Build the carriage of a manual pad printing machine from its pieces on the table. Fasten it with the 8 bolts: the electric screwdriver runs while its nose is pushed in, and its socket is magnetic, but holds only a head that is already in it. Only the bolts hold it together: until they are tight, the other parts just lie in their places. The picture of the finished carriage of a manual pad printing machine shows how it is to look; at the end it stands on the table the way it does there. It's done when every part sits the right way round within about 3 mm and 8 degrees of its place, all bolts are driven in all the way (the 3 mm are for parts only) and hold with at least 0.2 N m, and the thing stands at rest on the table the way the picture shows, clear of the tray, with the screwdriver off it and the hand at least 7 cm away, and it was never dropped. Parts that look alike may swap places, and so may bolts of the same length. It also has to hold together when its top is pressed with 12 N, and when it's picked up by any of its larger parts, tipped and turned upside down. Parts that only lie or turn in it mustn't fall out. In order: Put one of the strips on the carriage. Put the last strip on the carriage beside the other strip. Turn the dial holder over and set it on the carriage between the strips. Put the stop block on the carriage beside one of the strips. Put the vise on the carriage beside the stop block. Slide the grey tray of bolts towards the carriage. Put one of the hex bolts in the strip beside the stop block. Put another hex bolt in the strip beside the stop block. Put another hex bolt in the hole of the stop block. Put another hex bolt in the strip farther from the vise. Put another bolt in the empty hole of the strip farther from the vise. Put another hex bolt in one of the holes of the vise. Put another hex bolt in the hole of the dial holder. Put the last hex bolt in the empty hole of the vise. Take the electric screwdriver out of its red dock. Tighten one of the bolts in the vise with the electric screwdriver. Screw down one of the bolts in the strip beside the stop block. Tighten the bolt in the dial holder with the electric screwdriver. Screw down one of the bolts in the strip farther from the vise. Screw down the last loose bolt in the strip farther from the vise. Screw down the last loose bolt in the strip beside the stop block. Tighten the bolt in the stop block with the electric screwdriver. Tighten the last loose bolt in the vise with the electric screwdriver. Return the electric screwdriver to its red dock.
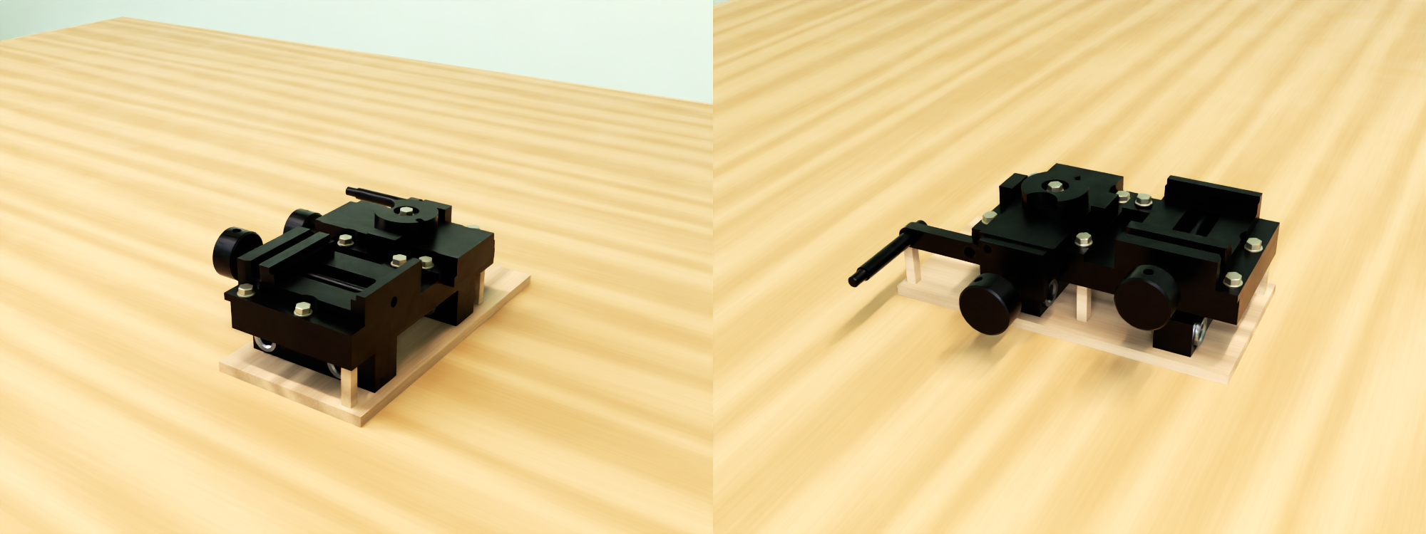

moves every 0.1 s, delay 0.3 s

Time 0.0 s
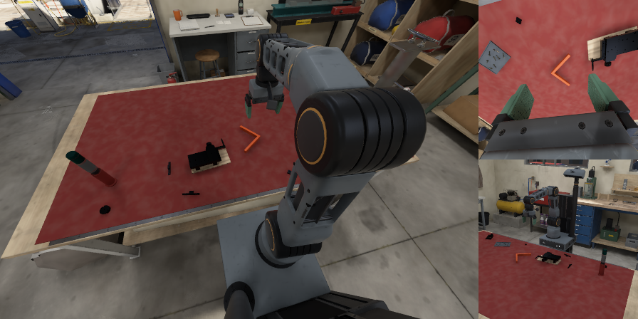C556 R522596365500600499403500477094e533535282 E486555

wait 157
E496499
E479496
E451490
E418483
E387477
E362472
E347470
E343469
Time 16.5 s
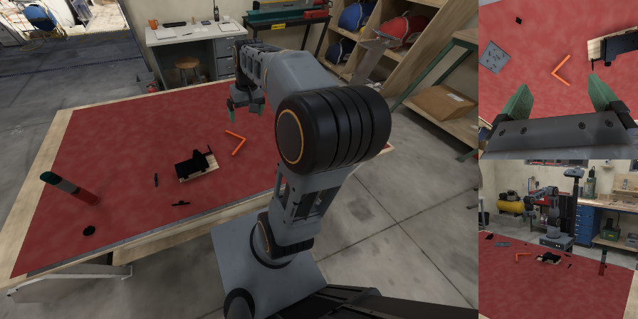C554 R501596366500600499408500462094e524536286 E477554

E350470
E367473
E393478
E426485
hold
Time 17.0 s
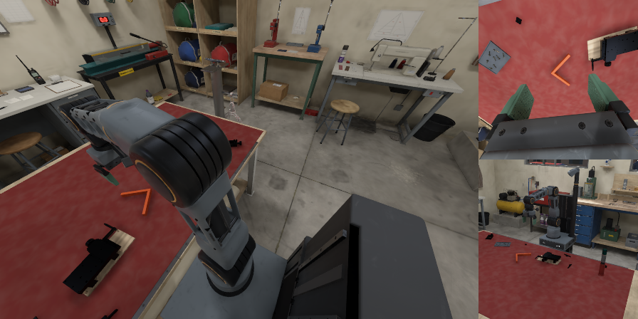C545 R406599326500600499461500408094e479539284 E433545

hold
hold
hold
hold
hold
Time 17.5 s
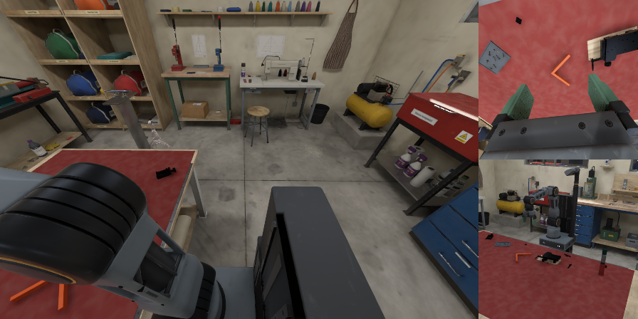C540 R376601281501600500499500400094e459541271 E410540

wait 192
E500509
E500527
E500542
E500540
hold
hold
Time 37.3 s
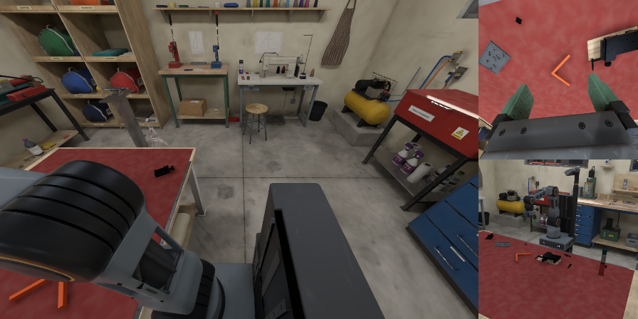C544 R375600280501600500500500400094e459540271 E410543

hold
hold
hold
hold
hold
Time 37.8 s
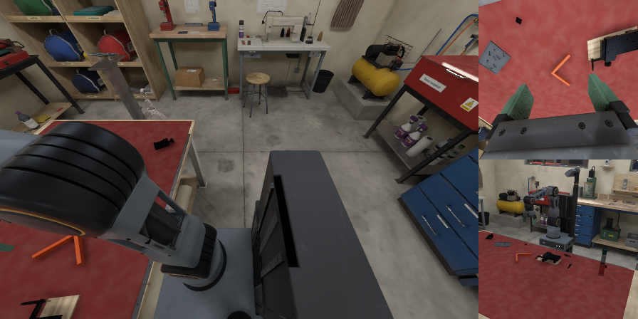C550 R375597282501600500500500400094e459537273 E410550

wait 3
R500499500
R500494500e500494500
R500485500e500485500
R500477500e500477500
R500474500e500472500
R500473500e500471500
R500475500e499472500
R500480500e499475500
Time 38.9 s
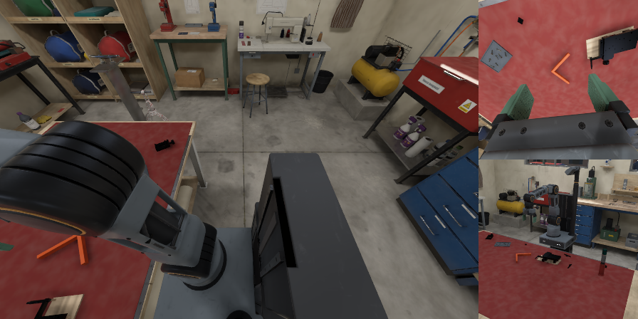C550 R375597282501600500500500400094e459537273 E410550

R500489500
hold
hold
hold
hold
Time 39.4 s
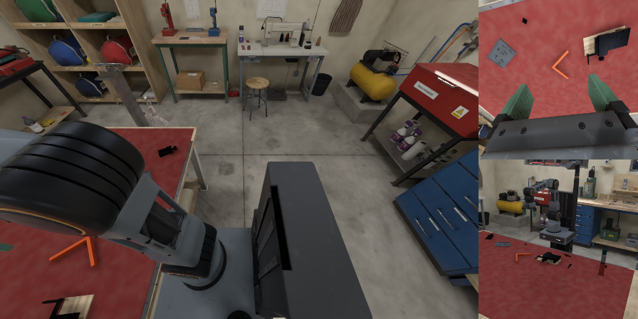C550 R375597282500600500500500400094e459537273 E410550

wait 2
B498500500
B489500500
B475500500
B464500500
B465500500
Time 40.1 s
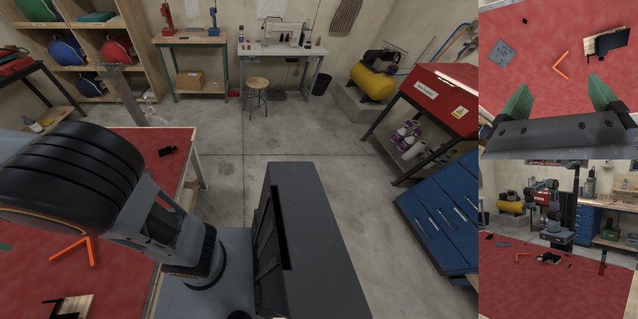C550 R376597282501600500500500400094e459537273 E410550

B477500500
B492500501
R497501498 B500500506
R498500495500499500500 B502500513
R500499491500497500500 B502500522
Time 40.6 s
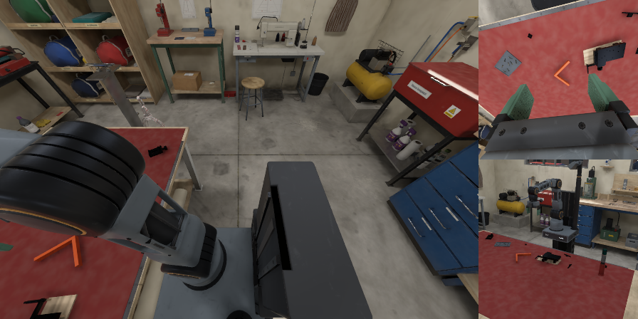C550 R375597282500600500500500400094e459537273 E410550

R499500488500496500500 B502500529
R499500487500497500500 B503500536
R500500487500497500500 B503500541
R500500488500497500500 B504500548
R500500489500497500500 B504500553
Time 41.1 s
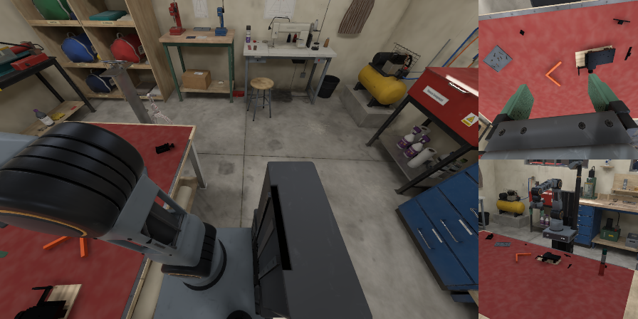C550 R375597277501600500504500400094e459537272 E410550

R499500489500497500500 B505500559
R500500489500497500500 B505500564
R500500490500497500500 B506500569
R500499491 B506500573
R500499492500498500500 B506500577
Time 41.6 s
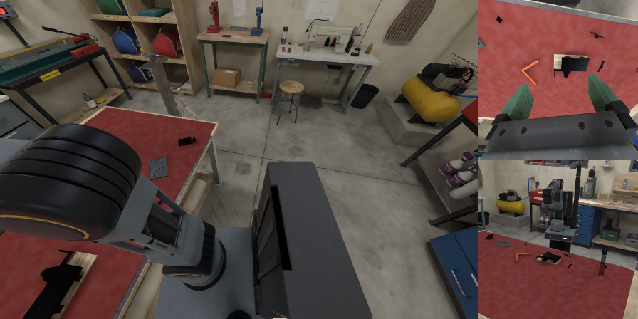C550 R375597271501600500510500400094e459537271 E410550

R500500492500498500500 B506500580
R501500493500498500500 B507500583
R500500495 B507501585
R500500496499499500500 B507501587
R500500496499499500500 B507501589
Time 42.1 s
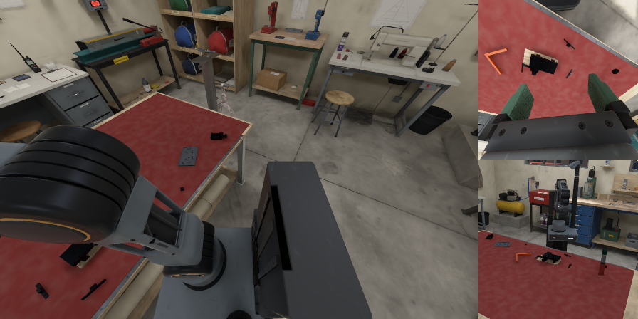C550 R375597267501600500513500401094e459537272 E410550

R500500497500499500500 B507501589
R500500498 B507501588
B507501587
R500500501 B507501585
R500500503 B507501583
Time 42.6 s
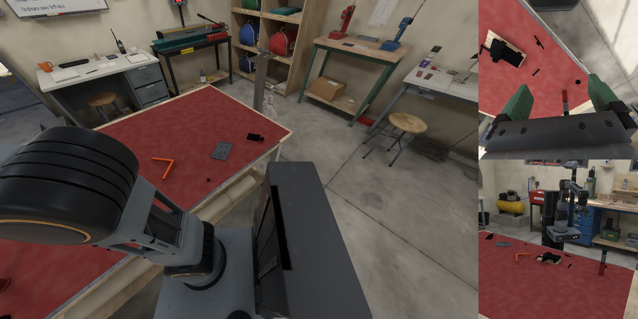C550 R375597265501600500515500401094e459537270 E410550

R500500504500501500500 B507500580
R500500504 B506500577
R500500505500501500500 B505500573
R500500506500502500500 B505500570
R500500507500502500500 B505500564
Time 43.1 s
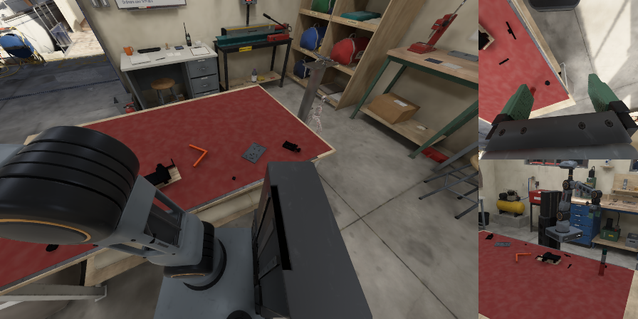C550 R375597266501600500514500401094e459537271 E410550

R499500508500502500500 B505500558
R500499509500502500500 B505500553
R500499510500503500500 B504500547
R500500511500503500500 B503500541
R500500511500503500500 B503500534
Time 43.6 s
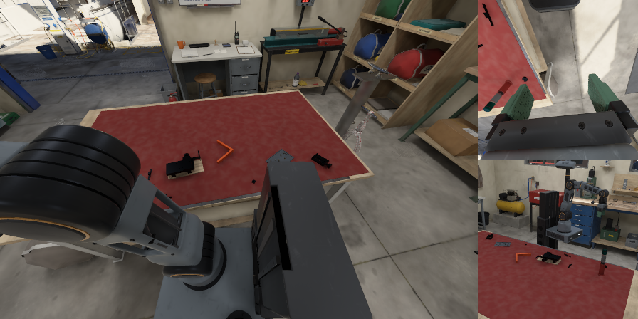C550 R375597269501600500511500401094e459537271 E410550

R500500511500503500500 B502500528
R500500512500503500500 B502500520
R501500513500503500500 B501500513
R500500513500503500500 B501500506
R501500513500503500500
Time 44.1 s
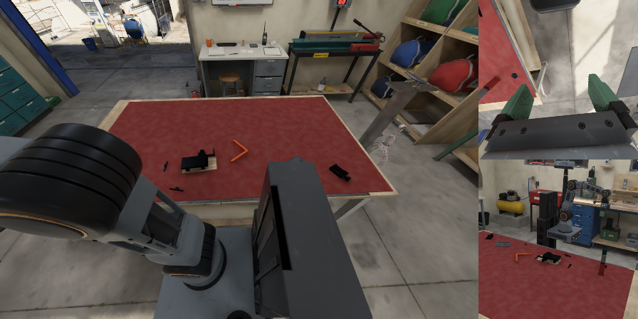C550 R375597275501600500506500400094e459537272 E410550

R501500510500503500500
R501500507
R500500504
hold
R500500500
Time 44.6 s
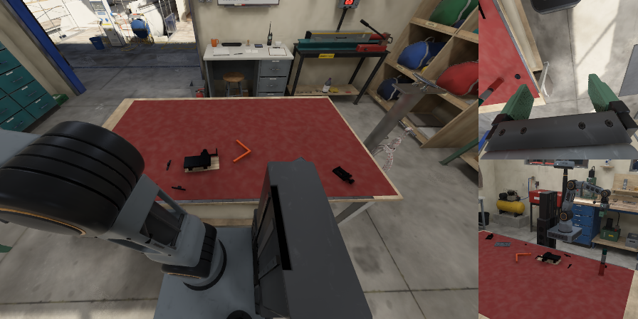C550 R375597281501600499500499400094e459537272 E410550

hold
hold
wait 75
B502500500
B510500501
B523500502
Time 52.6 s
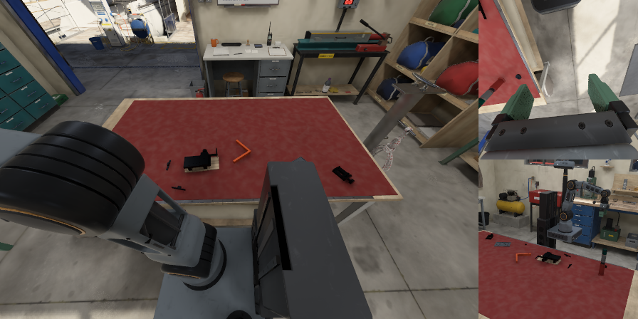C550 R375597282501600499500499400094e459537273 E410550

R498501499 B537500502
B549500503
R499500499 B557500504
R499500498500499500500 B561500504
B561500504
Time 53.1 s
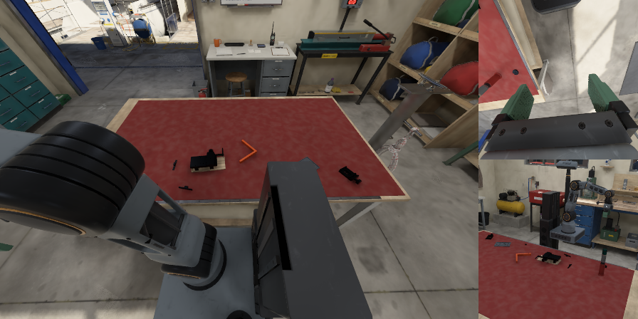C550 R375597281501600500500500400094e458537273 E410550

B558500505
B549500504
B538500503
R501499501 B524500501
R501499502500501500500 B511500501
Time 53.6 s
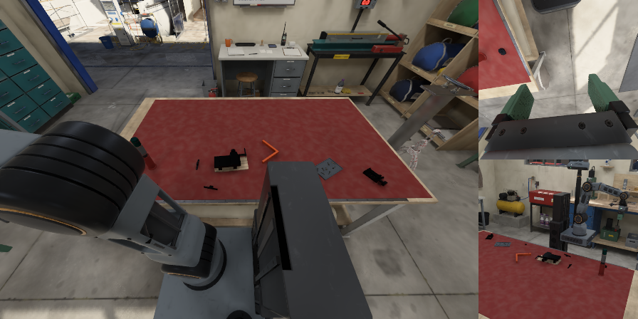C550 R376597281501600500501500400094e460537272 E410550

hold
R502500502
hold
hold
hold
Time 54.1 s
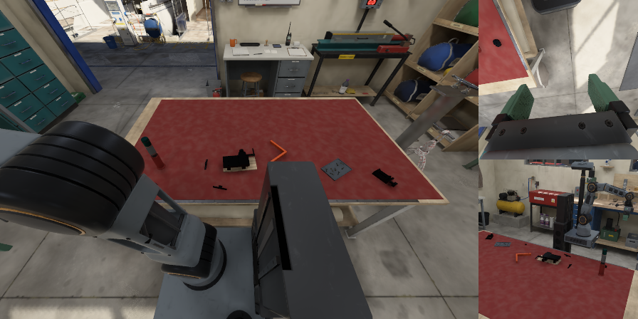C550 R375596281501600500500500400094e458537273 E410550

hold
hold
hold
hold
hold
hold
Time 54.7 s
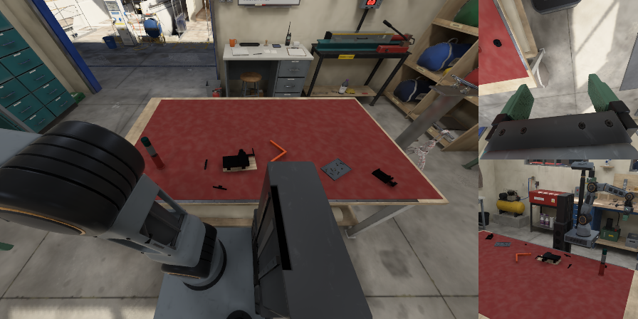C550 R375597282501600500500500400094e459537273 E410550

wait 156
R501500501
R505502503500502499500
R510505507499504498487
R519511514499507495500
R528516521498509493500
R536520526497512491500
R540522528497515490500
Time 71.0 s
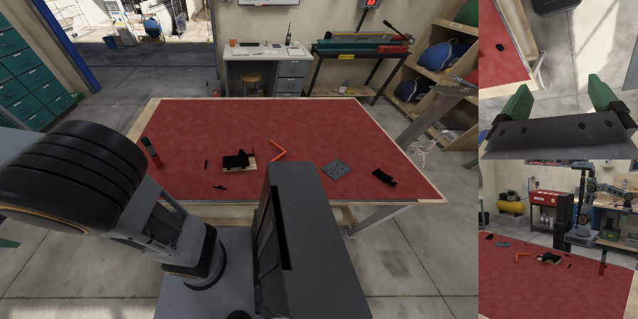C550 R378598284503600499496499400094e460537273 E410550

R541524529497517489500
R542526529496518488500
R541526528495518488500
R540527527494519488500
R539527527493520488500
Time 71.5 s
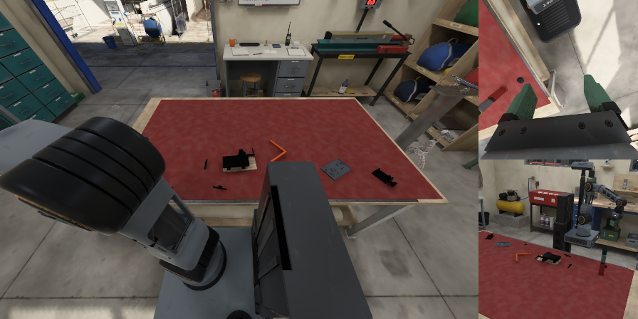C550 R400611299520597488467495406081e465537274 E410550

R538528527492521488500
R537528527491522488500
R537528527491522488500
R537528527490522489500
R537529526490522491500
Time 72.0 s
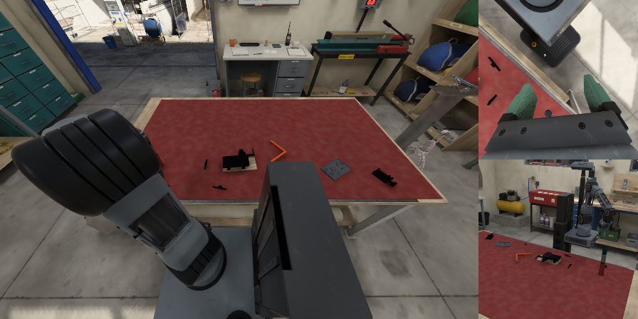C550 R419624312531590468437493422081e461537279 E410550

R536530526490522492500
R536530525490522493500
R537530525490521494500
R537530526491521495500
R536531526492520496500
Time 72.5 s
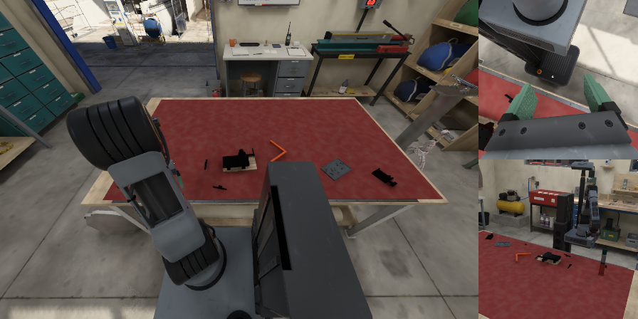C550 R438639325526576440411494455081e455543298 E410550

R534532525493519497500
R534533525495518497500
R535534525496517498500
R535534525497516498500
R534534524498515499500
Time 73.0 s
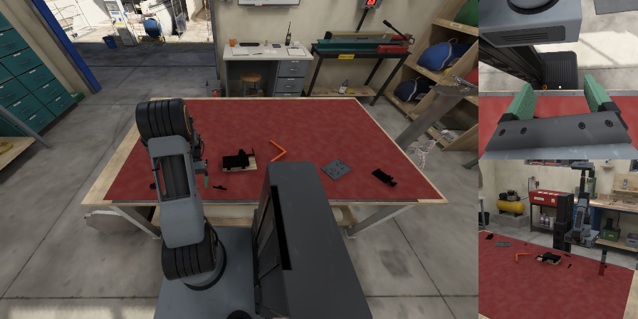C550 R456655338504563423400497491081e461556322 E410550

R529531520499512499500
R522527515500509499500
R513520510500505499500
R507512506
R502505502501501500500
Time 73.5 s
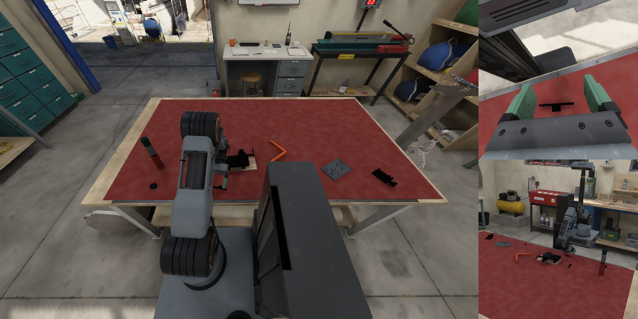C550 R473671349485559421402499518081e475573337 E410550

hold
hold
hold
hold
hold
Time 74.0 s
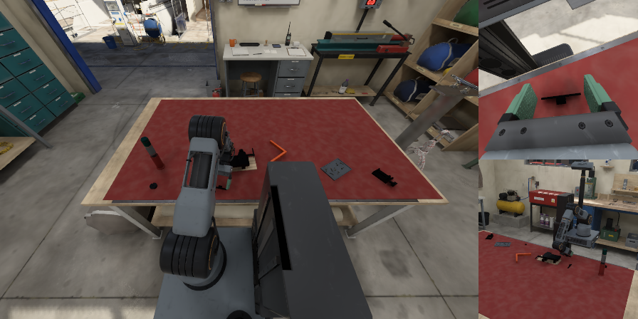C550 R476676351482560422402499522081e479578340 E410550

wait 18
R500501500
R500503500
R500506500
R500508500
R500508499
hold
R500501500
R500500500500500500460
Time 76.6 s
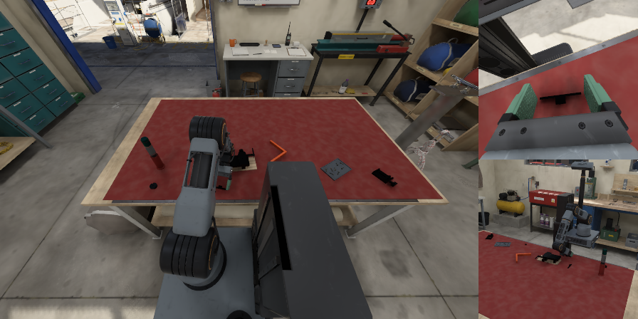C550 R476678351482560422402499522081e479580341 E410550

R500500500500500500460
R500500500500500500460
hold
R500500500500500500460
R500500500500500500490
R500499500500500500490
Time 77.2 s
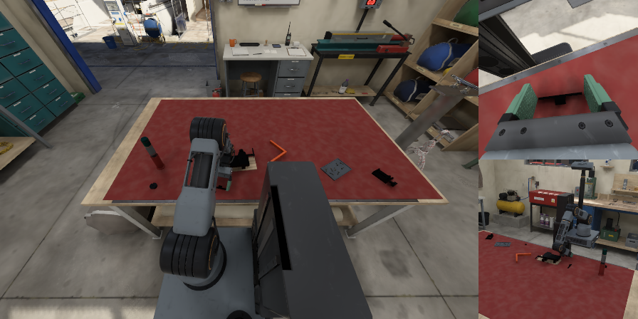C550 R476679351482560422402499522074e479581341 E410550

R500497500500500500490
R500495500
R500491500
R500488499
R500489499
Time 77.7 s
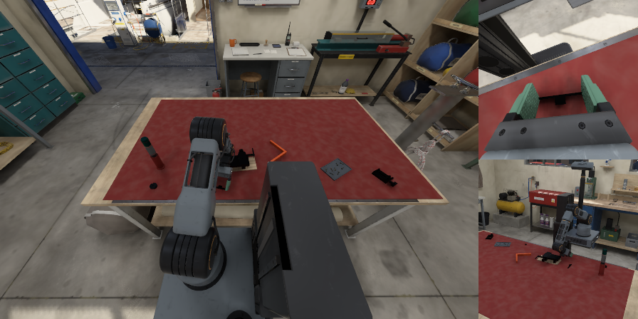C550 R476679351482560422402499522073e479580341 E410550

R500493500
R500497501
hold
R500499500
hold
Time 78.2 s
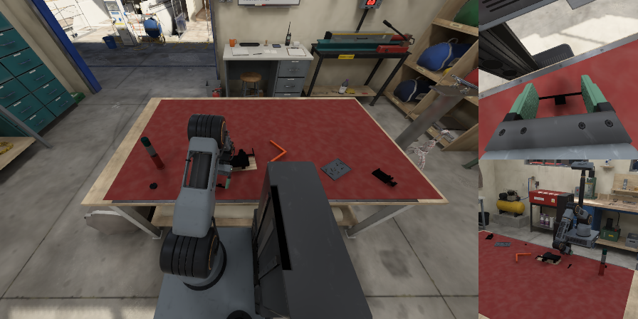C550 R476674351482560422402499522072e479577339 E410550

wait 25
R500498500
R500496500
R500492500
R500489500
R500490500
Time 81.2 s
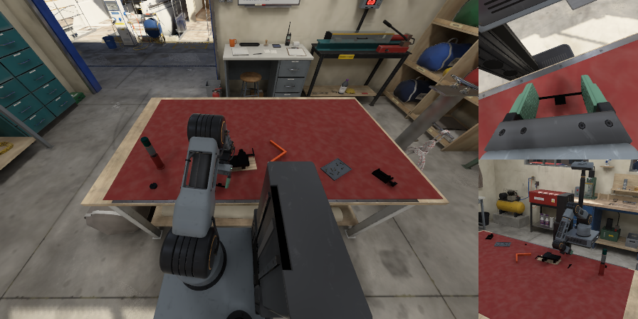C550 R476673351482560422402499522072e479576339 E410550

R500493500
R500496500
hold
hold
hold
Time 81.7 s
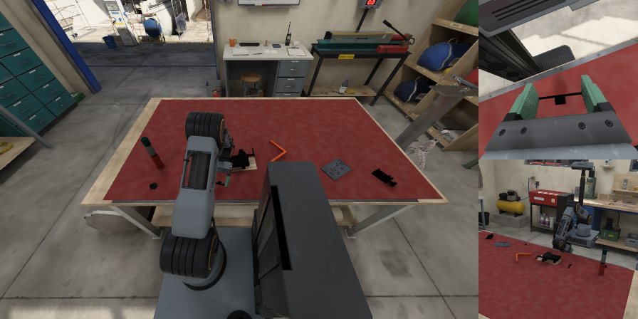C550 R476669351482560422402499522072e479573337 E410550

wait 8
R495499500
R488498501501500500500
R476498503501501500500
R465499505502501501500
R455502506502502501500
R449506506501503501500
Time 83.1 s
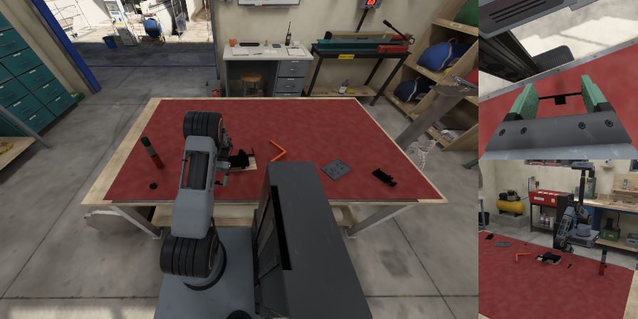C550 R470668352482560422403499522072e476573337 E410550

R449511506
R452515506500502502500
R462517504500502502500
R474517503500502501500
R486514502
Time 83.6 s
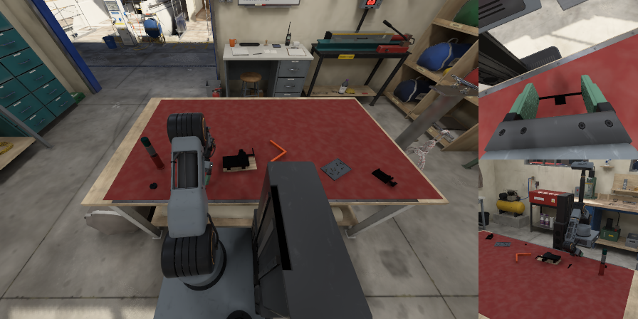C550 R446672355479561424403497525072e463577339 E410550

R494510501
R499506501501501500500
R500504500
hold
hold
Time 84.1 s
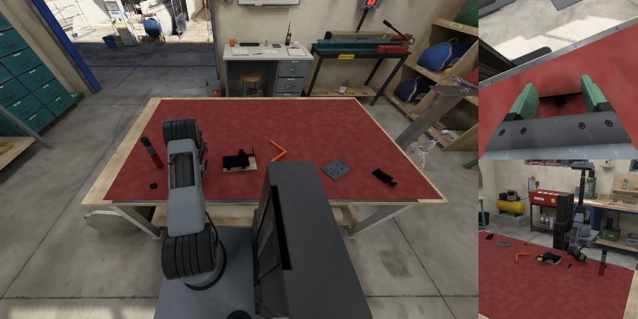C550 R438678356477561424404496527072e459582342 E410550

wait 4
R500501500500500500514
R500501500500500500508
hold
R501501499500500501500
hold
R500500500
hold
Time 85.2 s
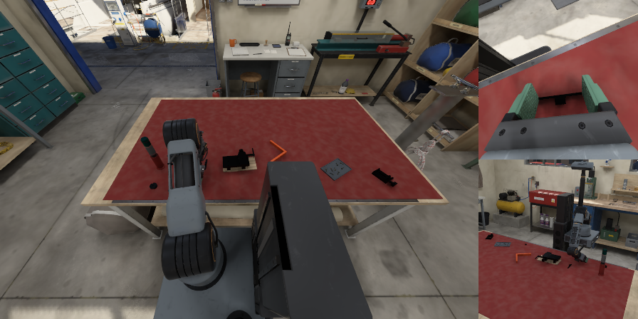C550 R438679356476561424404497527080e459582342 E410550

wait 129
R500499500
R500497500
R500495500499500500500
R500493500496500500500
R500491501494500500500
R500492501493500500500
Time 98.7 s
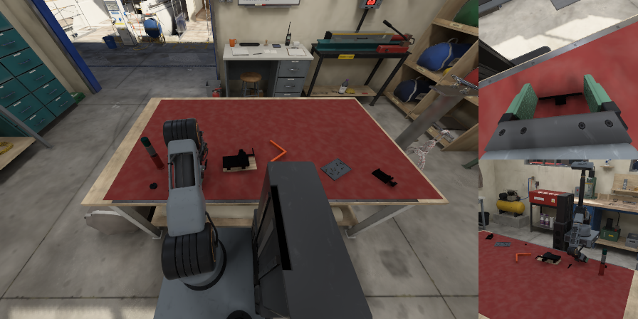C550 R438678356476561424404496527080e459582342 E410550

R500495501493499500500
R500499500494499500500
R499501500
hold
hold
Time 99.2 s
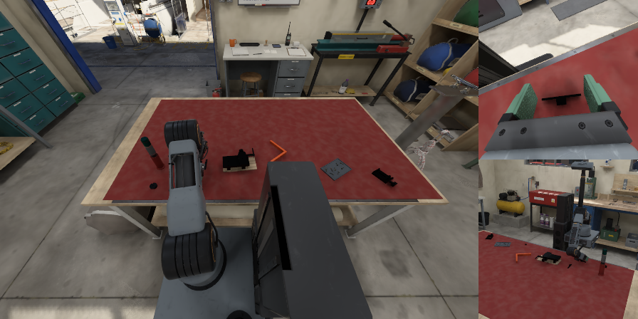C550 R438675356477552418404499527080e459585343 E410550

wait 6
R500502500
R501505500
R501507500499501500500
R500508500
R499507500500500500500
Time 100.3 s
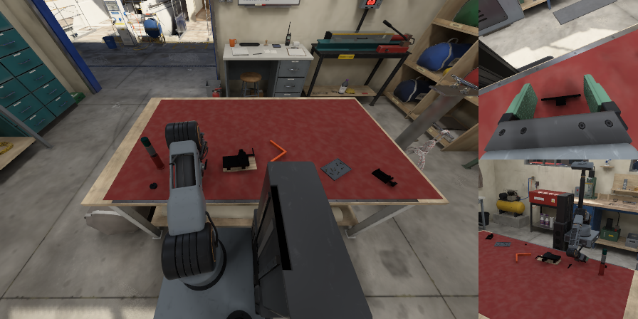C550 R438675356477551417404499527080e459586343 E410550

hold
R500501500
R501500500500500500460
R500500500500500500460
R500500500500500500460
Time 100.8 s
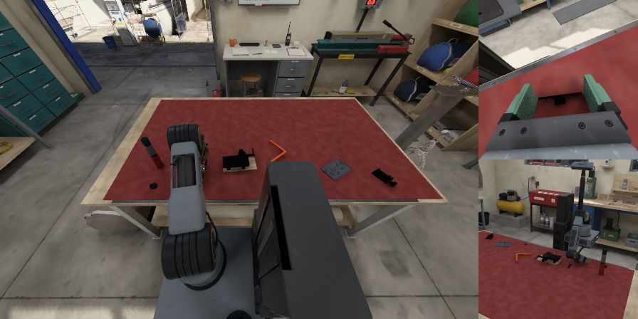C550 R438679356477551417404500527080e459589344 E410550

hold
hold
R500500500500500500460
R500500500500500500490
R500498499500500500490
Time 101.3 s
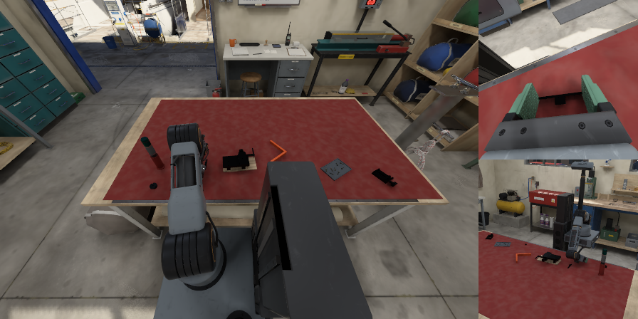C550 R438679356477551417404500527073e459589344 E410550

R500495499500500500490
R500491500
R500488500
R500488500
R500492500
R500496500
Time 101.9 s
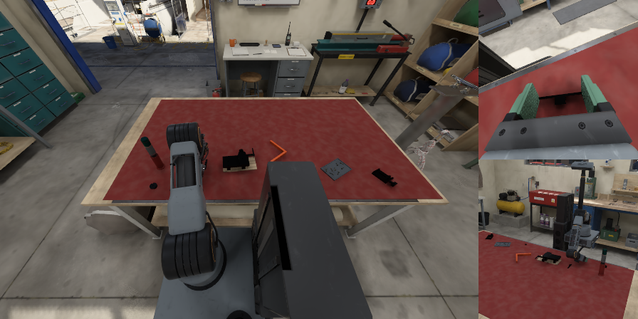C550 R438677356477551417404500527072e459587344 E410550

R500498500
hold
hold
hold
hold
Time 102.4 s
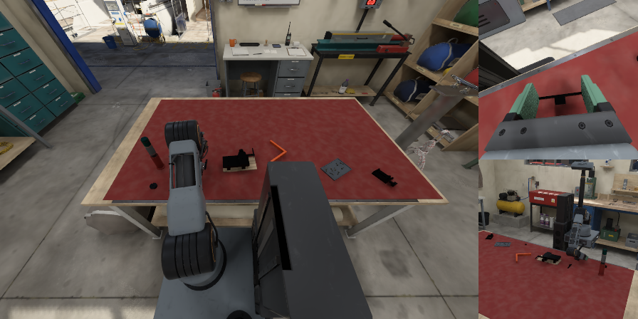C550 R438673356477551417404500527072e459584343 E410550

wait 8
R502499501501501502500
R505498502503503505500
R510496503506507510500
R515494505510511515500
R520491508515515519500
R523491509519516521500
R526491510522517519500
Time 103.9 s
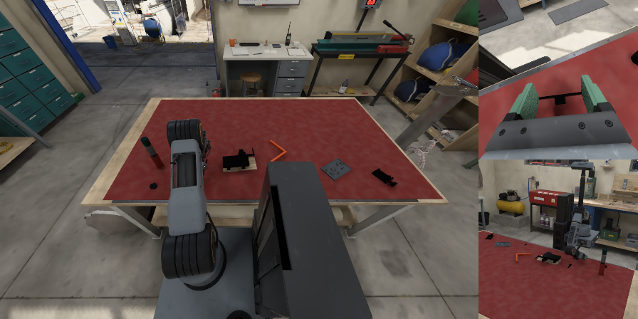C550 R440673357469552421405491531072e463582342 E410550

R527492510524517516500
R528492510527516512500
R529492510528516509500
R530492511530515504500
R531493512531514499500
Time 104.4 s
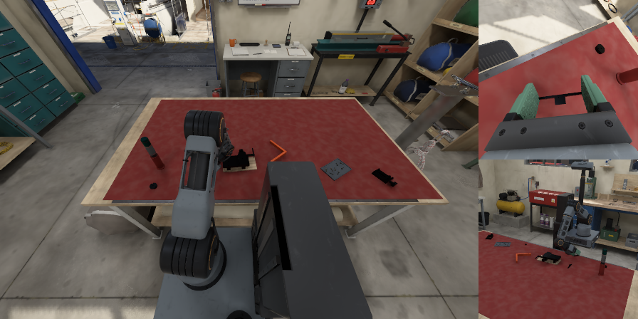C550 R454668362428558461430444544072e483568333 E410550

R532494512531512494500
R533495512530510490500
R534496513529508484500
R535497514527506480500
R536499515524504476500
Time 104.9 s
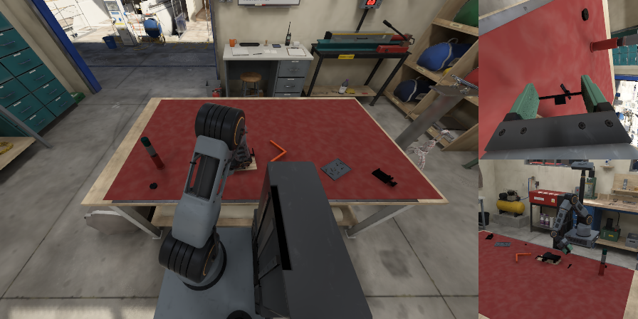C550 R468665368423563509440424525072e491560323 E410550

R537500515521502473500
R537502515517499470500
R538503515513497469500
R536506514509497470500
R533509513506496472500
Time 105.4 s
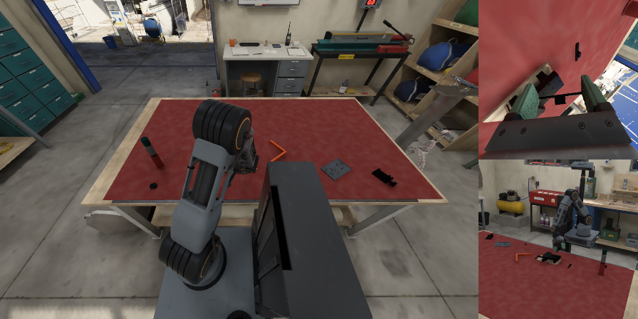C550 R487664375452573548416445500072e493553314 E410550

R525512510503496478500
R517512507501497485500
R508510504500499492500
R502507502
R500504501501500499500
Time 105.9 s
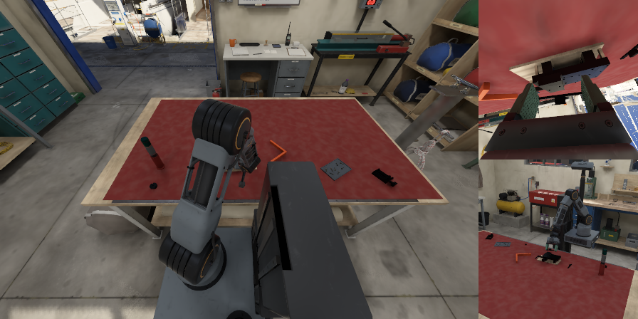C550 R506669382489580558401495488072e493554316 E410550

hold
hold
hold
hold
hold
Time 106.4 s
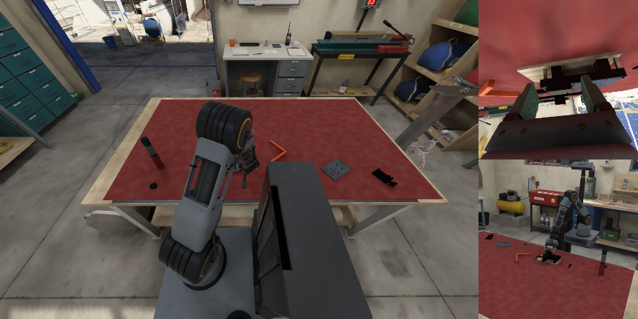C550 R508671382493580559401500488072e494556318 E410550

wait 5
R500501500
R500502501500499500500
R500502501
R500503500
R500503500
R500503500
hold
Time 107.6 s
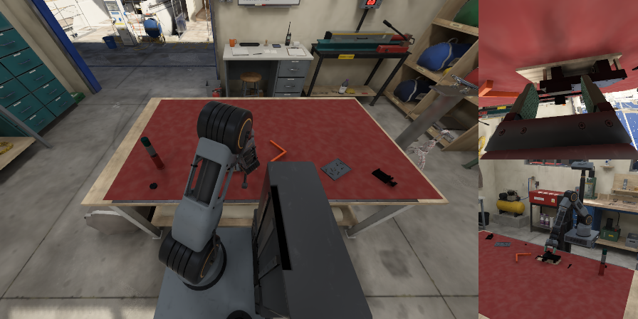C550 R508672383493580559401500487072e494556318 E410550

hold
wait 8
R500501500500500500514
R500501500500500500508
hold
hold
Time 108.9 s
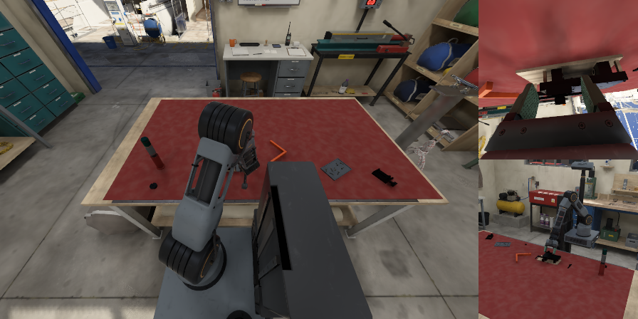C550 R508673383493580559401500487072e495557319 E410550

hold
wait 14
R500498500
R500495500
R500489500499500502500
R499484501498499504460
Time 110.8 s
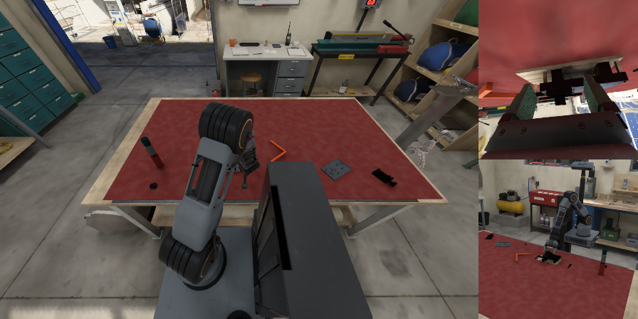C550 R508673383493580559401500487080e494557319 E410550

R499483504496499506460
R500486506493498508460
R500489506490498509500
R499494506486498507460
R499498507482497504460
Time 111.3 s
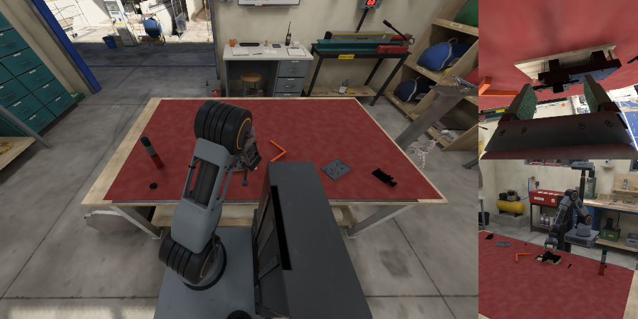C550 R507666384486582555401493486079e494554315 E410550

R499500508480497501500
R500502507477499495500
R499503507476500488500
R500504506479501484500
R501505504485502485500
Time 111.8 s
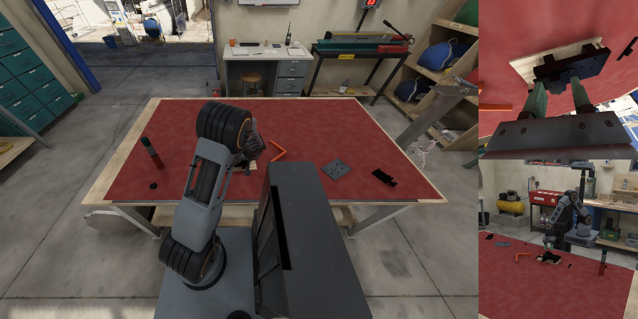C550 R507664387477593529403481485034e493558320 E410550

R501505502492501489500
R500504502496500494500
hold
R500501500
hold
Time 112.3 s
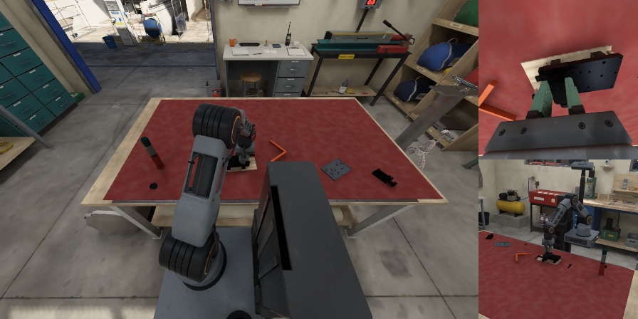C550 R507666389500600501401500490025e488562327 E410550

hold
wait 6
R499501500
R499502499500499500500
R499504499500498500500
R499505499500498500500
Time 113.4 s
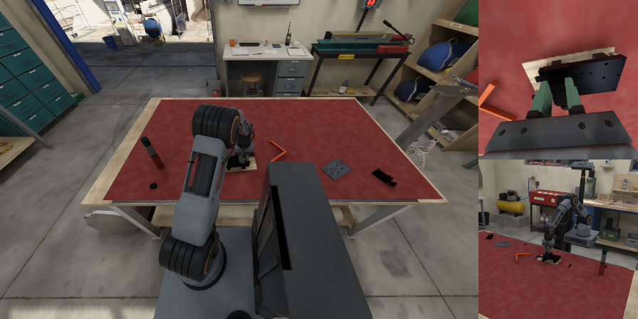C550 R507667390500600500401500490025e488563327 E410550

R499505500
R500502500500499500500
R500500500
hold
R500500500500500500475
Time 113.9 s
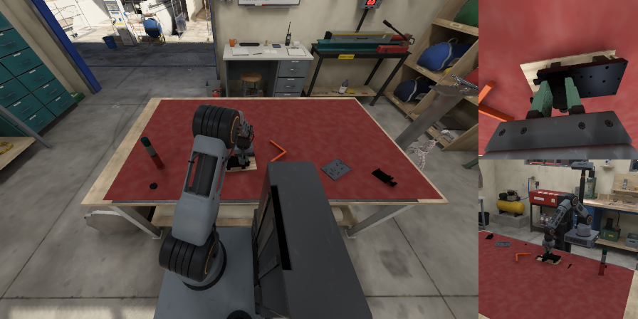C550 R507669389500600500401500487025e488563328 E410550

R500500500
hold
hold
hold
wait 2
R500498500
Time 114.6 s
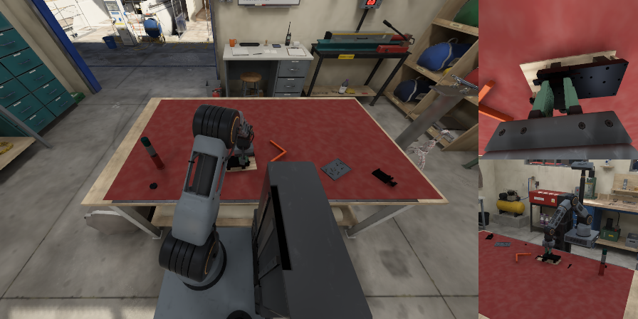C550 R507669389500600500401500487017e488563328 E410550

R500495500
R500491500
R500488500
R500489500
R500491500
hold
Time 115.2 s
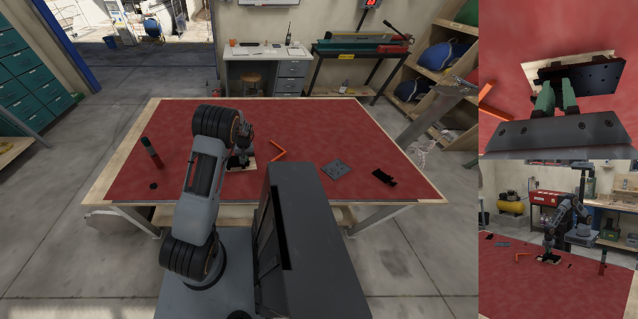C550 R507667389500600500401500487016e488562327 E410550

R500498500
hold
hold
hold
hold
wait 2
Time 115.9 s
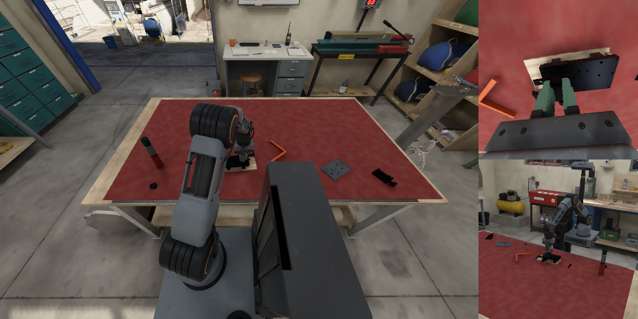C550 R507663389500600500401500487016e487561326 E410550

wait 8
R500499500500502500500
R501499501500506500500
R503498502501513500500
R505497502501520501500
R507496502500526501500
R508496502500530500500
R508497503500532500500
R508497503500534500500
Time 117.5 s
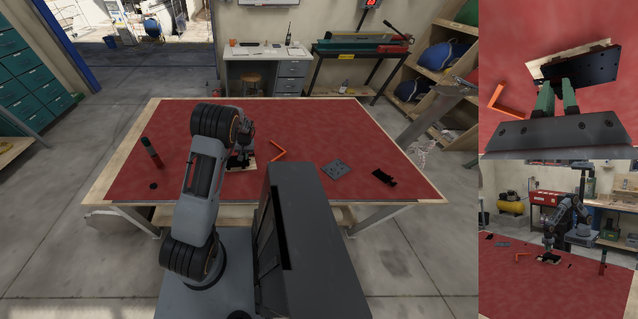C550 R508662390500600501400500505016e488561325 E410550

R508498503500534501500
R508498504500534501500
R508498504500534501500
R508499503500533500500
R507501503500532500500
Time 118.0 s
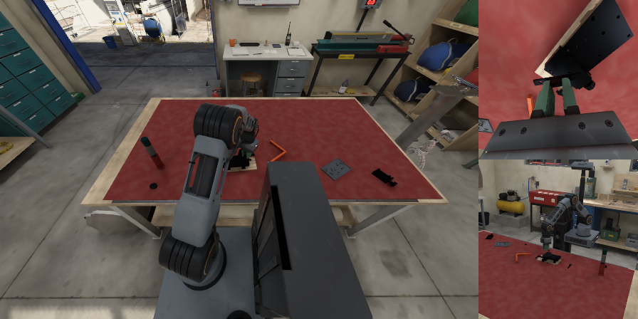C550 R512661391500600501420500560016e490562326 E410550

R507503503500532500500
R506507503500527500500
R505512502500521500500
R503516501500514500500
R502517501500507500500
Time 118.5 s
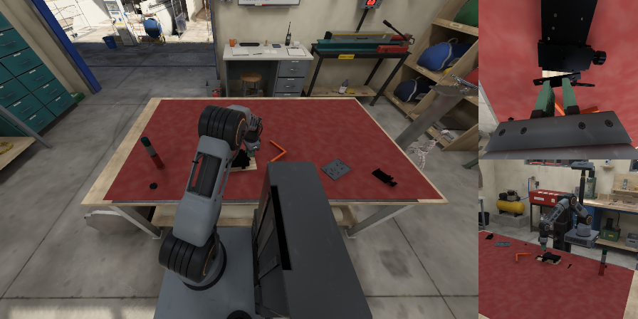C550 R516661393500600500473500596016e492565328 E410550

R501513500
R500509500
hold
hold
R500500500
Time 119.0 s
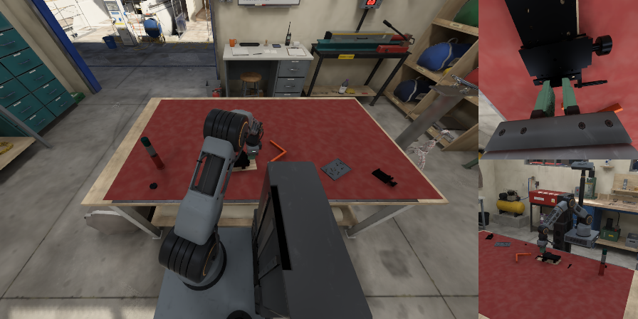C550 R517669394500600500490500599016e494569330 E410550

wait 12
R499500500
R498501500
R498502500
R499503499500500501500
R499504500
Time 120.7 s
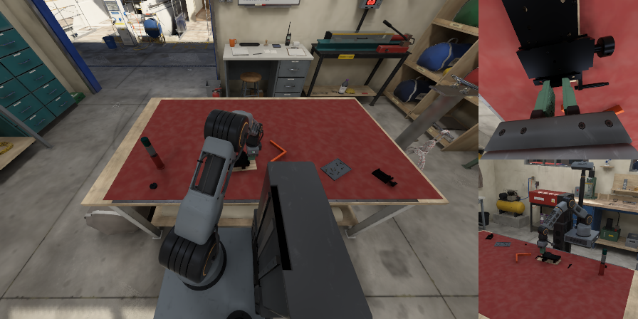C550 R517669394500600500490500599016e494569331 E410550

R500504500
hold
R500501500
hold
hold
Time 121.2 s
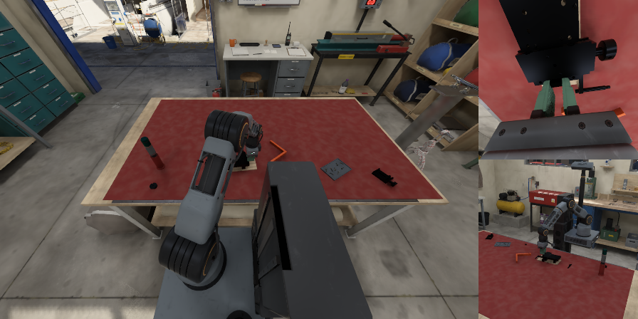C550 R517671394499600500490500599016e494570331 E410550

hold
hold
hold
hold
hold
hold
hold
hold
hold
hold
hold
R500501500500500500514
R500501500500500500508
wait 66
R500499500
R499496500
R498492500
R495486500
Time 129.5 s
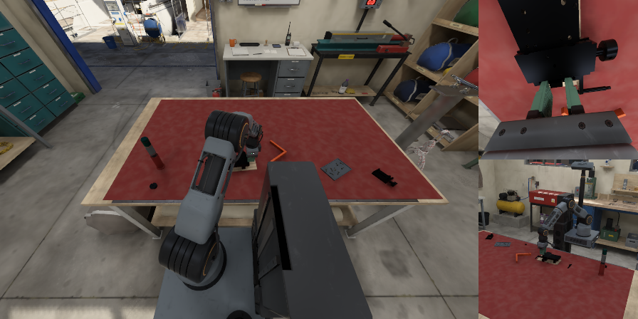C550 R517672394499600500490500599024e494570331 E410550

R489482500501501501500
R478481500502502502500
R466485499501502504500
R455492500501502505500
R448499500501502505500
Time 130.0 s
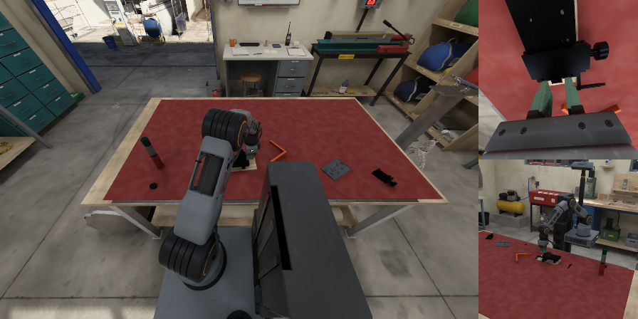C550 R513665394498600501491499600024e491565328 E410550

R446505499501503506500
R446509499500503506500
R448513499499503506500
R449516499499502506500
R450520499498502505500
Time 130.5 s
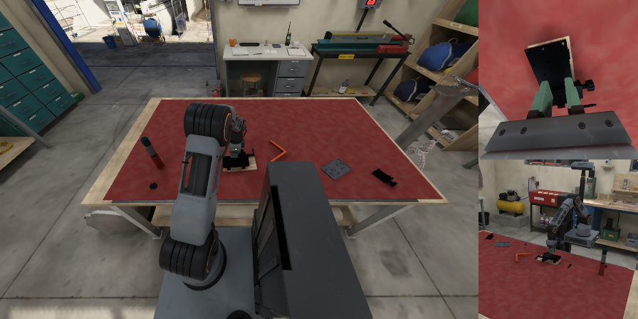C550 R491663394491600503495496600024e483561327 E410550

R453522499498502505500
R462521500499502504500
R474518500499501503500
R485514500
R493509500
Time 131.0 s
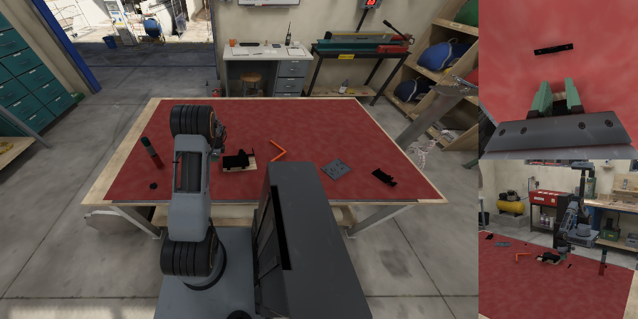C550 R465672394482598501499499600024e473565331 E410550

hold
hold
hold
hold
hold
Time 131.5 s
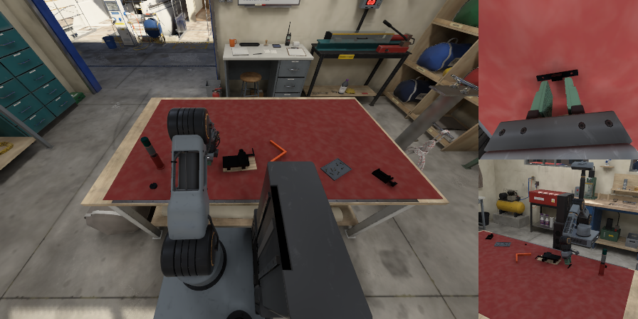C550 R457678394479598500500500600024e469568335 E410550

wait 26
R500501500
R500503500
R500506500
R500508500500501500500
R500507500
R500505500
R500503500
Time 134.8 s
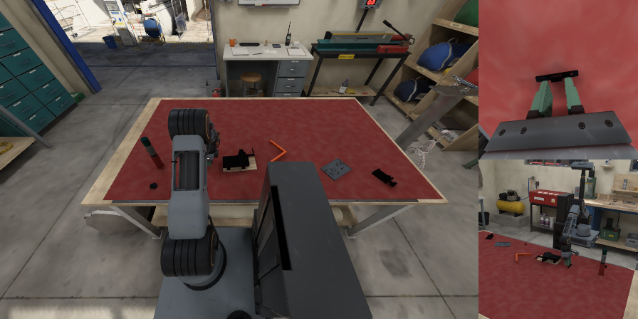C550 R457680394479598500500500600024e469569335 E410550

hold
hold
R500500499500500500475
hold
hold
hold
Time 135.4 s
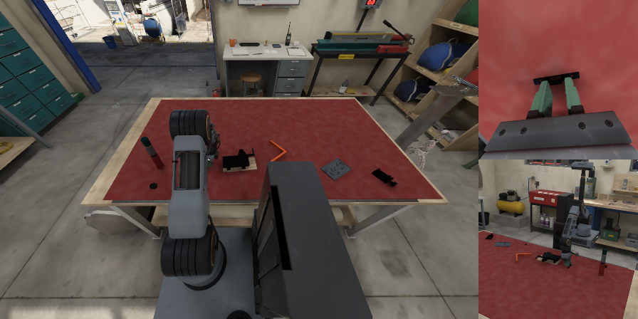C550 R457682394479598501501500600024e469571336 E410550

hold
hold
R500499500
R500497500
R500493501
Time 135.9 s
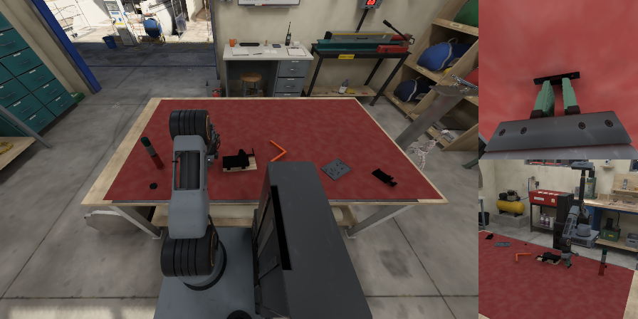C550 R457682393479598501501500600017e469570336 E410550

R500490500
R500488500
R500490500
R500493500
hold
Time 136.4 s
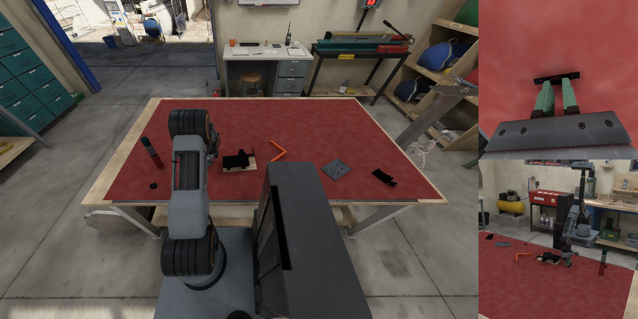C550 R457679394479598501501500600016e469568334 E410550

hold
hold
hold
hold
hold
hold
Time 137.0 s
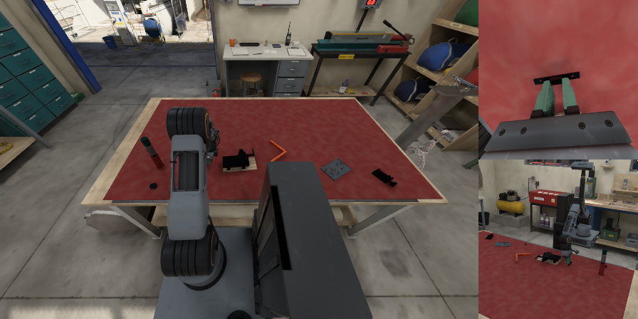C550 R457676394479598501501500600016e469567334 E410550

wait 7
R501497500500499500500
R501493500500498500500
R503488500501493499500
R505485500503487498500
R508485500505479497500
R511489499505472496500
R513491499505468495500
R515493499506466495500
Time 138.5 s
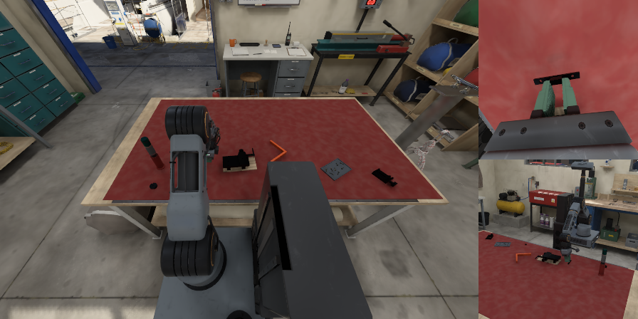C550 R458672394481598501491498600016e470565332 E410550

R515494499505465495500
R514495500504465495500
R514495500504465495500
R514495500504466495500
R515496499503466494500
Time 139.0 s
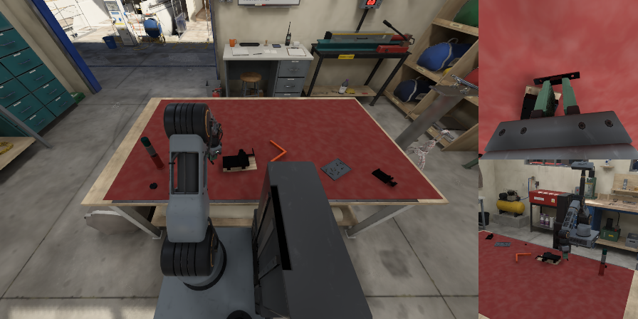C550 R466667393489599501432491573016e472561329 E410550

R515496499502465494500
R514497500501465494500
R514497500501465494500
R513498500500465494500
R514497499499465494500
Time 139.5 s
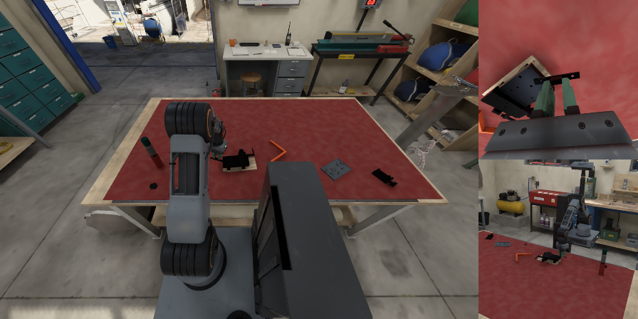C550 R473665393496600502403496524016e473560327 E410550

R514498499498465494500
R515499499498465495500
R514500500498465495500
R514500499497465494500
R514500499496465494500
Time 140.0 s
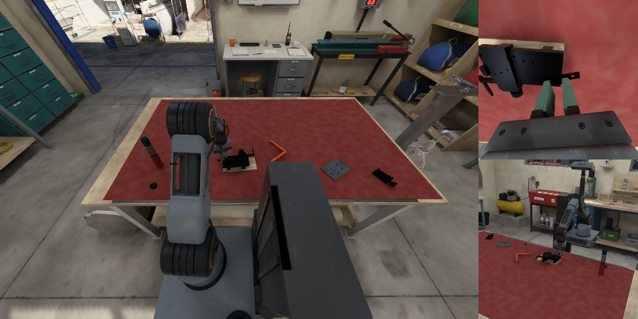C550 R481664393505600502408505461016e474559327 E410550

R514501499496466494500
R515501499495466494500
R515502499494466494500
R514503500494468495500
R511505500495471496500
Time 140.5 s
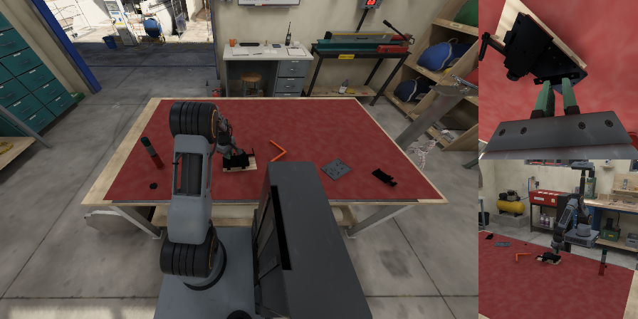C550 R488664392513599502450508414016e476560327 E410550

R508507500496478497500
R506509499497486498500
R504508500498492498500
R501506500
R499504500
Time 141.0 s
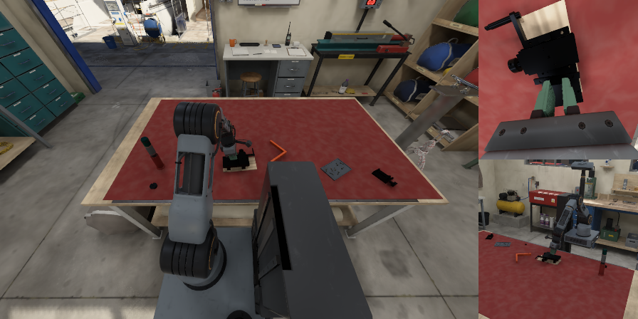C550 R495666392520598502502501400016e477561328 E410550

hold
R500500500
hold
hold
hold
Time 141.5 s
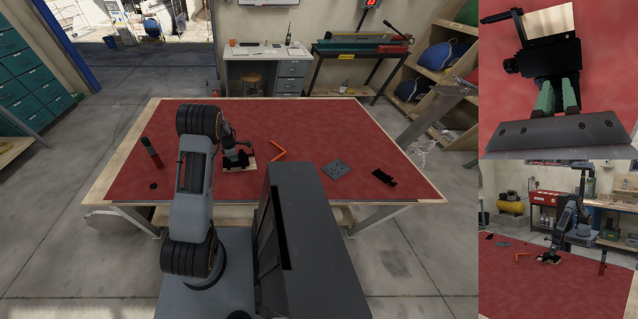C550 R496669392521598501509499400016e478563330 E410550

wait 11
R500501500
R501502500
R502503500
R501503500
R501503500
R500502500
R500501500
hold
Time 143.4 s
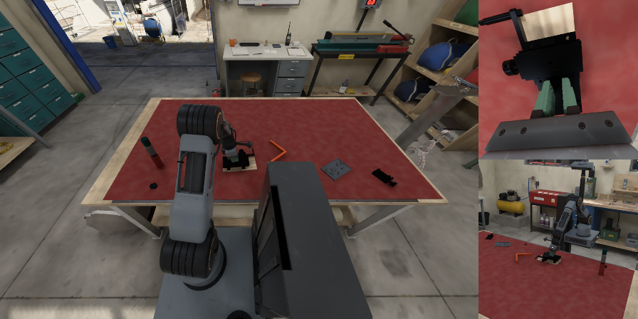C550 R496671392521598501509499400016e478564330 E410550

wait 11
R500501500500500500515
R500501500500500500508
hold
R500500500
hold
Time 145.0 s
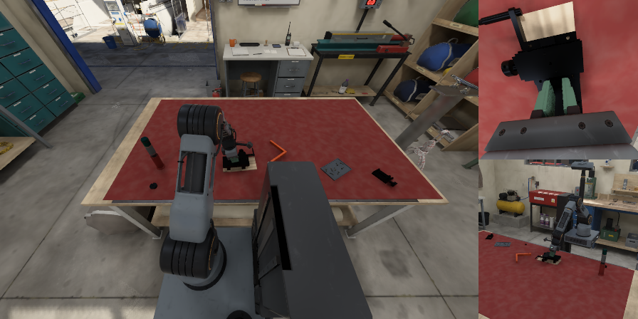C550 R496671392521598502509500400017e478564331 E410550

hold
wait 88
R499497500
R497493499500499500518
R490488498501496500500
R481483496501492499500
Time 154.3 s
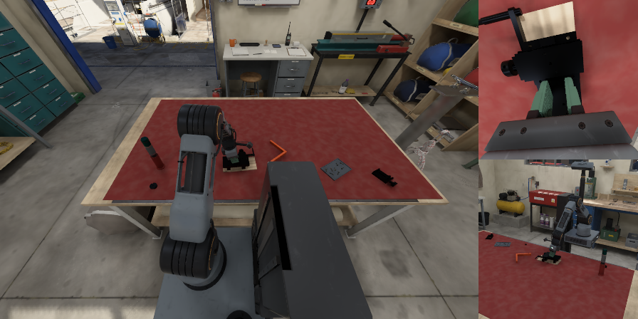C550 R496671392521598501509499400024e478564330 E410550

R469479494501487499500
R459479493501484498500
R453480493502482498500
R451481492502480498500
R450482491502479498500
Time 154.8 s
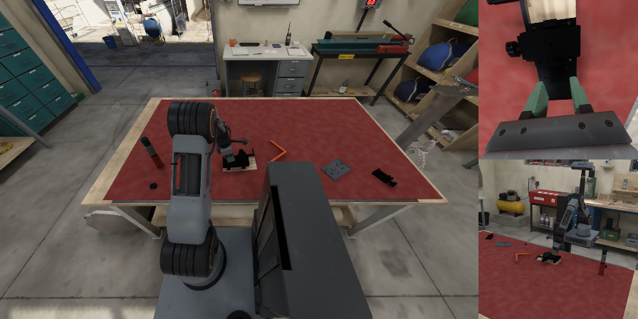C550 R488664391522597505520501402043e474558326 E410550

R449484491503479498500
R449486492503479499500
R448487492503478499500
R447488491503478499500
R445489491504478499500
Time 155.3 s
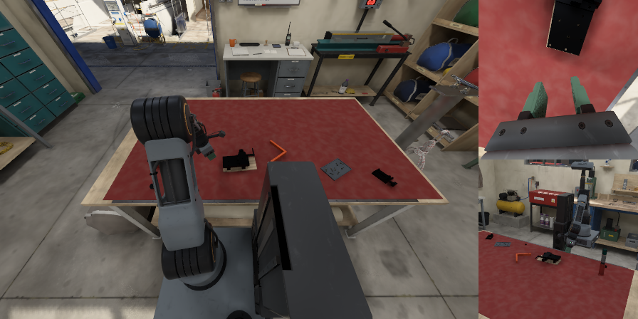C550 R460653386522596519557503418042e461549313 E410550

R446490491504479499500
R446492491504479499500
R446494491504479499500
R445496490504479499500
R445498490504479499500
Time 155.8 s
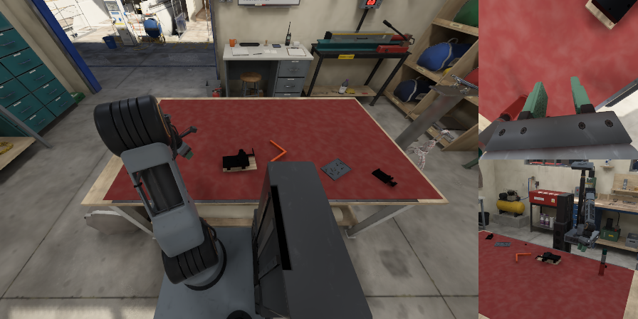C550 R434648382515594531582506444042e454547307 E410550

R445499491504480500500
R445500490504481500500
R444501490504481500500
R445503490504481500500
R446504491505481500500
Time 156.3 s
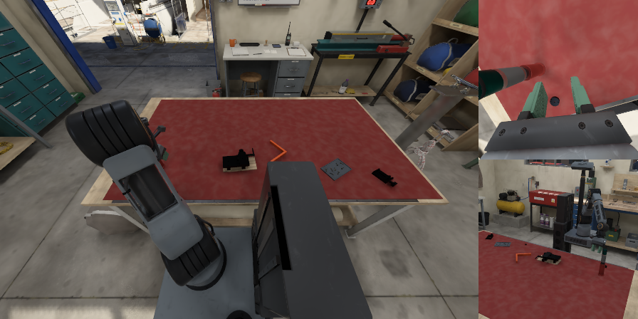C550 R405646377503591542598506479042e445548304 E410550

R446506491505482500500
R446508490505483500500
R446509491505484501500
R446510491505484501500
R447512491505485501500
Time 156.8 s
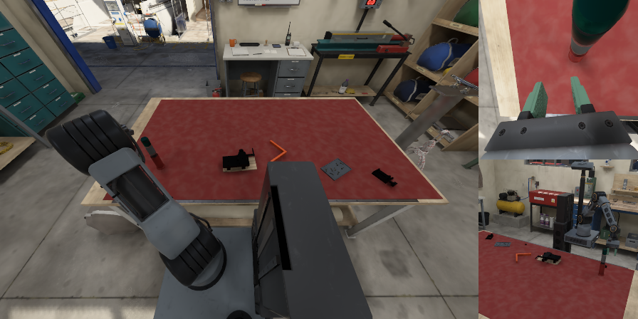C550 R376648372489587548599506514042e434554304 E410550

R446514491506485501500
R447515492506486502500
R447516492506486503500
R448517492506487503500
R448518492507487503500
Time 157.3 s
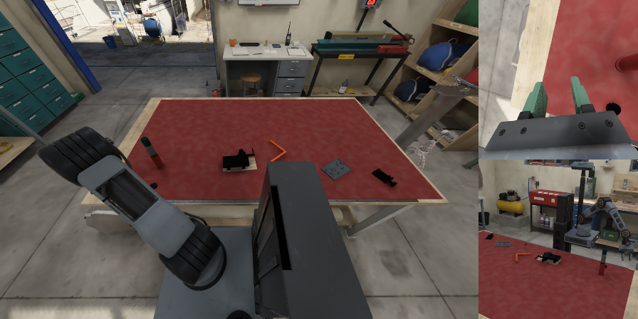C550 R348653367474583550591503541042e420565304 E410550

R449520492507488504500
R452521493507488505500
R457520494507490505500
R464518495506492505500
R474514496504494504500
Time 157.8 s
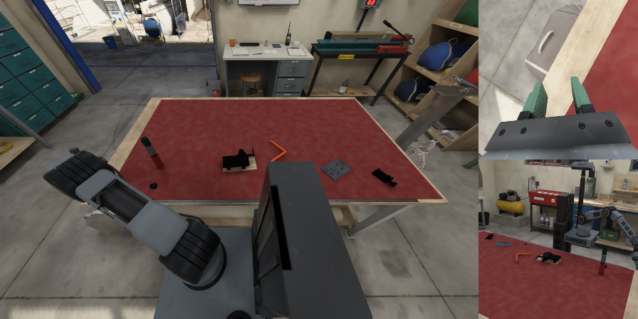C550 R320663363458575551578501562042e407583304 E410550

R484509499503496502500
R493503501
hold
R500500501
hold
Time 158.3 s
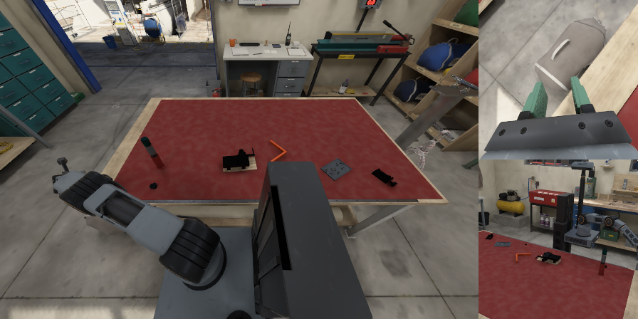C550 R303671360447568551569500572042e400601303 E410550

hold
hold
B498500500
B490500500
B479500500
R501498500500500501500 B467500500
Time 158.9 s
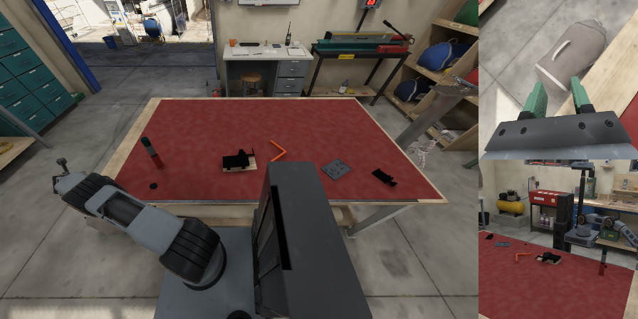C550 R303671360447567551569500572042e400602303 E410550

B458500499
B449500499
R501499501 B442500499
R501499500 B436500500
B432500500
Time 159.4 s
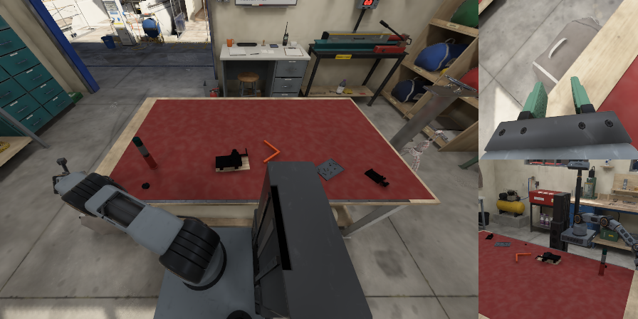C550 R303671360446567551569500572042e403602303 E410550

R500500499 B430500500
B432500500
B434500500
B439500500
B445500499
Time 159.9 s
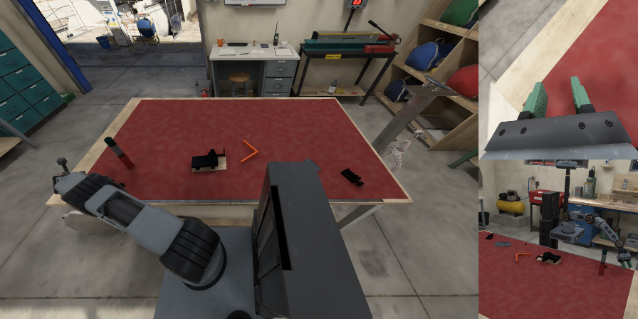C550 R302671360446567551569500572042e400602303 E410550

R500501501 B453500499
B463500500
R499501500 B473500500
B484500500
hold
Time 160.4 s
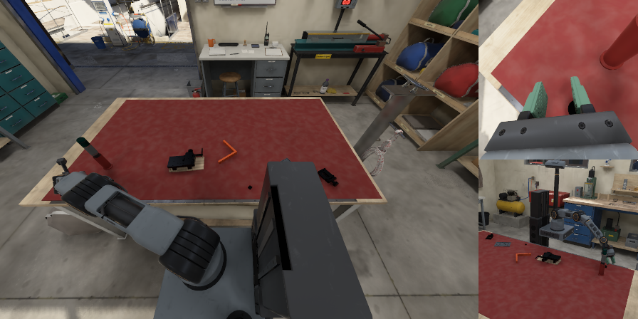C550 R302671360446567551569500572042e400602303 E410550

hold
hold
hold
hold
hold
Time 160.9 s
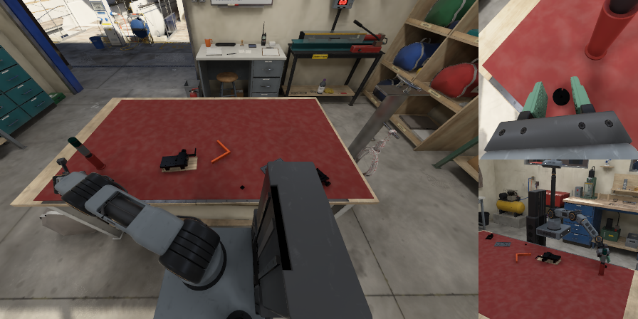C550 R303671360446567551569500572042e400602303 E410550

hold
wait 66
R500498500
R500497500
R500500500
R501504500
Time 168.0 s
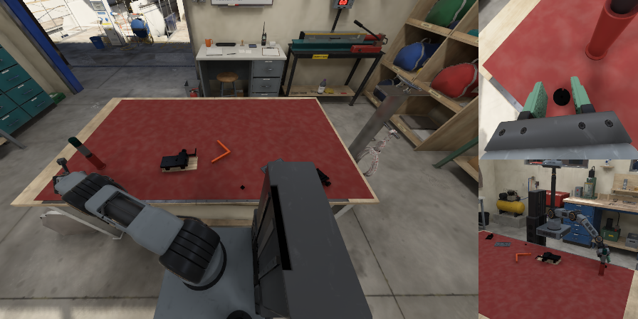C550 R303671360446567551569500572042e400602303 E410550

R500508500
R500510500
R500511499
R500508499
R500504500
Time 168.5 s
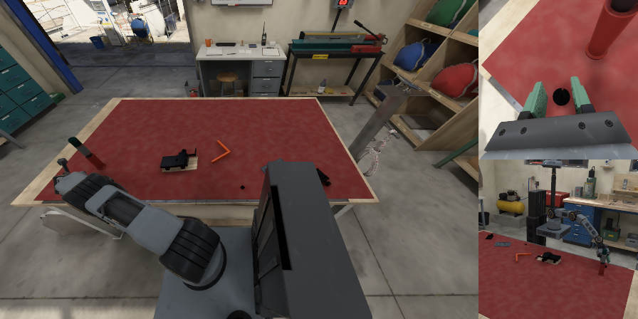C550 R303673360446567551569500572042e400604303 E410550

R500502500
hold
hold
hold
hold
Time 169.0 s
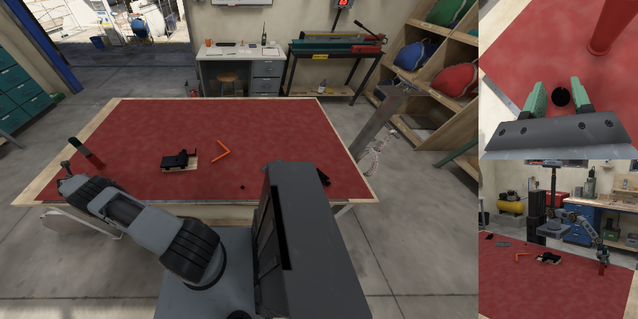C550 R303676360446567551569500572042e400606303 E410550

hold
hold
R500501500
R500505500
R500508500
R500508500
R500506500
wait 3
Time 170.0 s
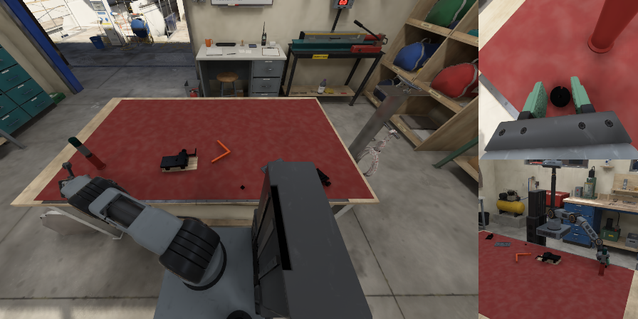C550 R303679360446567551569500572042e399608303 E410550

R500500500500500500460
R500500500500500500460
R500500500500500500460
hold
R500500500500500500464
hold
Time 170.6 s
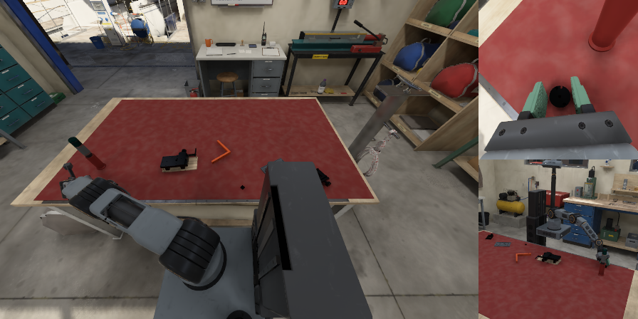C550 R303679360446567551569500572040e399609303 E410550

R500499500
R500496500
R500492500
R501489500
R500488500
R500490500
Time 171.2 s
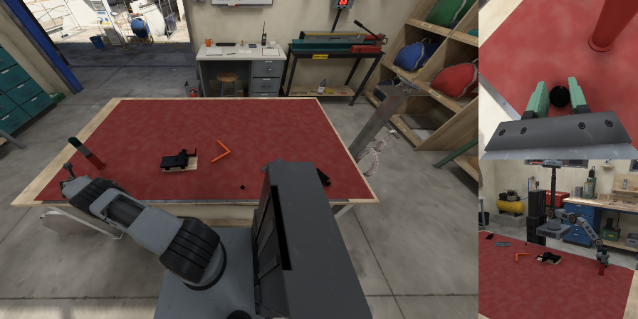C550 R303679360446567551569500572035e400608303 E410550

R500494499
hold
hold
hold
hold
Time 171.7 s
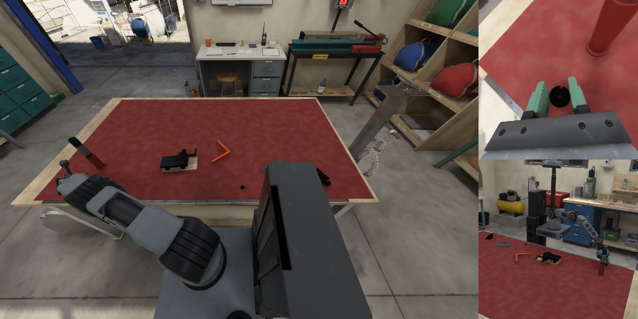C550 R303674360446567551569500572035e400604303 E410550

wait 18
R502499501500500499500
R507497502499501498500
R515494504498504497500
R527491507496508494500
R537488510494511492500
R547486512492513490500
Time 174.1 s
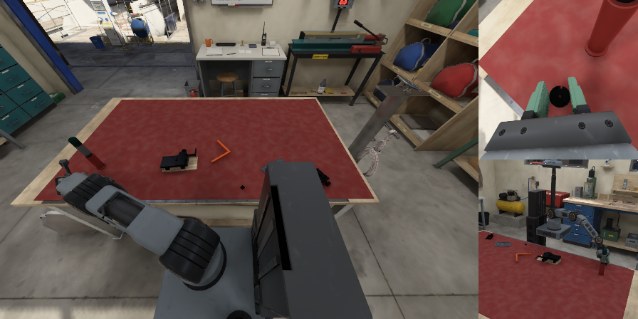C550 R304673360447568551569499572035e400602303 E410550

R553486513491515490500
R555486514490516490500
R556488514489516490500
R556489515489516491500
R556490514489517492500
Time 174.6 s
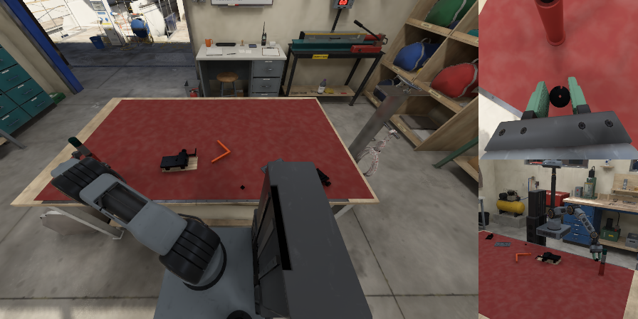C550 R324667365467579551582497557035e406586305 E410550

R556491514488517492500
R556492514488517493500
R555494515487517494500
R555496514486518495500
R555497513486518495500
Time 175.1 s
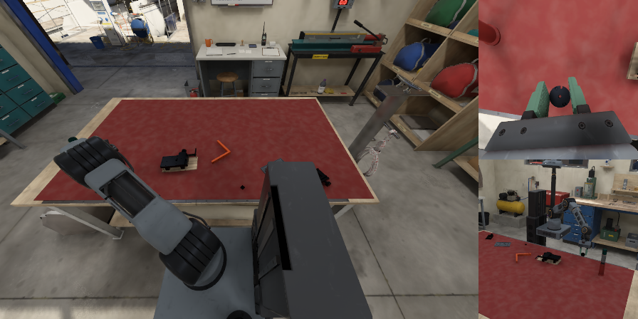C550 R356661373496592538595492530035e419572311 E410550

R555497513486518496500
R555498513485518498500
R554500514485518499500
R553501514485518500500
R553503514485518502500
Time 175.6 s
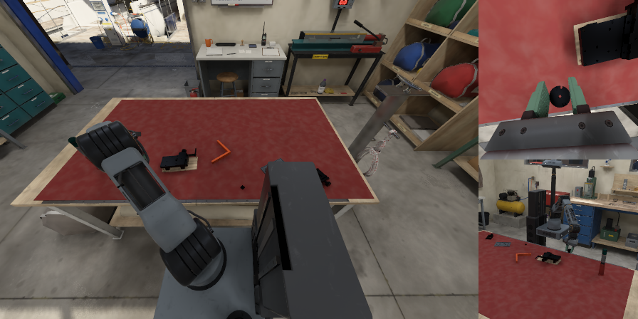C550 R382659379511598516599489503035e427568317 E410550

R552504514485518503500
R551505513485518504500
R550506512486518505500
R550507512486518506500
R550507512487517508500
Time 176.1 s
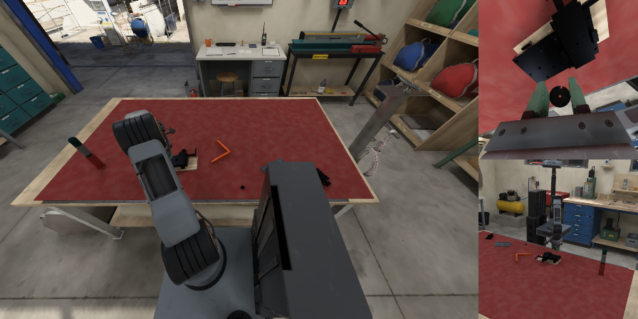C550 R410660386509599485596488474035e441570328 E410550

R549508512488517509500
R549509512489517510500
R549510512490516511500
R549511512491515512500
R547512512492515512500
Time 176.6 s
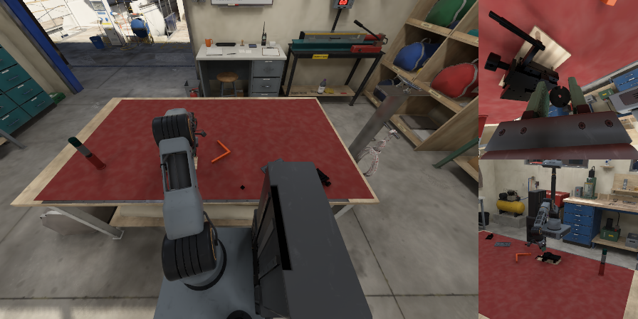C550 R436664392487592462584490447035e457577339 E410550

R542514510494513511500
R534515508496510510500
R524515506498507507500
R514513504499504504500
R506509501
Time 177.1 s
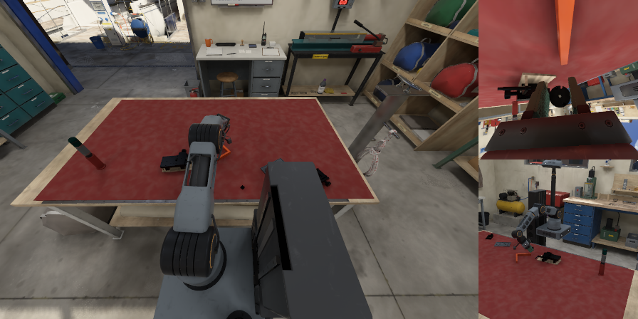C550 R461670398457579456569496427035e476591346 E410550

R502505500500501500500
R500503500
hold
hold
hold
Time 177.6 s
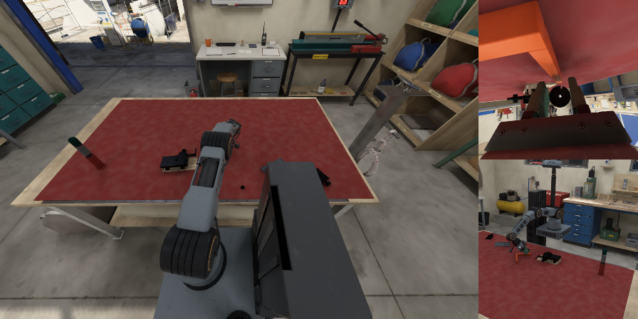C550 R468676400449575458563499422035e483599347 E410550

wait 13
R500501500
R500503499
R500504499
R500503500
R500502500
R500501500
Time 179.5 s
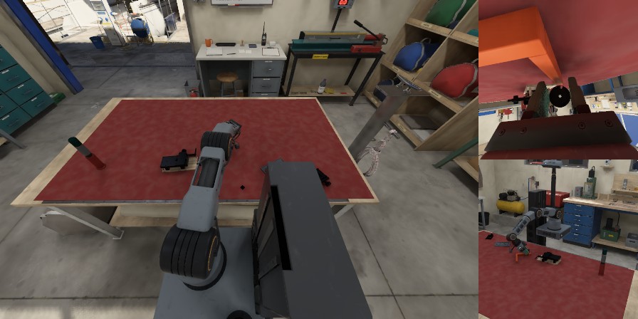C550 R468677400449575458563499422035e483599347 E410550

R500501500
hold
hold
R500501500500500500500
hold
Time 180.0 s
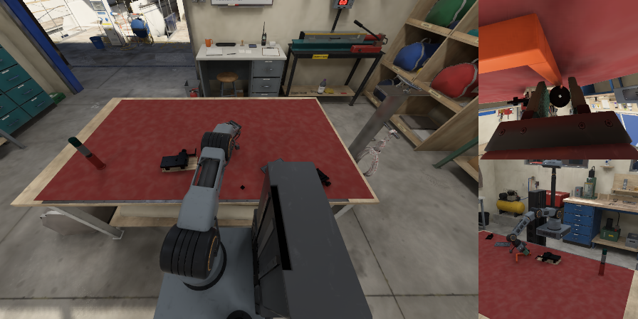C550 R468678400448574458563499422035e483600348 E410550

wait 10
R500501500500500500514
R500501500500500500508
hold
hold
hold
hold
hold
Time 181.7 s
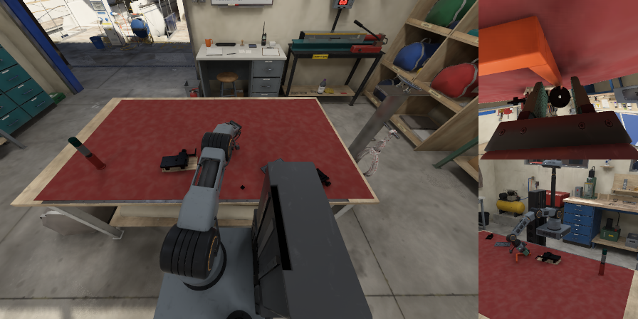C550 R468678400448574457563499422043e483600347 E410550

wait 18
R500499500501500499500
R500499500503500496500
R499497500507500492500
R499495499511500486500
R498494499515500481500
R498493499519500477500
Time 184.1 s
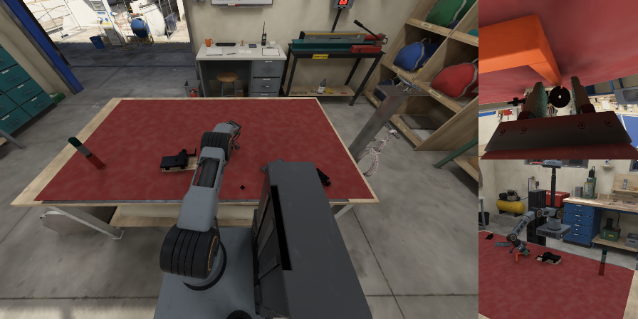C550 R468678400450576459563499422043e482598347 E410550

R497493498520500476500
R497494497520500475500
R497497497520500474500
R496498497521500474500
R495499497520500475500
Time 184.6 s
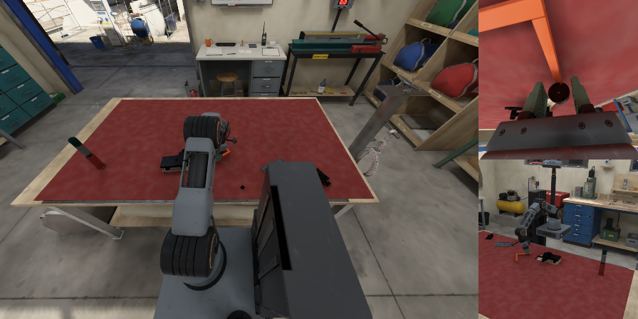C550 R467675399485598487562499422043e472572337 E410550

R495501498519499477500
R496503498518499478500
R497504498518500478500
R497505499518501477500
R498505500518500478500
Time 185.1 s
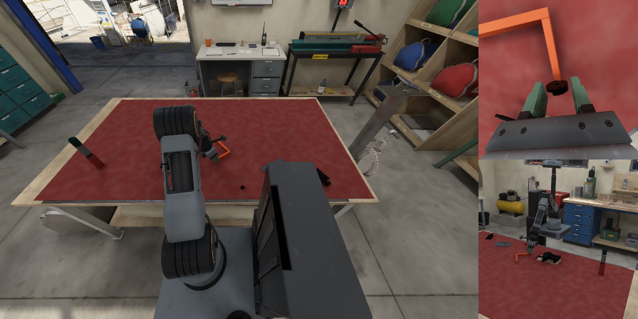C550 R465674398529593522563499422043e459565331 E410550

R498504500517500480500
R499503500513500485500
R499502501509500490500
R500501501
hold
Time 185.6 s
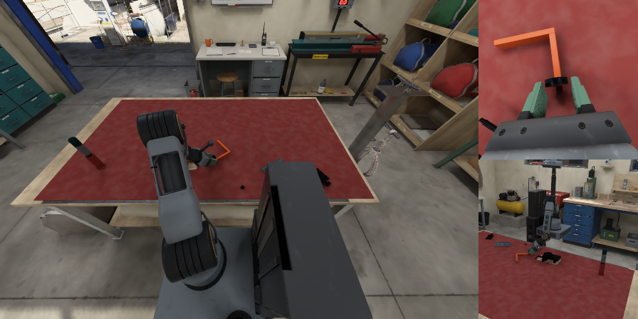C550 R464676397557568545563499422043e450570332 E410550

hold
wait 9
R501501500
R501502499501499499500
hold
hold
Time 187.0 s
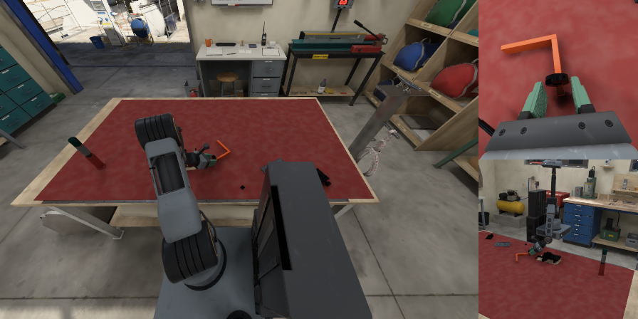C550 R464677397563559550563500422043e447573334 E410550

hold
R500500500500500500460
R500500500500500500460
R500500500500500500460
hold
R500500500500500500464
hold
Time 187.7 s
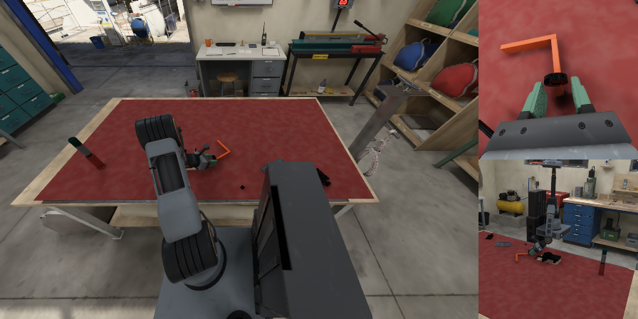C550 R464677397563558551563500423040e447574334 E410550

R500499500
R500497500
R500494500
R500490500
R500488499
R500489499
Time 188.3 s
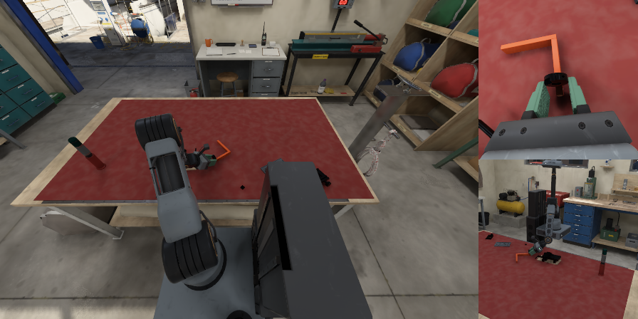C550 R464677397563558551563500423035e447573334 E410550

R500493500
hold
hold
R500499500
hold
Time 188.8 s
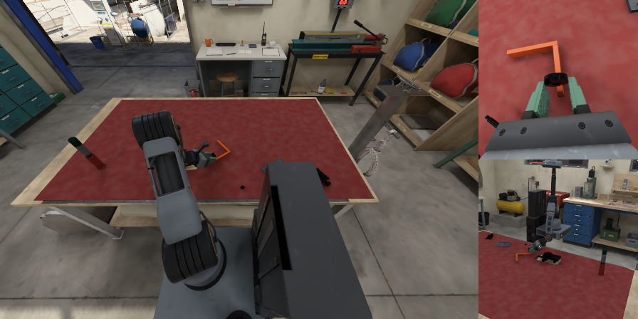C550 R464672397563558551563500423035e448570331 E410550

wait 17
R498499500499501500500
R494496499497502500500
R487492498493505500500
R477487497488509502500
R469484497482511506500
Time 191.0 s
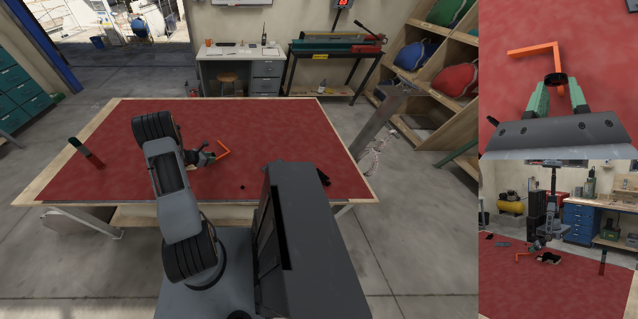C550 R463671397564559549562498422035e447570331 E410550

R464483496477511511500
R463485496475510516500
R465489496475508521500
R468492497476505525500
R471493497478502528500
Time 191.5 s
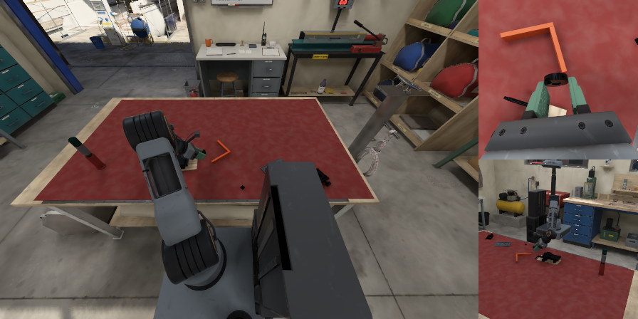C550 R447664395559579515550479416035e444569329 E410550

R473494497480500529500
R475497497482499530500
R477499497484498531500
R477500497486497532500
R479501497488496532500
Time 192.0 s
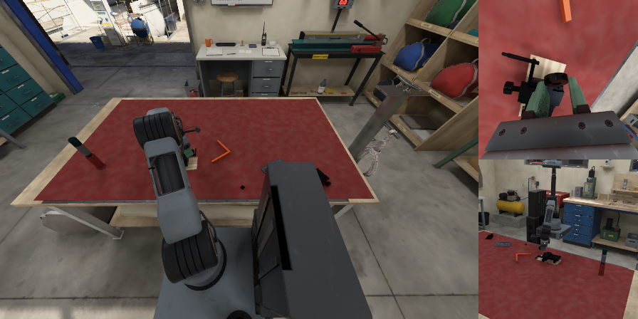C550 R432660393515596478560474424035e449572333 E410550

R481503498490497529500
R485506499493498524500
R490509499495499517500
R495509499497499510500
R499508499
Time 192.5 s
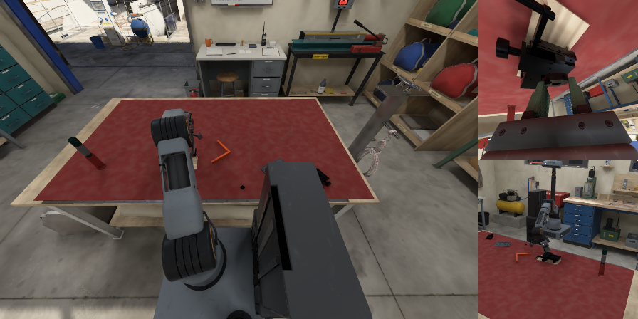C550 R421661392471587460572493431035e454578338 E410550

R500505499500500501500
R500503499
R500501500
hold
hold
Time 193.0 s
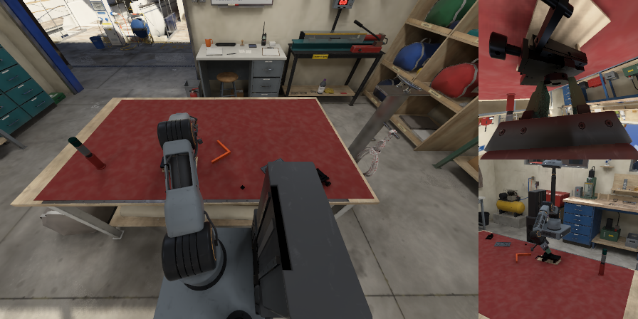C550 R419665392460581457574500432035e455582341 E410550

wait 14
R500501500
R500502500
R500503500
R500503500
R500503500
R500502500
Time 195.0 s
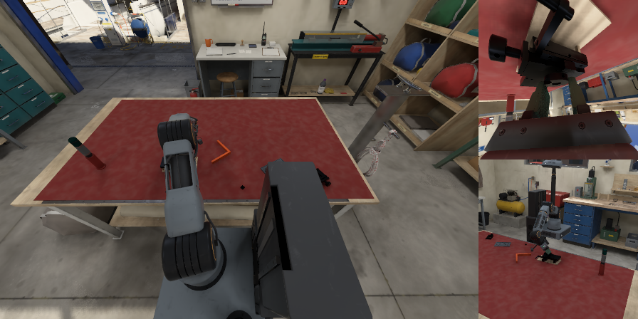C550 R419666392461581457574500432035e455583341 E410550

R500501500
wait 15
R500500500500500500515
R500500500500500500508
hold
hold
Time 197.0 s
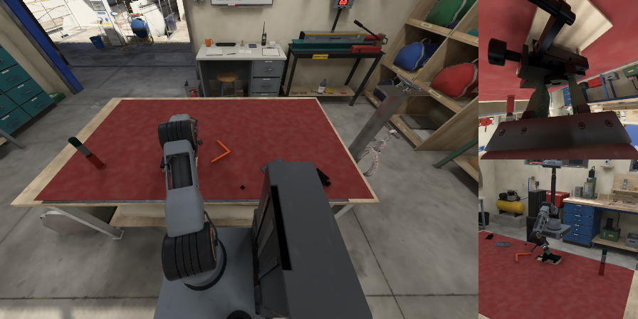C550 R419667392461581457573500432035e455584341 E410550

hold
hold
hold
hold
hold
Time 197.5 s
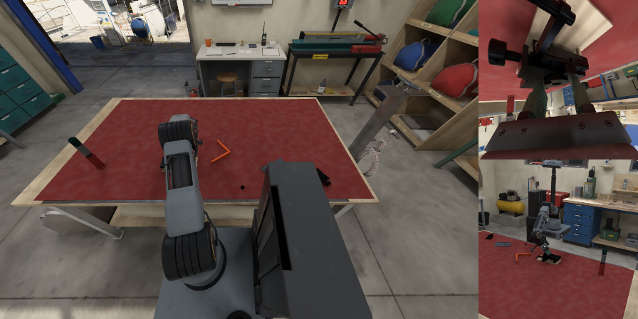C550 R419667392461581457573500432043e455584341 E410550

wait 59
R500498500
R500495500
R502490499500502499500
R504485498499504498481
R509483496498508495500
R516484494496514491500
R523488491495520488500
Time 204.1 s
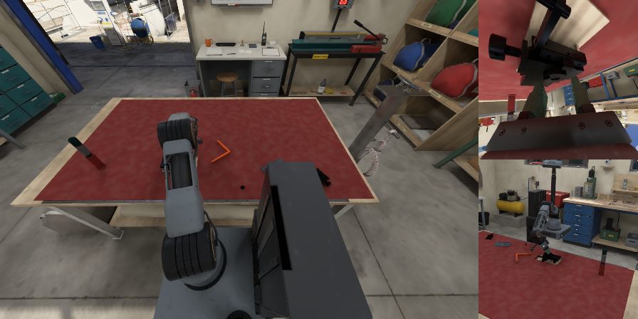C550 R420663392460582458572499430043e456580340 E410550

R529494489494525485500
R532498487494528484500
R533500487494530484500
R533501487494530484500
R534503487495530484500
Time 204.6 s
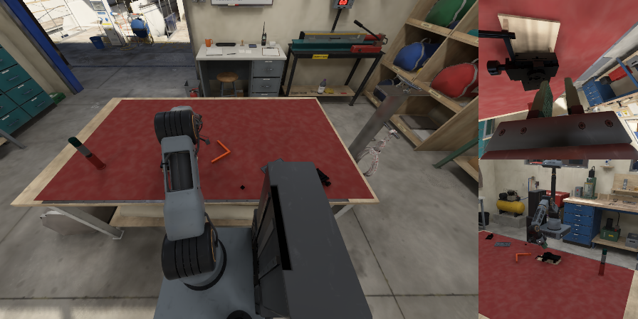C550 R431658387464586464543481412024e460571335 E410550

R534504488496531485500
R534503488496531486500
R534504487496531487500
R534505487497531487500
R534506487497532487500
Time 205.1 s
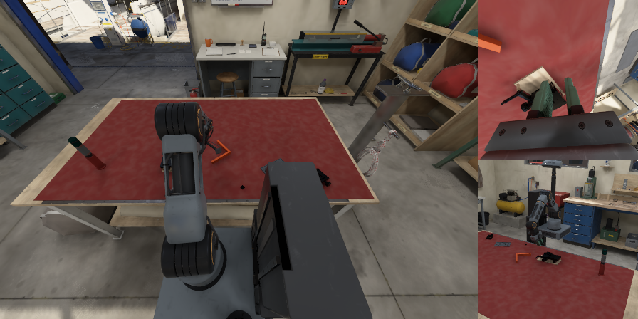C550 R450659380472593475477468408024e468559327 E410550

R533506487498532488500
R533507487498533489500
R534508487499533490500
R534510487499533490500
R534510487500533491500
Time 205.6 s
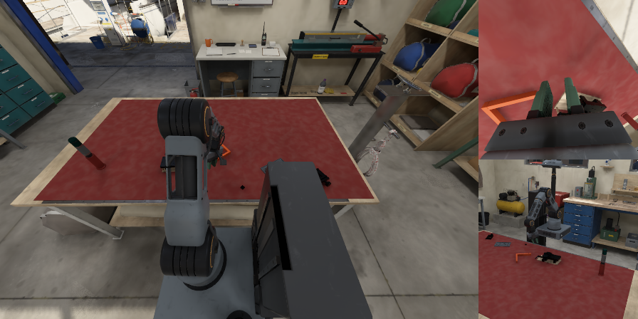C550 R466662373480597483428474435024e473555322 E410550

R534510487500533491500
R534510487500533492500
R534511487501534493500
R534513487501534493500
R533514487501533494500
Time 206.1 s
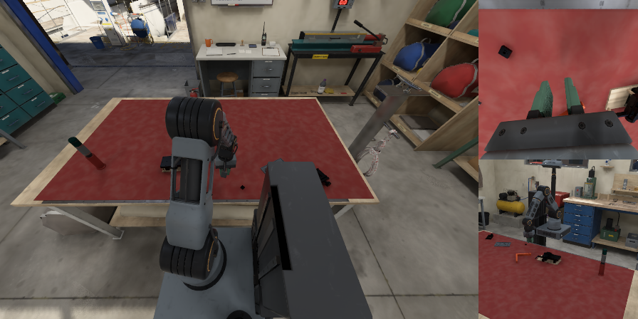C550 R486668366490599492401489495024e481552318 E410550

R532515487502533495500
R529515488502529495500
R524515490501524496500
R516512494501516497500
R509509497501509499500
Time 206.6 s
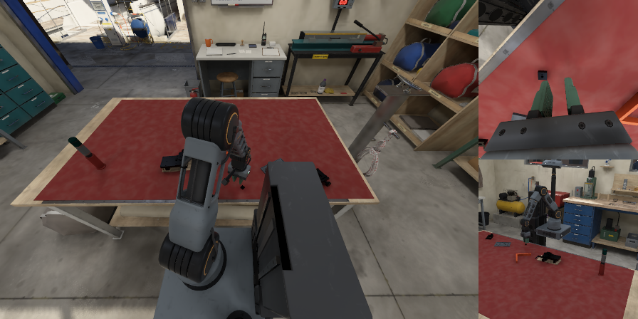C550 R502675359496600498412498548024e487553317 E410550

R504505499
hold
hold
hold
hold
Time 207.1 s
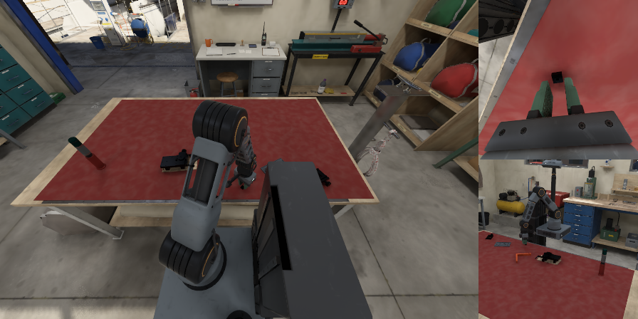C550 R508680357499600500424499565024e492556319 E410550

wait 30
R500501500
R499504500500501499500
R499507500
R499508500
R500507501
R500504501
hold
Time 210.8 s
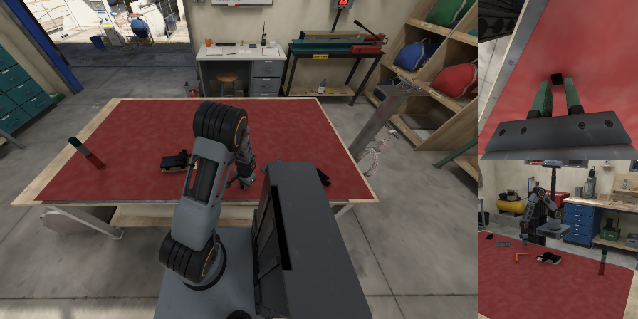C550 R508681357500600500424500566024e492557320 E410550

R500500499500500500476
hold
R500500500
hold
hold
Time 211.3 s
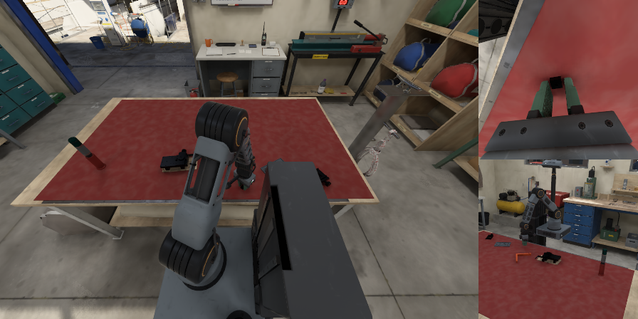C550 R507683357500600500425500566024e492558321 E410550

hold
hold
R500499500
R500496500
R500492500
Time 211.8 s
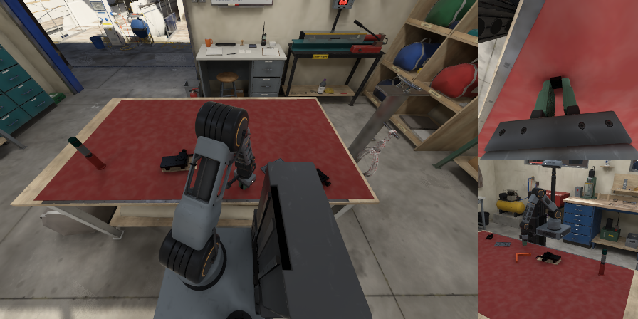C550 R507683357500600500425500566016e492558321 E410550

R500489500
R500489500
R500491500
R500494500
hold
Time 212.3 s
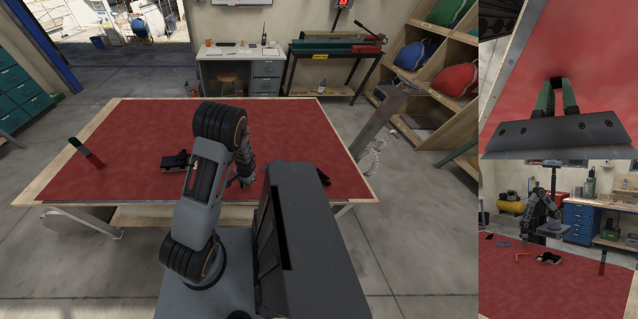C550 R508679357500600500425500566016e491556319 E410550

hold
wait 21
R496498501500497500500
R490495503500493500500
R480491506499486500500
R471487508499479500500
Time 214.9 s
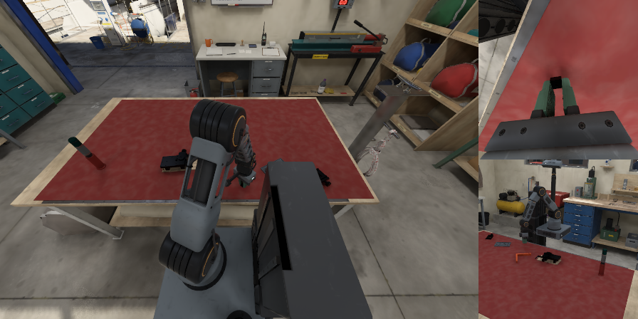C550 R508678357500600500425500566016e491555318 E410550

R463483511499473500500
R458482512499468501500
R456483514499466501500
R455484514499466501500
R454485514500466501500
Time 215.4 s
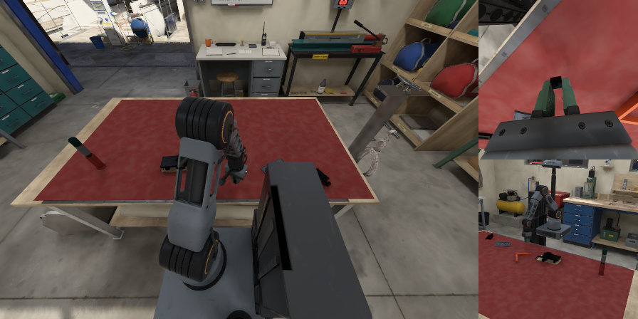C550 R494671361501600499406501535016e481551316 E410550

R453485514500466501500
R452486515500466501500
R451487515500466501500
R451489514500466501500
R452489514500466500500
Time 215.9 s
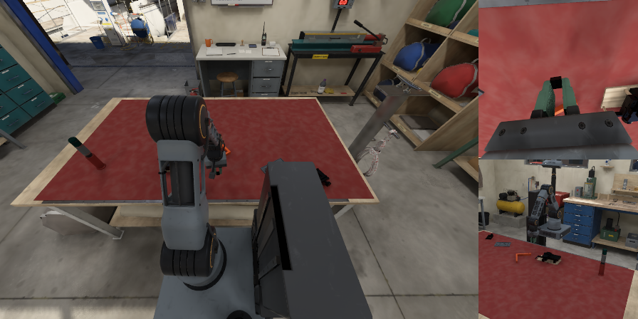C550 R472664368501600498402500479016e471549314 E410550

R450490515500466500500
R449491515500466501500
R449492515500467501500
R449493515500467501500
R449495515500468501500
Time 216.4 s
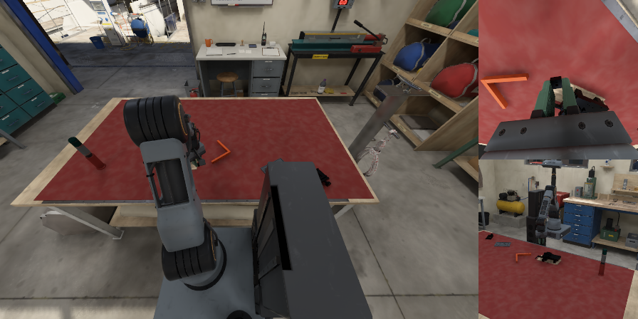C550 R444657377501600498438500422016e458552316 E410550

R450498514501469501500
R456505513501473501500
R465514510501478501500
R477523507500486501500
R488528504500493500500
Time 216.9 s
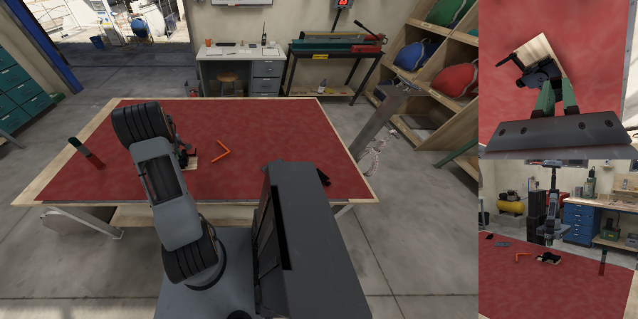C550 R417655385501600499492499400016e446560321 E410550

R495528502
R499523501
R501515500
R501509500
hold
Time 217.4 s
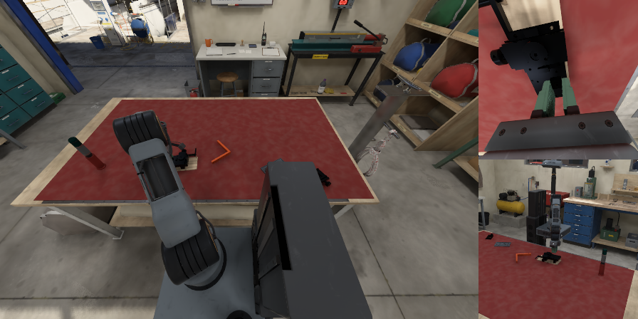C550 R409666387501600499510499401016e441567326 E410550

hold
hold
hold
hold
hold
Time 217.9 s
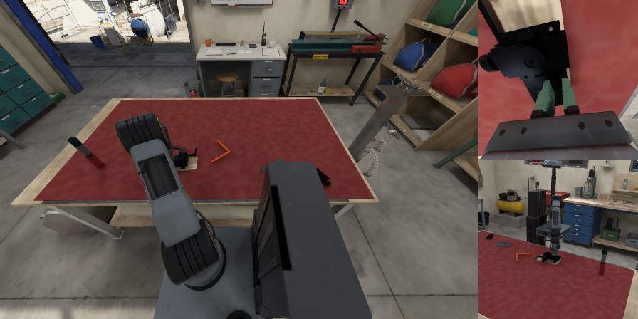C550 R409670387501600499510499401016e440570328 E410550

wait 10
R500502501
R500503501
R500503500
R500502500
R500503500
R500503500
hold
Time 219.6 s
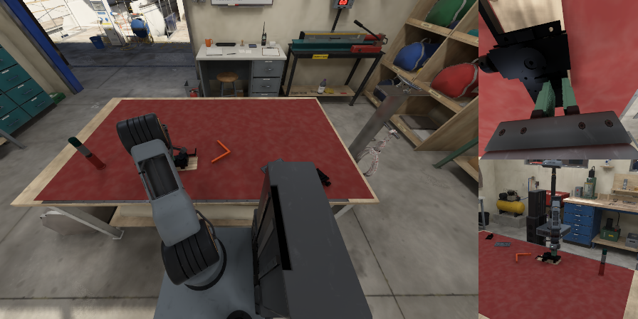C550 R409671388501600499510499401016e440570328 E410550

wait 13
R500501500500500500515
R500501500500500500507
hold
hold
hold
hold
hold
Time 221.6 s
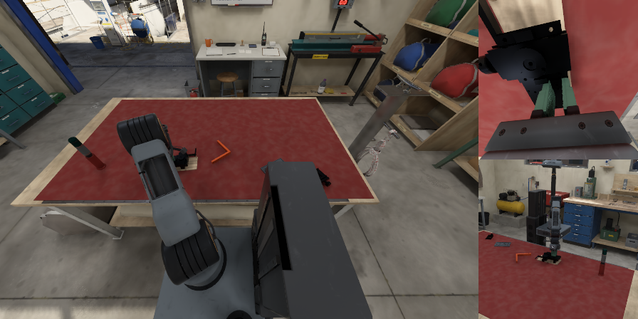C550 R409672388501600500510500401019e440571328 E410550

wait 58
R500498499
R500494499
R503488499
R507482499500501500535
R517477498499502498500
R528475497498504496500
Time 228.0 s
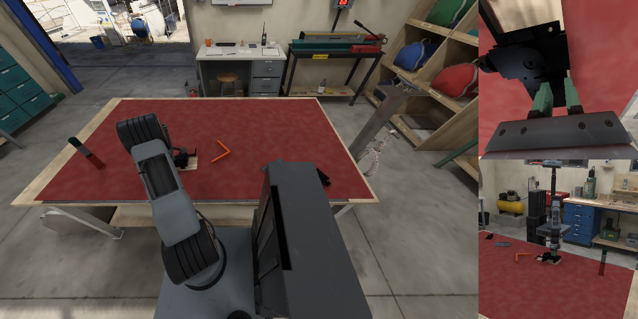C550 R409671387501600500510499401023e440570328 E410550

R540477495497507495500
R548480493497509494500
R553484492496510493500
R555486491496510492500
R556488492496511492500
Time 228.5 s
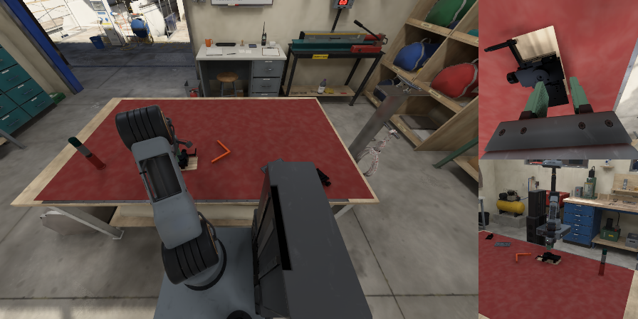C550 R425658385507600496500496400048e449560323 E410550

R555489492496512492500
R556492492496512492500
R556494492496512492500
R557495493496513492500
R557495492495513492500
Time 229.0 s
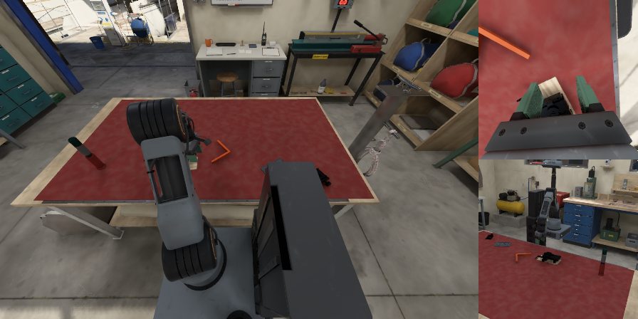C550 R454652381518597486479490403058e460554320 E410550

R556496492495513492500
R555498493496513492500
R555500493496514492500
R556502493495514493500
R556504493495514493500
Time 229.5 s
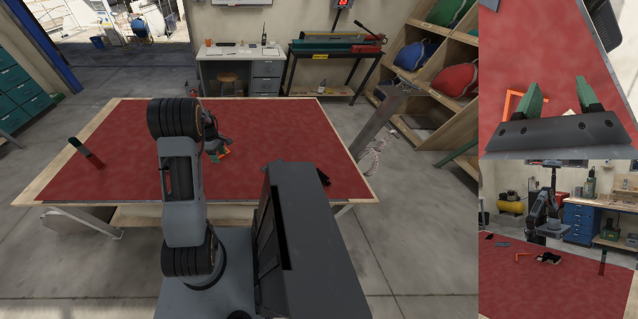C550 R484650376526593474456487411058e471554321 E410550

R556506492496514492500
R556507491496513492500
R556509492496513493500
R555510492496513493500
R554511492496513492500
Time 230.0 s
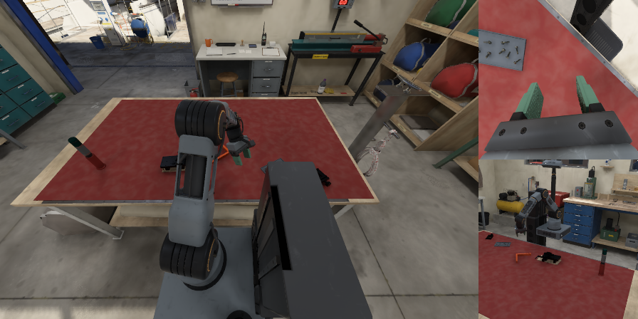C550 R513652372529587459433488427058e483559325 E410550

R554512493497512492500
R554514494497512492500
R550514494497511492500
R544514494498510493500
R535512496499507494500
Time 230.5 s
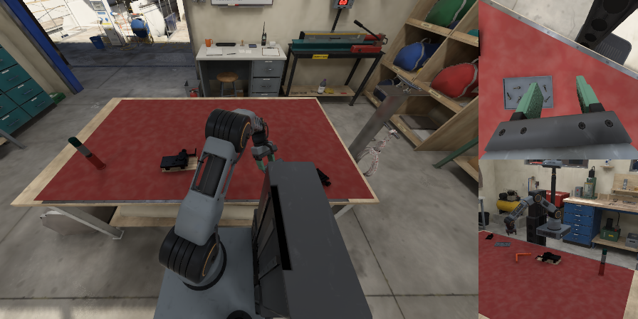C550 R539657368529580448418492443058e495568329 E410550

R524509497499504496500
R512505499500502498500
R504502500500501499500
hold
hold
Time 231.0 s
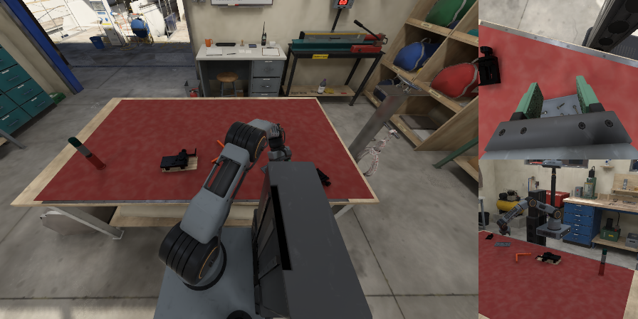C550 R557663365528576441410499455058e507581332 E410550

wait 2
R500500500 B498500500
B491500500
B478500500
B464500500
B452500500
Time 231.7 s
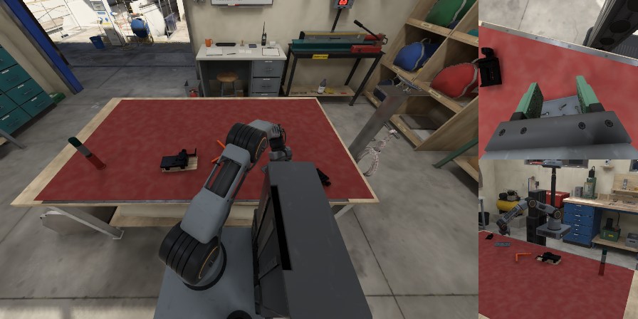C550 R558663366529576441410500456058e508581333 E410550

B444500500
B438500500
B437500500
B440500500
B445500500
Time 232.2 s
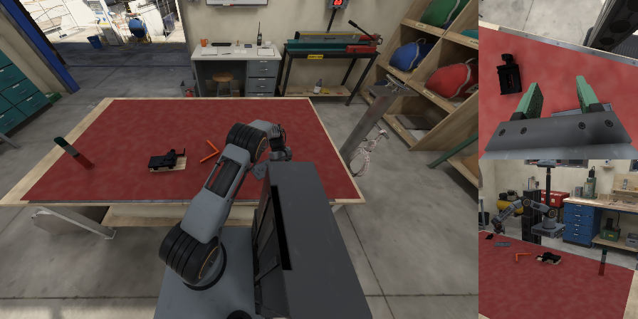C550 R558663366529576441410500456058e507581333 E410550

B454500500
B466500500
B480500500
hold
hold
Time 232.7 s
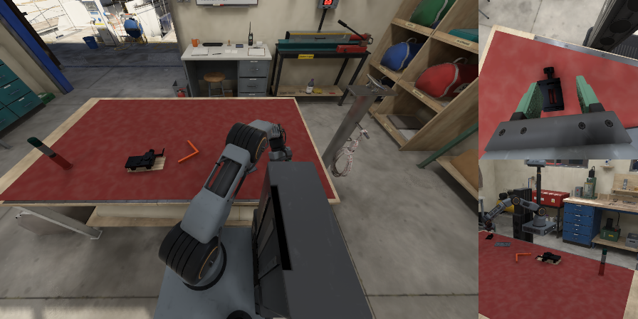C550 R557663366528576441410499456058e506581333 E410550

hold
hold
hold
hold
hold
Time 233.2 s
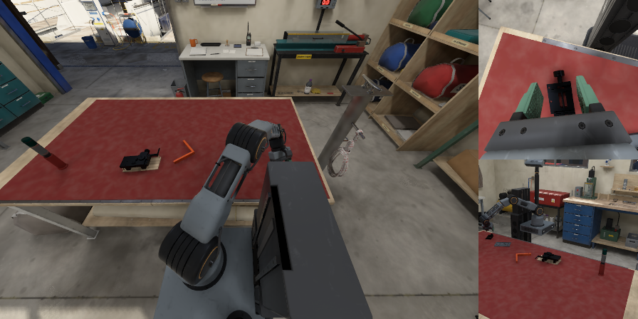C550 R557663366529576441410499456058e507581333 E410550

hold
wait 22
R500502500
R500507500
R501513500
R501519500
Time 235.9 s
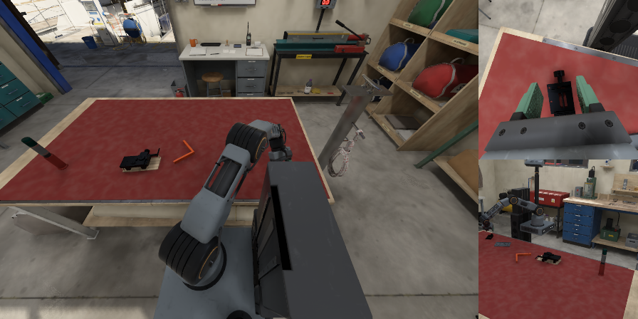C550 R557663366529576441410499456058e507581333 E410550

R500520500
R500517500
R500510500
hold
R500501500
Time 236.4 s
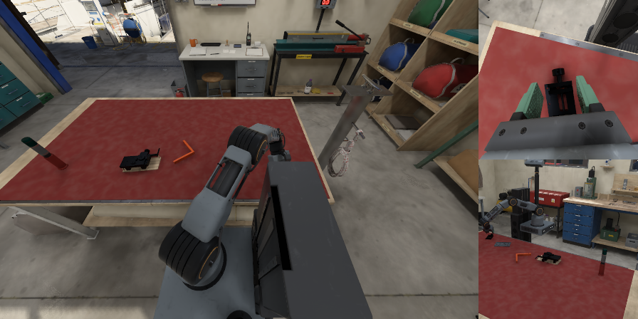C550 R558670366529575441410499456058e508586334 E410550

hold
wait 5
R500501500
R500503500
R500506500
R500509499
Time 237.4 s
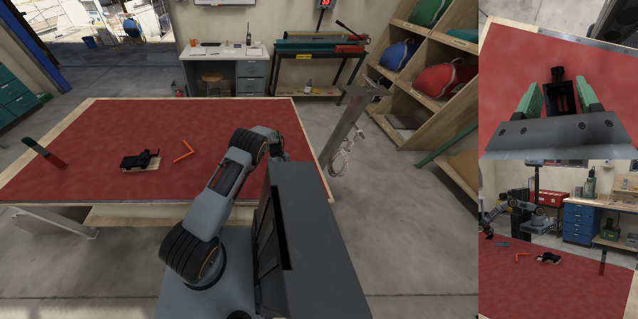C550 R558673366529576441410499456058e508587335 E410550

R500510499
R500509500
R500506501
hold
hold
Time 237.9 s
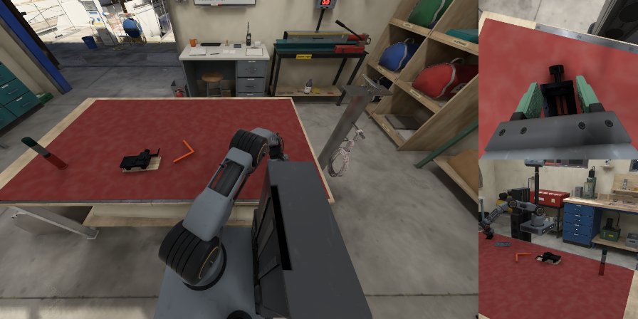C550 R558677366529576441410499456058e509590336 E410550

R500500500500500500460
R500500500500500500460
R500500500500500500460
hold
R500500500500500500460
R500500500500500500490
R500499500500500500490
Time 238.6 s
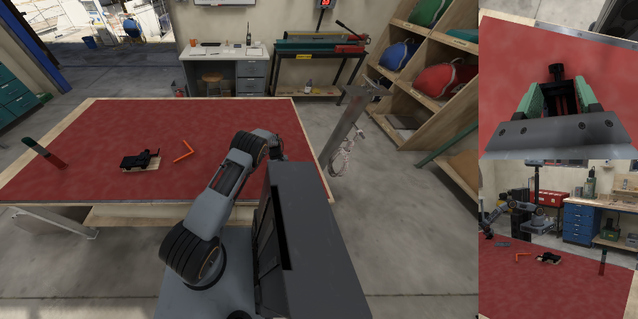C550 R558678366529576441410499456052e509591336 E410550

R500497500500500500490
R500494500
R500490500
R500486500
R500487501
R499490501
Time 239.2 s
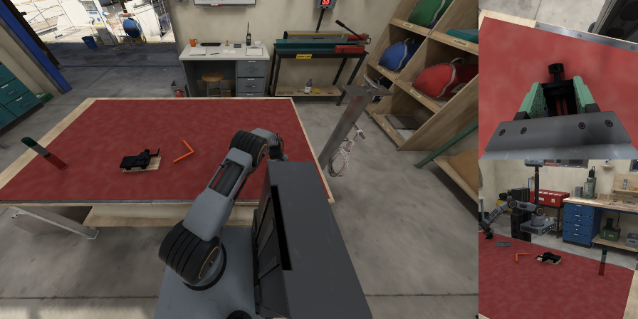C550 R558677366529576441410499456051e509590336 E410550

hold
R500497500
hold
hold
hold
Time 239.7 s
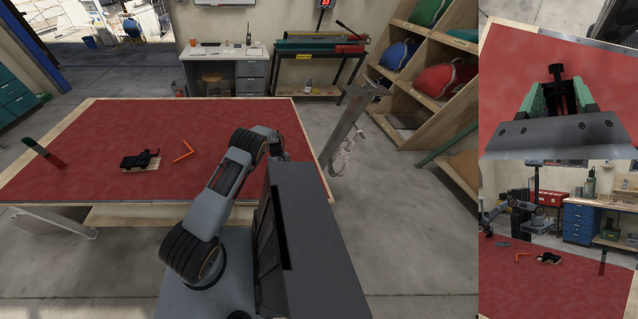C550 R558672366529576441410499456051e508587335 E410550

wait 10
R499498500
R495497501500498501500
R489495502499496501500
R479492503498492503500
R469489504497488504500
R460486506497485505500
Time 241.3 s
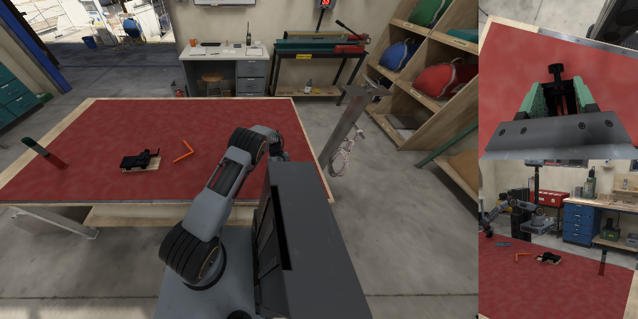C550 R556672366529576441411498454051e508587335 E410550

R454486507496482506500
R452487507496481507500
R453488507496481506500
R453488507496481506500
R451489508497480505500
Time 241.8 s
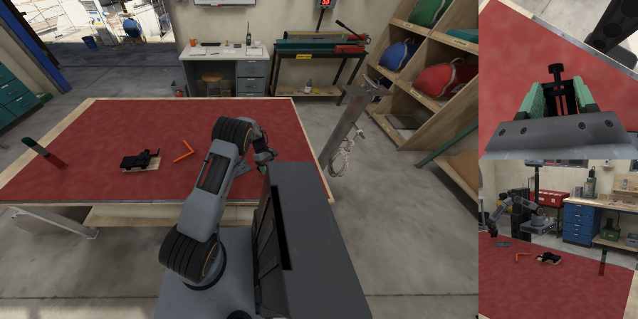C550 R538666369538575446427488433051e497576335 E410550

R451490508497479505500
R451490508497479505500
R452490508498480505500
R452490508498479505500
R451491508498479504500
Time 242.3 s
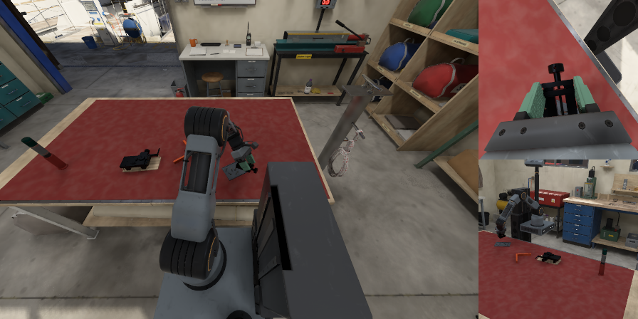C550 R513661373548576457458478412051e481567332 E410550

R450492508499479504500
R450492507499479504500
R451493507499479504500
R450494507499479504500
R450494508500479504500
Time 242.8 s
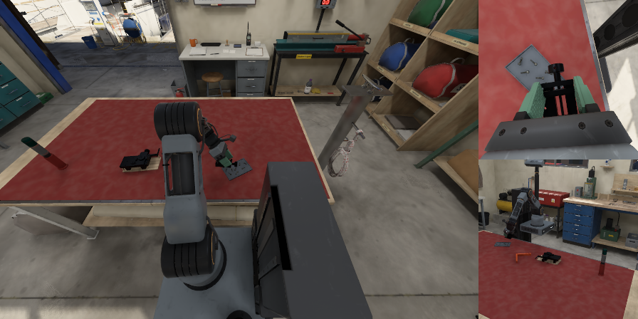C550 R484656378556580477499473404051e464560327 E410550

R450494508500479504500
R450495508500479504500
R450496508500480504500
R450497508500480504500
R449498507501480503500
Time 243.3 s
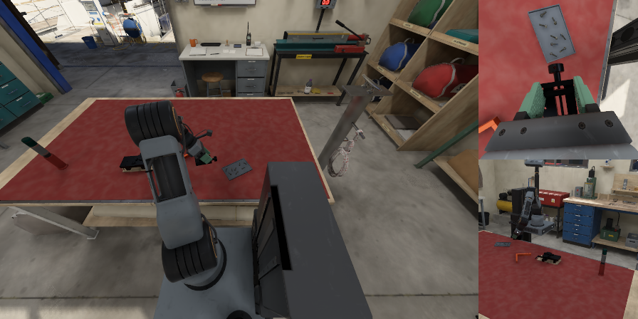C550 R458654382555583498538473411051e452557322 E410550

R448498507501481503500
R448499507501481504500
R449499508501482504500
R448500508501482503500
R448502508501482503500
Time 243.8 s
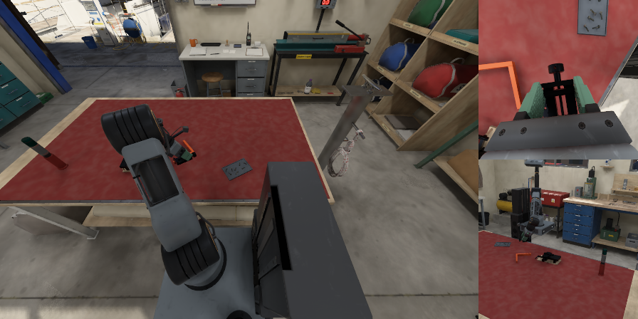C550 R431653386547586518568477430051e442559319 E410550

R448502508502482503500
R448502508503483504500
R447502508503483504500
R448503508503483503500
R449503508503484503500
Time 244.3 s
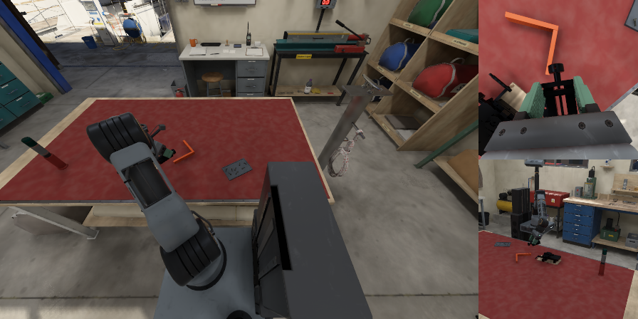C550 R406654390536588532586482453051e434564318 E410550

R449504509503485504500
R449504509504485504500
R449505509505485504500
R450506508506485504500
R450507509506485504500
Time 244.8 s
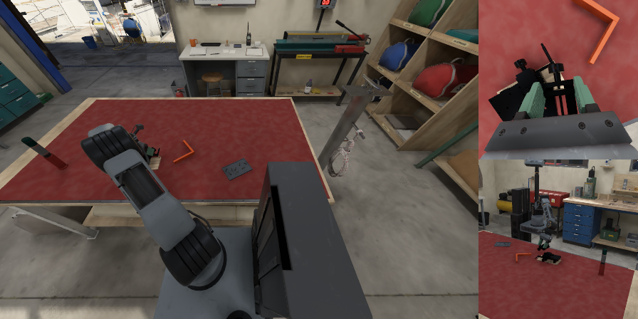C550 R376657394518587546598490482051e422576318 E410550

R454509508506487504500
R460511507505489504500
R472511505504492503500
R483510503503495502500
R492507502
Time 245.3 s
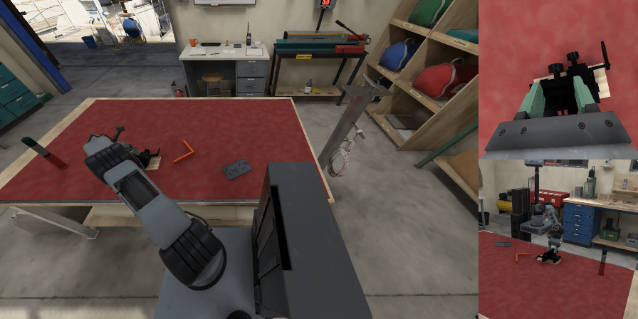C550 R351662398500582557600496506051e413592319 E410550

R498505501
R500502501500500501500
R501500500
hold
hold
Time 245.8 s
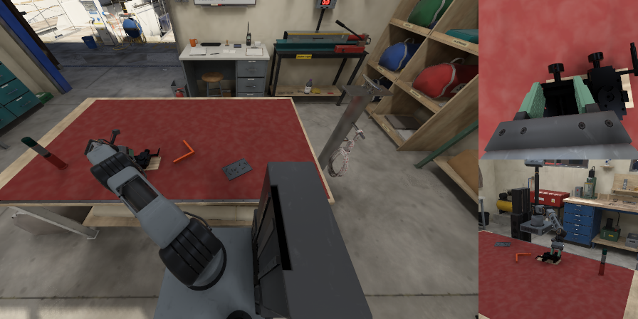C550 R346666399496581559599498510051e411598319 E410550

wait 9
R501499500
R502501500
R503502499
R502502499
R501502499
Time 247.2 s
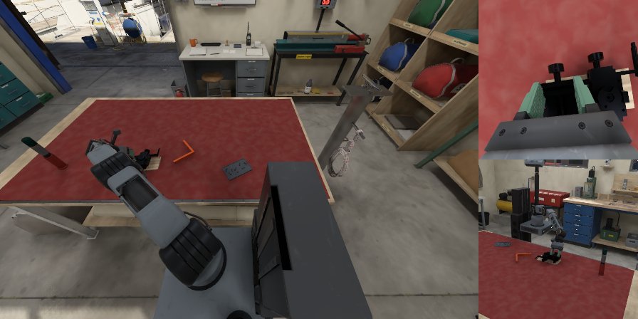C550 R347667399495581559599498510051e411598319 E410550

R500502500
hold
R500500499
hold
hold
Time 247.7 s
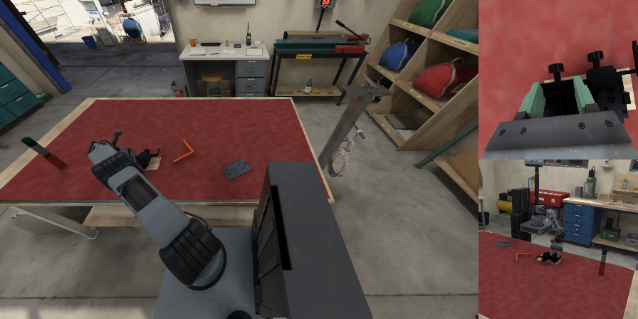C550 R347668399495581559599499510051e411598320 E410550

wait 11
R500501500500500499514
R500501500500500499508
hold
hold
hold
hold
hold
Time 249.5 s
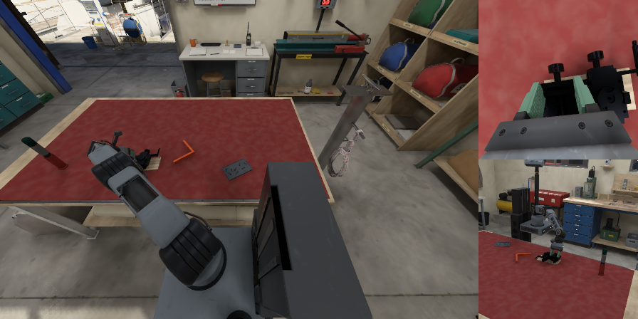C550 R347669399496581559599498510058e411599320 E410550

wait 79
R500498500
R500495500
R503489499
R507484499499501500460
R517482499497502499460
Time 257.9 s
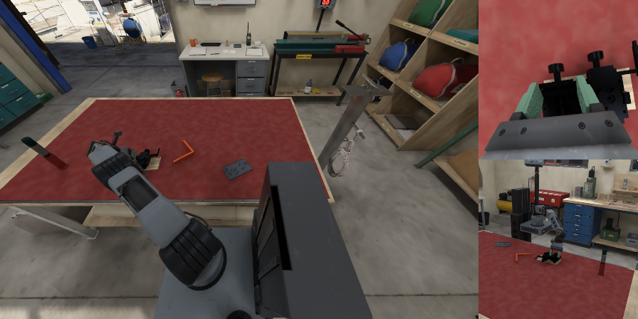C550 R347668399496581559599498510059e411598320 E410550

R528484499494503498460
R539488499492505498500
R548493498491507498460
R554498498490509498465
R556501498490509498500
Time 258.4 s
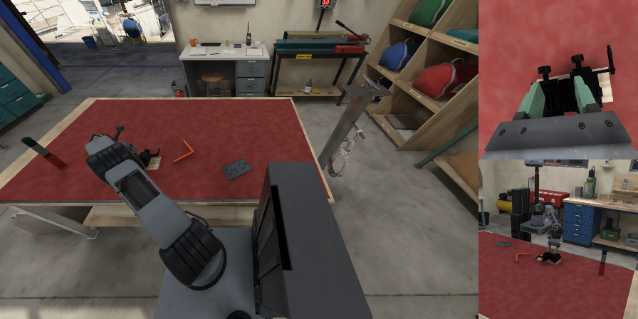C550 R356660399499584554600497507048e415588319 E410550

R556502498490509498500
R556503497491510499500
R557504496492511500500
R556504496492512501500
R555504498492512501500
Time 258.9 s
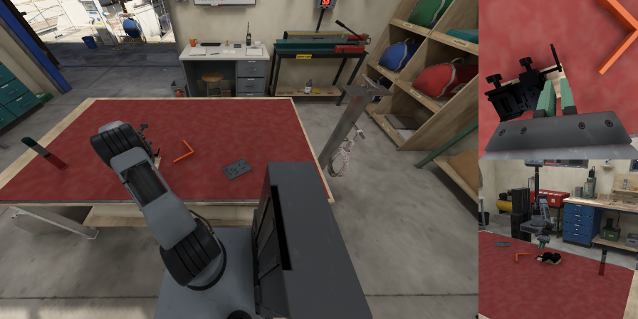C550 R387660398509592537599494491007e429571322 E410550

R554505499492512501500
R554506498493513502500
R554505498494513502500
R554506498494514502500
R553508498494515503500
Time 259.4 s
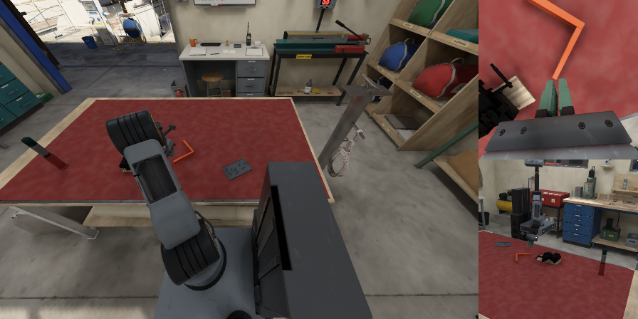C550 R416662396512597522595495470007e443564324 E410550

R552509498495515503500
R553508498495515503500
R553508498496515503500
R553510498496515504500
R552512497497516504500
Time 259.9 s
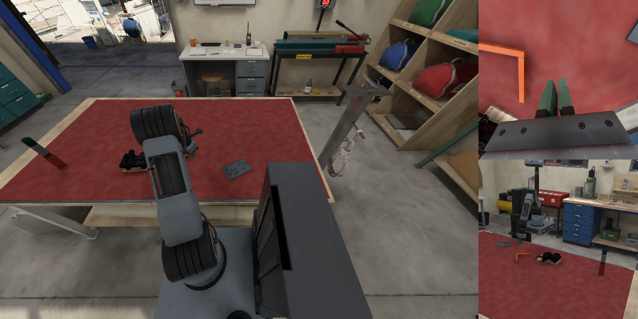C550 R441666395511599511586496448007e453562327 E410550

R552513498498516504500
R551513498498516504500
R550514498498516504500
R543514499499514503500
R535514499500511502500
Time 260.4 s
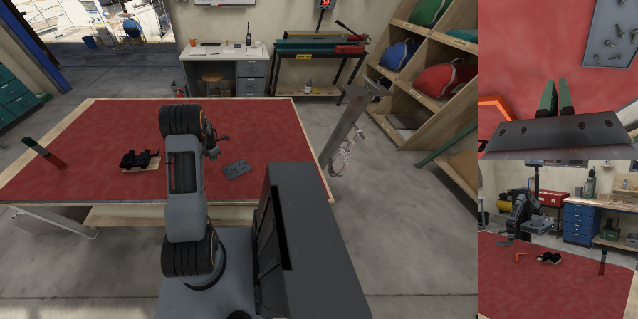C550 R472672393504600502565498424007e470564331 E410550

R523512499500507502500
R513509499500504501500
R505505500
hold
R500500500
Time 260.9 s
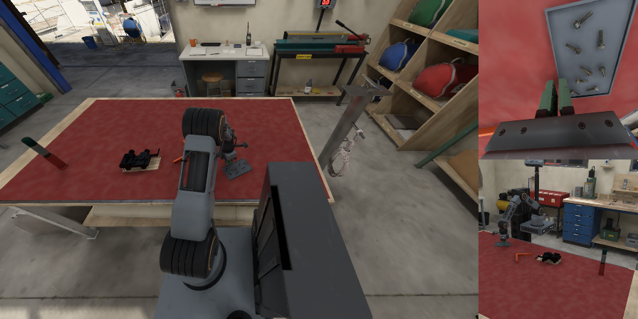C550 R487679393500600500551500414007e479568334 E410550

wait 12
R500501500
R500503500
R500505500
R500507499
R500507500
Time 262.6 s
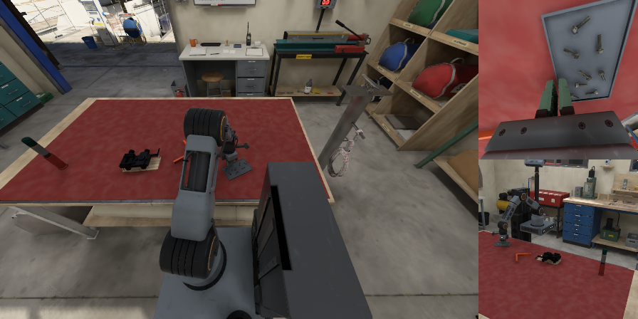C550 R488680393500600500551500414007e480569334 E410550

R500505500
hold
hold
R500500500500500500493
hold
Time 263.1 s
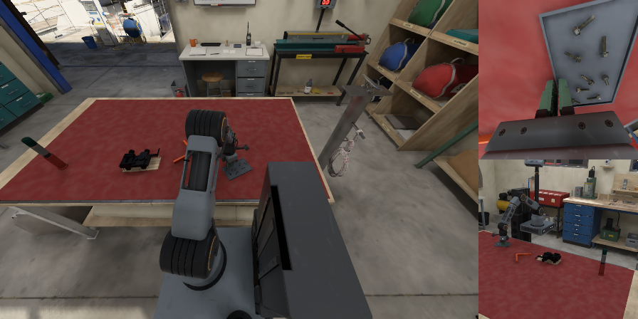C550 R488683393500600500551500414007e480570335 E410550

hold
hold
hold
hold
hold
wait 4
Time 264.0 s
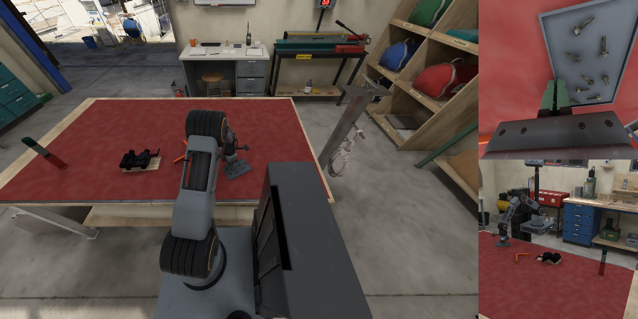C550 R488683393500600500551500414003e480571336 E410550

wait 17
R500501500
R499502500
R497502500500501500500
R493502499
R487502499500503500500
R481501498500505500500
R475501498499507501500
R470501498500507501500
R466501496500508502500
R464501495500509502500
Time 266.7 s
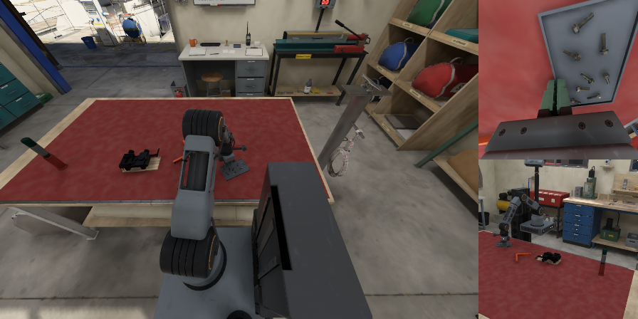C550 R483683392501600500546500411003e476570335 E410550

R465501495500510501500
R465501496500510500500
R465501497500510501500
R466501496499510501500
R465501496500510501500
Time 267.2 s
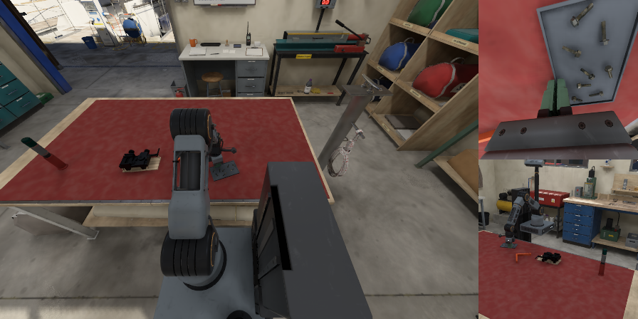C550 R467683391501600501534500406003e468569335 E410550

R464501495500510501500
R464501495499510501500
R466501496500510501500
R466501496500510501500
R467501496500510500500
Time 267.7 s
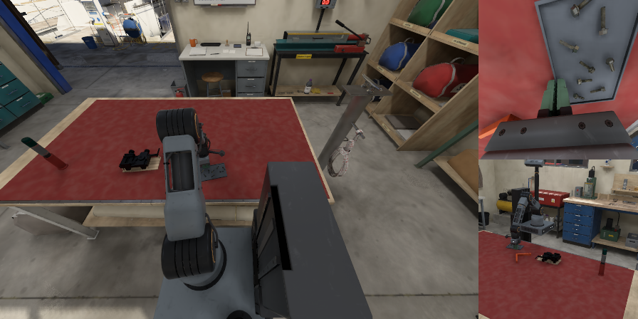C550 R453683389501600500522500402003e462569334 E410550

R467501495500510501500
R471501496500508501500
R475501496499507501500
R480501498500506501500
R486502498
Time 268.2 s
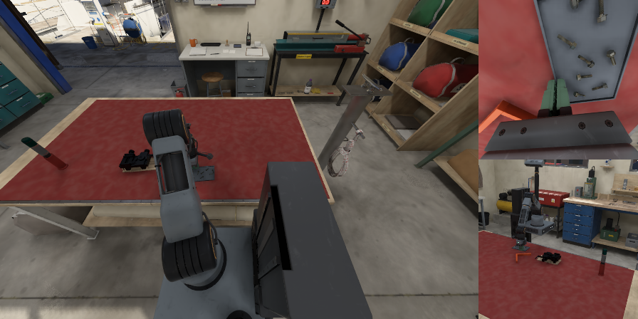C550 R437683387500600500507500400003e453570333 E410550

R490501498500504500500
R493501499
hold
hold
hold
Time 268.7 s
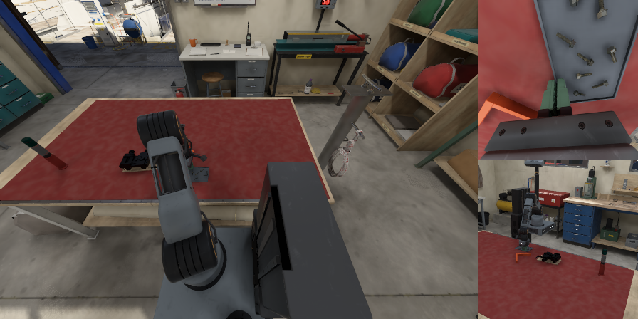C550 R432683387500600500502500400003e450570333 E410550

hold
hold
hold
hold
hold
hold
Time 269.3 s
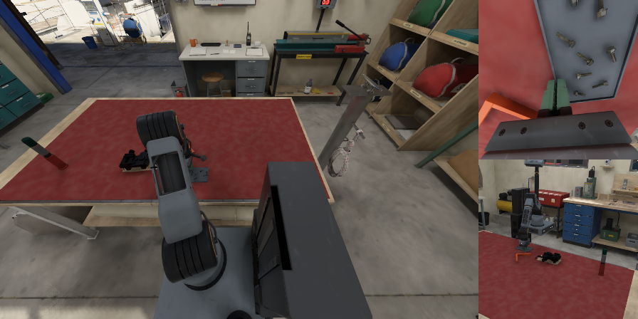C550 R432683387500600500502500400003e450570333 E410550

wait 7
R499501500
R500500500500500500514
R500500500500500500506
hold
hold
hold
hold
hold
hold
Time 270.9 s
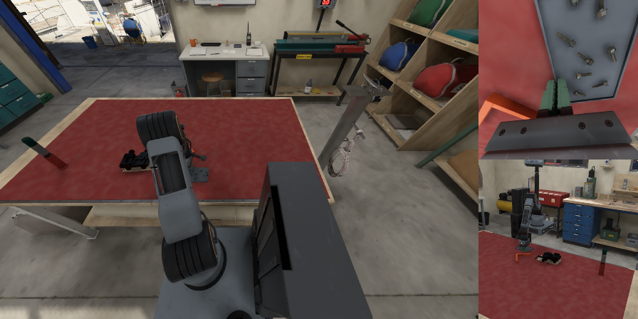C550 R432683387500600500502500400007e450570332 E410550

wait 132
R500499499
R501496499
R503492500499503500505
R507488499497509500500
R512485498494515499500
R518483497491522499500
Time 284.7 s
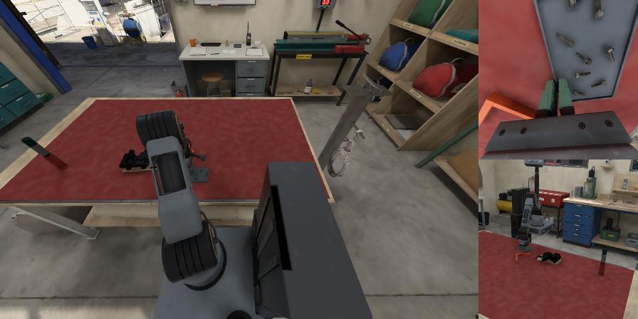C550 R433681386500600499500499400007e451569332 E410550

R523483497489528499500
R526484496488531498500
R527485496487532497500
R527486496486532497500
R527488496485531497500
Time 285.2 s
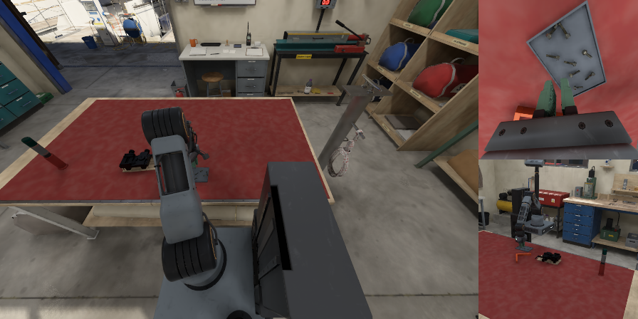C550 R442673385499599484459484410012e457567332 E410550

R527489495484531496500
R527491495483531495500
R527492496483530496500
R527493496482530496500
R527493496482529495500
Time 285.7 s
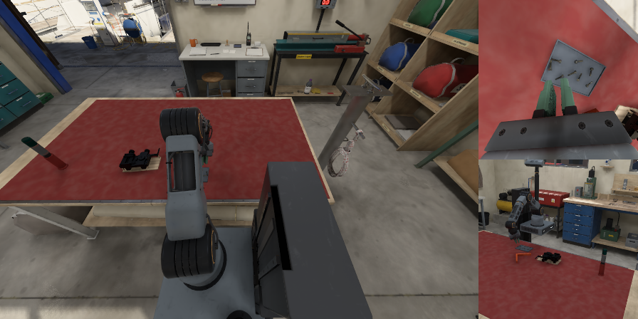C550 R456666382489591460417470454012e467569335 E410550

R527494495480528495500
R528495495479527495500
R529496496478526495500
R529497495477525495500
R528499495477524495500
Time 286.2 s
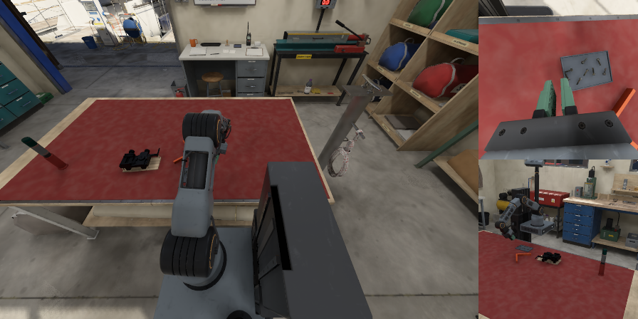C550 R471662380470575441405472513012e478577340 E410550

R526500496478521495500
R522501497481517497500
R516501498487511498500
R509501498492506499500
hold
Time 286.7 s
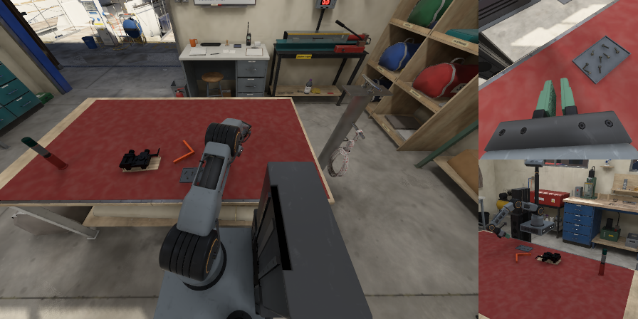C550 R485661378449553432418494557012e491590343 E410550

hold
R500500500500500500500
hold
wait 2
B504500500
B515500500
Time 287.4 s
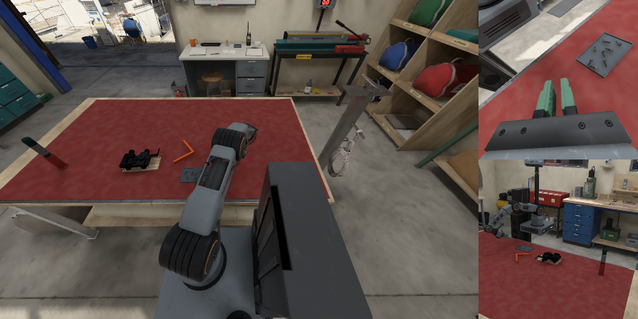C550 R487662378446548431421500562012e493593343 E410550

B528500500
B541500500
B551500500
B559500500
B563500500
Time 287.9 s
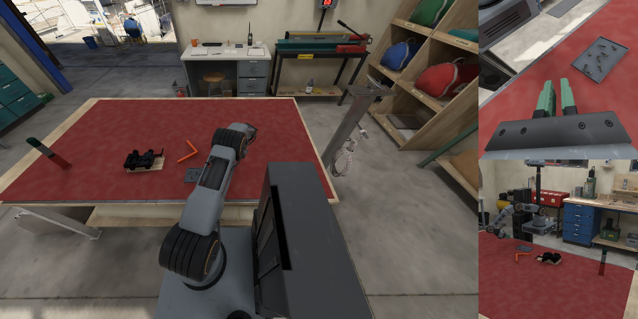C550 R487662378446548431421499562012e493593343 E410550

B564500500
B562500500
B557500500
B549500500
B538500500
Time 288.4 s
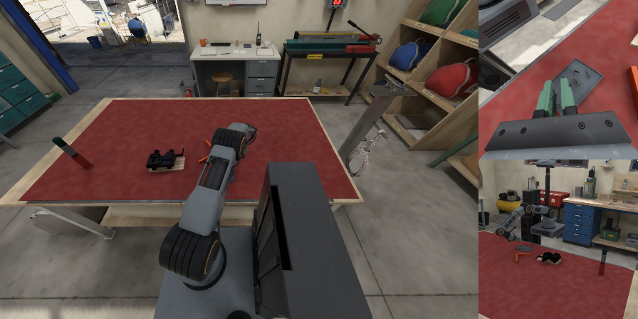C550 R487662378446548431421500562012e494593343 E410550

B525500500
B512500500
hold
hold
hold
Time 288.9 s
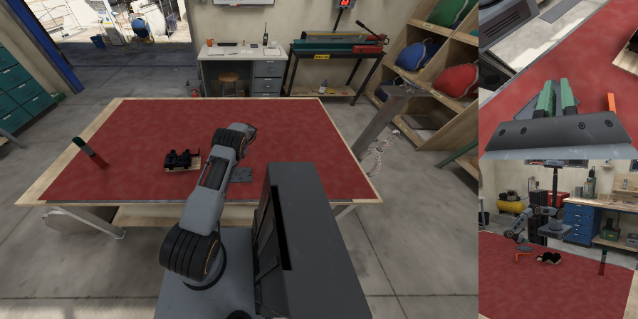C550 R487662378446548431421500562012e494593343 E410550

hold
hold
hold
hold
hold
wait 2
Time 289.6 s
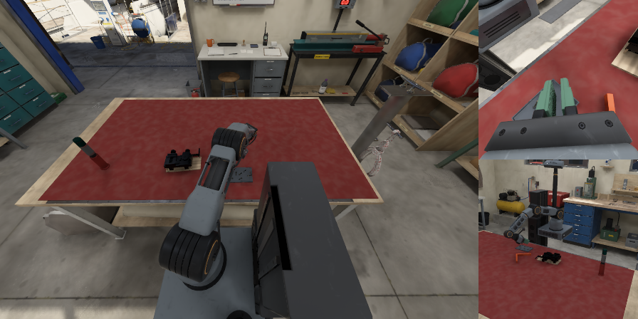C550 R487662378446548431421499562012e493593343 E410550

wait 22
R500503500
R500507500
R500514500
R500520499
R500523499
R500523499
R500518500
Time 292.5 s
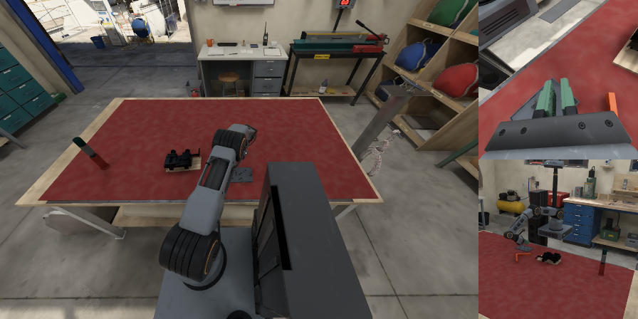C550 R487665378446548431421499562012e493595344 E410550

R500511500
R500505500
hold
hold
hold
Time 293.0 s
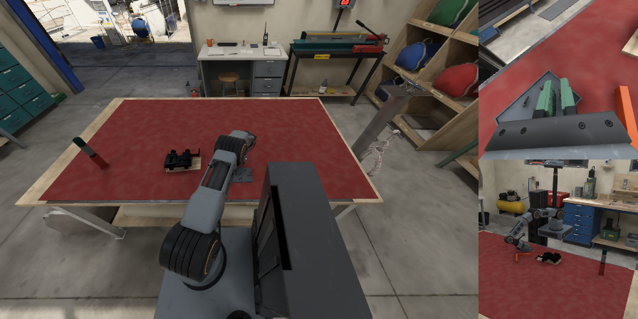C550 R487675377446548431421499562012e494603345 E410550

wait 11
R500503500
R500506500
R500507500
R500506500
R500504500
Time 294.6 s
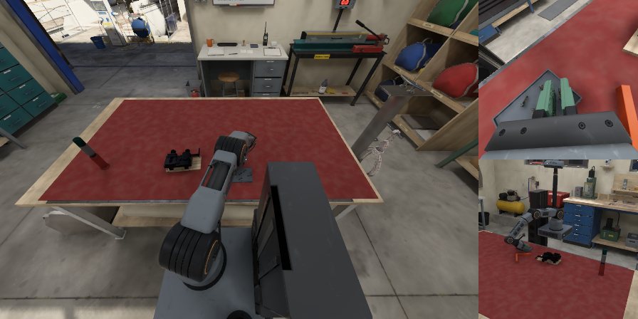C550 R487676377446548431421500562012e494604346 E410550

hold
hold
R500500499500499500488
hold
hold
hold
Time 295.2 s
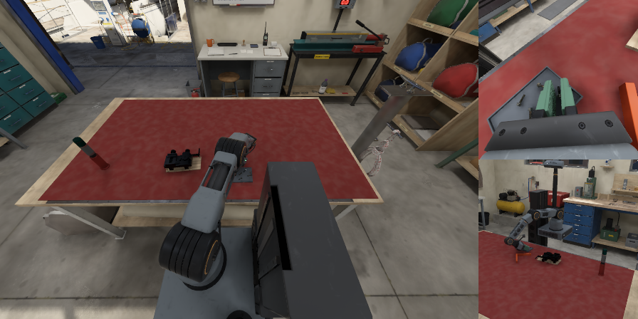C550 R487678377446548431421499562012e494605346 E410550

hold
hold
hold
hold
hold
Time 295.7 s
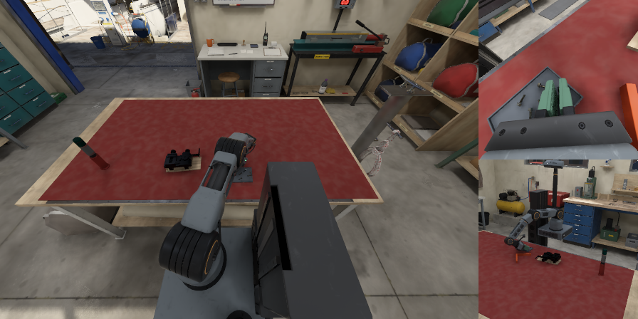C550 R487678377446548431421499561008e494605346 E410550

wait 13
R500498500
R499496500500500499500
R496492501501499496500
R490488501503497492500
R481483502506494487500
R472481503509492481500
R465481503513490478500
R460483503516488477500
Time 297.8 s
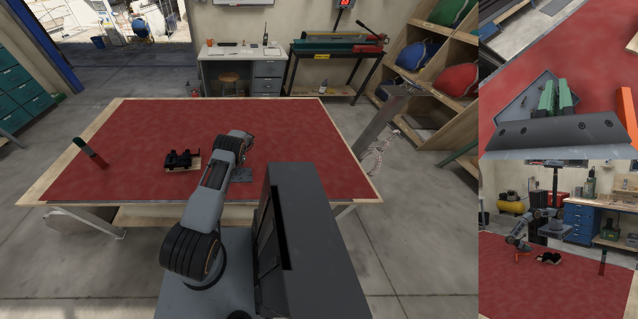C550 R484674377453554431419504559008e489596345 E410550

R458485503519488478500
R458487503522488480500
R458488503525487483500
R457491503526486486500
R456493503528486490500
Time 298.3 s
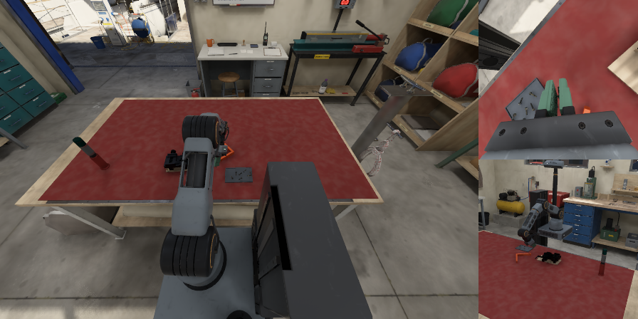C550 R465666379493583445415523546008e468572337 E410550

R455495503529486495500
R453497503529487500500
R452501504528487504500
R454504505525487507500
R459506504520489509500
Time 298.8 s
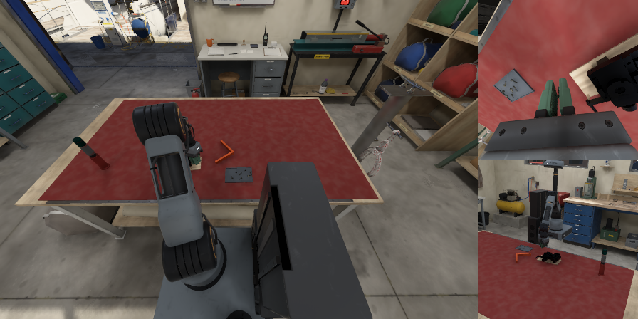C550 R444662380519598488410522537008e454559324 E410550

R469508503515492509500
R480510502509495507500
R490509501504497504500
R497507501
hold
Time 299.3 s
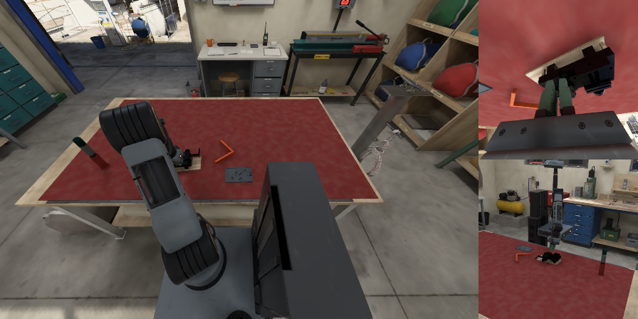C550 R421665382504594533402497521008e446556316 E410550

R501502500500500500500
hold
R501500500
hold
hold
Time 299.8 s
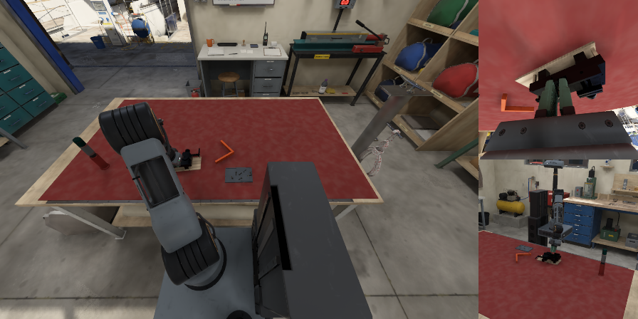C550 R420668383502594535402494519008e446556317 E410550

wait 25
R500501500
R500503500
R500503500
R500503500
R500503500
R500503500
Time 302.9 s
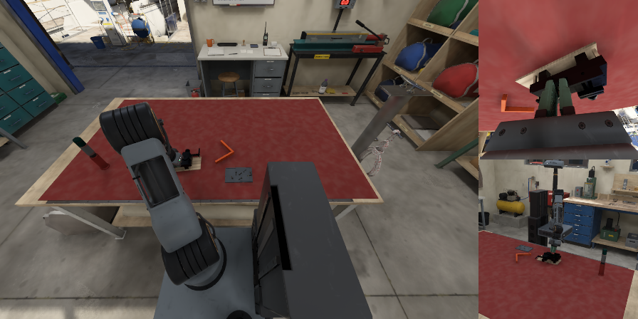C550 R420669383502594535402495519008e446557317 E410550

R500502500
hold
hold
hold
hold
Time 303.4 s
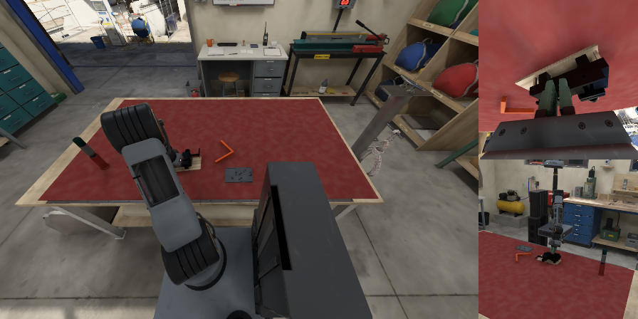C550 R420670383502594535402494519008e445557318 E410550

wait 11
R500500500500500500508
hold
hold
hold
hold
hold
R500500500500500500515
R500500500500500500504
hold
hold
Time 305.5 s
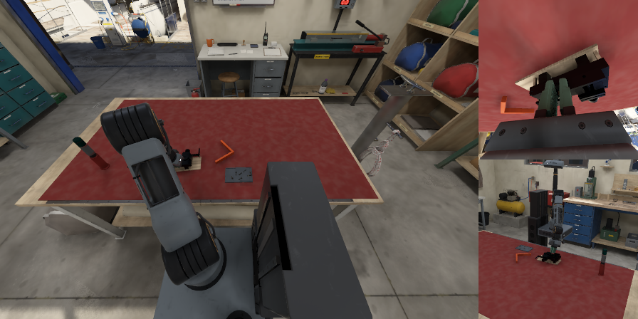C550 R420670383502594535402494519013e445557318 E410550

hold
hold
hold
hold
hold
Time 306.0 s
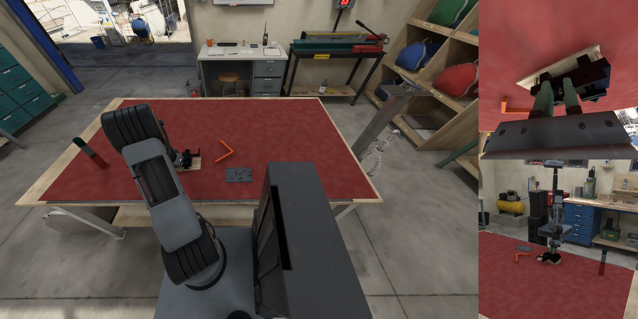C550 R420670383502594535402495520016e445557318 E410550

hold
hold
hold
hold
hold
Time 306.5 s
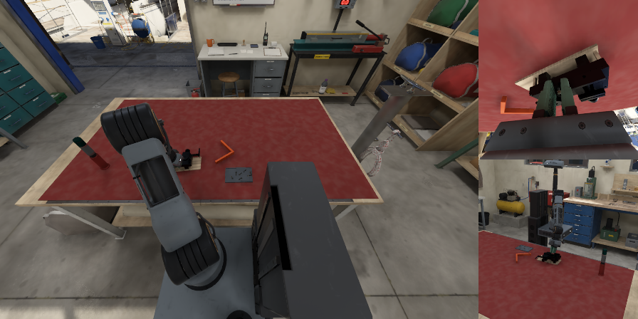C550 R420670383502594535402494520013e445558318 E410550

hold
hold
hold
hold
hold
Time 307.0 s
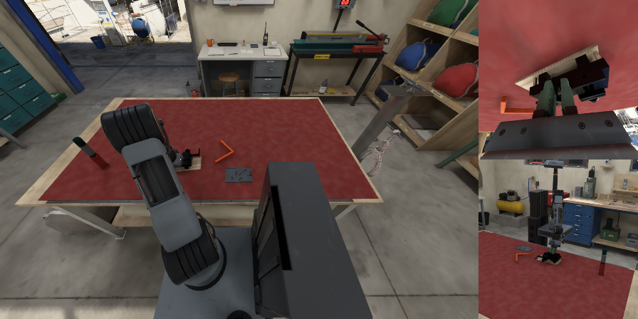C550 R420670383502594535402494520013e445557318 E410550

hold
hold
hold
hold
hold
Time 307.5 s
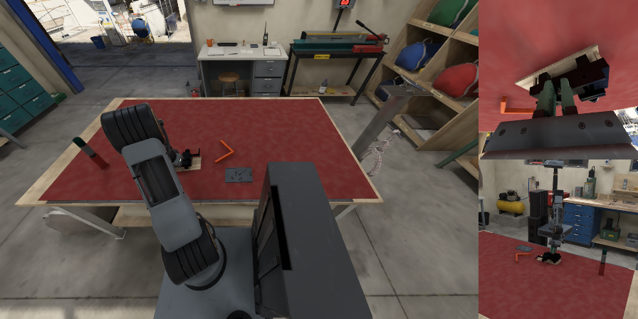C550 R420670383502594535402494520013e445557318 E410550

hold
hold
hold
hold
hold
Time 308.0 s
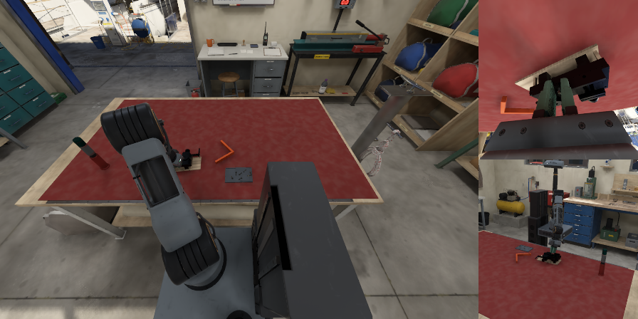C550 R420670383502594535402494520013e445557318 E410550

hold
hold
hold
hold
hold
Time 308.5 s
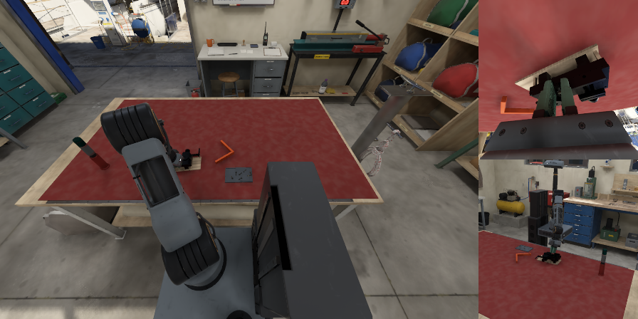C550 R420670383502594535402494520013e445557318 E410550

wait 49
R501497500
R504494499499501500500
R513491498497505498500
R523489496493509497500
R536489494488514497500
R547490492483518497500
R553494491480520499500
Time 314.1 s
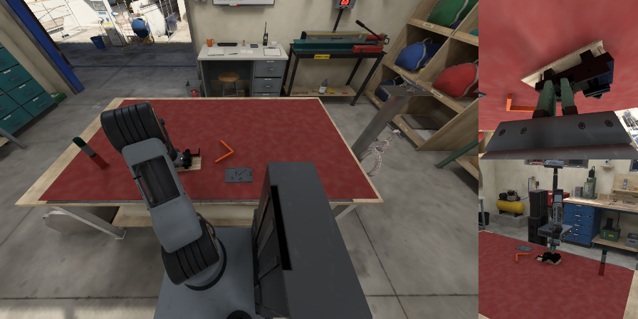C550 R425667382506595530403498526013e448555317 E410550

R553497490478521502500
R554499490477522506500
R553501491477523509500
R552504491478523513500
R550506491480522516500
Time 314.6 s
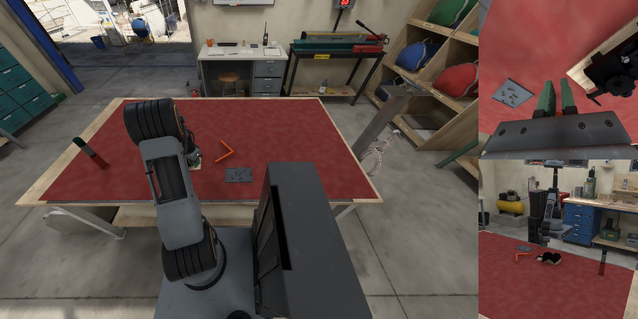C550 R448663377509599496416510554013e457554320 E410550

R549507491482521519500
R547507492484521522500
R544509492487521524500
R544511492490521525500
R542512492493520526500
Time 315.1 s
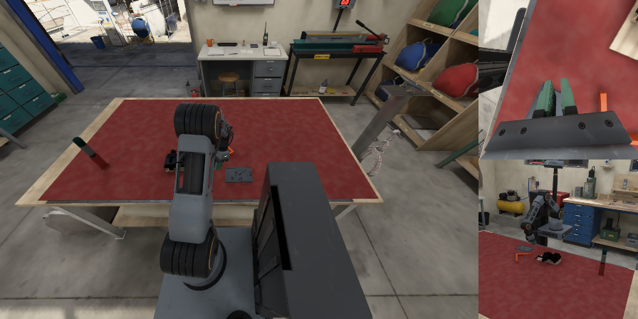C550 R477666372467587462442513580013e482565331 E410550

R539513493496519526500
R532514494499515522500
R523513496500512516500
R513511497500507510500
R507508498500503505500
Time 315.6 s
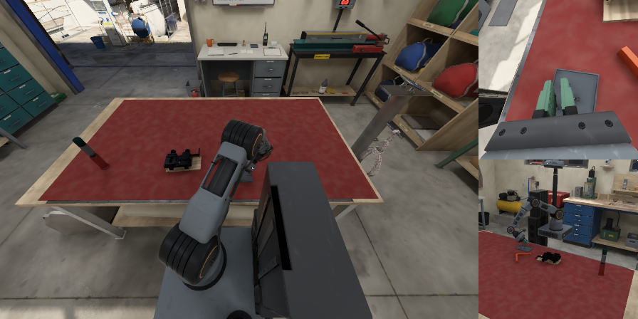C550 R498672369422556473469502595013e507582332 E410550

hold
R500501500500501500500
hold
hold
hold
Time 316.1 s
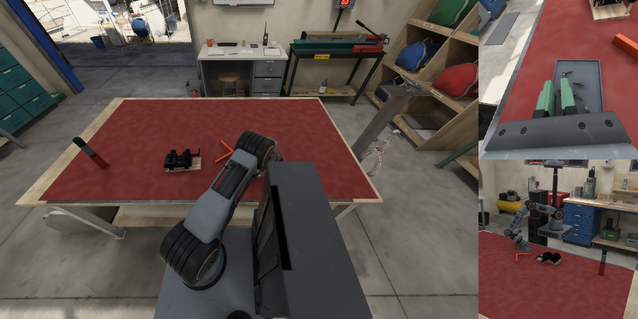C550 R502675368415548479476500597013e513588332 E410550

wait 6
R500502501
R500505501
R500507501500499500500
R500507500
R500505500
hold
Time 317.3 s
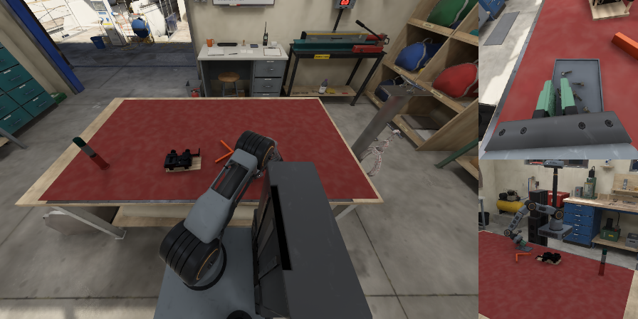C550 R502676368415549480476500597013e513589332 E410550

R500500500
R500500500500500500487
hold
hold
hold
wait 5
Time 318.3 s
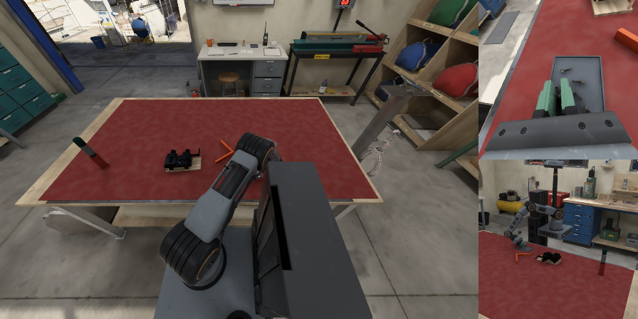C550 R502678368415549479476500597013e513590333 E410550

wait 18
R499498500
R499495500
R497492501503496500500
R493489502507491501500
R488487504511485501500
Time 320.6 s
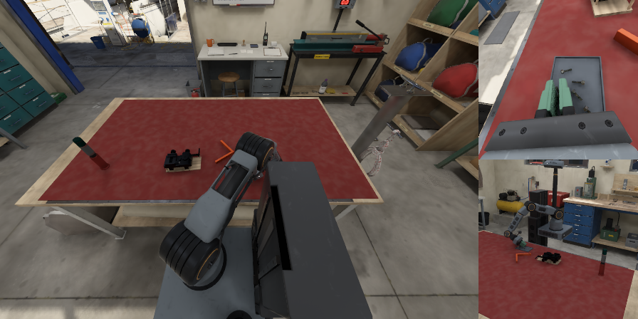C550 R502678368415549479476500597008e513590333 E410550

R483486505516480502500
R479486506519475503500
R477488506520473504500
R478490507520472505500
R478491507520471506500
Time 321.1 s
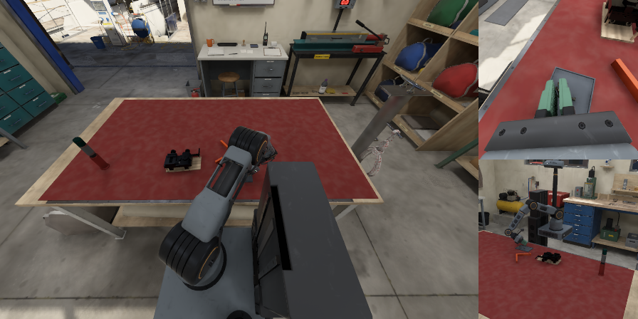C550 R496672370421552468453481586008e508586334 E410550

R478491508519471507500
R478492508519471507500
R479493508518471508500
R480492508517470508500
R480493509516470509500
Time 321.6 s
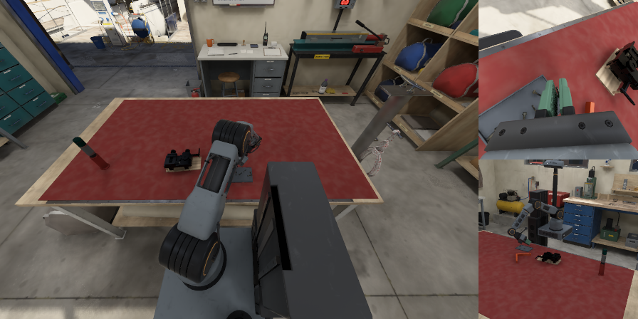C550 R484667374436559451423450539008e496582338 E410550

R479493509515470510500
R479494509515469510500
R479495509514469510500
R480495509513469510500
R479495509512469511500
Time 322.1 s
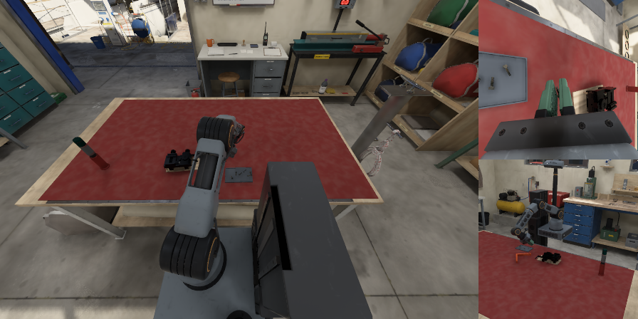C550 R473663379458568440431433472008e482580340 E410550

R479495510511469511500
R478496510510468511500
R478496511509468511500
R478496511509468511500
R477496511508467511500
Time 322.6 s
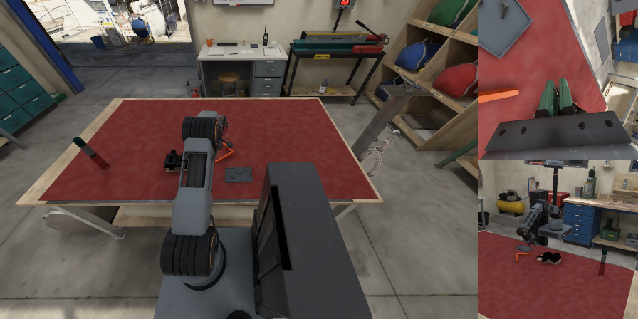C550 R463660384478575438468434432008e473580342 E410550

R477497511507467511500
R476498511506467511500
R477498511505467510500
R476498512504466510500
R475499512503466510500
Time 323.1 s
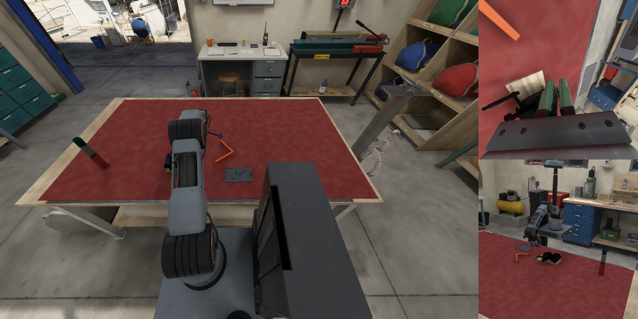C550 R451659390498581442527444421008e463582342 E410550

R475500511503466509500
R474500511503466508500
R473500511502465508500
R472500510500465508500
R472502509500466507500
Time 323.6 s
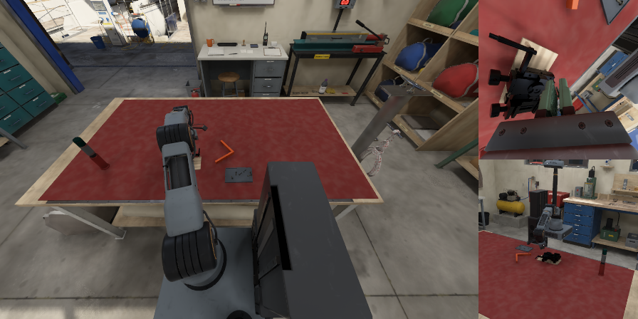C550 R438658396517586452577458452008e452587342 E410550

R473503509500467506500
R476507509500471504500
R482513507500477503500
R488517505500484502500
R494517502500492502500
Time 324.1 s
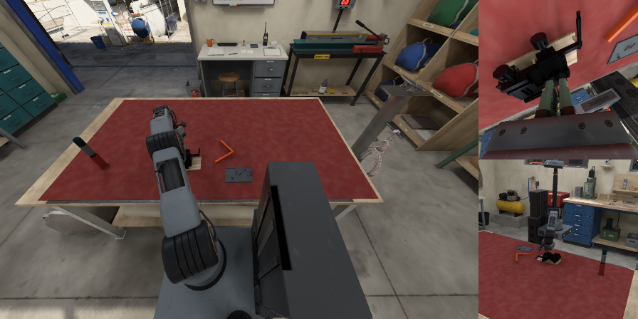C550 R422660402532590469595470512008e440597341 E410550

R497514501
R499509500500500500500
R500504500
hold
hold
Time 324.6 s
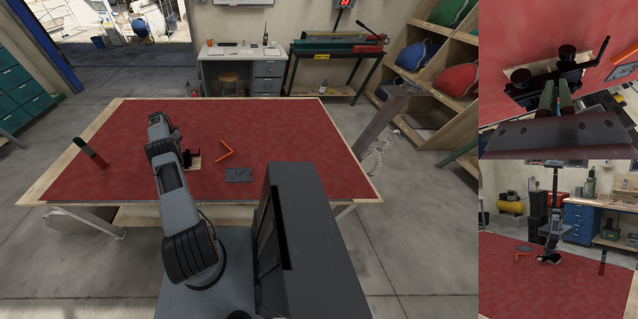C550 R419667403534590474593473526008e437603341 E410550

hold
R500500500
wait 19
R500501500
R501502500500499500500
R501503500
R501503500
R500504500
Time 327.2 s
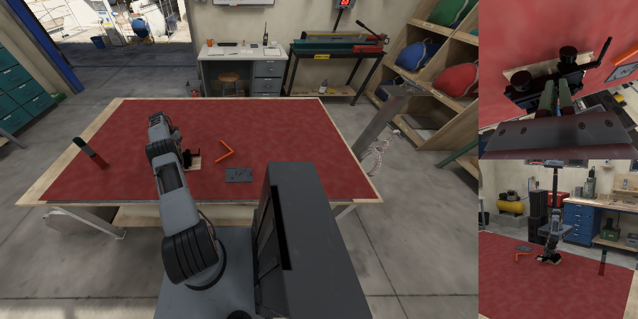C550 R419668403534590474593472526008e437603341 E410550

R500504500
hold
hold
hold
hold
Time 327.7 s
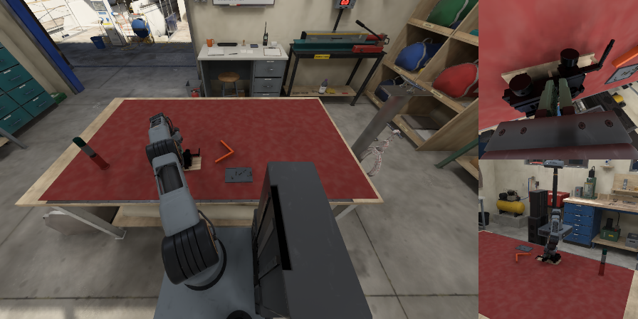C550 R419669403534590474592472526008e437604341 E410550

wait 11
R500500500500500500508
hold
R500501500
hold
hold
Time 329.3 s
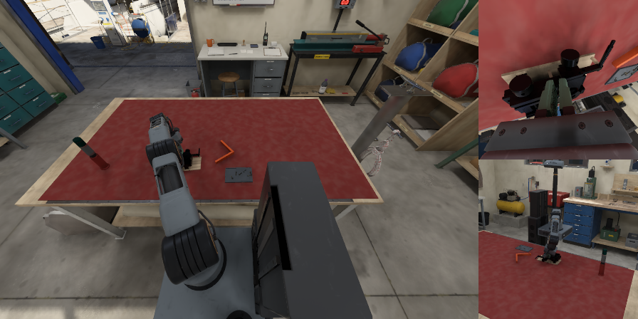C550 R419670403534590474592472526008e437604341 E410550

hold
R500500500500500500514
R500500500500500500504
hold
hold
hold
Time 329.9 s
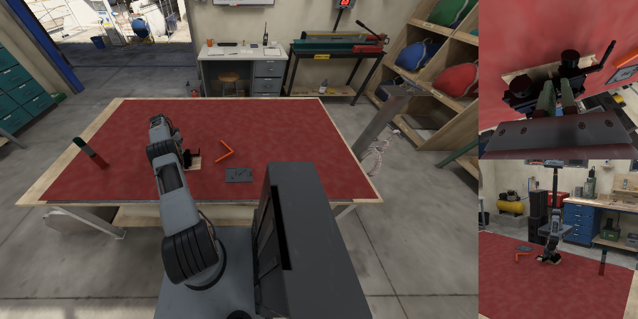C550 R419670403534590474592472526021e438604342 E410550

hold
hold
hold
hold
hold
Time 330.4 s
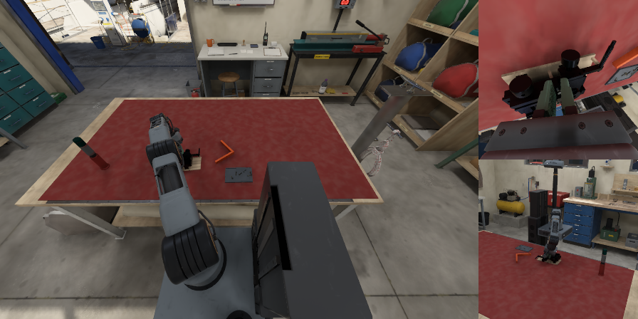C550 R419670403534590474592472526012e437604341 E410550

hold
hold
hold
hold
hold
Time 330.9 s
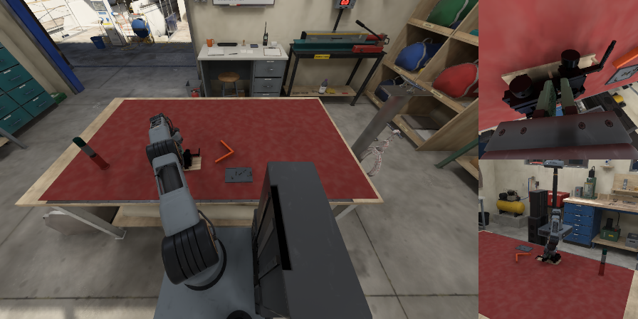C550 R419670403534590474592472526012e437604341 E410550

hold
hold
hold
hold
hold
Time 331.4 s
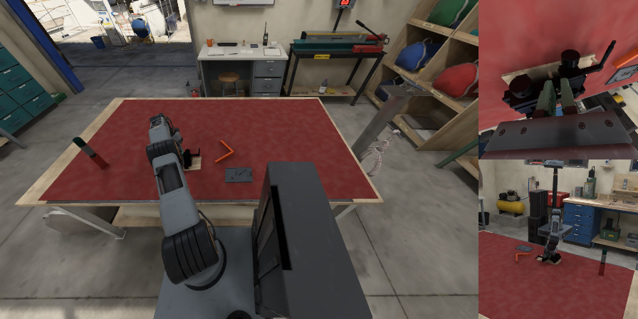C550 R419670403534590474592472526012e437604341 E410550

hold
hold
hold
hold
hold
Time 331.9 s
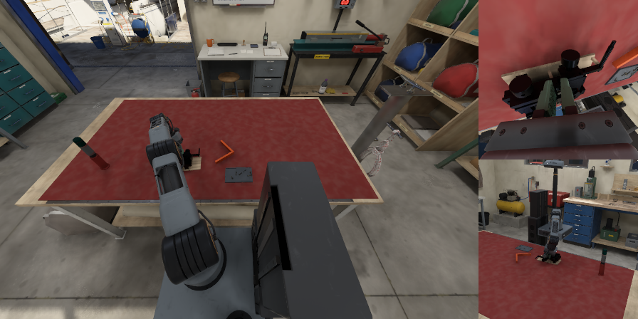C550 R419670403534590474592472526012e437604341 E410550

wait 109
R500499500
R500497500500501500500
R501494499500503501500
R504492498500508502500
R508491496499514504500
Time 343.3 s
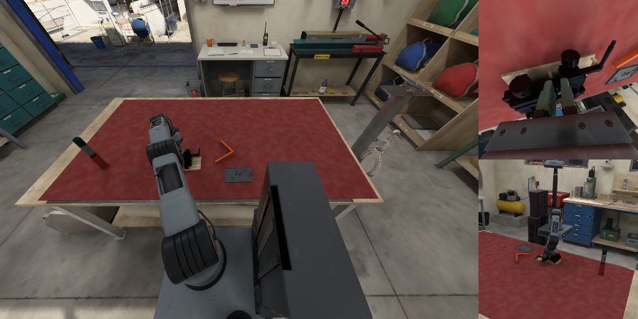C550 R419670403534590474592472526012e438604341 E410550

R513491494498522505500
R516493493497528506500
R517495493496532506500
R517496493495534506500
R516497493494534505500
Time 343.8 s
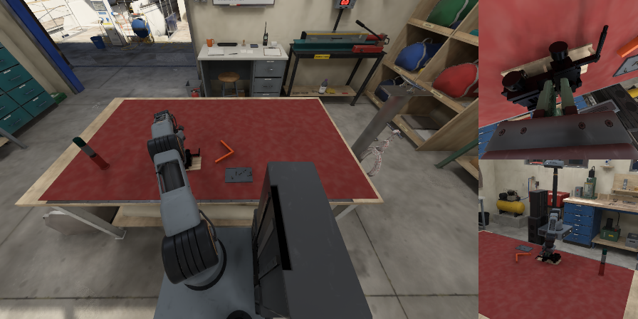C550 R422666401524591467597477507012e442598342 E410550

R517498492493534504500
R517499492492533504500
R517498492490533504500
R516498493489533503500
R516499494489532503500
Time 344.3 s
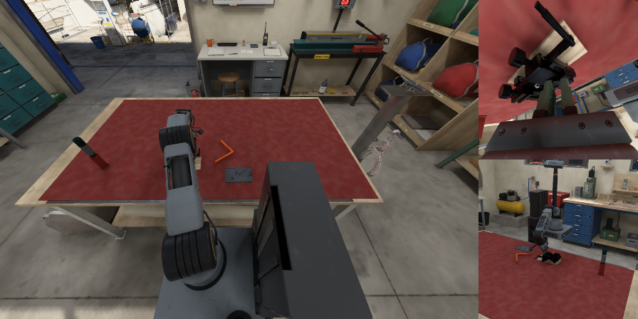C550 R431664398491588454586484451012e454589343 E410550

R516499493488532503500
R516499493486532503500
R515499493485531502500
R515499494485530502500
R515500494484530503500
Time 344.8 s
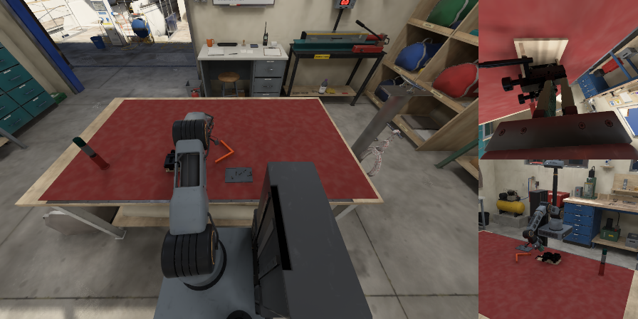C550 R440664394457578454545474415012e466583343 E410550

R515500494483530503500
R514500493482529503500
R513500493482529504500
R514500493481529504500
R514501494481528504500
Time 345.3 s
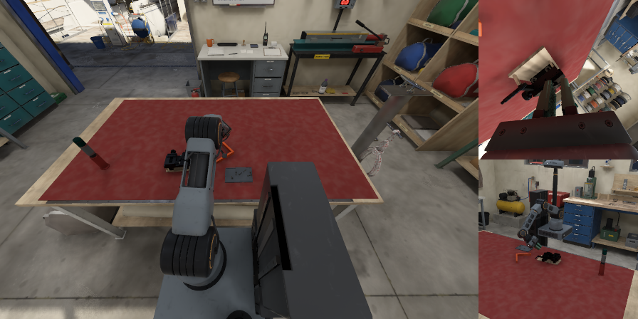C550 R448663390430563466497449414012e477579341 E410550

R514501494480527505500
R514501494480527505500
R514501494479526506500
R514502493479526507500
R514502494479526507500
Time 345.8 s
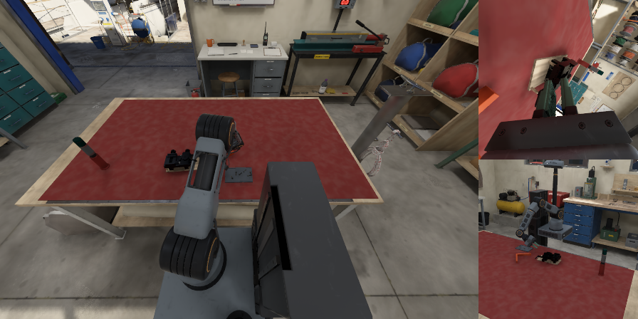C550 R455664387413548488464422448012e486576338 E410550

R514502494478526507500
R514502494478526508500
R514503494479525509500
R514502493479525509500
R515503493478525510500
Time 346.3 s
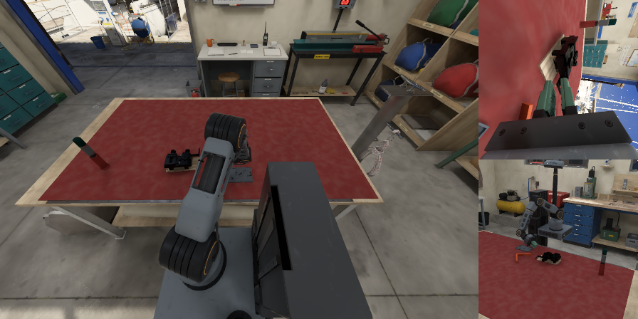C550 R463664383409537517464407507012e494573333 E410550

R515503494478525511500
R514504494479524511500
R515504493479525511500
R515504493480525512500
R516504493480525513500
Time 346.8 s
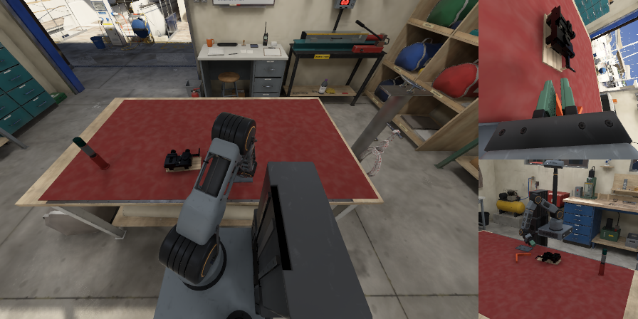C550 R470666380417533544495416554012e499570329 E410550

R516504493480525514500
R516504493481525514500
R516505493482525514500
R516505493482525515500
R516506493483525516500
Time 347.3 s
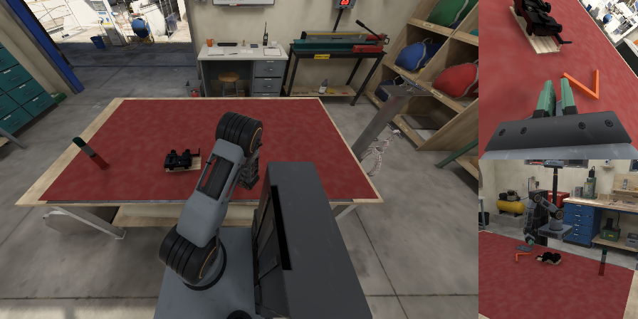C550 R479668376434536566542445572012e502567325 E410550

R516507493484525516500
R515508493485524514500
R513509494488520512500
R509509496491515509500
R506509498495510506500
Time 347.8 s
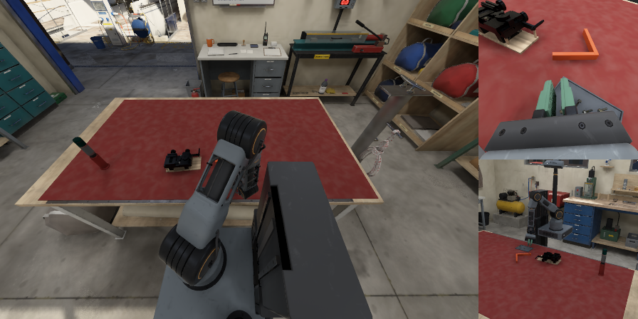C550 R488671373457544579582484554012e503565323 E410550

R503506499498505502500
R501503499
hold
hold
hold
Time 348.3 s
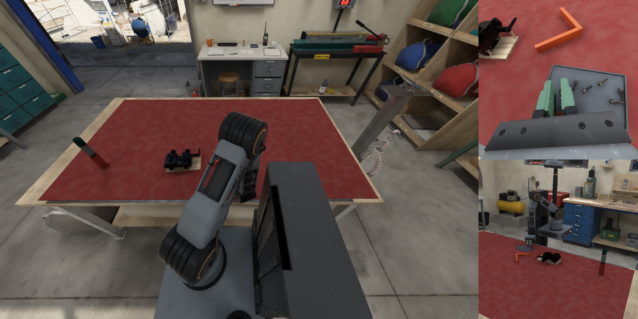C550 R491675371468548581593499537012e504567324 E410550

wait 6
R500501500
R500504500
R500506500500501501500
R500507500
R500506500
hold
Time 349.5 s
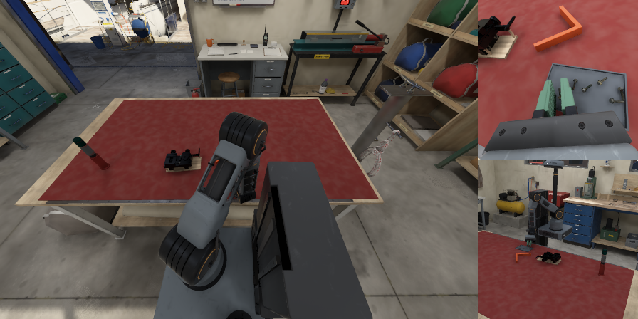C550 R491676371468548581593499537012e504568325 E410550

hold
R500500500500500500488
R500500500
hold
hold
hold
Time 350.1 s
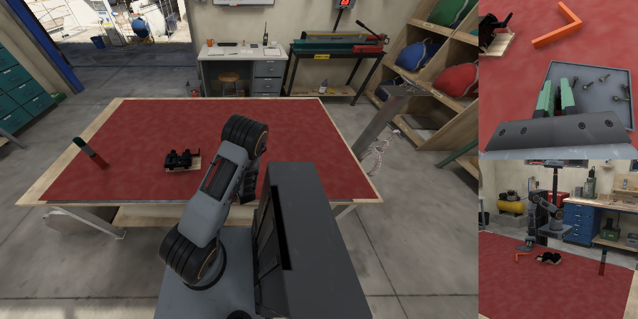C550 R491678371468548582593500537012e505570326 E410550

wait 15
R500499500
R499496500500500499500
R497493501500497498500
R493489502502492496500
R487486503504486492500
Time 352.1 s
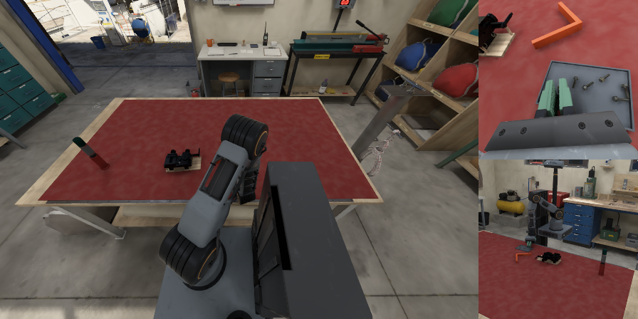C550 R491678371468548582593500537008e505569326 E410550

R481485504506480488500
R476486505507475486500
R474488505508472484500
R474489505510471483500
R474491504510471484500
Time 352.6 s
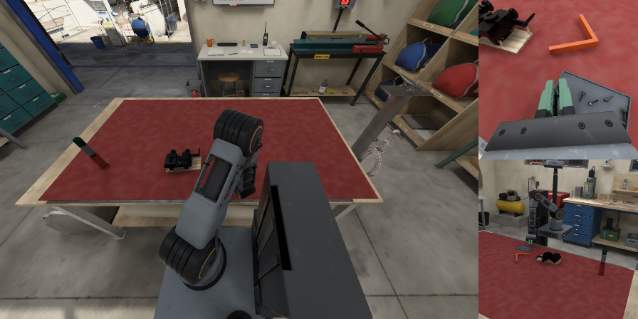C550 R483671373454549574577481560008e500563323 E410550

R475491504510471484500
R475492504511471484500
R476493504512471484500
R477494504513471484500
R477493504513471484500
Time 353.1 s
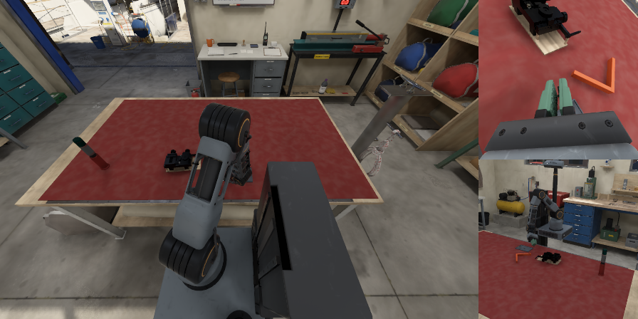C550 R471666375436553556533453582008e494560322 E410550

R477494504513472485500
R477495504513472485500
R478496504513472486500
R478496504514471486500
R478497504514471486500
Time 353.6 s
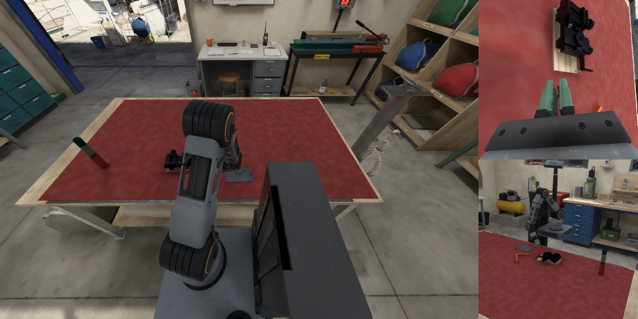C550 R459663377430563533474434570008e485557322 E410550

R478497505514471486500
R478498506514472487500
R478498505514472487500
R478499505515471487500
R478499505515471488500
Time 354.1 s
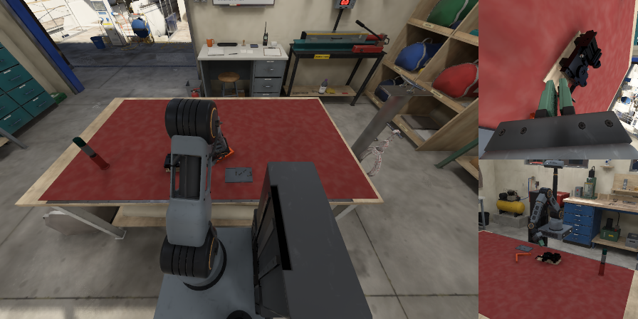C550 R447662379435575514430434526008e476556323 E410550

R478499505514471488500
R478499505514471488500
R478500506515470488500
R478501506514470489500
R478501507514471489500
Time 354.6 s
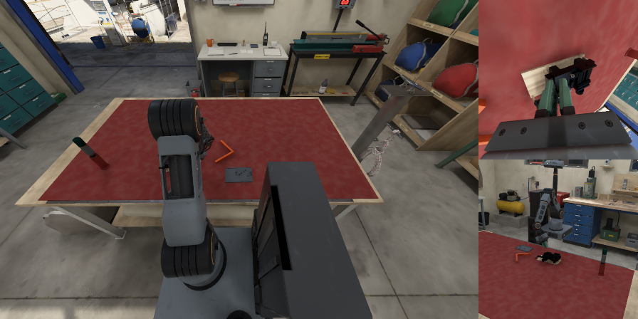C550 R434661382451587504419456462008e465556323 E410550

R478502506514472490500
R480504505512474491500
R484506504509479492500
R489508503506486495500
R494508502504493498500
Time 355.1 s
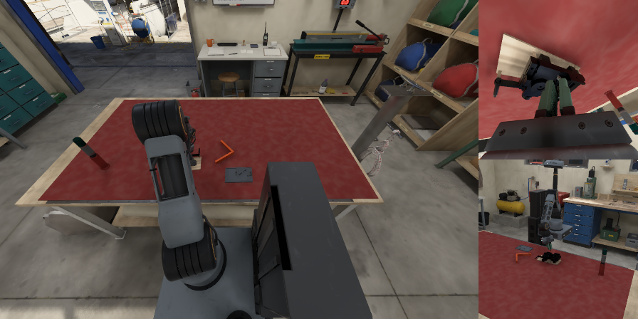C550 R424662385465594504442482420008e458557323 E410550

R498506500502497499500
R499504500
R500502500
hold
hold
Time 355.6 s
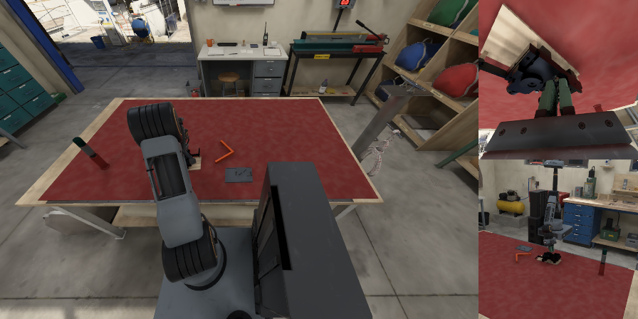C550 R420666386471595506457493410008e454560325 E410550

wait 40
R500501499
R500503499
R500504500
R500504500
R501503500
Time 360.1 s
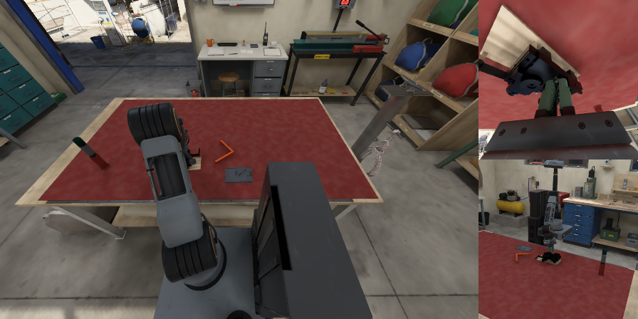C550 R420666386470595506457493410008e454560325 E410550

R501503499
hold
hold
hold
hold
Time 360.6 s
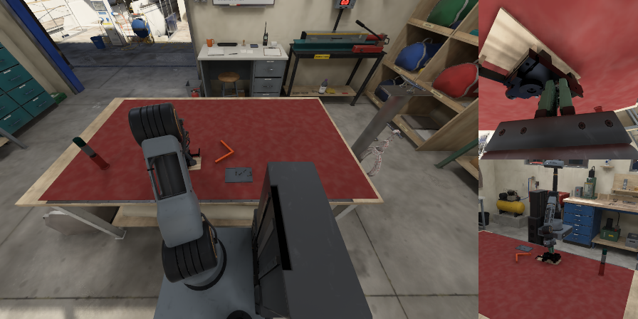C550 R420668386470595506457493410008e453561326 E410550

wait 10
R500500500500500500508
hold
hold
hold
hold
hold
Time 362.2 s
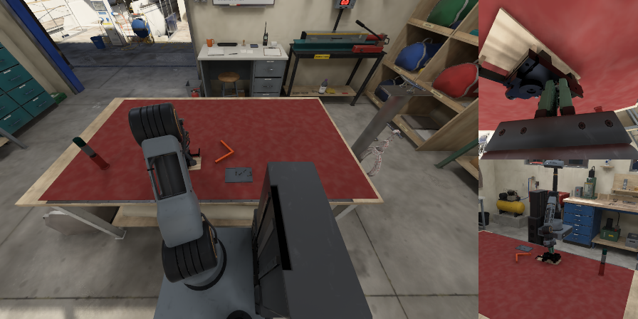C550 R420668386470595506457493410008e453561326 E410550

R500500500500500500515
R500500500500500500504
hold
hold
hold
hold
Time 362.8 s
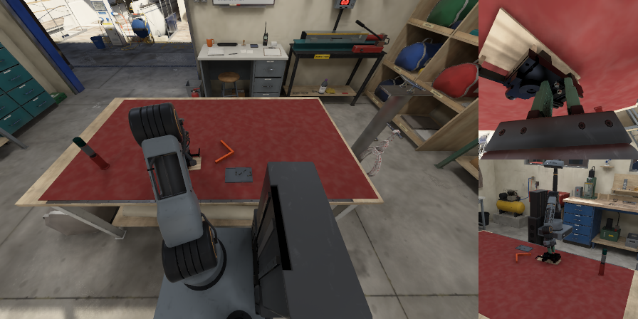C550 R420668386470595506457493410024e453561326 E410550

hold
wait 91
R501497500
R504494500500499498500
R513490499500498495500
R524489497500496491500
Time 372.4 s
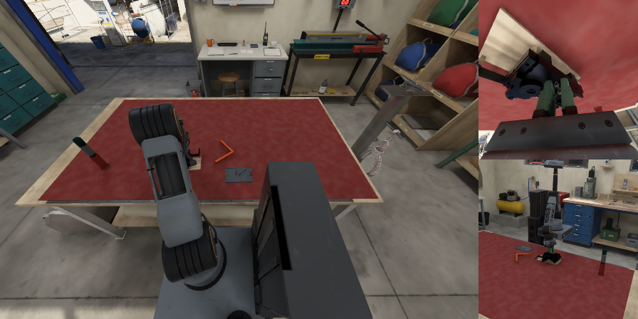C550 R420668386470595506457493410013e453561326 E410550

R538490494499495486500
R548492493499494482500
R555495492498492478500
R559498492498492476500
R560500492498492474500
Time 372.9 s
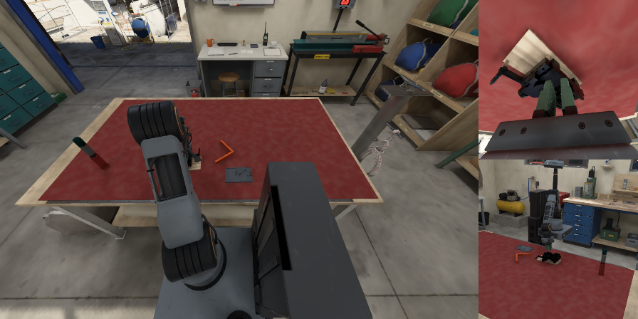C550 R430664385482598505461497408013e456557323 E410550

R560501492497492474500
R560503492497491473500
R559505492497491473500
R557507492496491474500
R556508492496491475500
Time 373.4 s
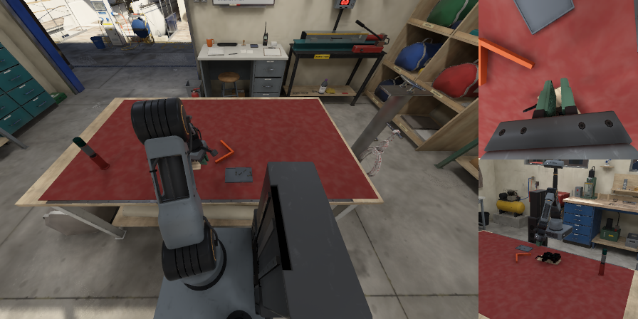C550 R464663380528596501478507403013e461555321 E410550

R557511492496491475500
R556512493496491477500
R554514493497491479500
R550515493497491482500
R542516494497493486500
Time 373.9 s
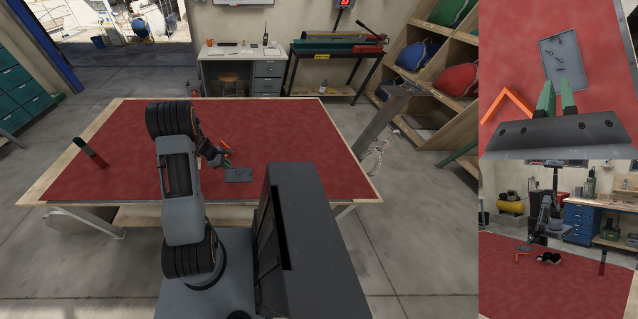C550 R490666376564577503496507400013e464559326 E410550

R531515496498495490500
R518511498499497494500
R508508499500498497500
R503504499
hold
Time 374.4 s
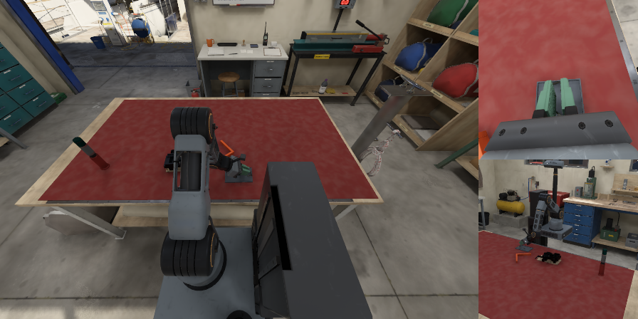C550 R515674373582556509511500401013e473569335 E410550

hold
hold
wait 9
R500503500
R500505500
R500507500
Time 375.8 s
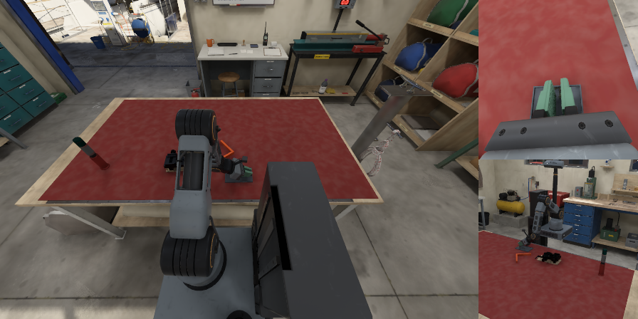C550 R516675373583554510512500401013e473570336 E410550

R500507500500501500500
hold
R500501500
hold
R500500500500500500487
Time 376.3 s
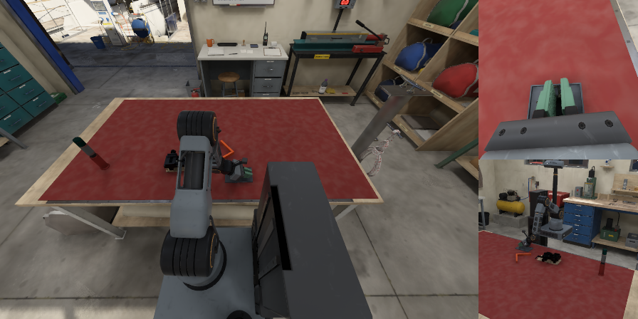C550 R516678373583554509511500401013e473572337 E410550

R500500500
hold
hold
hold
hold
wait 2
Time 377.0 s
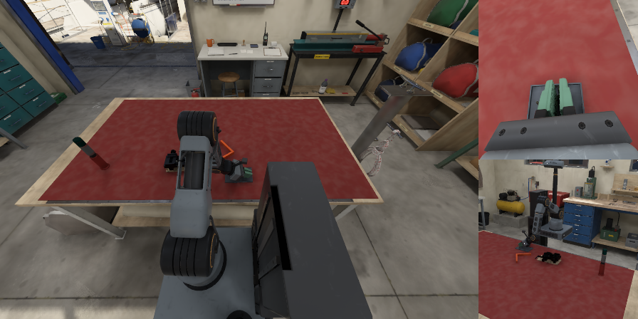C550 R516678373583554509511500401008e473573337 E410550

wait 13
R500498500
R499495500499500500500
R493491502498500500500
R486487505497500501500
R476483509494501502500
R466481512491501504500
R458482516490502507500
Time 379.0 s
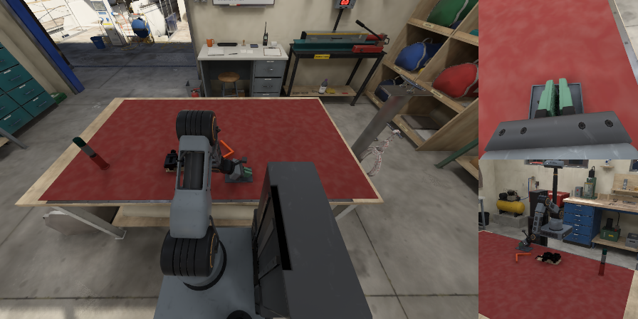C550 R514676374583555509511498401008e471570336 E410550

R454483517489502510500
R453486518488502514500
R451487519488502518500
R450489519488501522500
R449490519488500526500
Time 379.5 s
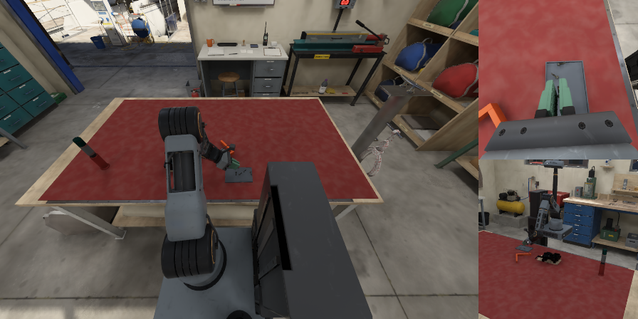C550 R497667380578563498510485402008e464567333 E410550

R451493519489498528500
R452496519490496531500
R453499518491494532500
R454500517492493532500
R456503516494492532500
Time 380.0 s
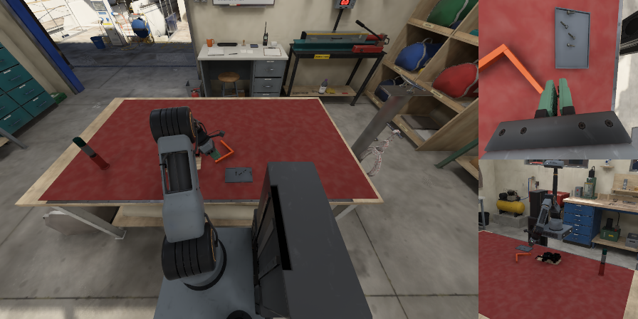C550 R471662390547586482520470407008e460567333 E410550

R458505516496492532500
R463507514497492530500
R469509511499493525500
R478510508500495518500
R487510505500497511500
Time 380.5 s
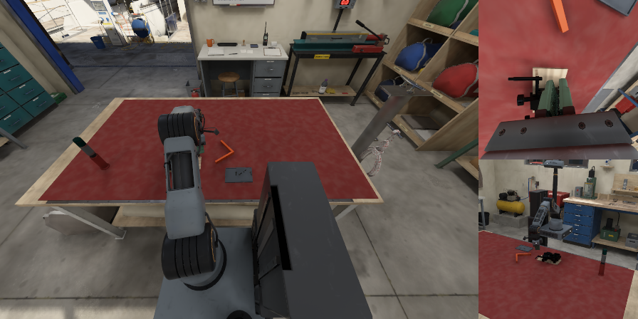C550 R446662399496596472548477415008e460575338 E410550

R495509503500498506500
R499507501
R500504500
hold
hold
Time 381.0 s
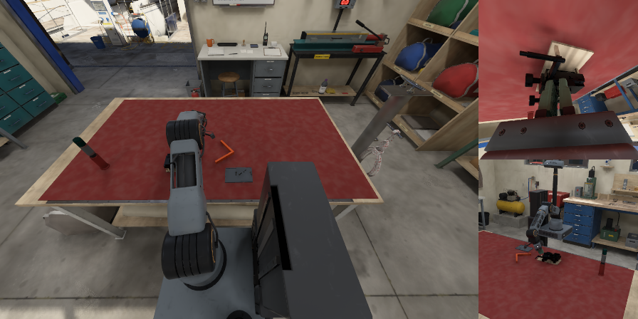C550 R436667403471591470560493421008e461584343 E410550

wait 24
R500501500
R500502500
R500503500
R500504500
R500504500
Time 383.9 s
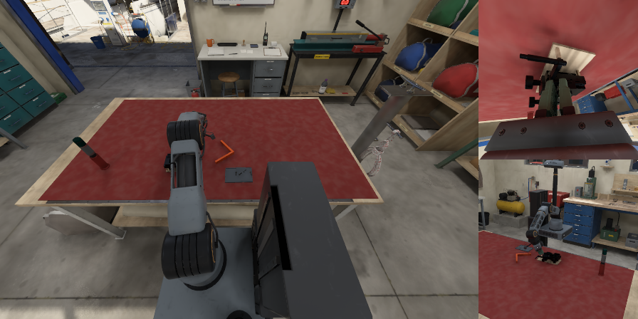C550 R436668403471591470560493420008e461584343 E410550

R500503500
hold
hold
hold
hold
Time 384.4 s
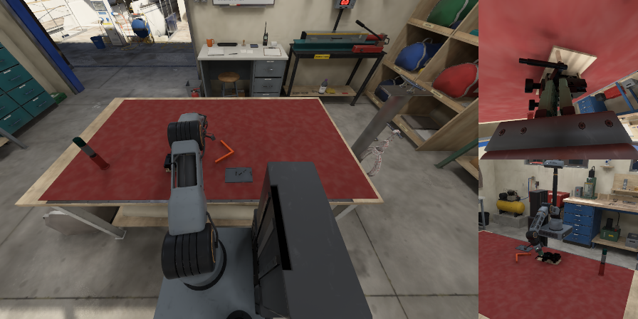C550 R436670403471591470560493420008e461585343 E410550

hold
hold
hold
hold
hold
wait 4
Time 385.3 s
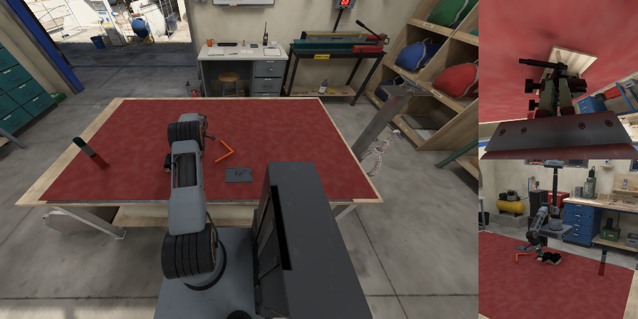C550 R436670403471591470560493420008e461585343 E410550

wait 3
R500500500500500500508
hold
R500501500
R500502500
hold
hold
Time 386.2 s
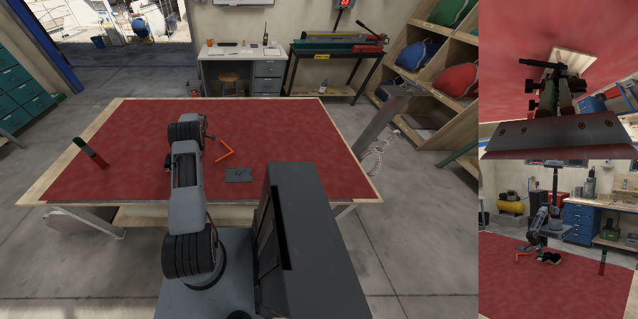C550 R436670403471591470560493420008e461585343 E410550

R500500500500500500514
R500500500500500500504
hold
hold
hold
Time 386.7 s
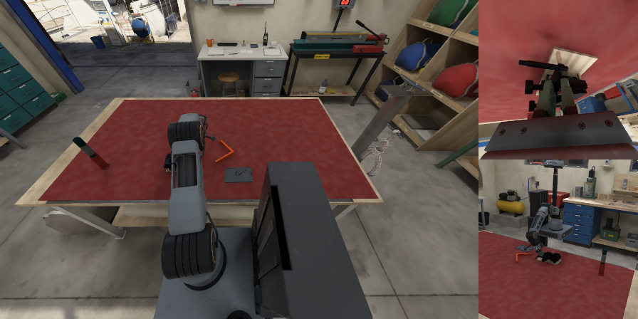C550 R436671403471591470560493420022e461585343 E410550

hold
hold
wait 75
R500498500
R501496499499501499500
R504493498498504498500
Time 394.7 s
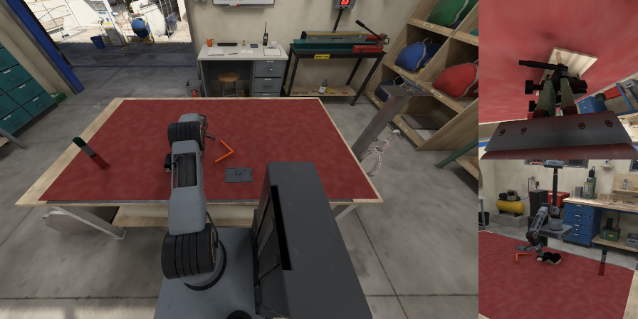C550 R436671403471591470560493420013e461585343 E410550

R509490496496508496500
R516489493492514492500
R522490490489520489500
R526492489487524487500
R529494487486525485500
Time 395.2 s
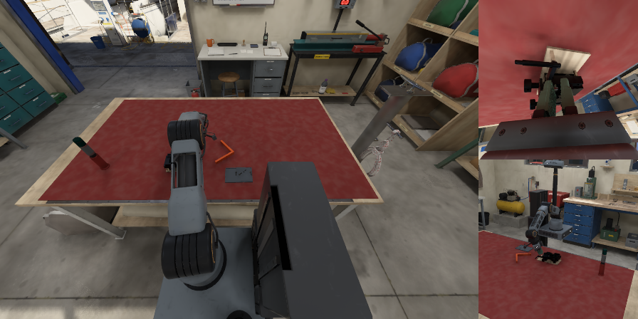C550 R438667402472591468553487416013e462583343 E410550

R530496486485526484500
R530497486486526483500
R530499486486526482500
R529500487486526482500
R529502487487525481500
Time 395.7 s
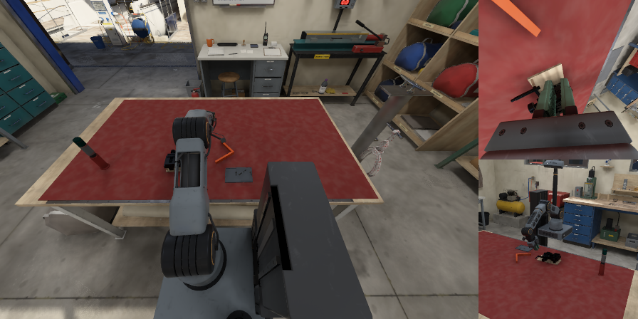C550 R453664395479588457505457410013e467580342 E410550

R529503487487525481500
R529504487487525480500
R529504488487524480500
R528505487487524479500
R528506487488523479500
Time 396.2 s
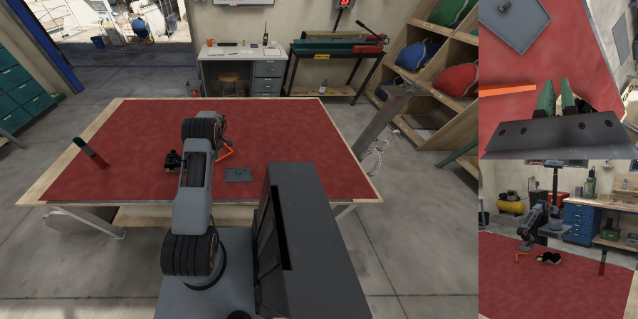C550 R468664388485582444450445433013e473581342 E410550

R529508487488523478500
R529509487487523477500
R528510488487522477500
R527512488488521478500
R524513489490518480500
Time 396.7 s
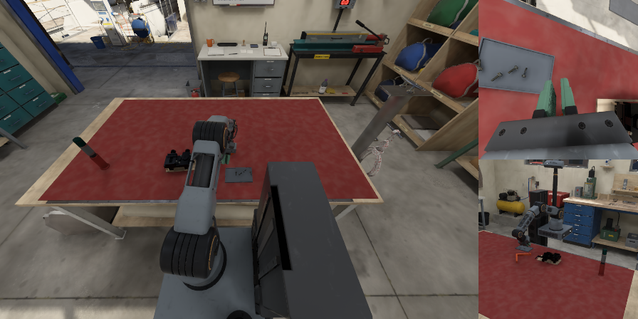C550 R484667381488572432411463475013e479586344 E410550

R520514492492514483500
R513512495494509488500
R507509497497505494500
R503505499499502497500
R501502500500501499500
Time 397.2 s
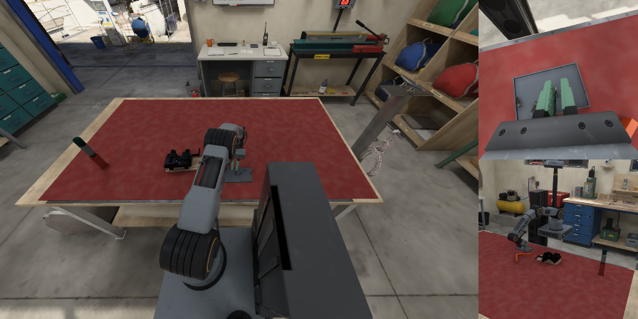C550 R496674376489563423401496511013e486594345 E410550

hold
hold
hold
hold
hold
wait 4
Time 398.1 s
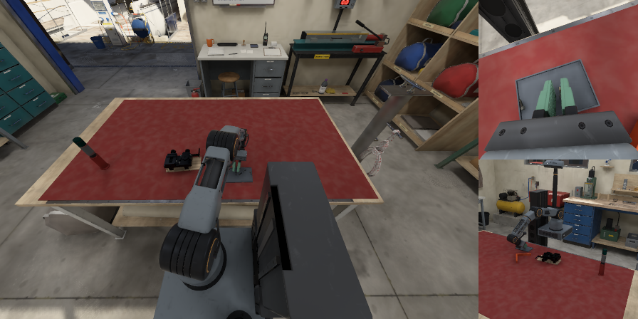C550 R497676375489562422401500514013e488597346 E410550

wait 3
R499503499
R499506499
R500508499
R500506500500501500500
R500503500
hold
R500500500500500500487
hold
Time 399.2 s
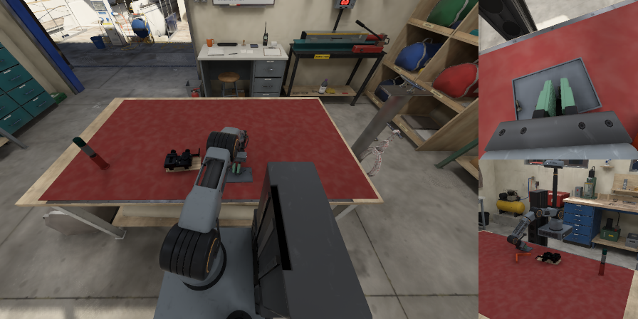C550 R497678375488562422401500515013e488599346 E410550

hold
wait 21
R500499500
R499496500
R497492500502499503500
R493488501506498507500
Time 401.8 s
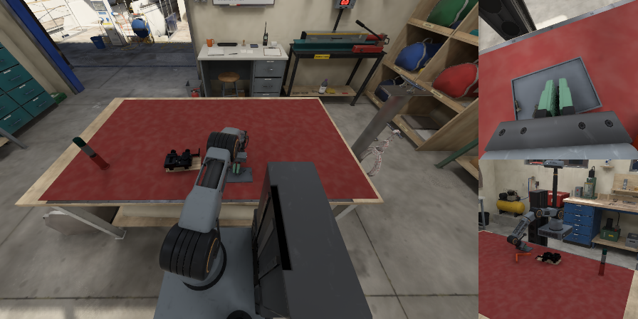C550 R497679375488562422401500515008e488599346 E410550

R487485502510497512500
R480483503515495517500
R475483504519494521500
R470484504523494523500
R468486505525493522500
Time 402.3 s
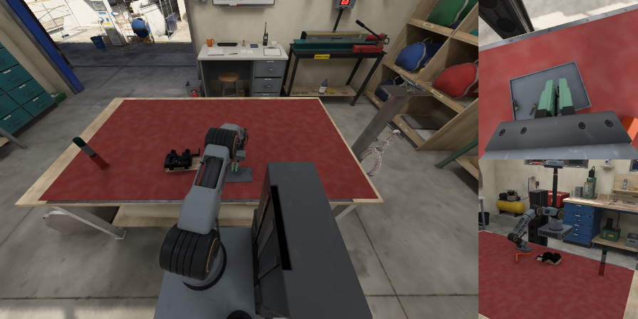C550 R494674375484566427401489512008e487592345 E410550

R466487506527492520500
R465489506528491518500
R462490506530491516500
R460492506530490513500
R458494507531489509500
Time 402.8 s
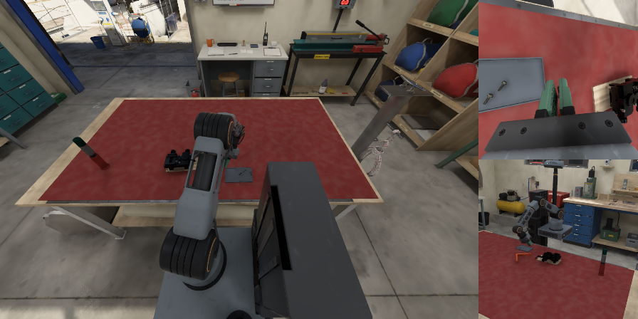C550 R476666378461582459415451483008e483569334 E410550

R455497508532487505500
R453500509532486501500
R455503508529486498500
R460505508525487496500
R467507507520489495500
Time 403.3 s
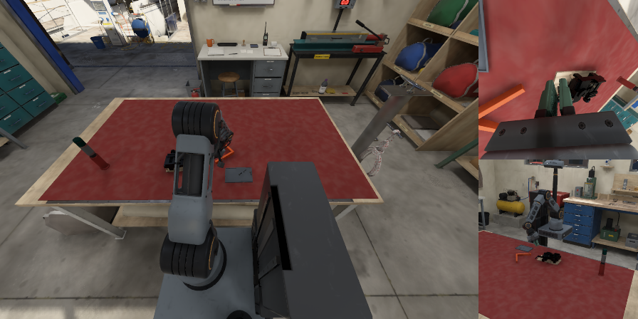C550 R457663382451587494430456444008e476559326 E410550

R478510505514493496500
R488510503508496497500
R495507501
R498504500
hold
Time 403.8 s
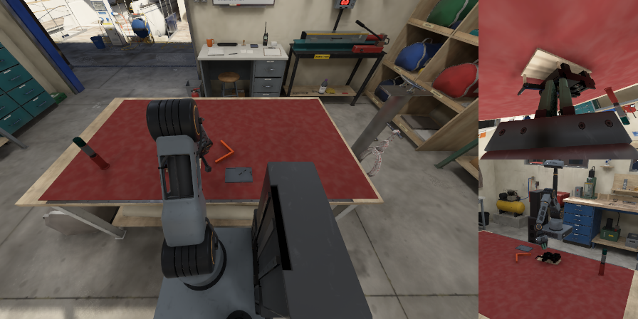C550 R438666385455587520443489419008e466556323 E410550

hold
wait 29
R500501500
R500503500
R500504500
R500504500
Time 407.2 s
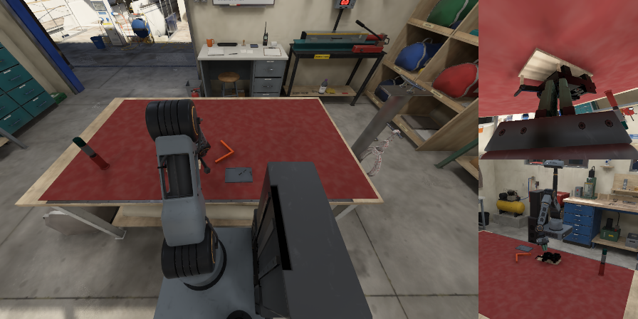C550 R437668386456587522444492418008e465557324 E410550

R500503500
R500503500
hold
hold
hold
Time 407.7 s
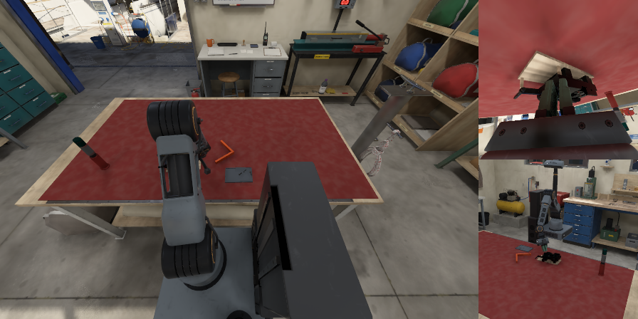C550 R437670386456587522444492418008e465558325 E410550

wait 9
R500500500500500500508
R499501500
R499502500
R500502500
R500502499
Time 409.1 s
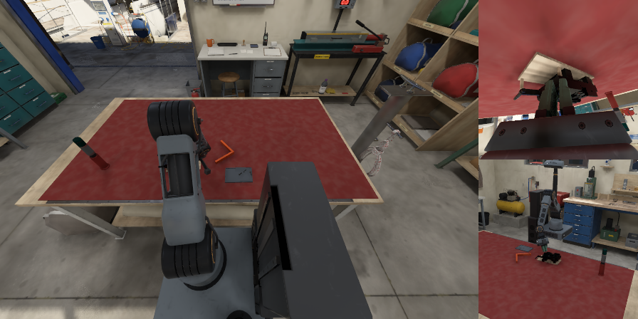C550 R437671386456587522444492418008e465558325 E410550

hold
R500501500500500500514
R500500500500500500504
hold
hold
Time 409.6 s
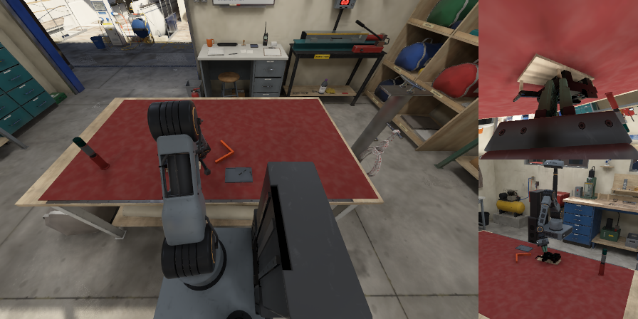C550 R437672386456587522444492418017e465559326 E410550

hold
hold
hold
hold
hold
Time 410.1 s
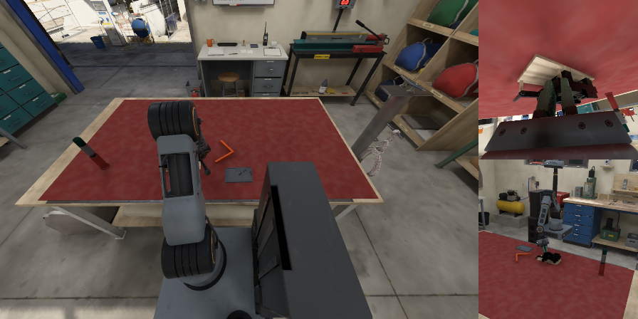C550 R437671385456587522444492418013e465559326 E410550

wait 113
R500499500
R501497500
R503494500500498499500
R508491499499495496500
R515489498498491491500
R524489497498487485500
R531490496497483480500
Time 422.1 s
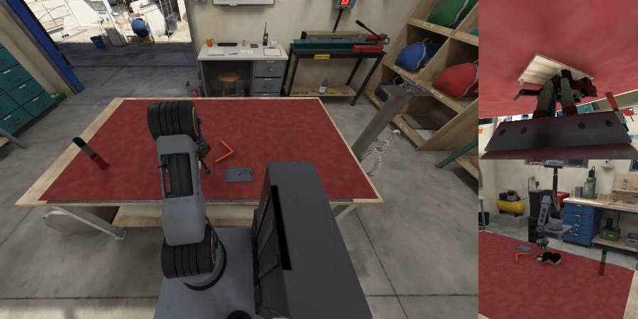C550 R438670385456588520445492417013e465557325 E410550

R534493496497481476500
R535495496497481473500
R533497496497482472500
R532498496498483471500
R531500496499483470500
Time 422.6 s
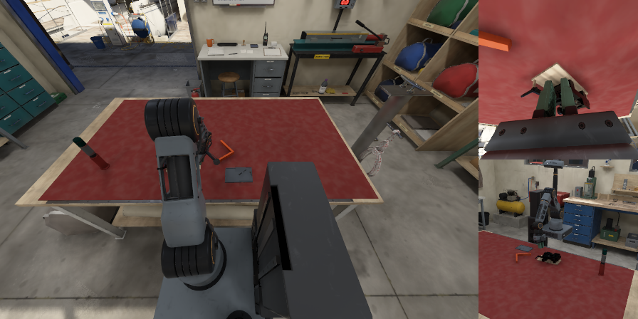C550 R452665383483598507470502405013e466554321 E410550

R531501496500482470500
R530502495500482471500
R530503495501482472500
R531504495502481472500
R532505495502479473500
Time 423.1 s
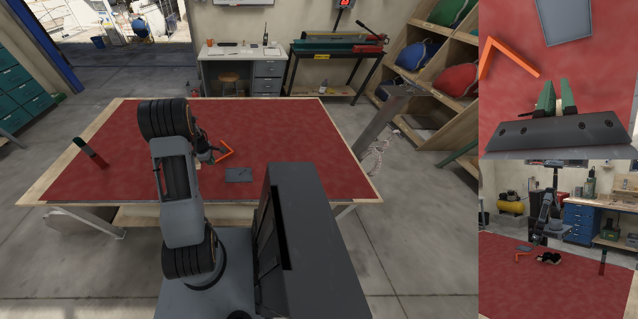C550 R467664382528596507500507400013e463555321 E410550

R535508495503478475500
R537510494504477478500
R539512494506476482500
R538514493506476487500
R532516494505480493500
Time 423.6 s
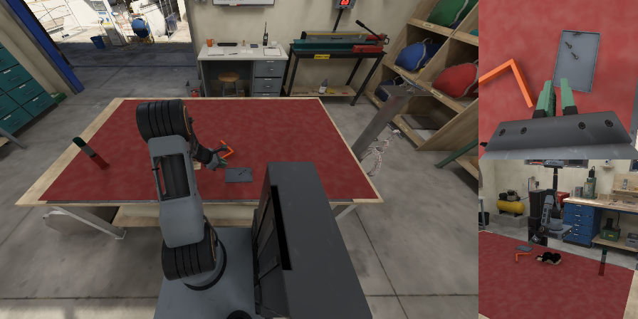C550 R486667379565570530542500409013e462558325 E410550

R525516495504486497500
R515513496503492499500
R507509498502496500500
hold
R501501499
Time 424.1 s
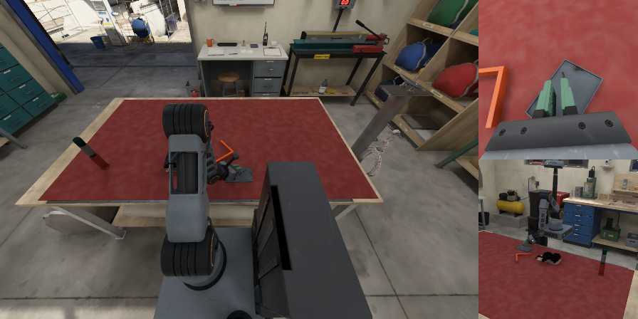C550 R502673377561555557569499427013e471563330 E410550

hold
hold
hold
hold
hold
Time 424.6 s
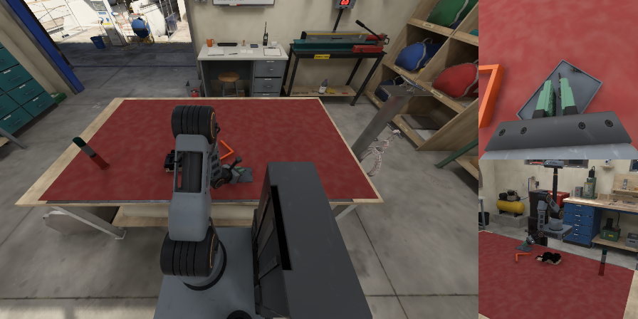C550 R504675377559554560571500430013e474565332 E410550

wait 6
R500502500
R500505501
R500507501
R500507500500499500500
R500505499
hold
hold
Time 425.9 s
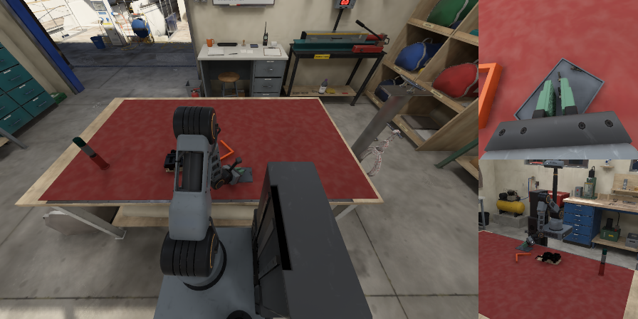C550 R504678377559554560572500430013e474567334 E410550

R500500500500500500487
hold
hold
hold
hold
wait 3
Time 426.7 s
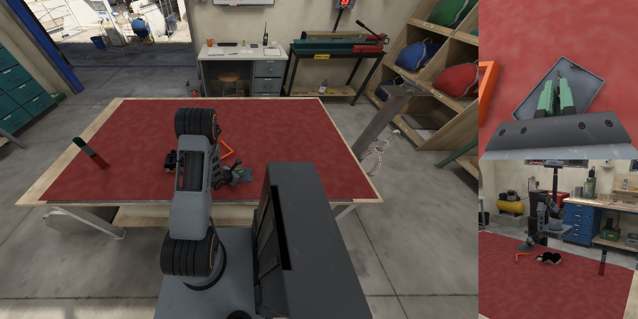C550 R504678377558554560572500430009e474568334 E410550

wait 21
R500499500
R499497501
R497494501501501501500
R491490501505504503500
R483486502509508506500
R473483504515512509500
R466482505519515512500
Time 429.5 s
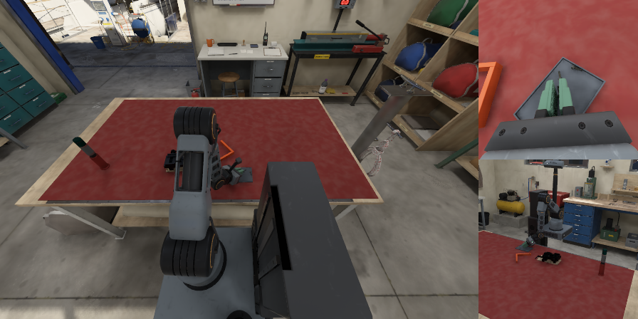C550 R503677377559554560571502429008e472566333 E410550

R462483505522517515500
R460486505524518516500
R460487506525518516500
R461488506524518517500
R463489506523518517500
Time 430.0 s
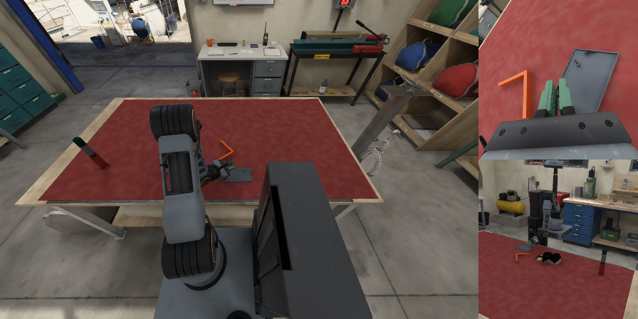C550 R489669379563548561551533421008e461562329 E410550

R464490506523518517500
R464491506523518518500
R465493506523518518500
R466493506523518518500
R466494506522519519500
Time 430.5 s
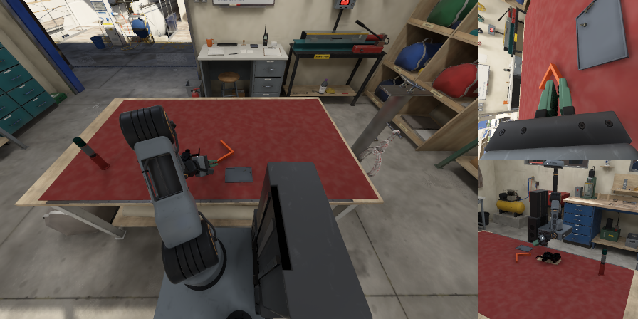C550 R469663382570541559509576436008e447563325 E410550

R467494506521519519500
R468494506521519519500
R468495507521519519500
R467495507520520520500
R468495507519521520500
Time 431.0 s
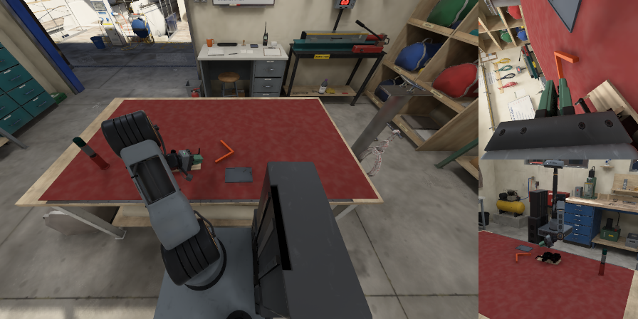C550 R451659384575543551464590476008e437565322 E410550

R469495507518521520500
R469496507518521519500
R470496508517522519500
R470495508516523520500
R471495508515523520500
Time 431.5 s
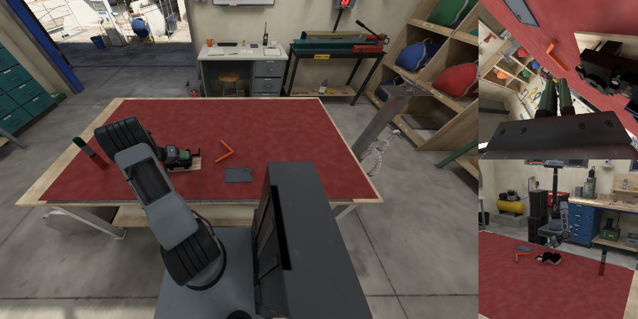C550 R432656388575554539434568532008e431570322 E410550

R470495508515523520500
R470495508514524520500
R470496509513525520500
R470496509511525520500
R471498509510525520500
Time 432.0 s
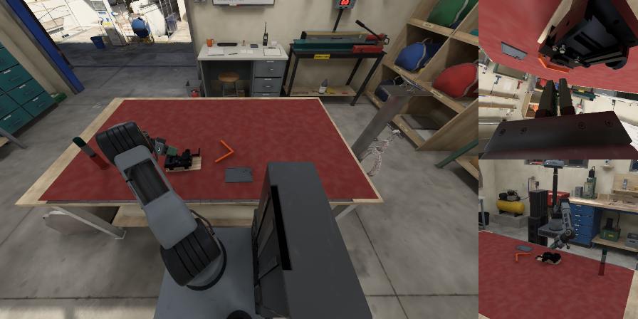C550 R418654392568568527438533571008e429574323 E410550

R472500508509525519500
R477507507507521516500
R482516505505516513500
R489524503503510508500
R495529502501505504500
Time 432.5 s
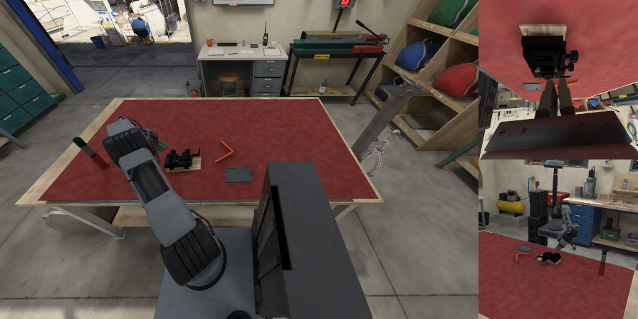C550 R401653397550585515472499596008e427581327 E410550

R498526501
R500520500
R500511500
R500506500
R500502500
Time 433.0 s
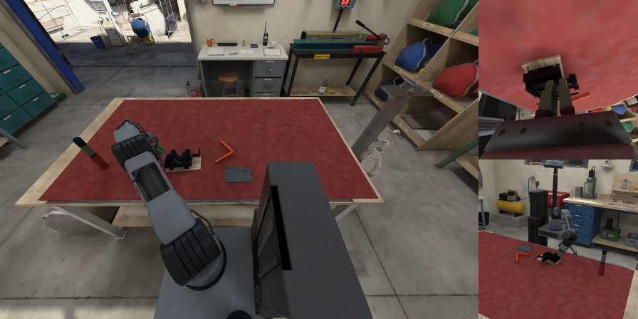C550 R396665398541590512490492599008e425591330 E410550

R500501500
hold
hold
hold
hold
hold
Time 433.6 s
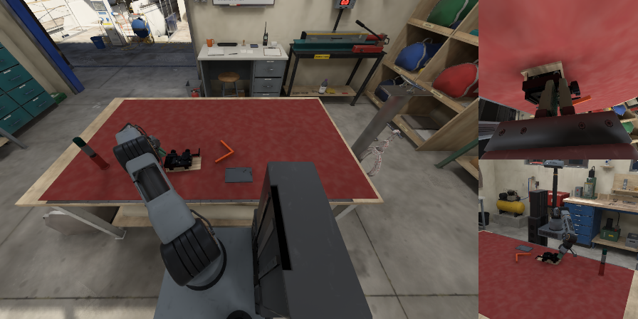C550 R396668398541590512490492599008e425592330 E410550

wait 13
R500501500
R500502500
R500503500
R500503500
R500503500
R500503500
R500502500
hold
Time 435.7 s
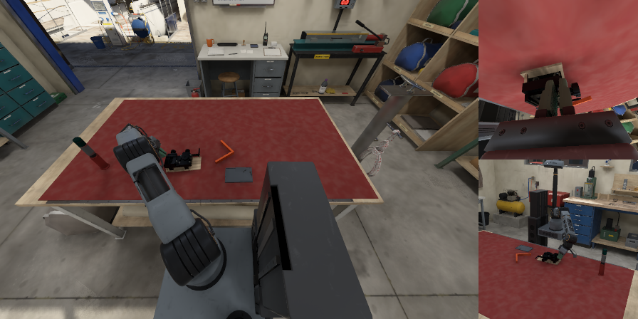C550 R396669398541590512490492599008e425592330 E410550

hold
hold
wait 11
R500501500500500500508
R500503500
R501504500
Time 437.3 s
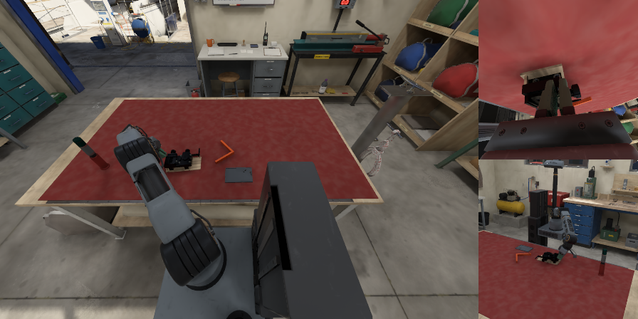C550 R396670398541590512489492599008e424593330 E410550

R501504500
hold
R500502500
R500501500500500500514
R500500500500500500504
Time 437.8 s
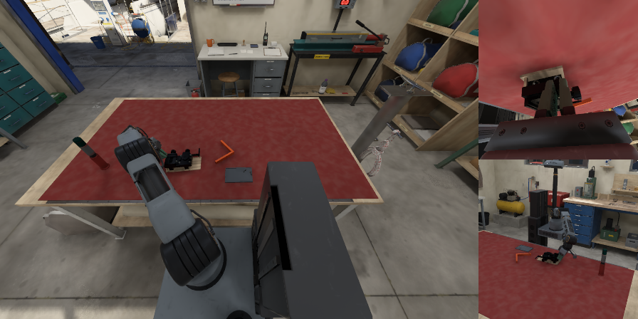C550 R396671398541591512489492599008e424593331 E410550

hold
hold
hold
hold
hold
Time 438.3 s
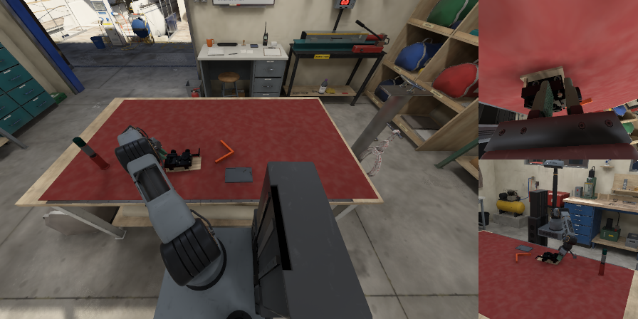C550 R396672398541591512490492599022e424594331 E410550

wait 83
R500498500
R500495500
R502488499500499499500
R505483499499497498500
R511480498498491494500
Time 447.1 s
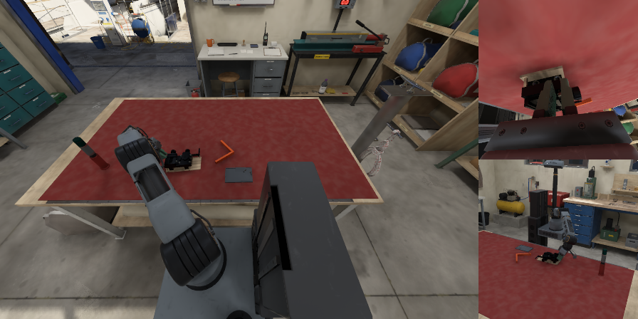C550 R396671398541591512489492599012e424593331 E410550

R518482497496485490500
R524486496494479486500
R529491496493475483500
R532495495491474481500
R532496495490474480500
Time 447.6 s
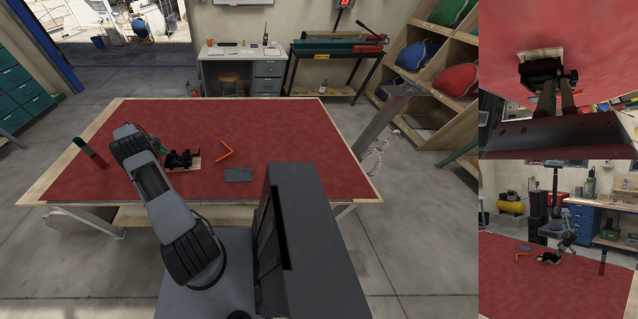C550 R403662397550585517468500595012e426584328 E410550

R533497495488474480500
R532497495487474480500
R532498495487474480500
R532498496486475481500
R532498496485476481500
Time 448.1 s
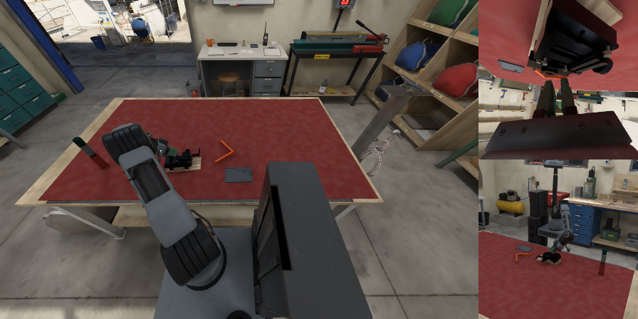C550 R419660395564571528436530571012e429577326 E410550

R532499496484477480500
R532499495483477480500
R532500495483478480500
R533500495482479481500
R533500494481479481500
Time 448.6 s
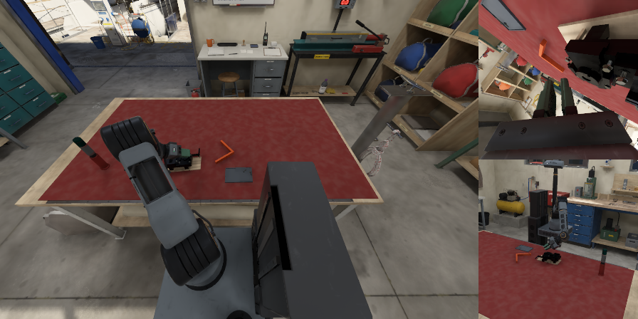C550 R436659392571557542431568525012e434570324 E410550

R534500494481479481500
R534501495481479480500
R534503495480480480500
R534503495479481481500
R535503495479481481500
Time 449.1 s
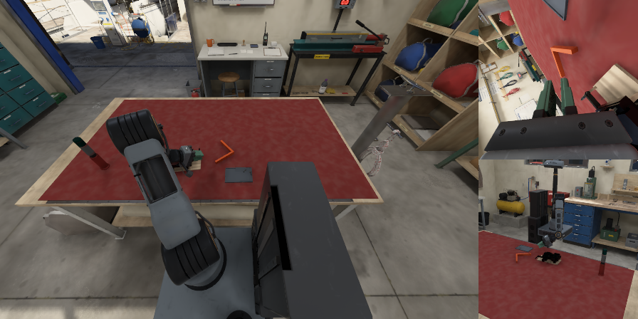C550 R456659389570547554464588470012e442564324 E410550

R537504495479481482500
R538505495478481482500
R539505495478481481500
R539505495478481481500
R540506494478481482500
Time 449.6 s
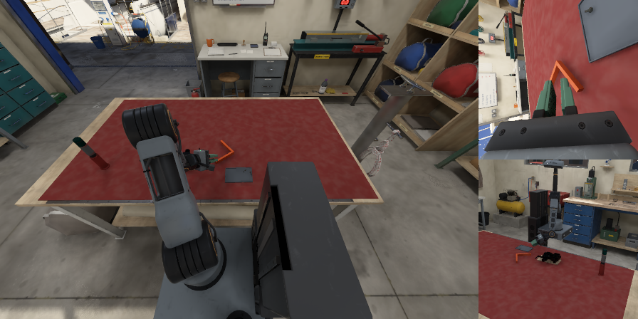C550 R473661387566546559505576435012e450561325 E410550

R541507494478481482500
R543508494478481482500
R541511494479482483500
R537514493481484485500
R529518494485487488500
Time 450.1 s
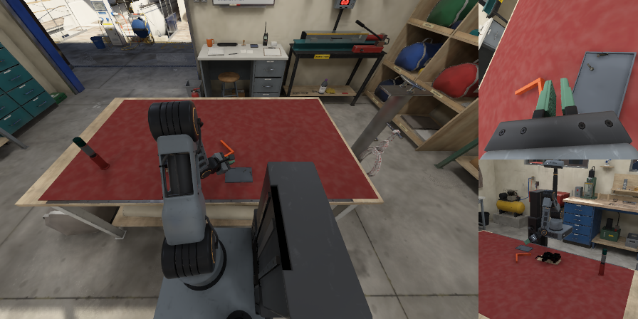C550 R496665384560550562555530422012e468559327 E410550

R521520497490491492500
R511517499495495496500
R504512500
R500507500
hold
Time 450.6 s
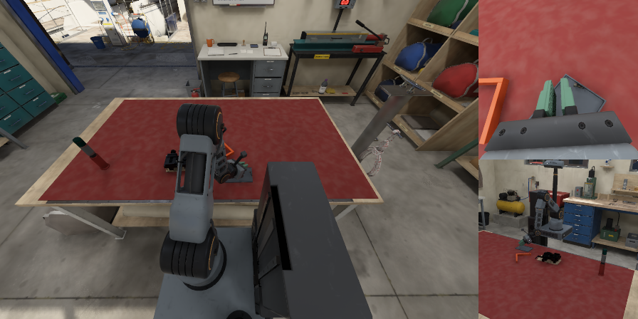C550 R510673382557554562573501432012e478563330 E410550

hold
hold
hold
hold
hold
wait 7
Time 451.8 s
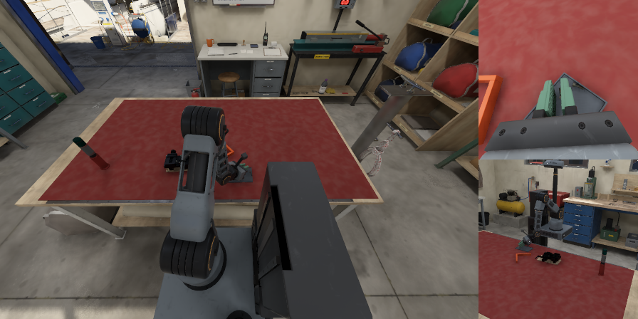C550 R510675382557554562574500432012e479566332 E410550

hold
R500502500
R500505500
R500507500500501500500
R500507499
R500505500
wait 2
R500500499500500500488
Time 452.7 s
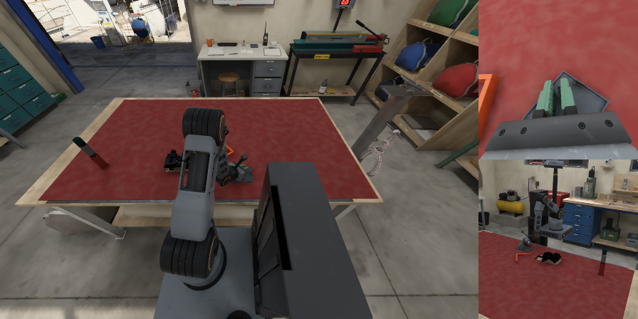C550 R510678382557554561573500432012e479568334 E410550

hold
hold
hold
hold
hold
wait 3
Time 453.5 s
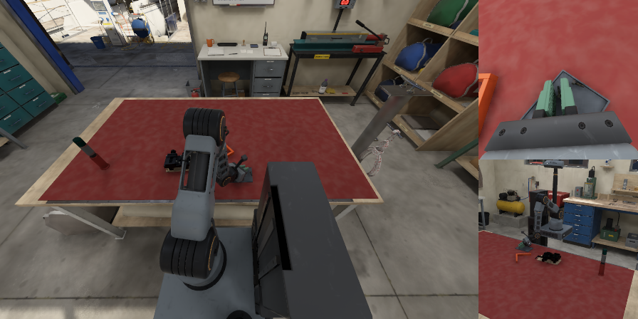C550 R510678382557554561573500432012e479569334 E410550

hold
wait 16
R500498500
R499495501500501500500
R493490501502504503500
R486486501506507508500
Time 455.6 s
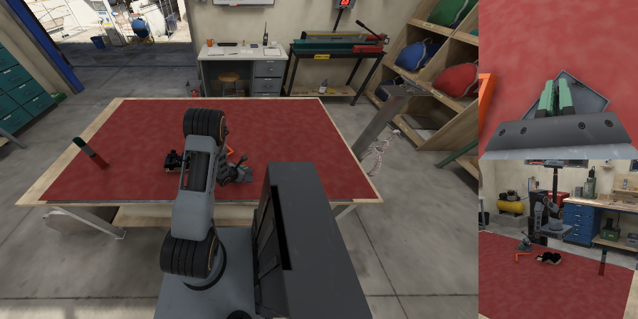C550 R510678382557554561573500432008e479569334 E410550

R477483501510512513500
R469483502513517517500
R463484503515520520500
R462486504515522522500
R463488504515522523500
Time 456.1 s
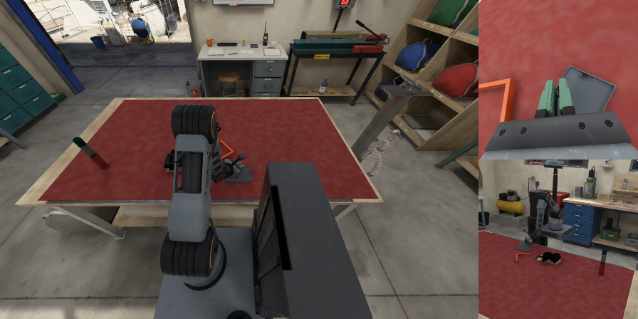C550 R501671383558556559558521422008e472562329 E410550

R464489504515522524500
R464490504515522524500
R464492503515522524500
R464493503514522524500
R465493503513522524500
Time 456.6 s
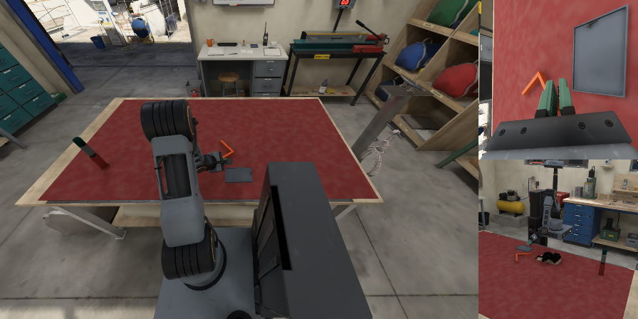C550 R482665384555564553507559420008e461556322 E410550

R466494503512523524500
R466495503511523524500
R467496504511523524500
R467497504510523524500
R467498505509524524500
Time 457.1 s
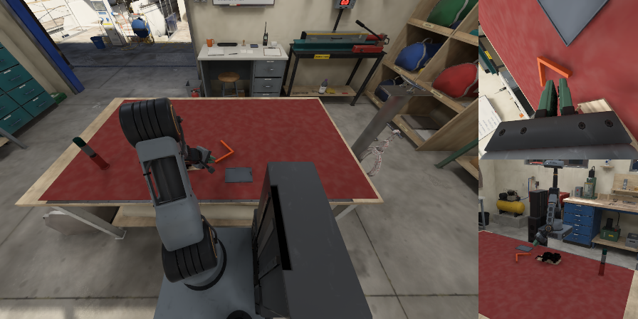C550 R463662386546575548450567445008e455554318 E410550

R467498505508524525500
R467499504507524525500
R467499504507525525500
R467500505506525524500
R468500505504525524500
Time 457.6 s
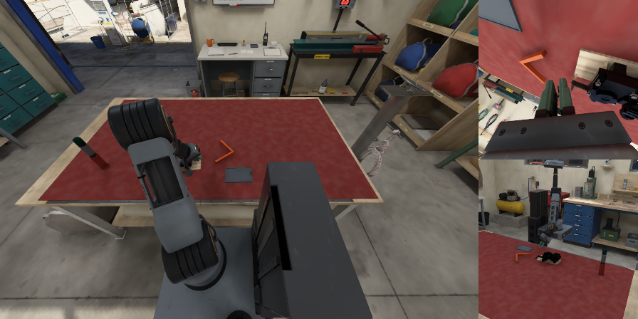C550 R445660388531584544409540488008e451553316 E410550

R469502505503523522500
R473504504502521519500
R480507503502516515500
R487508502501510510500
R494507501500505505500
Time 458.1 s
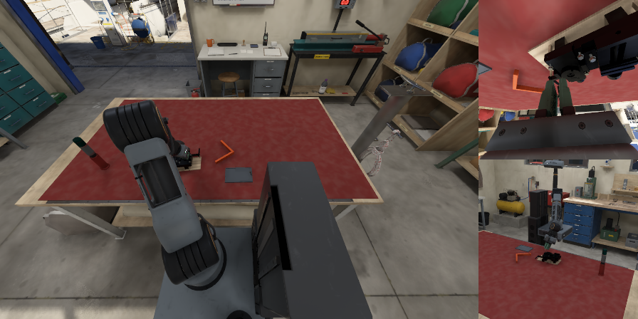C550 R429661390515590541405501532008e448556317 E410550

R498505500
R500503500
hold
hold
hold
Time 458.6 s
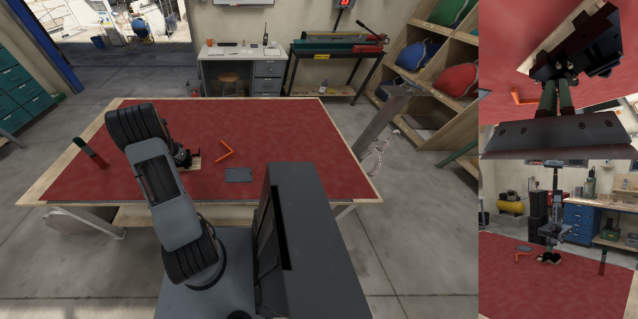C550 R425665391510591540409492541008e447557319 E410550

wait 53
R500501500
R500502500
R499503500
R499504499
R500504499
R500503499
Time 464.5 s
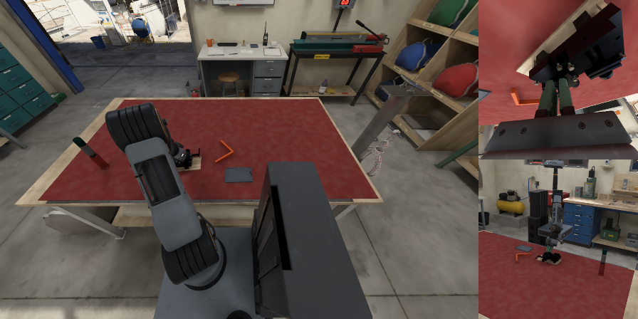C550 R425665391510591540409492541008e447558319 E410550

R500502500
R500501500
hold
hold
hold
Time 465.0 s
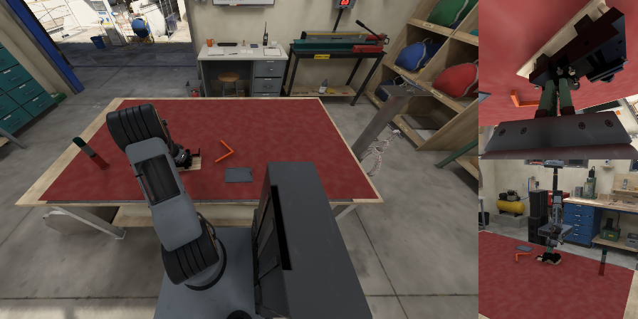C550 R425667391510591540409492541008e446559320 E410550

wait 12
R500500500501500500508
hold
hold
hold
hold
hold
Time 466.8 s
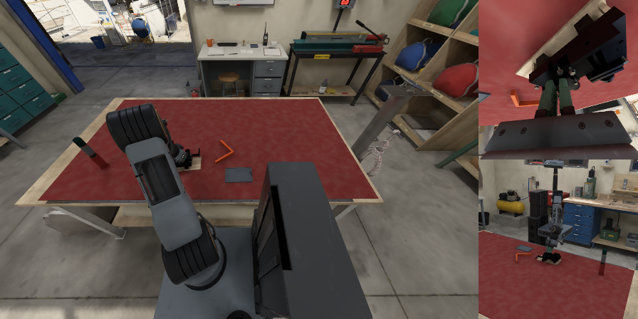C550 R425667391510591541409492541008e446558320 E410550

R500500500499500500515
R500500500499500500504
R500500500500500500500
hold
R500500500
hold
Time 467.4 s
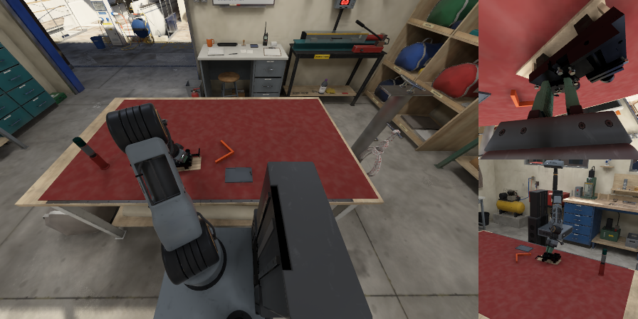C550 R425667391510591540409492541024e446559320 E410550

hold
hold
hold
hold
hold
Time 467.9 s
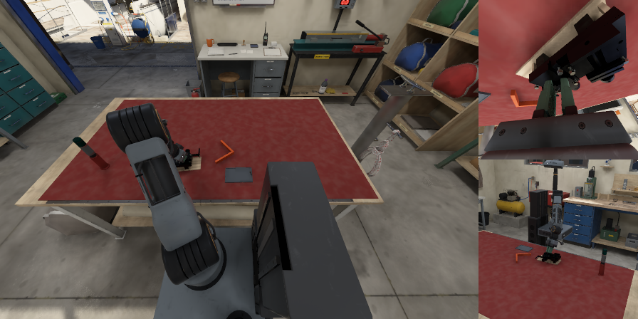C550 R425667391510591541409492541013e446559320 E410550

hold
hold
hold
hold
hold
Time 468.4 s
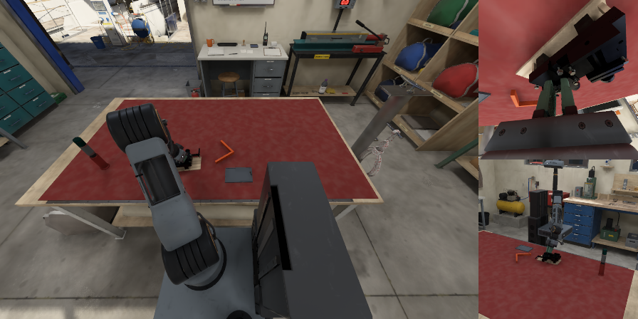C550 R425667391510591541409492541013e446559320 E410550

hold
hold
hold
hold
hold
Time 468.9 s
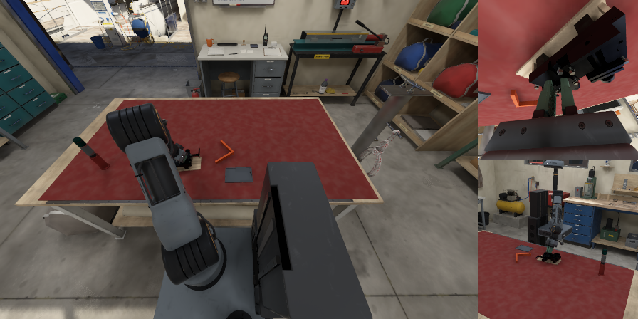C550 R425667391510591541409492541013e446559320 E410550

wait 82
R501498500
R502496500500499499500
R509493499498498496500
R518491497495497491500
R531490495490495486500
R543491493485493481500
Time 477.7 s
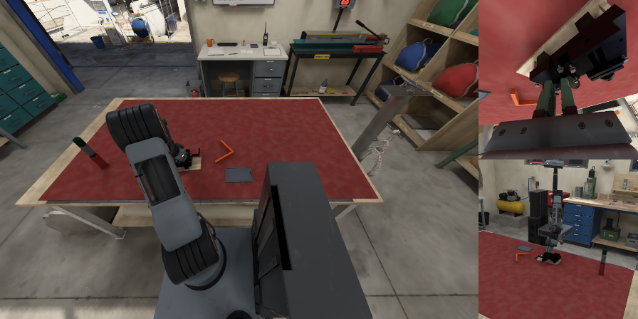C550 R427665391512591540408494540013e447558319 E410550

R552494491480493479500
R557497491475493479500
R558500491471493481500
R558501491469494485500
R558503490468496490500
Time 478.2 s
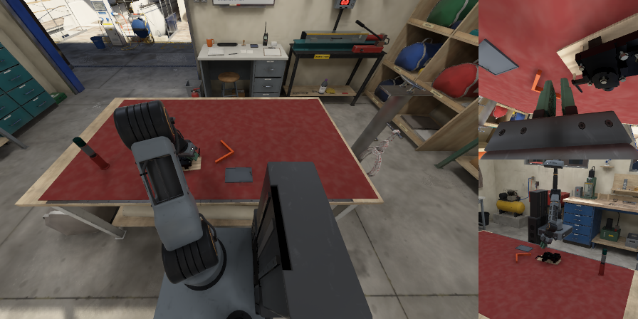C550 R450661387537592515409533524013e452558322 E410550

R558506490467498494500
R557508491466500499500
R554508492467502504500
R553509491469503508500
R552511491471504512500
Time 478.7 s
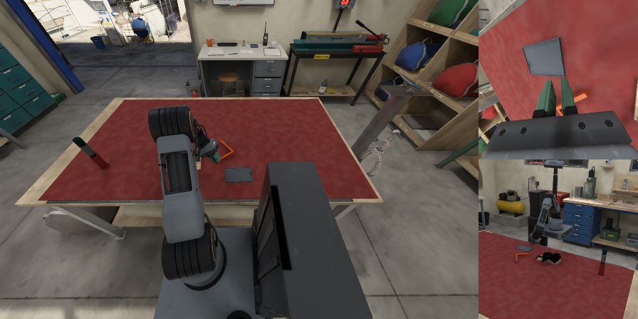C550 R476663382551581472414551494013e460565331 E410550

R550513491474505515500
R549515492477506518500
R543516493481506518500
R534516494486506515500
R523513496492504510500
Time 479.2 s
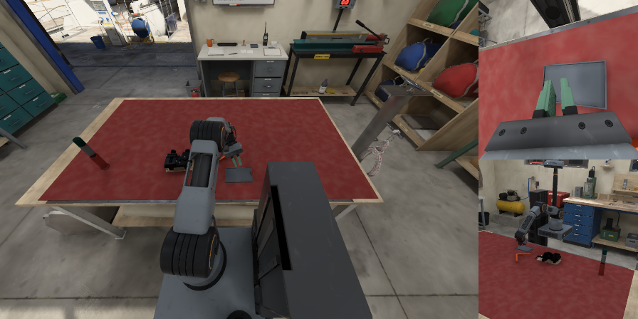C550 R504668378531564430405524479013e478585343 E410550

R513509498496502506500
R505505499
hold
hold
R500500500
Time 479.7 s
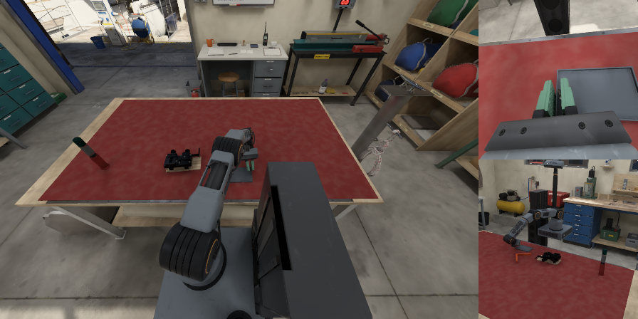C550 R517675376512554417401499485013e491605346 E410550

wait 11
R500502500
R500504500
R500506500
R500507500
R500506500500501500500
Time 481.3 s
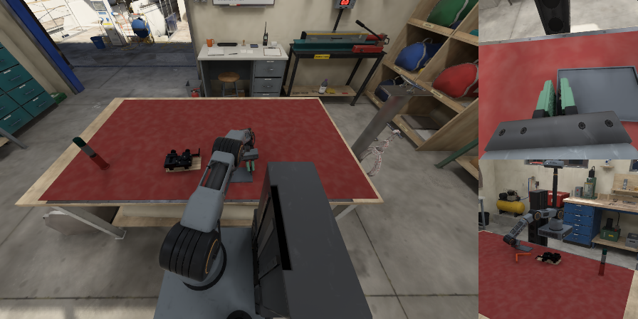C550 R517676375513554417401500485013e492606346 E410550

hold
R500501500500500500487
hold
hold
hold
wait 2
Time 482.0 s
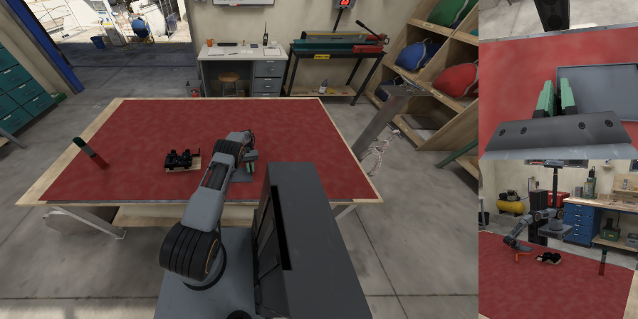C550 R517678376513554417401500485013e492608347 E410550

hold
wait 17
R499499499
R498496499
R493490500501499497500
R485484502503499493500
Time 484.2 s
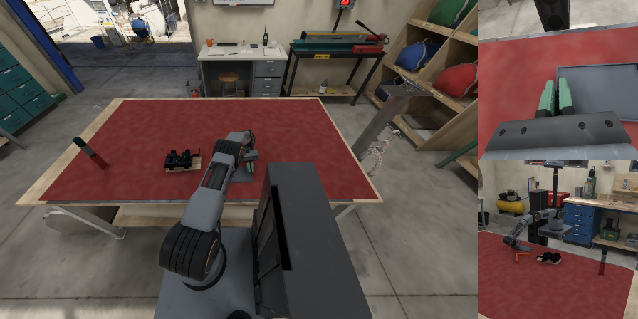C550 R517678375513554417401500485008e492608347 E410550

R473479503506498488500
R462478503508498484500
R454478503511497481500
R451481504515497481500
R449483504518498482500
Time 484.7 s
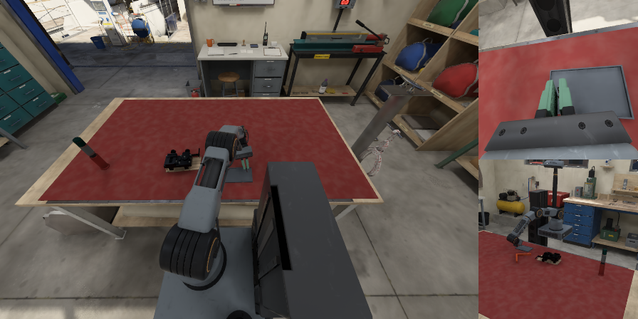C550 R506669376524557422403517483008e483594346 E410550

R448484503520499483500
R448486503523500484500
R447487503525500486500
R446490504527501490500
R445491504528503492500
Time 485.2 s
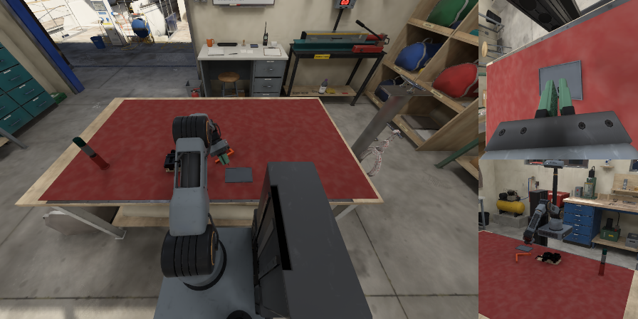C550 R480661378548568444416553492008e463576339 E410550

R445494504529505495500
R443496505530506498500
R442498506530507502500
R442500507530508505500
R443504507529510508500
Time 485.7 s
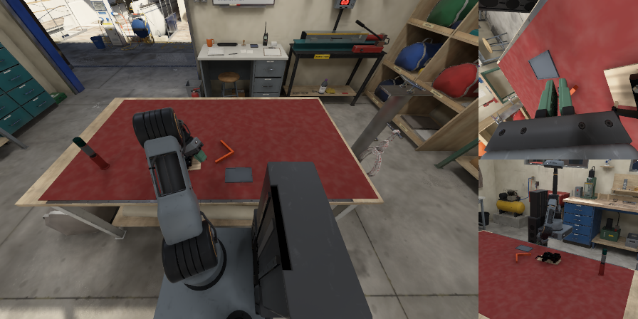C550 R454657380557579476424561523008e451567330 E410550

R442506507528512511500
R442508507526513514500
R441510507524513516500
R446512507521513517500
R452515507517513516500
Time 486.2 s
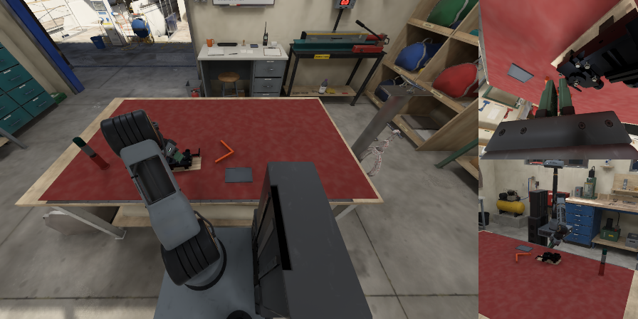C550 R423658384546588512427529562008e439564322 E410550

R465515506512510513500
R477514505508506509500
R488511503504503505500
R496508501
R500504500
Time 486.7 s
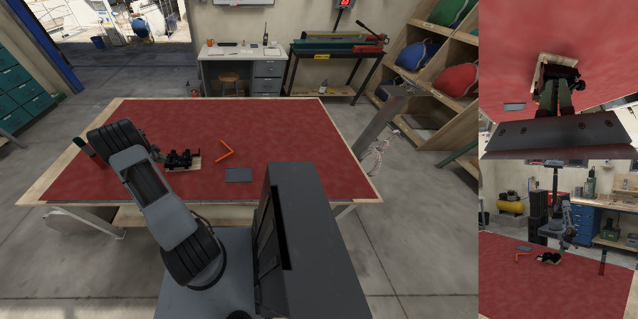C550 R398666387527590533441488580008e429569320 E410550

hold
hold
hold
hold
hold
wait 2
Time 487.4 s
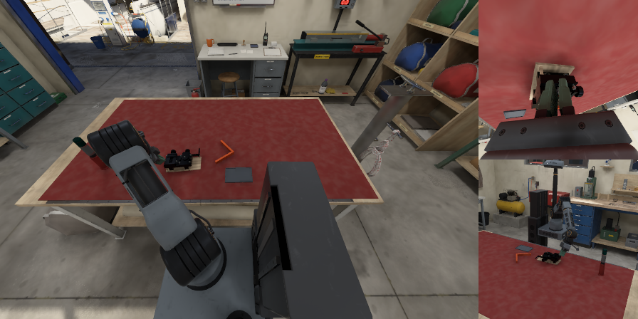C550 R397668387526591534442487580008e428571320 E410550

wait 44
R500501500
R499502500
R499503500
R500503499
R500503499
R500503500
R500503500
R500502500
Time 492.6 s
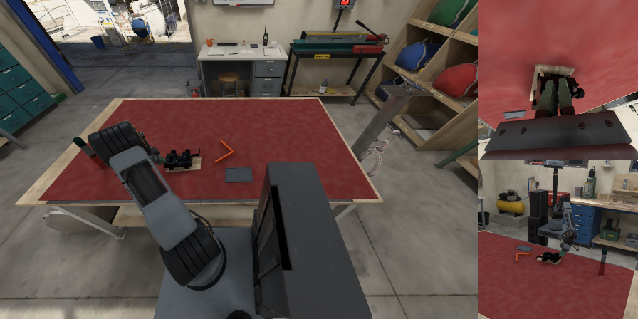C550 R397669387526591534442487580008e428571320 E410550

hold
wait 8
R500500500500500500508
hold
R500501500
hold
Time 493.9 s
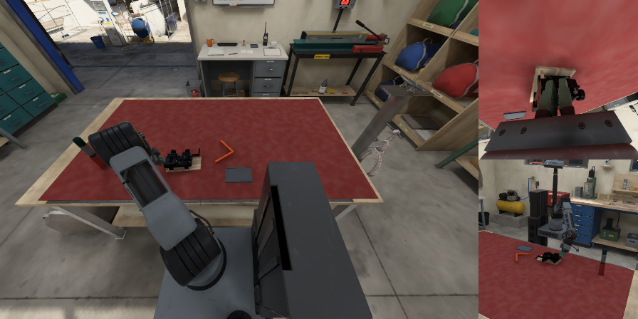C550 R397670387526591534442487580008e428572321 E410550

R500501500
hold
R500500500500500500514
R500500500500500500504
hold
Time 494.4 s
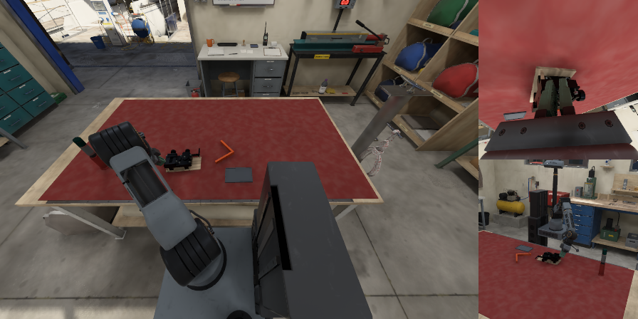C550 R397671387526591534442487580008e428572321 E410550

hold
hold
hold
hold
hold
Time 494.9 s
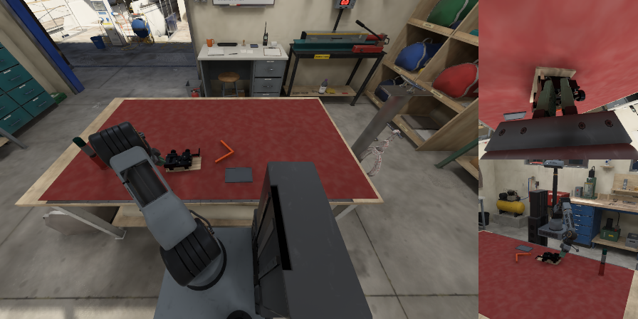C550 R397671387526591534442487580012e428572321 E410550

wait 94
R500498500
R499494500500501500534
R497485500500503501500
R495476501499504502500
R491465501497507503500
R488458502496510505500
R485453503494512507500
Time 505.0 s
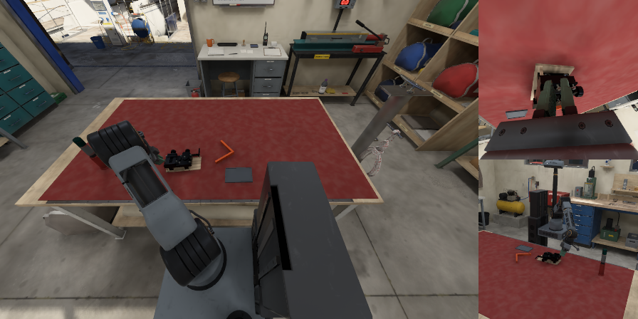C550 R396666387526591533444486582012e428571320 E410550

R483450504492512509500
R481450504491511510500
R481451503490509511500
R482455502489507512500
R485461502490506512500
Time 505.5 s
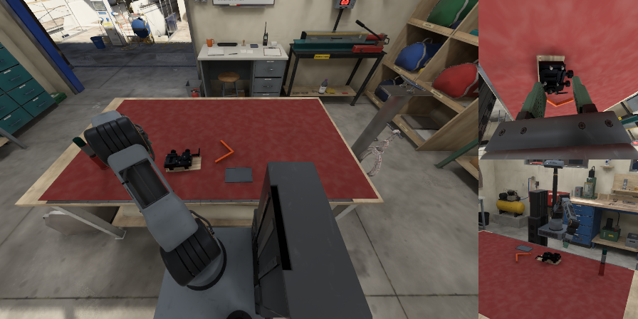C550 R387640389518597517464490593046e431567319 E410550

R488471502492504509500
R492481502495502506500
R496492501497500503500
hold
hold
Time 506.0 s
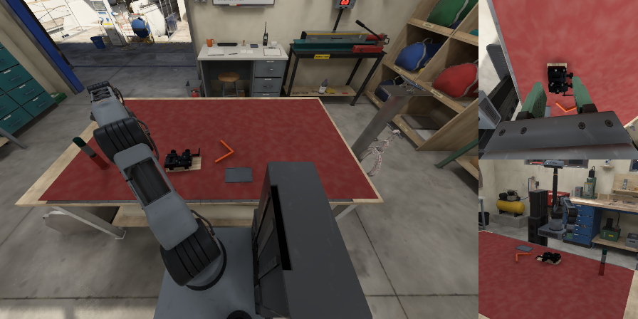C550 R380622390502600502473499596046e432569322 E410550

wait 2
R500500500
B502500500
B509500500
B521500500
B534500500
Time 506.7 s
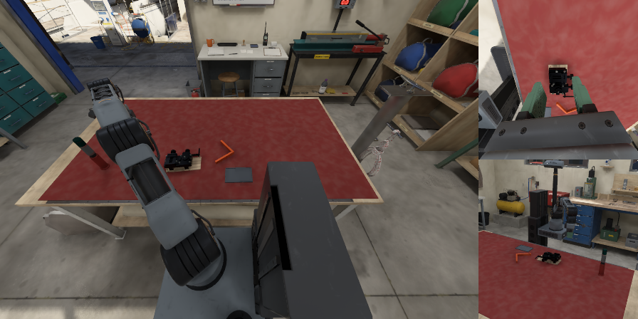C550 R379621390500600500473500596046e431571323 E410550

B545500500
B553500500
B560500500
B564500500
B567500500
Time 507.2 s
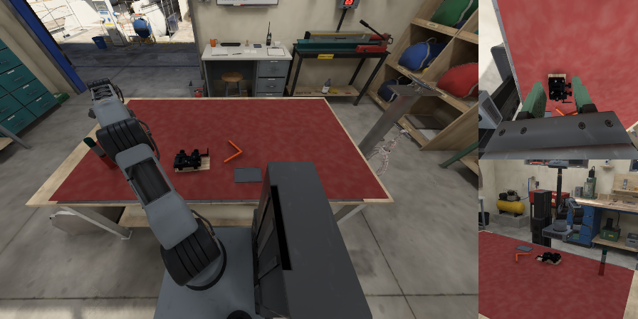C550 R379621390500600500473500596046e434571323 E410550

B566500500
B562500500
B557500500
B548500500
B538500500
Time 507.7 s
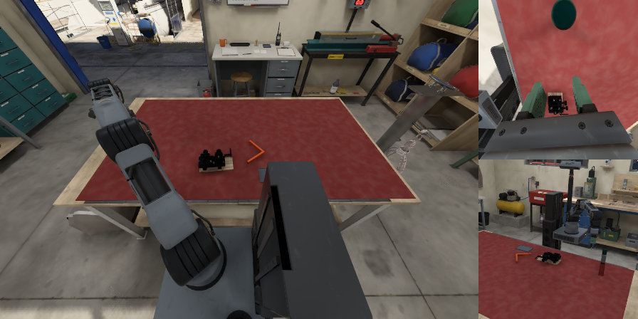C550 R380621390500600500473500596046e435571323 E410550

B525500500
B513500500
hold
hold
hold
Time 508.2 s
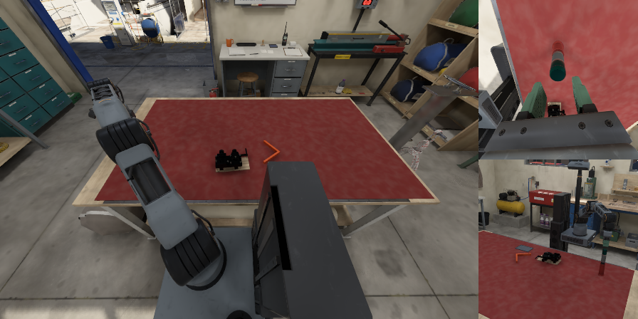C550 R380621390500600500473500596046e432571323 E410550

hold
hold
hold
hold
hold
hold
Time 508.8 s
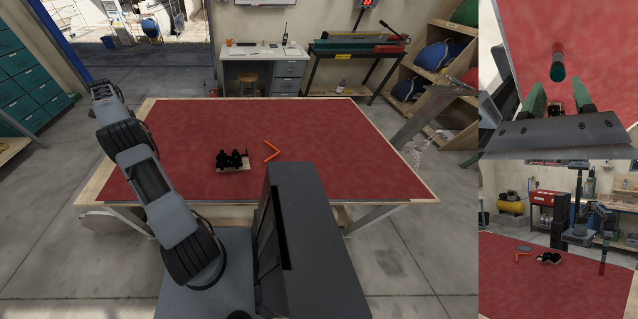C550 R379621390500600500473500596046e431571323 E410550

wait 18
R500501500
R500504500
R500507499
R500509499
R500509499
R499509500
R499507500
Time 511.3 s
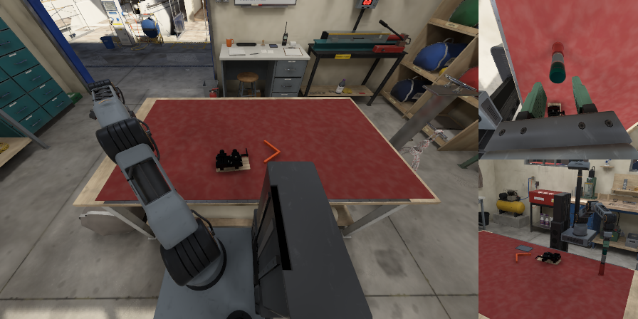C550 R380623390500600500473500596046e432571323 E410550

hold
hold
hold
hold
hold
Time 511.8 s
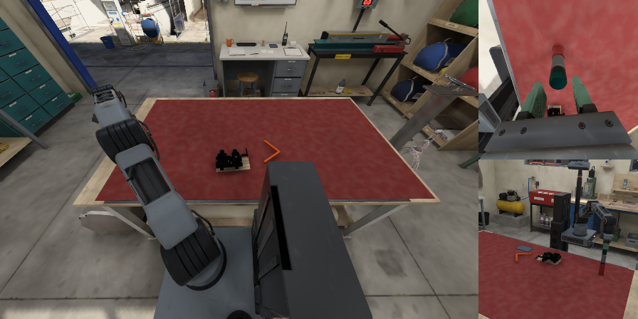C550 R379626390500600500473500596046e431571323 E410550

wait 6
R500504500
R501509500
R501517500
R501522500
R500525500
R500526500
R500522500
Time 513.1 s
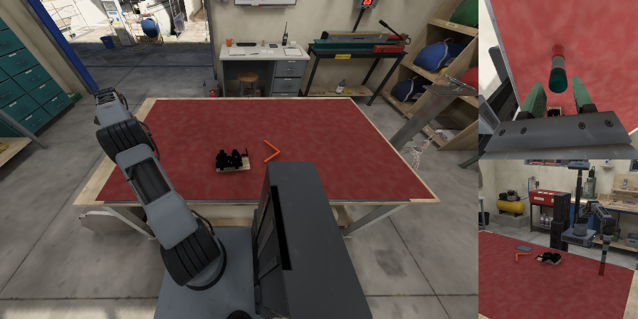C550 R380630390500600500473500596046e431571323 E410550

R500517500
R500509500
R500504500
hold
R500500500500500500460
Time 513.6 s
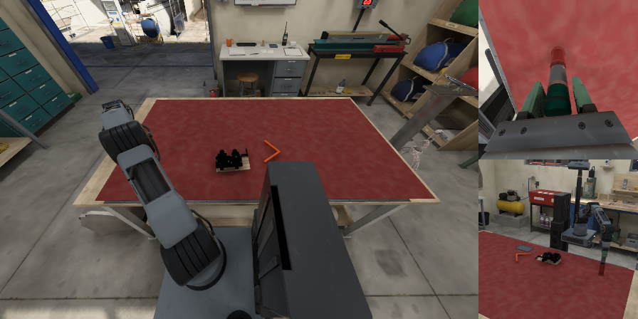C550 R380642390500600500473500596046e430573324 E410550

R500499500500500500460
R500499500500500500460
hold
R500500500500500500460
R500500500500500500465
hold
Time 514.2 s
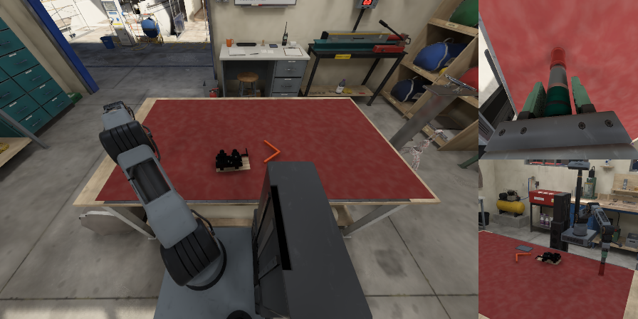C550 R380643390500600500473500596035e430574324 E410550

R500496500
R500491500
R500480500
R500469499
R500463499
R500461500
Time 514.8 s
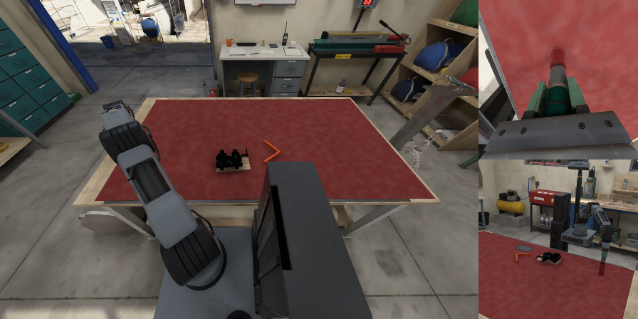C550 R380641390500600500473500596034e431573324 E410550

R500463500
R500464500
R500470499
R500479500
R500489500
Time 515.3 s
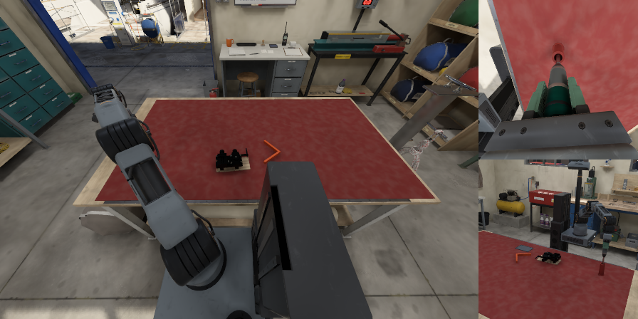C550 R380624390500600500473500596034e432570322 E410550

R500496500
hold
hold
hold
hold
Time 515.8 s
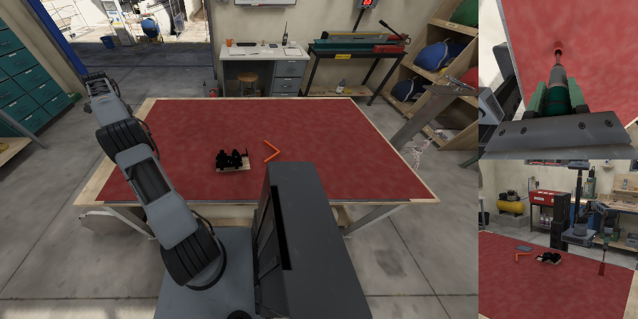C550 R380615390500600500473500596034e432570323 E410550

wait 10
R501498500
R502497500
R506495501
R514494502
R523494503499499500500
R532494504
R539495505499499499500
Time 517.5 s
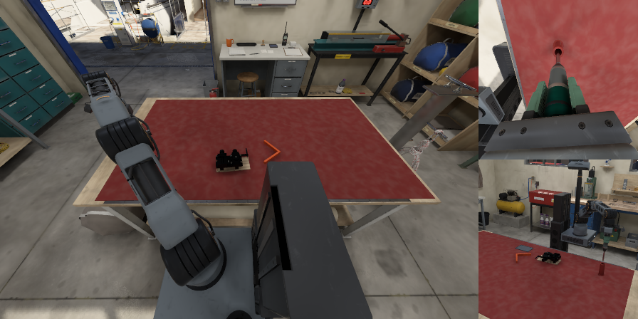C550 R381614390500600500473500596034e433568322 E410550

R543495505
R544497504
R544499504500499500500
R543501504
R543502504
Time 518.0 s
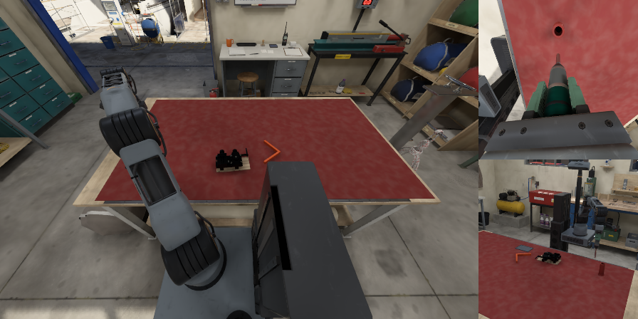C550 R398612392501600499471502596034e442561320 E410550

R543503503
R544504503
R544505504
R544507504
R543507503
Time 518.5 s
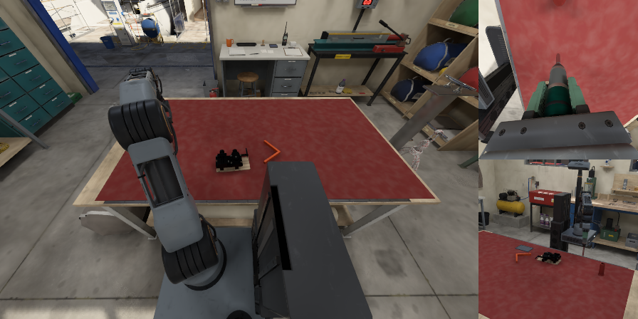C550 R423614394500600499471501596034e454553316 E410550

R543508503500501500500
R543509503501501500500
R542510503501501500500
R540511503
R539513503
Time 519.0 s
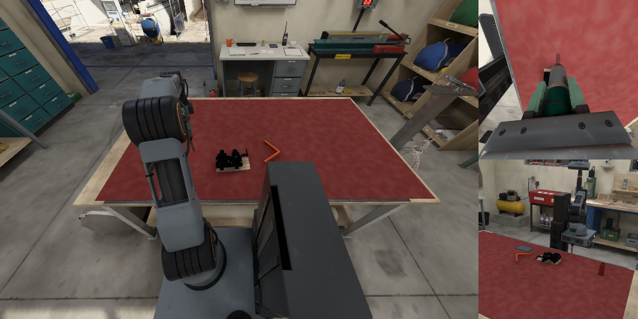C550 R446618396500600499471501596034e463550315 E410550

R535514503500501499500
R527512501
R518510501
R510506501
R504503500
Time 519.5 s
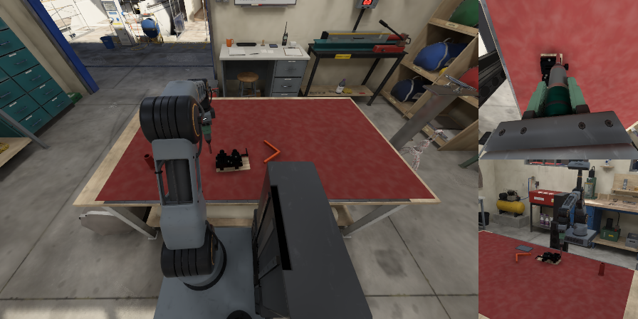C550 R466625398500600499473501596034e470551317 E410550

hold
hold
R500499500
hold
hold
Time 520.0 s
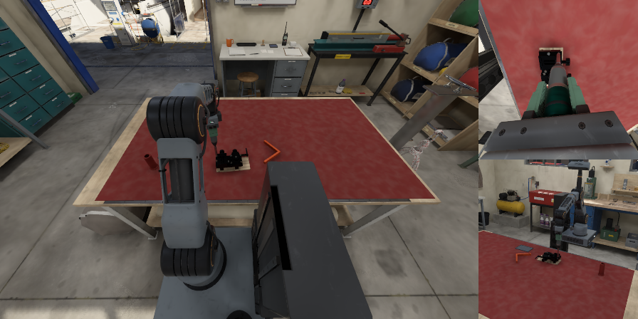C550 R470628398501600500473501596034e471551317 E410550

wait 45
R500499500
R500500500
R499502501
R499503501
R500503500
R500503500
R500502500
R500501500
hold
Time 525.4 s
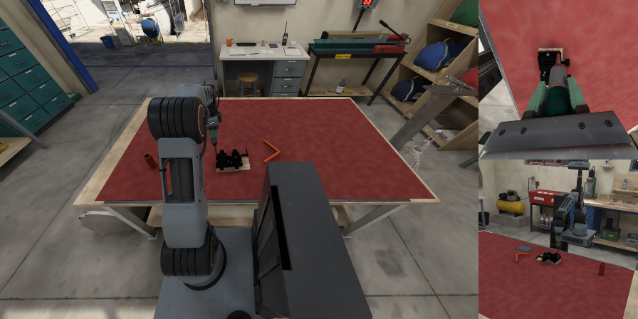C550 R470630398501600500473501596034e470552318 E410550

hold
R500501500500500500500
hold
hold
hold
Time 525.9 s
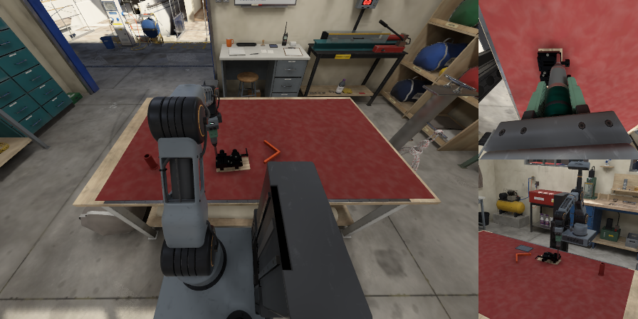C550 R470630398500600500473500596034e471552318 E410550

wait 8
R500500500
R500497500
R501491499
R500483499
R500478500
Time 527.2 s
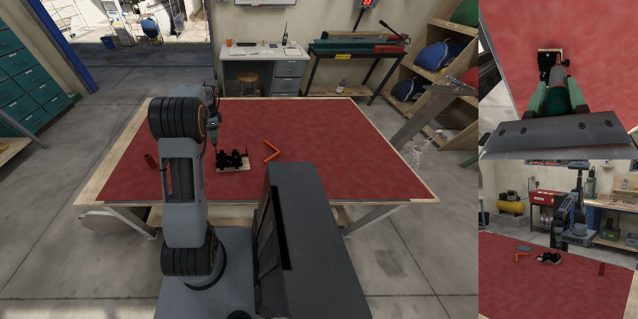C550 R470630398500600500473500596034e471552318 E410550

R500480500
R500485501
R500492500
hold
hold
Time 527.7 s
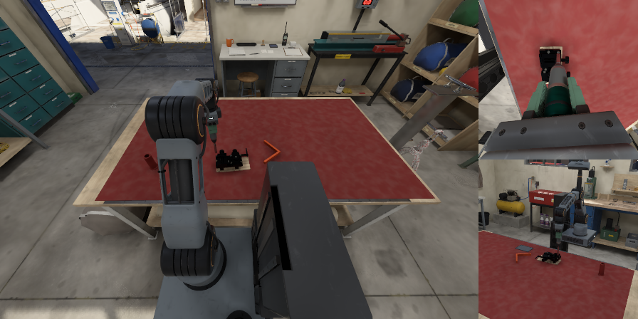C550 R470622398500600500473500596034e471550316 E410550

hold
hold
hold
hold
hold
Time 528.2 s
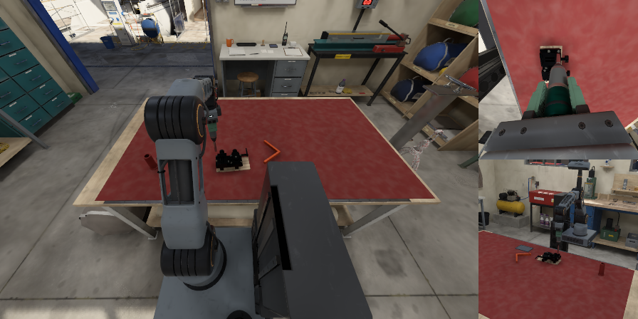C550 R470621398500600500473500596034e471550316 E410550

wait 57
R500500500
R500504500
R500508500
R499512500
R499513500
R499511499
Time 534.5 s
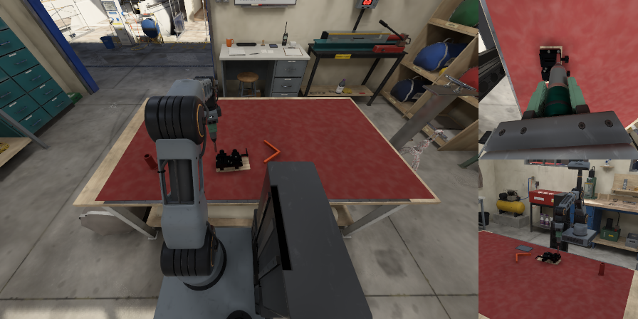C550 R470622398500600500473500596034e471550316 E410550

R500506500
R500502500
hold
hold
hold
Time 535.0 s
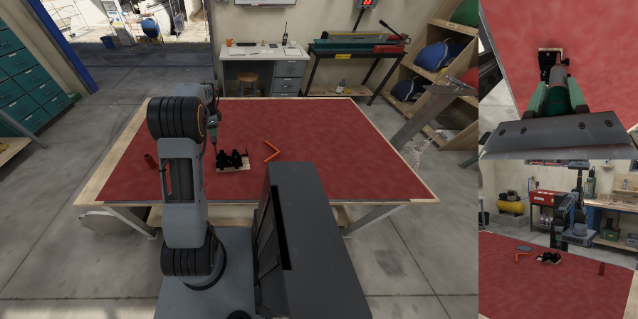C550 R469628398500600500473500596034e470552318 E410550

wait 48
R500500500
R500502500
R500503500
R500503500
R500503499
R500502499
R500501500
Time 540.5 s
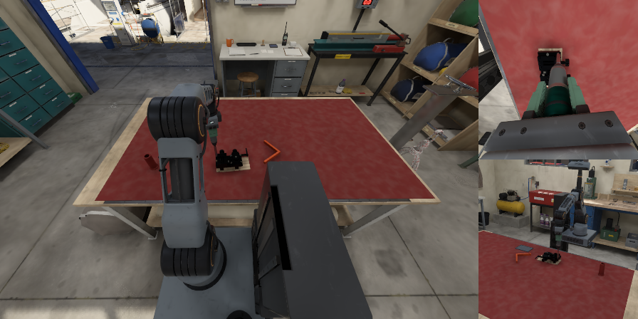C550 R469629398500600500473500596034e470552318 E410550

hold
hold
hold
hold
hold
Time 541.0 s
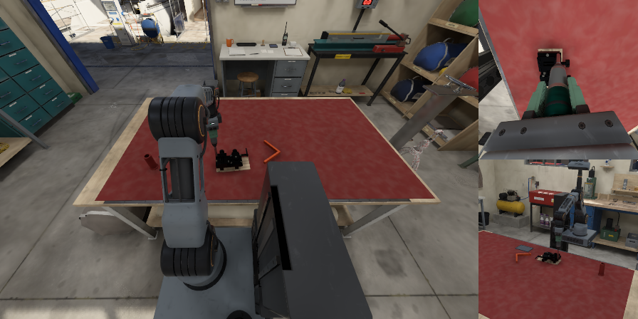C550 R469631398500600500473501596034e470552319 E410550

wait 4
R500499500501500500500
hold
hold
hold
R500499500
hold
R501500500
R501502500
R500503500
R500505500
R500506500
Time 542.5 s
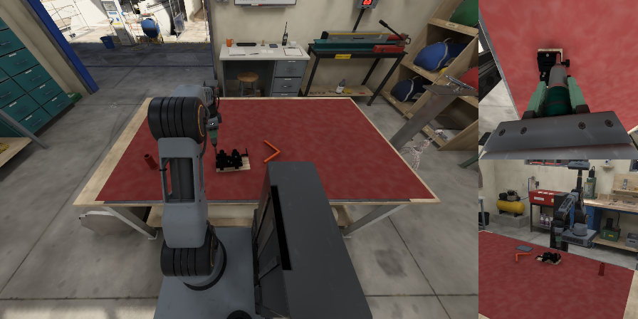C550 R470631398500600500473500596034e471552318 E410550

R500506501
R500506501
hold
R500505500
hold
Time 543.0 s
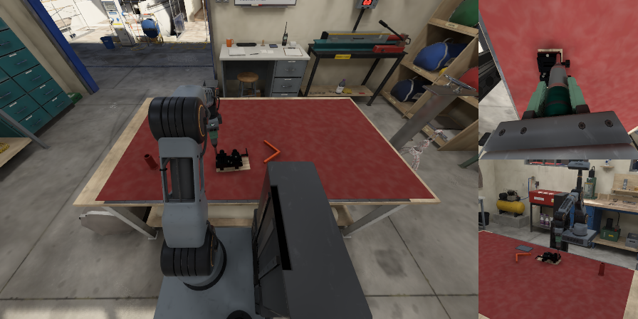C550 R470632398500600500473500596034e471552319 E410550

R500506500
hold
hold
R500506501
hold
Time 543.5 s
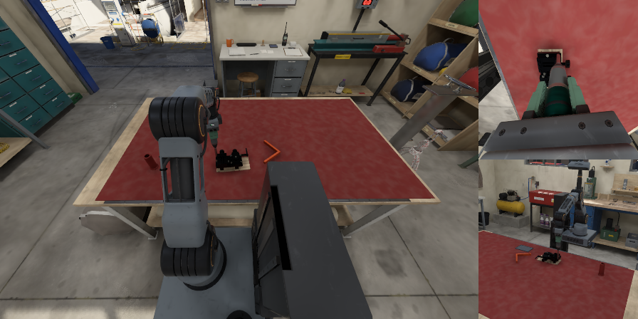C550 R470632398500600500473500596034e471552319 E410550

hold
R500506500
hold
hold
hold
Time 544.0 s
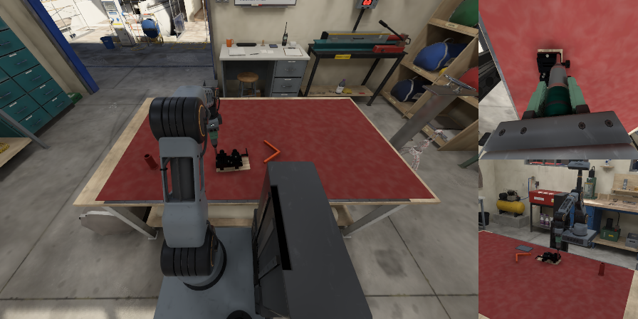C550 R470632398500600500473500596034e471553319 E410550

R500506500
hold
hold
R500506500
hold
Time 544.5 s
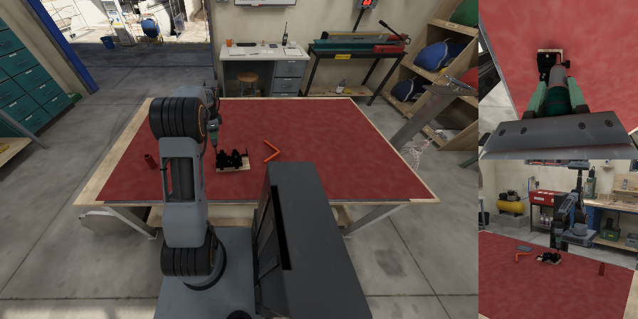C550 R470633398500600500473500596034e471552319 E410550

R500506500
hold
hold
R500506500
hold
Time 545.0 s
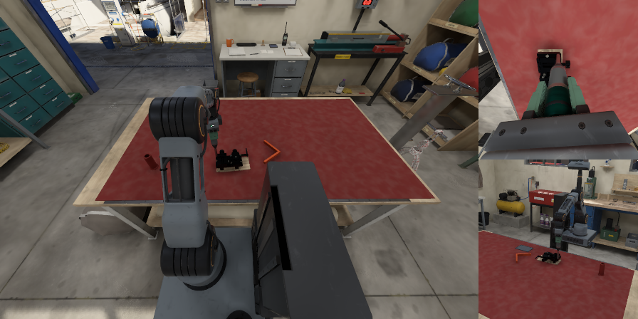C550 R470633398500600500473500596034e471552319 E410550

hold
R500506501
hold
hold
hold
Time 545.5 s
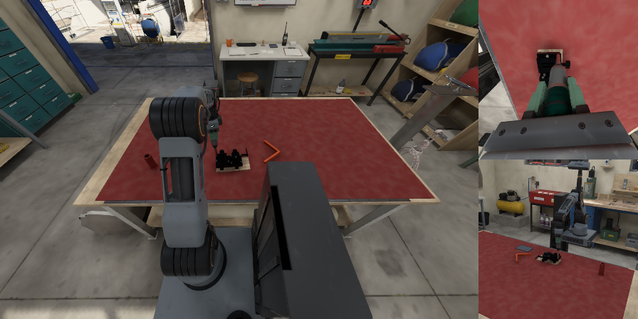C550 R470633398500600500473500596034e471553319 E410550

hold
hold
hold
hold
hold
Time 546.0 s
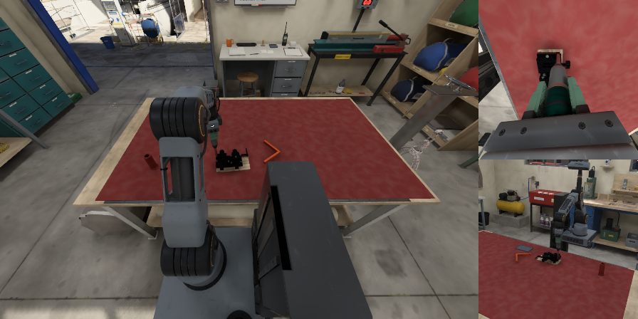C550 R470633398500600500472500596034e471553320 E410550

hold
hold
hold
hold
hold
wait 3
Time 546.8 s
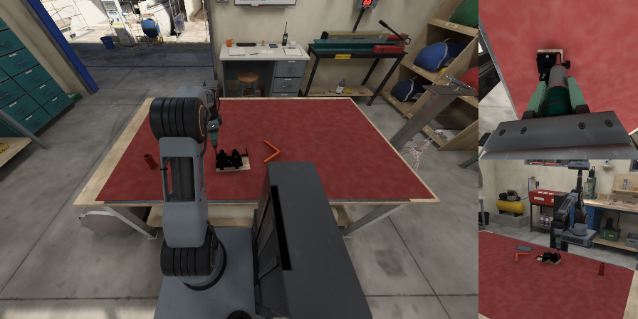C550 R470633398500600500473500596034e471553320 E410550

hold
hold
hold
hold
hold
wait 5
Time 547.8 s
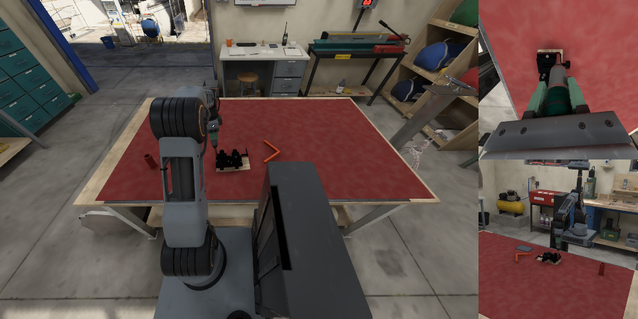C550 R470633398500600500473500596034e471553320 E410550

hold
hold
hold
hold
hold
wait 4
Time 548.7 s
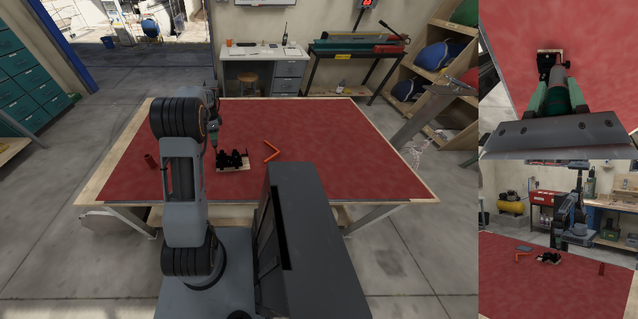C550 R470633398500600500473500596034e471553320 E410550

hold
hold
hold
hold
hold
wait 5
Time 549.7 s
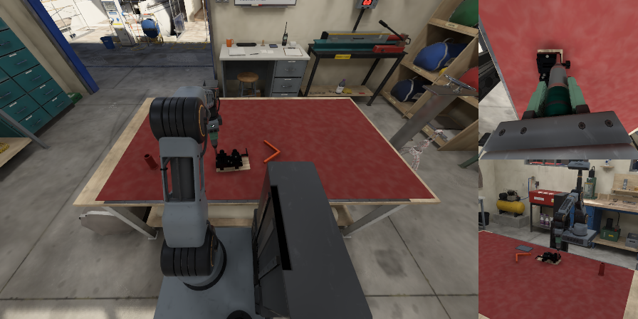C550 R470633398500600500473500596034e471553320 E410550

hold
hold
hold
hold
hold
hold
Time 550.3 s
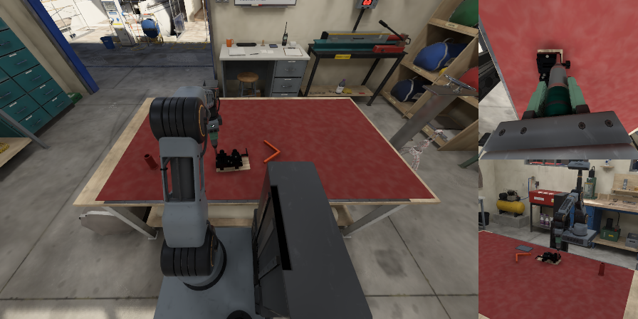C550 R470633398500600500473500596034e471553320 E410550

hold
hold
hold
hold
hold
hold
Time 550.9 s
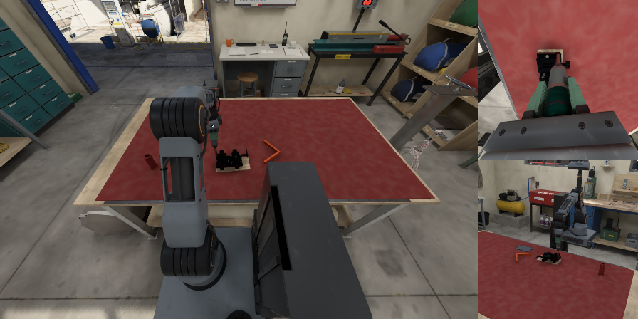C550 R470633398500600500473500596034e471553320 E410550

hold
R500501500
R500496500
R500491500
R500486500
R501484500501501500500
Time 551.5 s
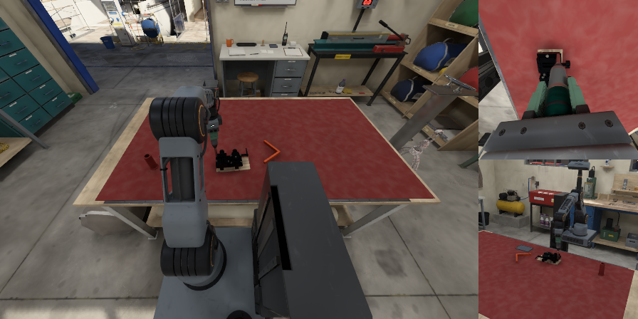C550 R470632398500600500473500596034e471552319 E410550

R503489499501502500500
R510494499500505500500
R519493499500510500500
R529494500500515500500
R536497501500518500500
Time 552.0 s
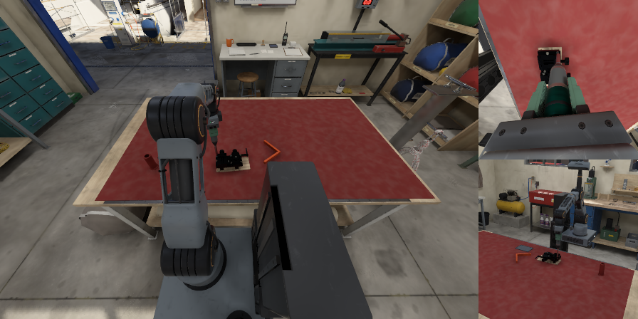C550 R471627398500600501475499597034e471551317 E410550

R535502502500517500500
R528505501500514500500
R517507500499510500500
R509505500
R503502500500502500500
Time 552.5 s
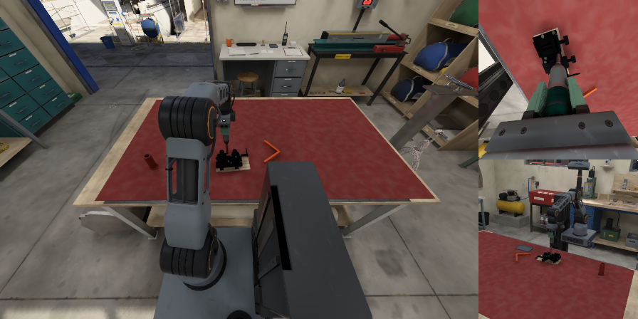C550 R486627399500600501502499600034e476551317 E410550

hold
hold
hold
hold
R500499500
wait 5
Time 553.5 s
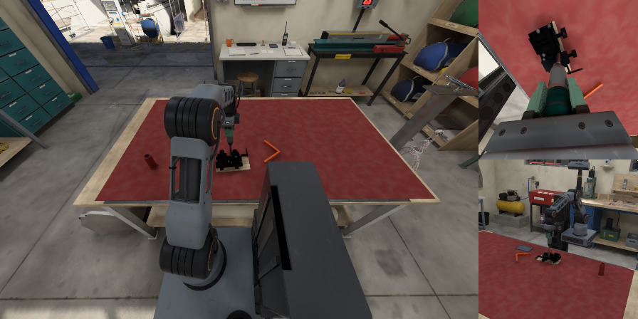C550 R490629399500600500509500600034e478553319 E410550

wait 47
R500500500
hold
R500501500
hold
R500501499
R500502499
hold
R499501500
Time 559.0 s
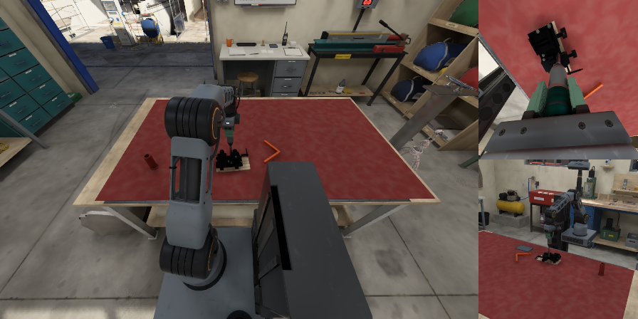C550 R490630399500600500509500600034e478553319 E410550

hold
hold
hold
hold
hold
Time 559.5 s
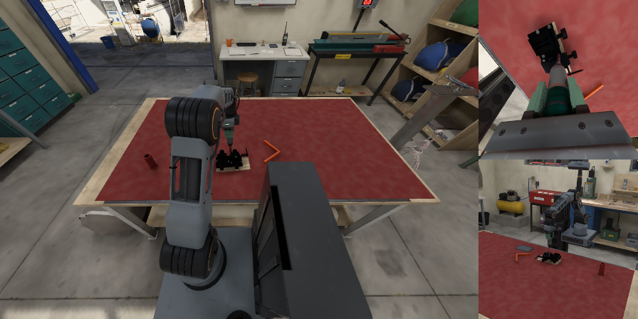C550 R490631399500600500509500600034e478553319 E410550

hold
hold
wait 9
R500499500
R499500500
R499502500
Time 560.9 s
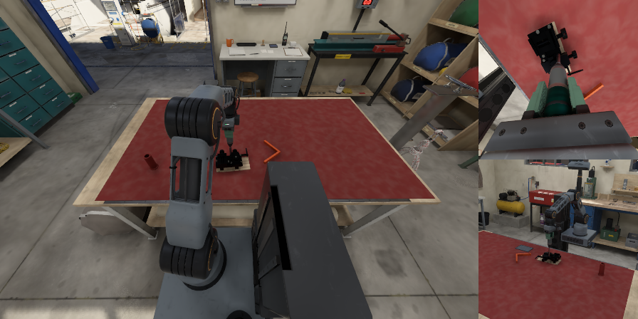C550 R490631399500600500509500600034e478553319 E410550

R500503500
R500505500
R500506500
R500506500
R500506500
hold
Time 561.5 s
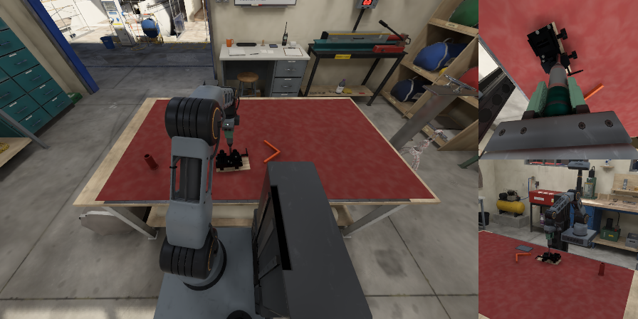C550 R489631399500600500509500600034e478553320 E410550

R500505500
hold
R500506500
hold
hold
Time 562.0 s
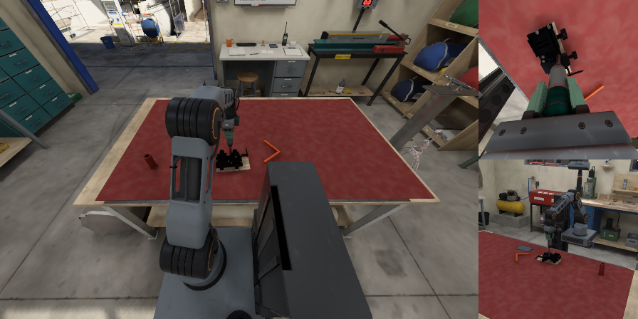C550 R490632399500600500509500600034e478553320 E410550

hold
R500506500
hold
hold
R500506500
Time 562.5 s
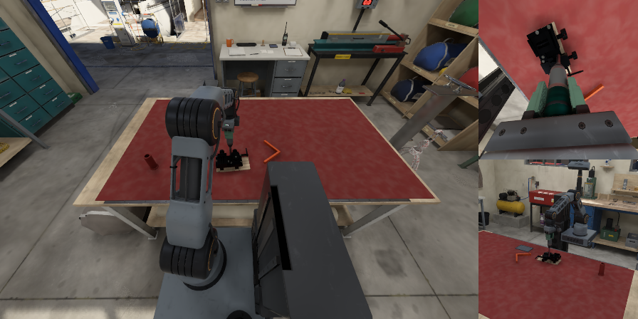C550 R490632399500600500509500600034e478553320 E410550

hold
hold
hold
R500506500
hold
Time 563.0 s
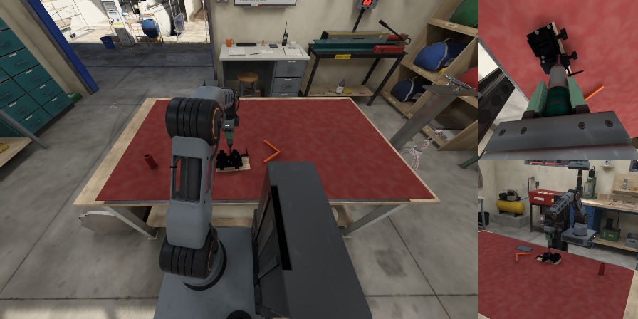C550 R490632399500600500509500600034e478554320 E410550

hold
hold
R500506500
hold
hold
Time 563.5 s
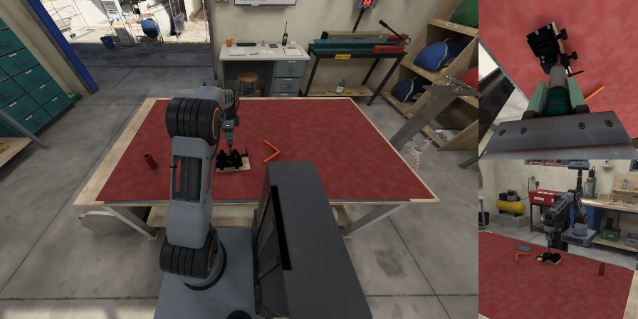C550 R490633399500600500509500600034e478554320 E410550

R500506500
hold
hold
R500506500
hold
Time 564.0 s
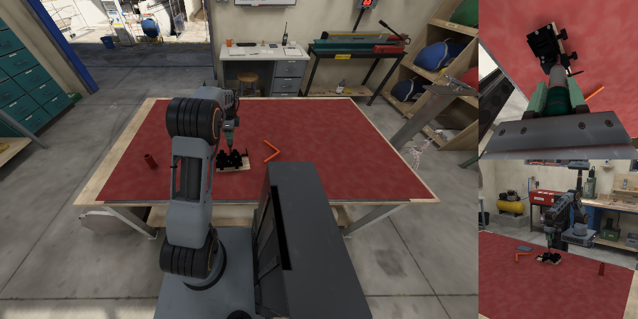C550 R490633399500600500509500600034e478554320 E410550

hold
hold
hold
hold
hold
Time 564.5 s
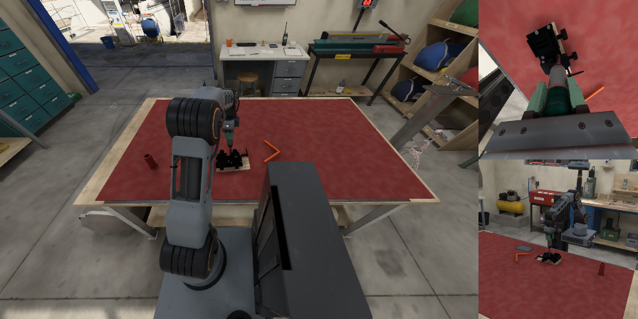C550 R490633399500600500509500600034e478554320 E410550

hold
hold
hold
hold
hold
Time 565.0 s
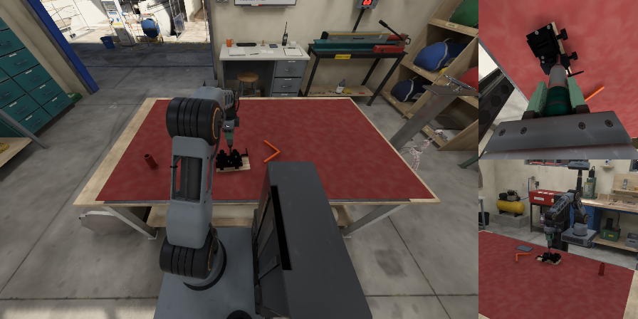C550 R490633399500600500509500600034e478554320 E410550

hold
hold
hold
hold
hold
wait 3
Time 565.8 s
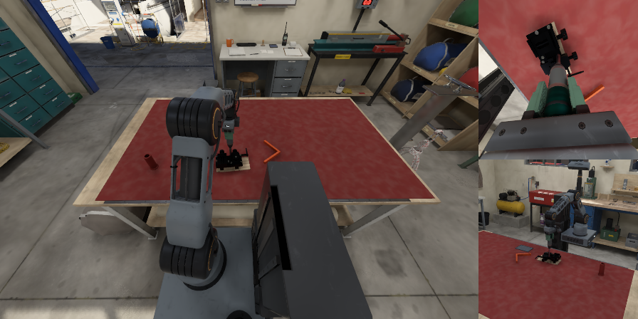C550 R490633399500600500509500600034e478554320 E410550

hold
hold
hold
hold
hold
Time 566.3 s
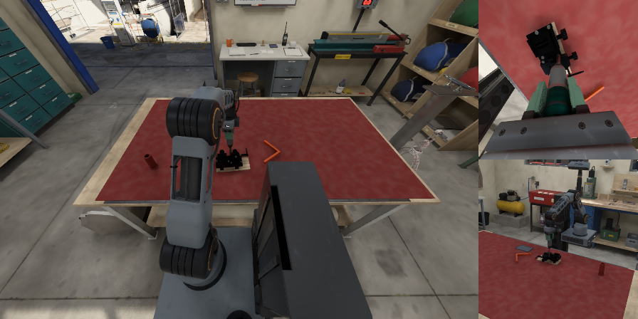C550 R490633399500600500509500600034e478554320 E410550

hold
hold
hold
hold
hold
hold
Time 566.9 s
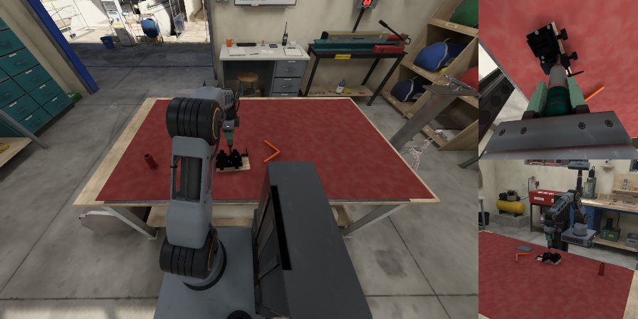C550 R490633399500600500509500600034e478554320 E410550

hold
hold
hold
hold
hold
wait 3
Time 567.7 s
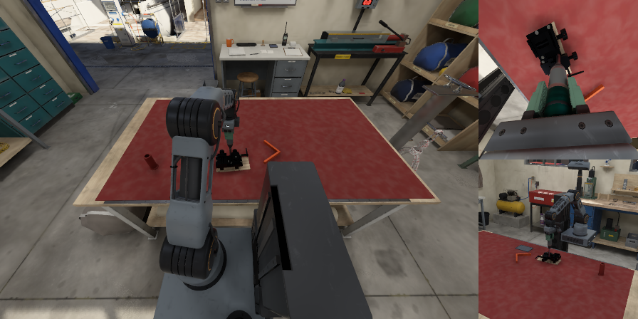C550 R490633399500600500509500600034e478554320 E410550

hold
hold
hold
hold
hold
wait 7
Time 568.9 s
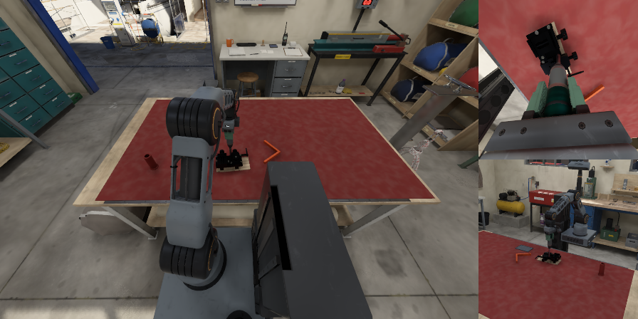C550 R490633399500600500509500600034e478554320 E410550

hold
hold
hold
hold
hold
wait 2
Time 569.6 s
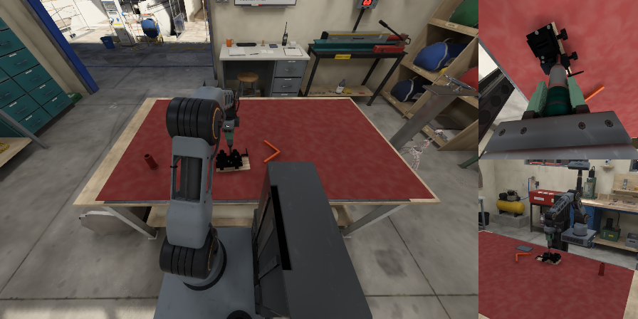C550 R490633399500600500509500600034e478554320 E410550

hold
hold
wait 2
R500502500
R500498500
R500493500
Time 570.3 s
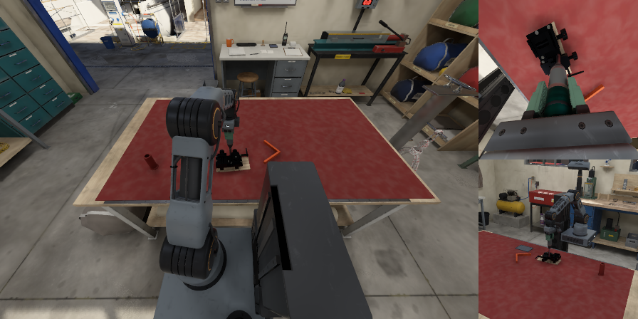C550 R490633399500600500509500600034e478554320 E410550

R500490500
R500487499
R501489498500501500500
R504493497500504500500
R507492496500508500500
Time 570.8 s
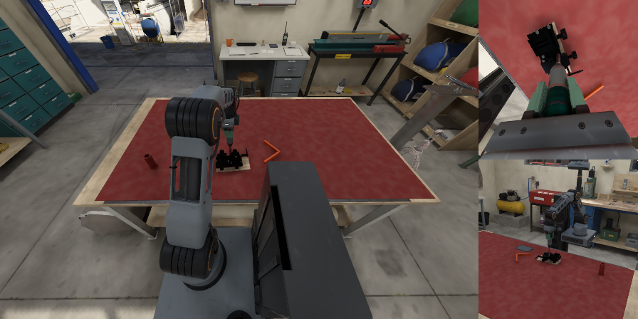C550 R490630399500600500509500600034e478553319 E410550

R510490492500512500500
R513490490500515500500
R513493491500514500500
R511496493500512500500
R506500495500508500500
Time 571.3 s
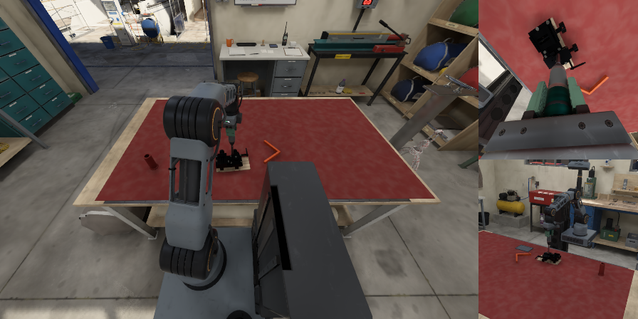C550 R494626396500600500526500597034e479551316 E410550

R503502498500504500500
hold
hold
hold
hold
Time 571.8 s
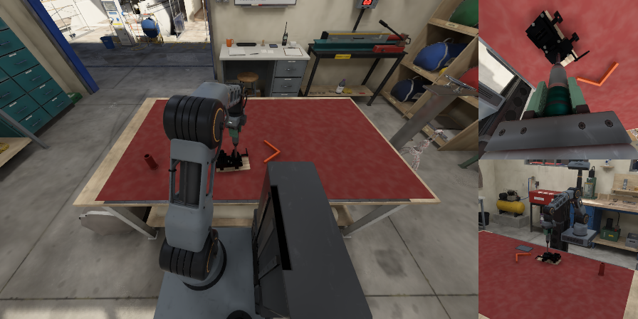C550 R497625394500600500538500593034e480550314 E410550

hold
hold
hold
hold
hold
hold
hold
hold
hold
hold
hold
hold
hold
hold
R500499499
hold
hold
R500499500
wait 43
R500499500
hold
R500500500
R500501500
R500502500
R500502500
R500501500
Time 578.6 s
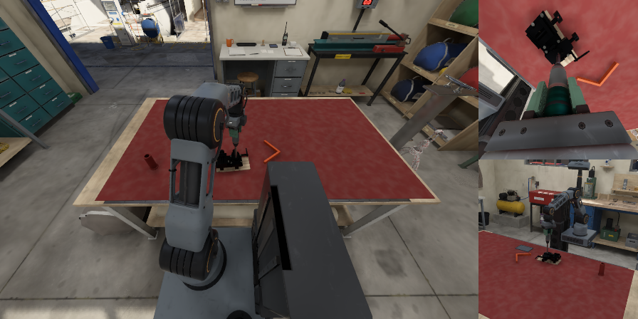C550 R497626394500600500538500593034e480550315 E410550

R500501500
hold
hold
hold
hold
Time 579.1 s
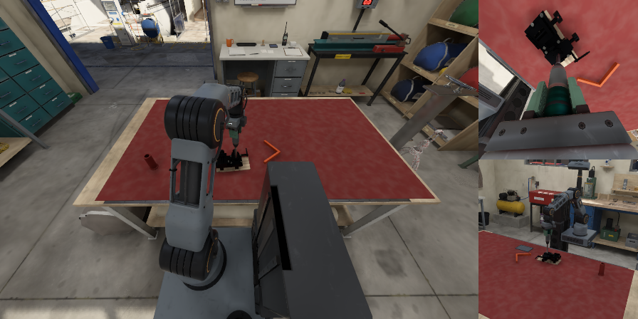C550 R497627394500600500538500593034e480550315 E410550

hold
hold
hold
hold
hold
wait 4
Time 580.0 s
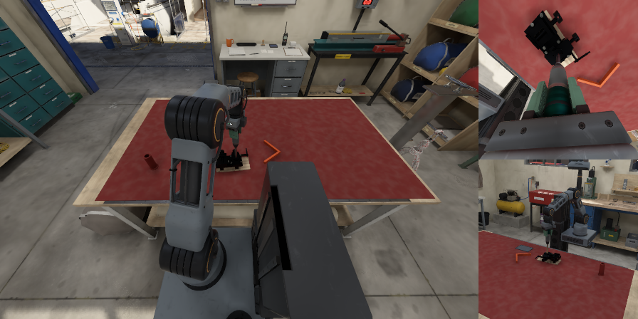C550 R497628394500600500538500593034e480550315 E410550

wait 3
R500499500
R499499500
R499501499
R500503499
R500504500
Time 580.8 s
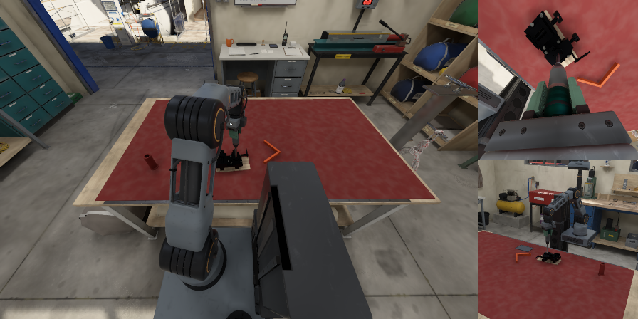C550 R497628394500600500538500593034e480550315 E410550

R500506500
R500506500
R500506500
hold
R500505500
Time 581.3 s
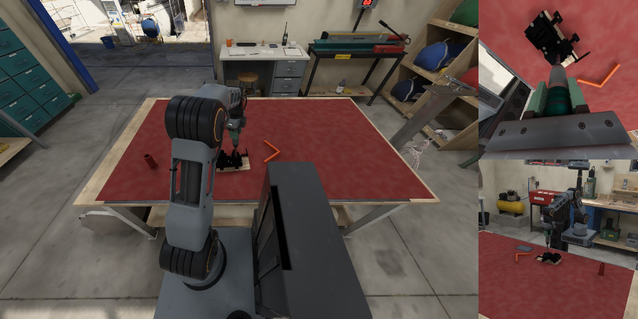C550 R497628394500600500538500593034e480551316 E410550

R500505500
hold
R500505500
hold
R500505500
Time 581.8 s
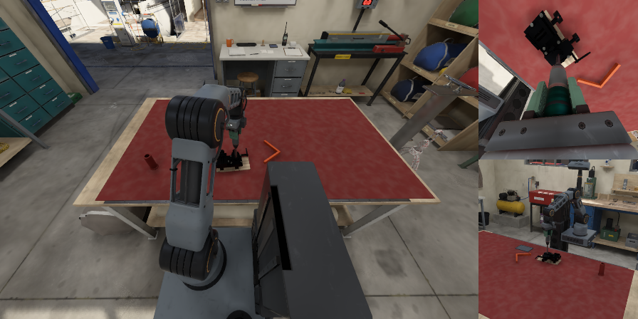C550 R497629394500600500538500593034e481551316 E410550

hold
R500505500
R500505500
hold
R500505500
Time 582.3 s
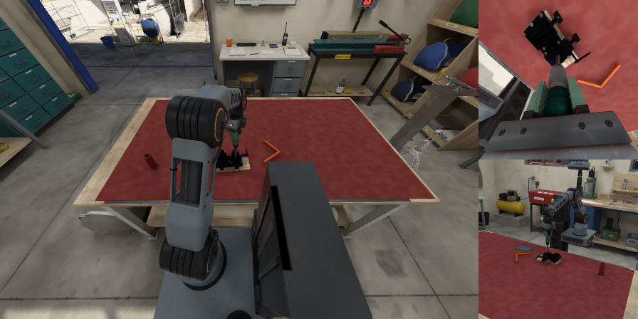C550 R497629394500600500538500593034e481551316 E410550

hold
R500506500
hold
hold
hold
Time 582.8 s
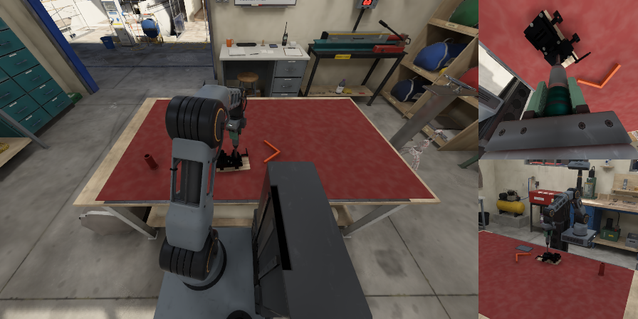C550 R497629394500600500538500593034e481551316 E410550

hold
hold
R500505499
hold
R500505500
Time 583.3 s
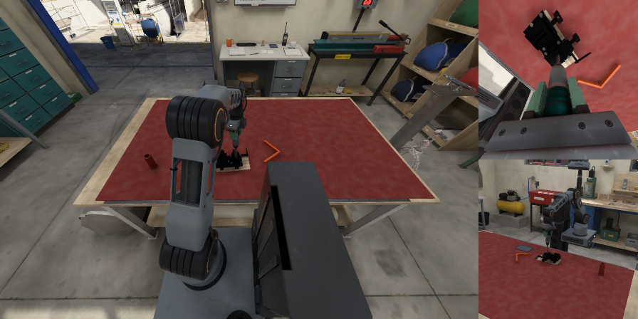C550 R497630394500600500538500593034e481551316 E410550

hold
R500505500
R500505500
R500505500
R500505500
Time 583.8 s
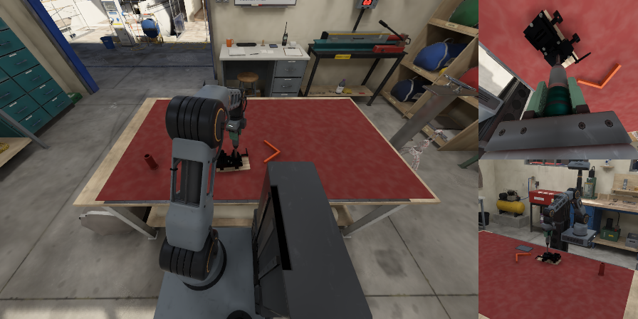C550 R497630394500600500538500593034e481551316 E410550

hold
hold
hold
hold
hold
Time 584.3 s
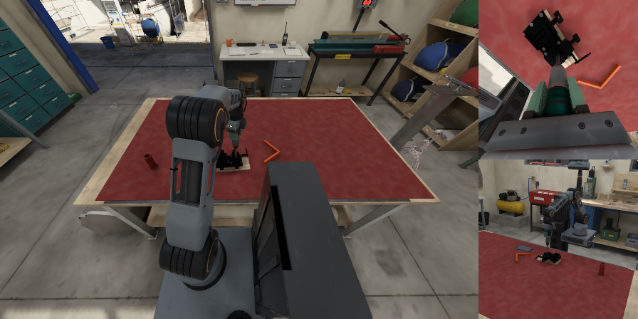C550 R497630394500600500537500593034e481551316 E410550

R500505500
hold
hold
hold
hold
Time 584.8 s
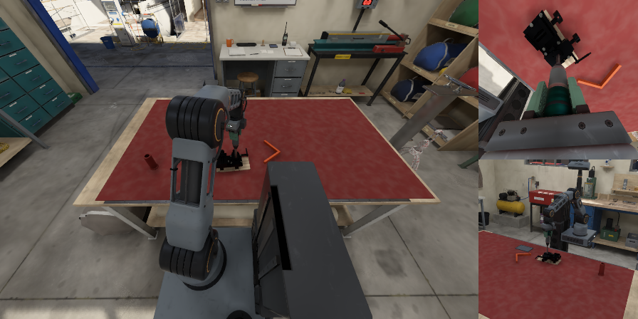C550 R497630394500600500538500593034e481551316 E410550

hold
hold
hold
hold
hold
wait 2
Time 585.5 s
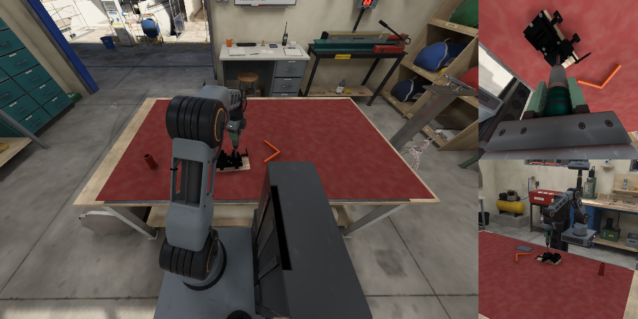C550 R497630394500600500538500593034e481551316 E410550

hold
hold
hold
hold
hold
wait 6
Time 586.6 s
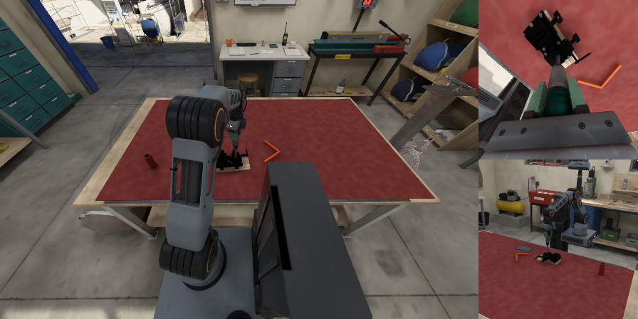C550 R497630394500600500538500593034e481551316 E410550

hold
hold
hold
hold
hold
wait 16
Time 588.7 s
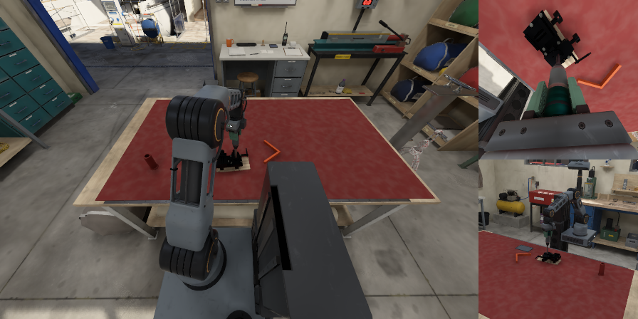C550 R497630394500600500538500593034e481551316 E410550

hold
hold
hold
hold
hold
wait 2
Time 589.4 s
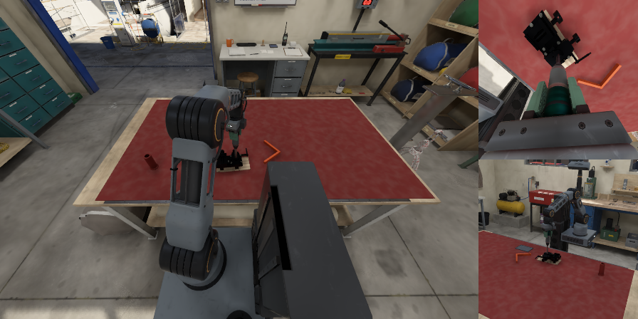C550 R497630394500600500538500593034e481551316 E410550

R500502500
R500497500
R500493500
R500490499
R500487500500501500500
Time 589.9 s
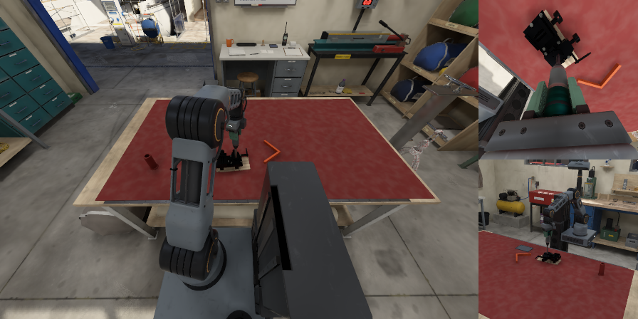C550 R497629394500600500538500593034e480551316 E410550

R501491500500502500500
R503496503500505500500
R506497506500509500500
R509499509500513500500
R511502511501517500500
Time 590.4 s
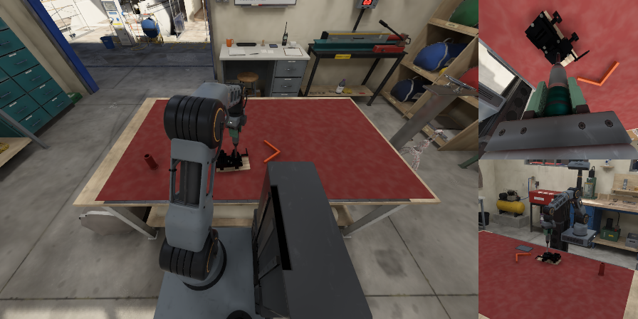C550 R497626394500600500541500591034e480550315 E410550

R511505510501516500500
R508506508500513500500
R505506506500509500500
R503504503
R501501501500501500500
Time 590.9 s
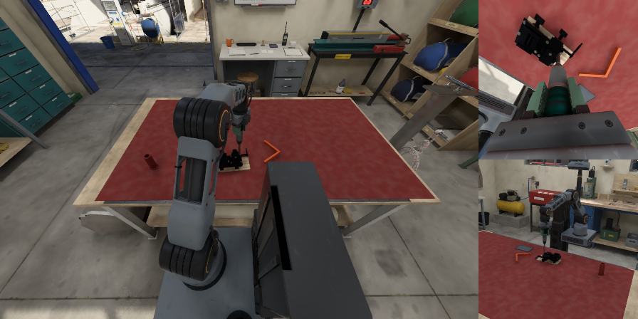C550 R502627399500600500563500578034e483554320 E410550

R500500500
hold
hold
hold
hold
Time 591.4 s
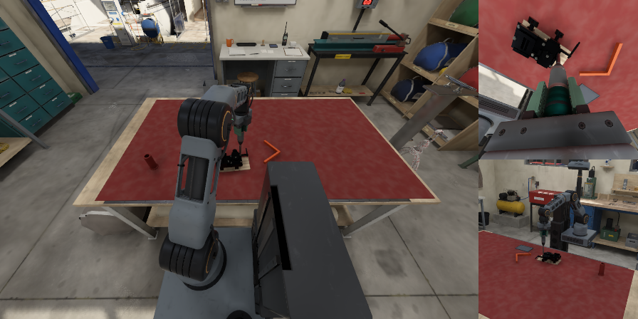C550 R503629400500600500566500575034e483555321 E410550

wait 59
R500500500
R500501500
R500501499
R500501499
R500501500
R500502500
R500501500
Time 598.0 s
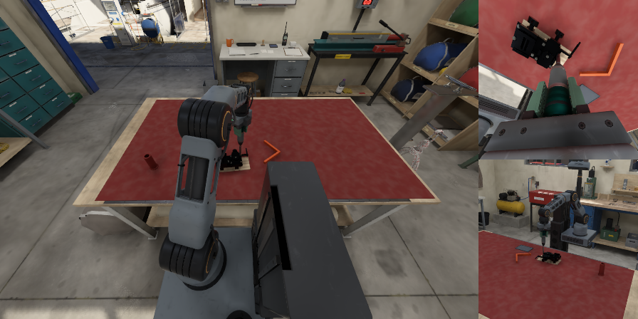C550 R503630400500600500566500575034e484555321 E410550

hold
hold
hold
hold
hold
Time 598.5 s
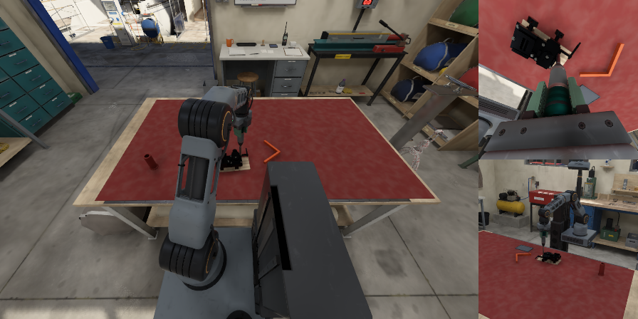C550 R503631400500600500566500575034e484556321 E410550

hold
hold
hold
hold
hold
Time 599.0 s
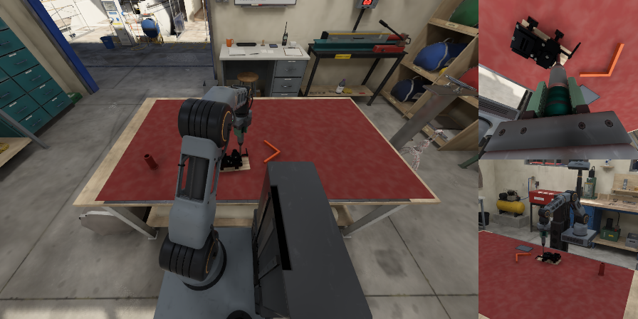C550 R503630400500600500566500575034e484556321 E410550

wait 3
R500499500
R500500500
R500501500
R500502500
R500503500
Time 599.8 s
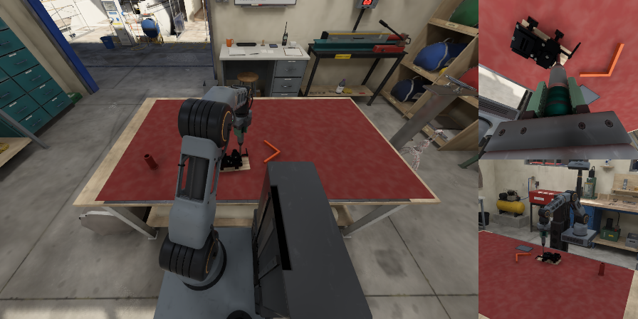C550 R503630400500600500566500575034e484556321 E410550

R500505500
R500506500
R500506500
R500506500
R500506500
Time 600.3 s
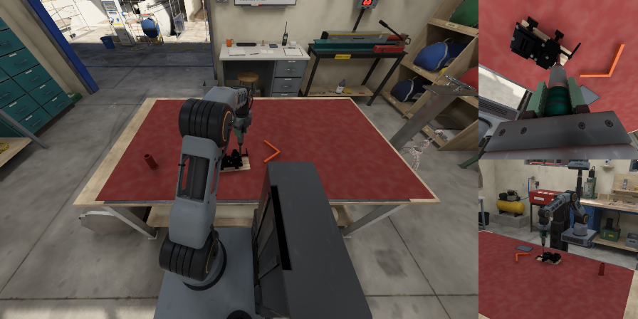C550 R503631400500600500566500575034e484556322 E410550

hold
hold
R500505500
hold
R500506500
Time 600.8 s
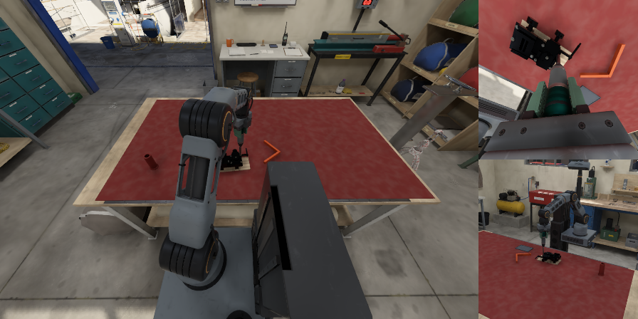C550 R503632400500600500566500575034e484556322 E410550

hold
hold
hold
hold
R500506500
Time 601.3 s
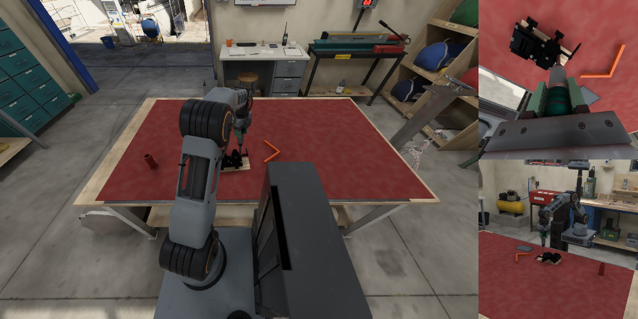C550 R503632400500600500566500575034e484556322 E410550

hold
hold
hold
hold
R500506500
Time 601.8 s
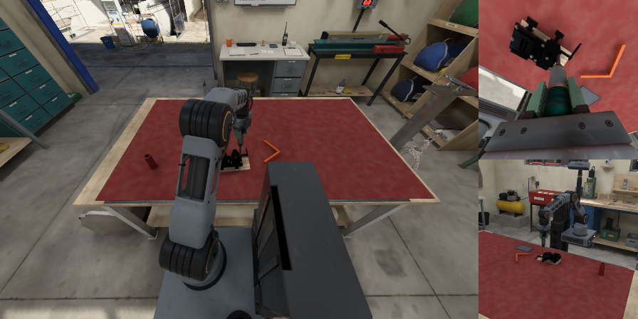C550 R503633400500600500566500575034e484556322 E410550

hold
hold
hold
hold
hold
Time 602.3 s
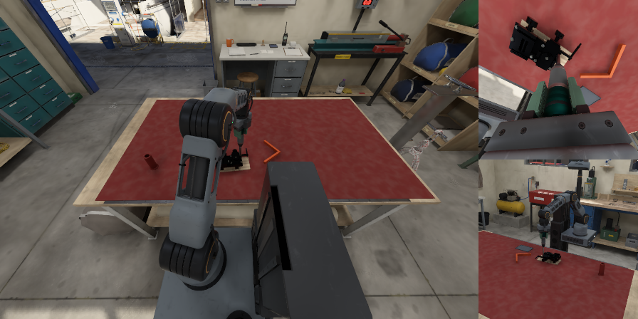C550 R503633400500600500566500575034e484556322 E410550

R500506500
hold
hold
hold
hold
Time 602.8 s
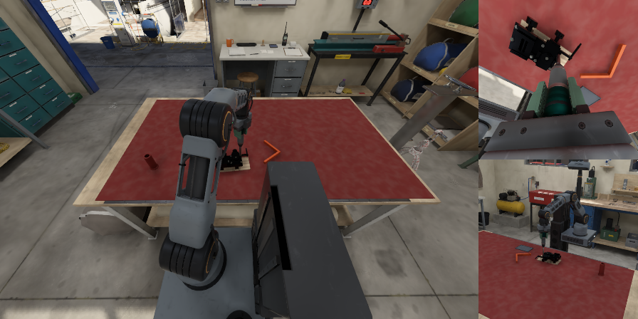C550 R503633400500600500566500575034e484556322 E410550

hold
R500505500
hold
hold
R500505500
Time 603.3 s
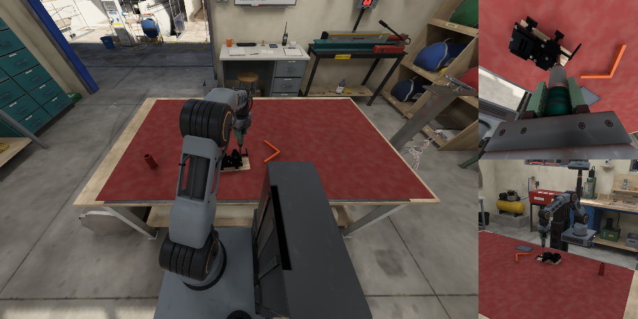C550 R503633400500600500566500575034e484556322 E410550

hold
hold
hold
hold
hold
hold
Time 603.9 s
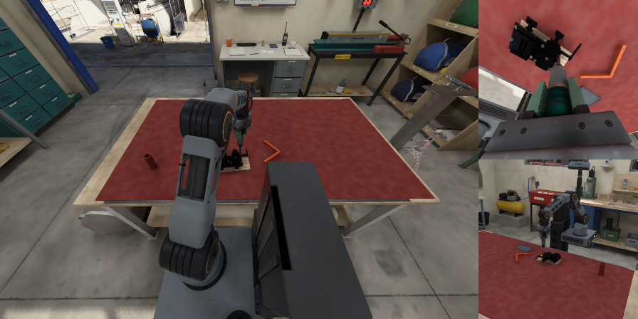C550 R503633400500600500566500575034e484556322 E410550

hold
hold
hold
hold
hold
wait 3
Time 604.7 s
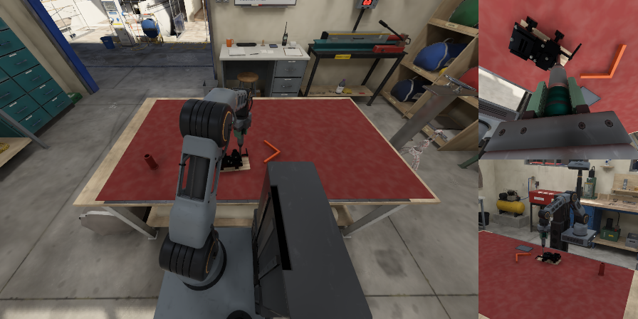C550 R503633400500600500566500575034e484556322 E410550

hold
hold
hold
hold
hold
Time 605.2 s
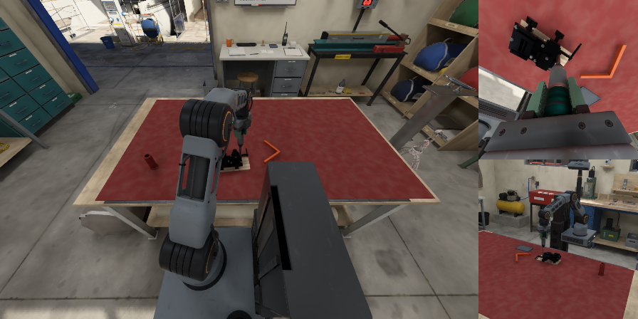C550 R503633400500600500566500575034e484556322 E410550

hold
hold
hold
hold
hold
hold
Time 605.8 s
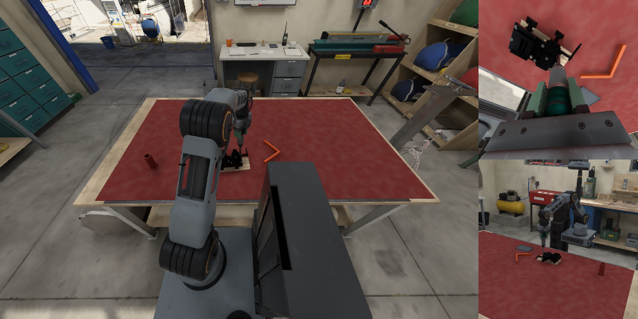C550 R503633400500600500566500575034e484556322 E410550

hold
hold
hold
hold
hold
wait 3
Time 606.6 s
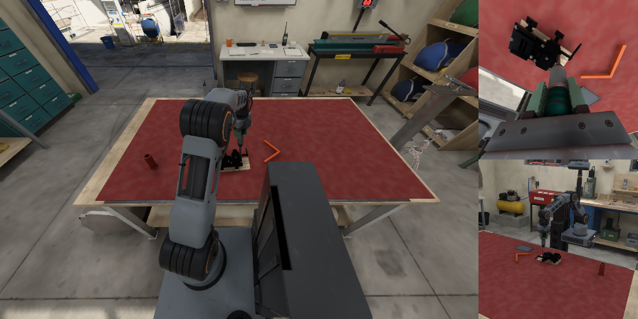C550 R503633400500600500566500575034e484556322 E410550

hold
hold
hold
hold
hold
hold
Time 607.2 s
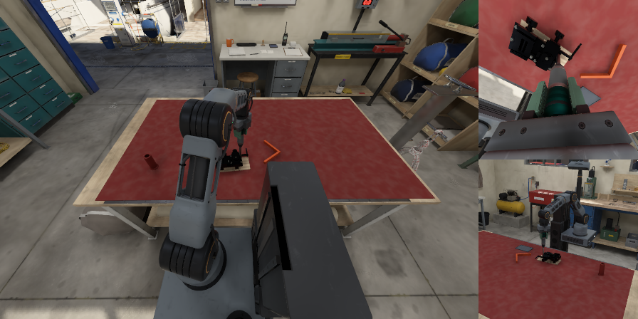C550 R503633400500600500566500575034e484556322 E410550

hold
hold
hold
hold
hold
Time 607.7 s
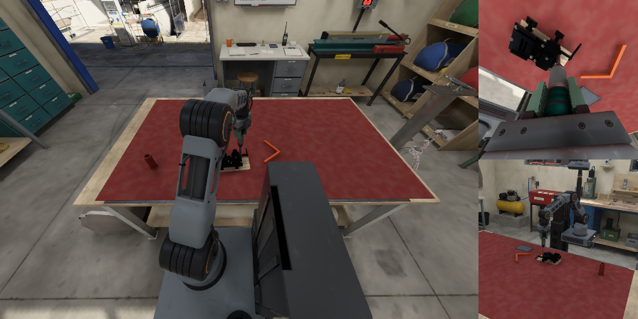C550 R503633400500600500566500575034e484556322 E410550

hold
hold
hold
hold
hold
hold
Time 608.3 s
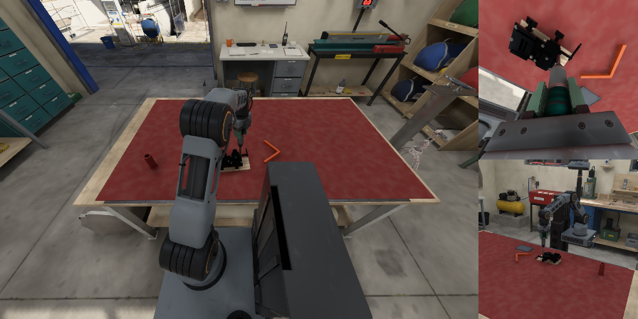C550 R503633400500600500566500575034e484556322 E410550

hold
hold
hold
hold
hold
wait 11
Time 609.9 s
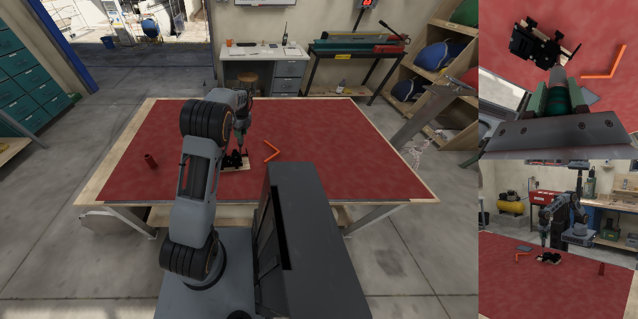C550 R503633400500600500566500575034e484556322 E410550

hold
hold
hold
hold
hold
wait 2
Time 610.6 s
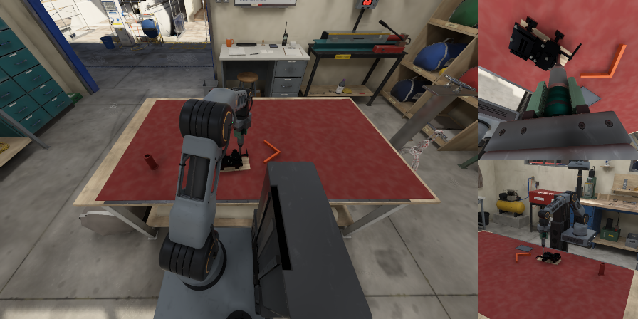C550 R503633400500600500566500575034e484556322 E410550

hold
hold
hold
hold
hold
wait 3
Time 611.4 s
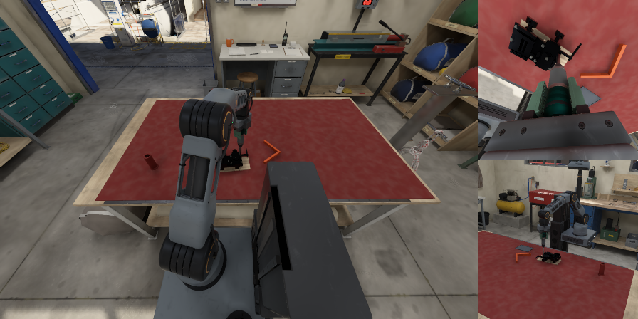C550 R503633400500600500566500575034e484556322 E410550

hold
hold
hold
hold
hold
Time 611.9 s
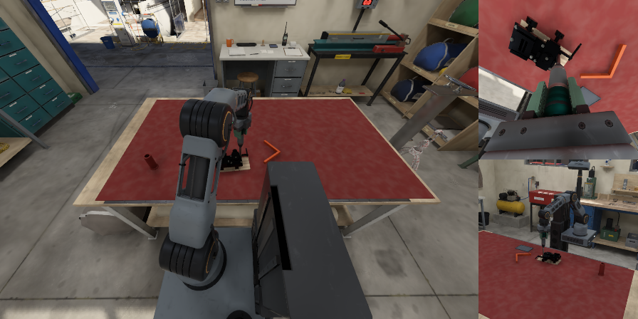C550 R503633400500600500566500575034e484556322 E410550

R500504500
R500500500
R500496500
R500492499
R500489499
R500488499
R500492499500498500500
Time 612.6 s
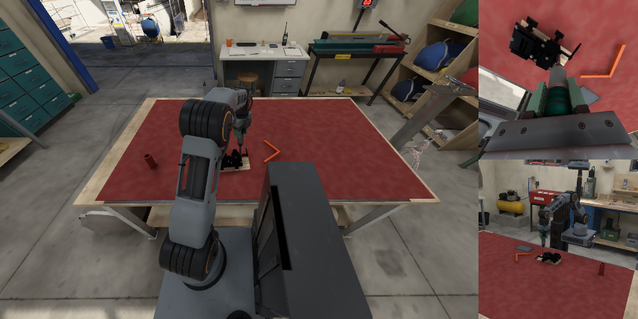C550 R503632400500600500566500575034e484556322 E410550

R500494496500494500500
R500493492500491500500
R501493489500487500500
R501494486500483500500
R502496484500480500500
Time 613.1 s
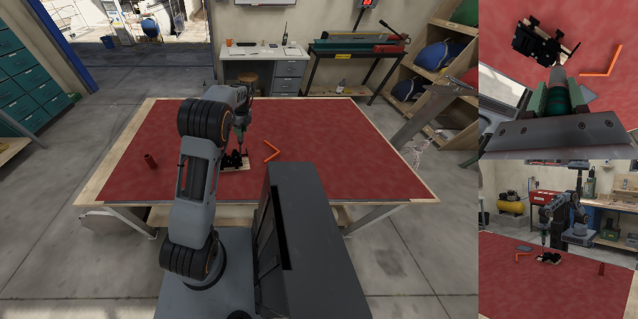C550 R503628399500600500563500578034e483555320 E410550

R501497484500480499500
R501500485500481500500
R501502486500482500500
R501503489499486500500
R501504493499491500500
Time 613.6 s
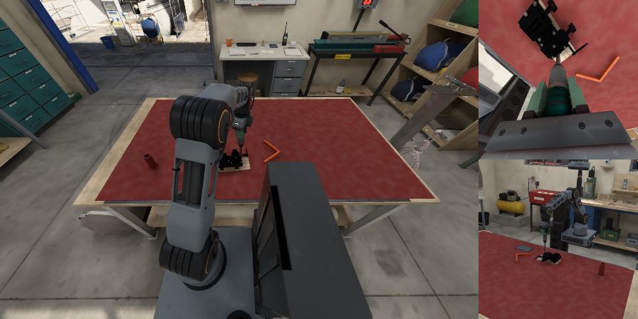C550 R504626392500600500536500593034e483550314 E410550

R501504496500495500500
R500502498
hold
hold
hold
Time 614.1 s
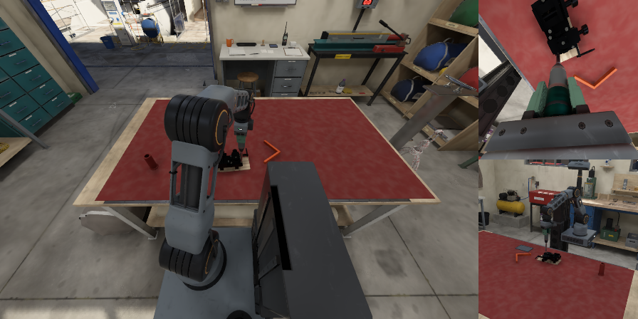C550 R504628387500600500515500599034e482548311 E410550

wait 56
R500500499
R501501500
R501502500
R500502500
R500502500
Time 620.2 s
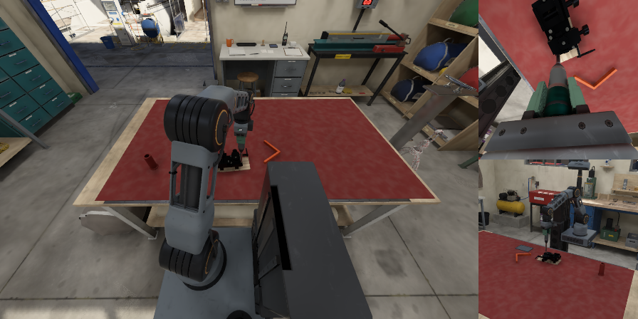C550 R504629387500600500514500599034e482548311 E410550

R500501500
R500501500
hold
hold
hold
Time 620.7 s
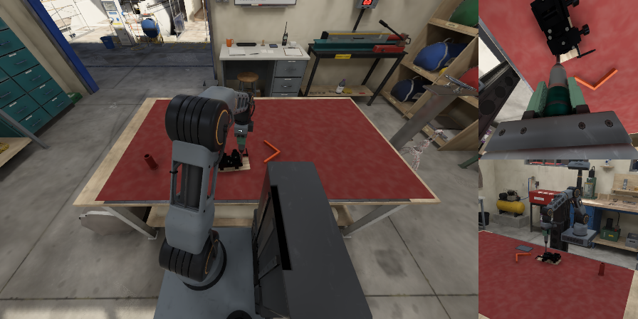C550 R504630387500600500514500599034e483548311 E410550

hold
hold
hold
hold
hold
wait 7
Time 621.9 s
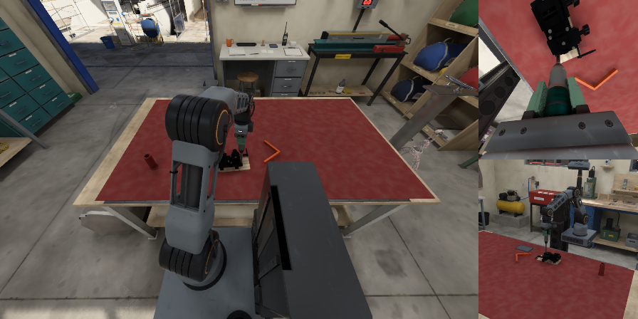C550 R504631387500600500514500599034e483548311 E410550

hold
R500500500
R501501500
R501502500
R500503500
R500505500
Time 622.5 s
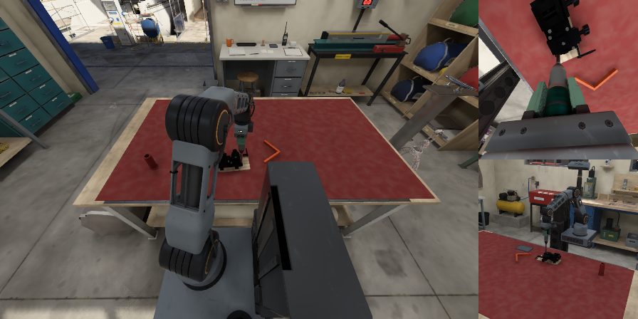C550 R504631387500600500514500599034e483548312 E410550

R500506500
R500506500
R500506500
hold
R500505500
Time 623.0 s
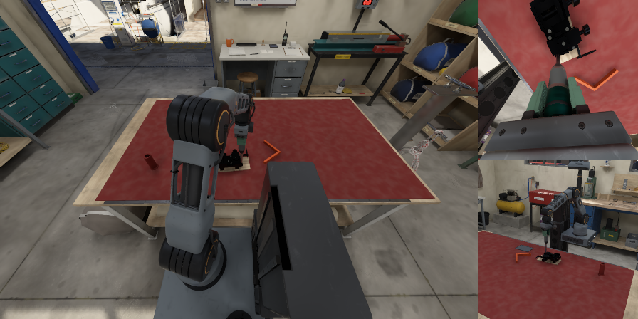C550 R504632387500600500514500599034e483549312 E410550

hold
R500505500
hold
R500505500
R500506500
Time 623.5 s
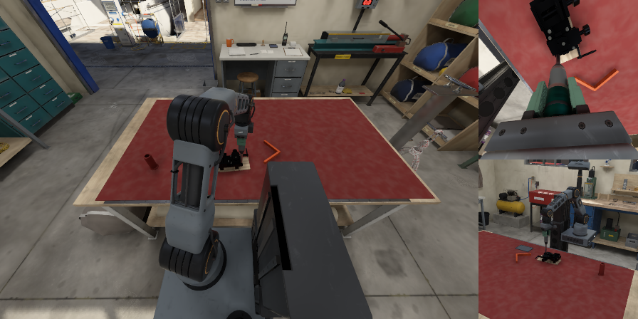C550 R504632387500600500514500599034e483549312 E410550

hold
hold
hold
hold
hold
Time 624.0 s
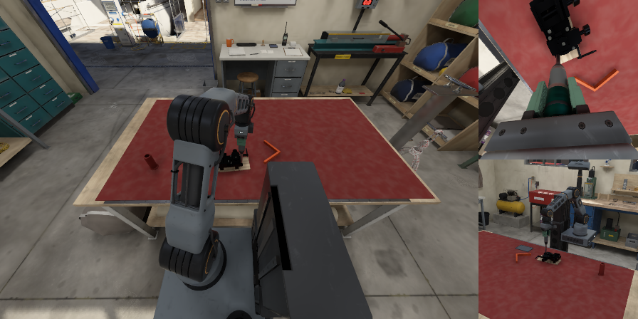C550 R504632387500600500514500599034e483549312 E410550

R500505500
hold
R500505500
hold
R500505500
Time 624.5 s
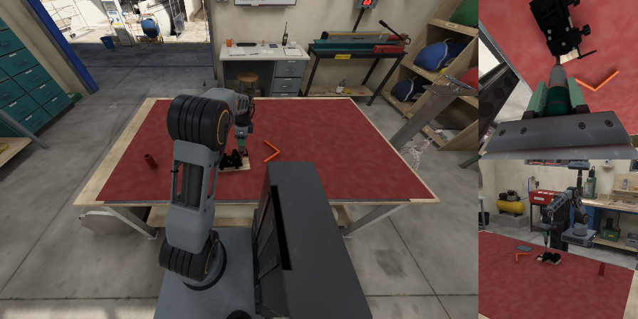C550 R504633387500600500514500599034e483549313 E410550

R500505500
R500505500
R500505500
hold
R500505500
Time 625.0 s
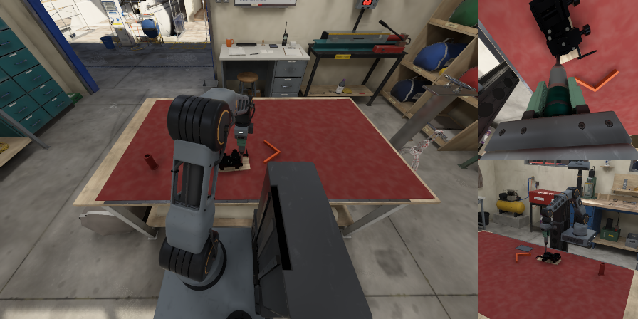C550 R504633387500600500514500599034e483549313 E410550

hold
R500505500
R500505500
R500505500
hold
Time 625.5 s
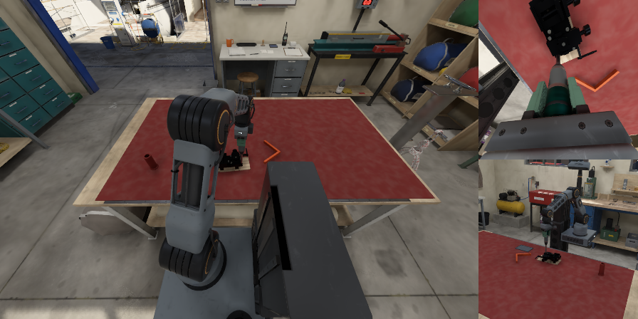C550 R504633387500600500514500599034e483549313 E410550

R500505500
hold
hold
hold
hold
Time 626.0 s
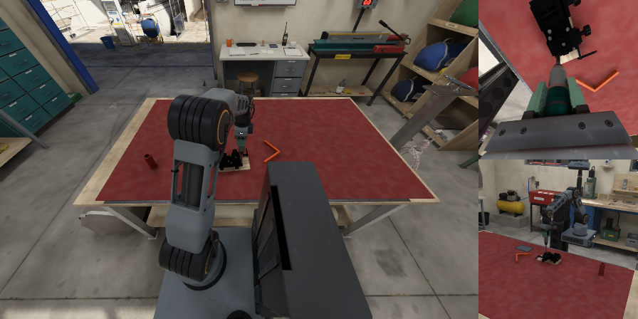C550 R504633387500600500514500599034e483549313 E410550

hold
hold
hold
hold
hold
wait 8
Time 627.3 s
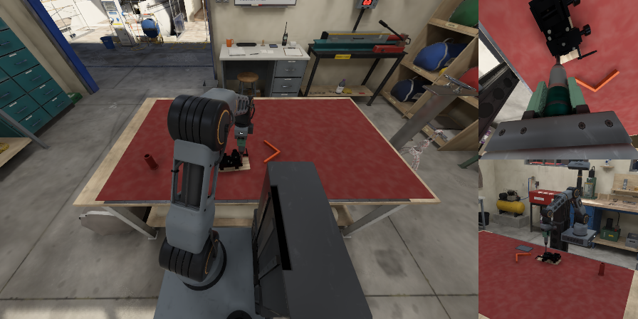C550 R504633387500600500514500599034e483549313 E410550

hold
hold
hold
hold
hold
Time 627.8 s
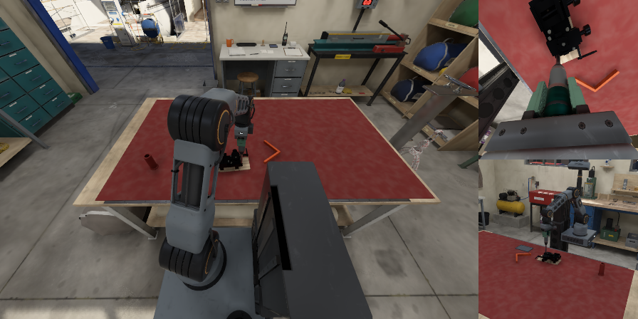C550 R504633387500600500514500599034e483549313 E410550

hold
hold
hold
hold
hold
hold
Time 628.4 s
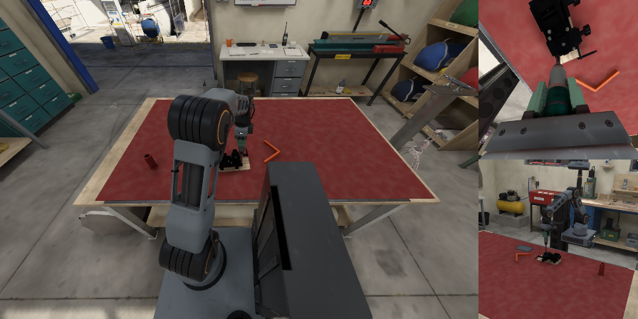C550 R504633387500600500514500599034e483549313 E410550

hold
hold
hold
hold
hold
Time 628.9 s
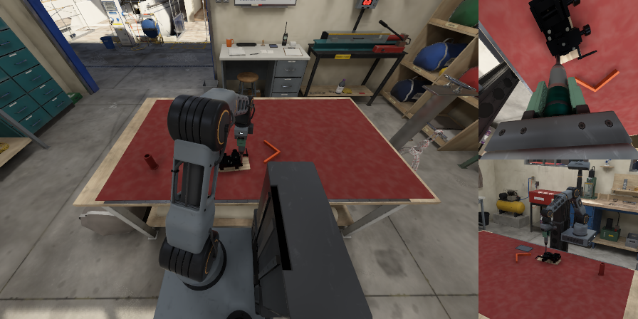C550 R504633387500600500514500599034e483549313 E410550

hold
hold
hold
hold
hold
hold
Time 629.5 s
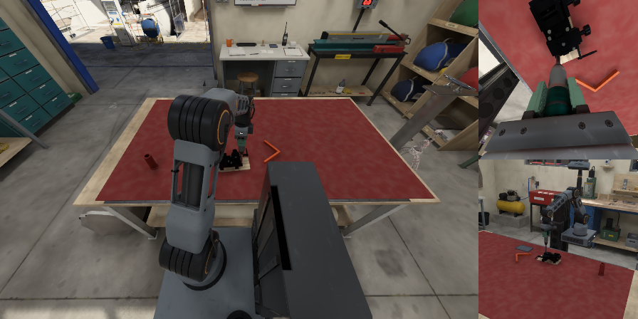C550 R504633387500600500514500599034e483549313 E410550

hold
hold
hold
hold
hold
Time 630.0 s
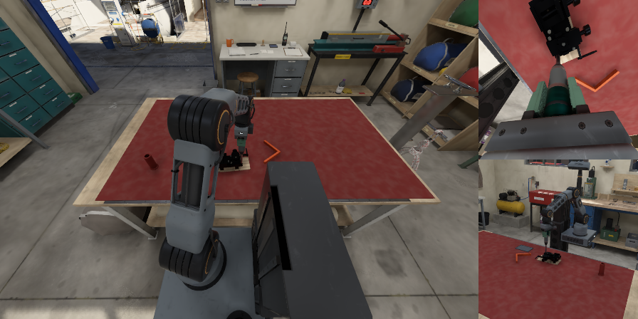C550 R504633387500600500514500599034e483549313 E410550

hold
R500502500
R500498500
R500493500
R500490500
R499488499
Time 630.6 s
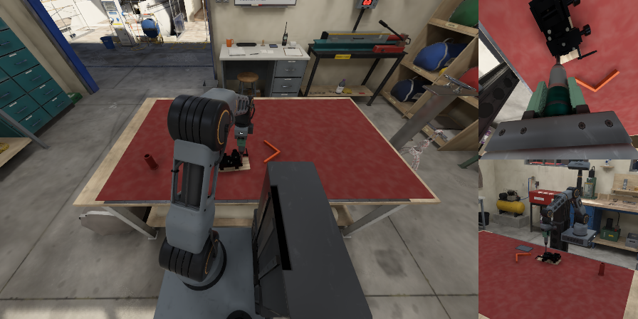C550 R504633387500600500514500599034e483549312 E410550

R498490499
R493494499500499500500
R487494499
R481494497500498500500
R476495497500498500500
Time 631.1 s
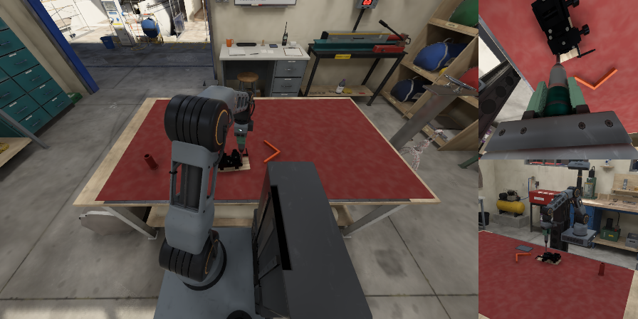C550 R504629387500600500514500599034e482548311 E410550

R476498498500498500500
R480502499500498500500
R487504499
R494503499
R498501499
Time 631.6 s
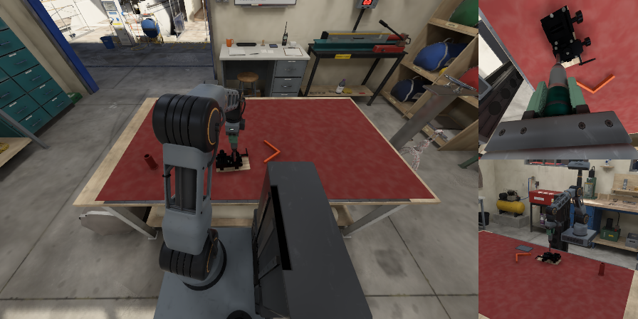C550 R494627386500600500511500599034e479546308 E410550

R500500500
hold
hold
hold
hold
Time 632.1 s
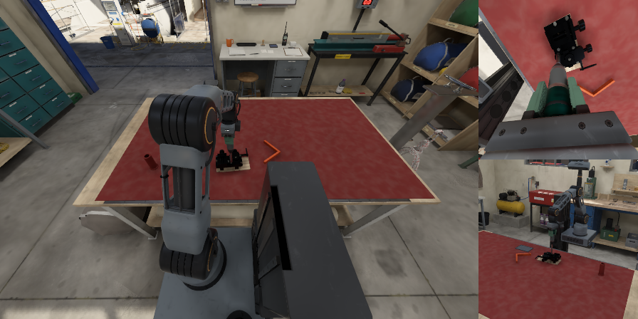C550 R491629386500600500510500599034e477546308 E410550

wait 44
R499500500
hold
R499501499
R500501499
R500501500
R500501500
R500501500
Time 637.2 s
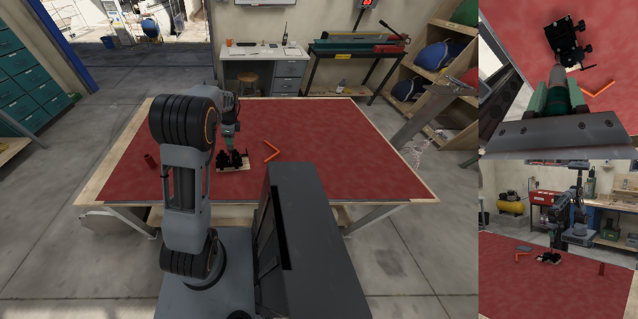C550 R490630386500600500510500599034e477546309 E410550

R500501499
hold
R500499500
hold
hold
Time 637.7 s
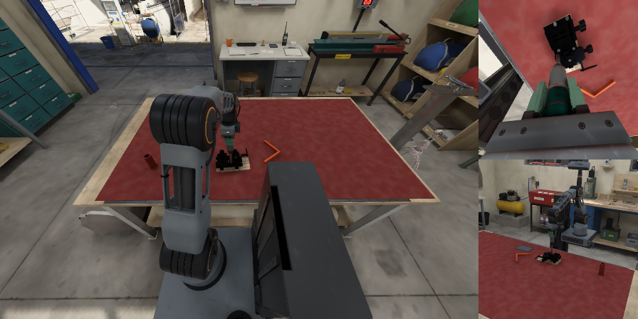C550 R490631386500600500510500599034e477546309 E410550

hold
hold
hold
hold
hold
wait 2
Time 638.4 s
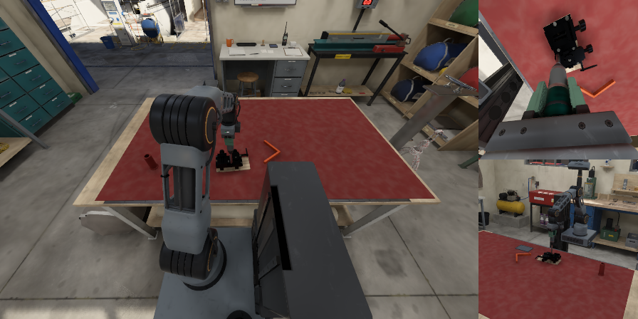C550 R490630386500600500510500599034e477546309 E410550

hold
hold
hold
hold
hold
R501500500
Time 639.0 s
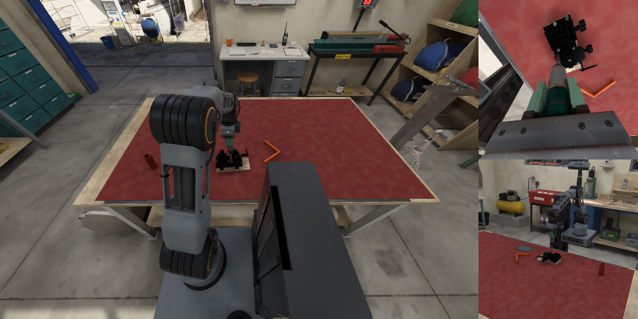C550 R490630386501600500510500599034e477546309 E410550

R501501500
R501503500
R500504500
R500505500
R500506500
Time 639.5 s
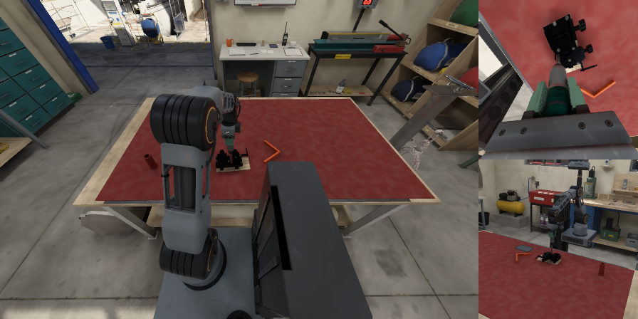C550 R491631386500600500510500599034e478546309 E410550

R500506500
R500506500
hold
hold
hold
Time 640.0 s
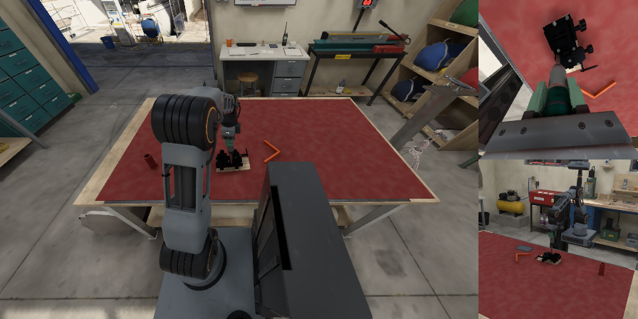C550 R491632386500600500510500599034e478547310 E410550

R500505500
hold
R500505500
hold
R500505500
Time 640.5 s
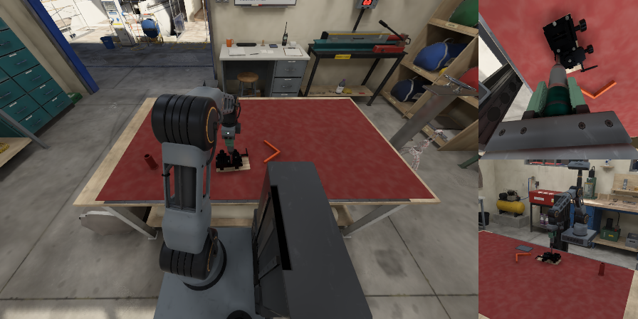C550 R491632386500600500510500599034e478547310 E410550

hold
R500505500
hold
R500505500
hold
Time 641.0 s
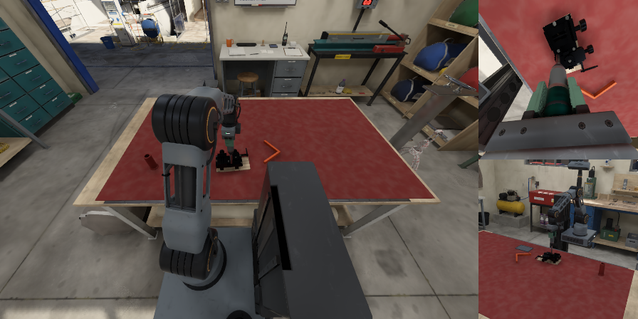C550 R491632386500600500510500599034e478547310 E410550

R500505499
hold
R500505500
R500505500
R500505500
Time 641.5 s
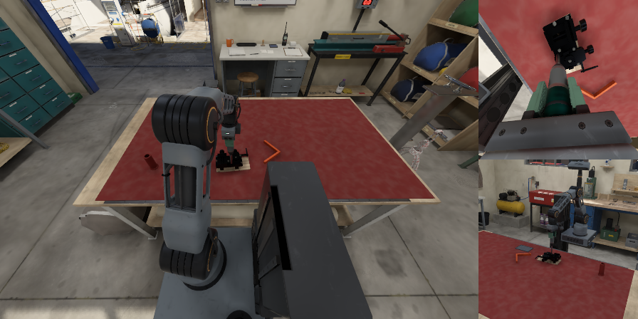C550 R491633386500600500510500599034e478547310 E410550

hold
R500506500
hold
hold
hold
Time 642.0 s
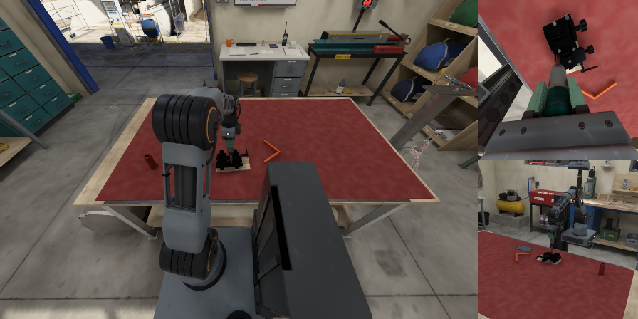C550 R491633386500600500510500599034e478547310 E410550

hold
hold
hold
R500505499
hold
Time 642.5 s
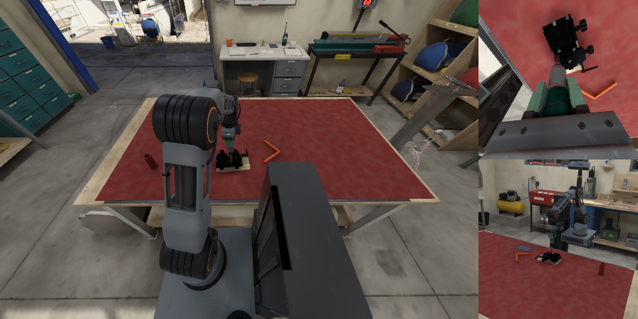C550 R491633386500600500510500599034e478547311 E410550

hold
R500505500
hold
hold
hold
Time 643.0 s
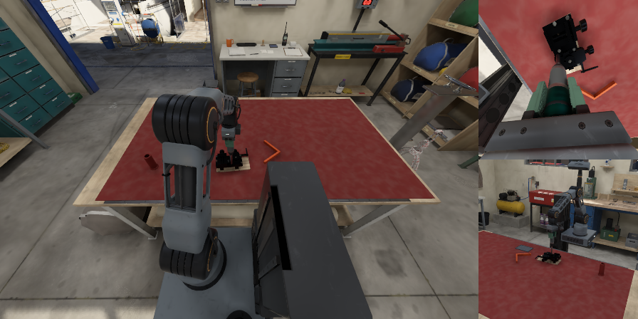C550 R491633386500600500510500599034e478547310 E410550

hold
hold
hold
hold
hold
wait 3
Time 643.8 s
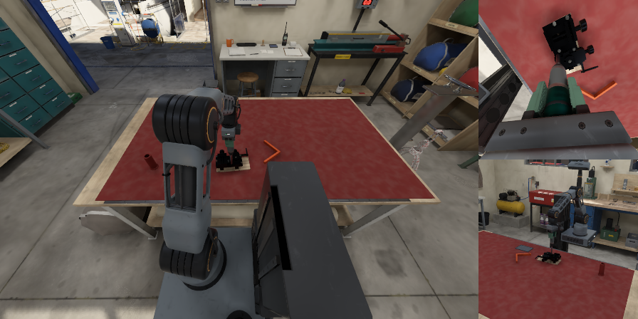C550 R491633386500600500510500599034e478547311 E410550

hold
hold
hold
hold
hold
hold
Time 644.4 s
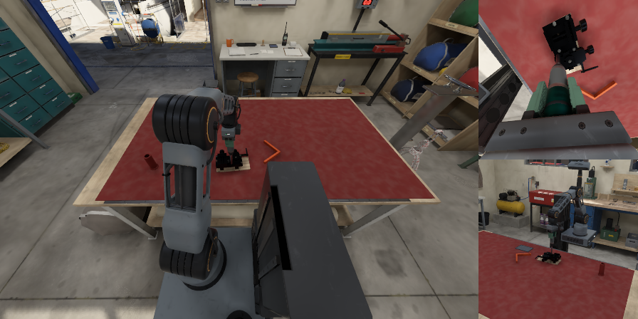C550 R491633386500600500510500599034e478547311 E410550

hold
hold
hold
hold
hold
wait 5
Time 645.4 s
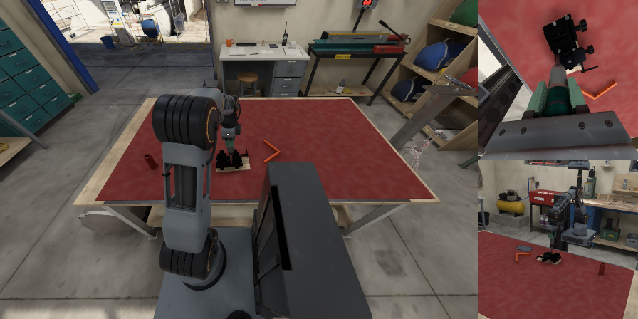C550 R491633386500600500510500599034e478547311 E410550

hold
hold
hold
hold
hold
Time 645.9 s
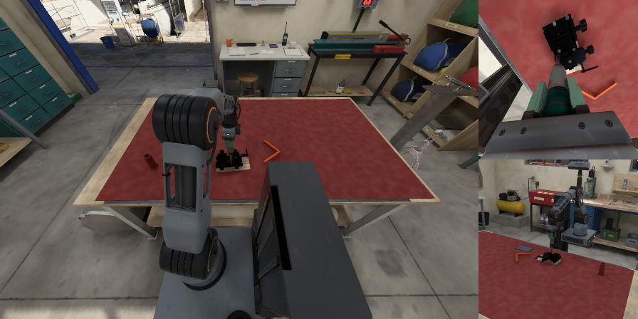C550 R491633386500600500510500599034e478547311 E410550

hold
hold
hold
hold
hold
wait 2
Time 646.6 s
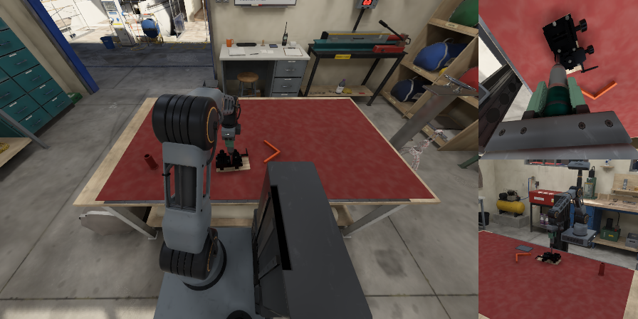C550 R491633386500600500510500599034e478547311 E410550

hold
hold
hold
hold
hold
hold
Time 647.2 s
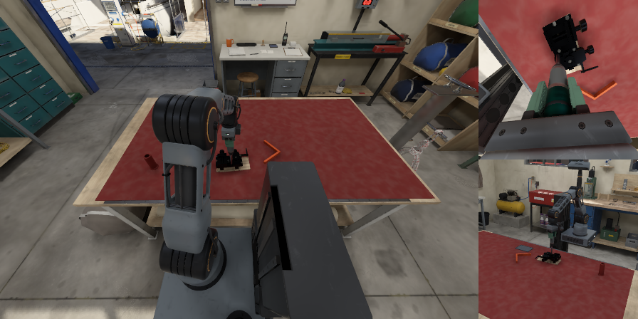C550 R491633386500600500510500599034e478547311 E410550

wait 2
R500504500
R500500500
R500495500
R500491499
R500489499
R499488500500501500500
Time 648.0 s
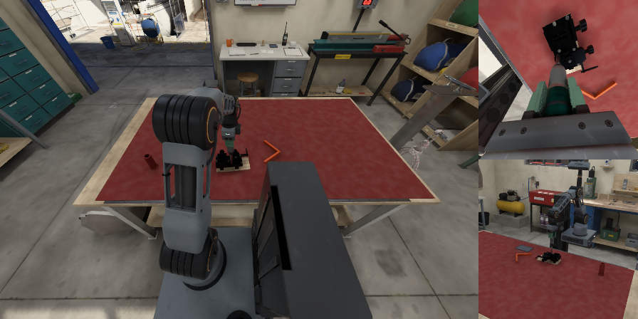C550 R491633386500600500510500599034e478547310 E410550

R499492501500503500500
R497493502500507500500
R495492502500512500500
R493493503500517500500
R493496504500519500500
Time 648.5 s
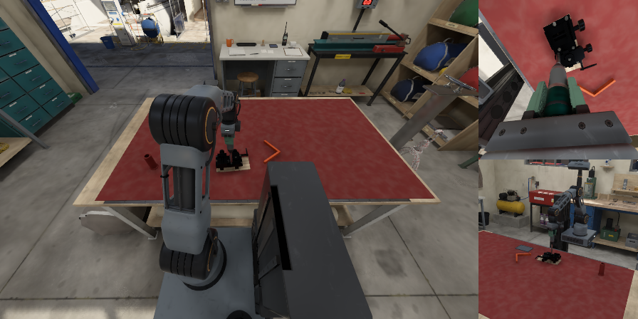C550 R491629386500600500512500599034e477546309 E410550

R494499503500516500500
R495501502500512500500
R497502501500507500500
R499502501
hold
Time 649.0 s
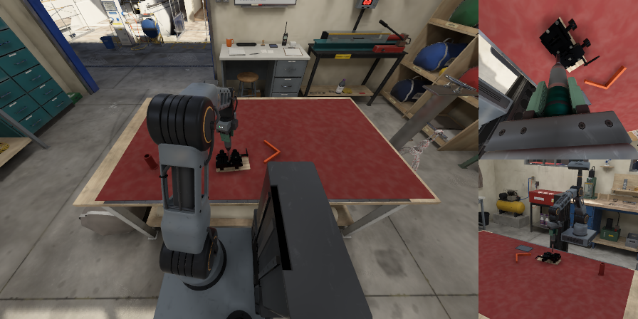C550 R487627388500600500541500591034e476546309 E410550

hold
hold
hold
R500499500500501500500
hold
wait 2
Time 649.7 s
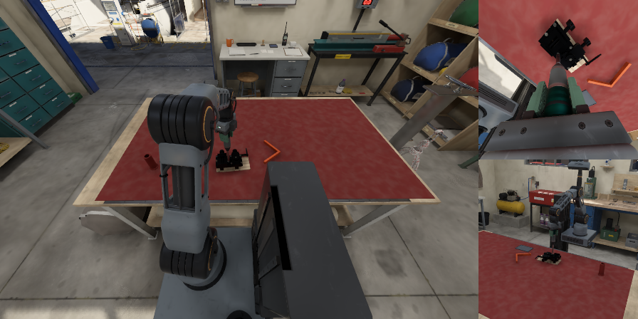C550 R487628388500600500545500590034e476547310 E410550

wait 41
R499500500
hold
R499501500
R500502500
R500502500
R500501500
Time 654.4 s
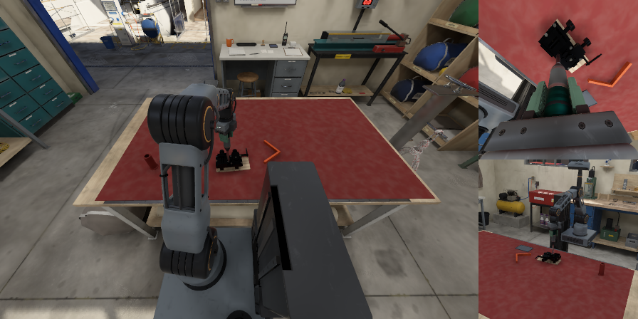C550 R487628388500600500545500589034e476547310 E410550

R500501499
hold
hold
hold
hold
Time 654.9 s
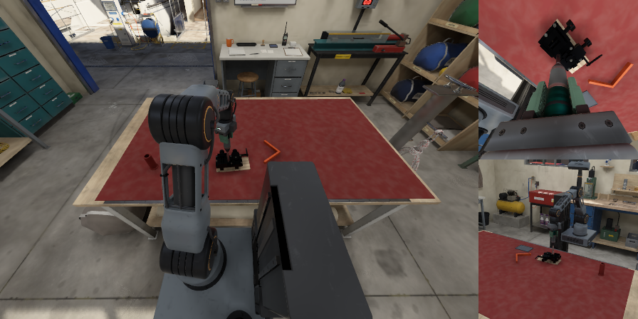C550 R486629388500600500545500589034e476547310 E410550

hold
hold
hold
hold
hold
hold
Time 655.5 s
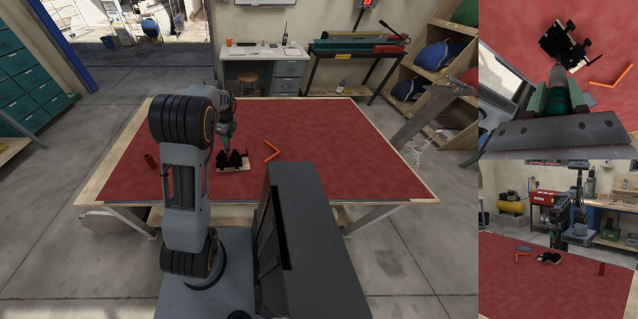C550 R487629388500600500545500589034e476547310 E410550

hold
hold
hold
hold
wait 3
R500499499
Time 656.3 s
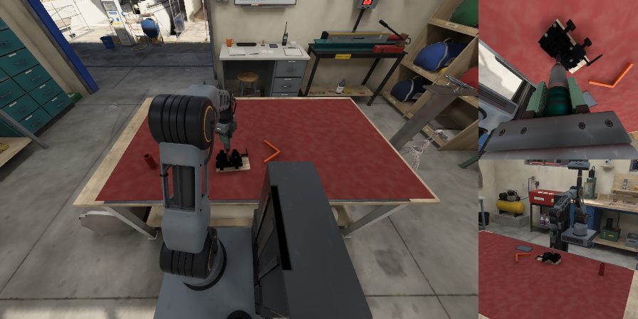C550 R487629388500600500545500589034e476547310 E410550

R500499498
R501500498
R501501499
R500503500
R500504500
R500506500
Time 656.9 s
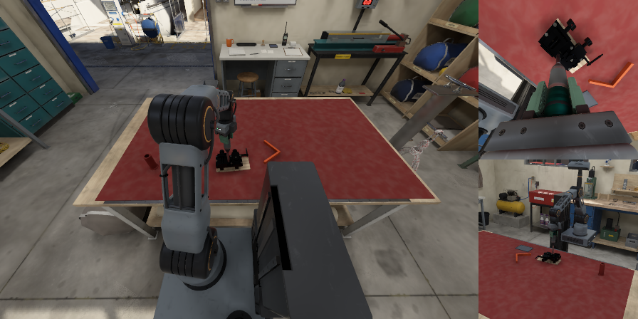C550 R487630387500600500545500589034e476547310 E410550

R500506500
R500506500
hold
hold
R500505500
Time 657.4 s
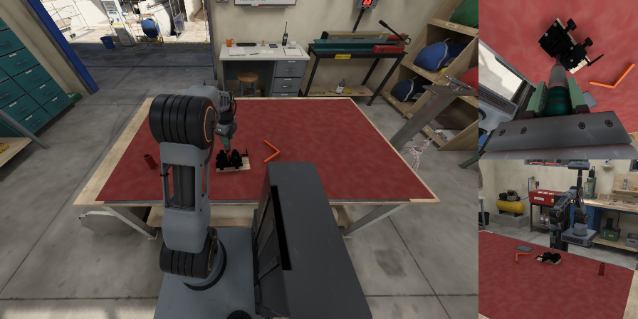C550 R487631388500600500545500589034e476547311 E410550

hold
hold
R500505500
hold
hold
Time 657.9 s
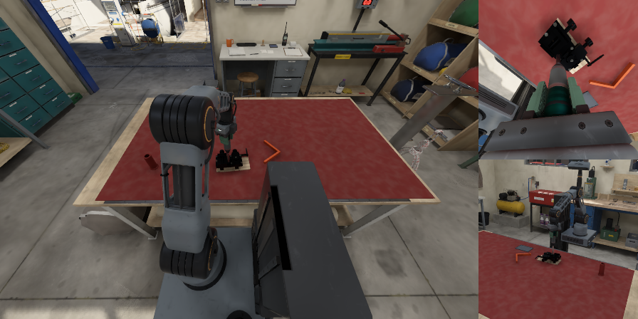C550 R487631388500600500545500589034e476547311 E410550

R500505500
hold
R500505500
hold
R500505500
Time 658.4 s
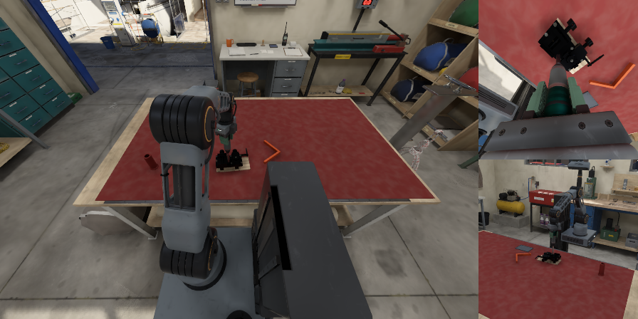C550 R487631388500600500545500589034e476547311 E410550

hold
R500506500
hold
hold
hold
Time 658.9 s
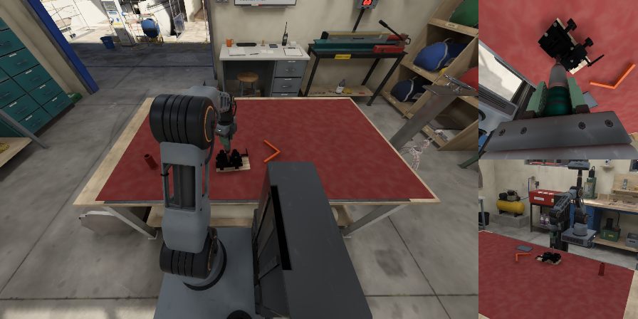C550 R487631388500600500545500589034e476547311 E410550

hold
R500505500
hold
hold
R500505500
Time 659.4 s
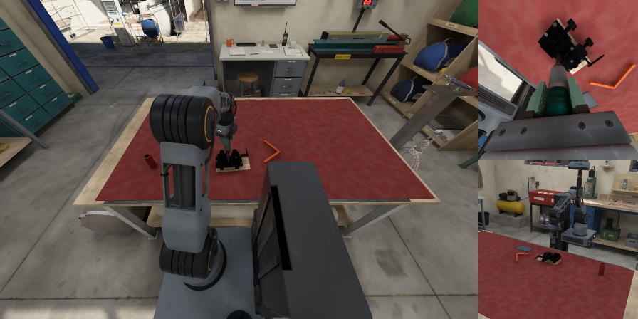C550 R487632388500600500545500589034e476547311 E410550

hold
R499505500
R499505500
hold
R500505500
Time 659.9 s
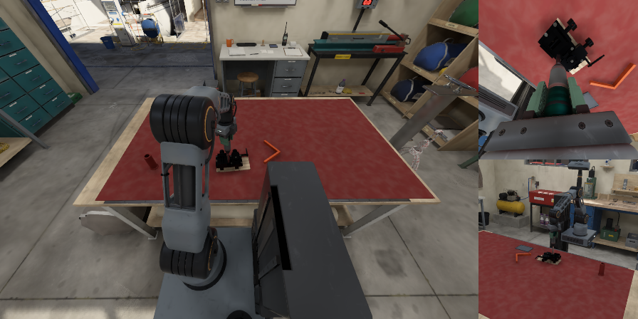C550 R487632388500600500545500589034e476547311 E410550

hold
R500505500
hold
hold
hold
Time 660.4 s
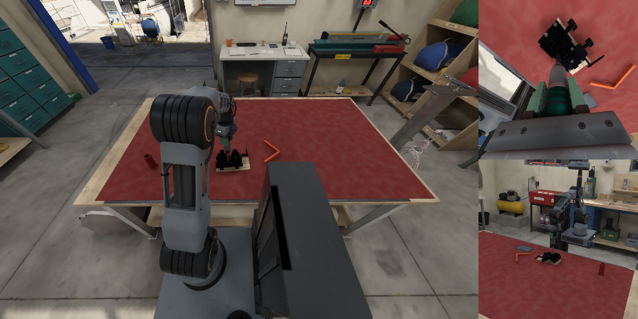C550 R487632388501600500544500590034e476547311 E410550

hold
hold
hold
hold
hold
hold
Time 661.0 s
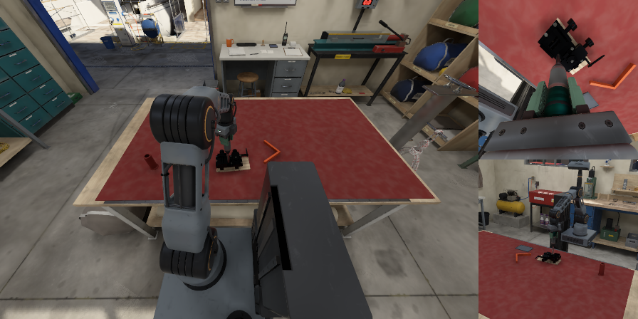C550 R487632388500600500545500589034e476547311 E410550

hold
hold
hold
hold
hold
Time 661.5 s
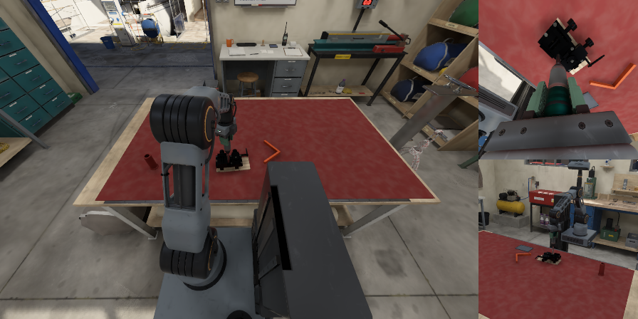C550 R487632388500600500545500589034e476547311 E410550

hold
hold
hold
hold
hold
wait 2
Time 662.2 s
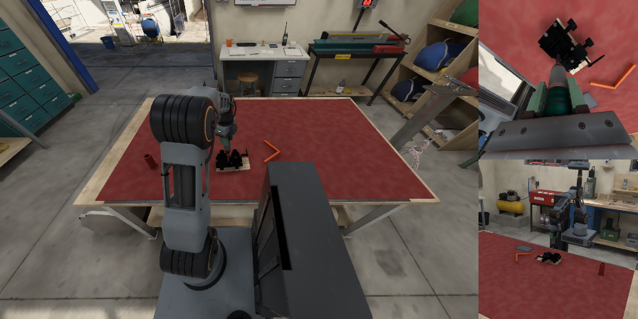C550 R487632388500600500545500589034e476547311 E410550

hold
hold
hold
hold
hold
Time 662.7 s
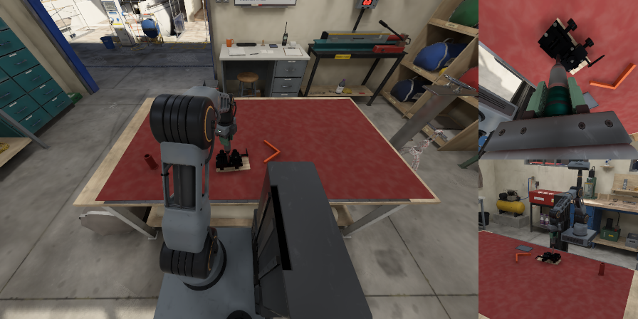C550 R487632388501600500545500589033e476547311 E410550

hold
hold
hold
hold
hold
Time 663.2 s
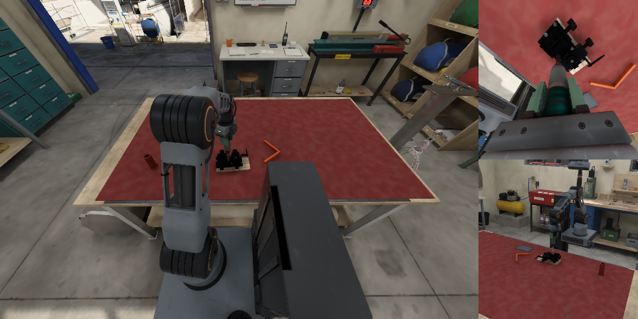C550 R487632388501600500545500589033e476547311 E410550

hold
hold
hold
hold
R500502500
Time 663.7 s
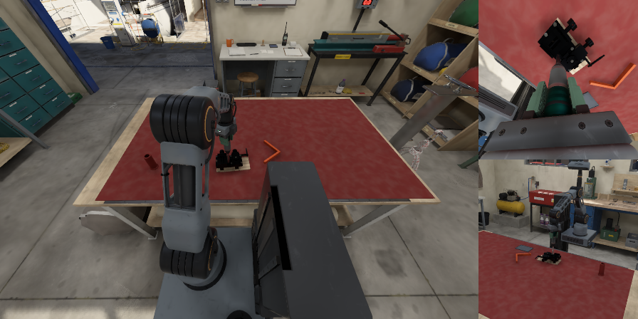C550 R487632388501600500545500589033e476547311 E410550

R500498500
R500493500
R500490500
R499487500
R498490500
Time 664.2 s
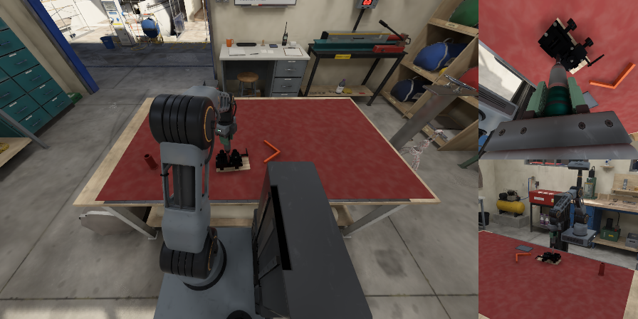C550 R487631387500600500545500589033e476547311 E410550

R494494503499499500500
R489495506497499500500
R481495510494498499500
R475496514493498498500
R471500515492498497500
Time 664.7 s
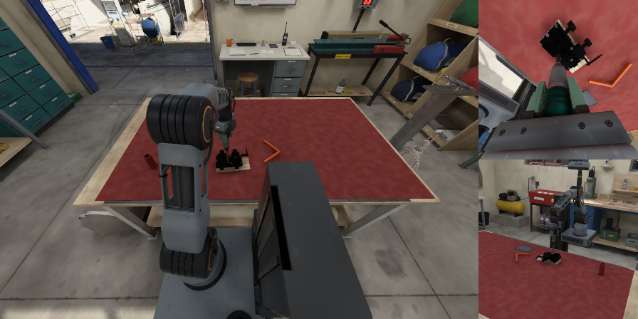C550 R484627389500600498545502589033e475547311 E410550

R471503515492498497500
R475506513493498497500
R481507510495499498500
R488506505497499499500
R494504502
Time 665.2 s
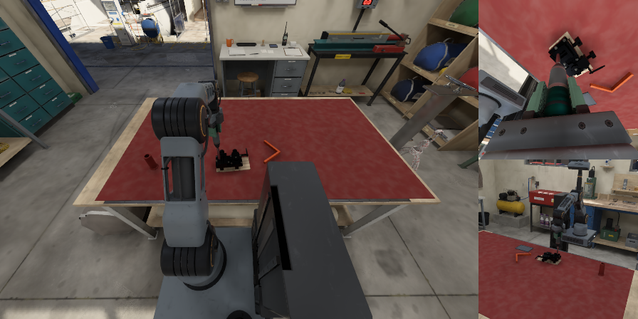C550 R471627396506598484542512590033e470555322 E410550

R498501501499500500500
R500500500
hold
hold
hold
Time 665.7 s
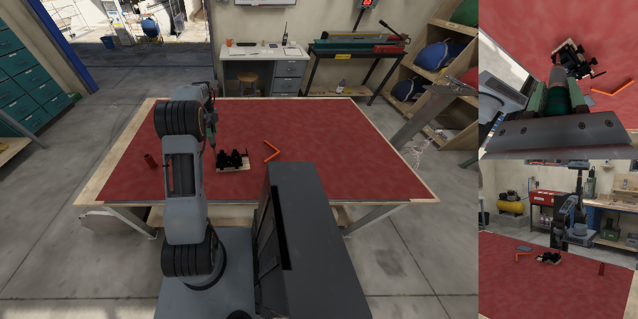C550 R467630398507598480541515590033e468558326 E410550

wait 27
R500500500
hold
R501501500
R501501500
R500501499
R500501499
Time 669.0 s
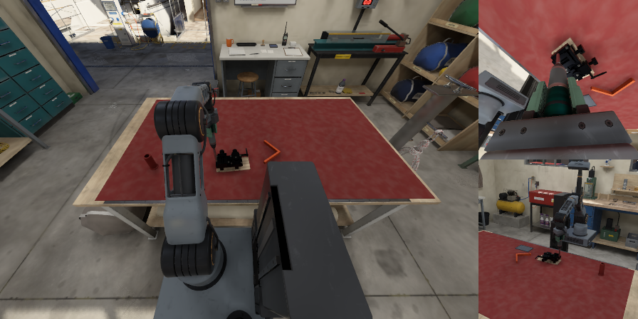C550 R467630398507598480541515590033e468558326 E410550

hold
hold
hold
hold
hold
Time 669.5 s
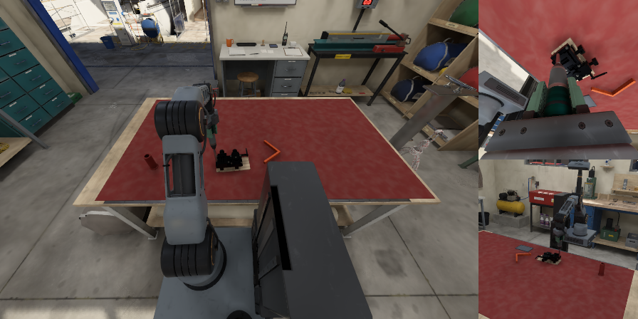C550 R468631397507598480541515590033e468558326 E410550

hold
hold
hold
hold
hold
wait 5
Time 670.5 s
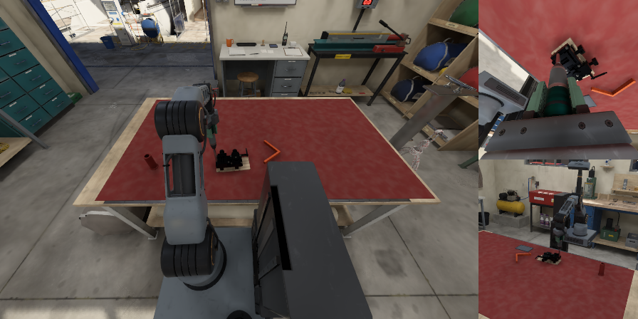C550 R468631397507598480541515590033e468558326 E410550

hold
R500499499
R500499497502500500500
R501498495504500501500
R503498493505500502500
R504498491506500502500
R504498490507500502500
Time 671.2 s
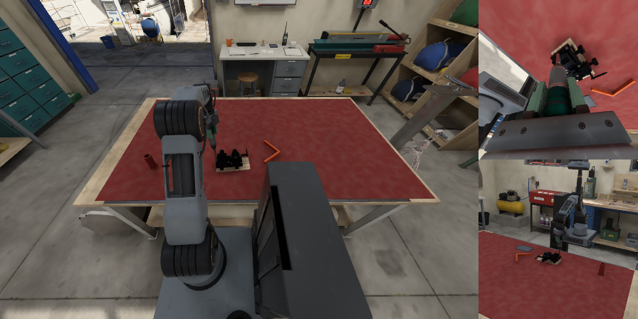C550 R468631397507598482541514590033e468558325 E410550

R503498490507500502500
R504498490506500502500
R503499491506500502500
R503499492505500502500
R502499495503500501500
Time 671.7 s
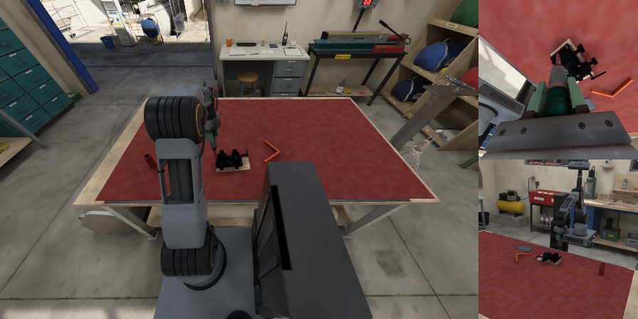C550 R470631391502600495541504591033e470550315 E410550

hold
R500499499
hold
hold
hold
hold
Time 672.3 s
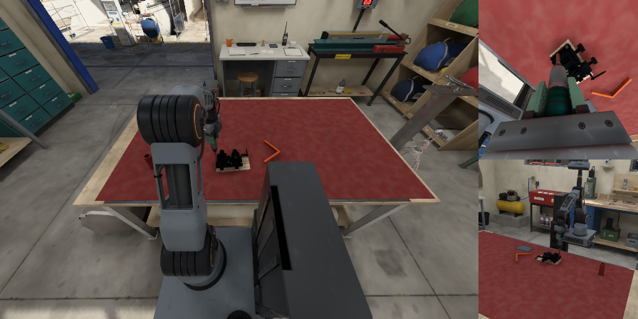C550 R470631389500600500541500591033e471547311 E410550

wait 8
R500500499
R500502499
R500504500
R500505500
R500506500
R500506500
hold
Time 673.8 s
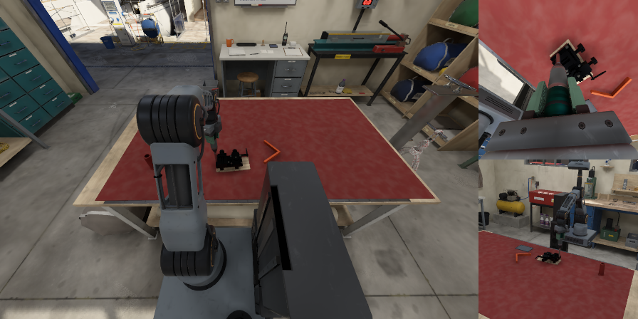C550 R470631389500600500541500591033e471547312 E410550

R500505500
hold
hold
R500505500
hold
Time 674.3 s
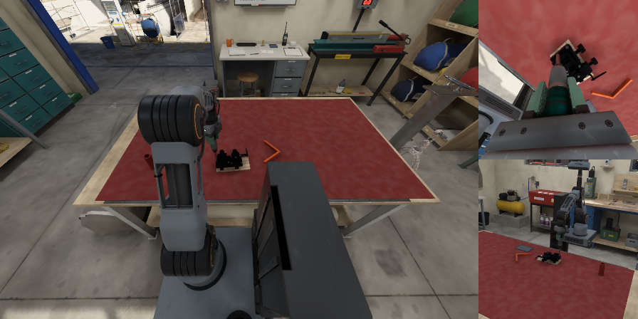C550 R470632389500600500541500591033e471548312 E410550

R500505500
hold
R500505500
hold
R500505500
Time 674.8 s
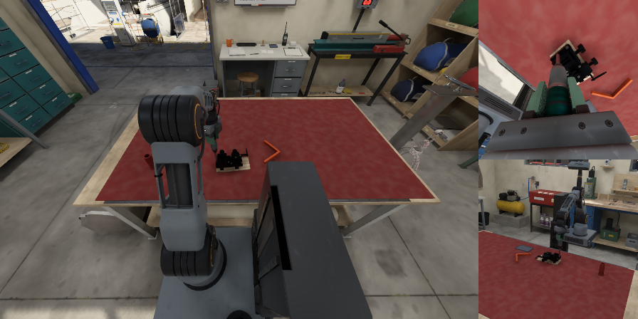C550 R470632389500600500541500591033e471548312 E410550

hold
R500505499
hold
R500505500
R500505500
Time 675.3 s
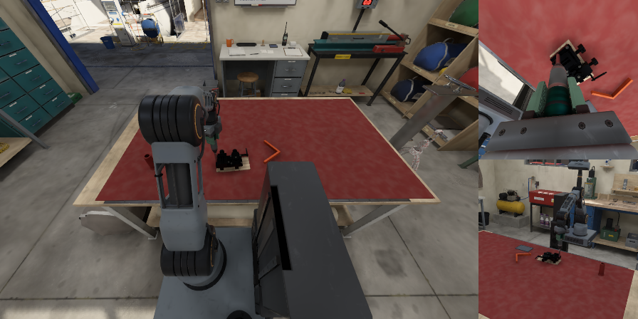C550 R470632389500600500541500591033e471548312 E410550

hold
hold
R500505500
hold
R500505500
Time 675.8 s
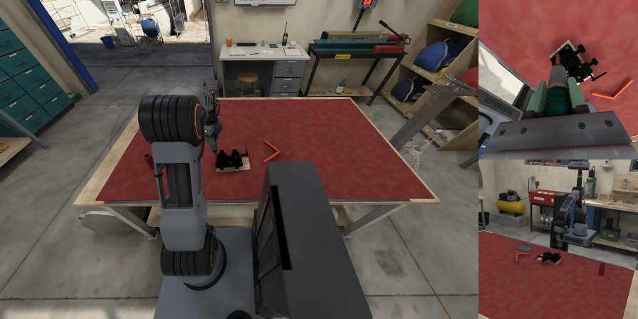C550 R470633389500600500541500591033e471548312 E410550

hold
R500505499
hold
R500505500
R500505500
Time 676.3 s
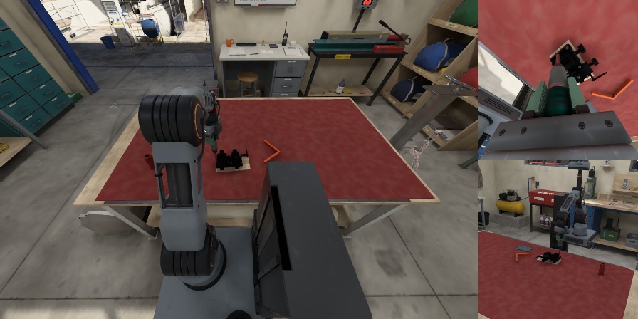C550 R470633389500600500541500591033e471548312 E410550

R500505500
hold
R500505500
hold
hold
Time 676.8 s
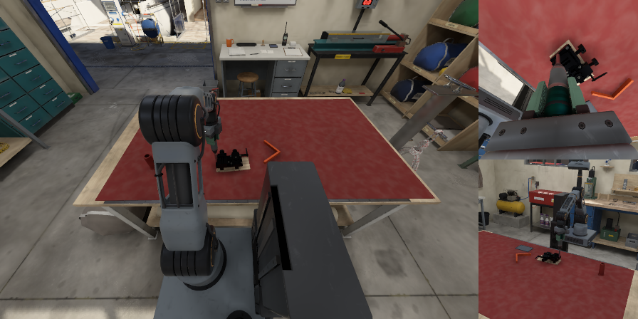C550 R470633389500600500541500591033e471548312 E410550

hold
hold
R500505500500500500500
hold
hold
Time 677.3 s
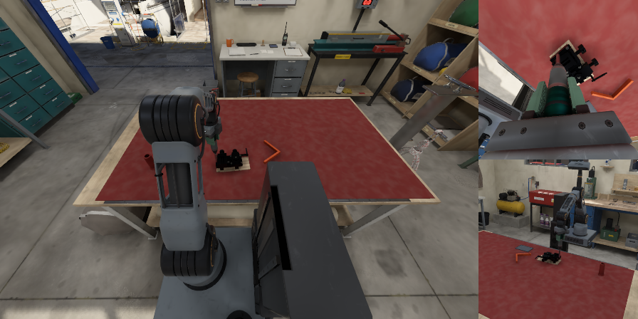C550 R470633389500600500541500591033e471548313 E410550

hold
hold
hold
hold
hold
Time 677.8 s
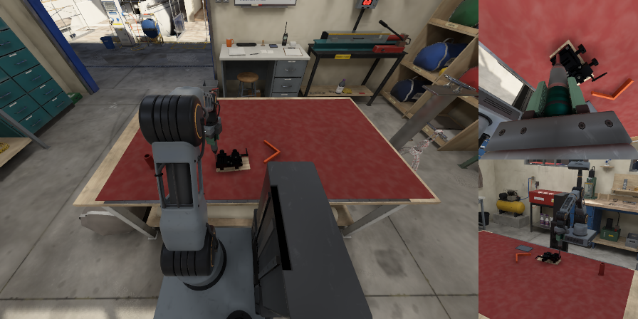C550 R470633389500600500541500591033e471548313 E410550

hold
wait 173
R500502500
R500498500
R500493500
R500490499
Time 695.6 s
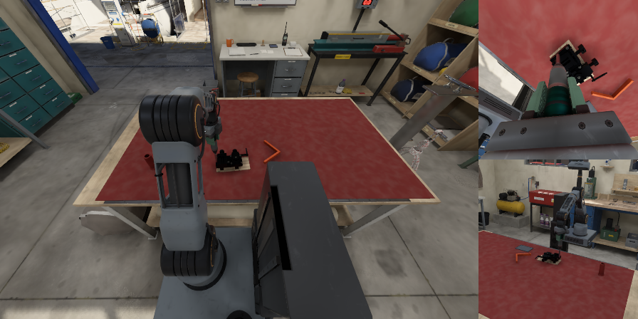C550 R470633389500600500541500591033e471548312 E410550

R499487499
R497489499
R492491501
R485489501
R475486500500499500500
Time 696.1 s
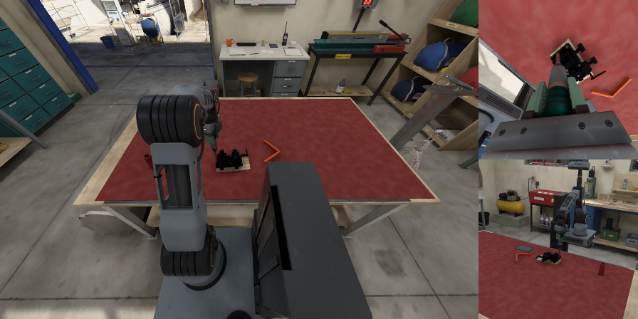C550 R470630389500600500541500591033e471547311 E410550

R465484500500498500500
R459484501
R456485501500499500500
R454487500499499500500
R453488501
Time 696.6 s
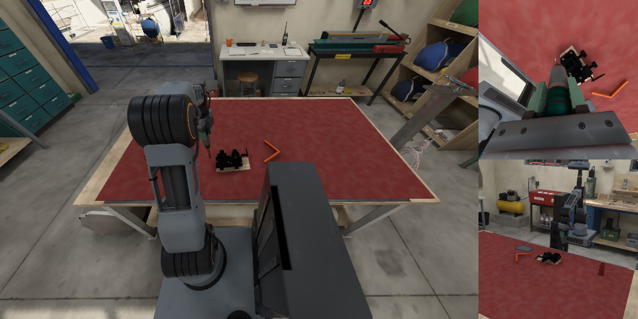C550 R458623389501600500539500592033e466546309 E410550

R452489501499499500500
R453490501
R452492501
R452493500
R452495499
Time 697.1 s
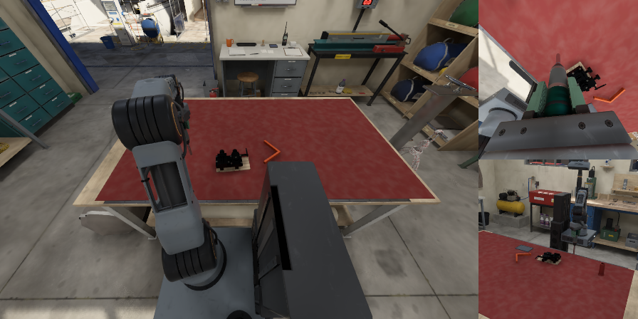C550 R436617390501600498538501593033e459548311 E410550

R452496499
R452497500
R452498500
R453499499501501501500
R454501499501502501500
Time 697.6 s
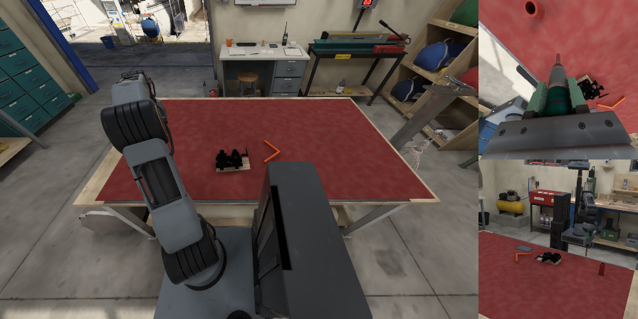C550 R411614390502600498538501593033e448554316 E410550

R459503499501502501500
R467505499
R477504499501501501500
R487503499
R495501500
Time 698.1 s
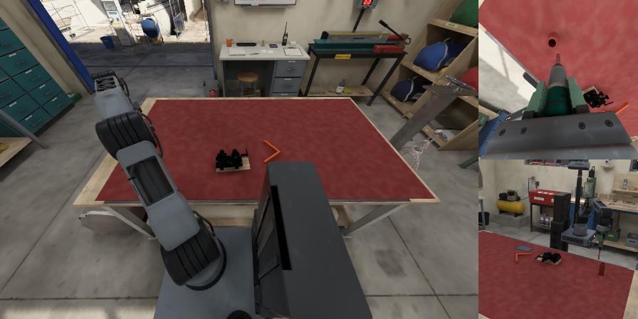C550 R385615390501600499540500592033e434568322 E410550

R499500500
hold
hold
hold
hold
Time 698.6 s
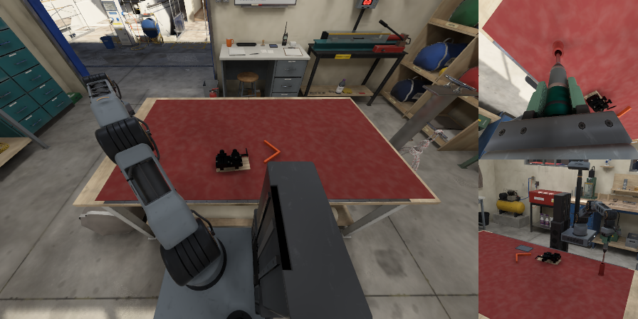C550 R380616390500600500540500591033e432570322 E410550

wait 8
R500500499
R500503499
R500508500
R500516500
R500523500
R500526500
R501527500
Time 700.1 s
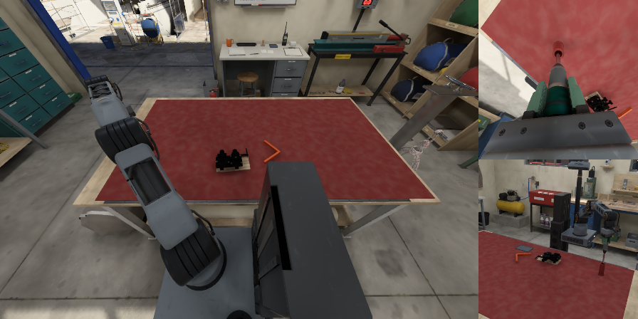C550 R380619390500600500540500591033e432570322 E410550

R501528500
R500527500
R500524500
R500519499
R500513499
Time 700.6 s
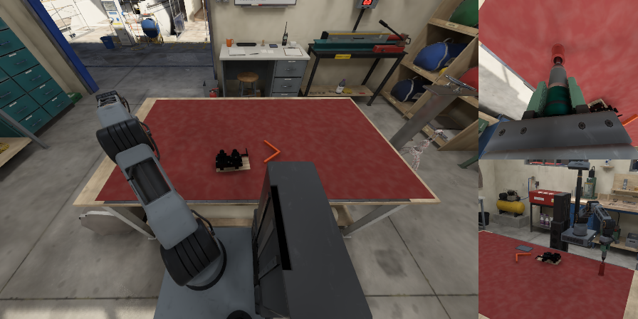C550 R380635390500600500540500591033e431572323 E410550

R500508499
R500505500
R500503500
hold
hold
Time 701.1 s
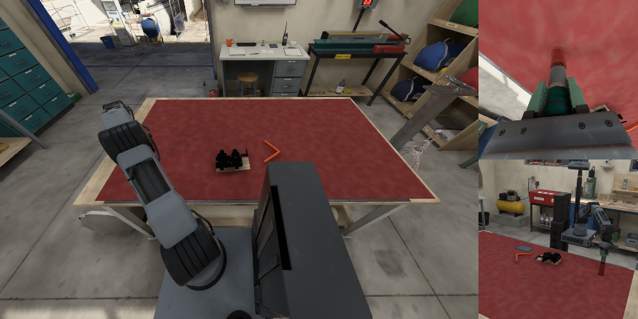C550 R380642389500600500540500591033e431573324 E410550

hold
hold
hold
hold
hold
hold
R500500500500500500516
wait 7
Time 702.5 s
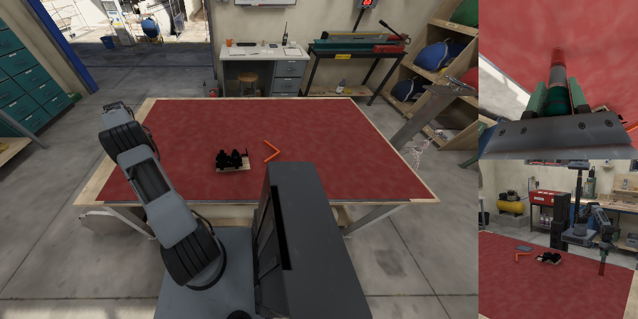C550 R380643390500600500540500591041e430573324 E410550

R500499500
R500495500
R500489500
R500482500
R500476500
R500469499
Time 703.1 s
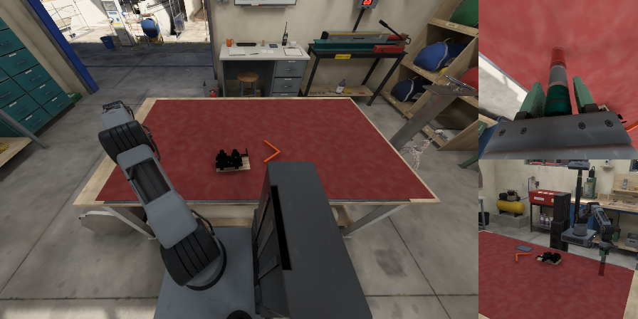C550 R380642390500600500540500591049e430573324 E410550

R500468499
R500471499
R500478500
R500485500
R500492500
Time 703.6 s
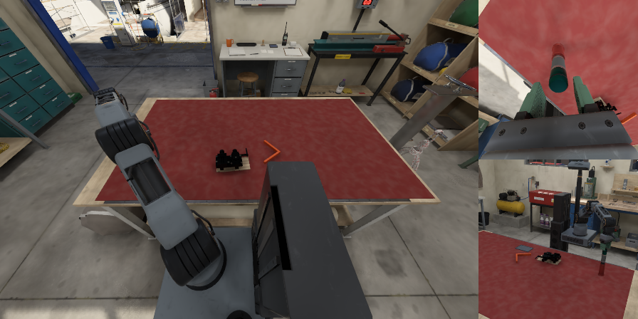C550 R380626389500600500540500591049e432570322 E410550

R500497500
hold
hold
R500500500
hold
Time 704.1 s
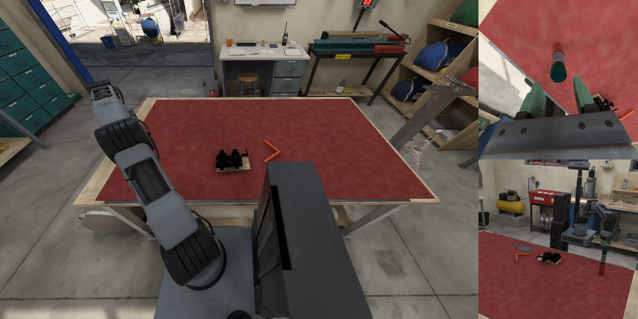C550 R380622389500600500540500591049e432569322 E410550

hold
hold
hold
hold
hold
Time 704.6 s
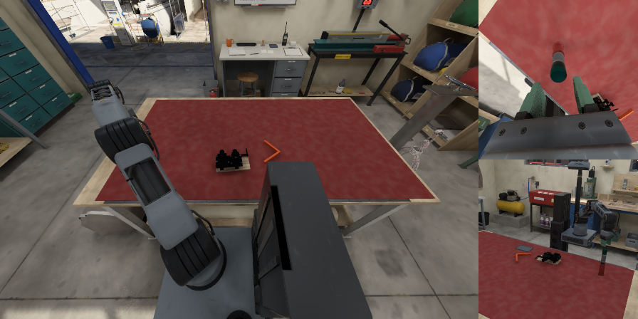C550 R380622389500600500540500591049e432570322 E410550

hold
hold
hold
hold
hold
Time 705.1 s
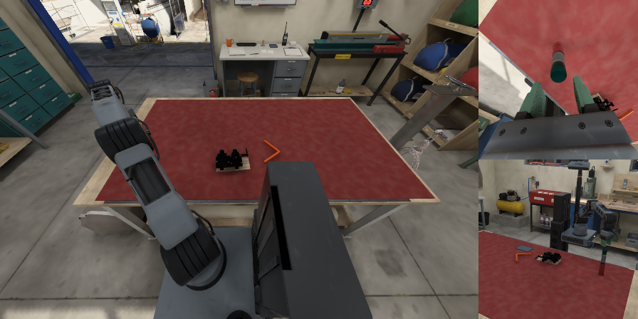C550 R380622389500600500540500591049e432570322 E410550

done
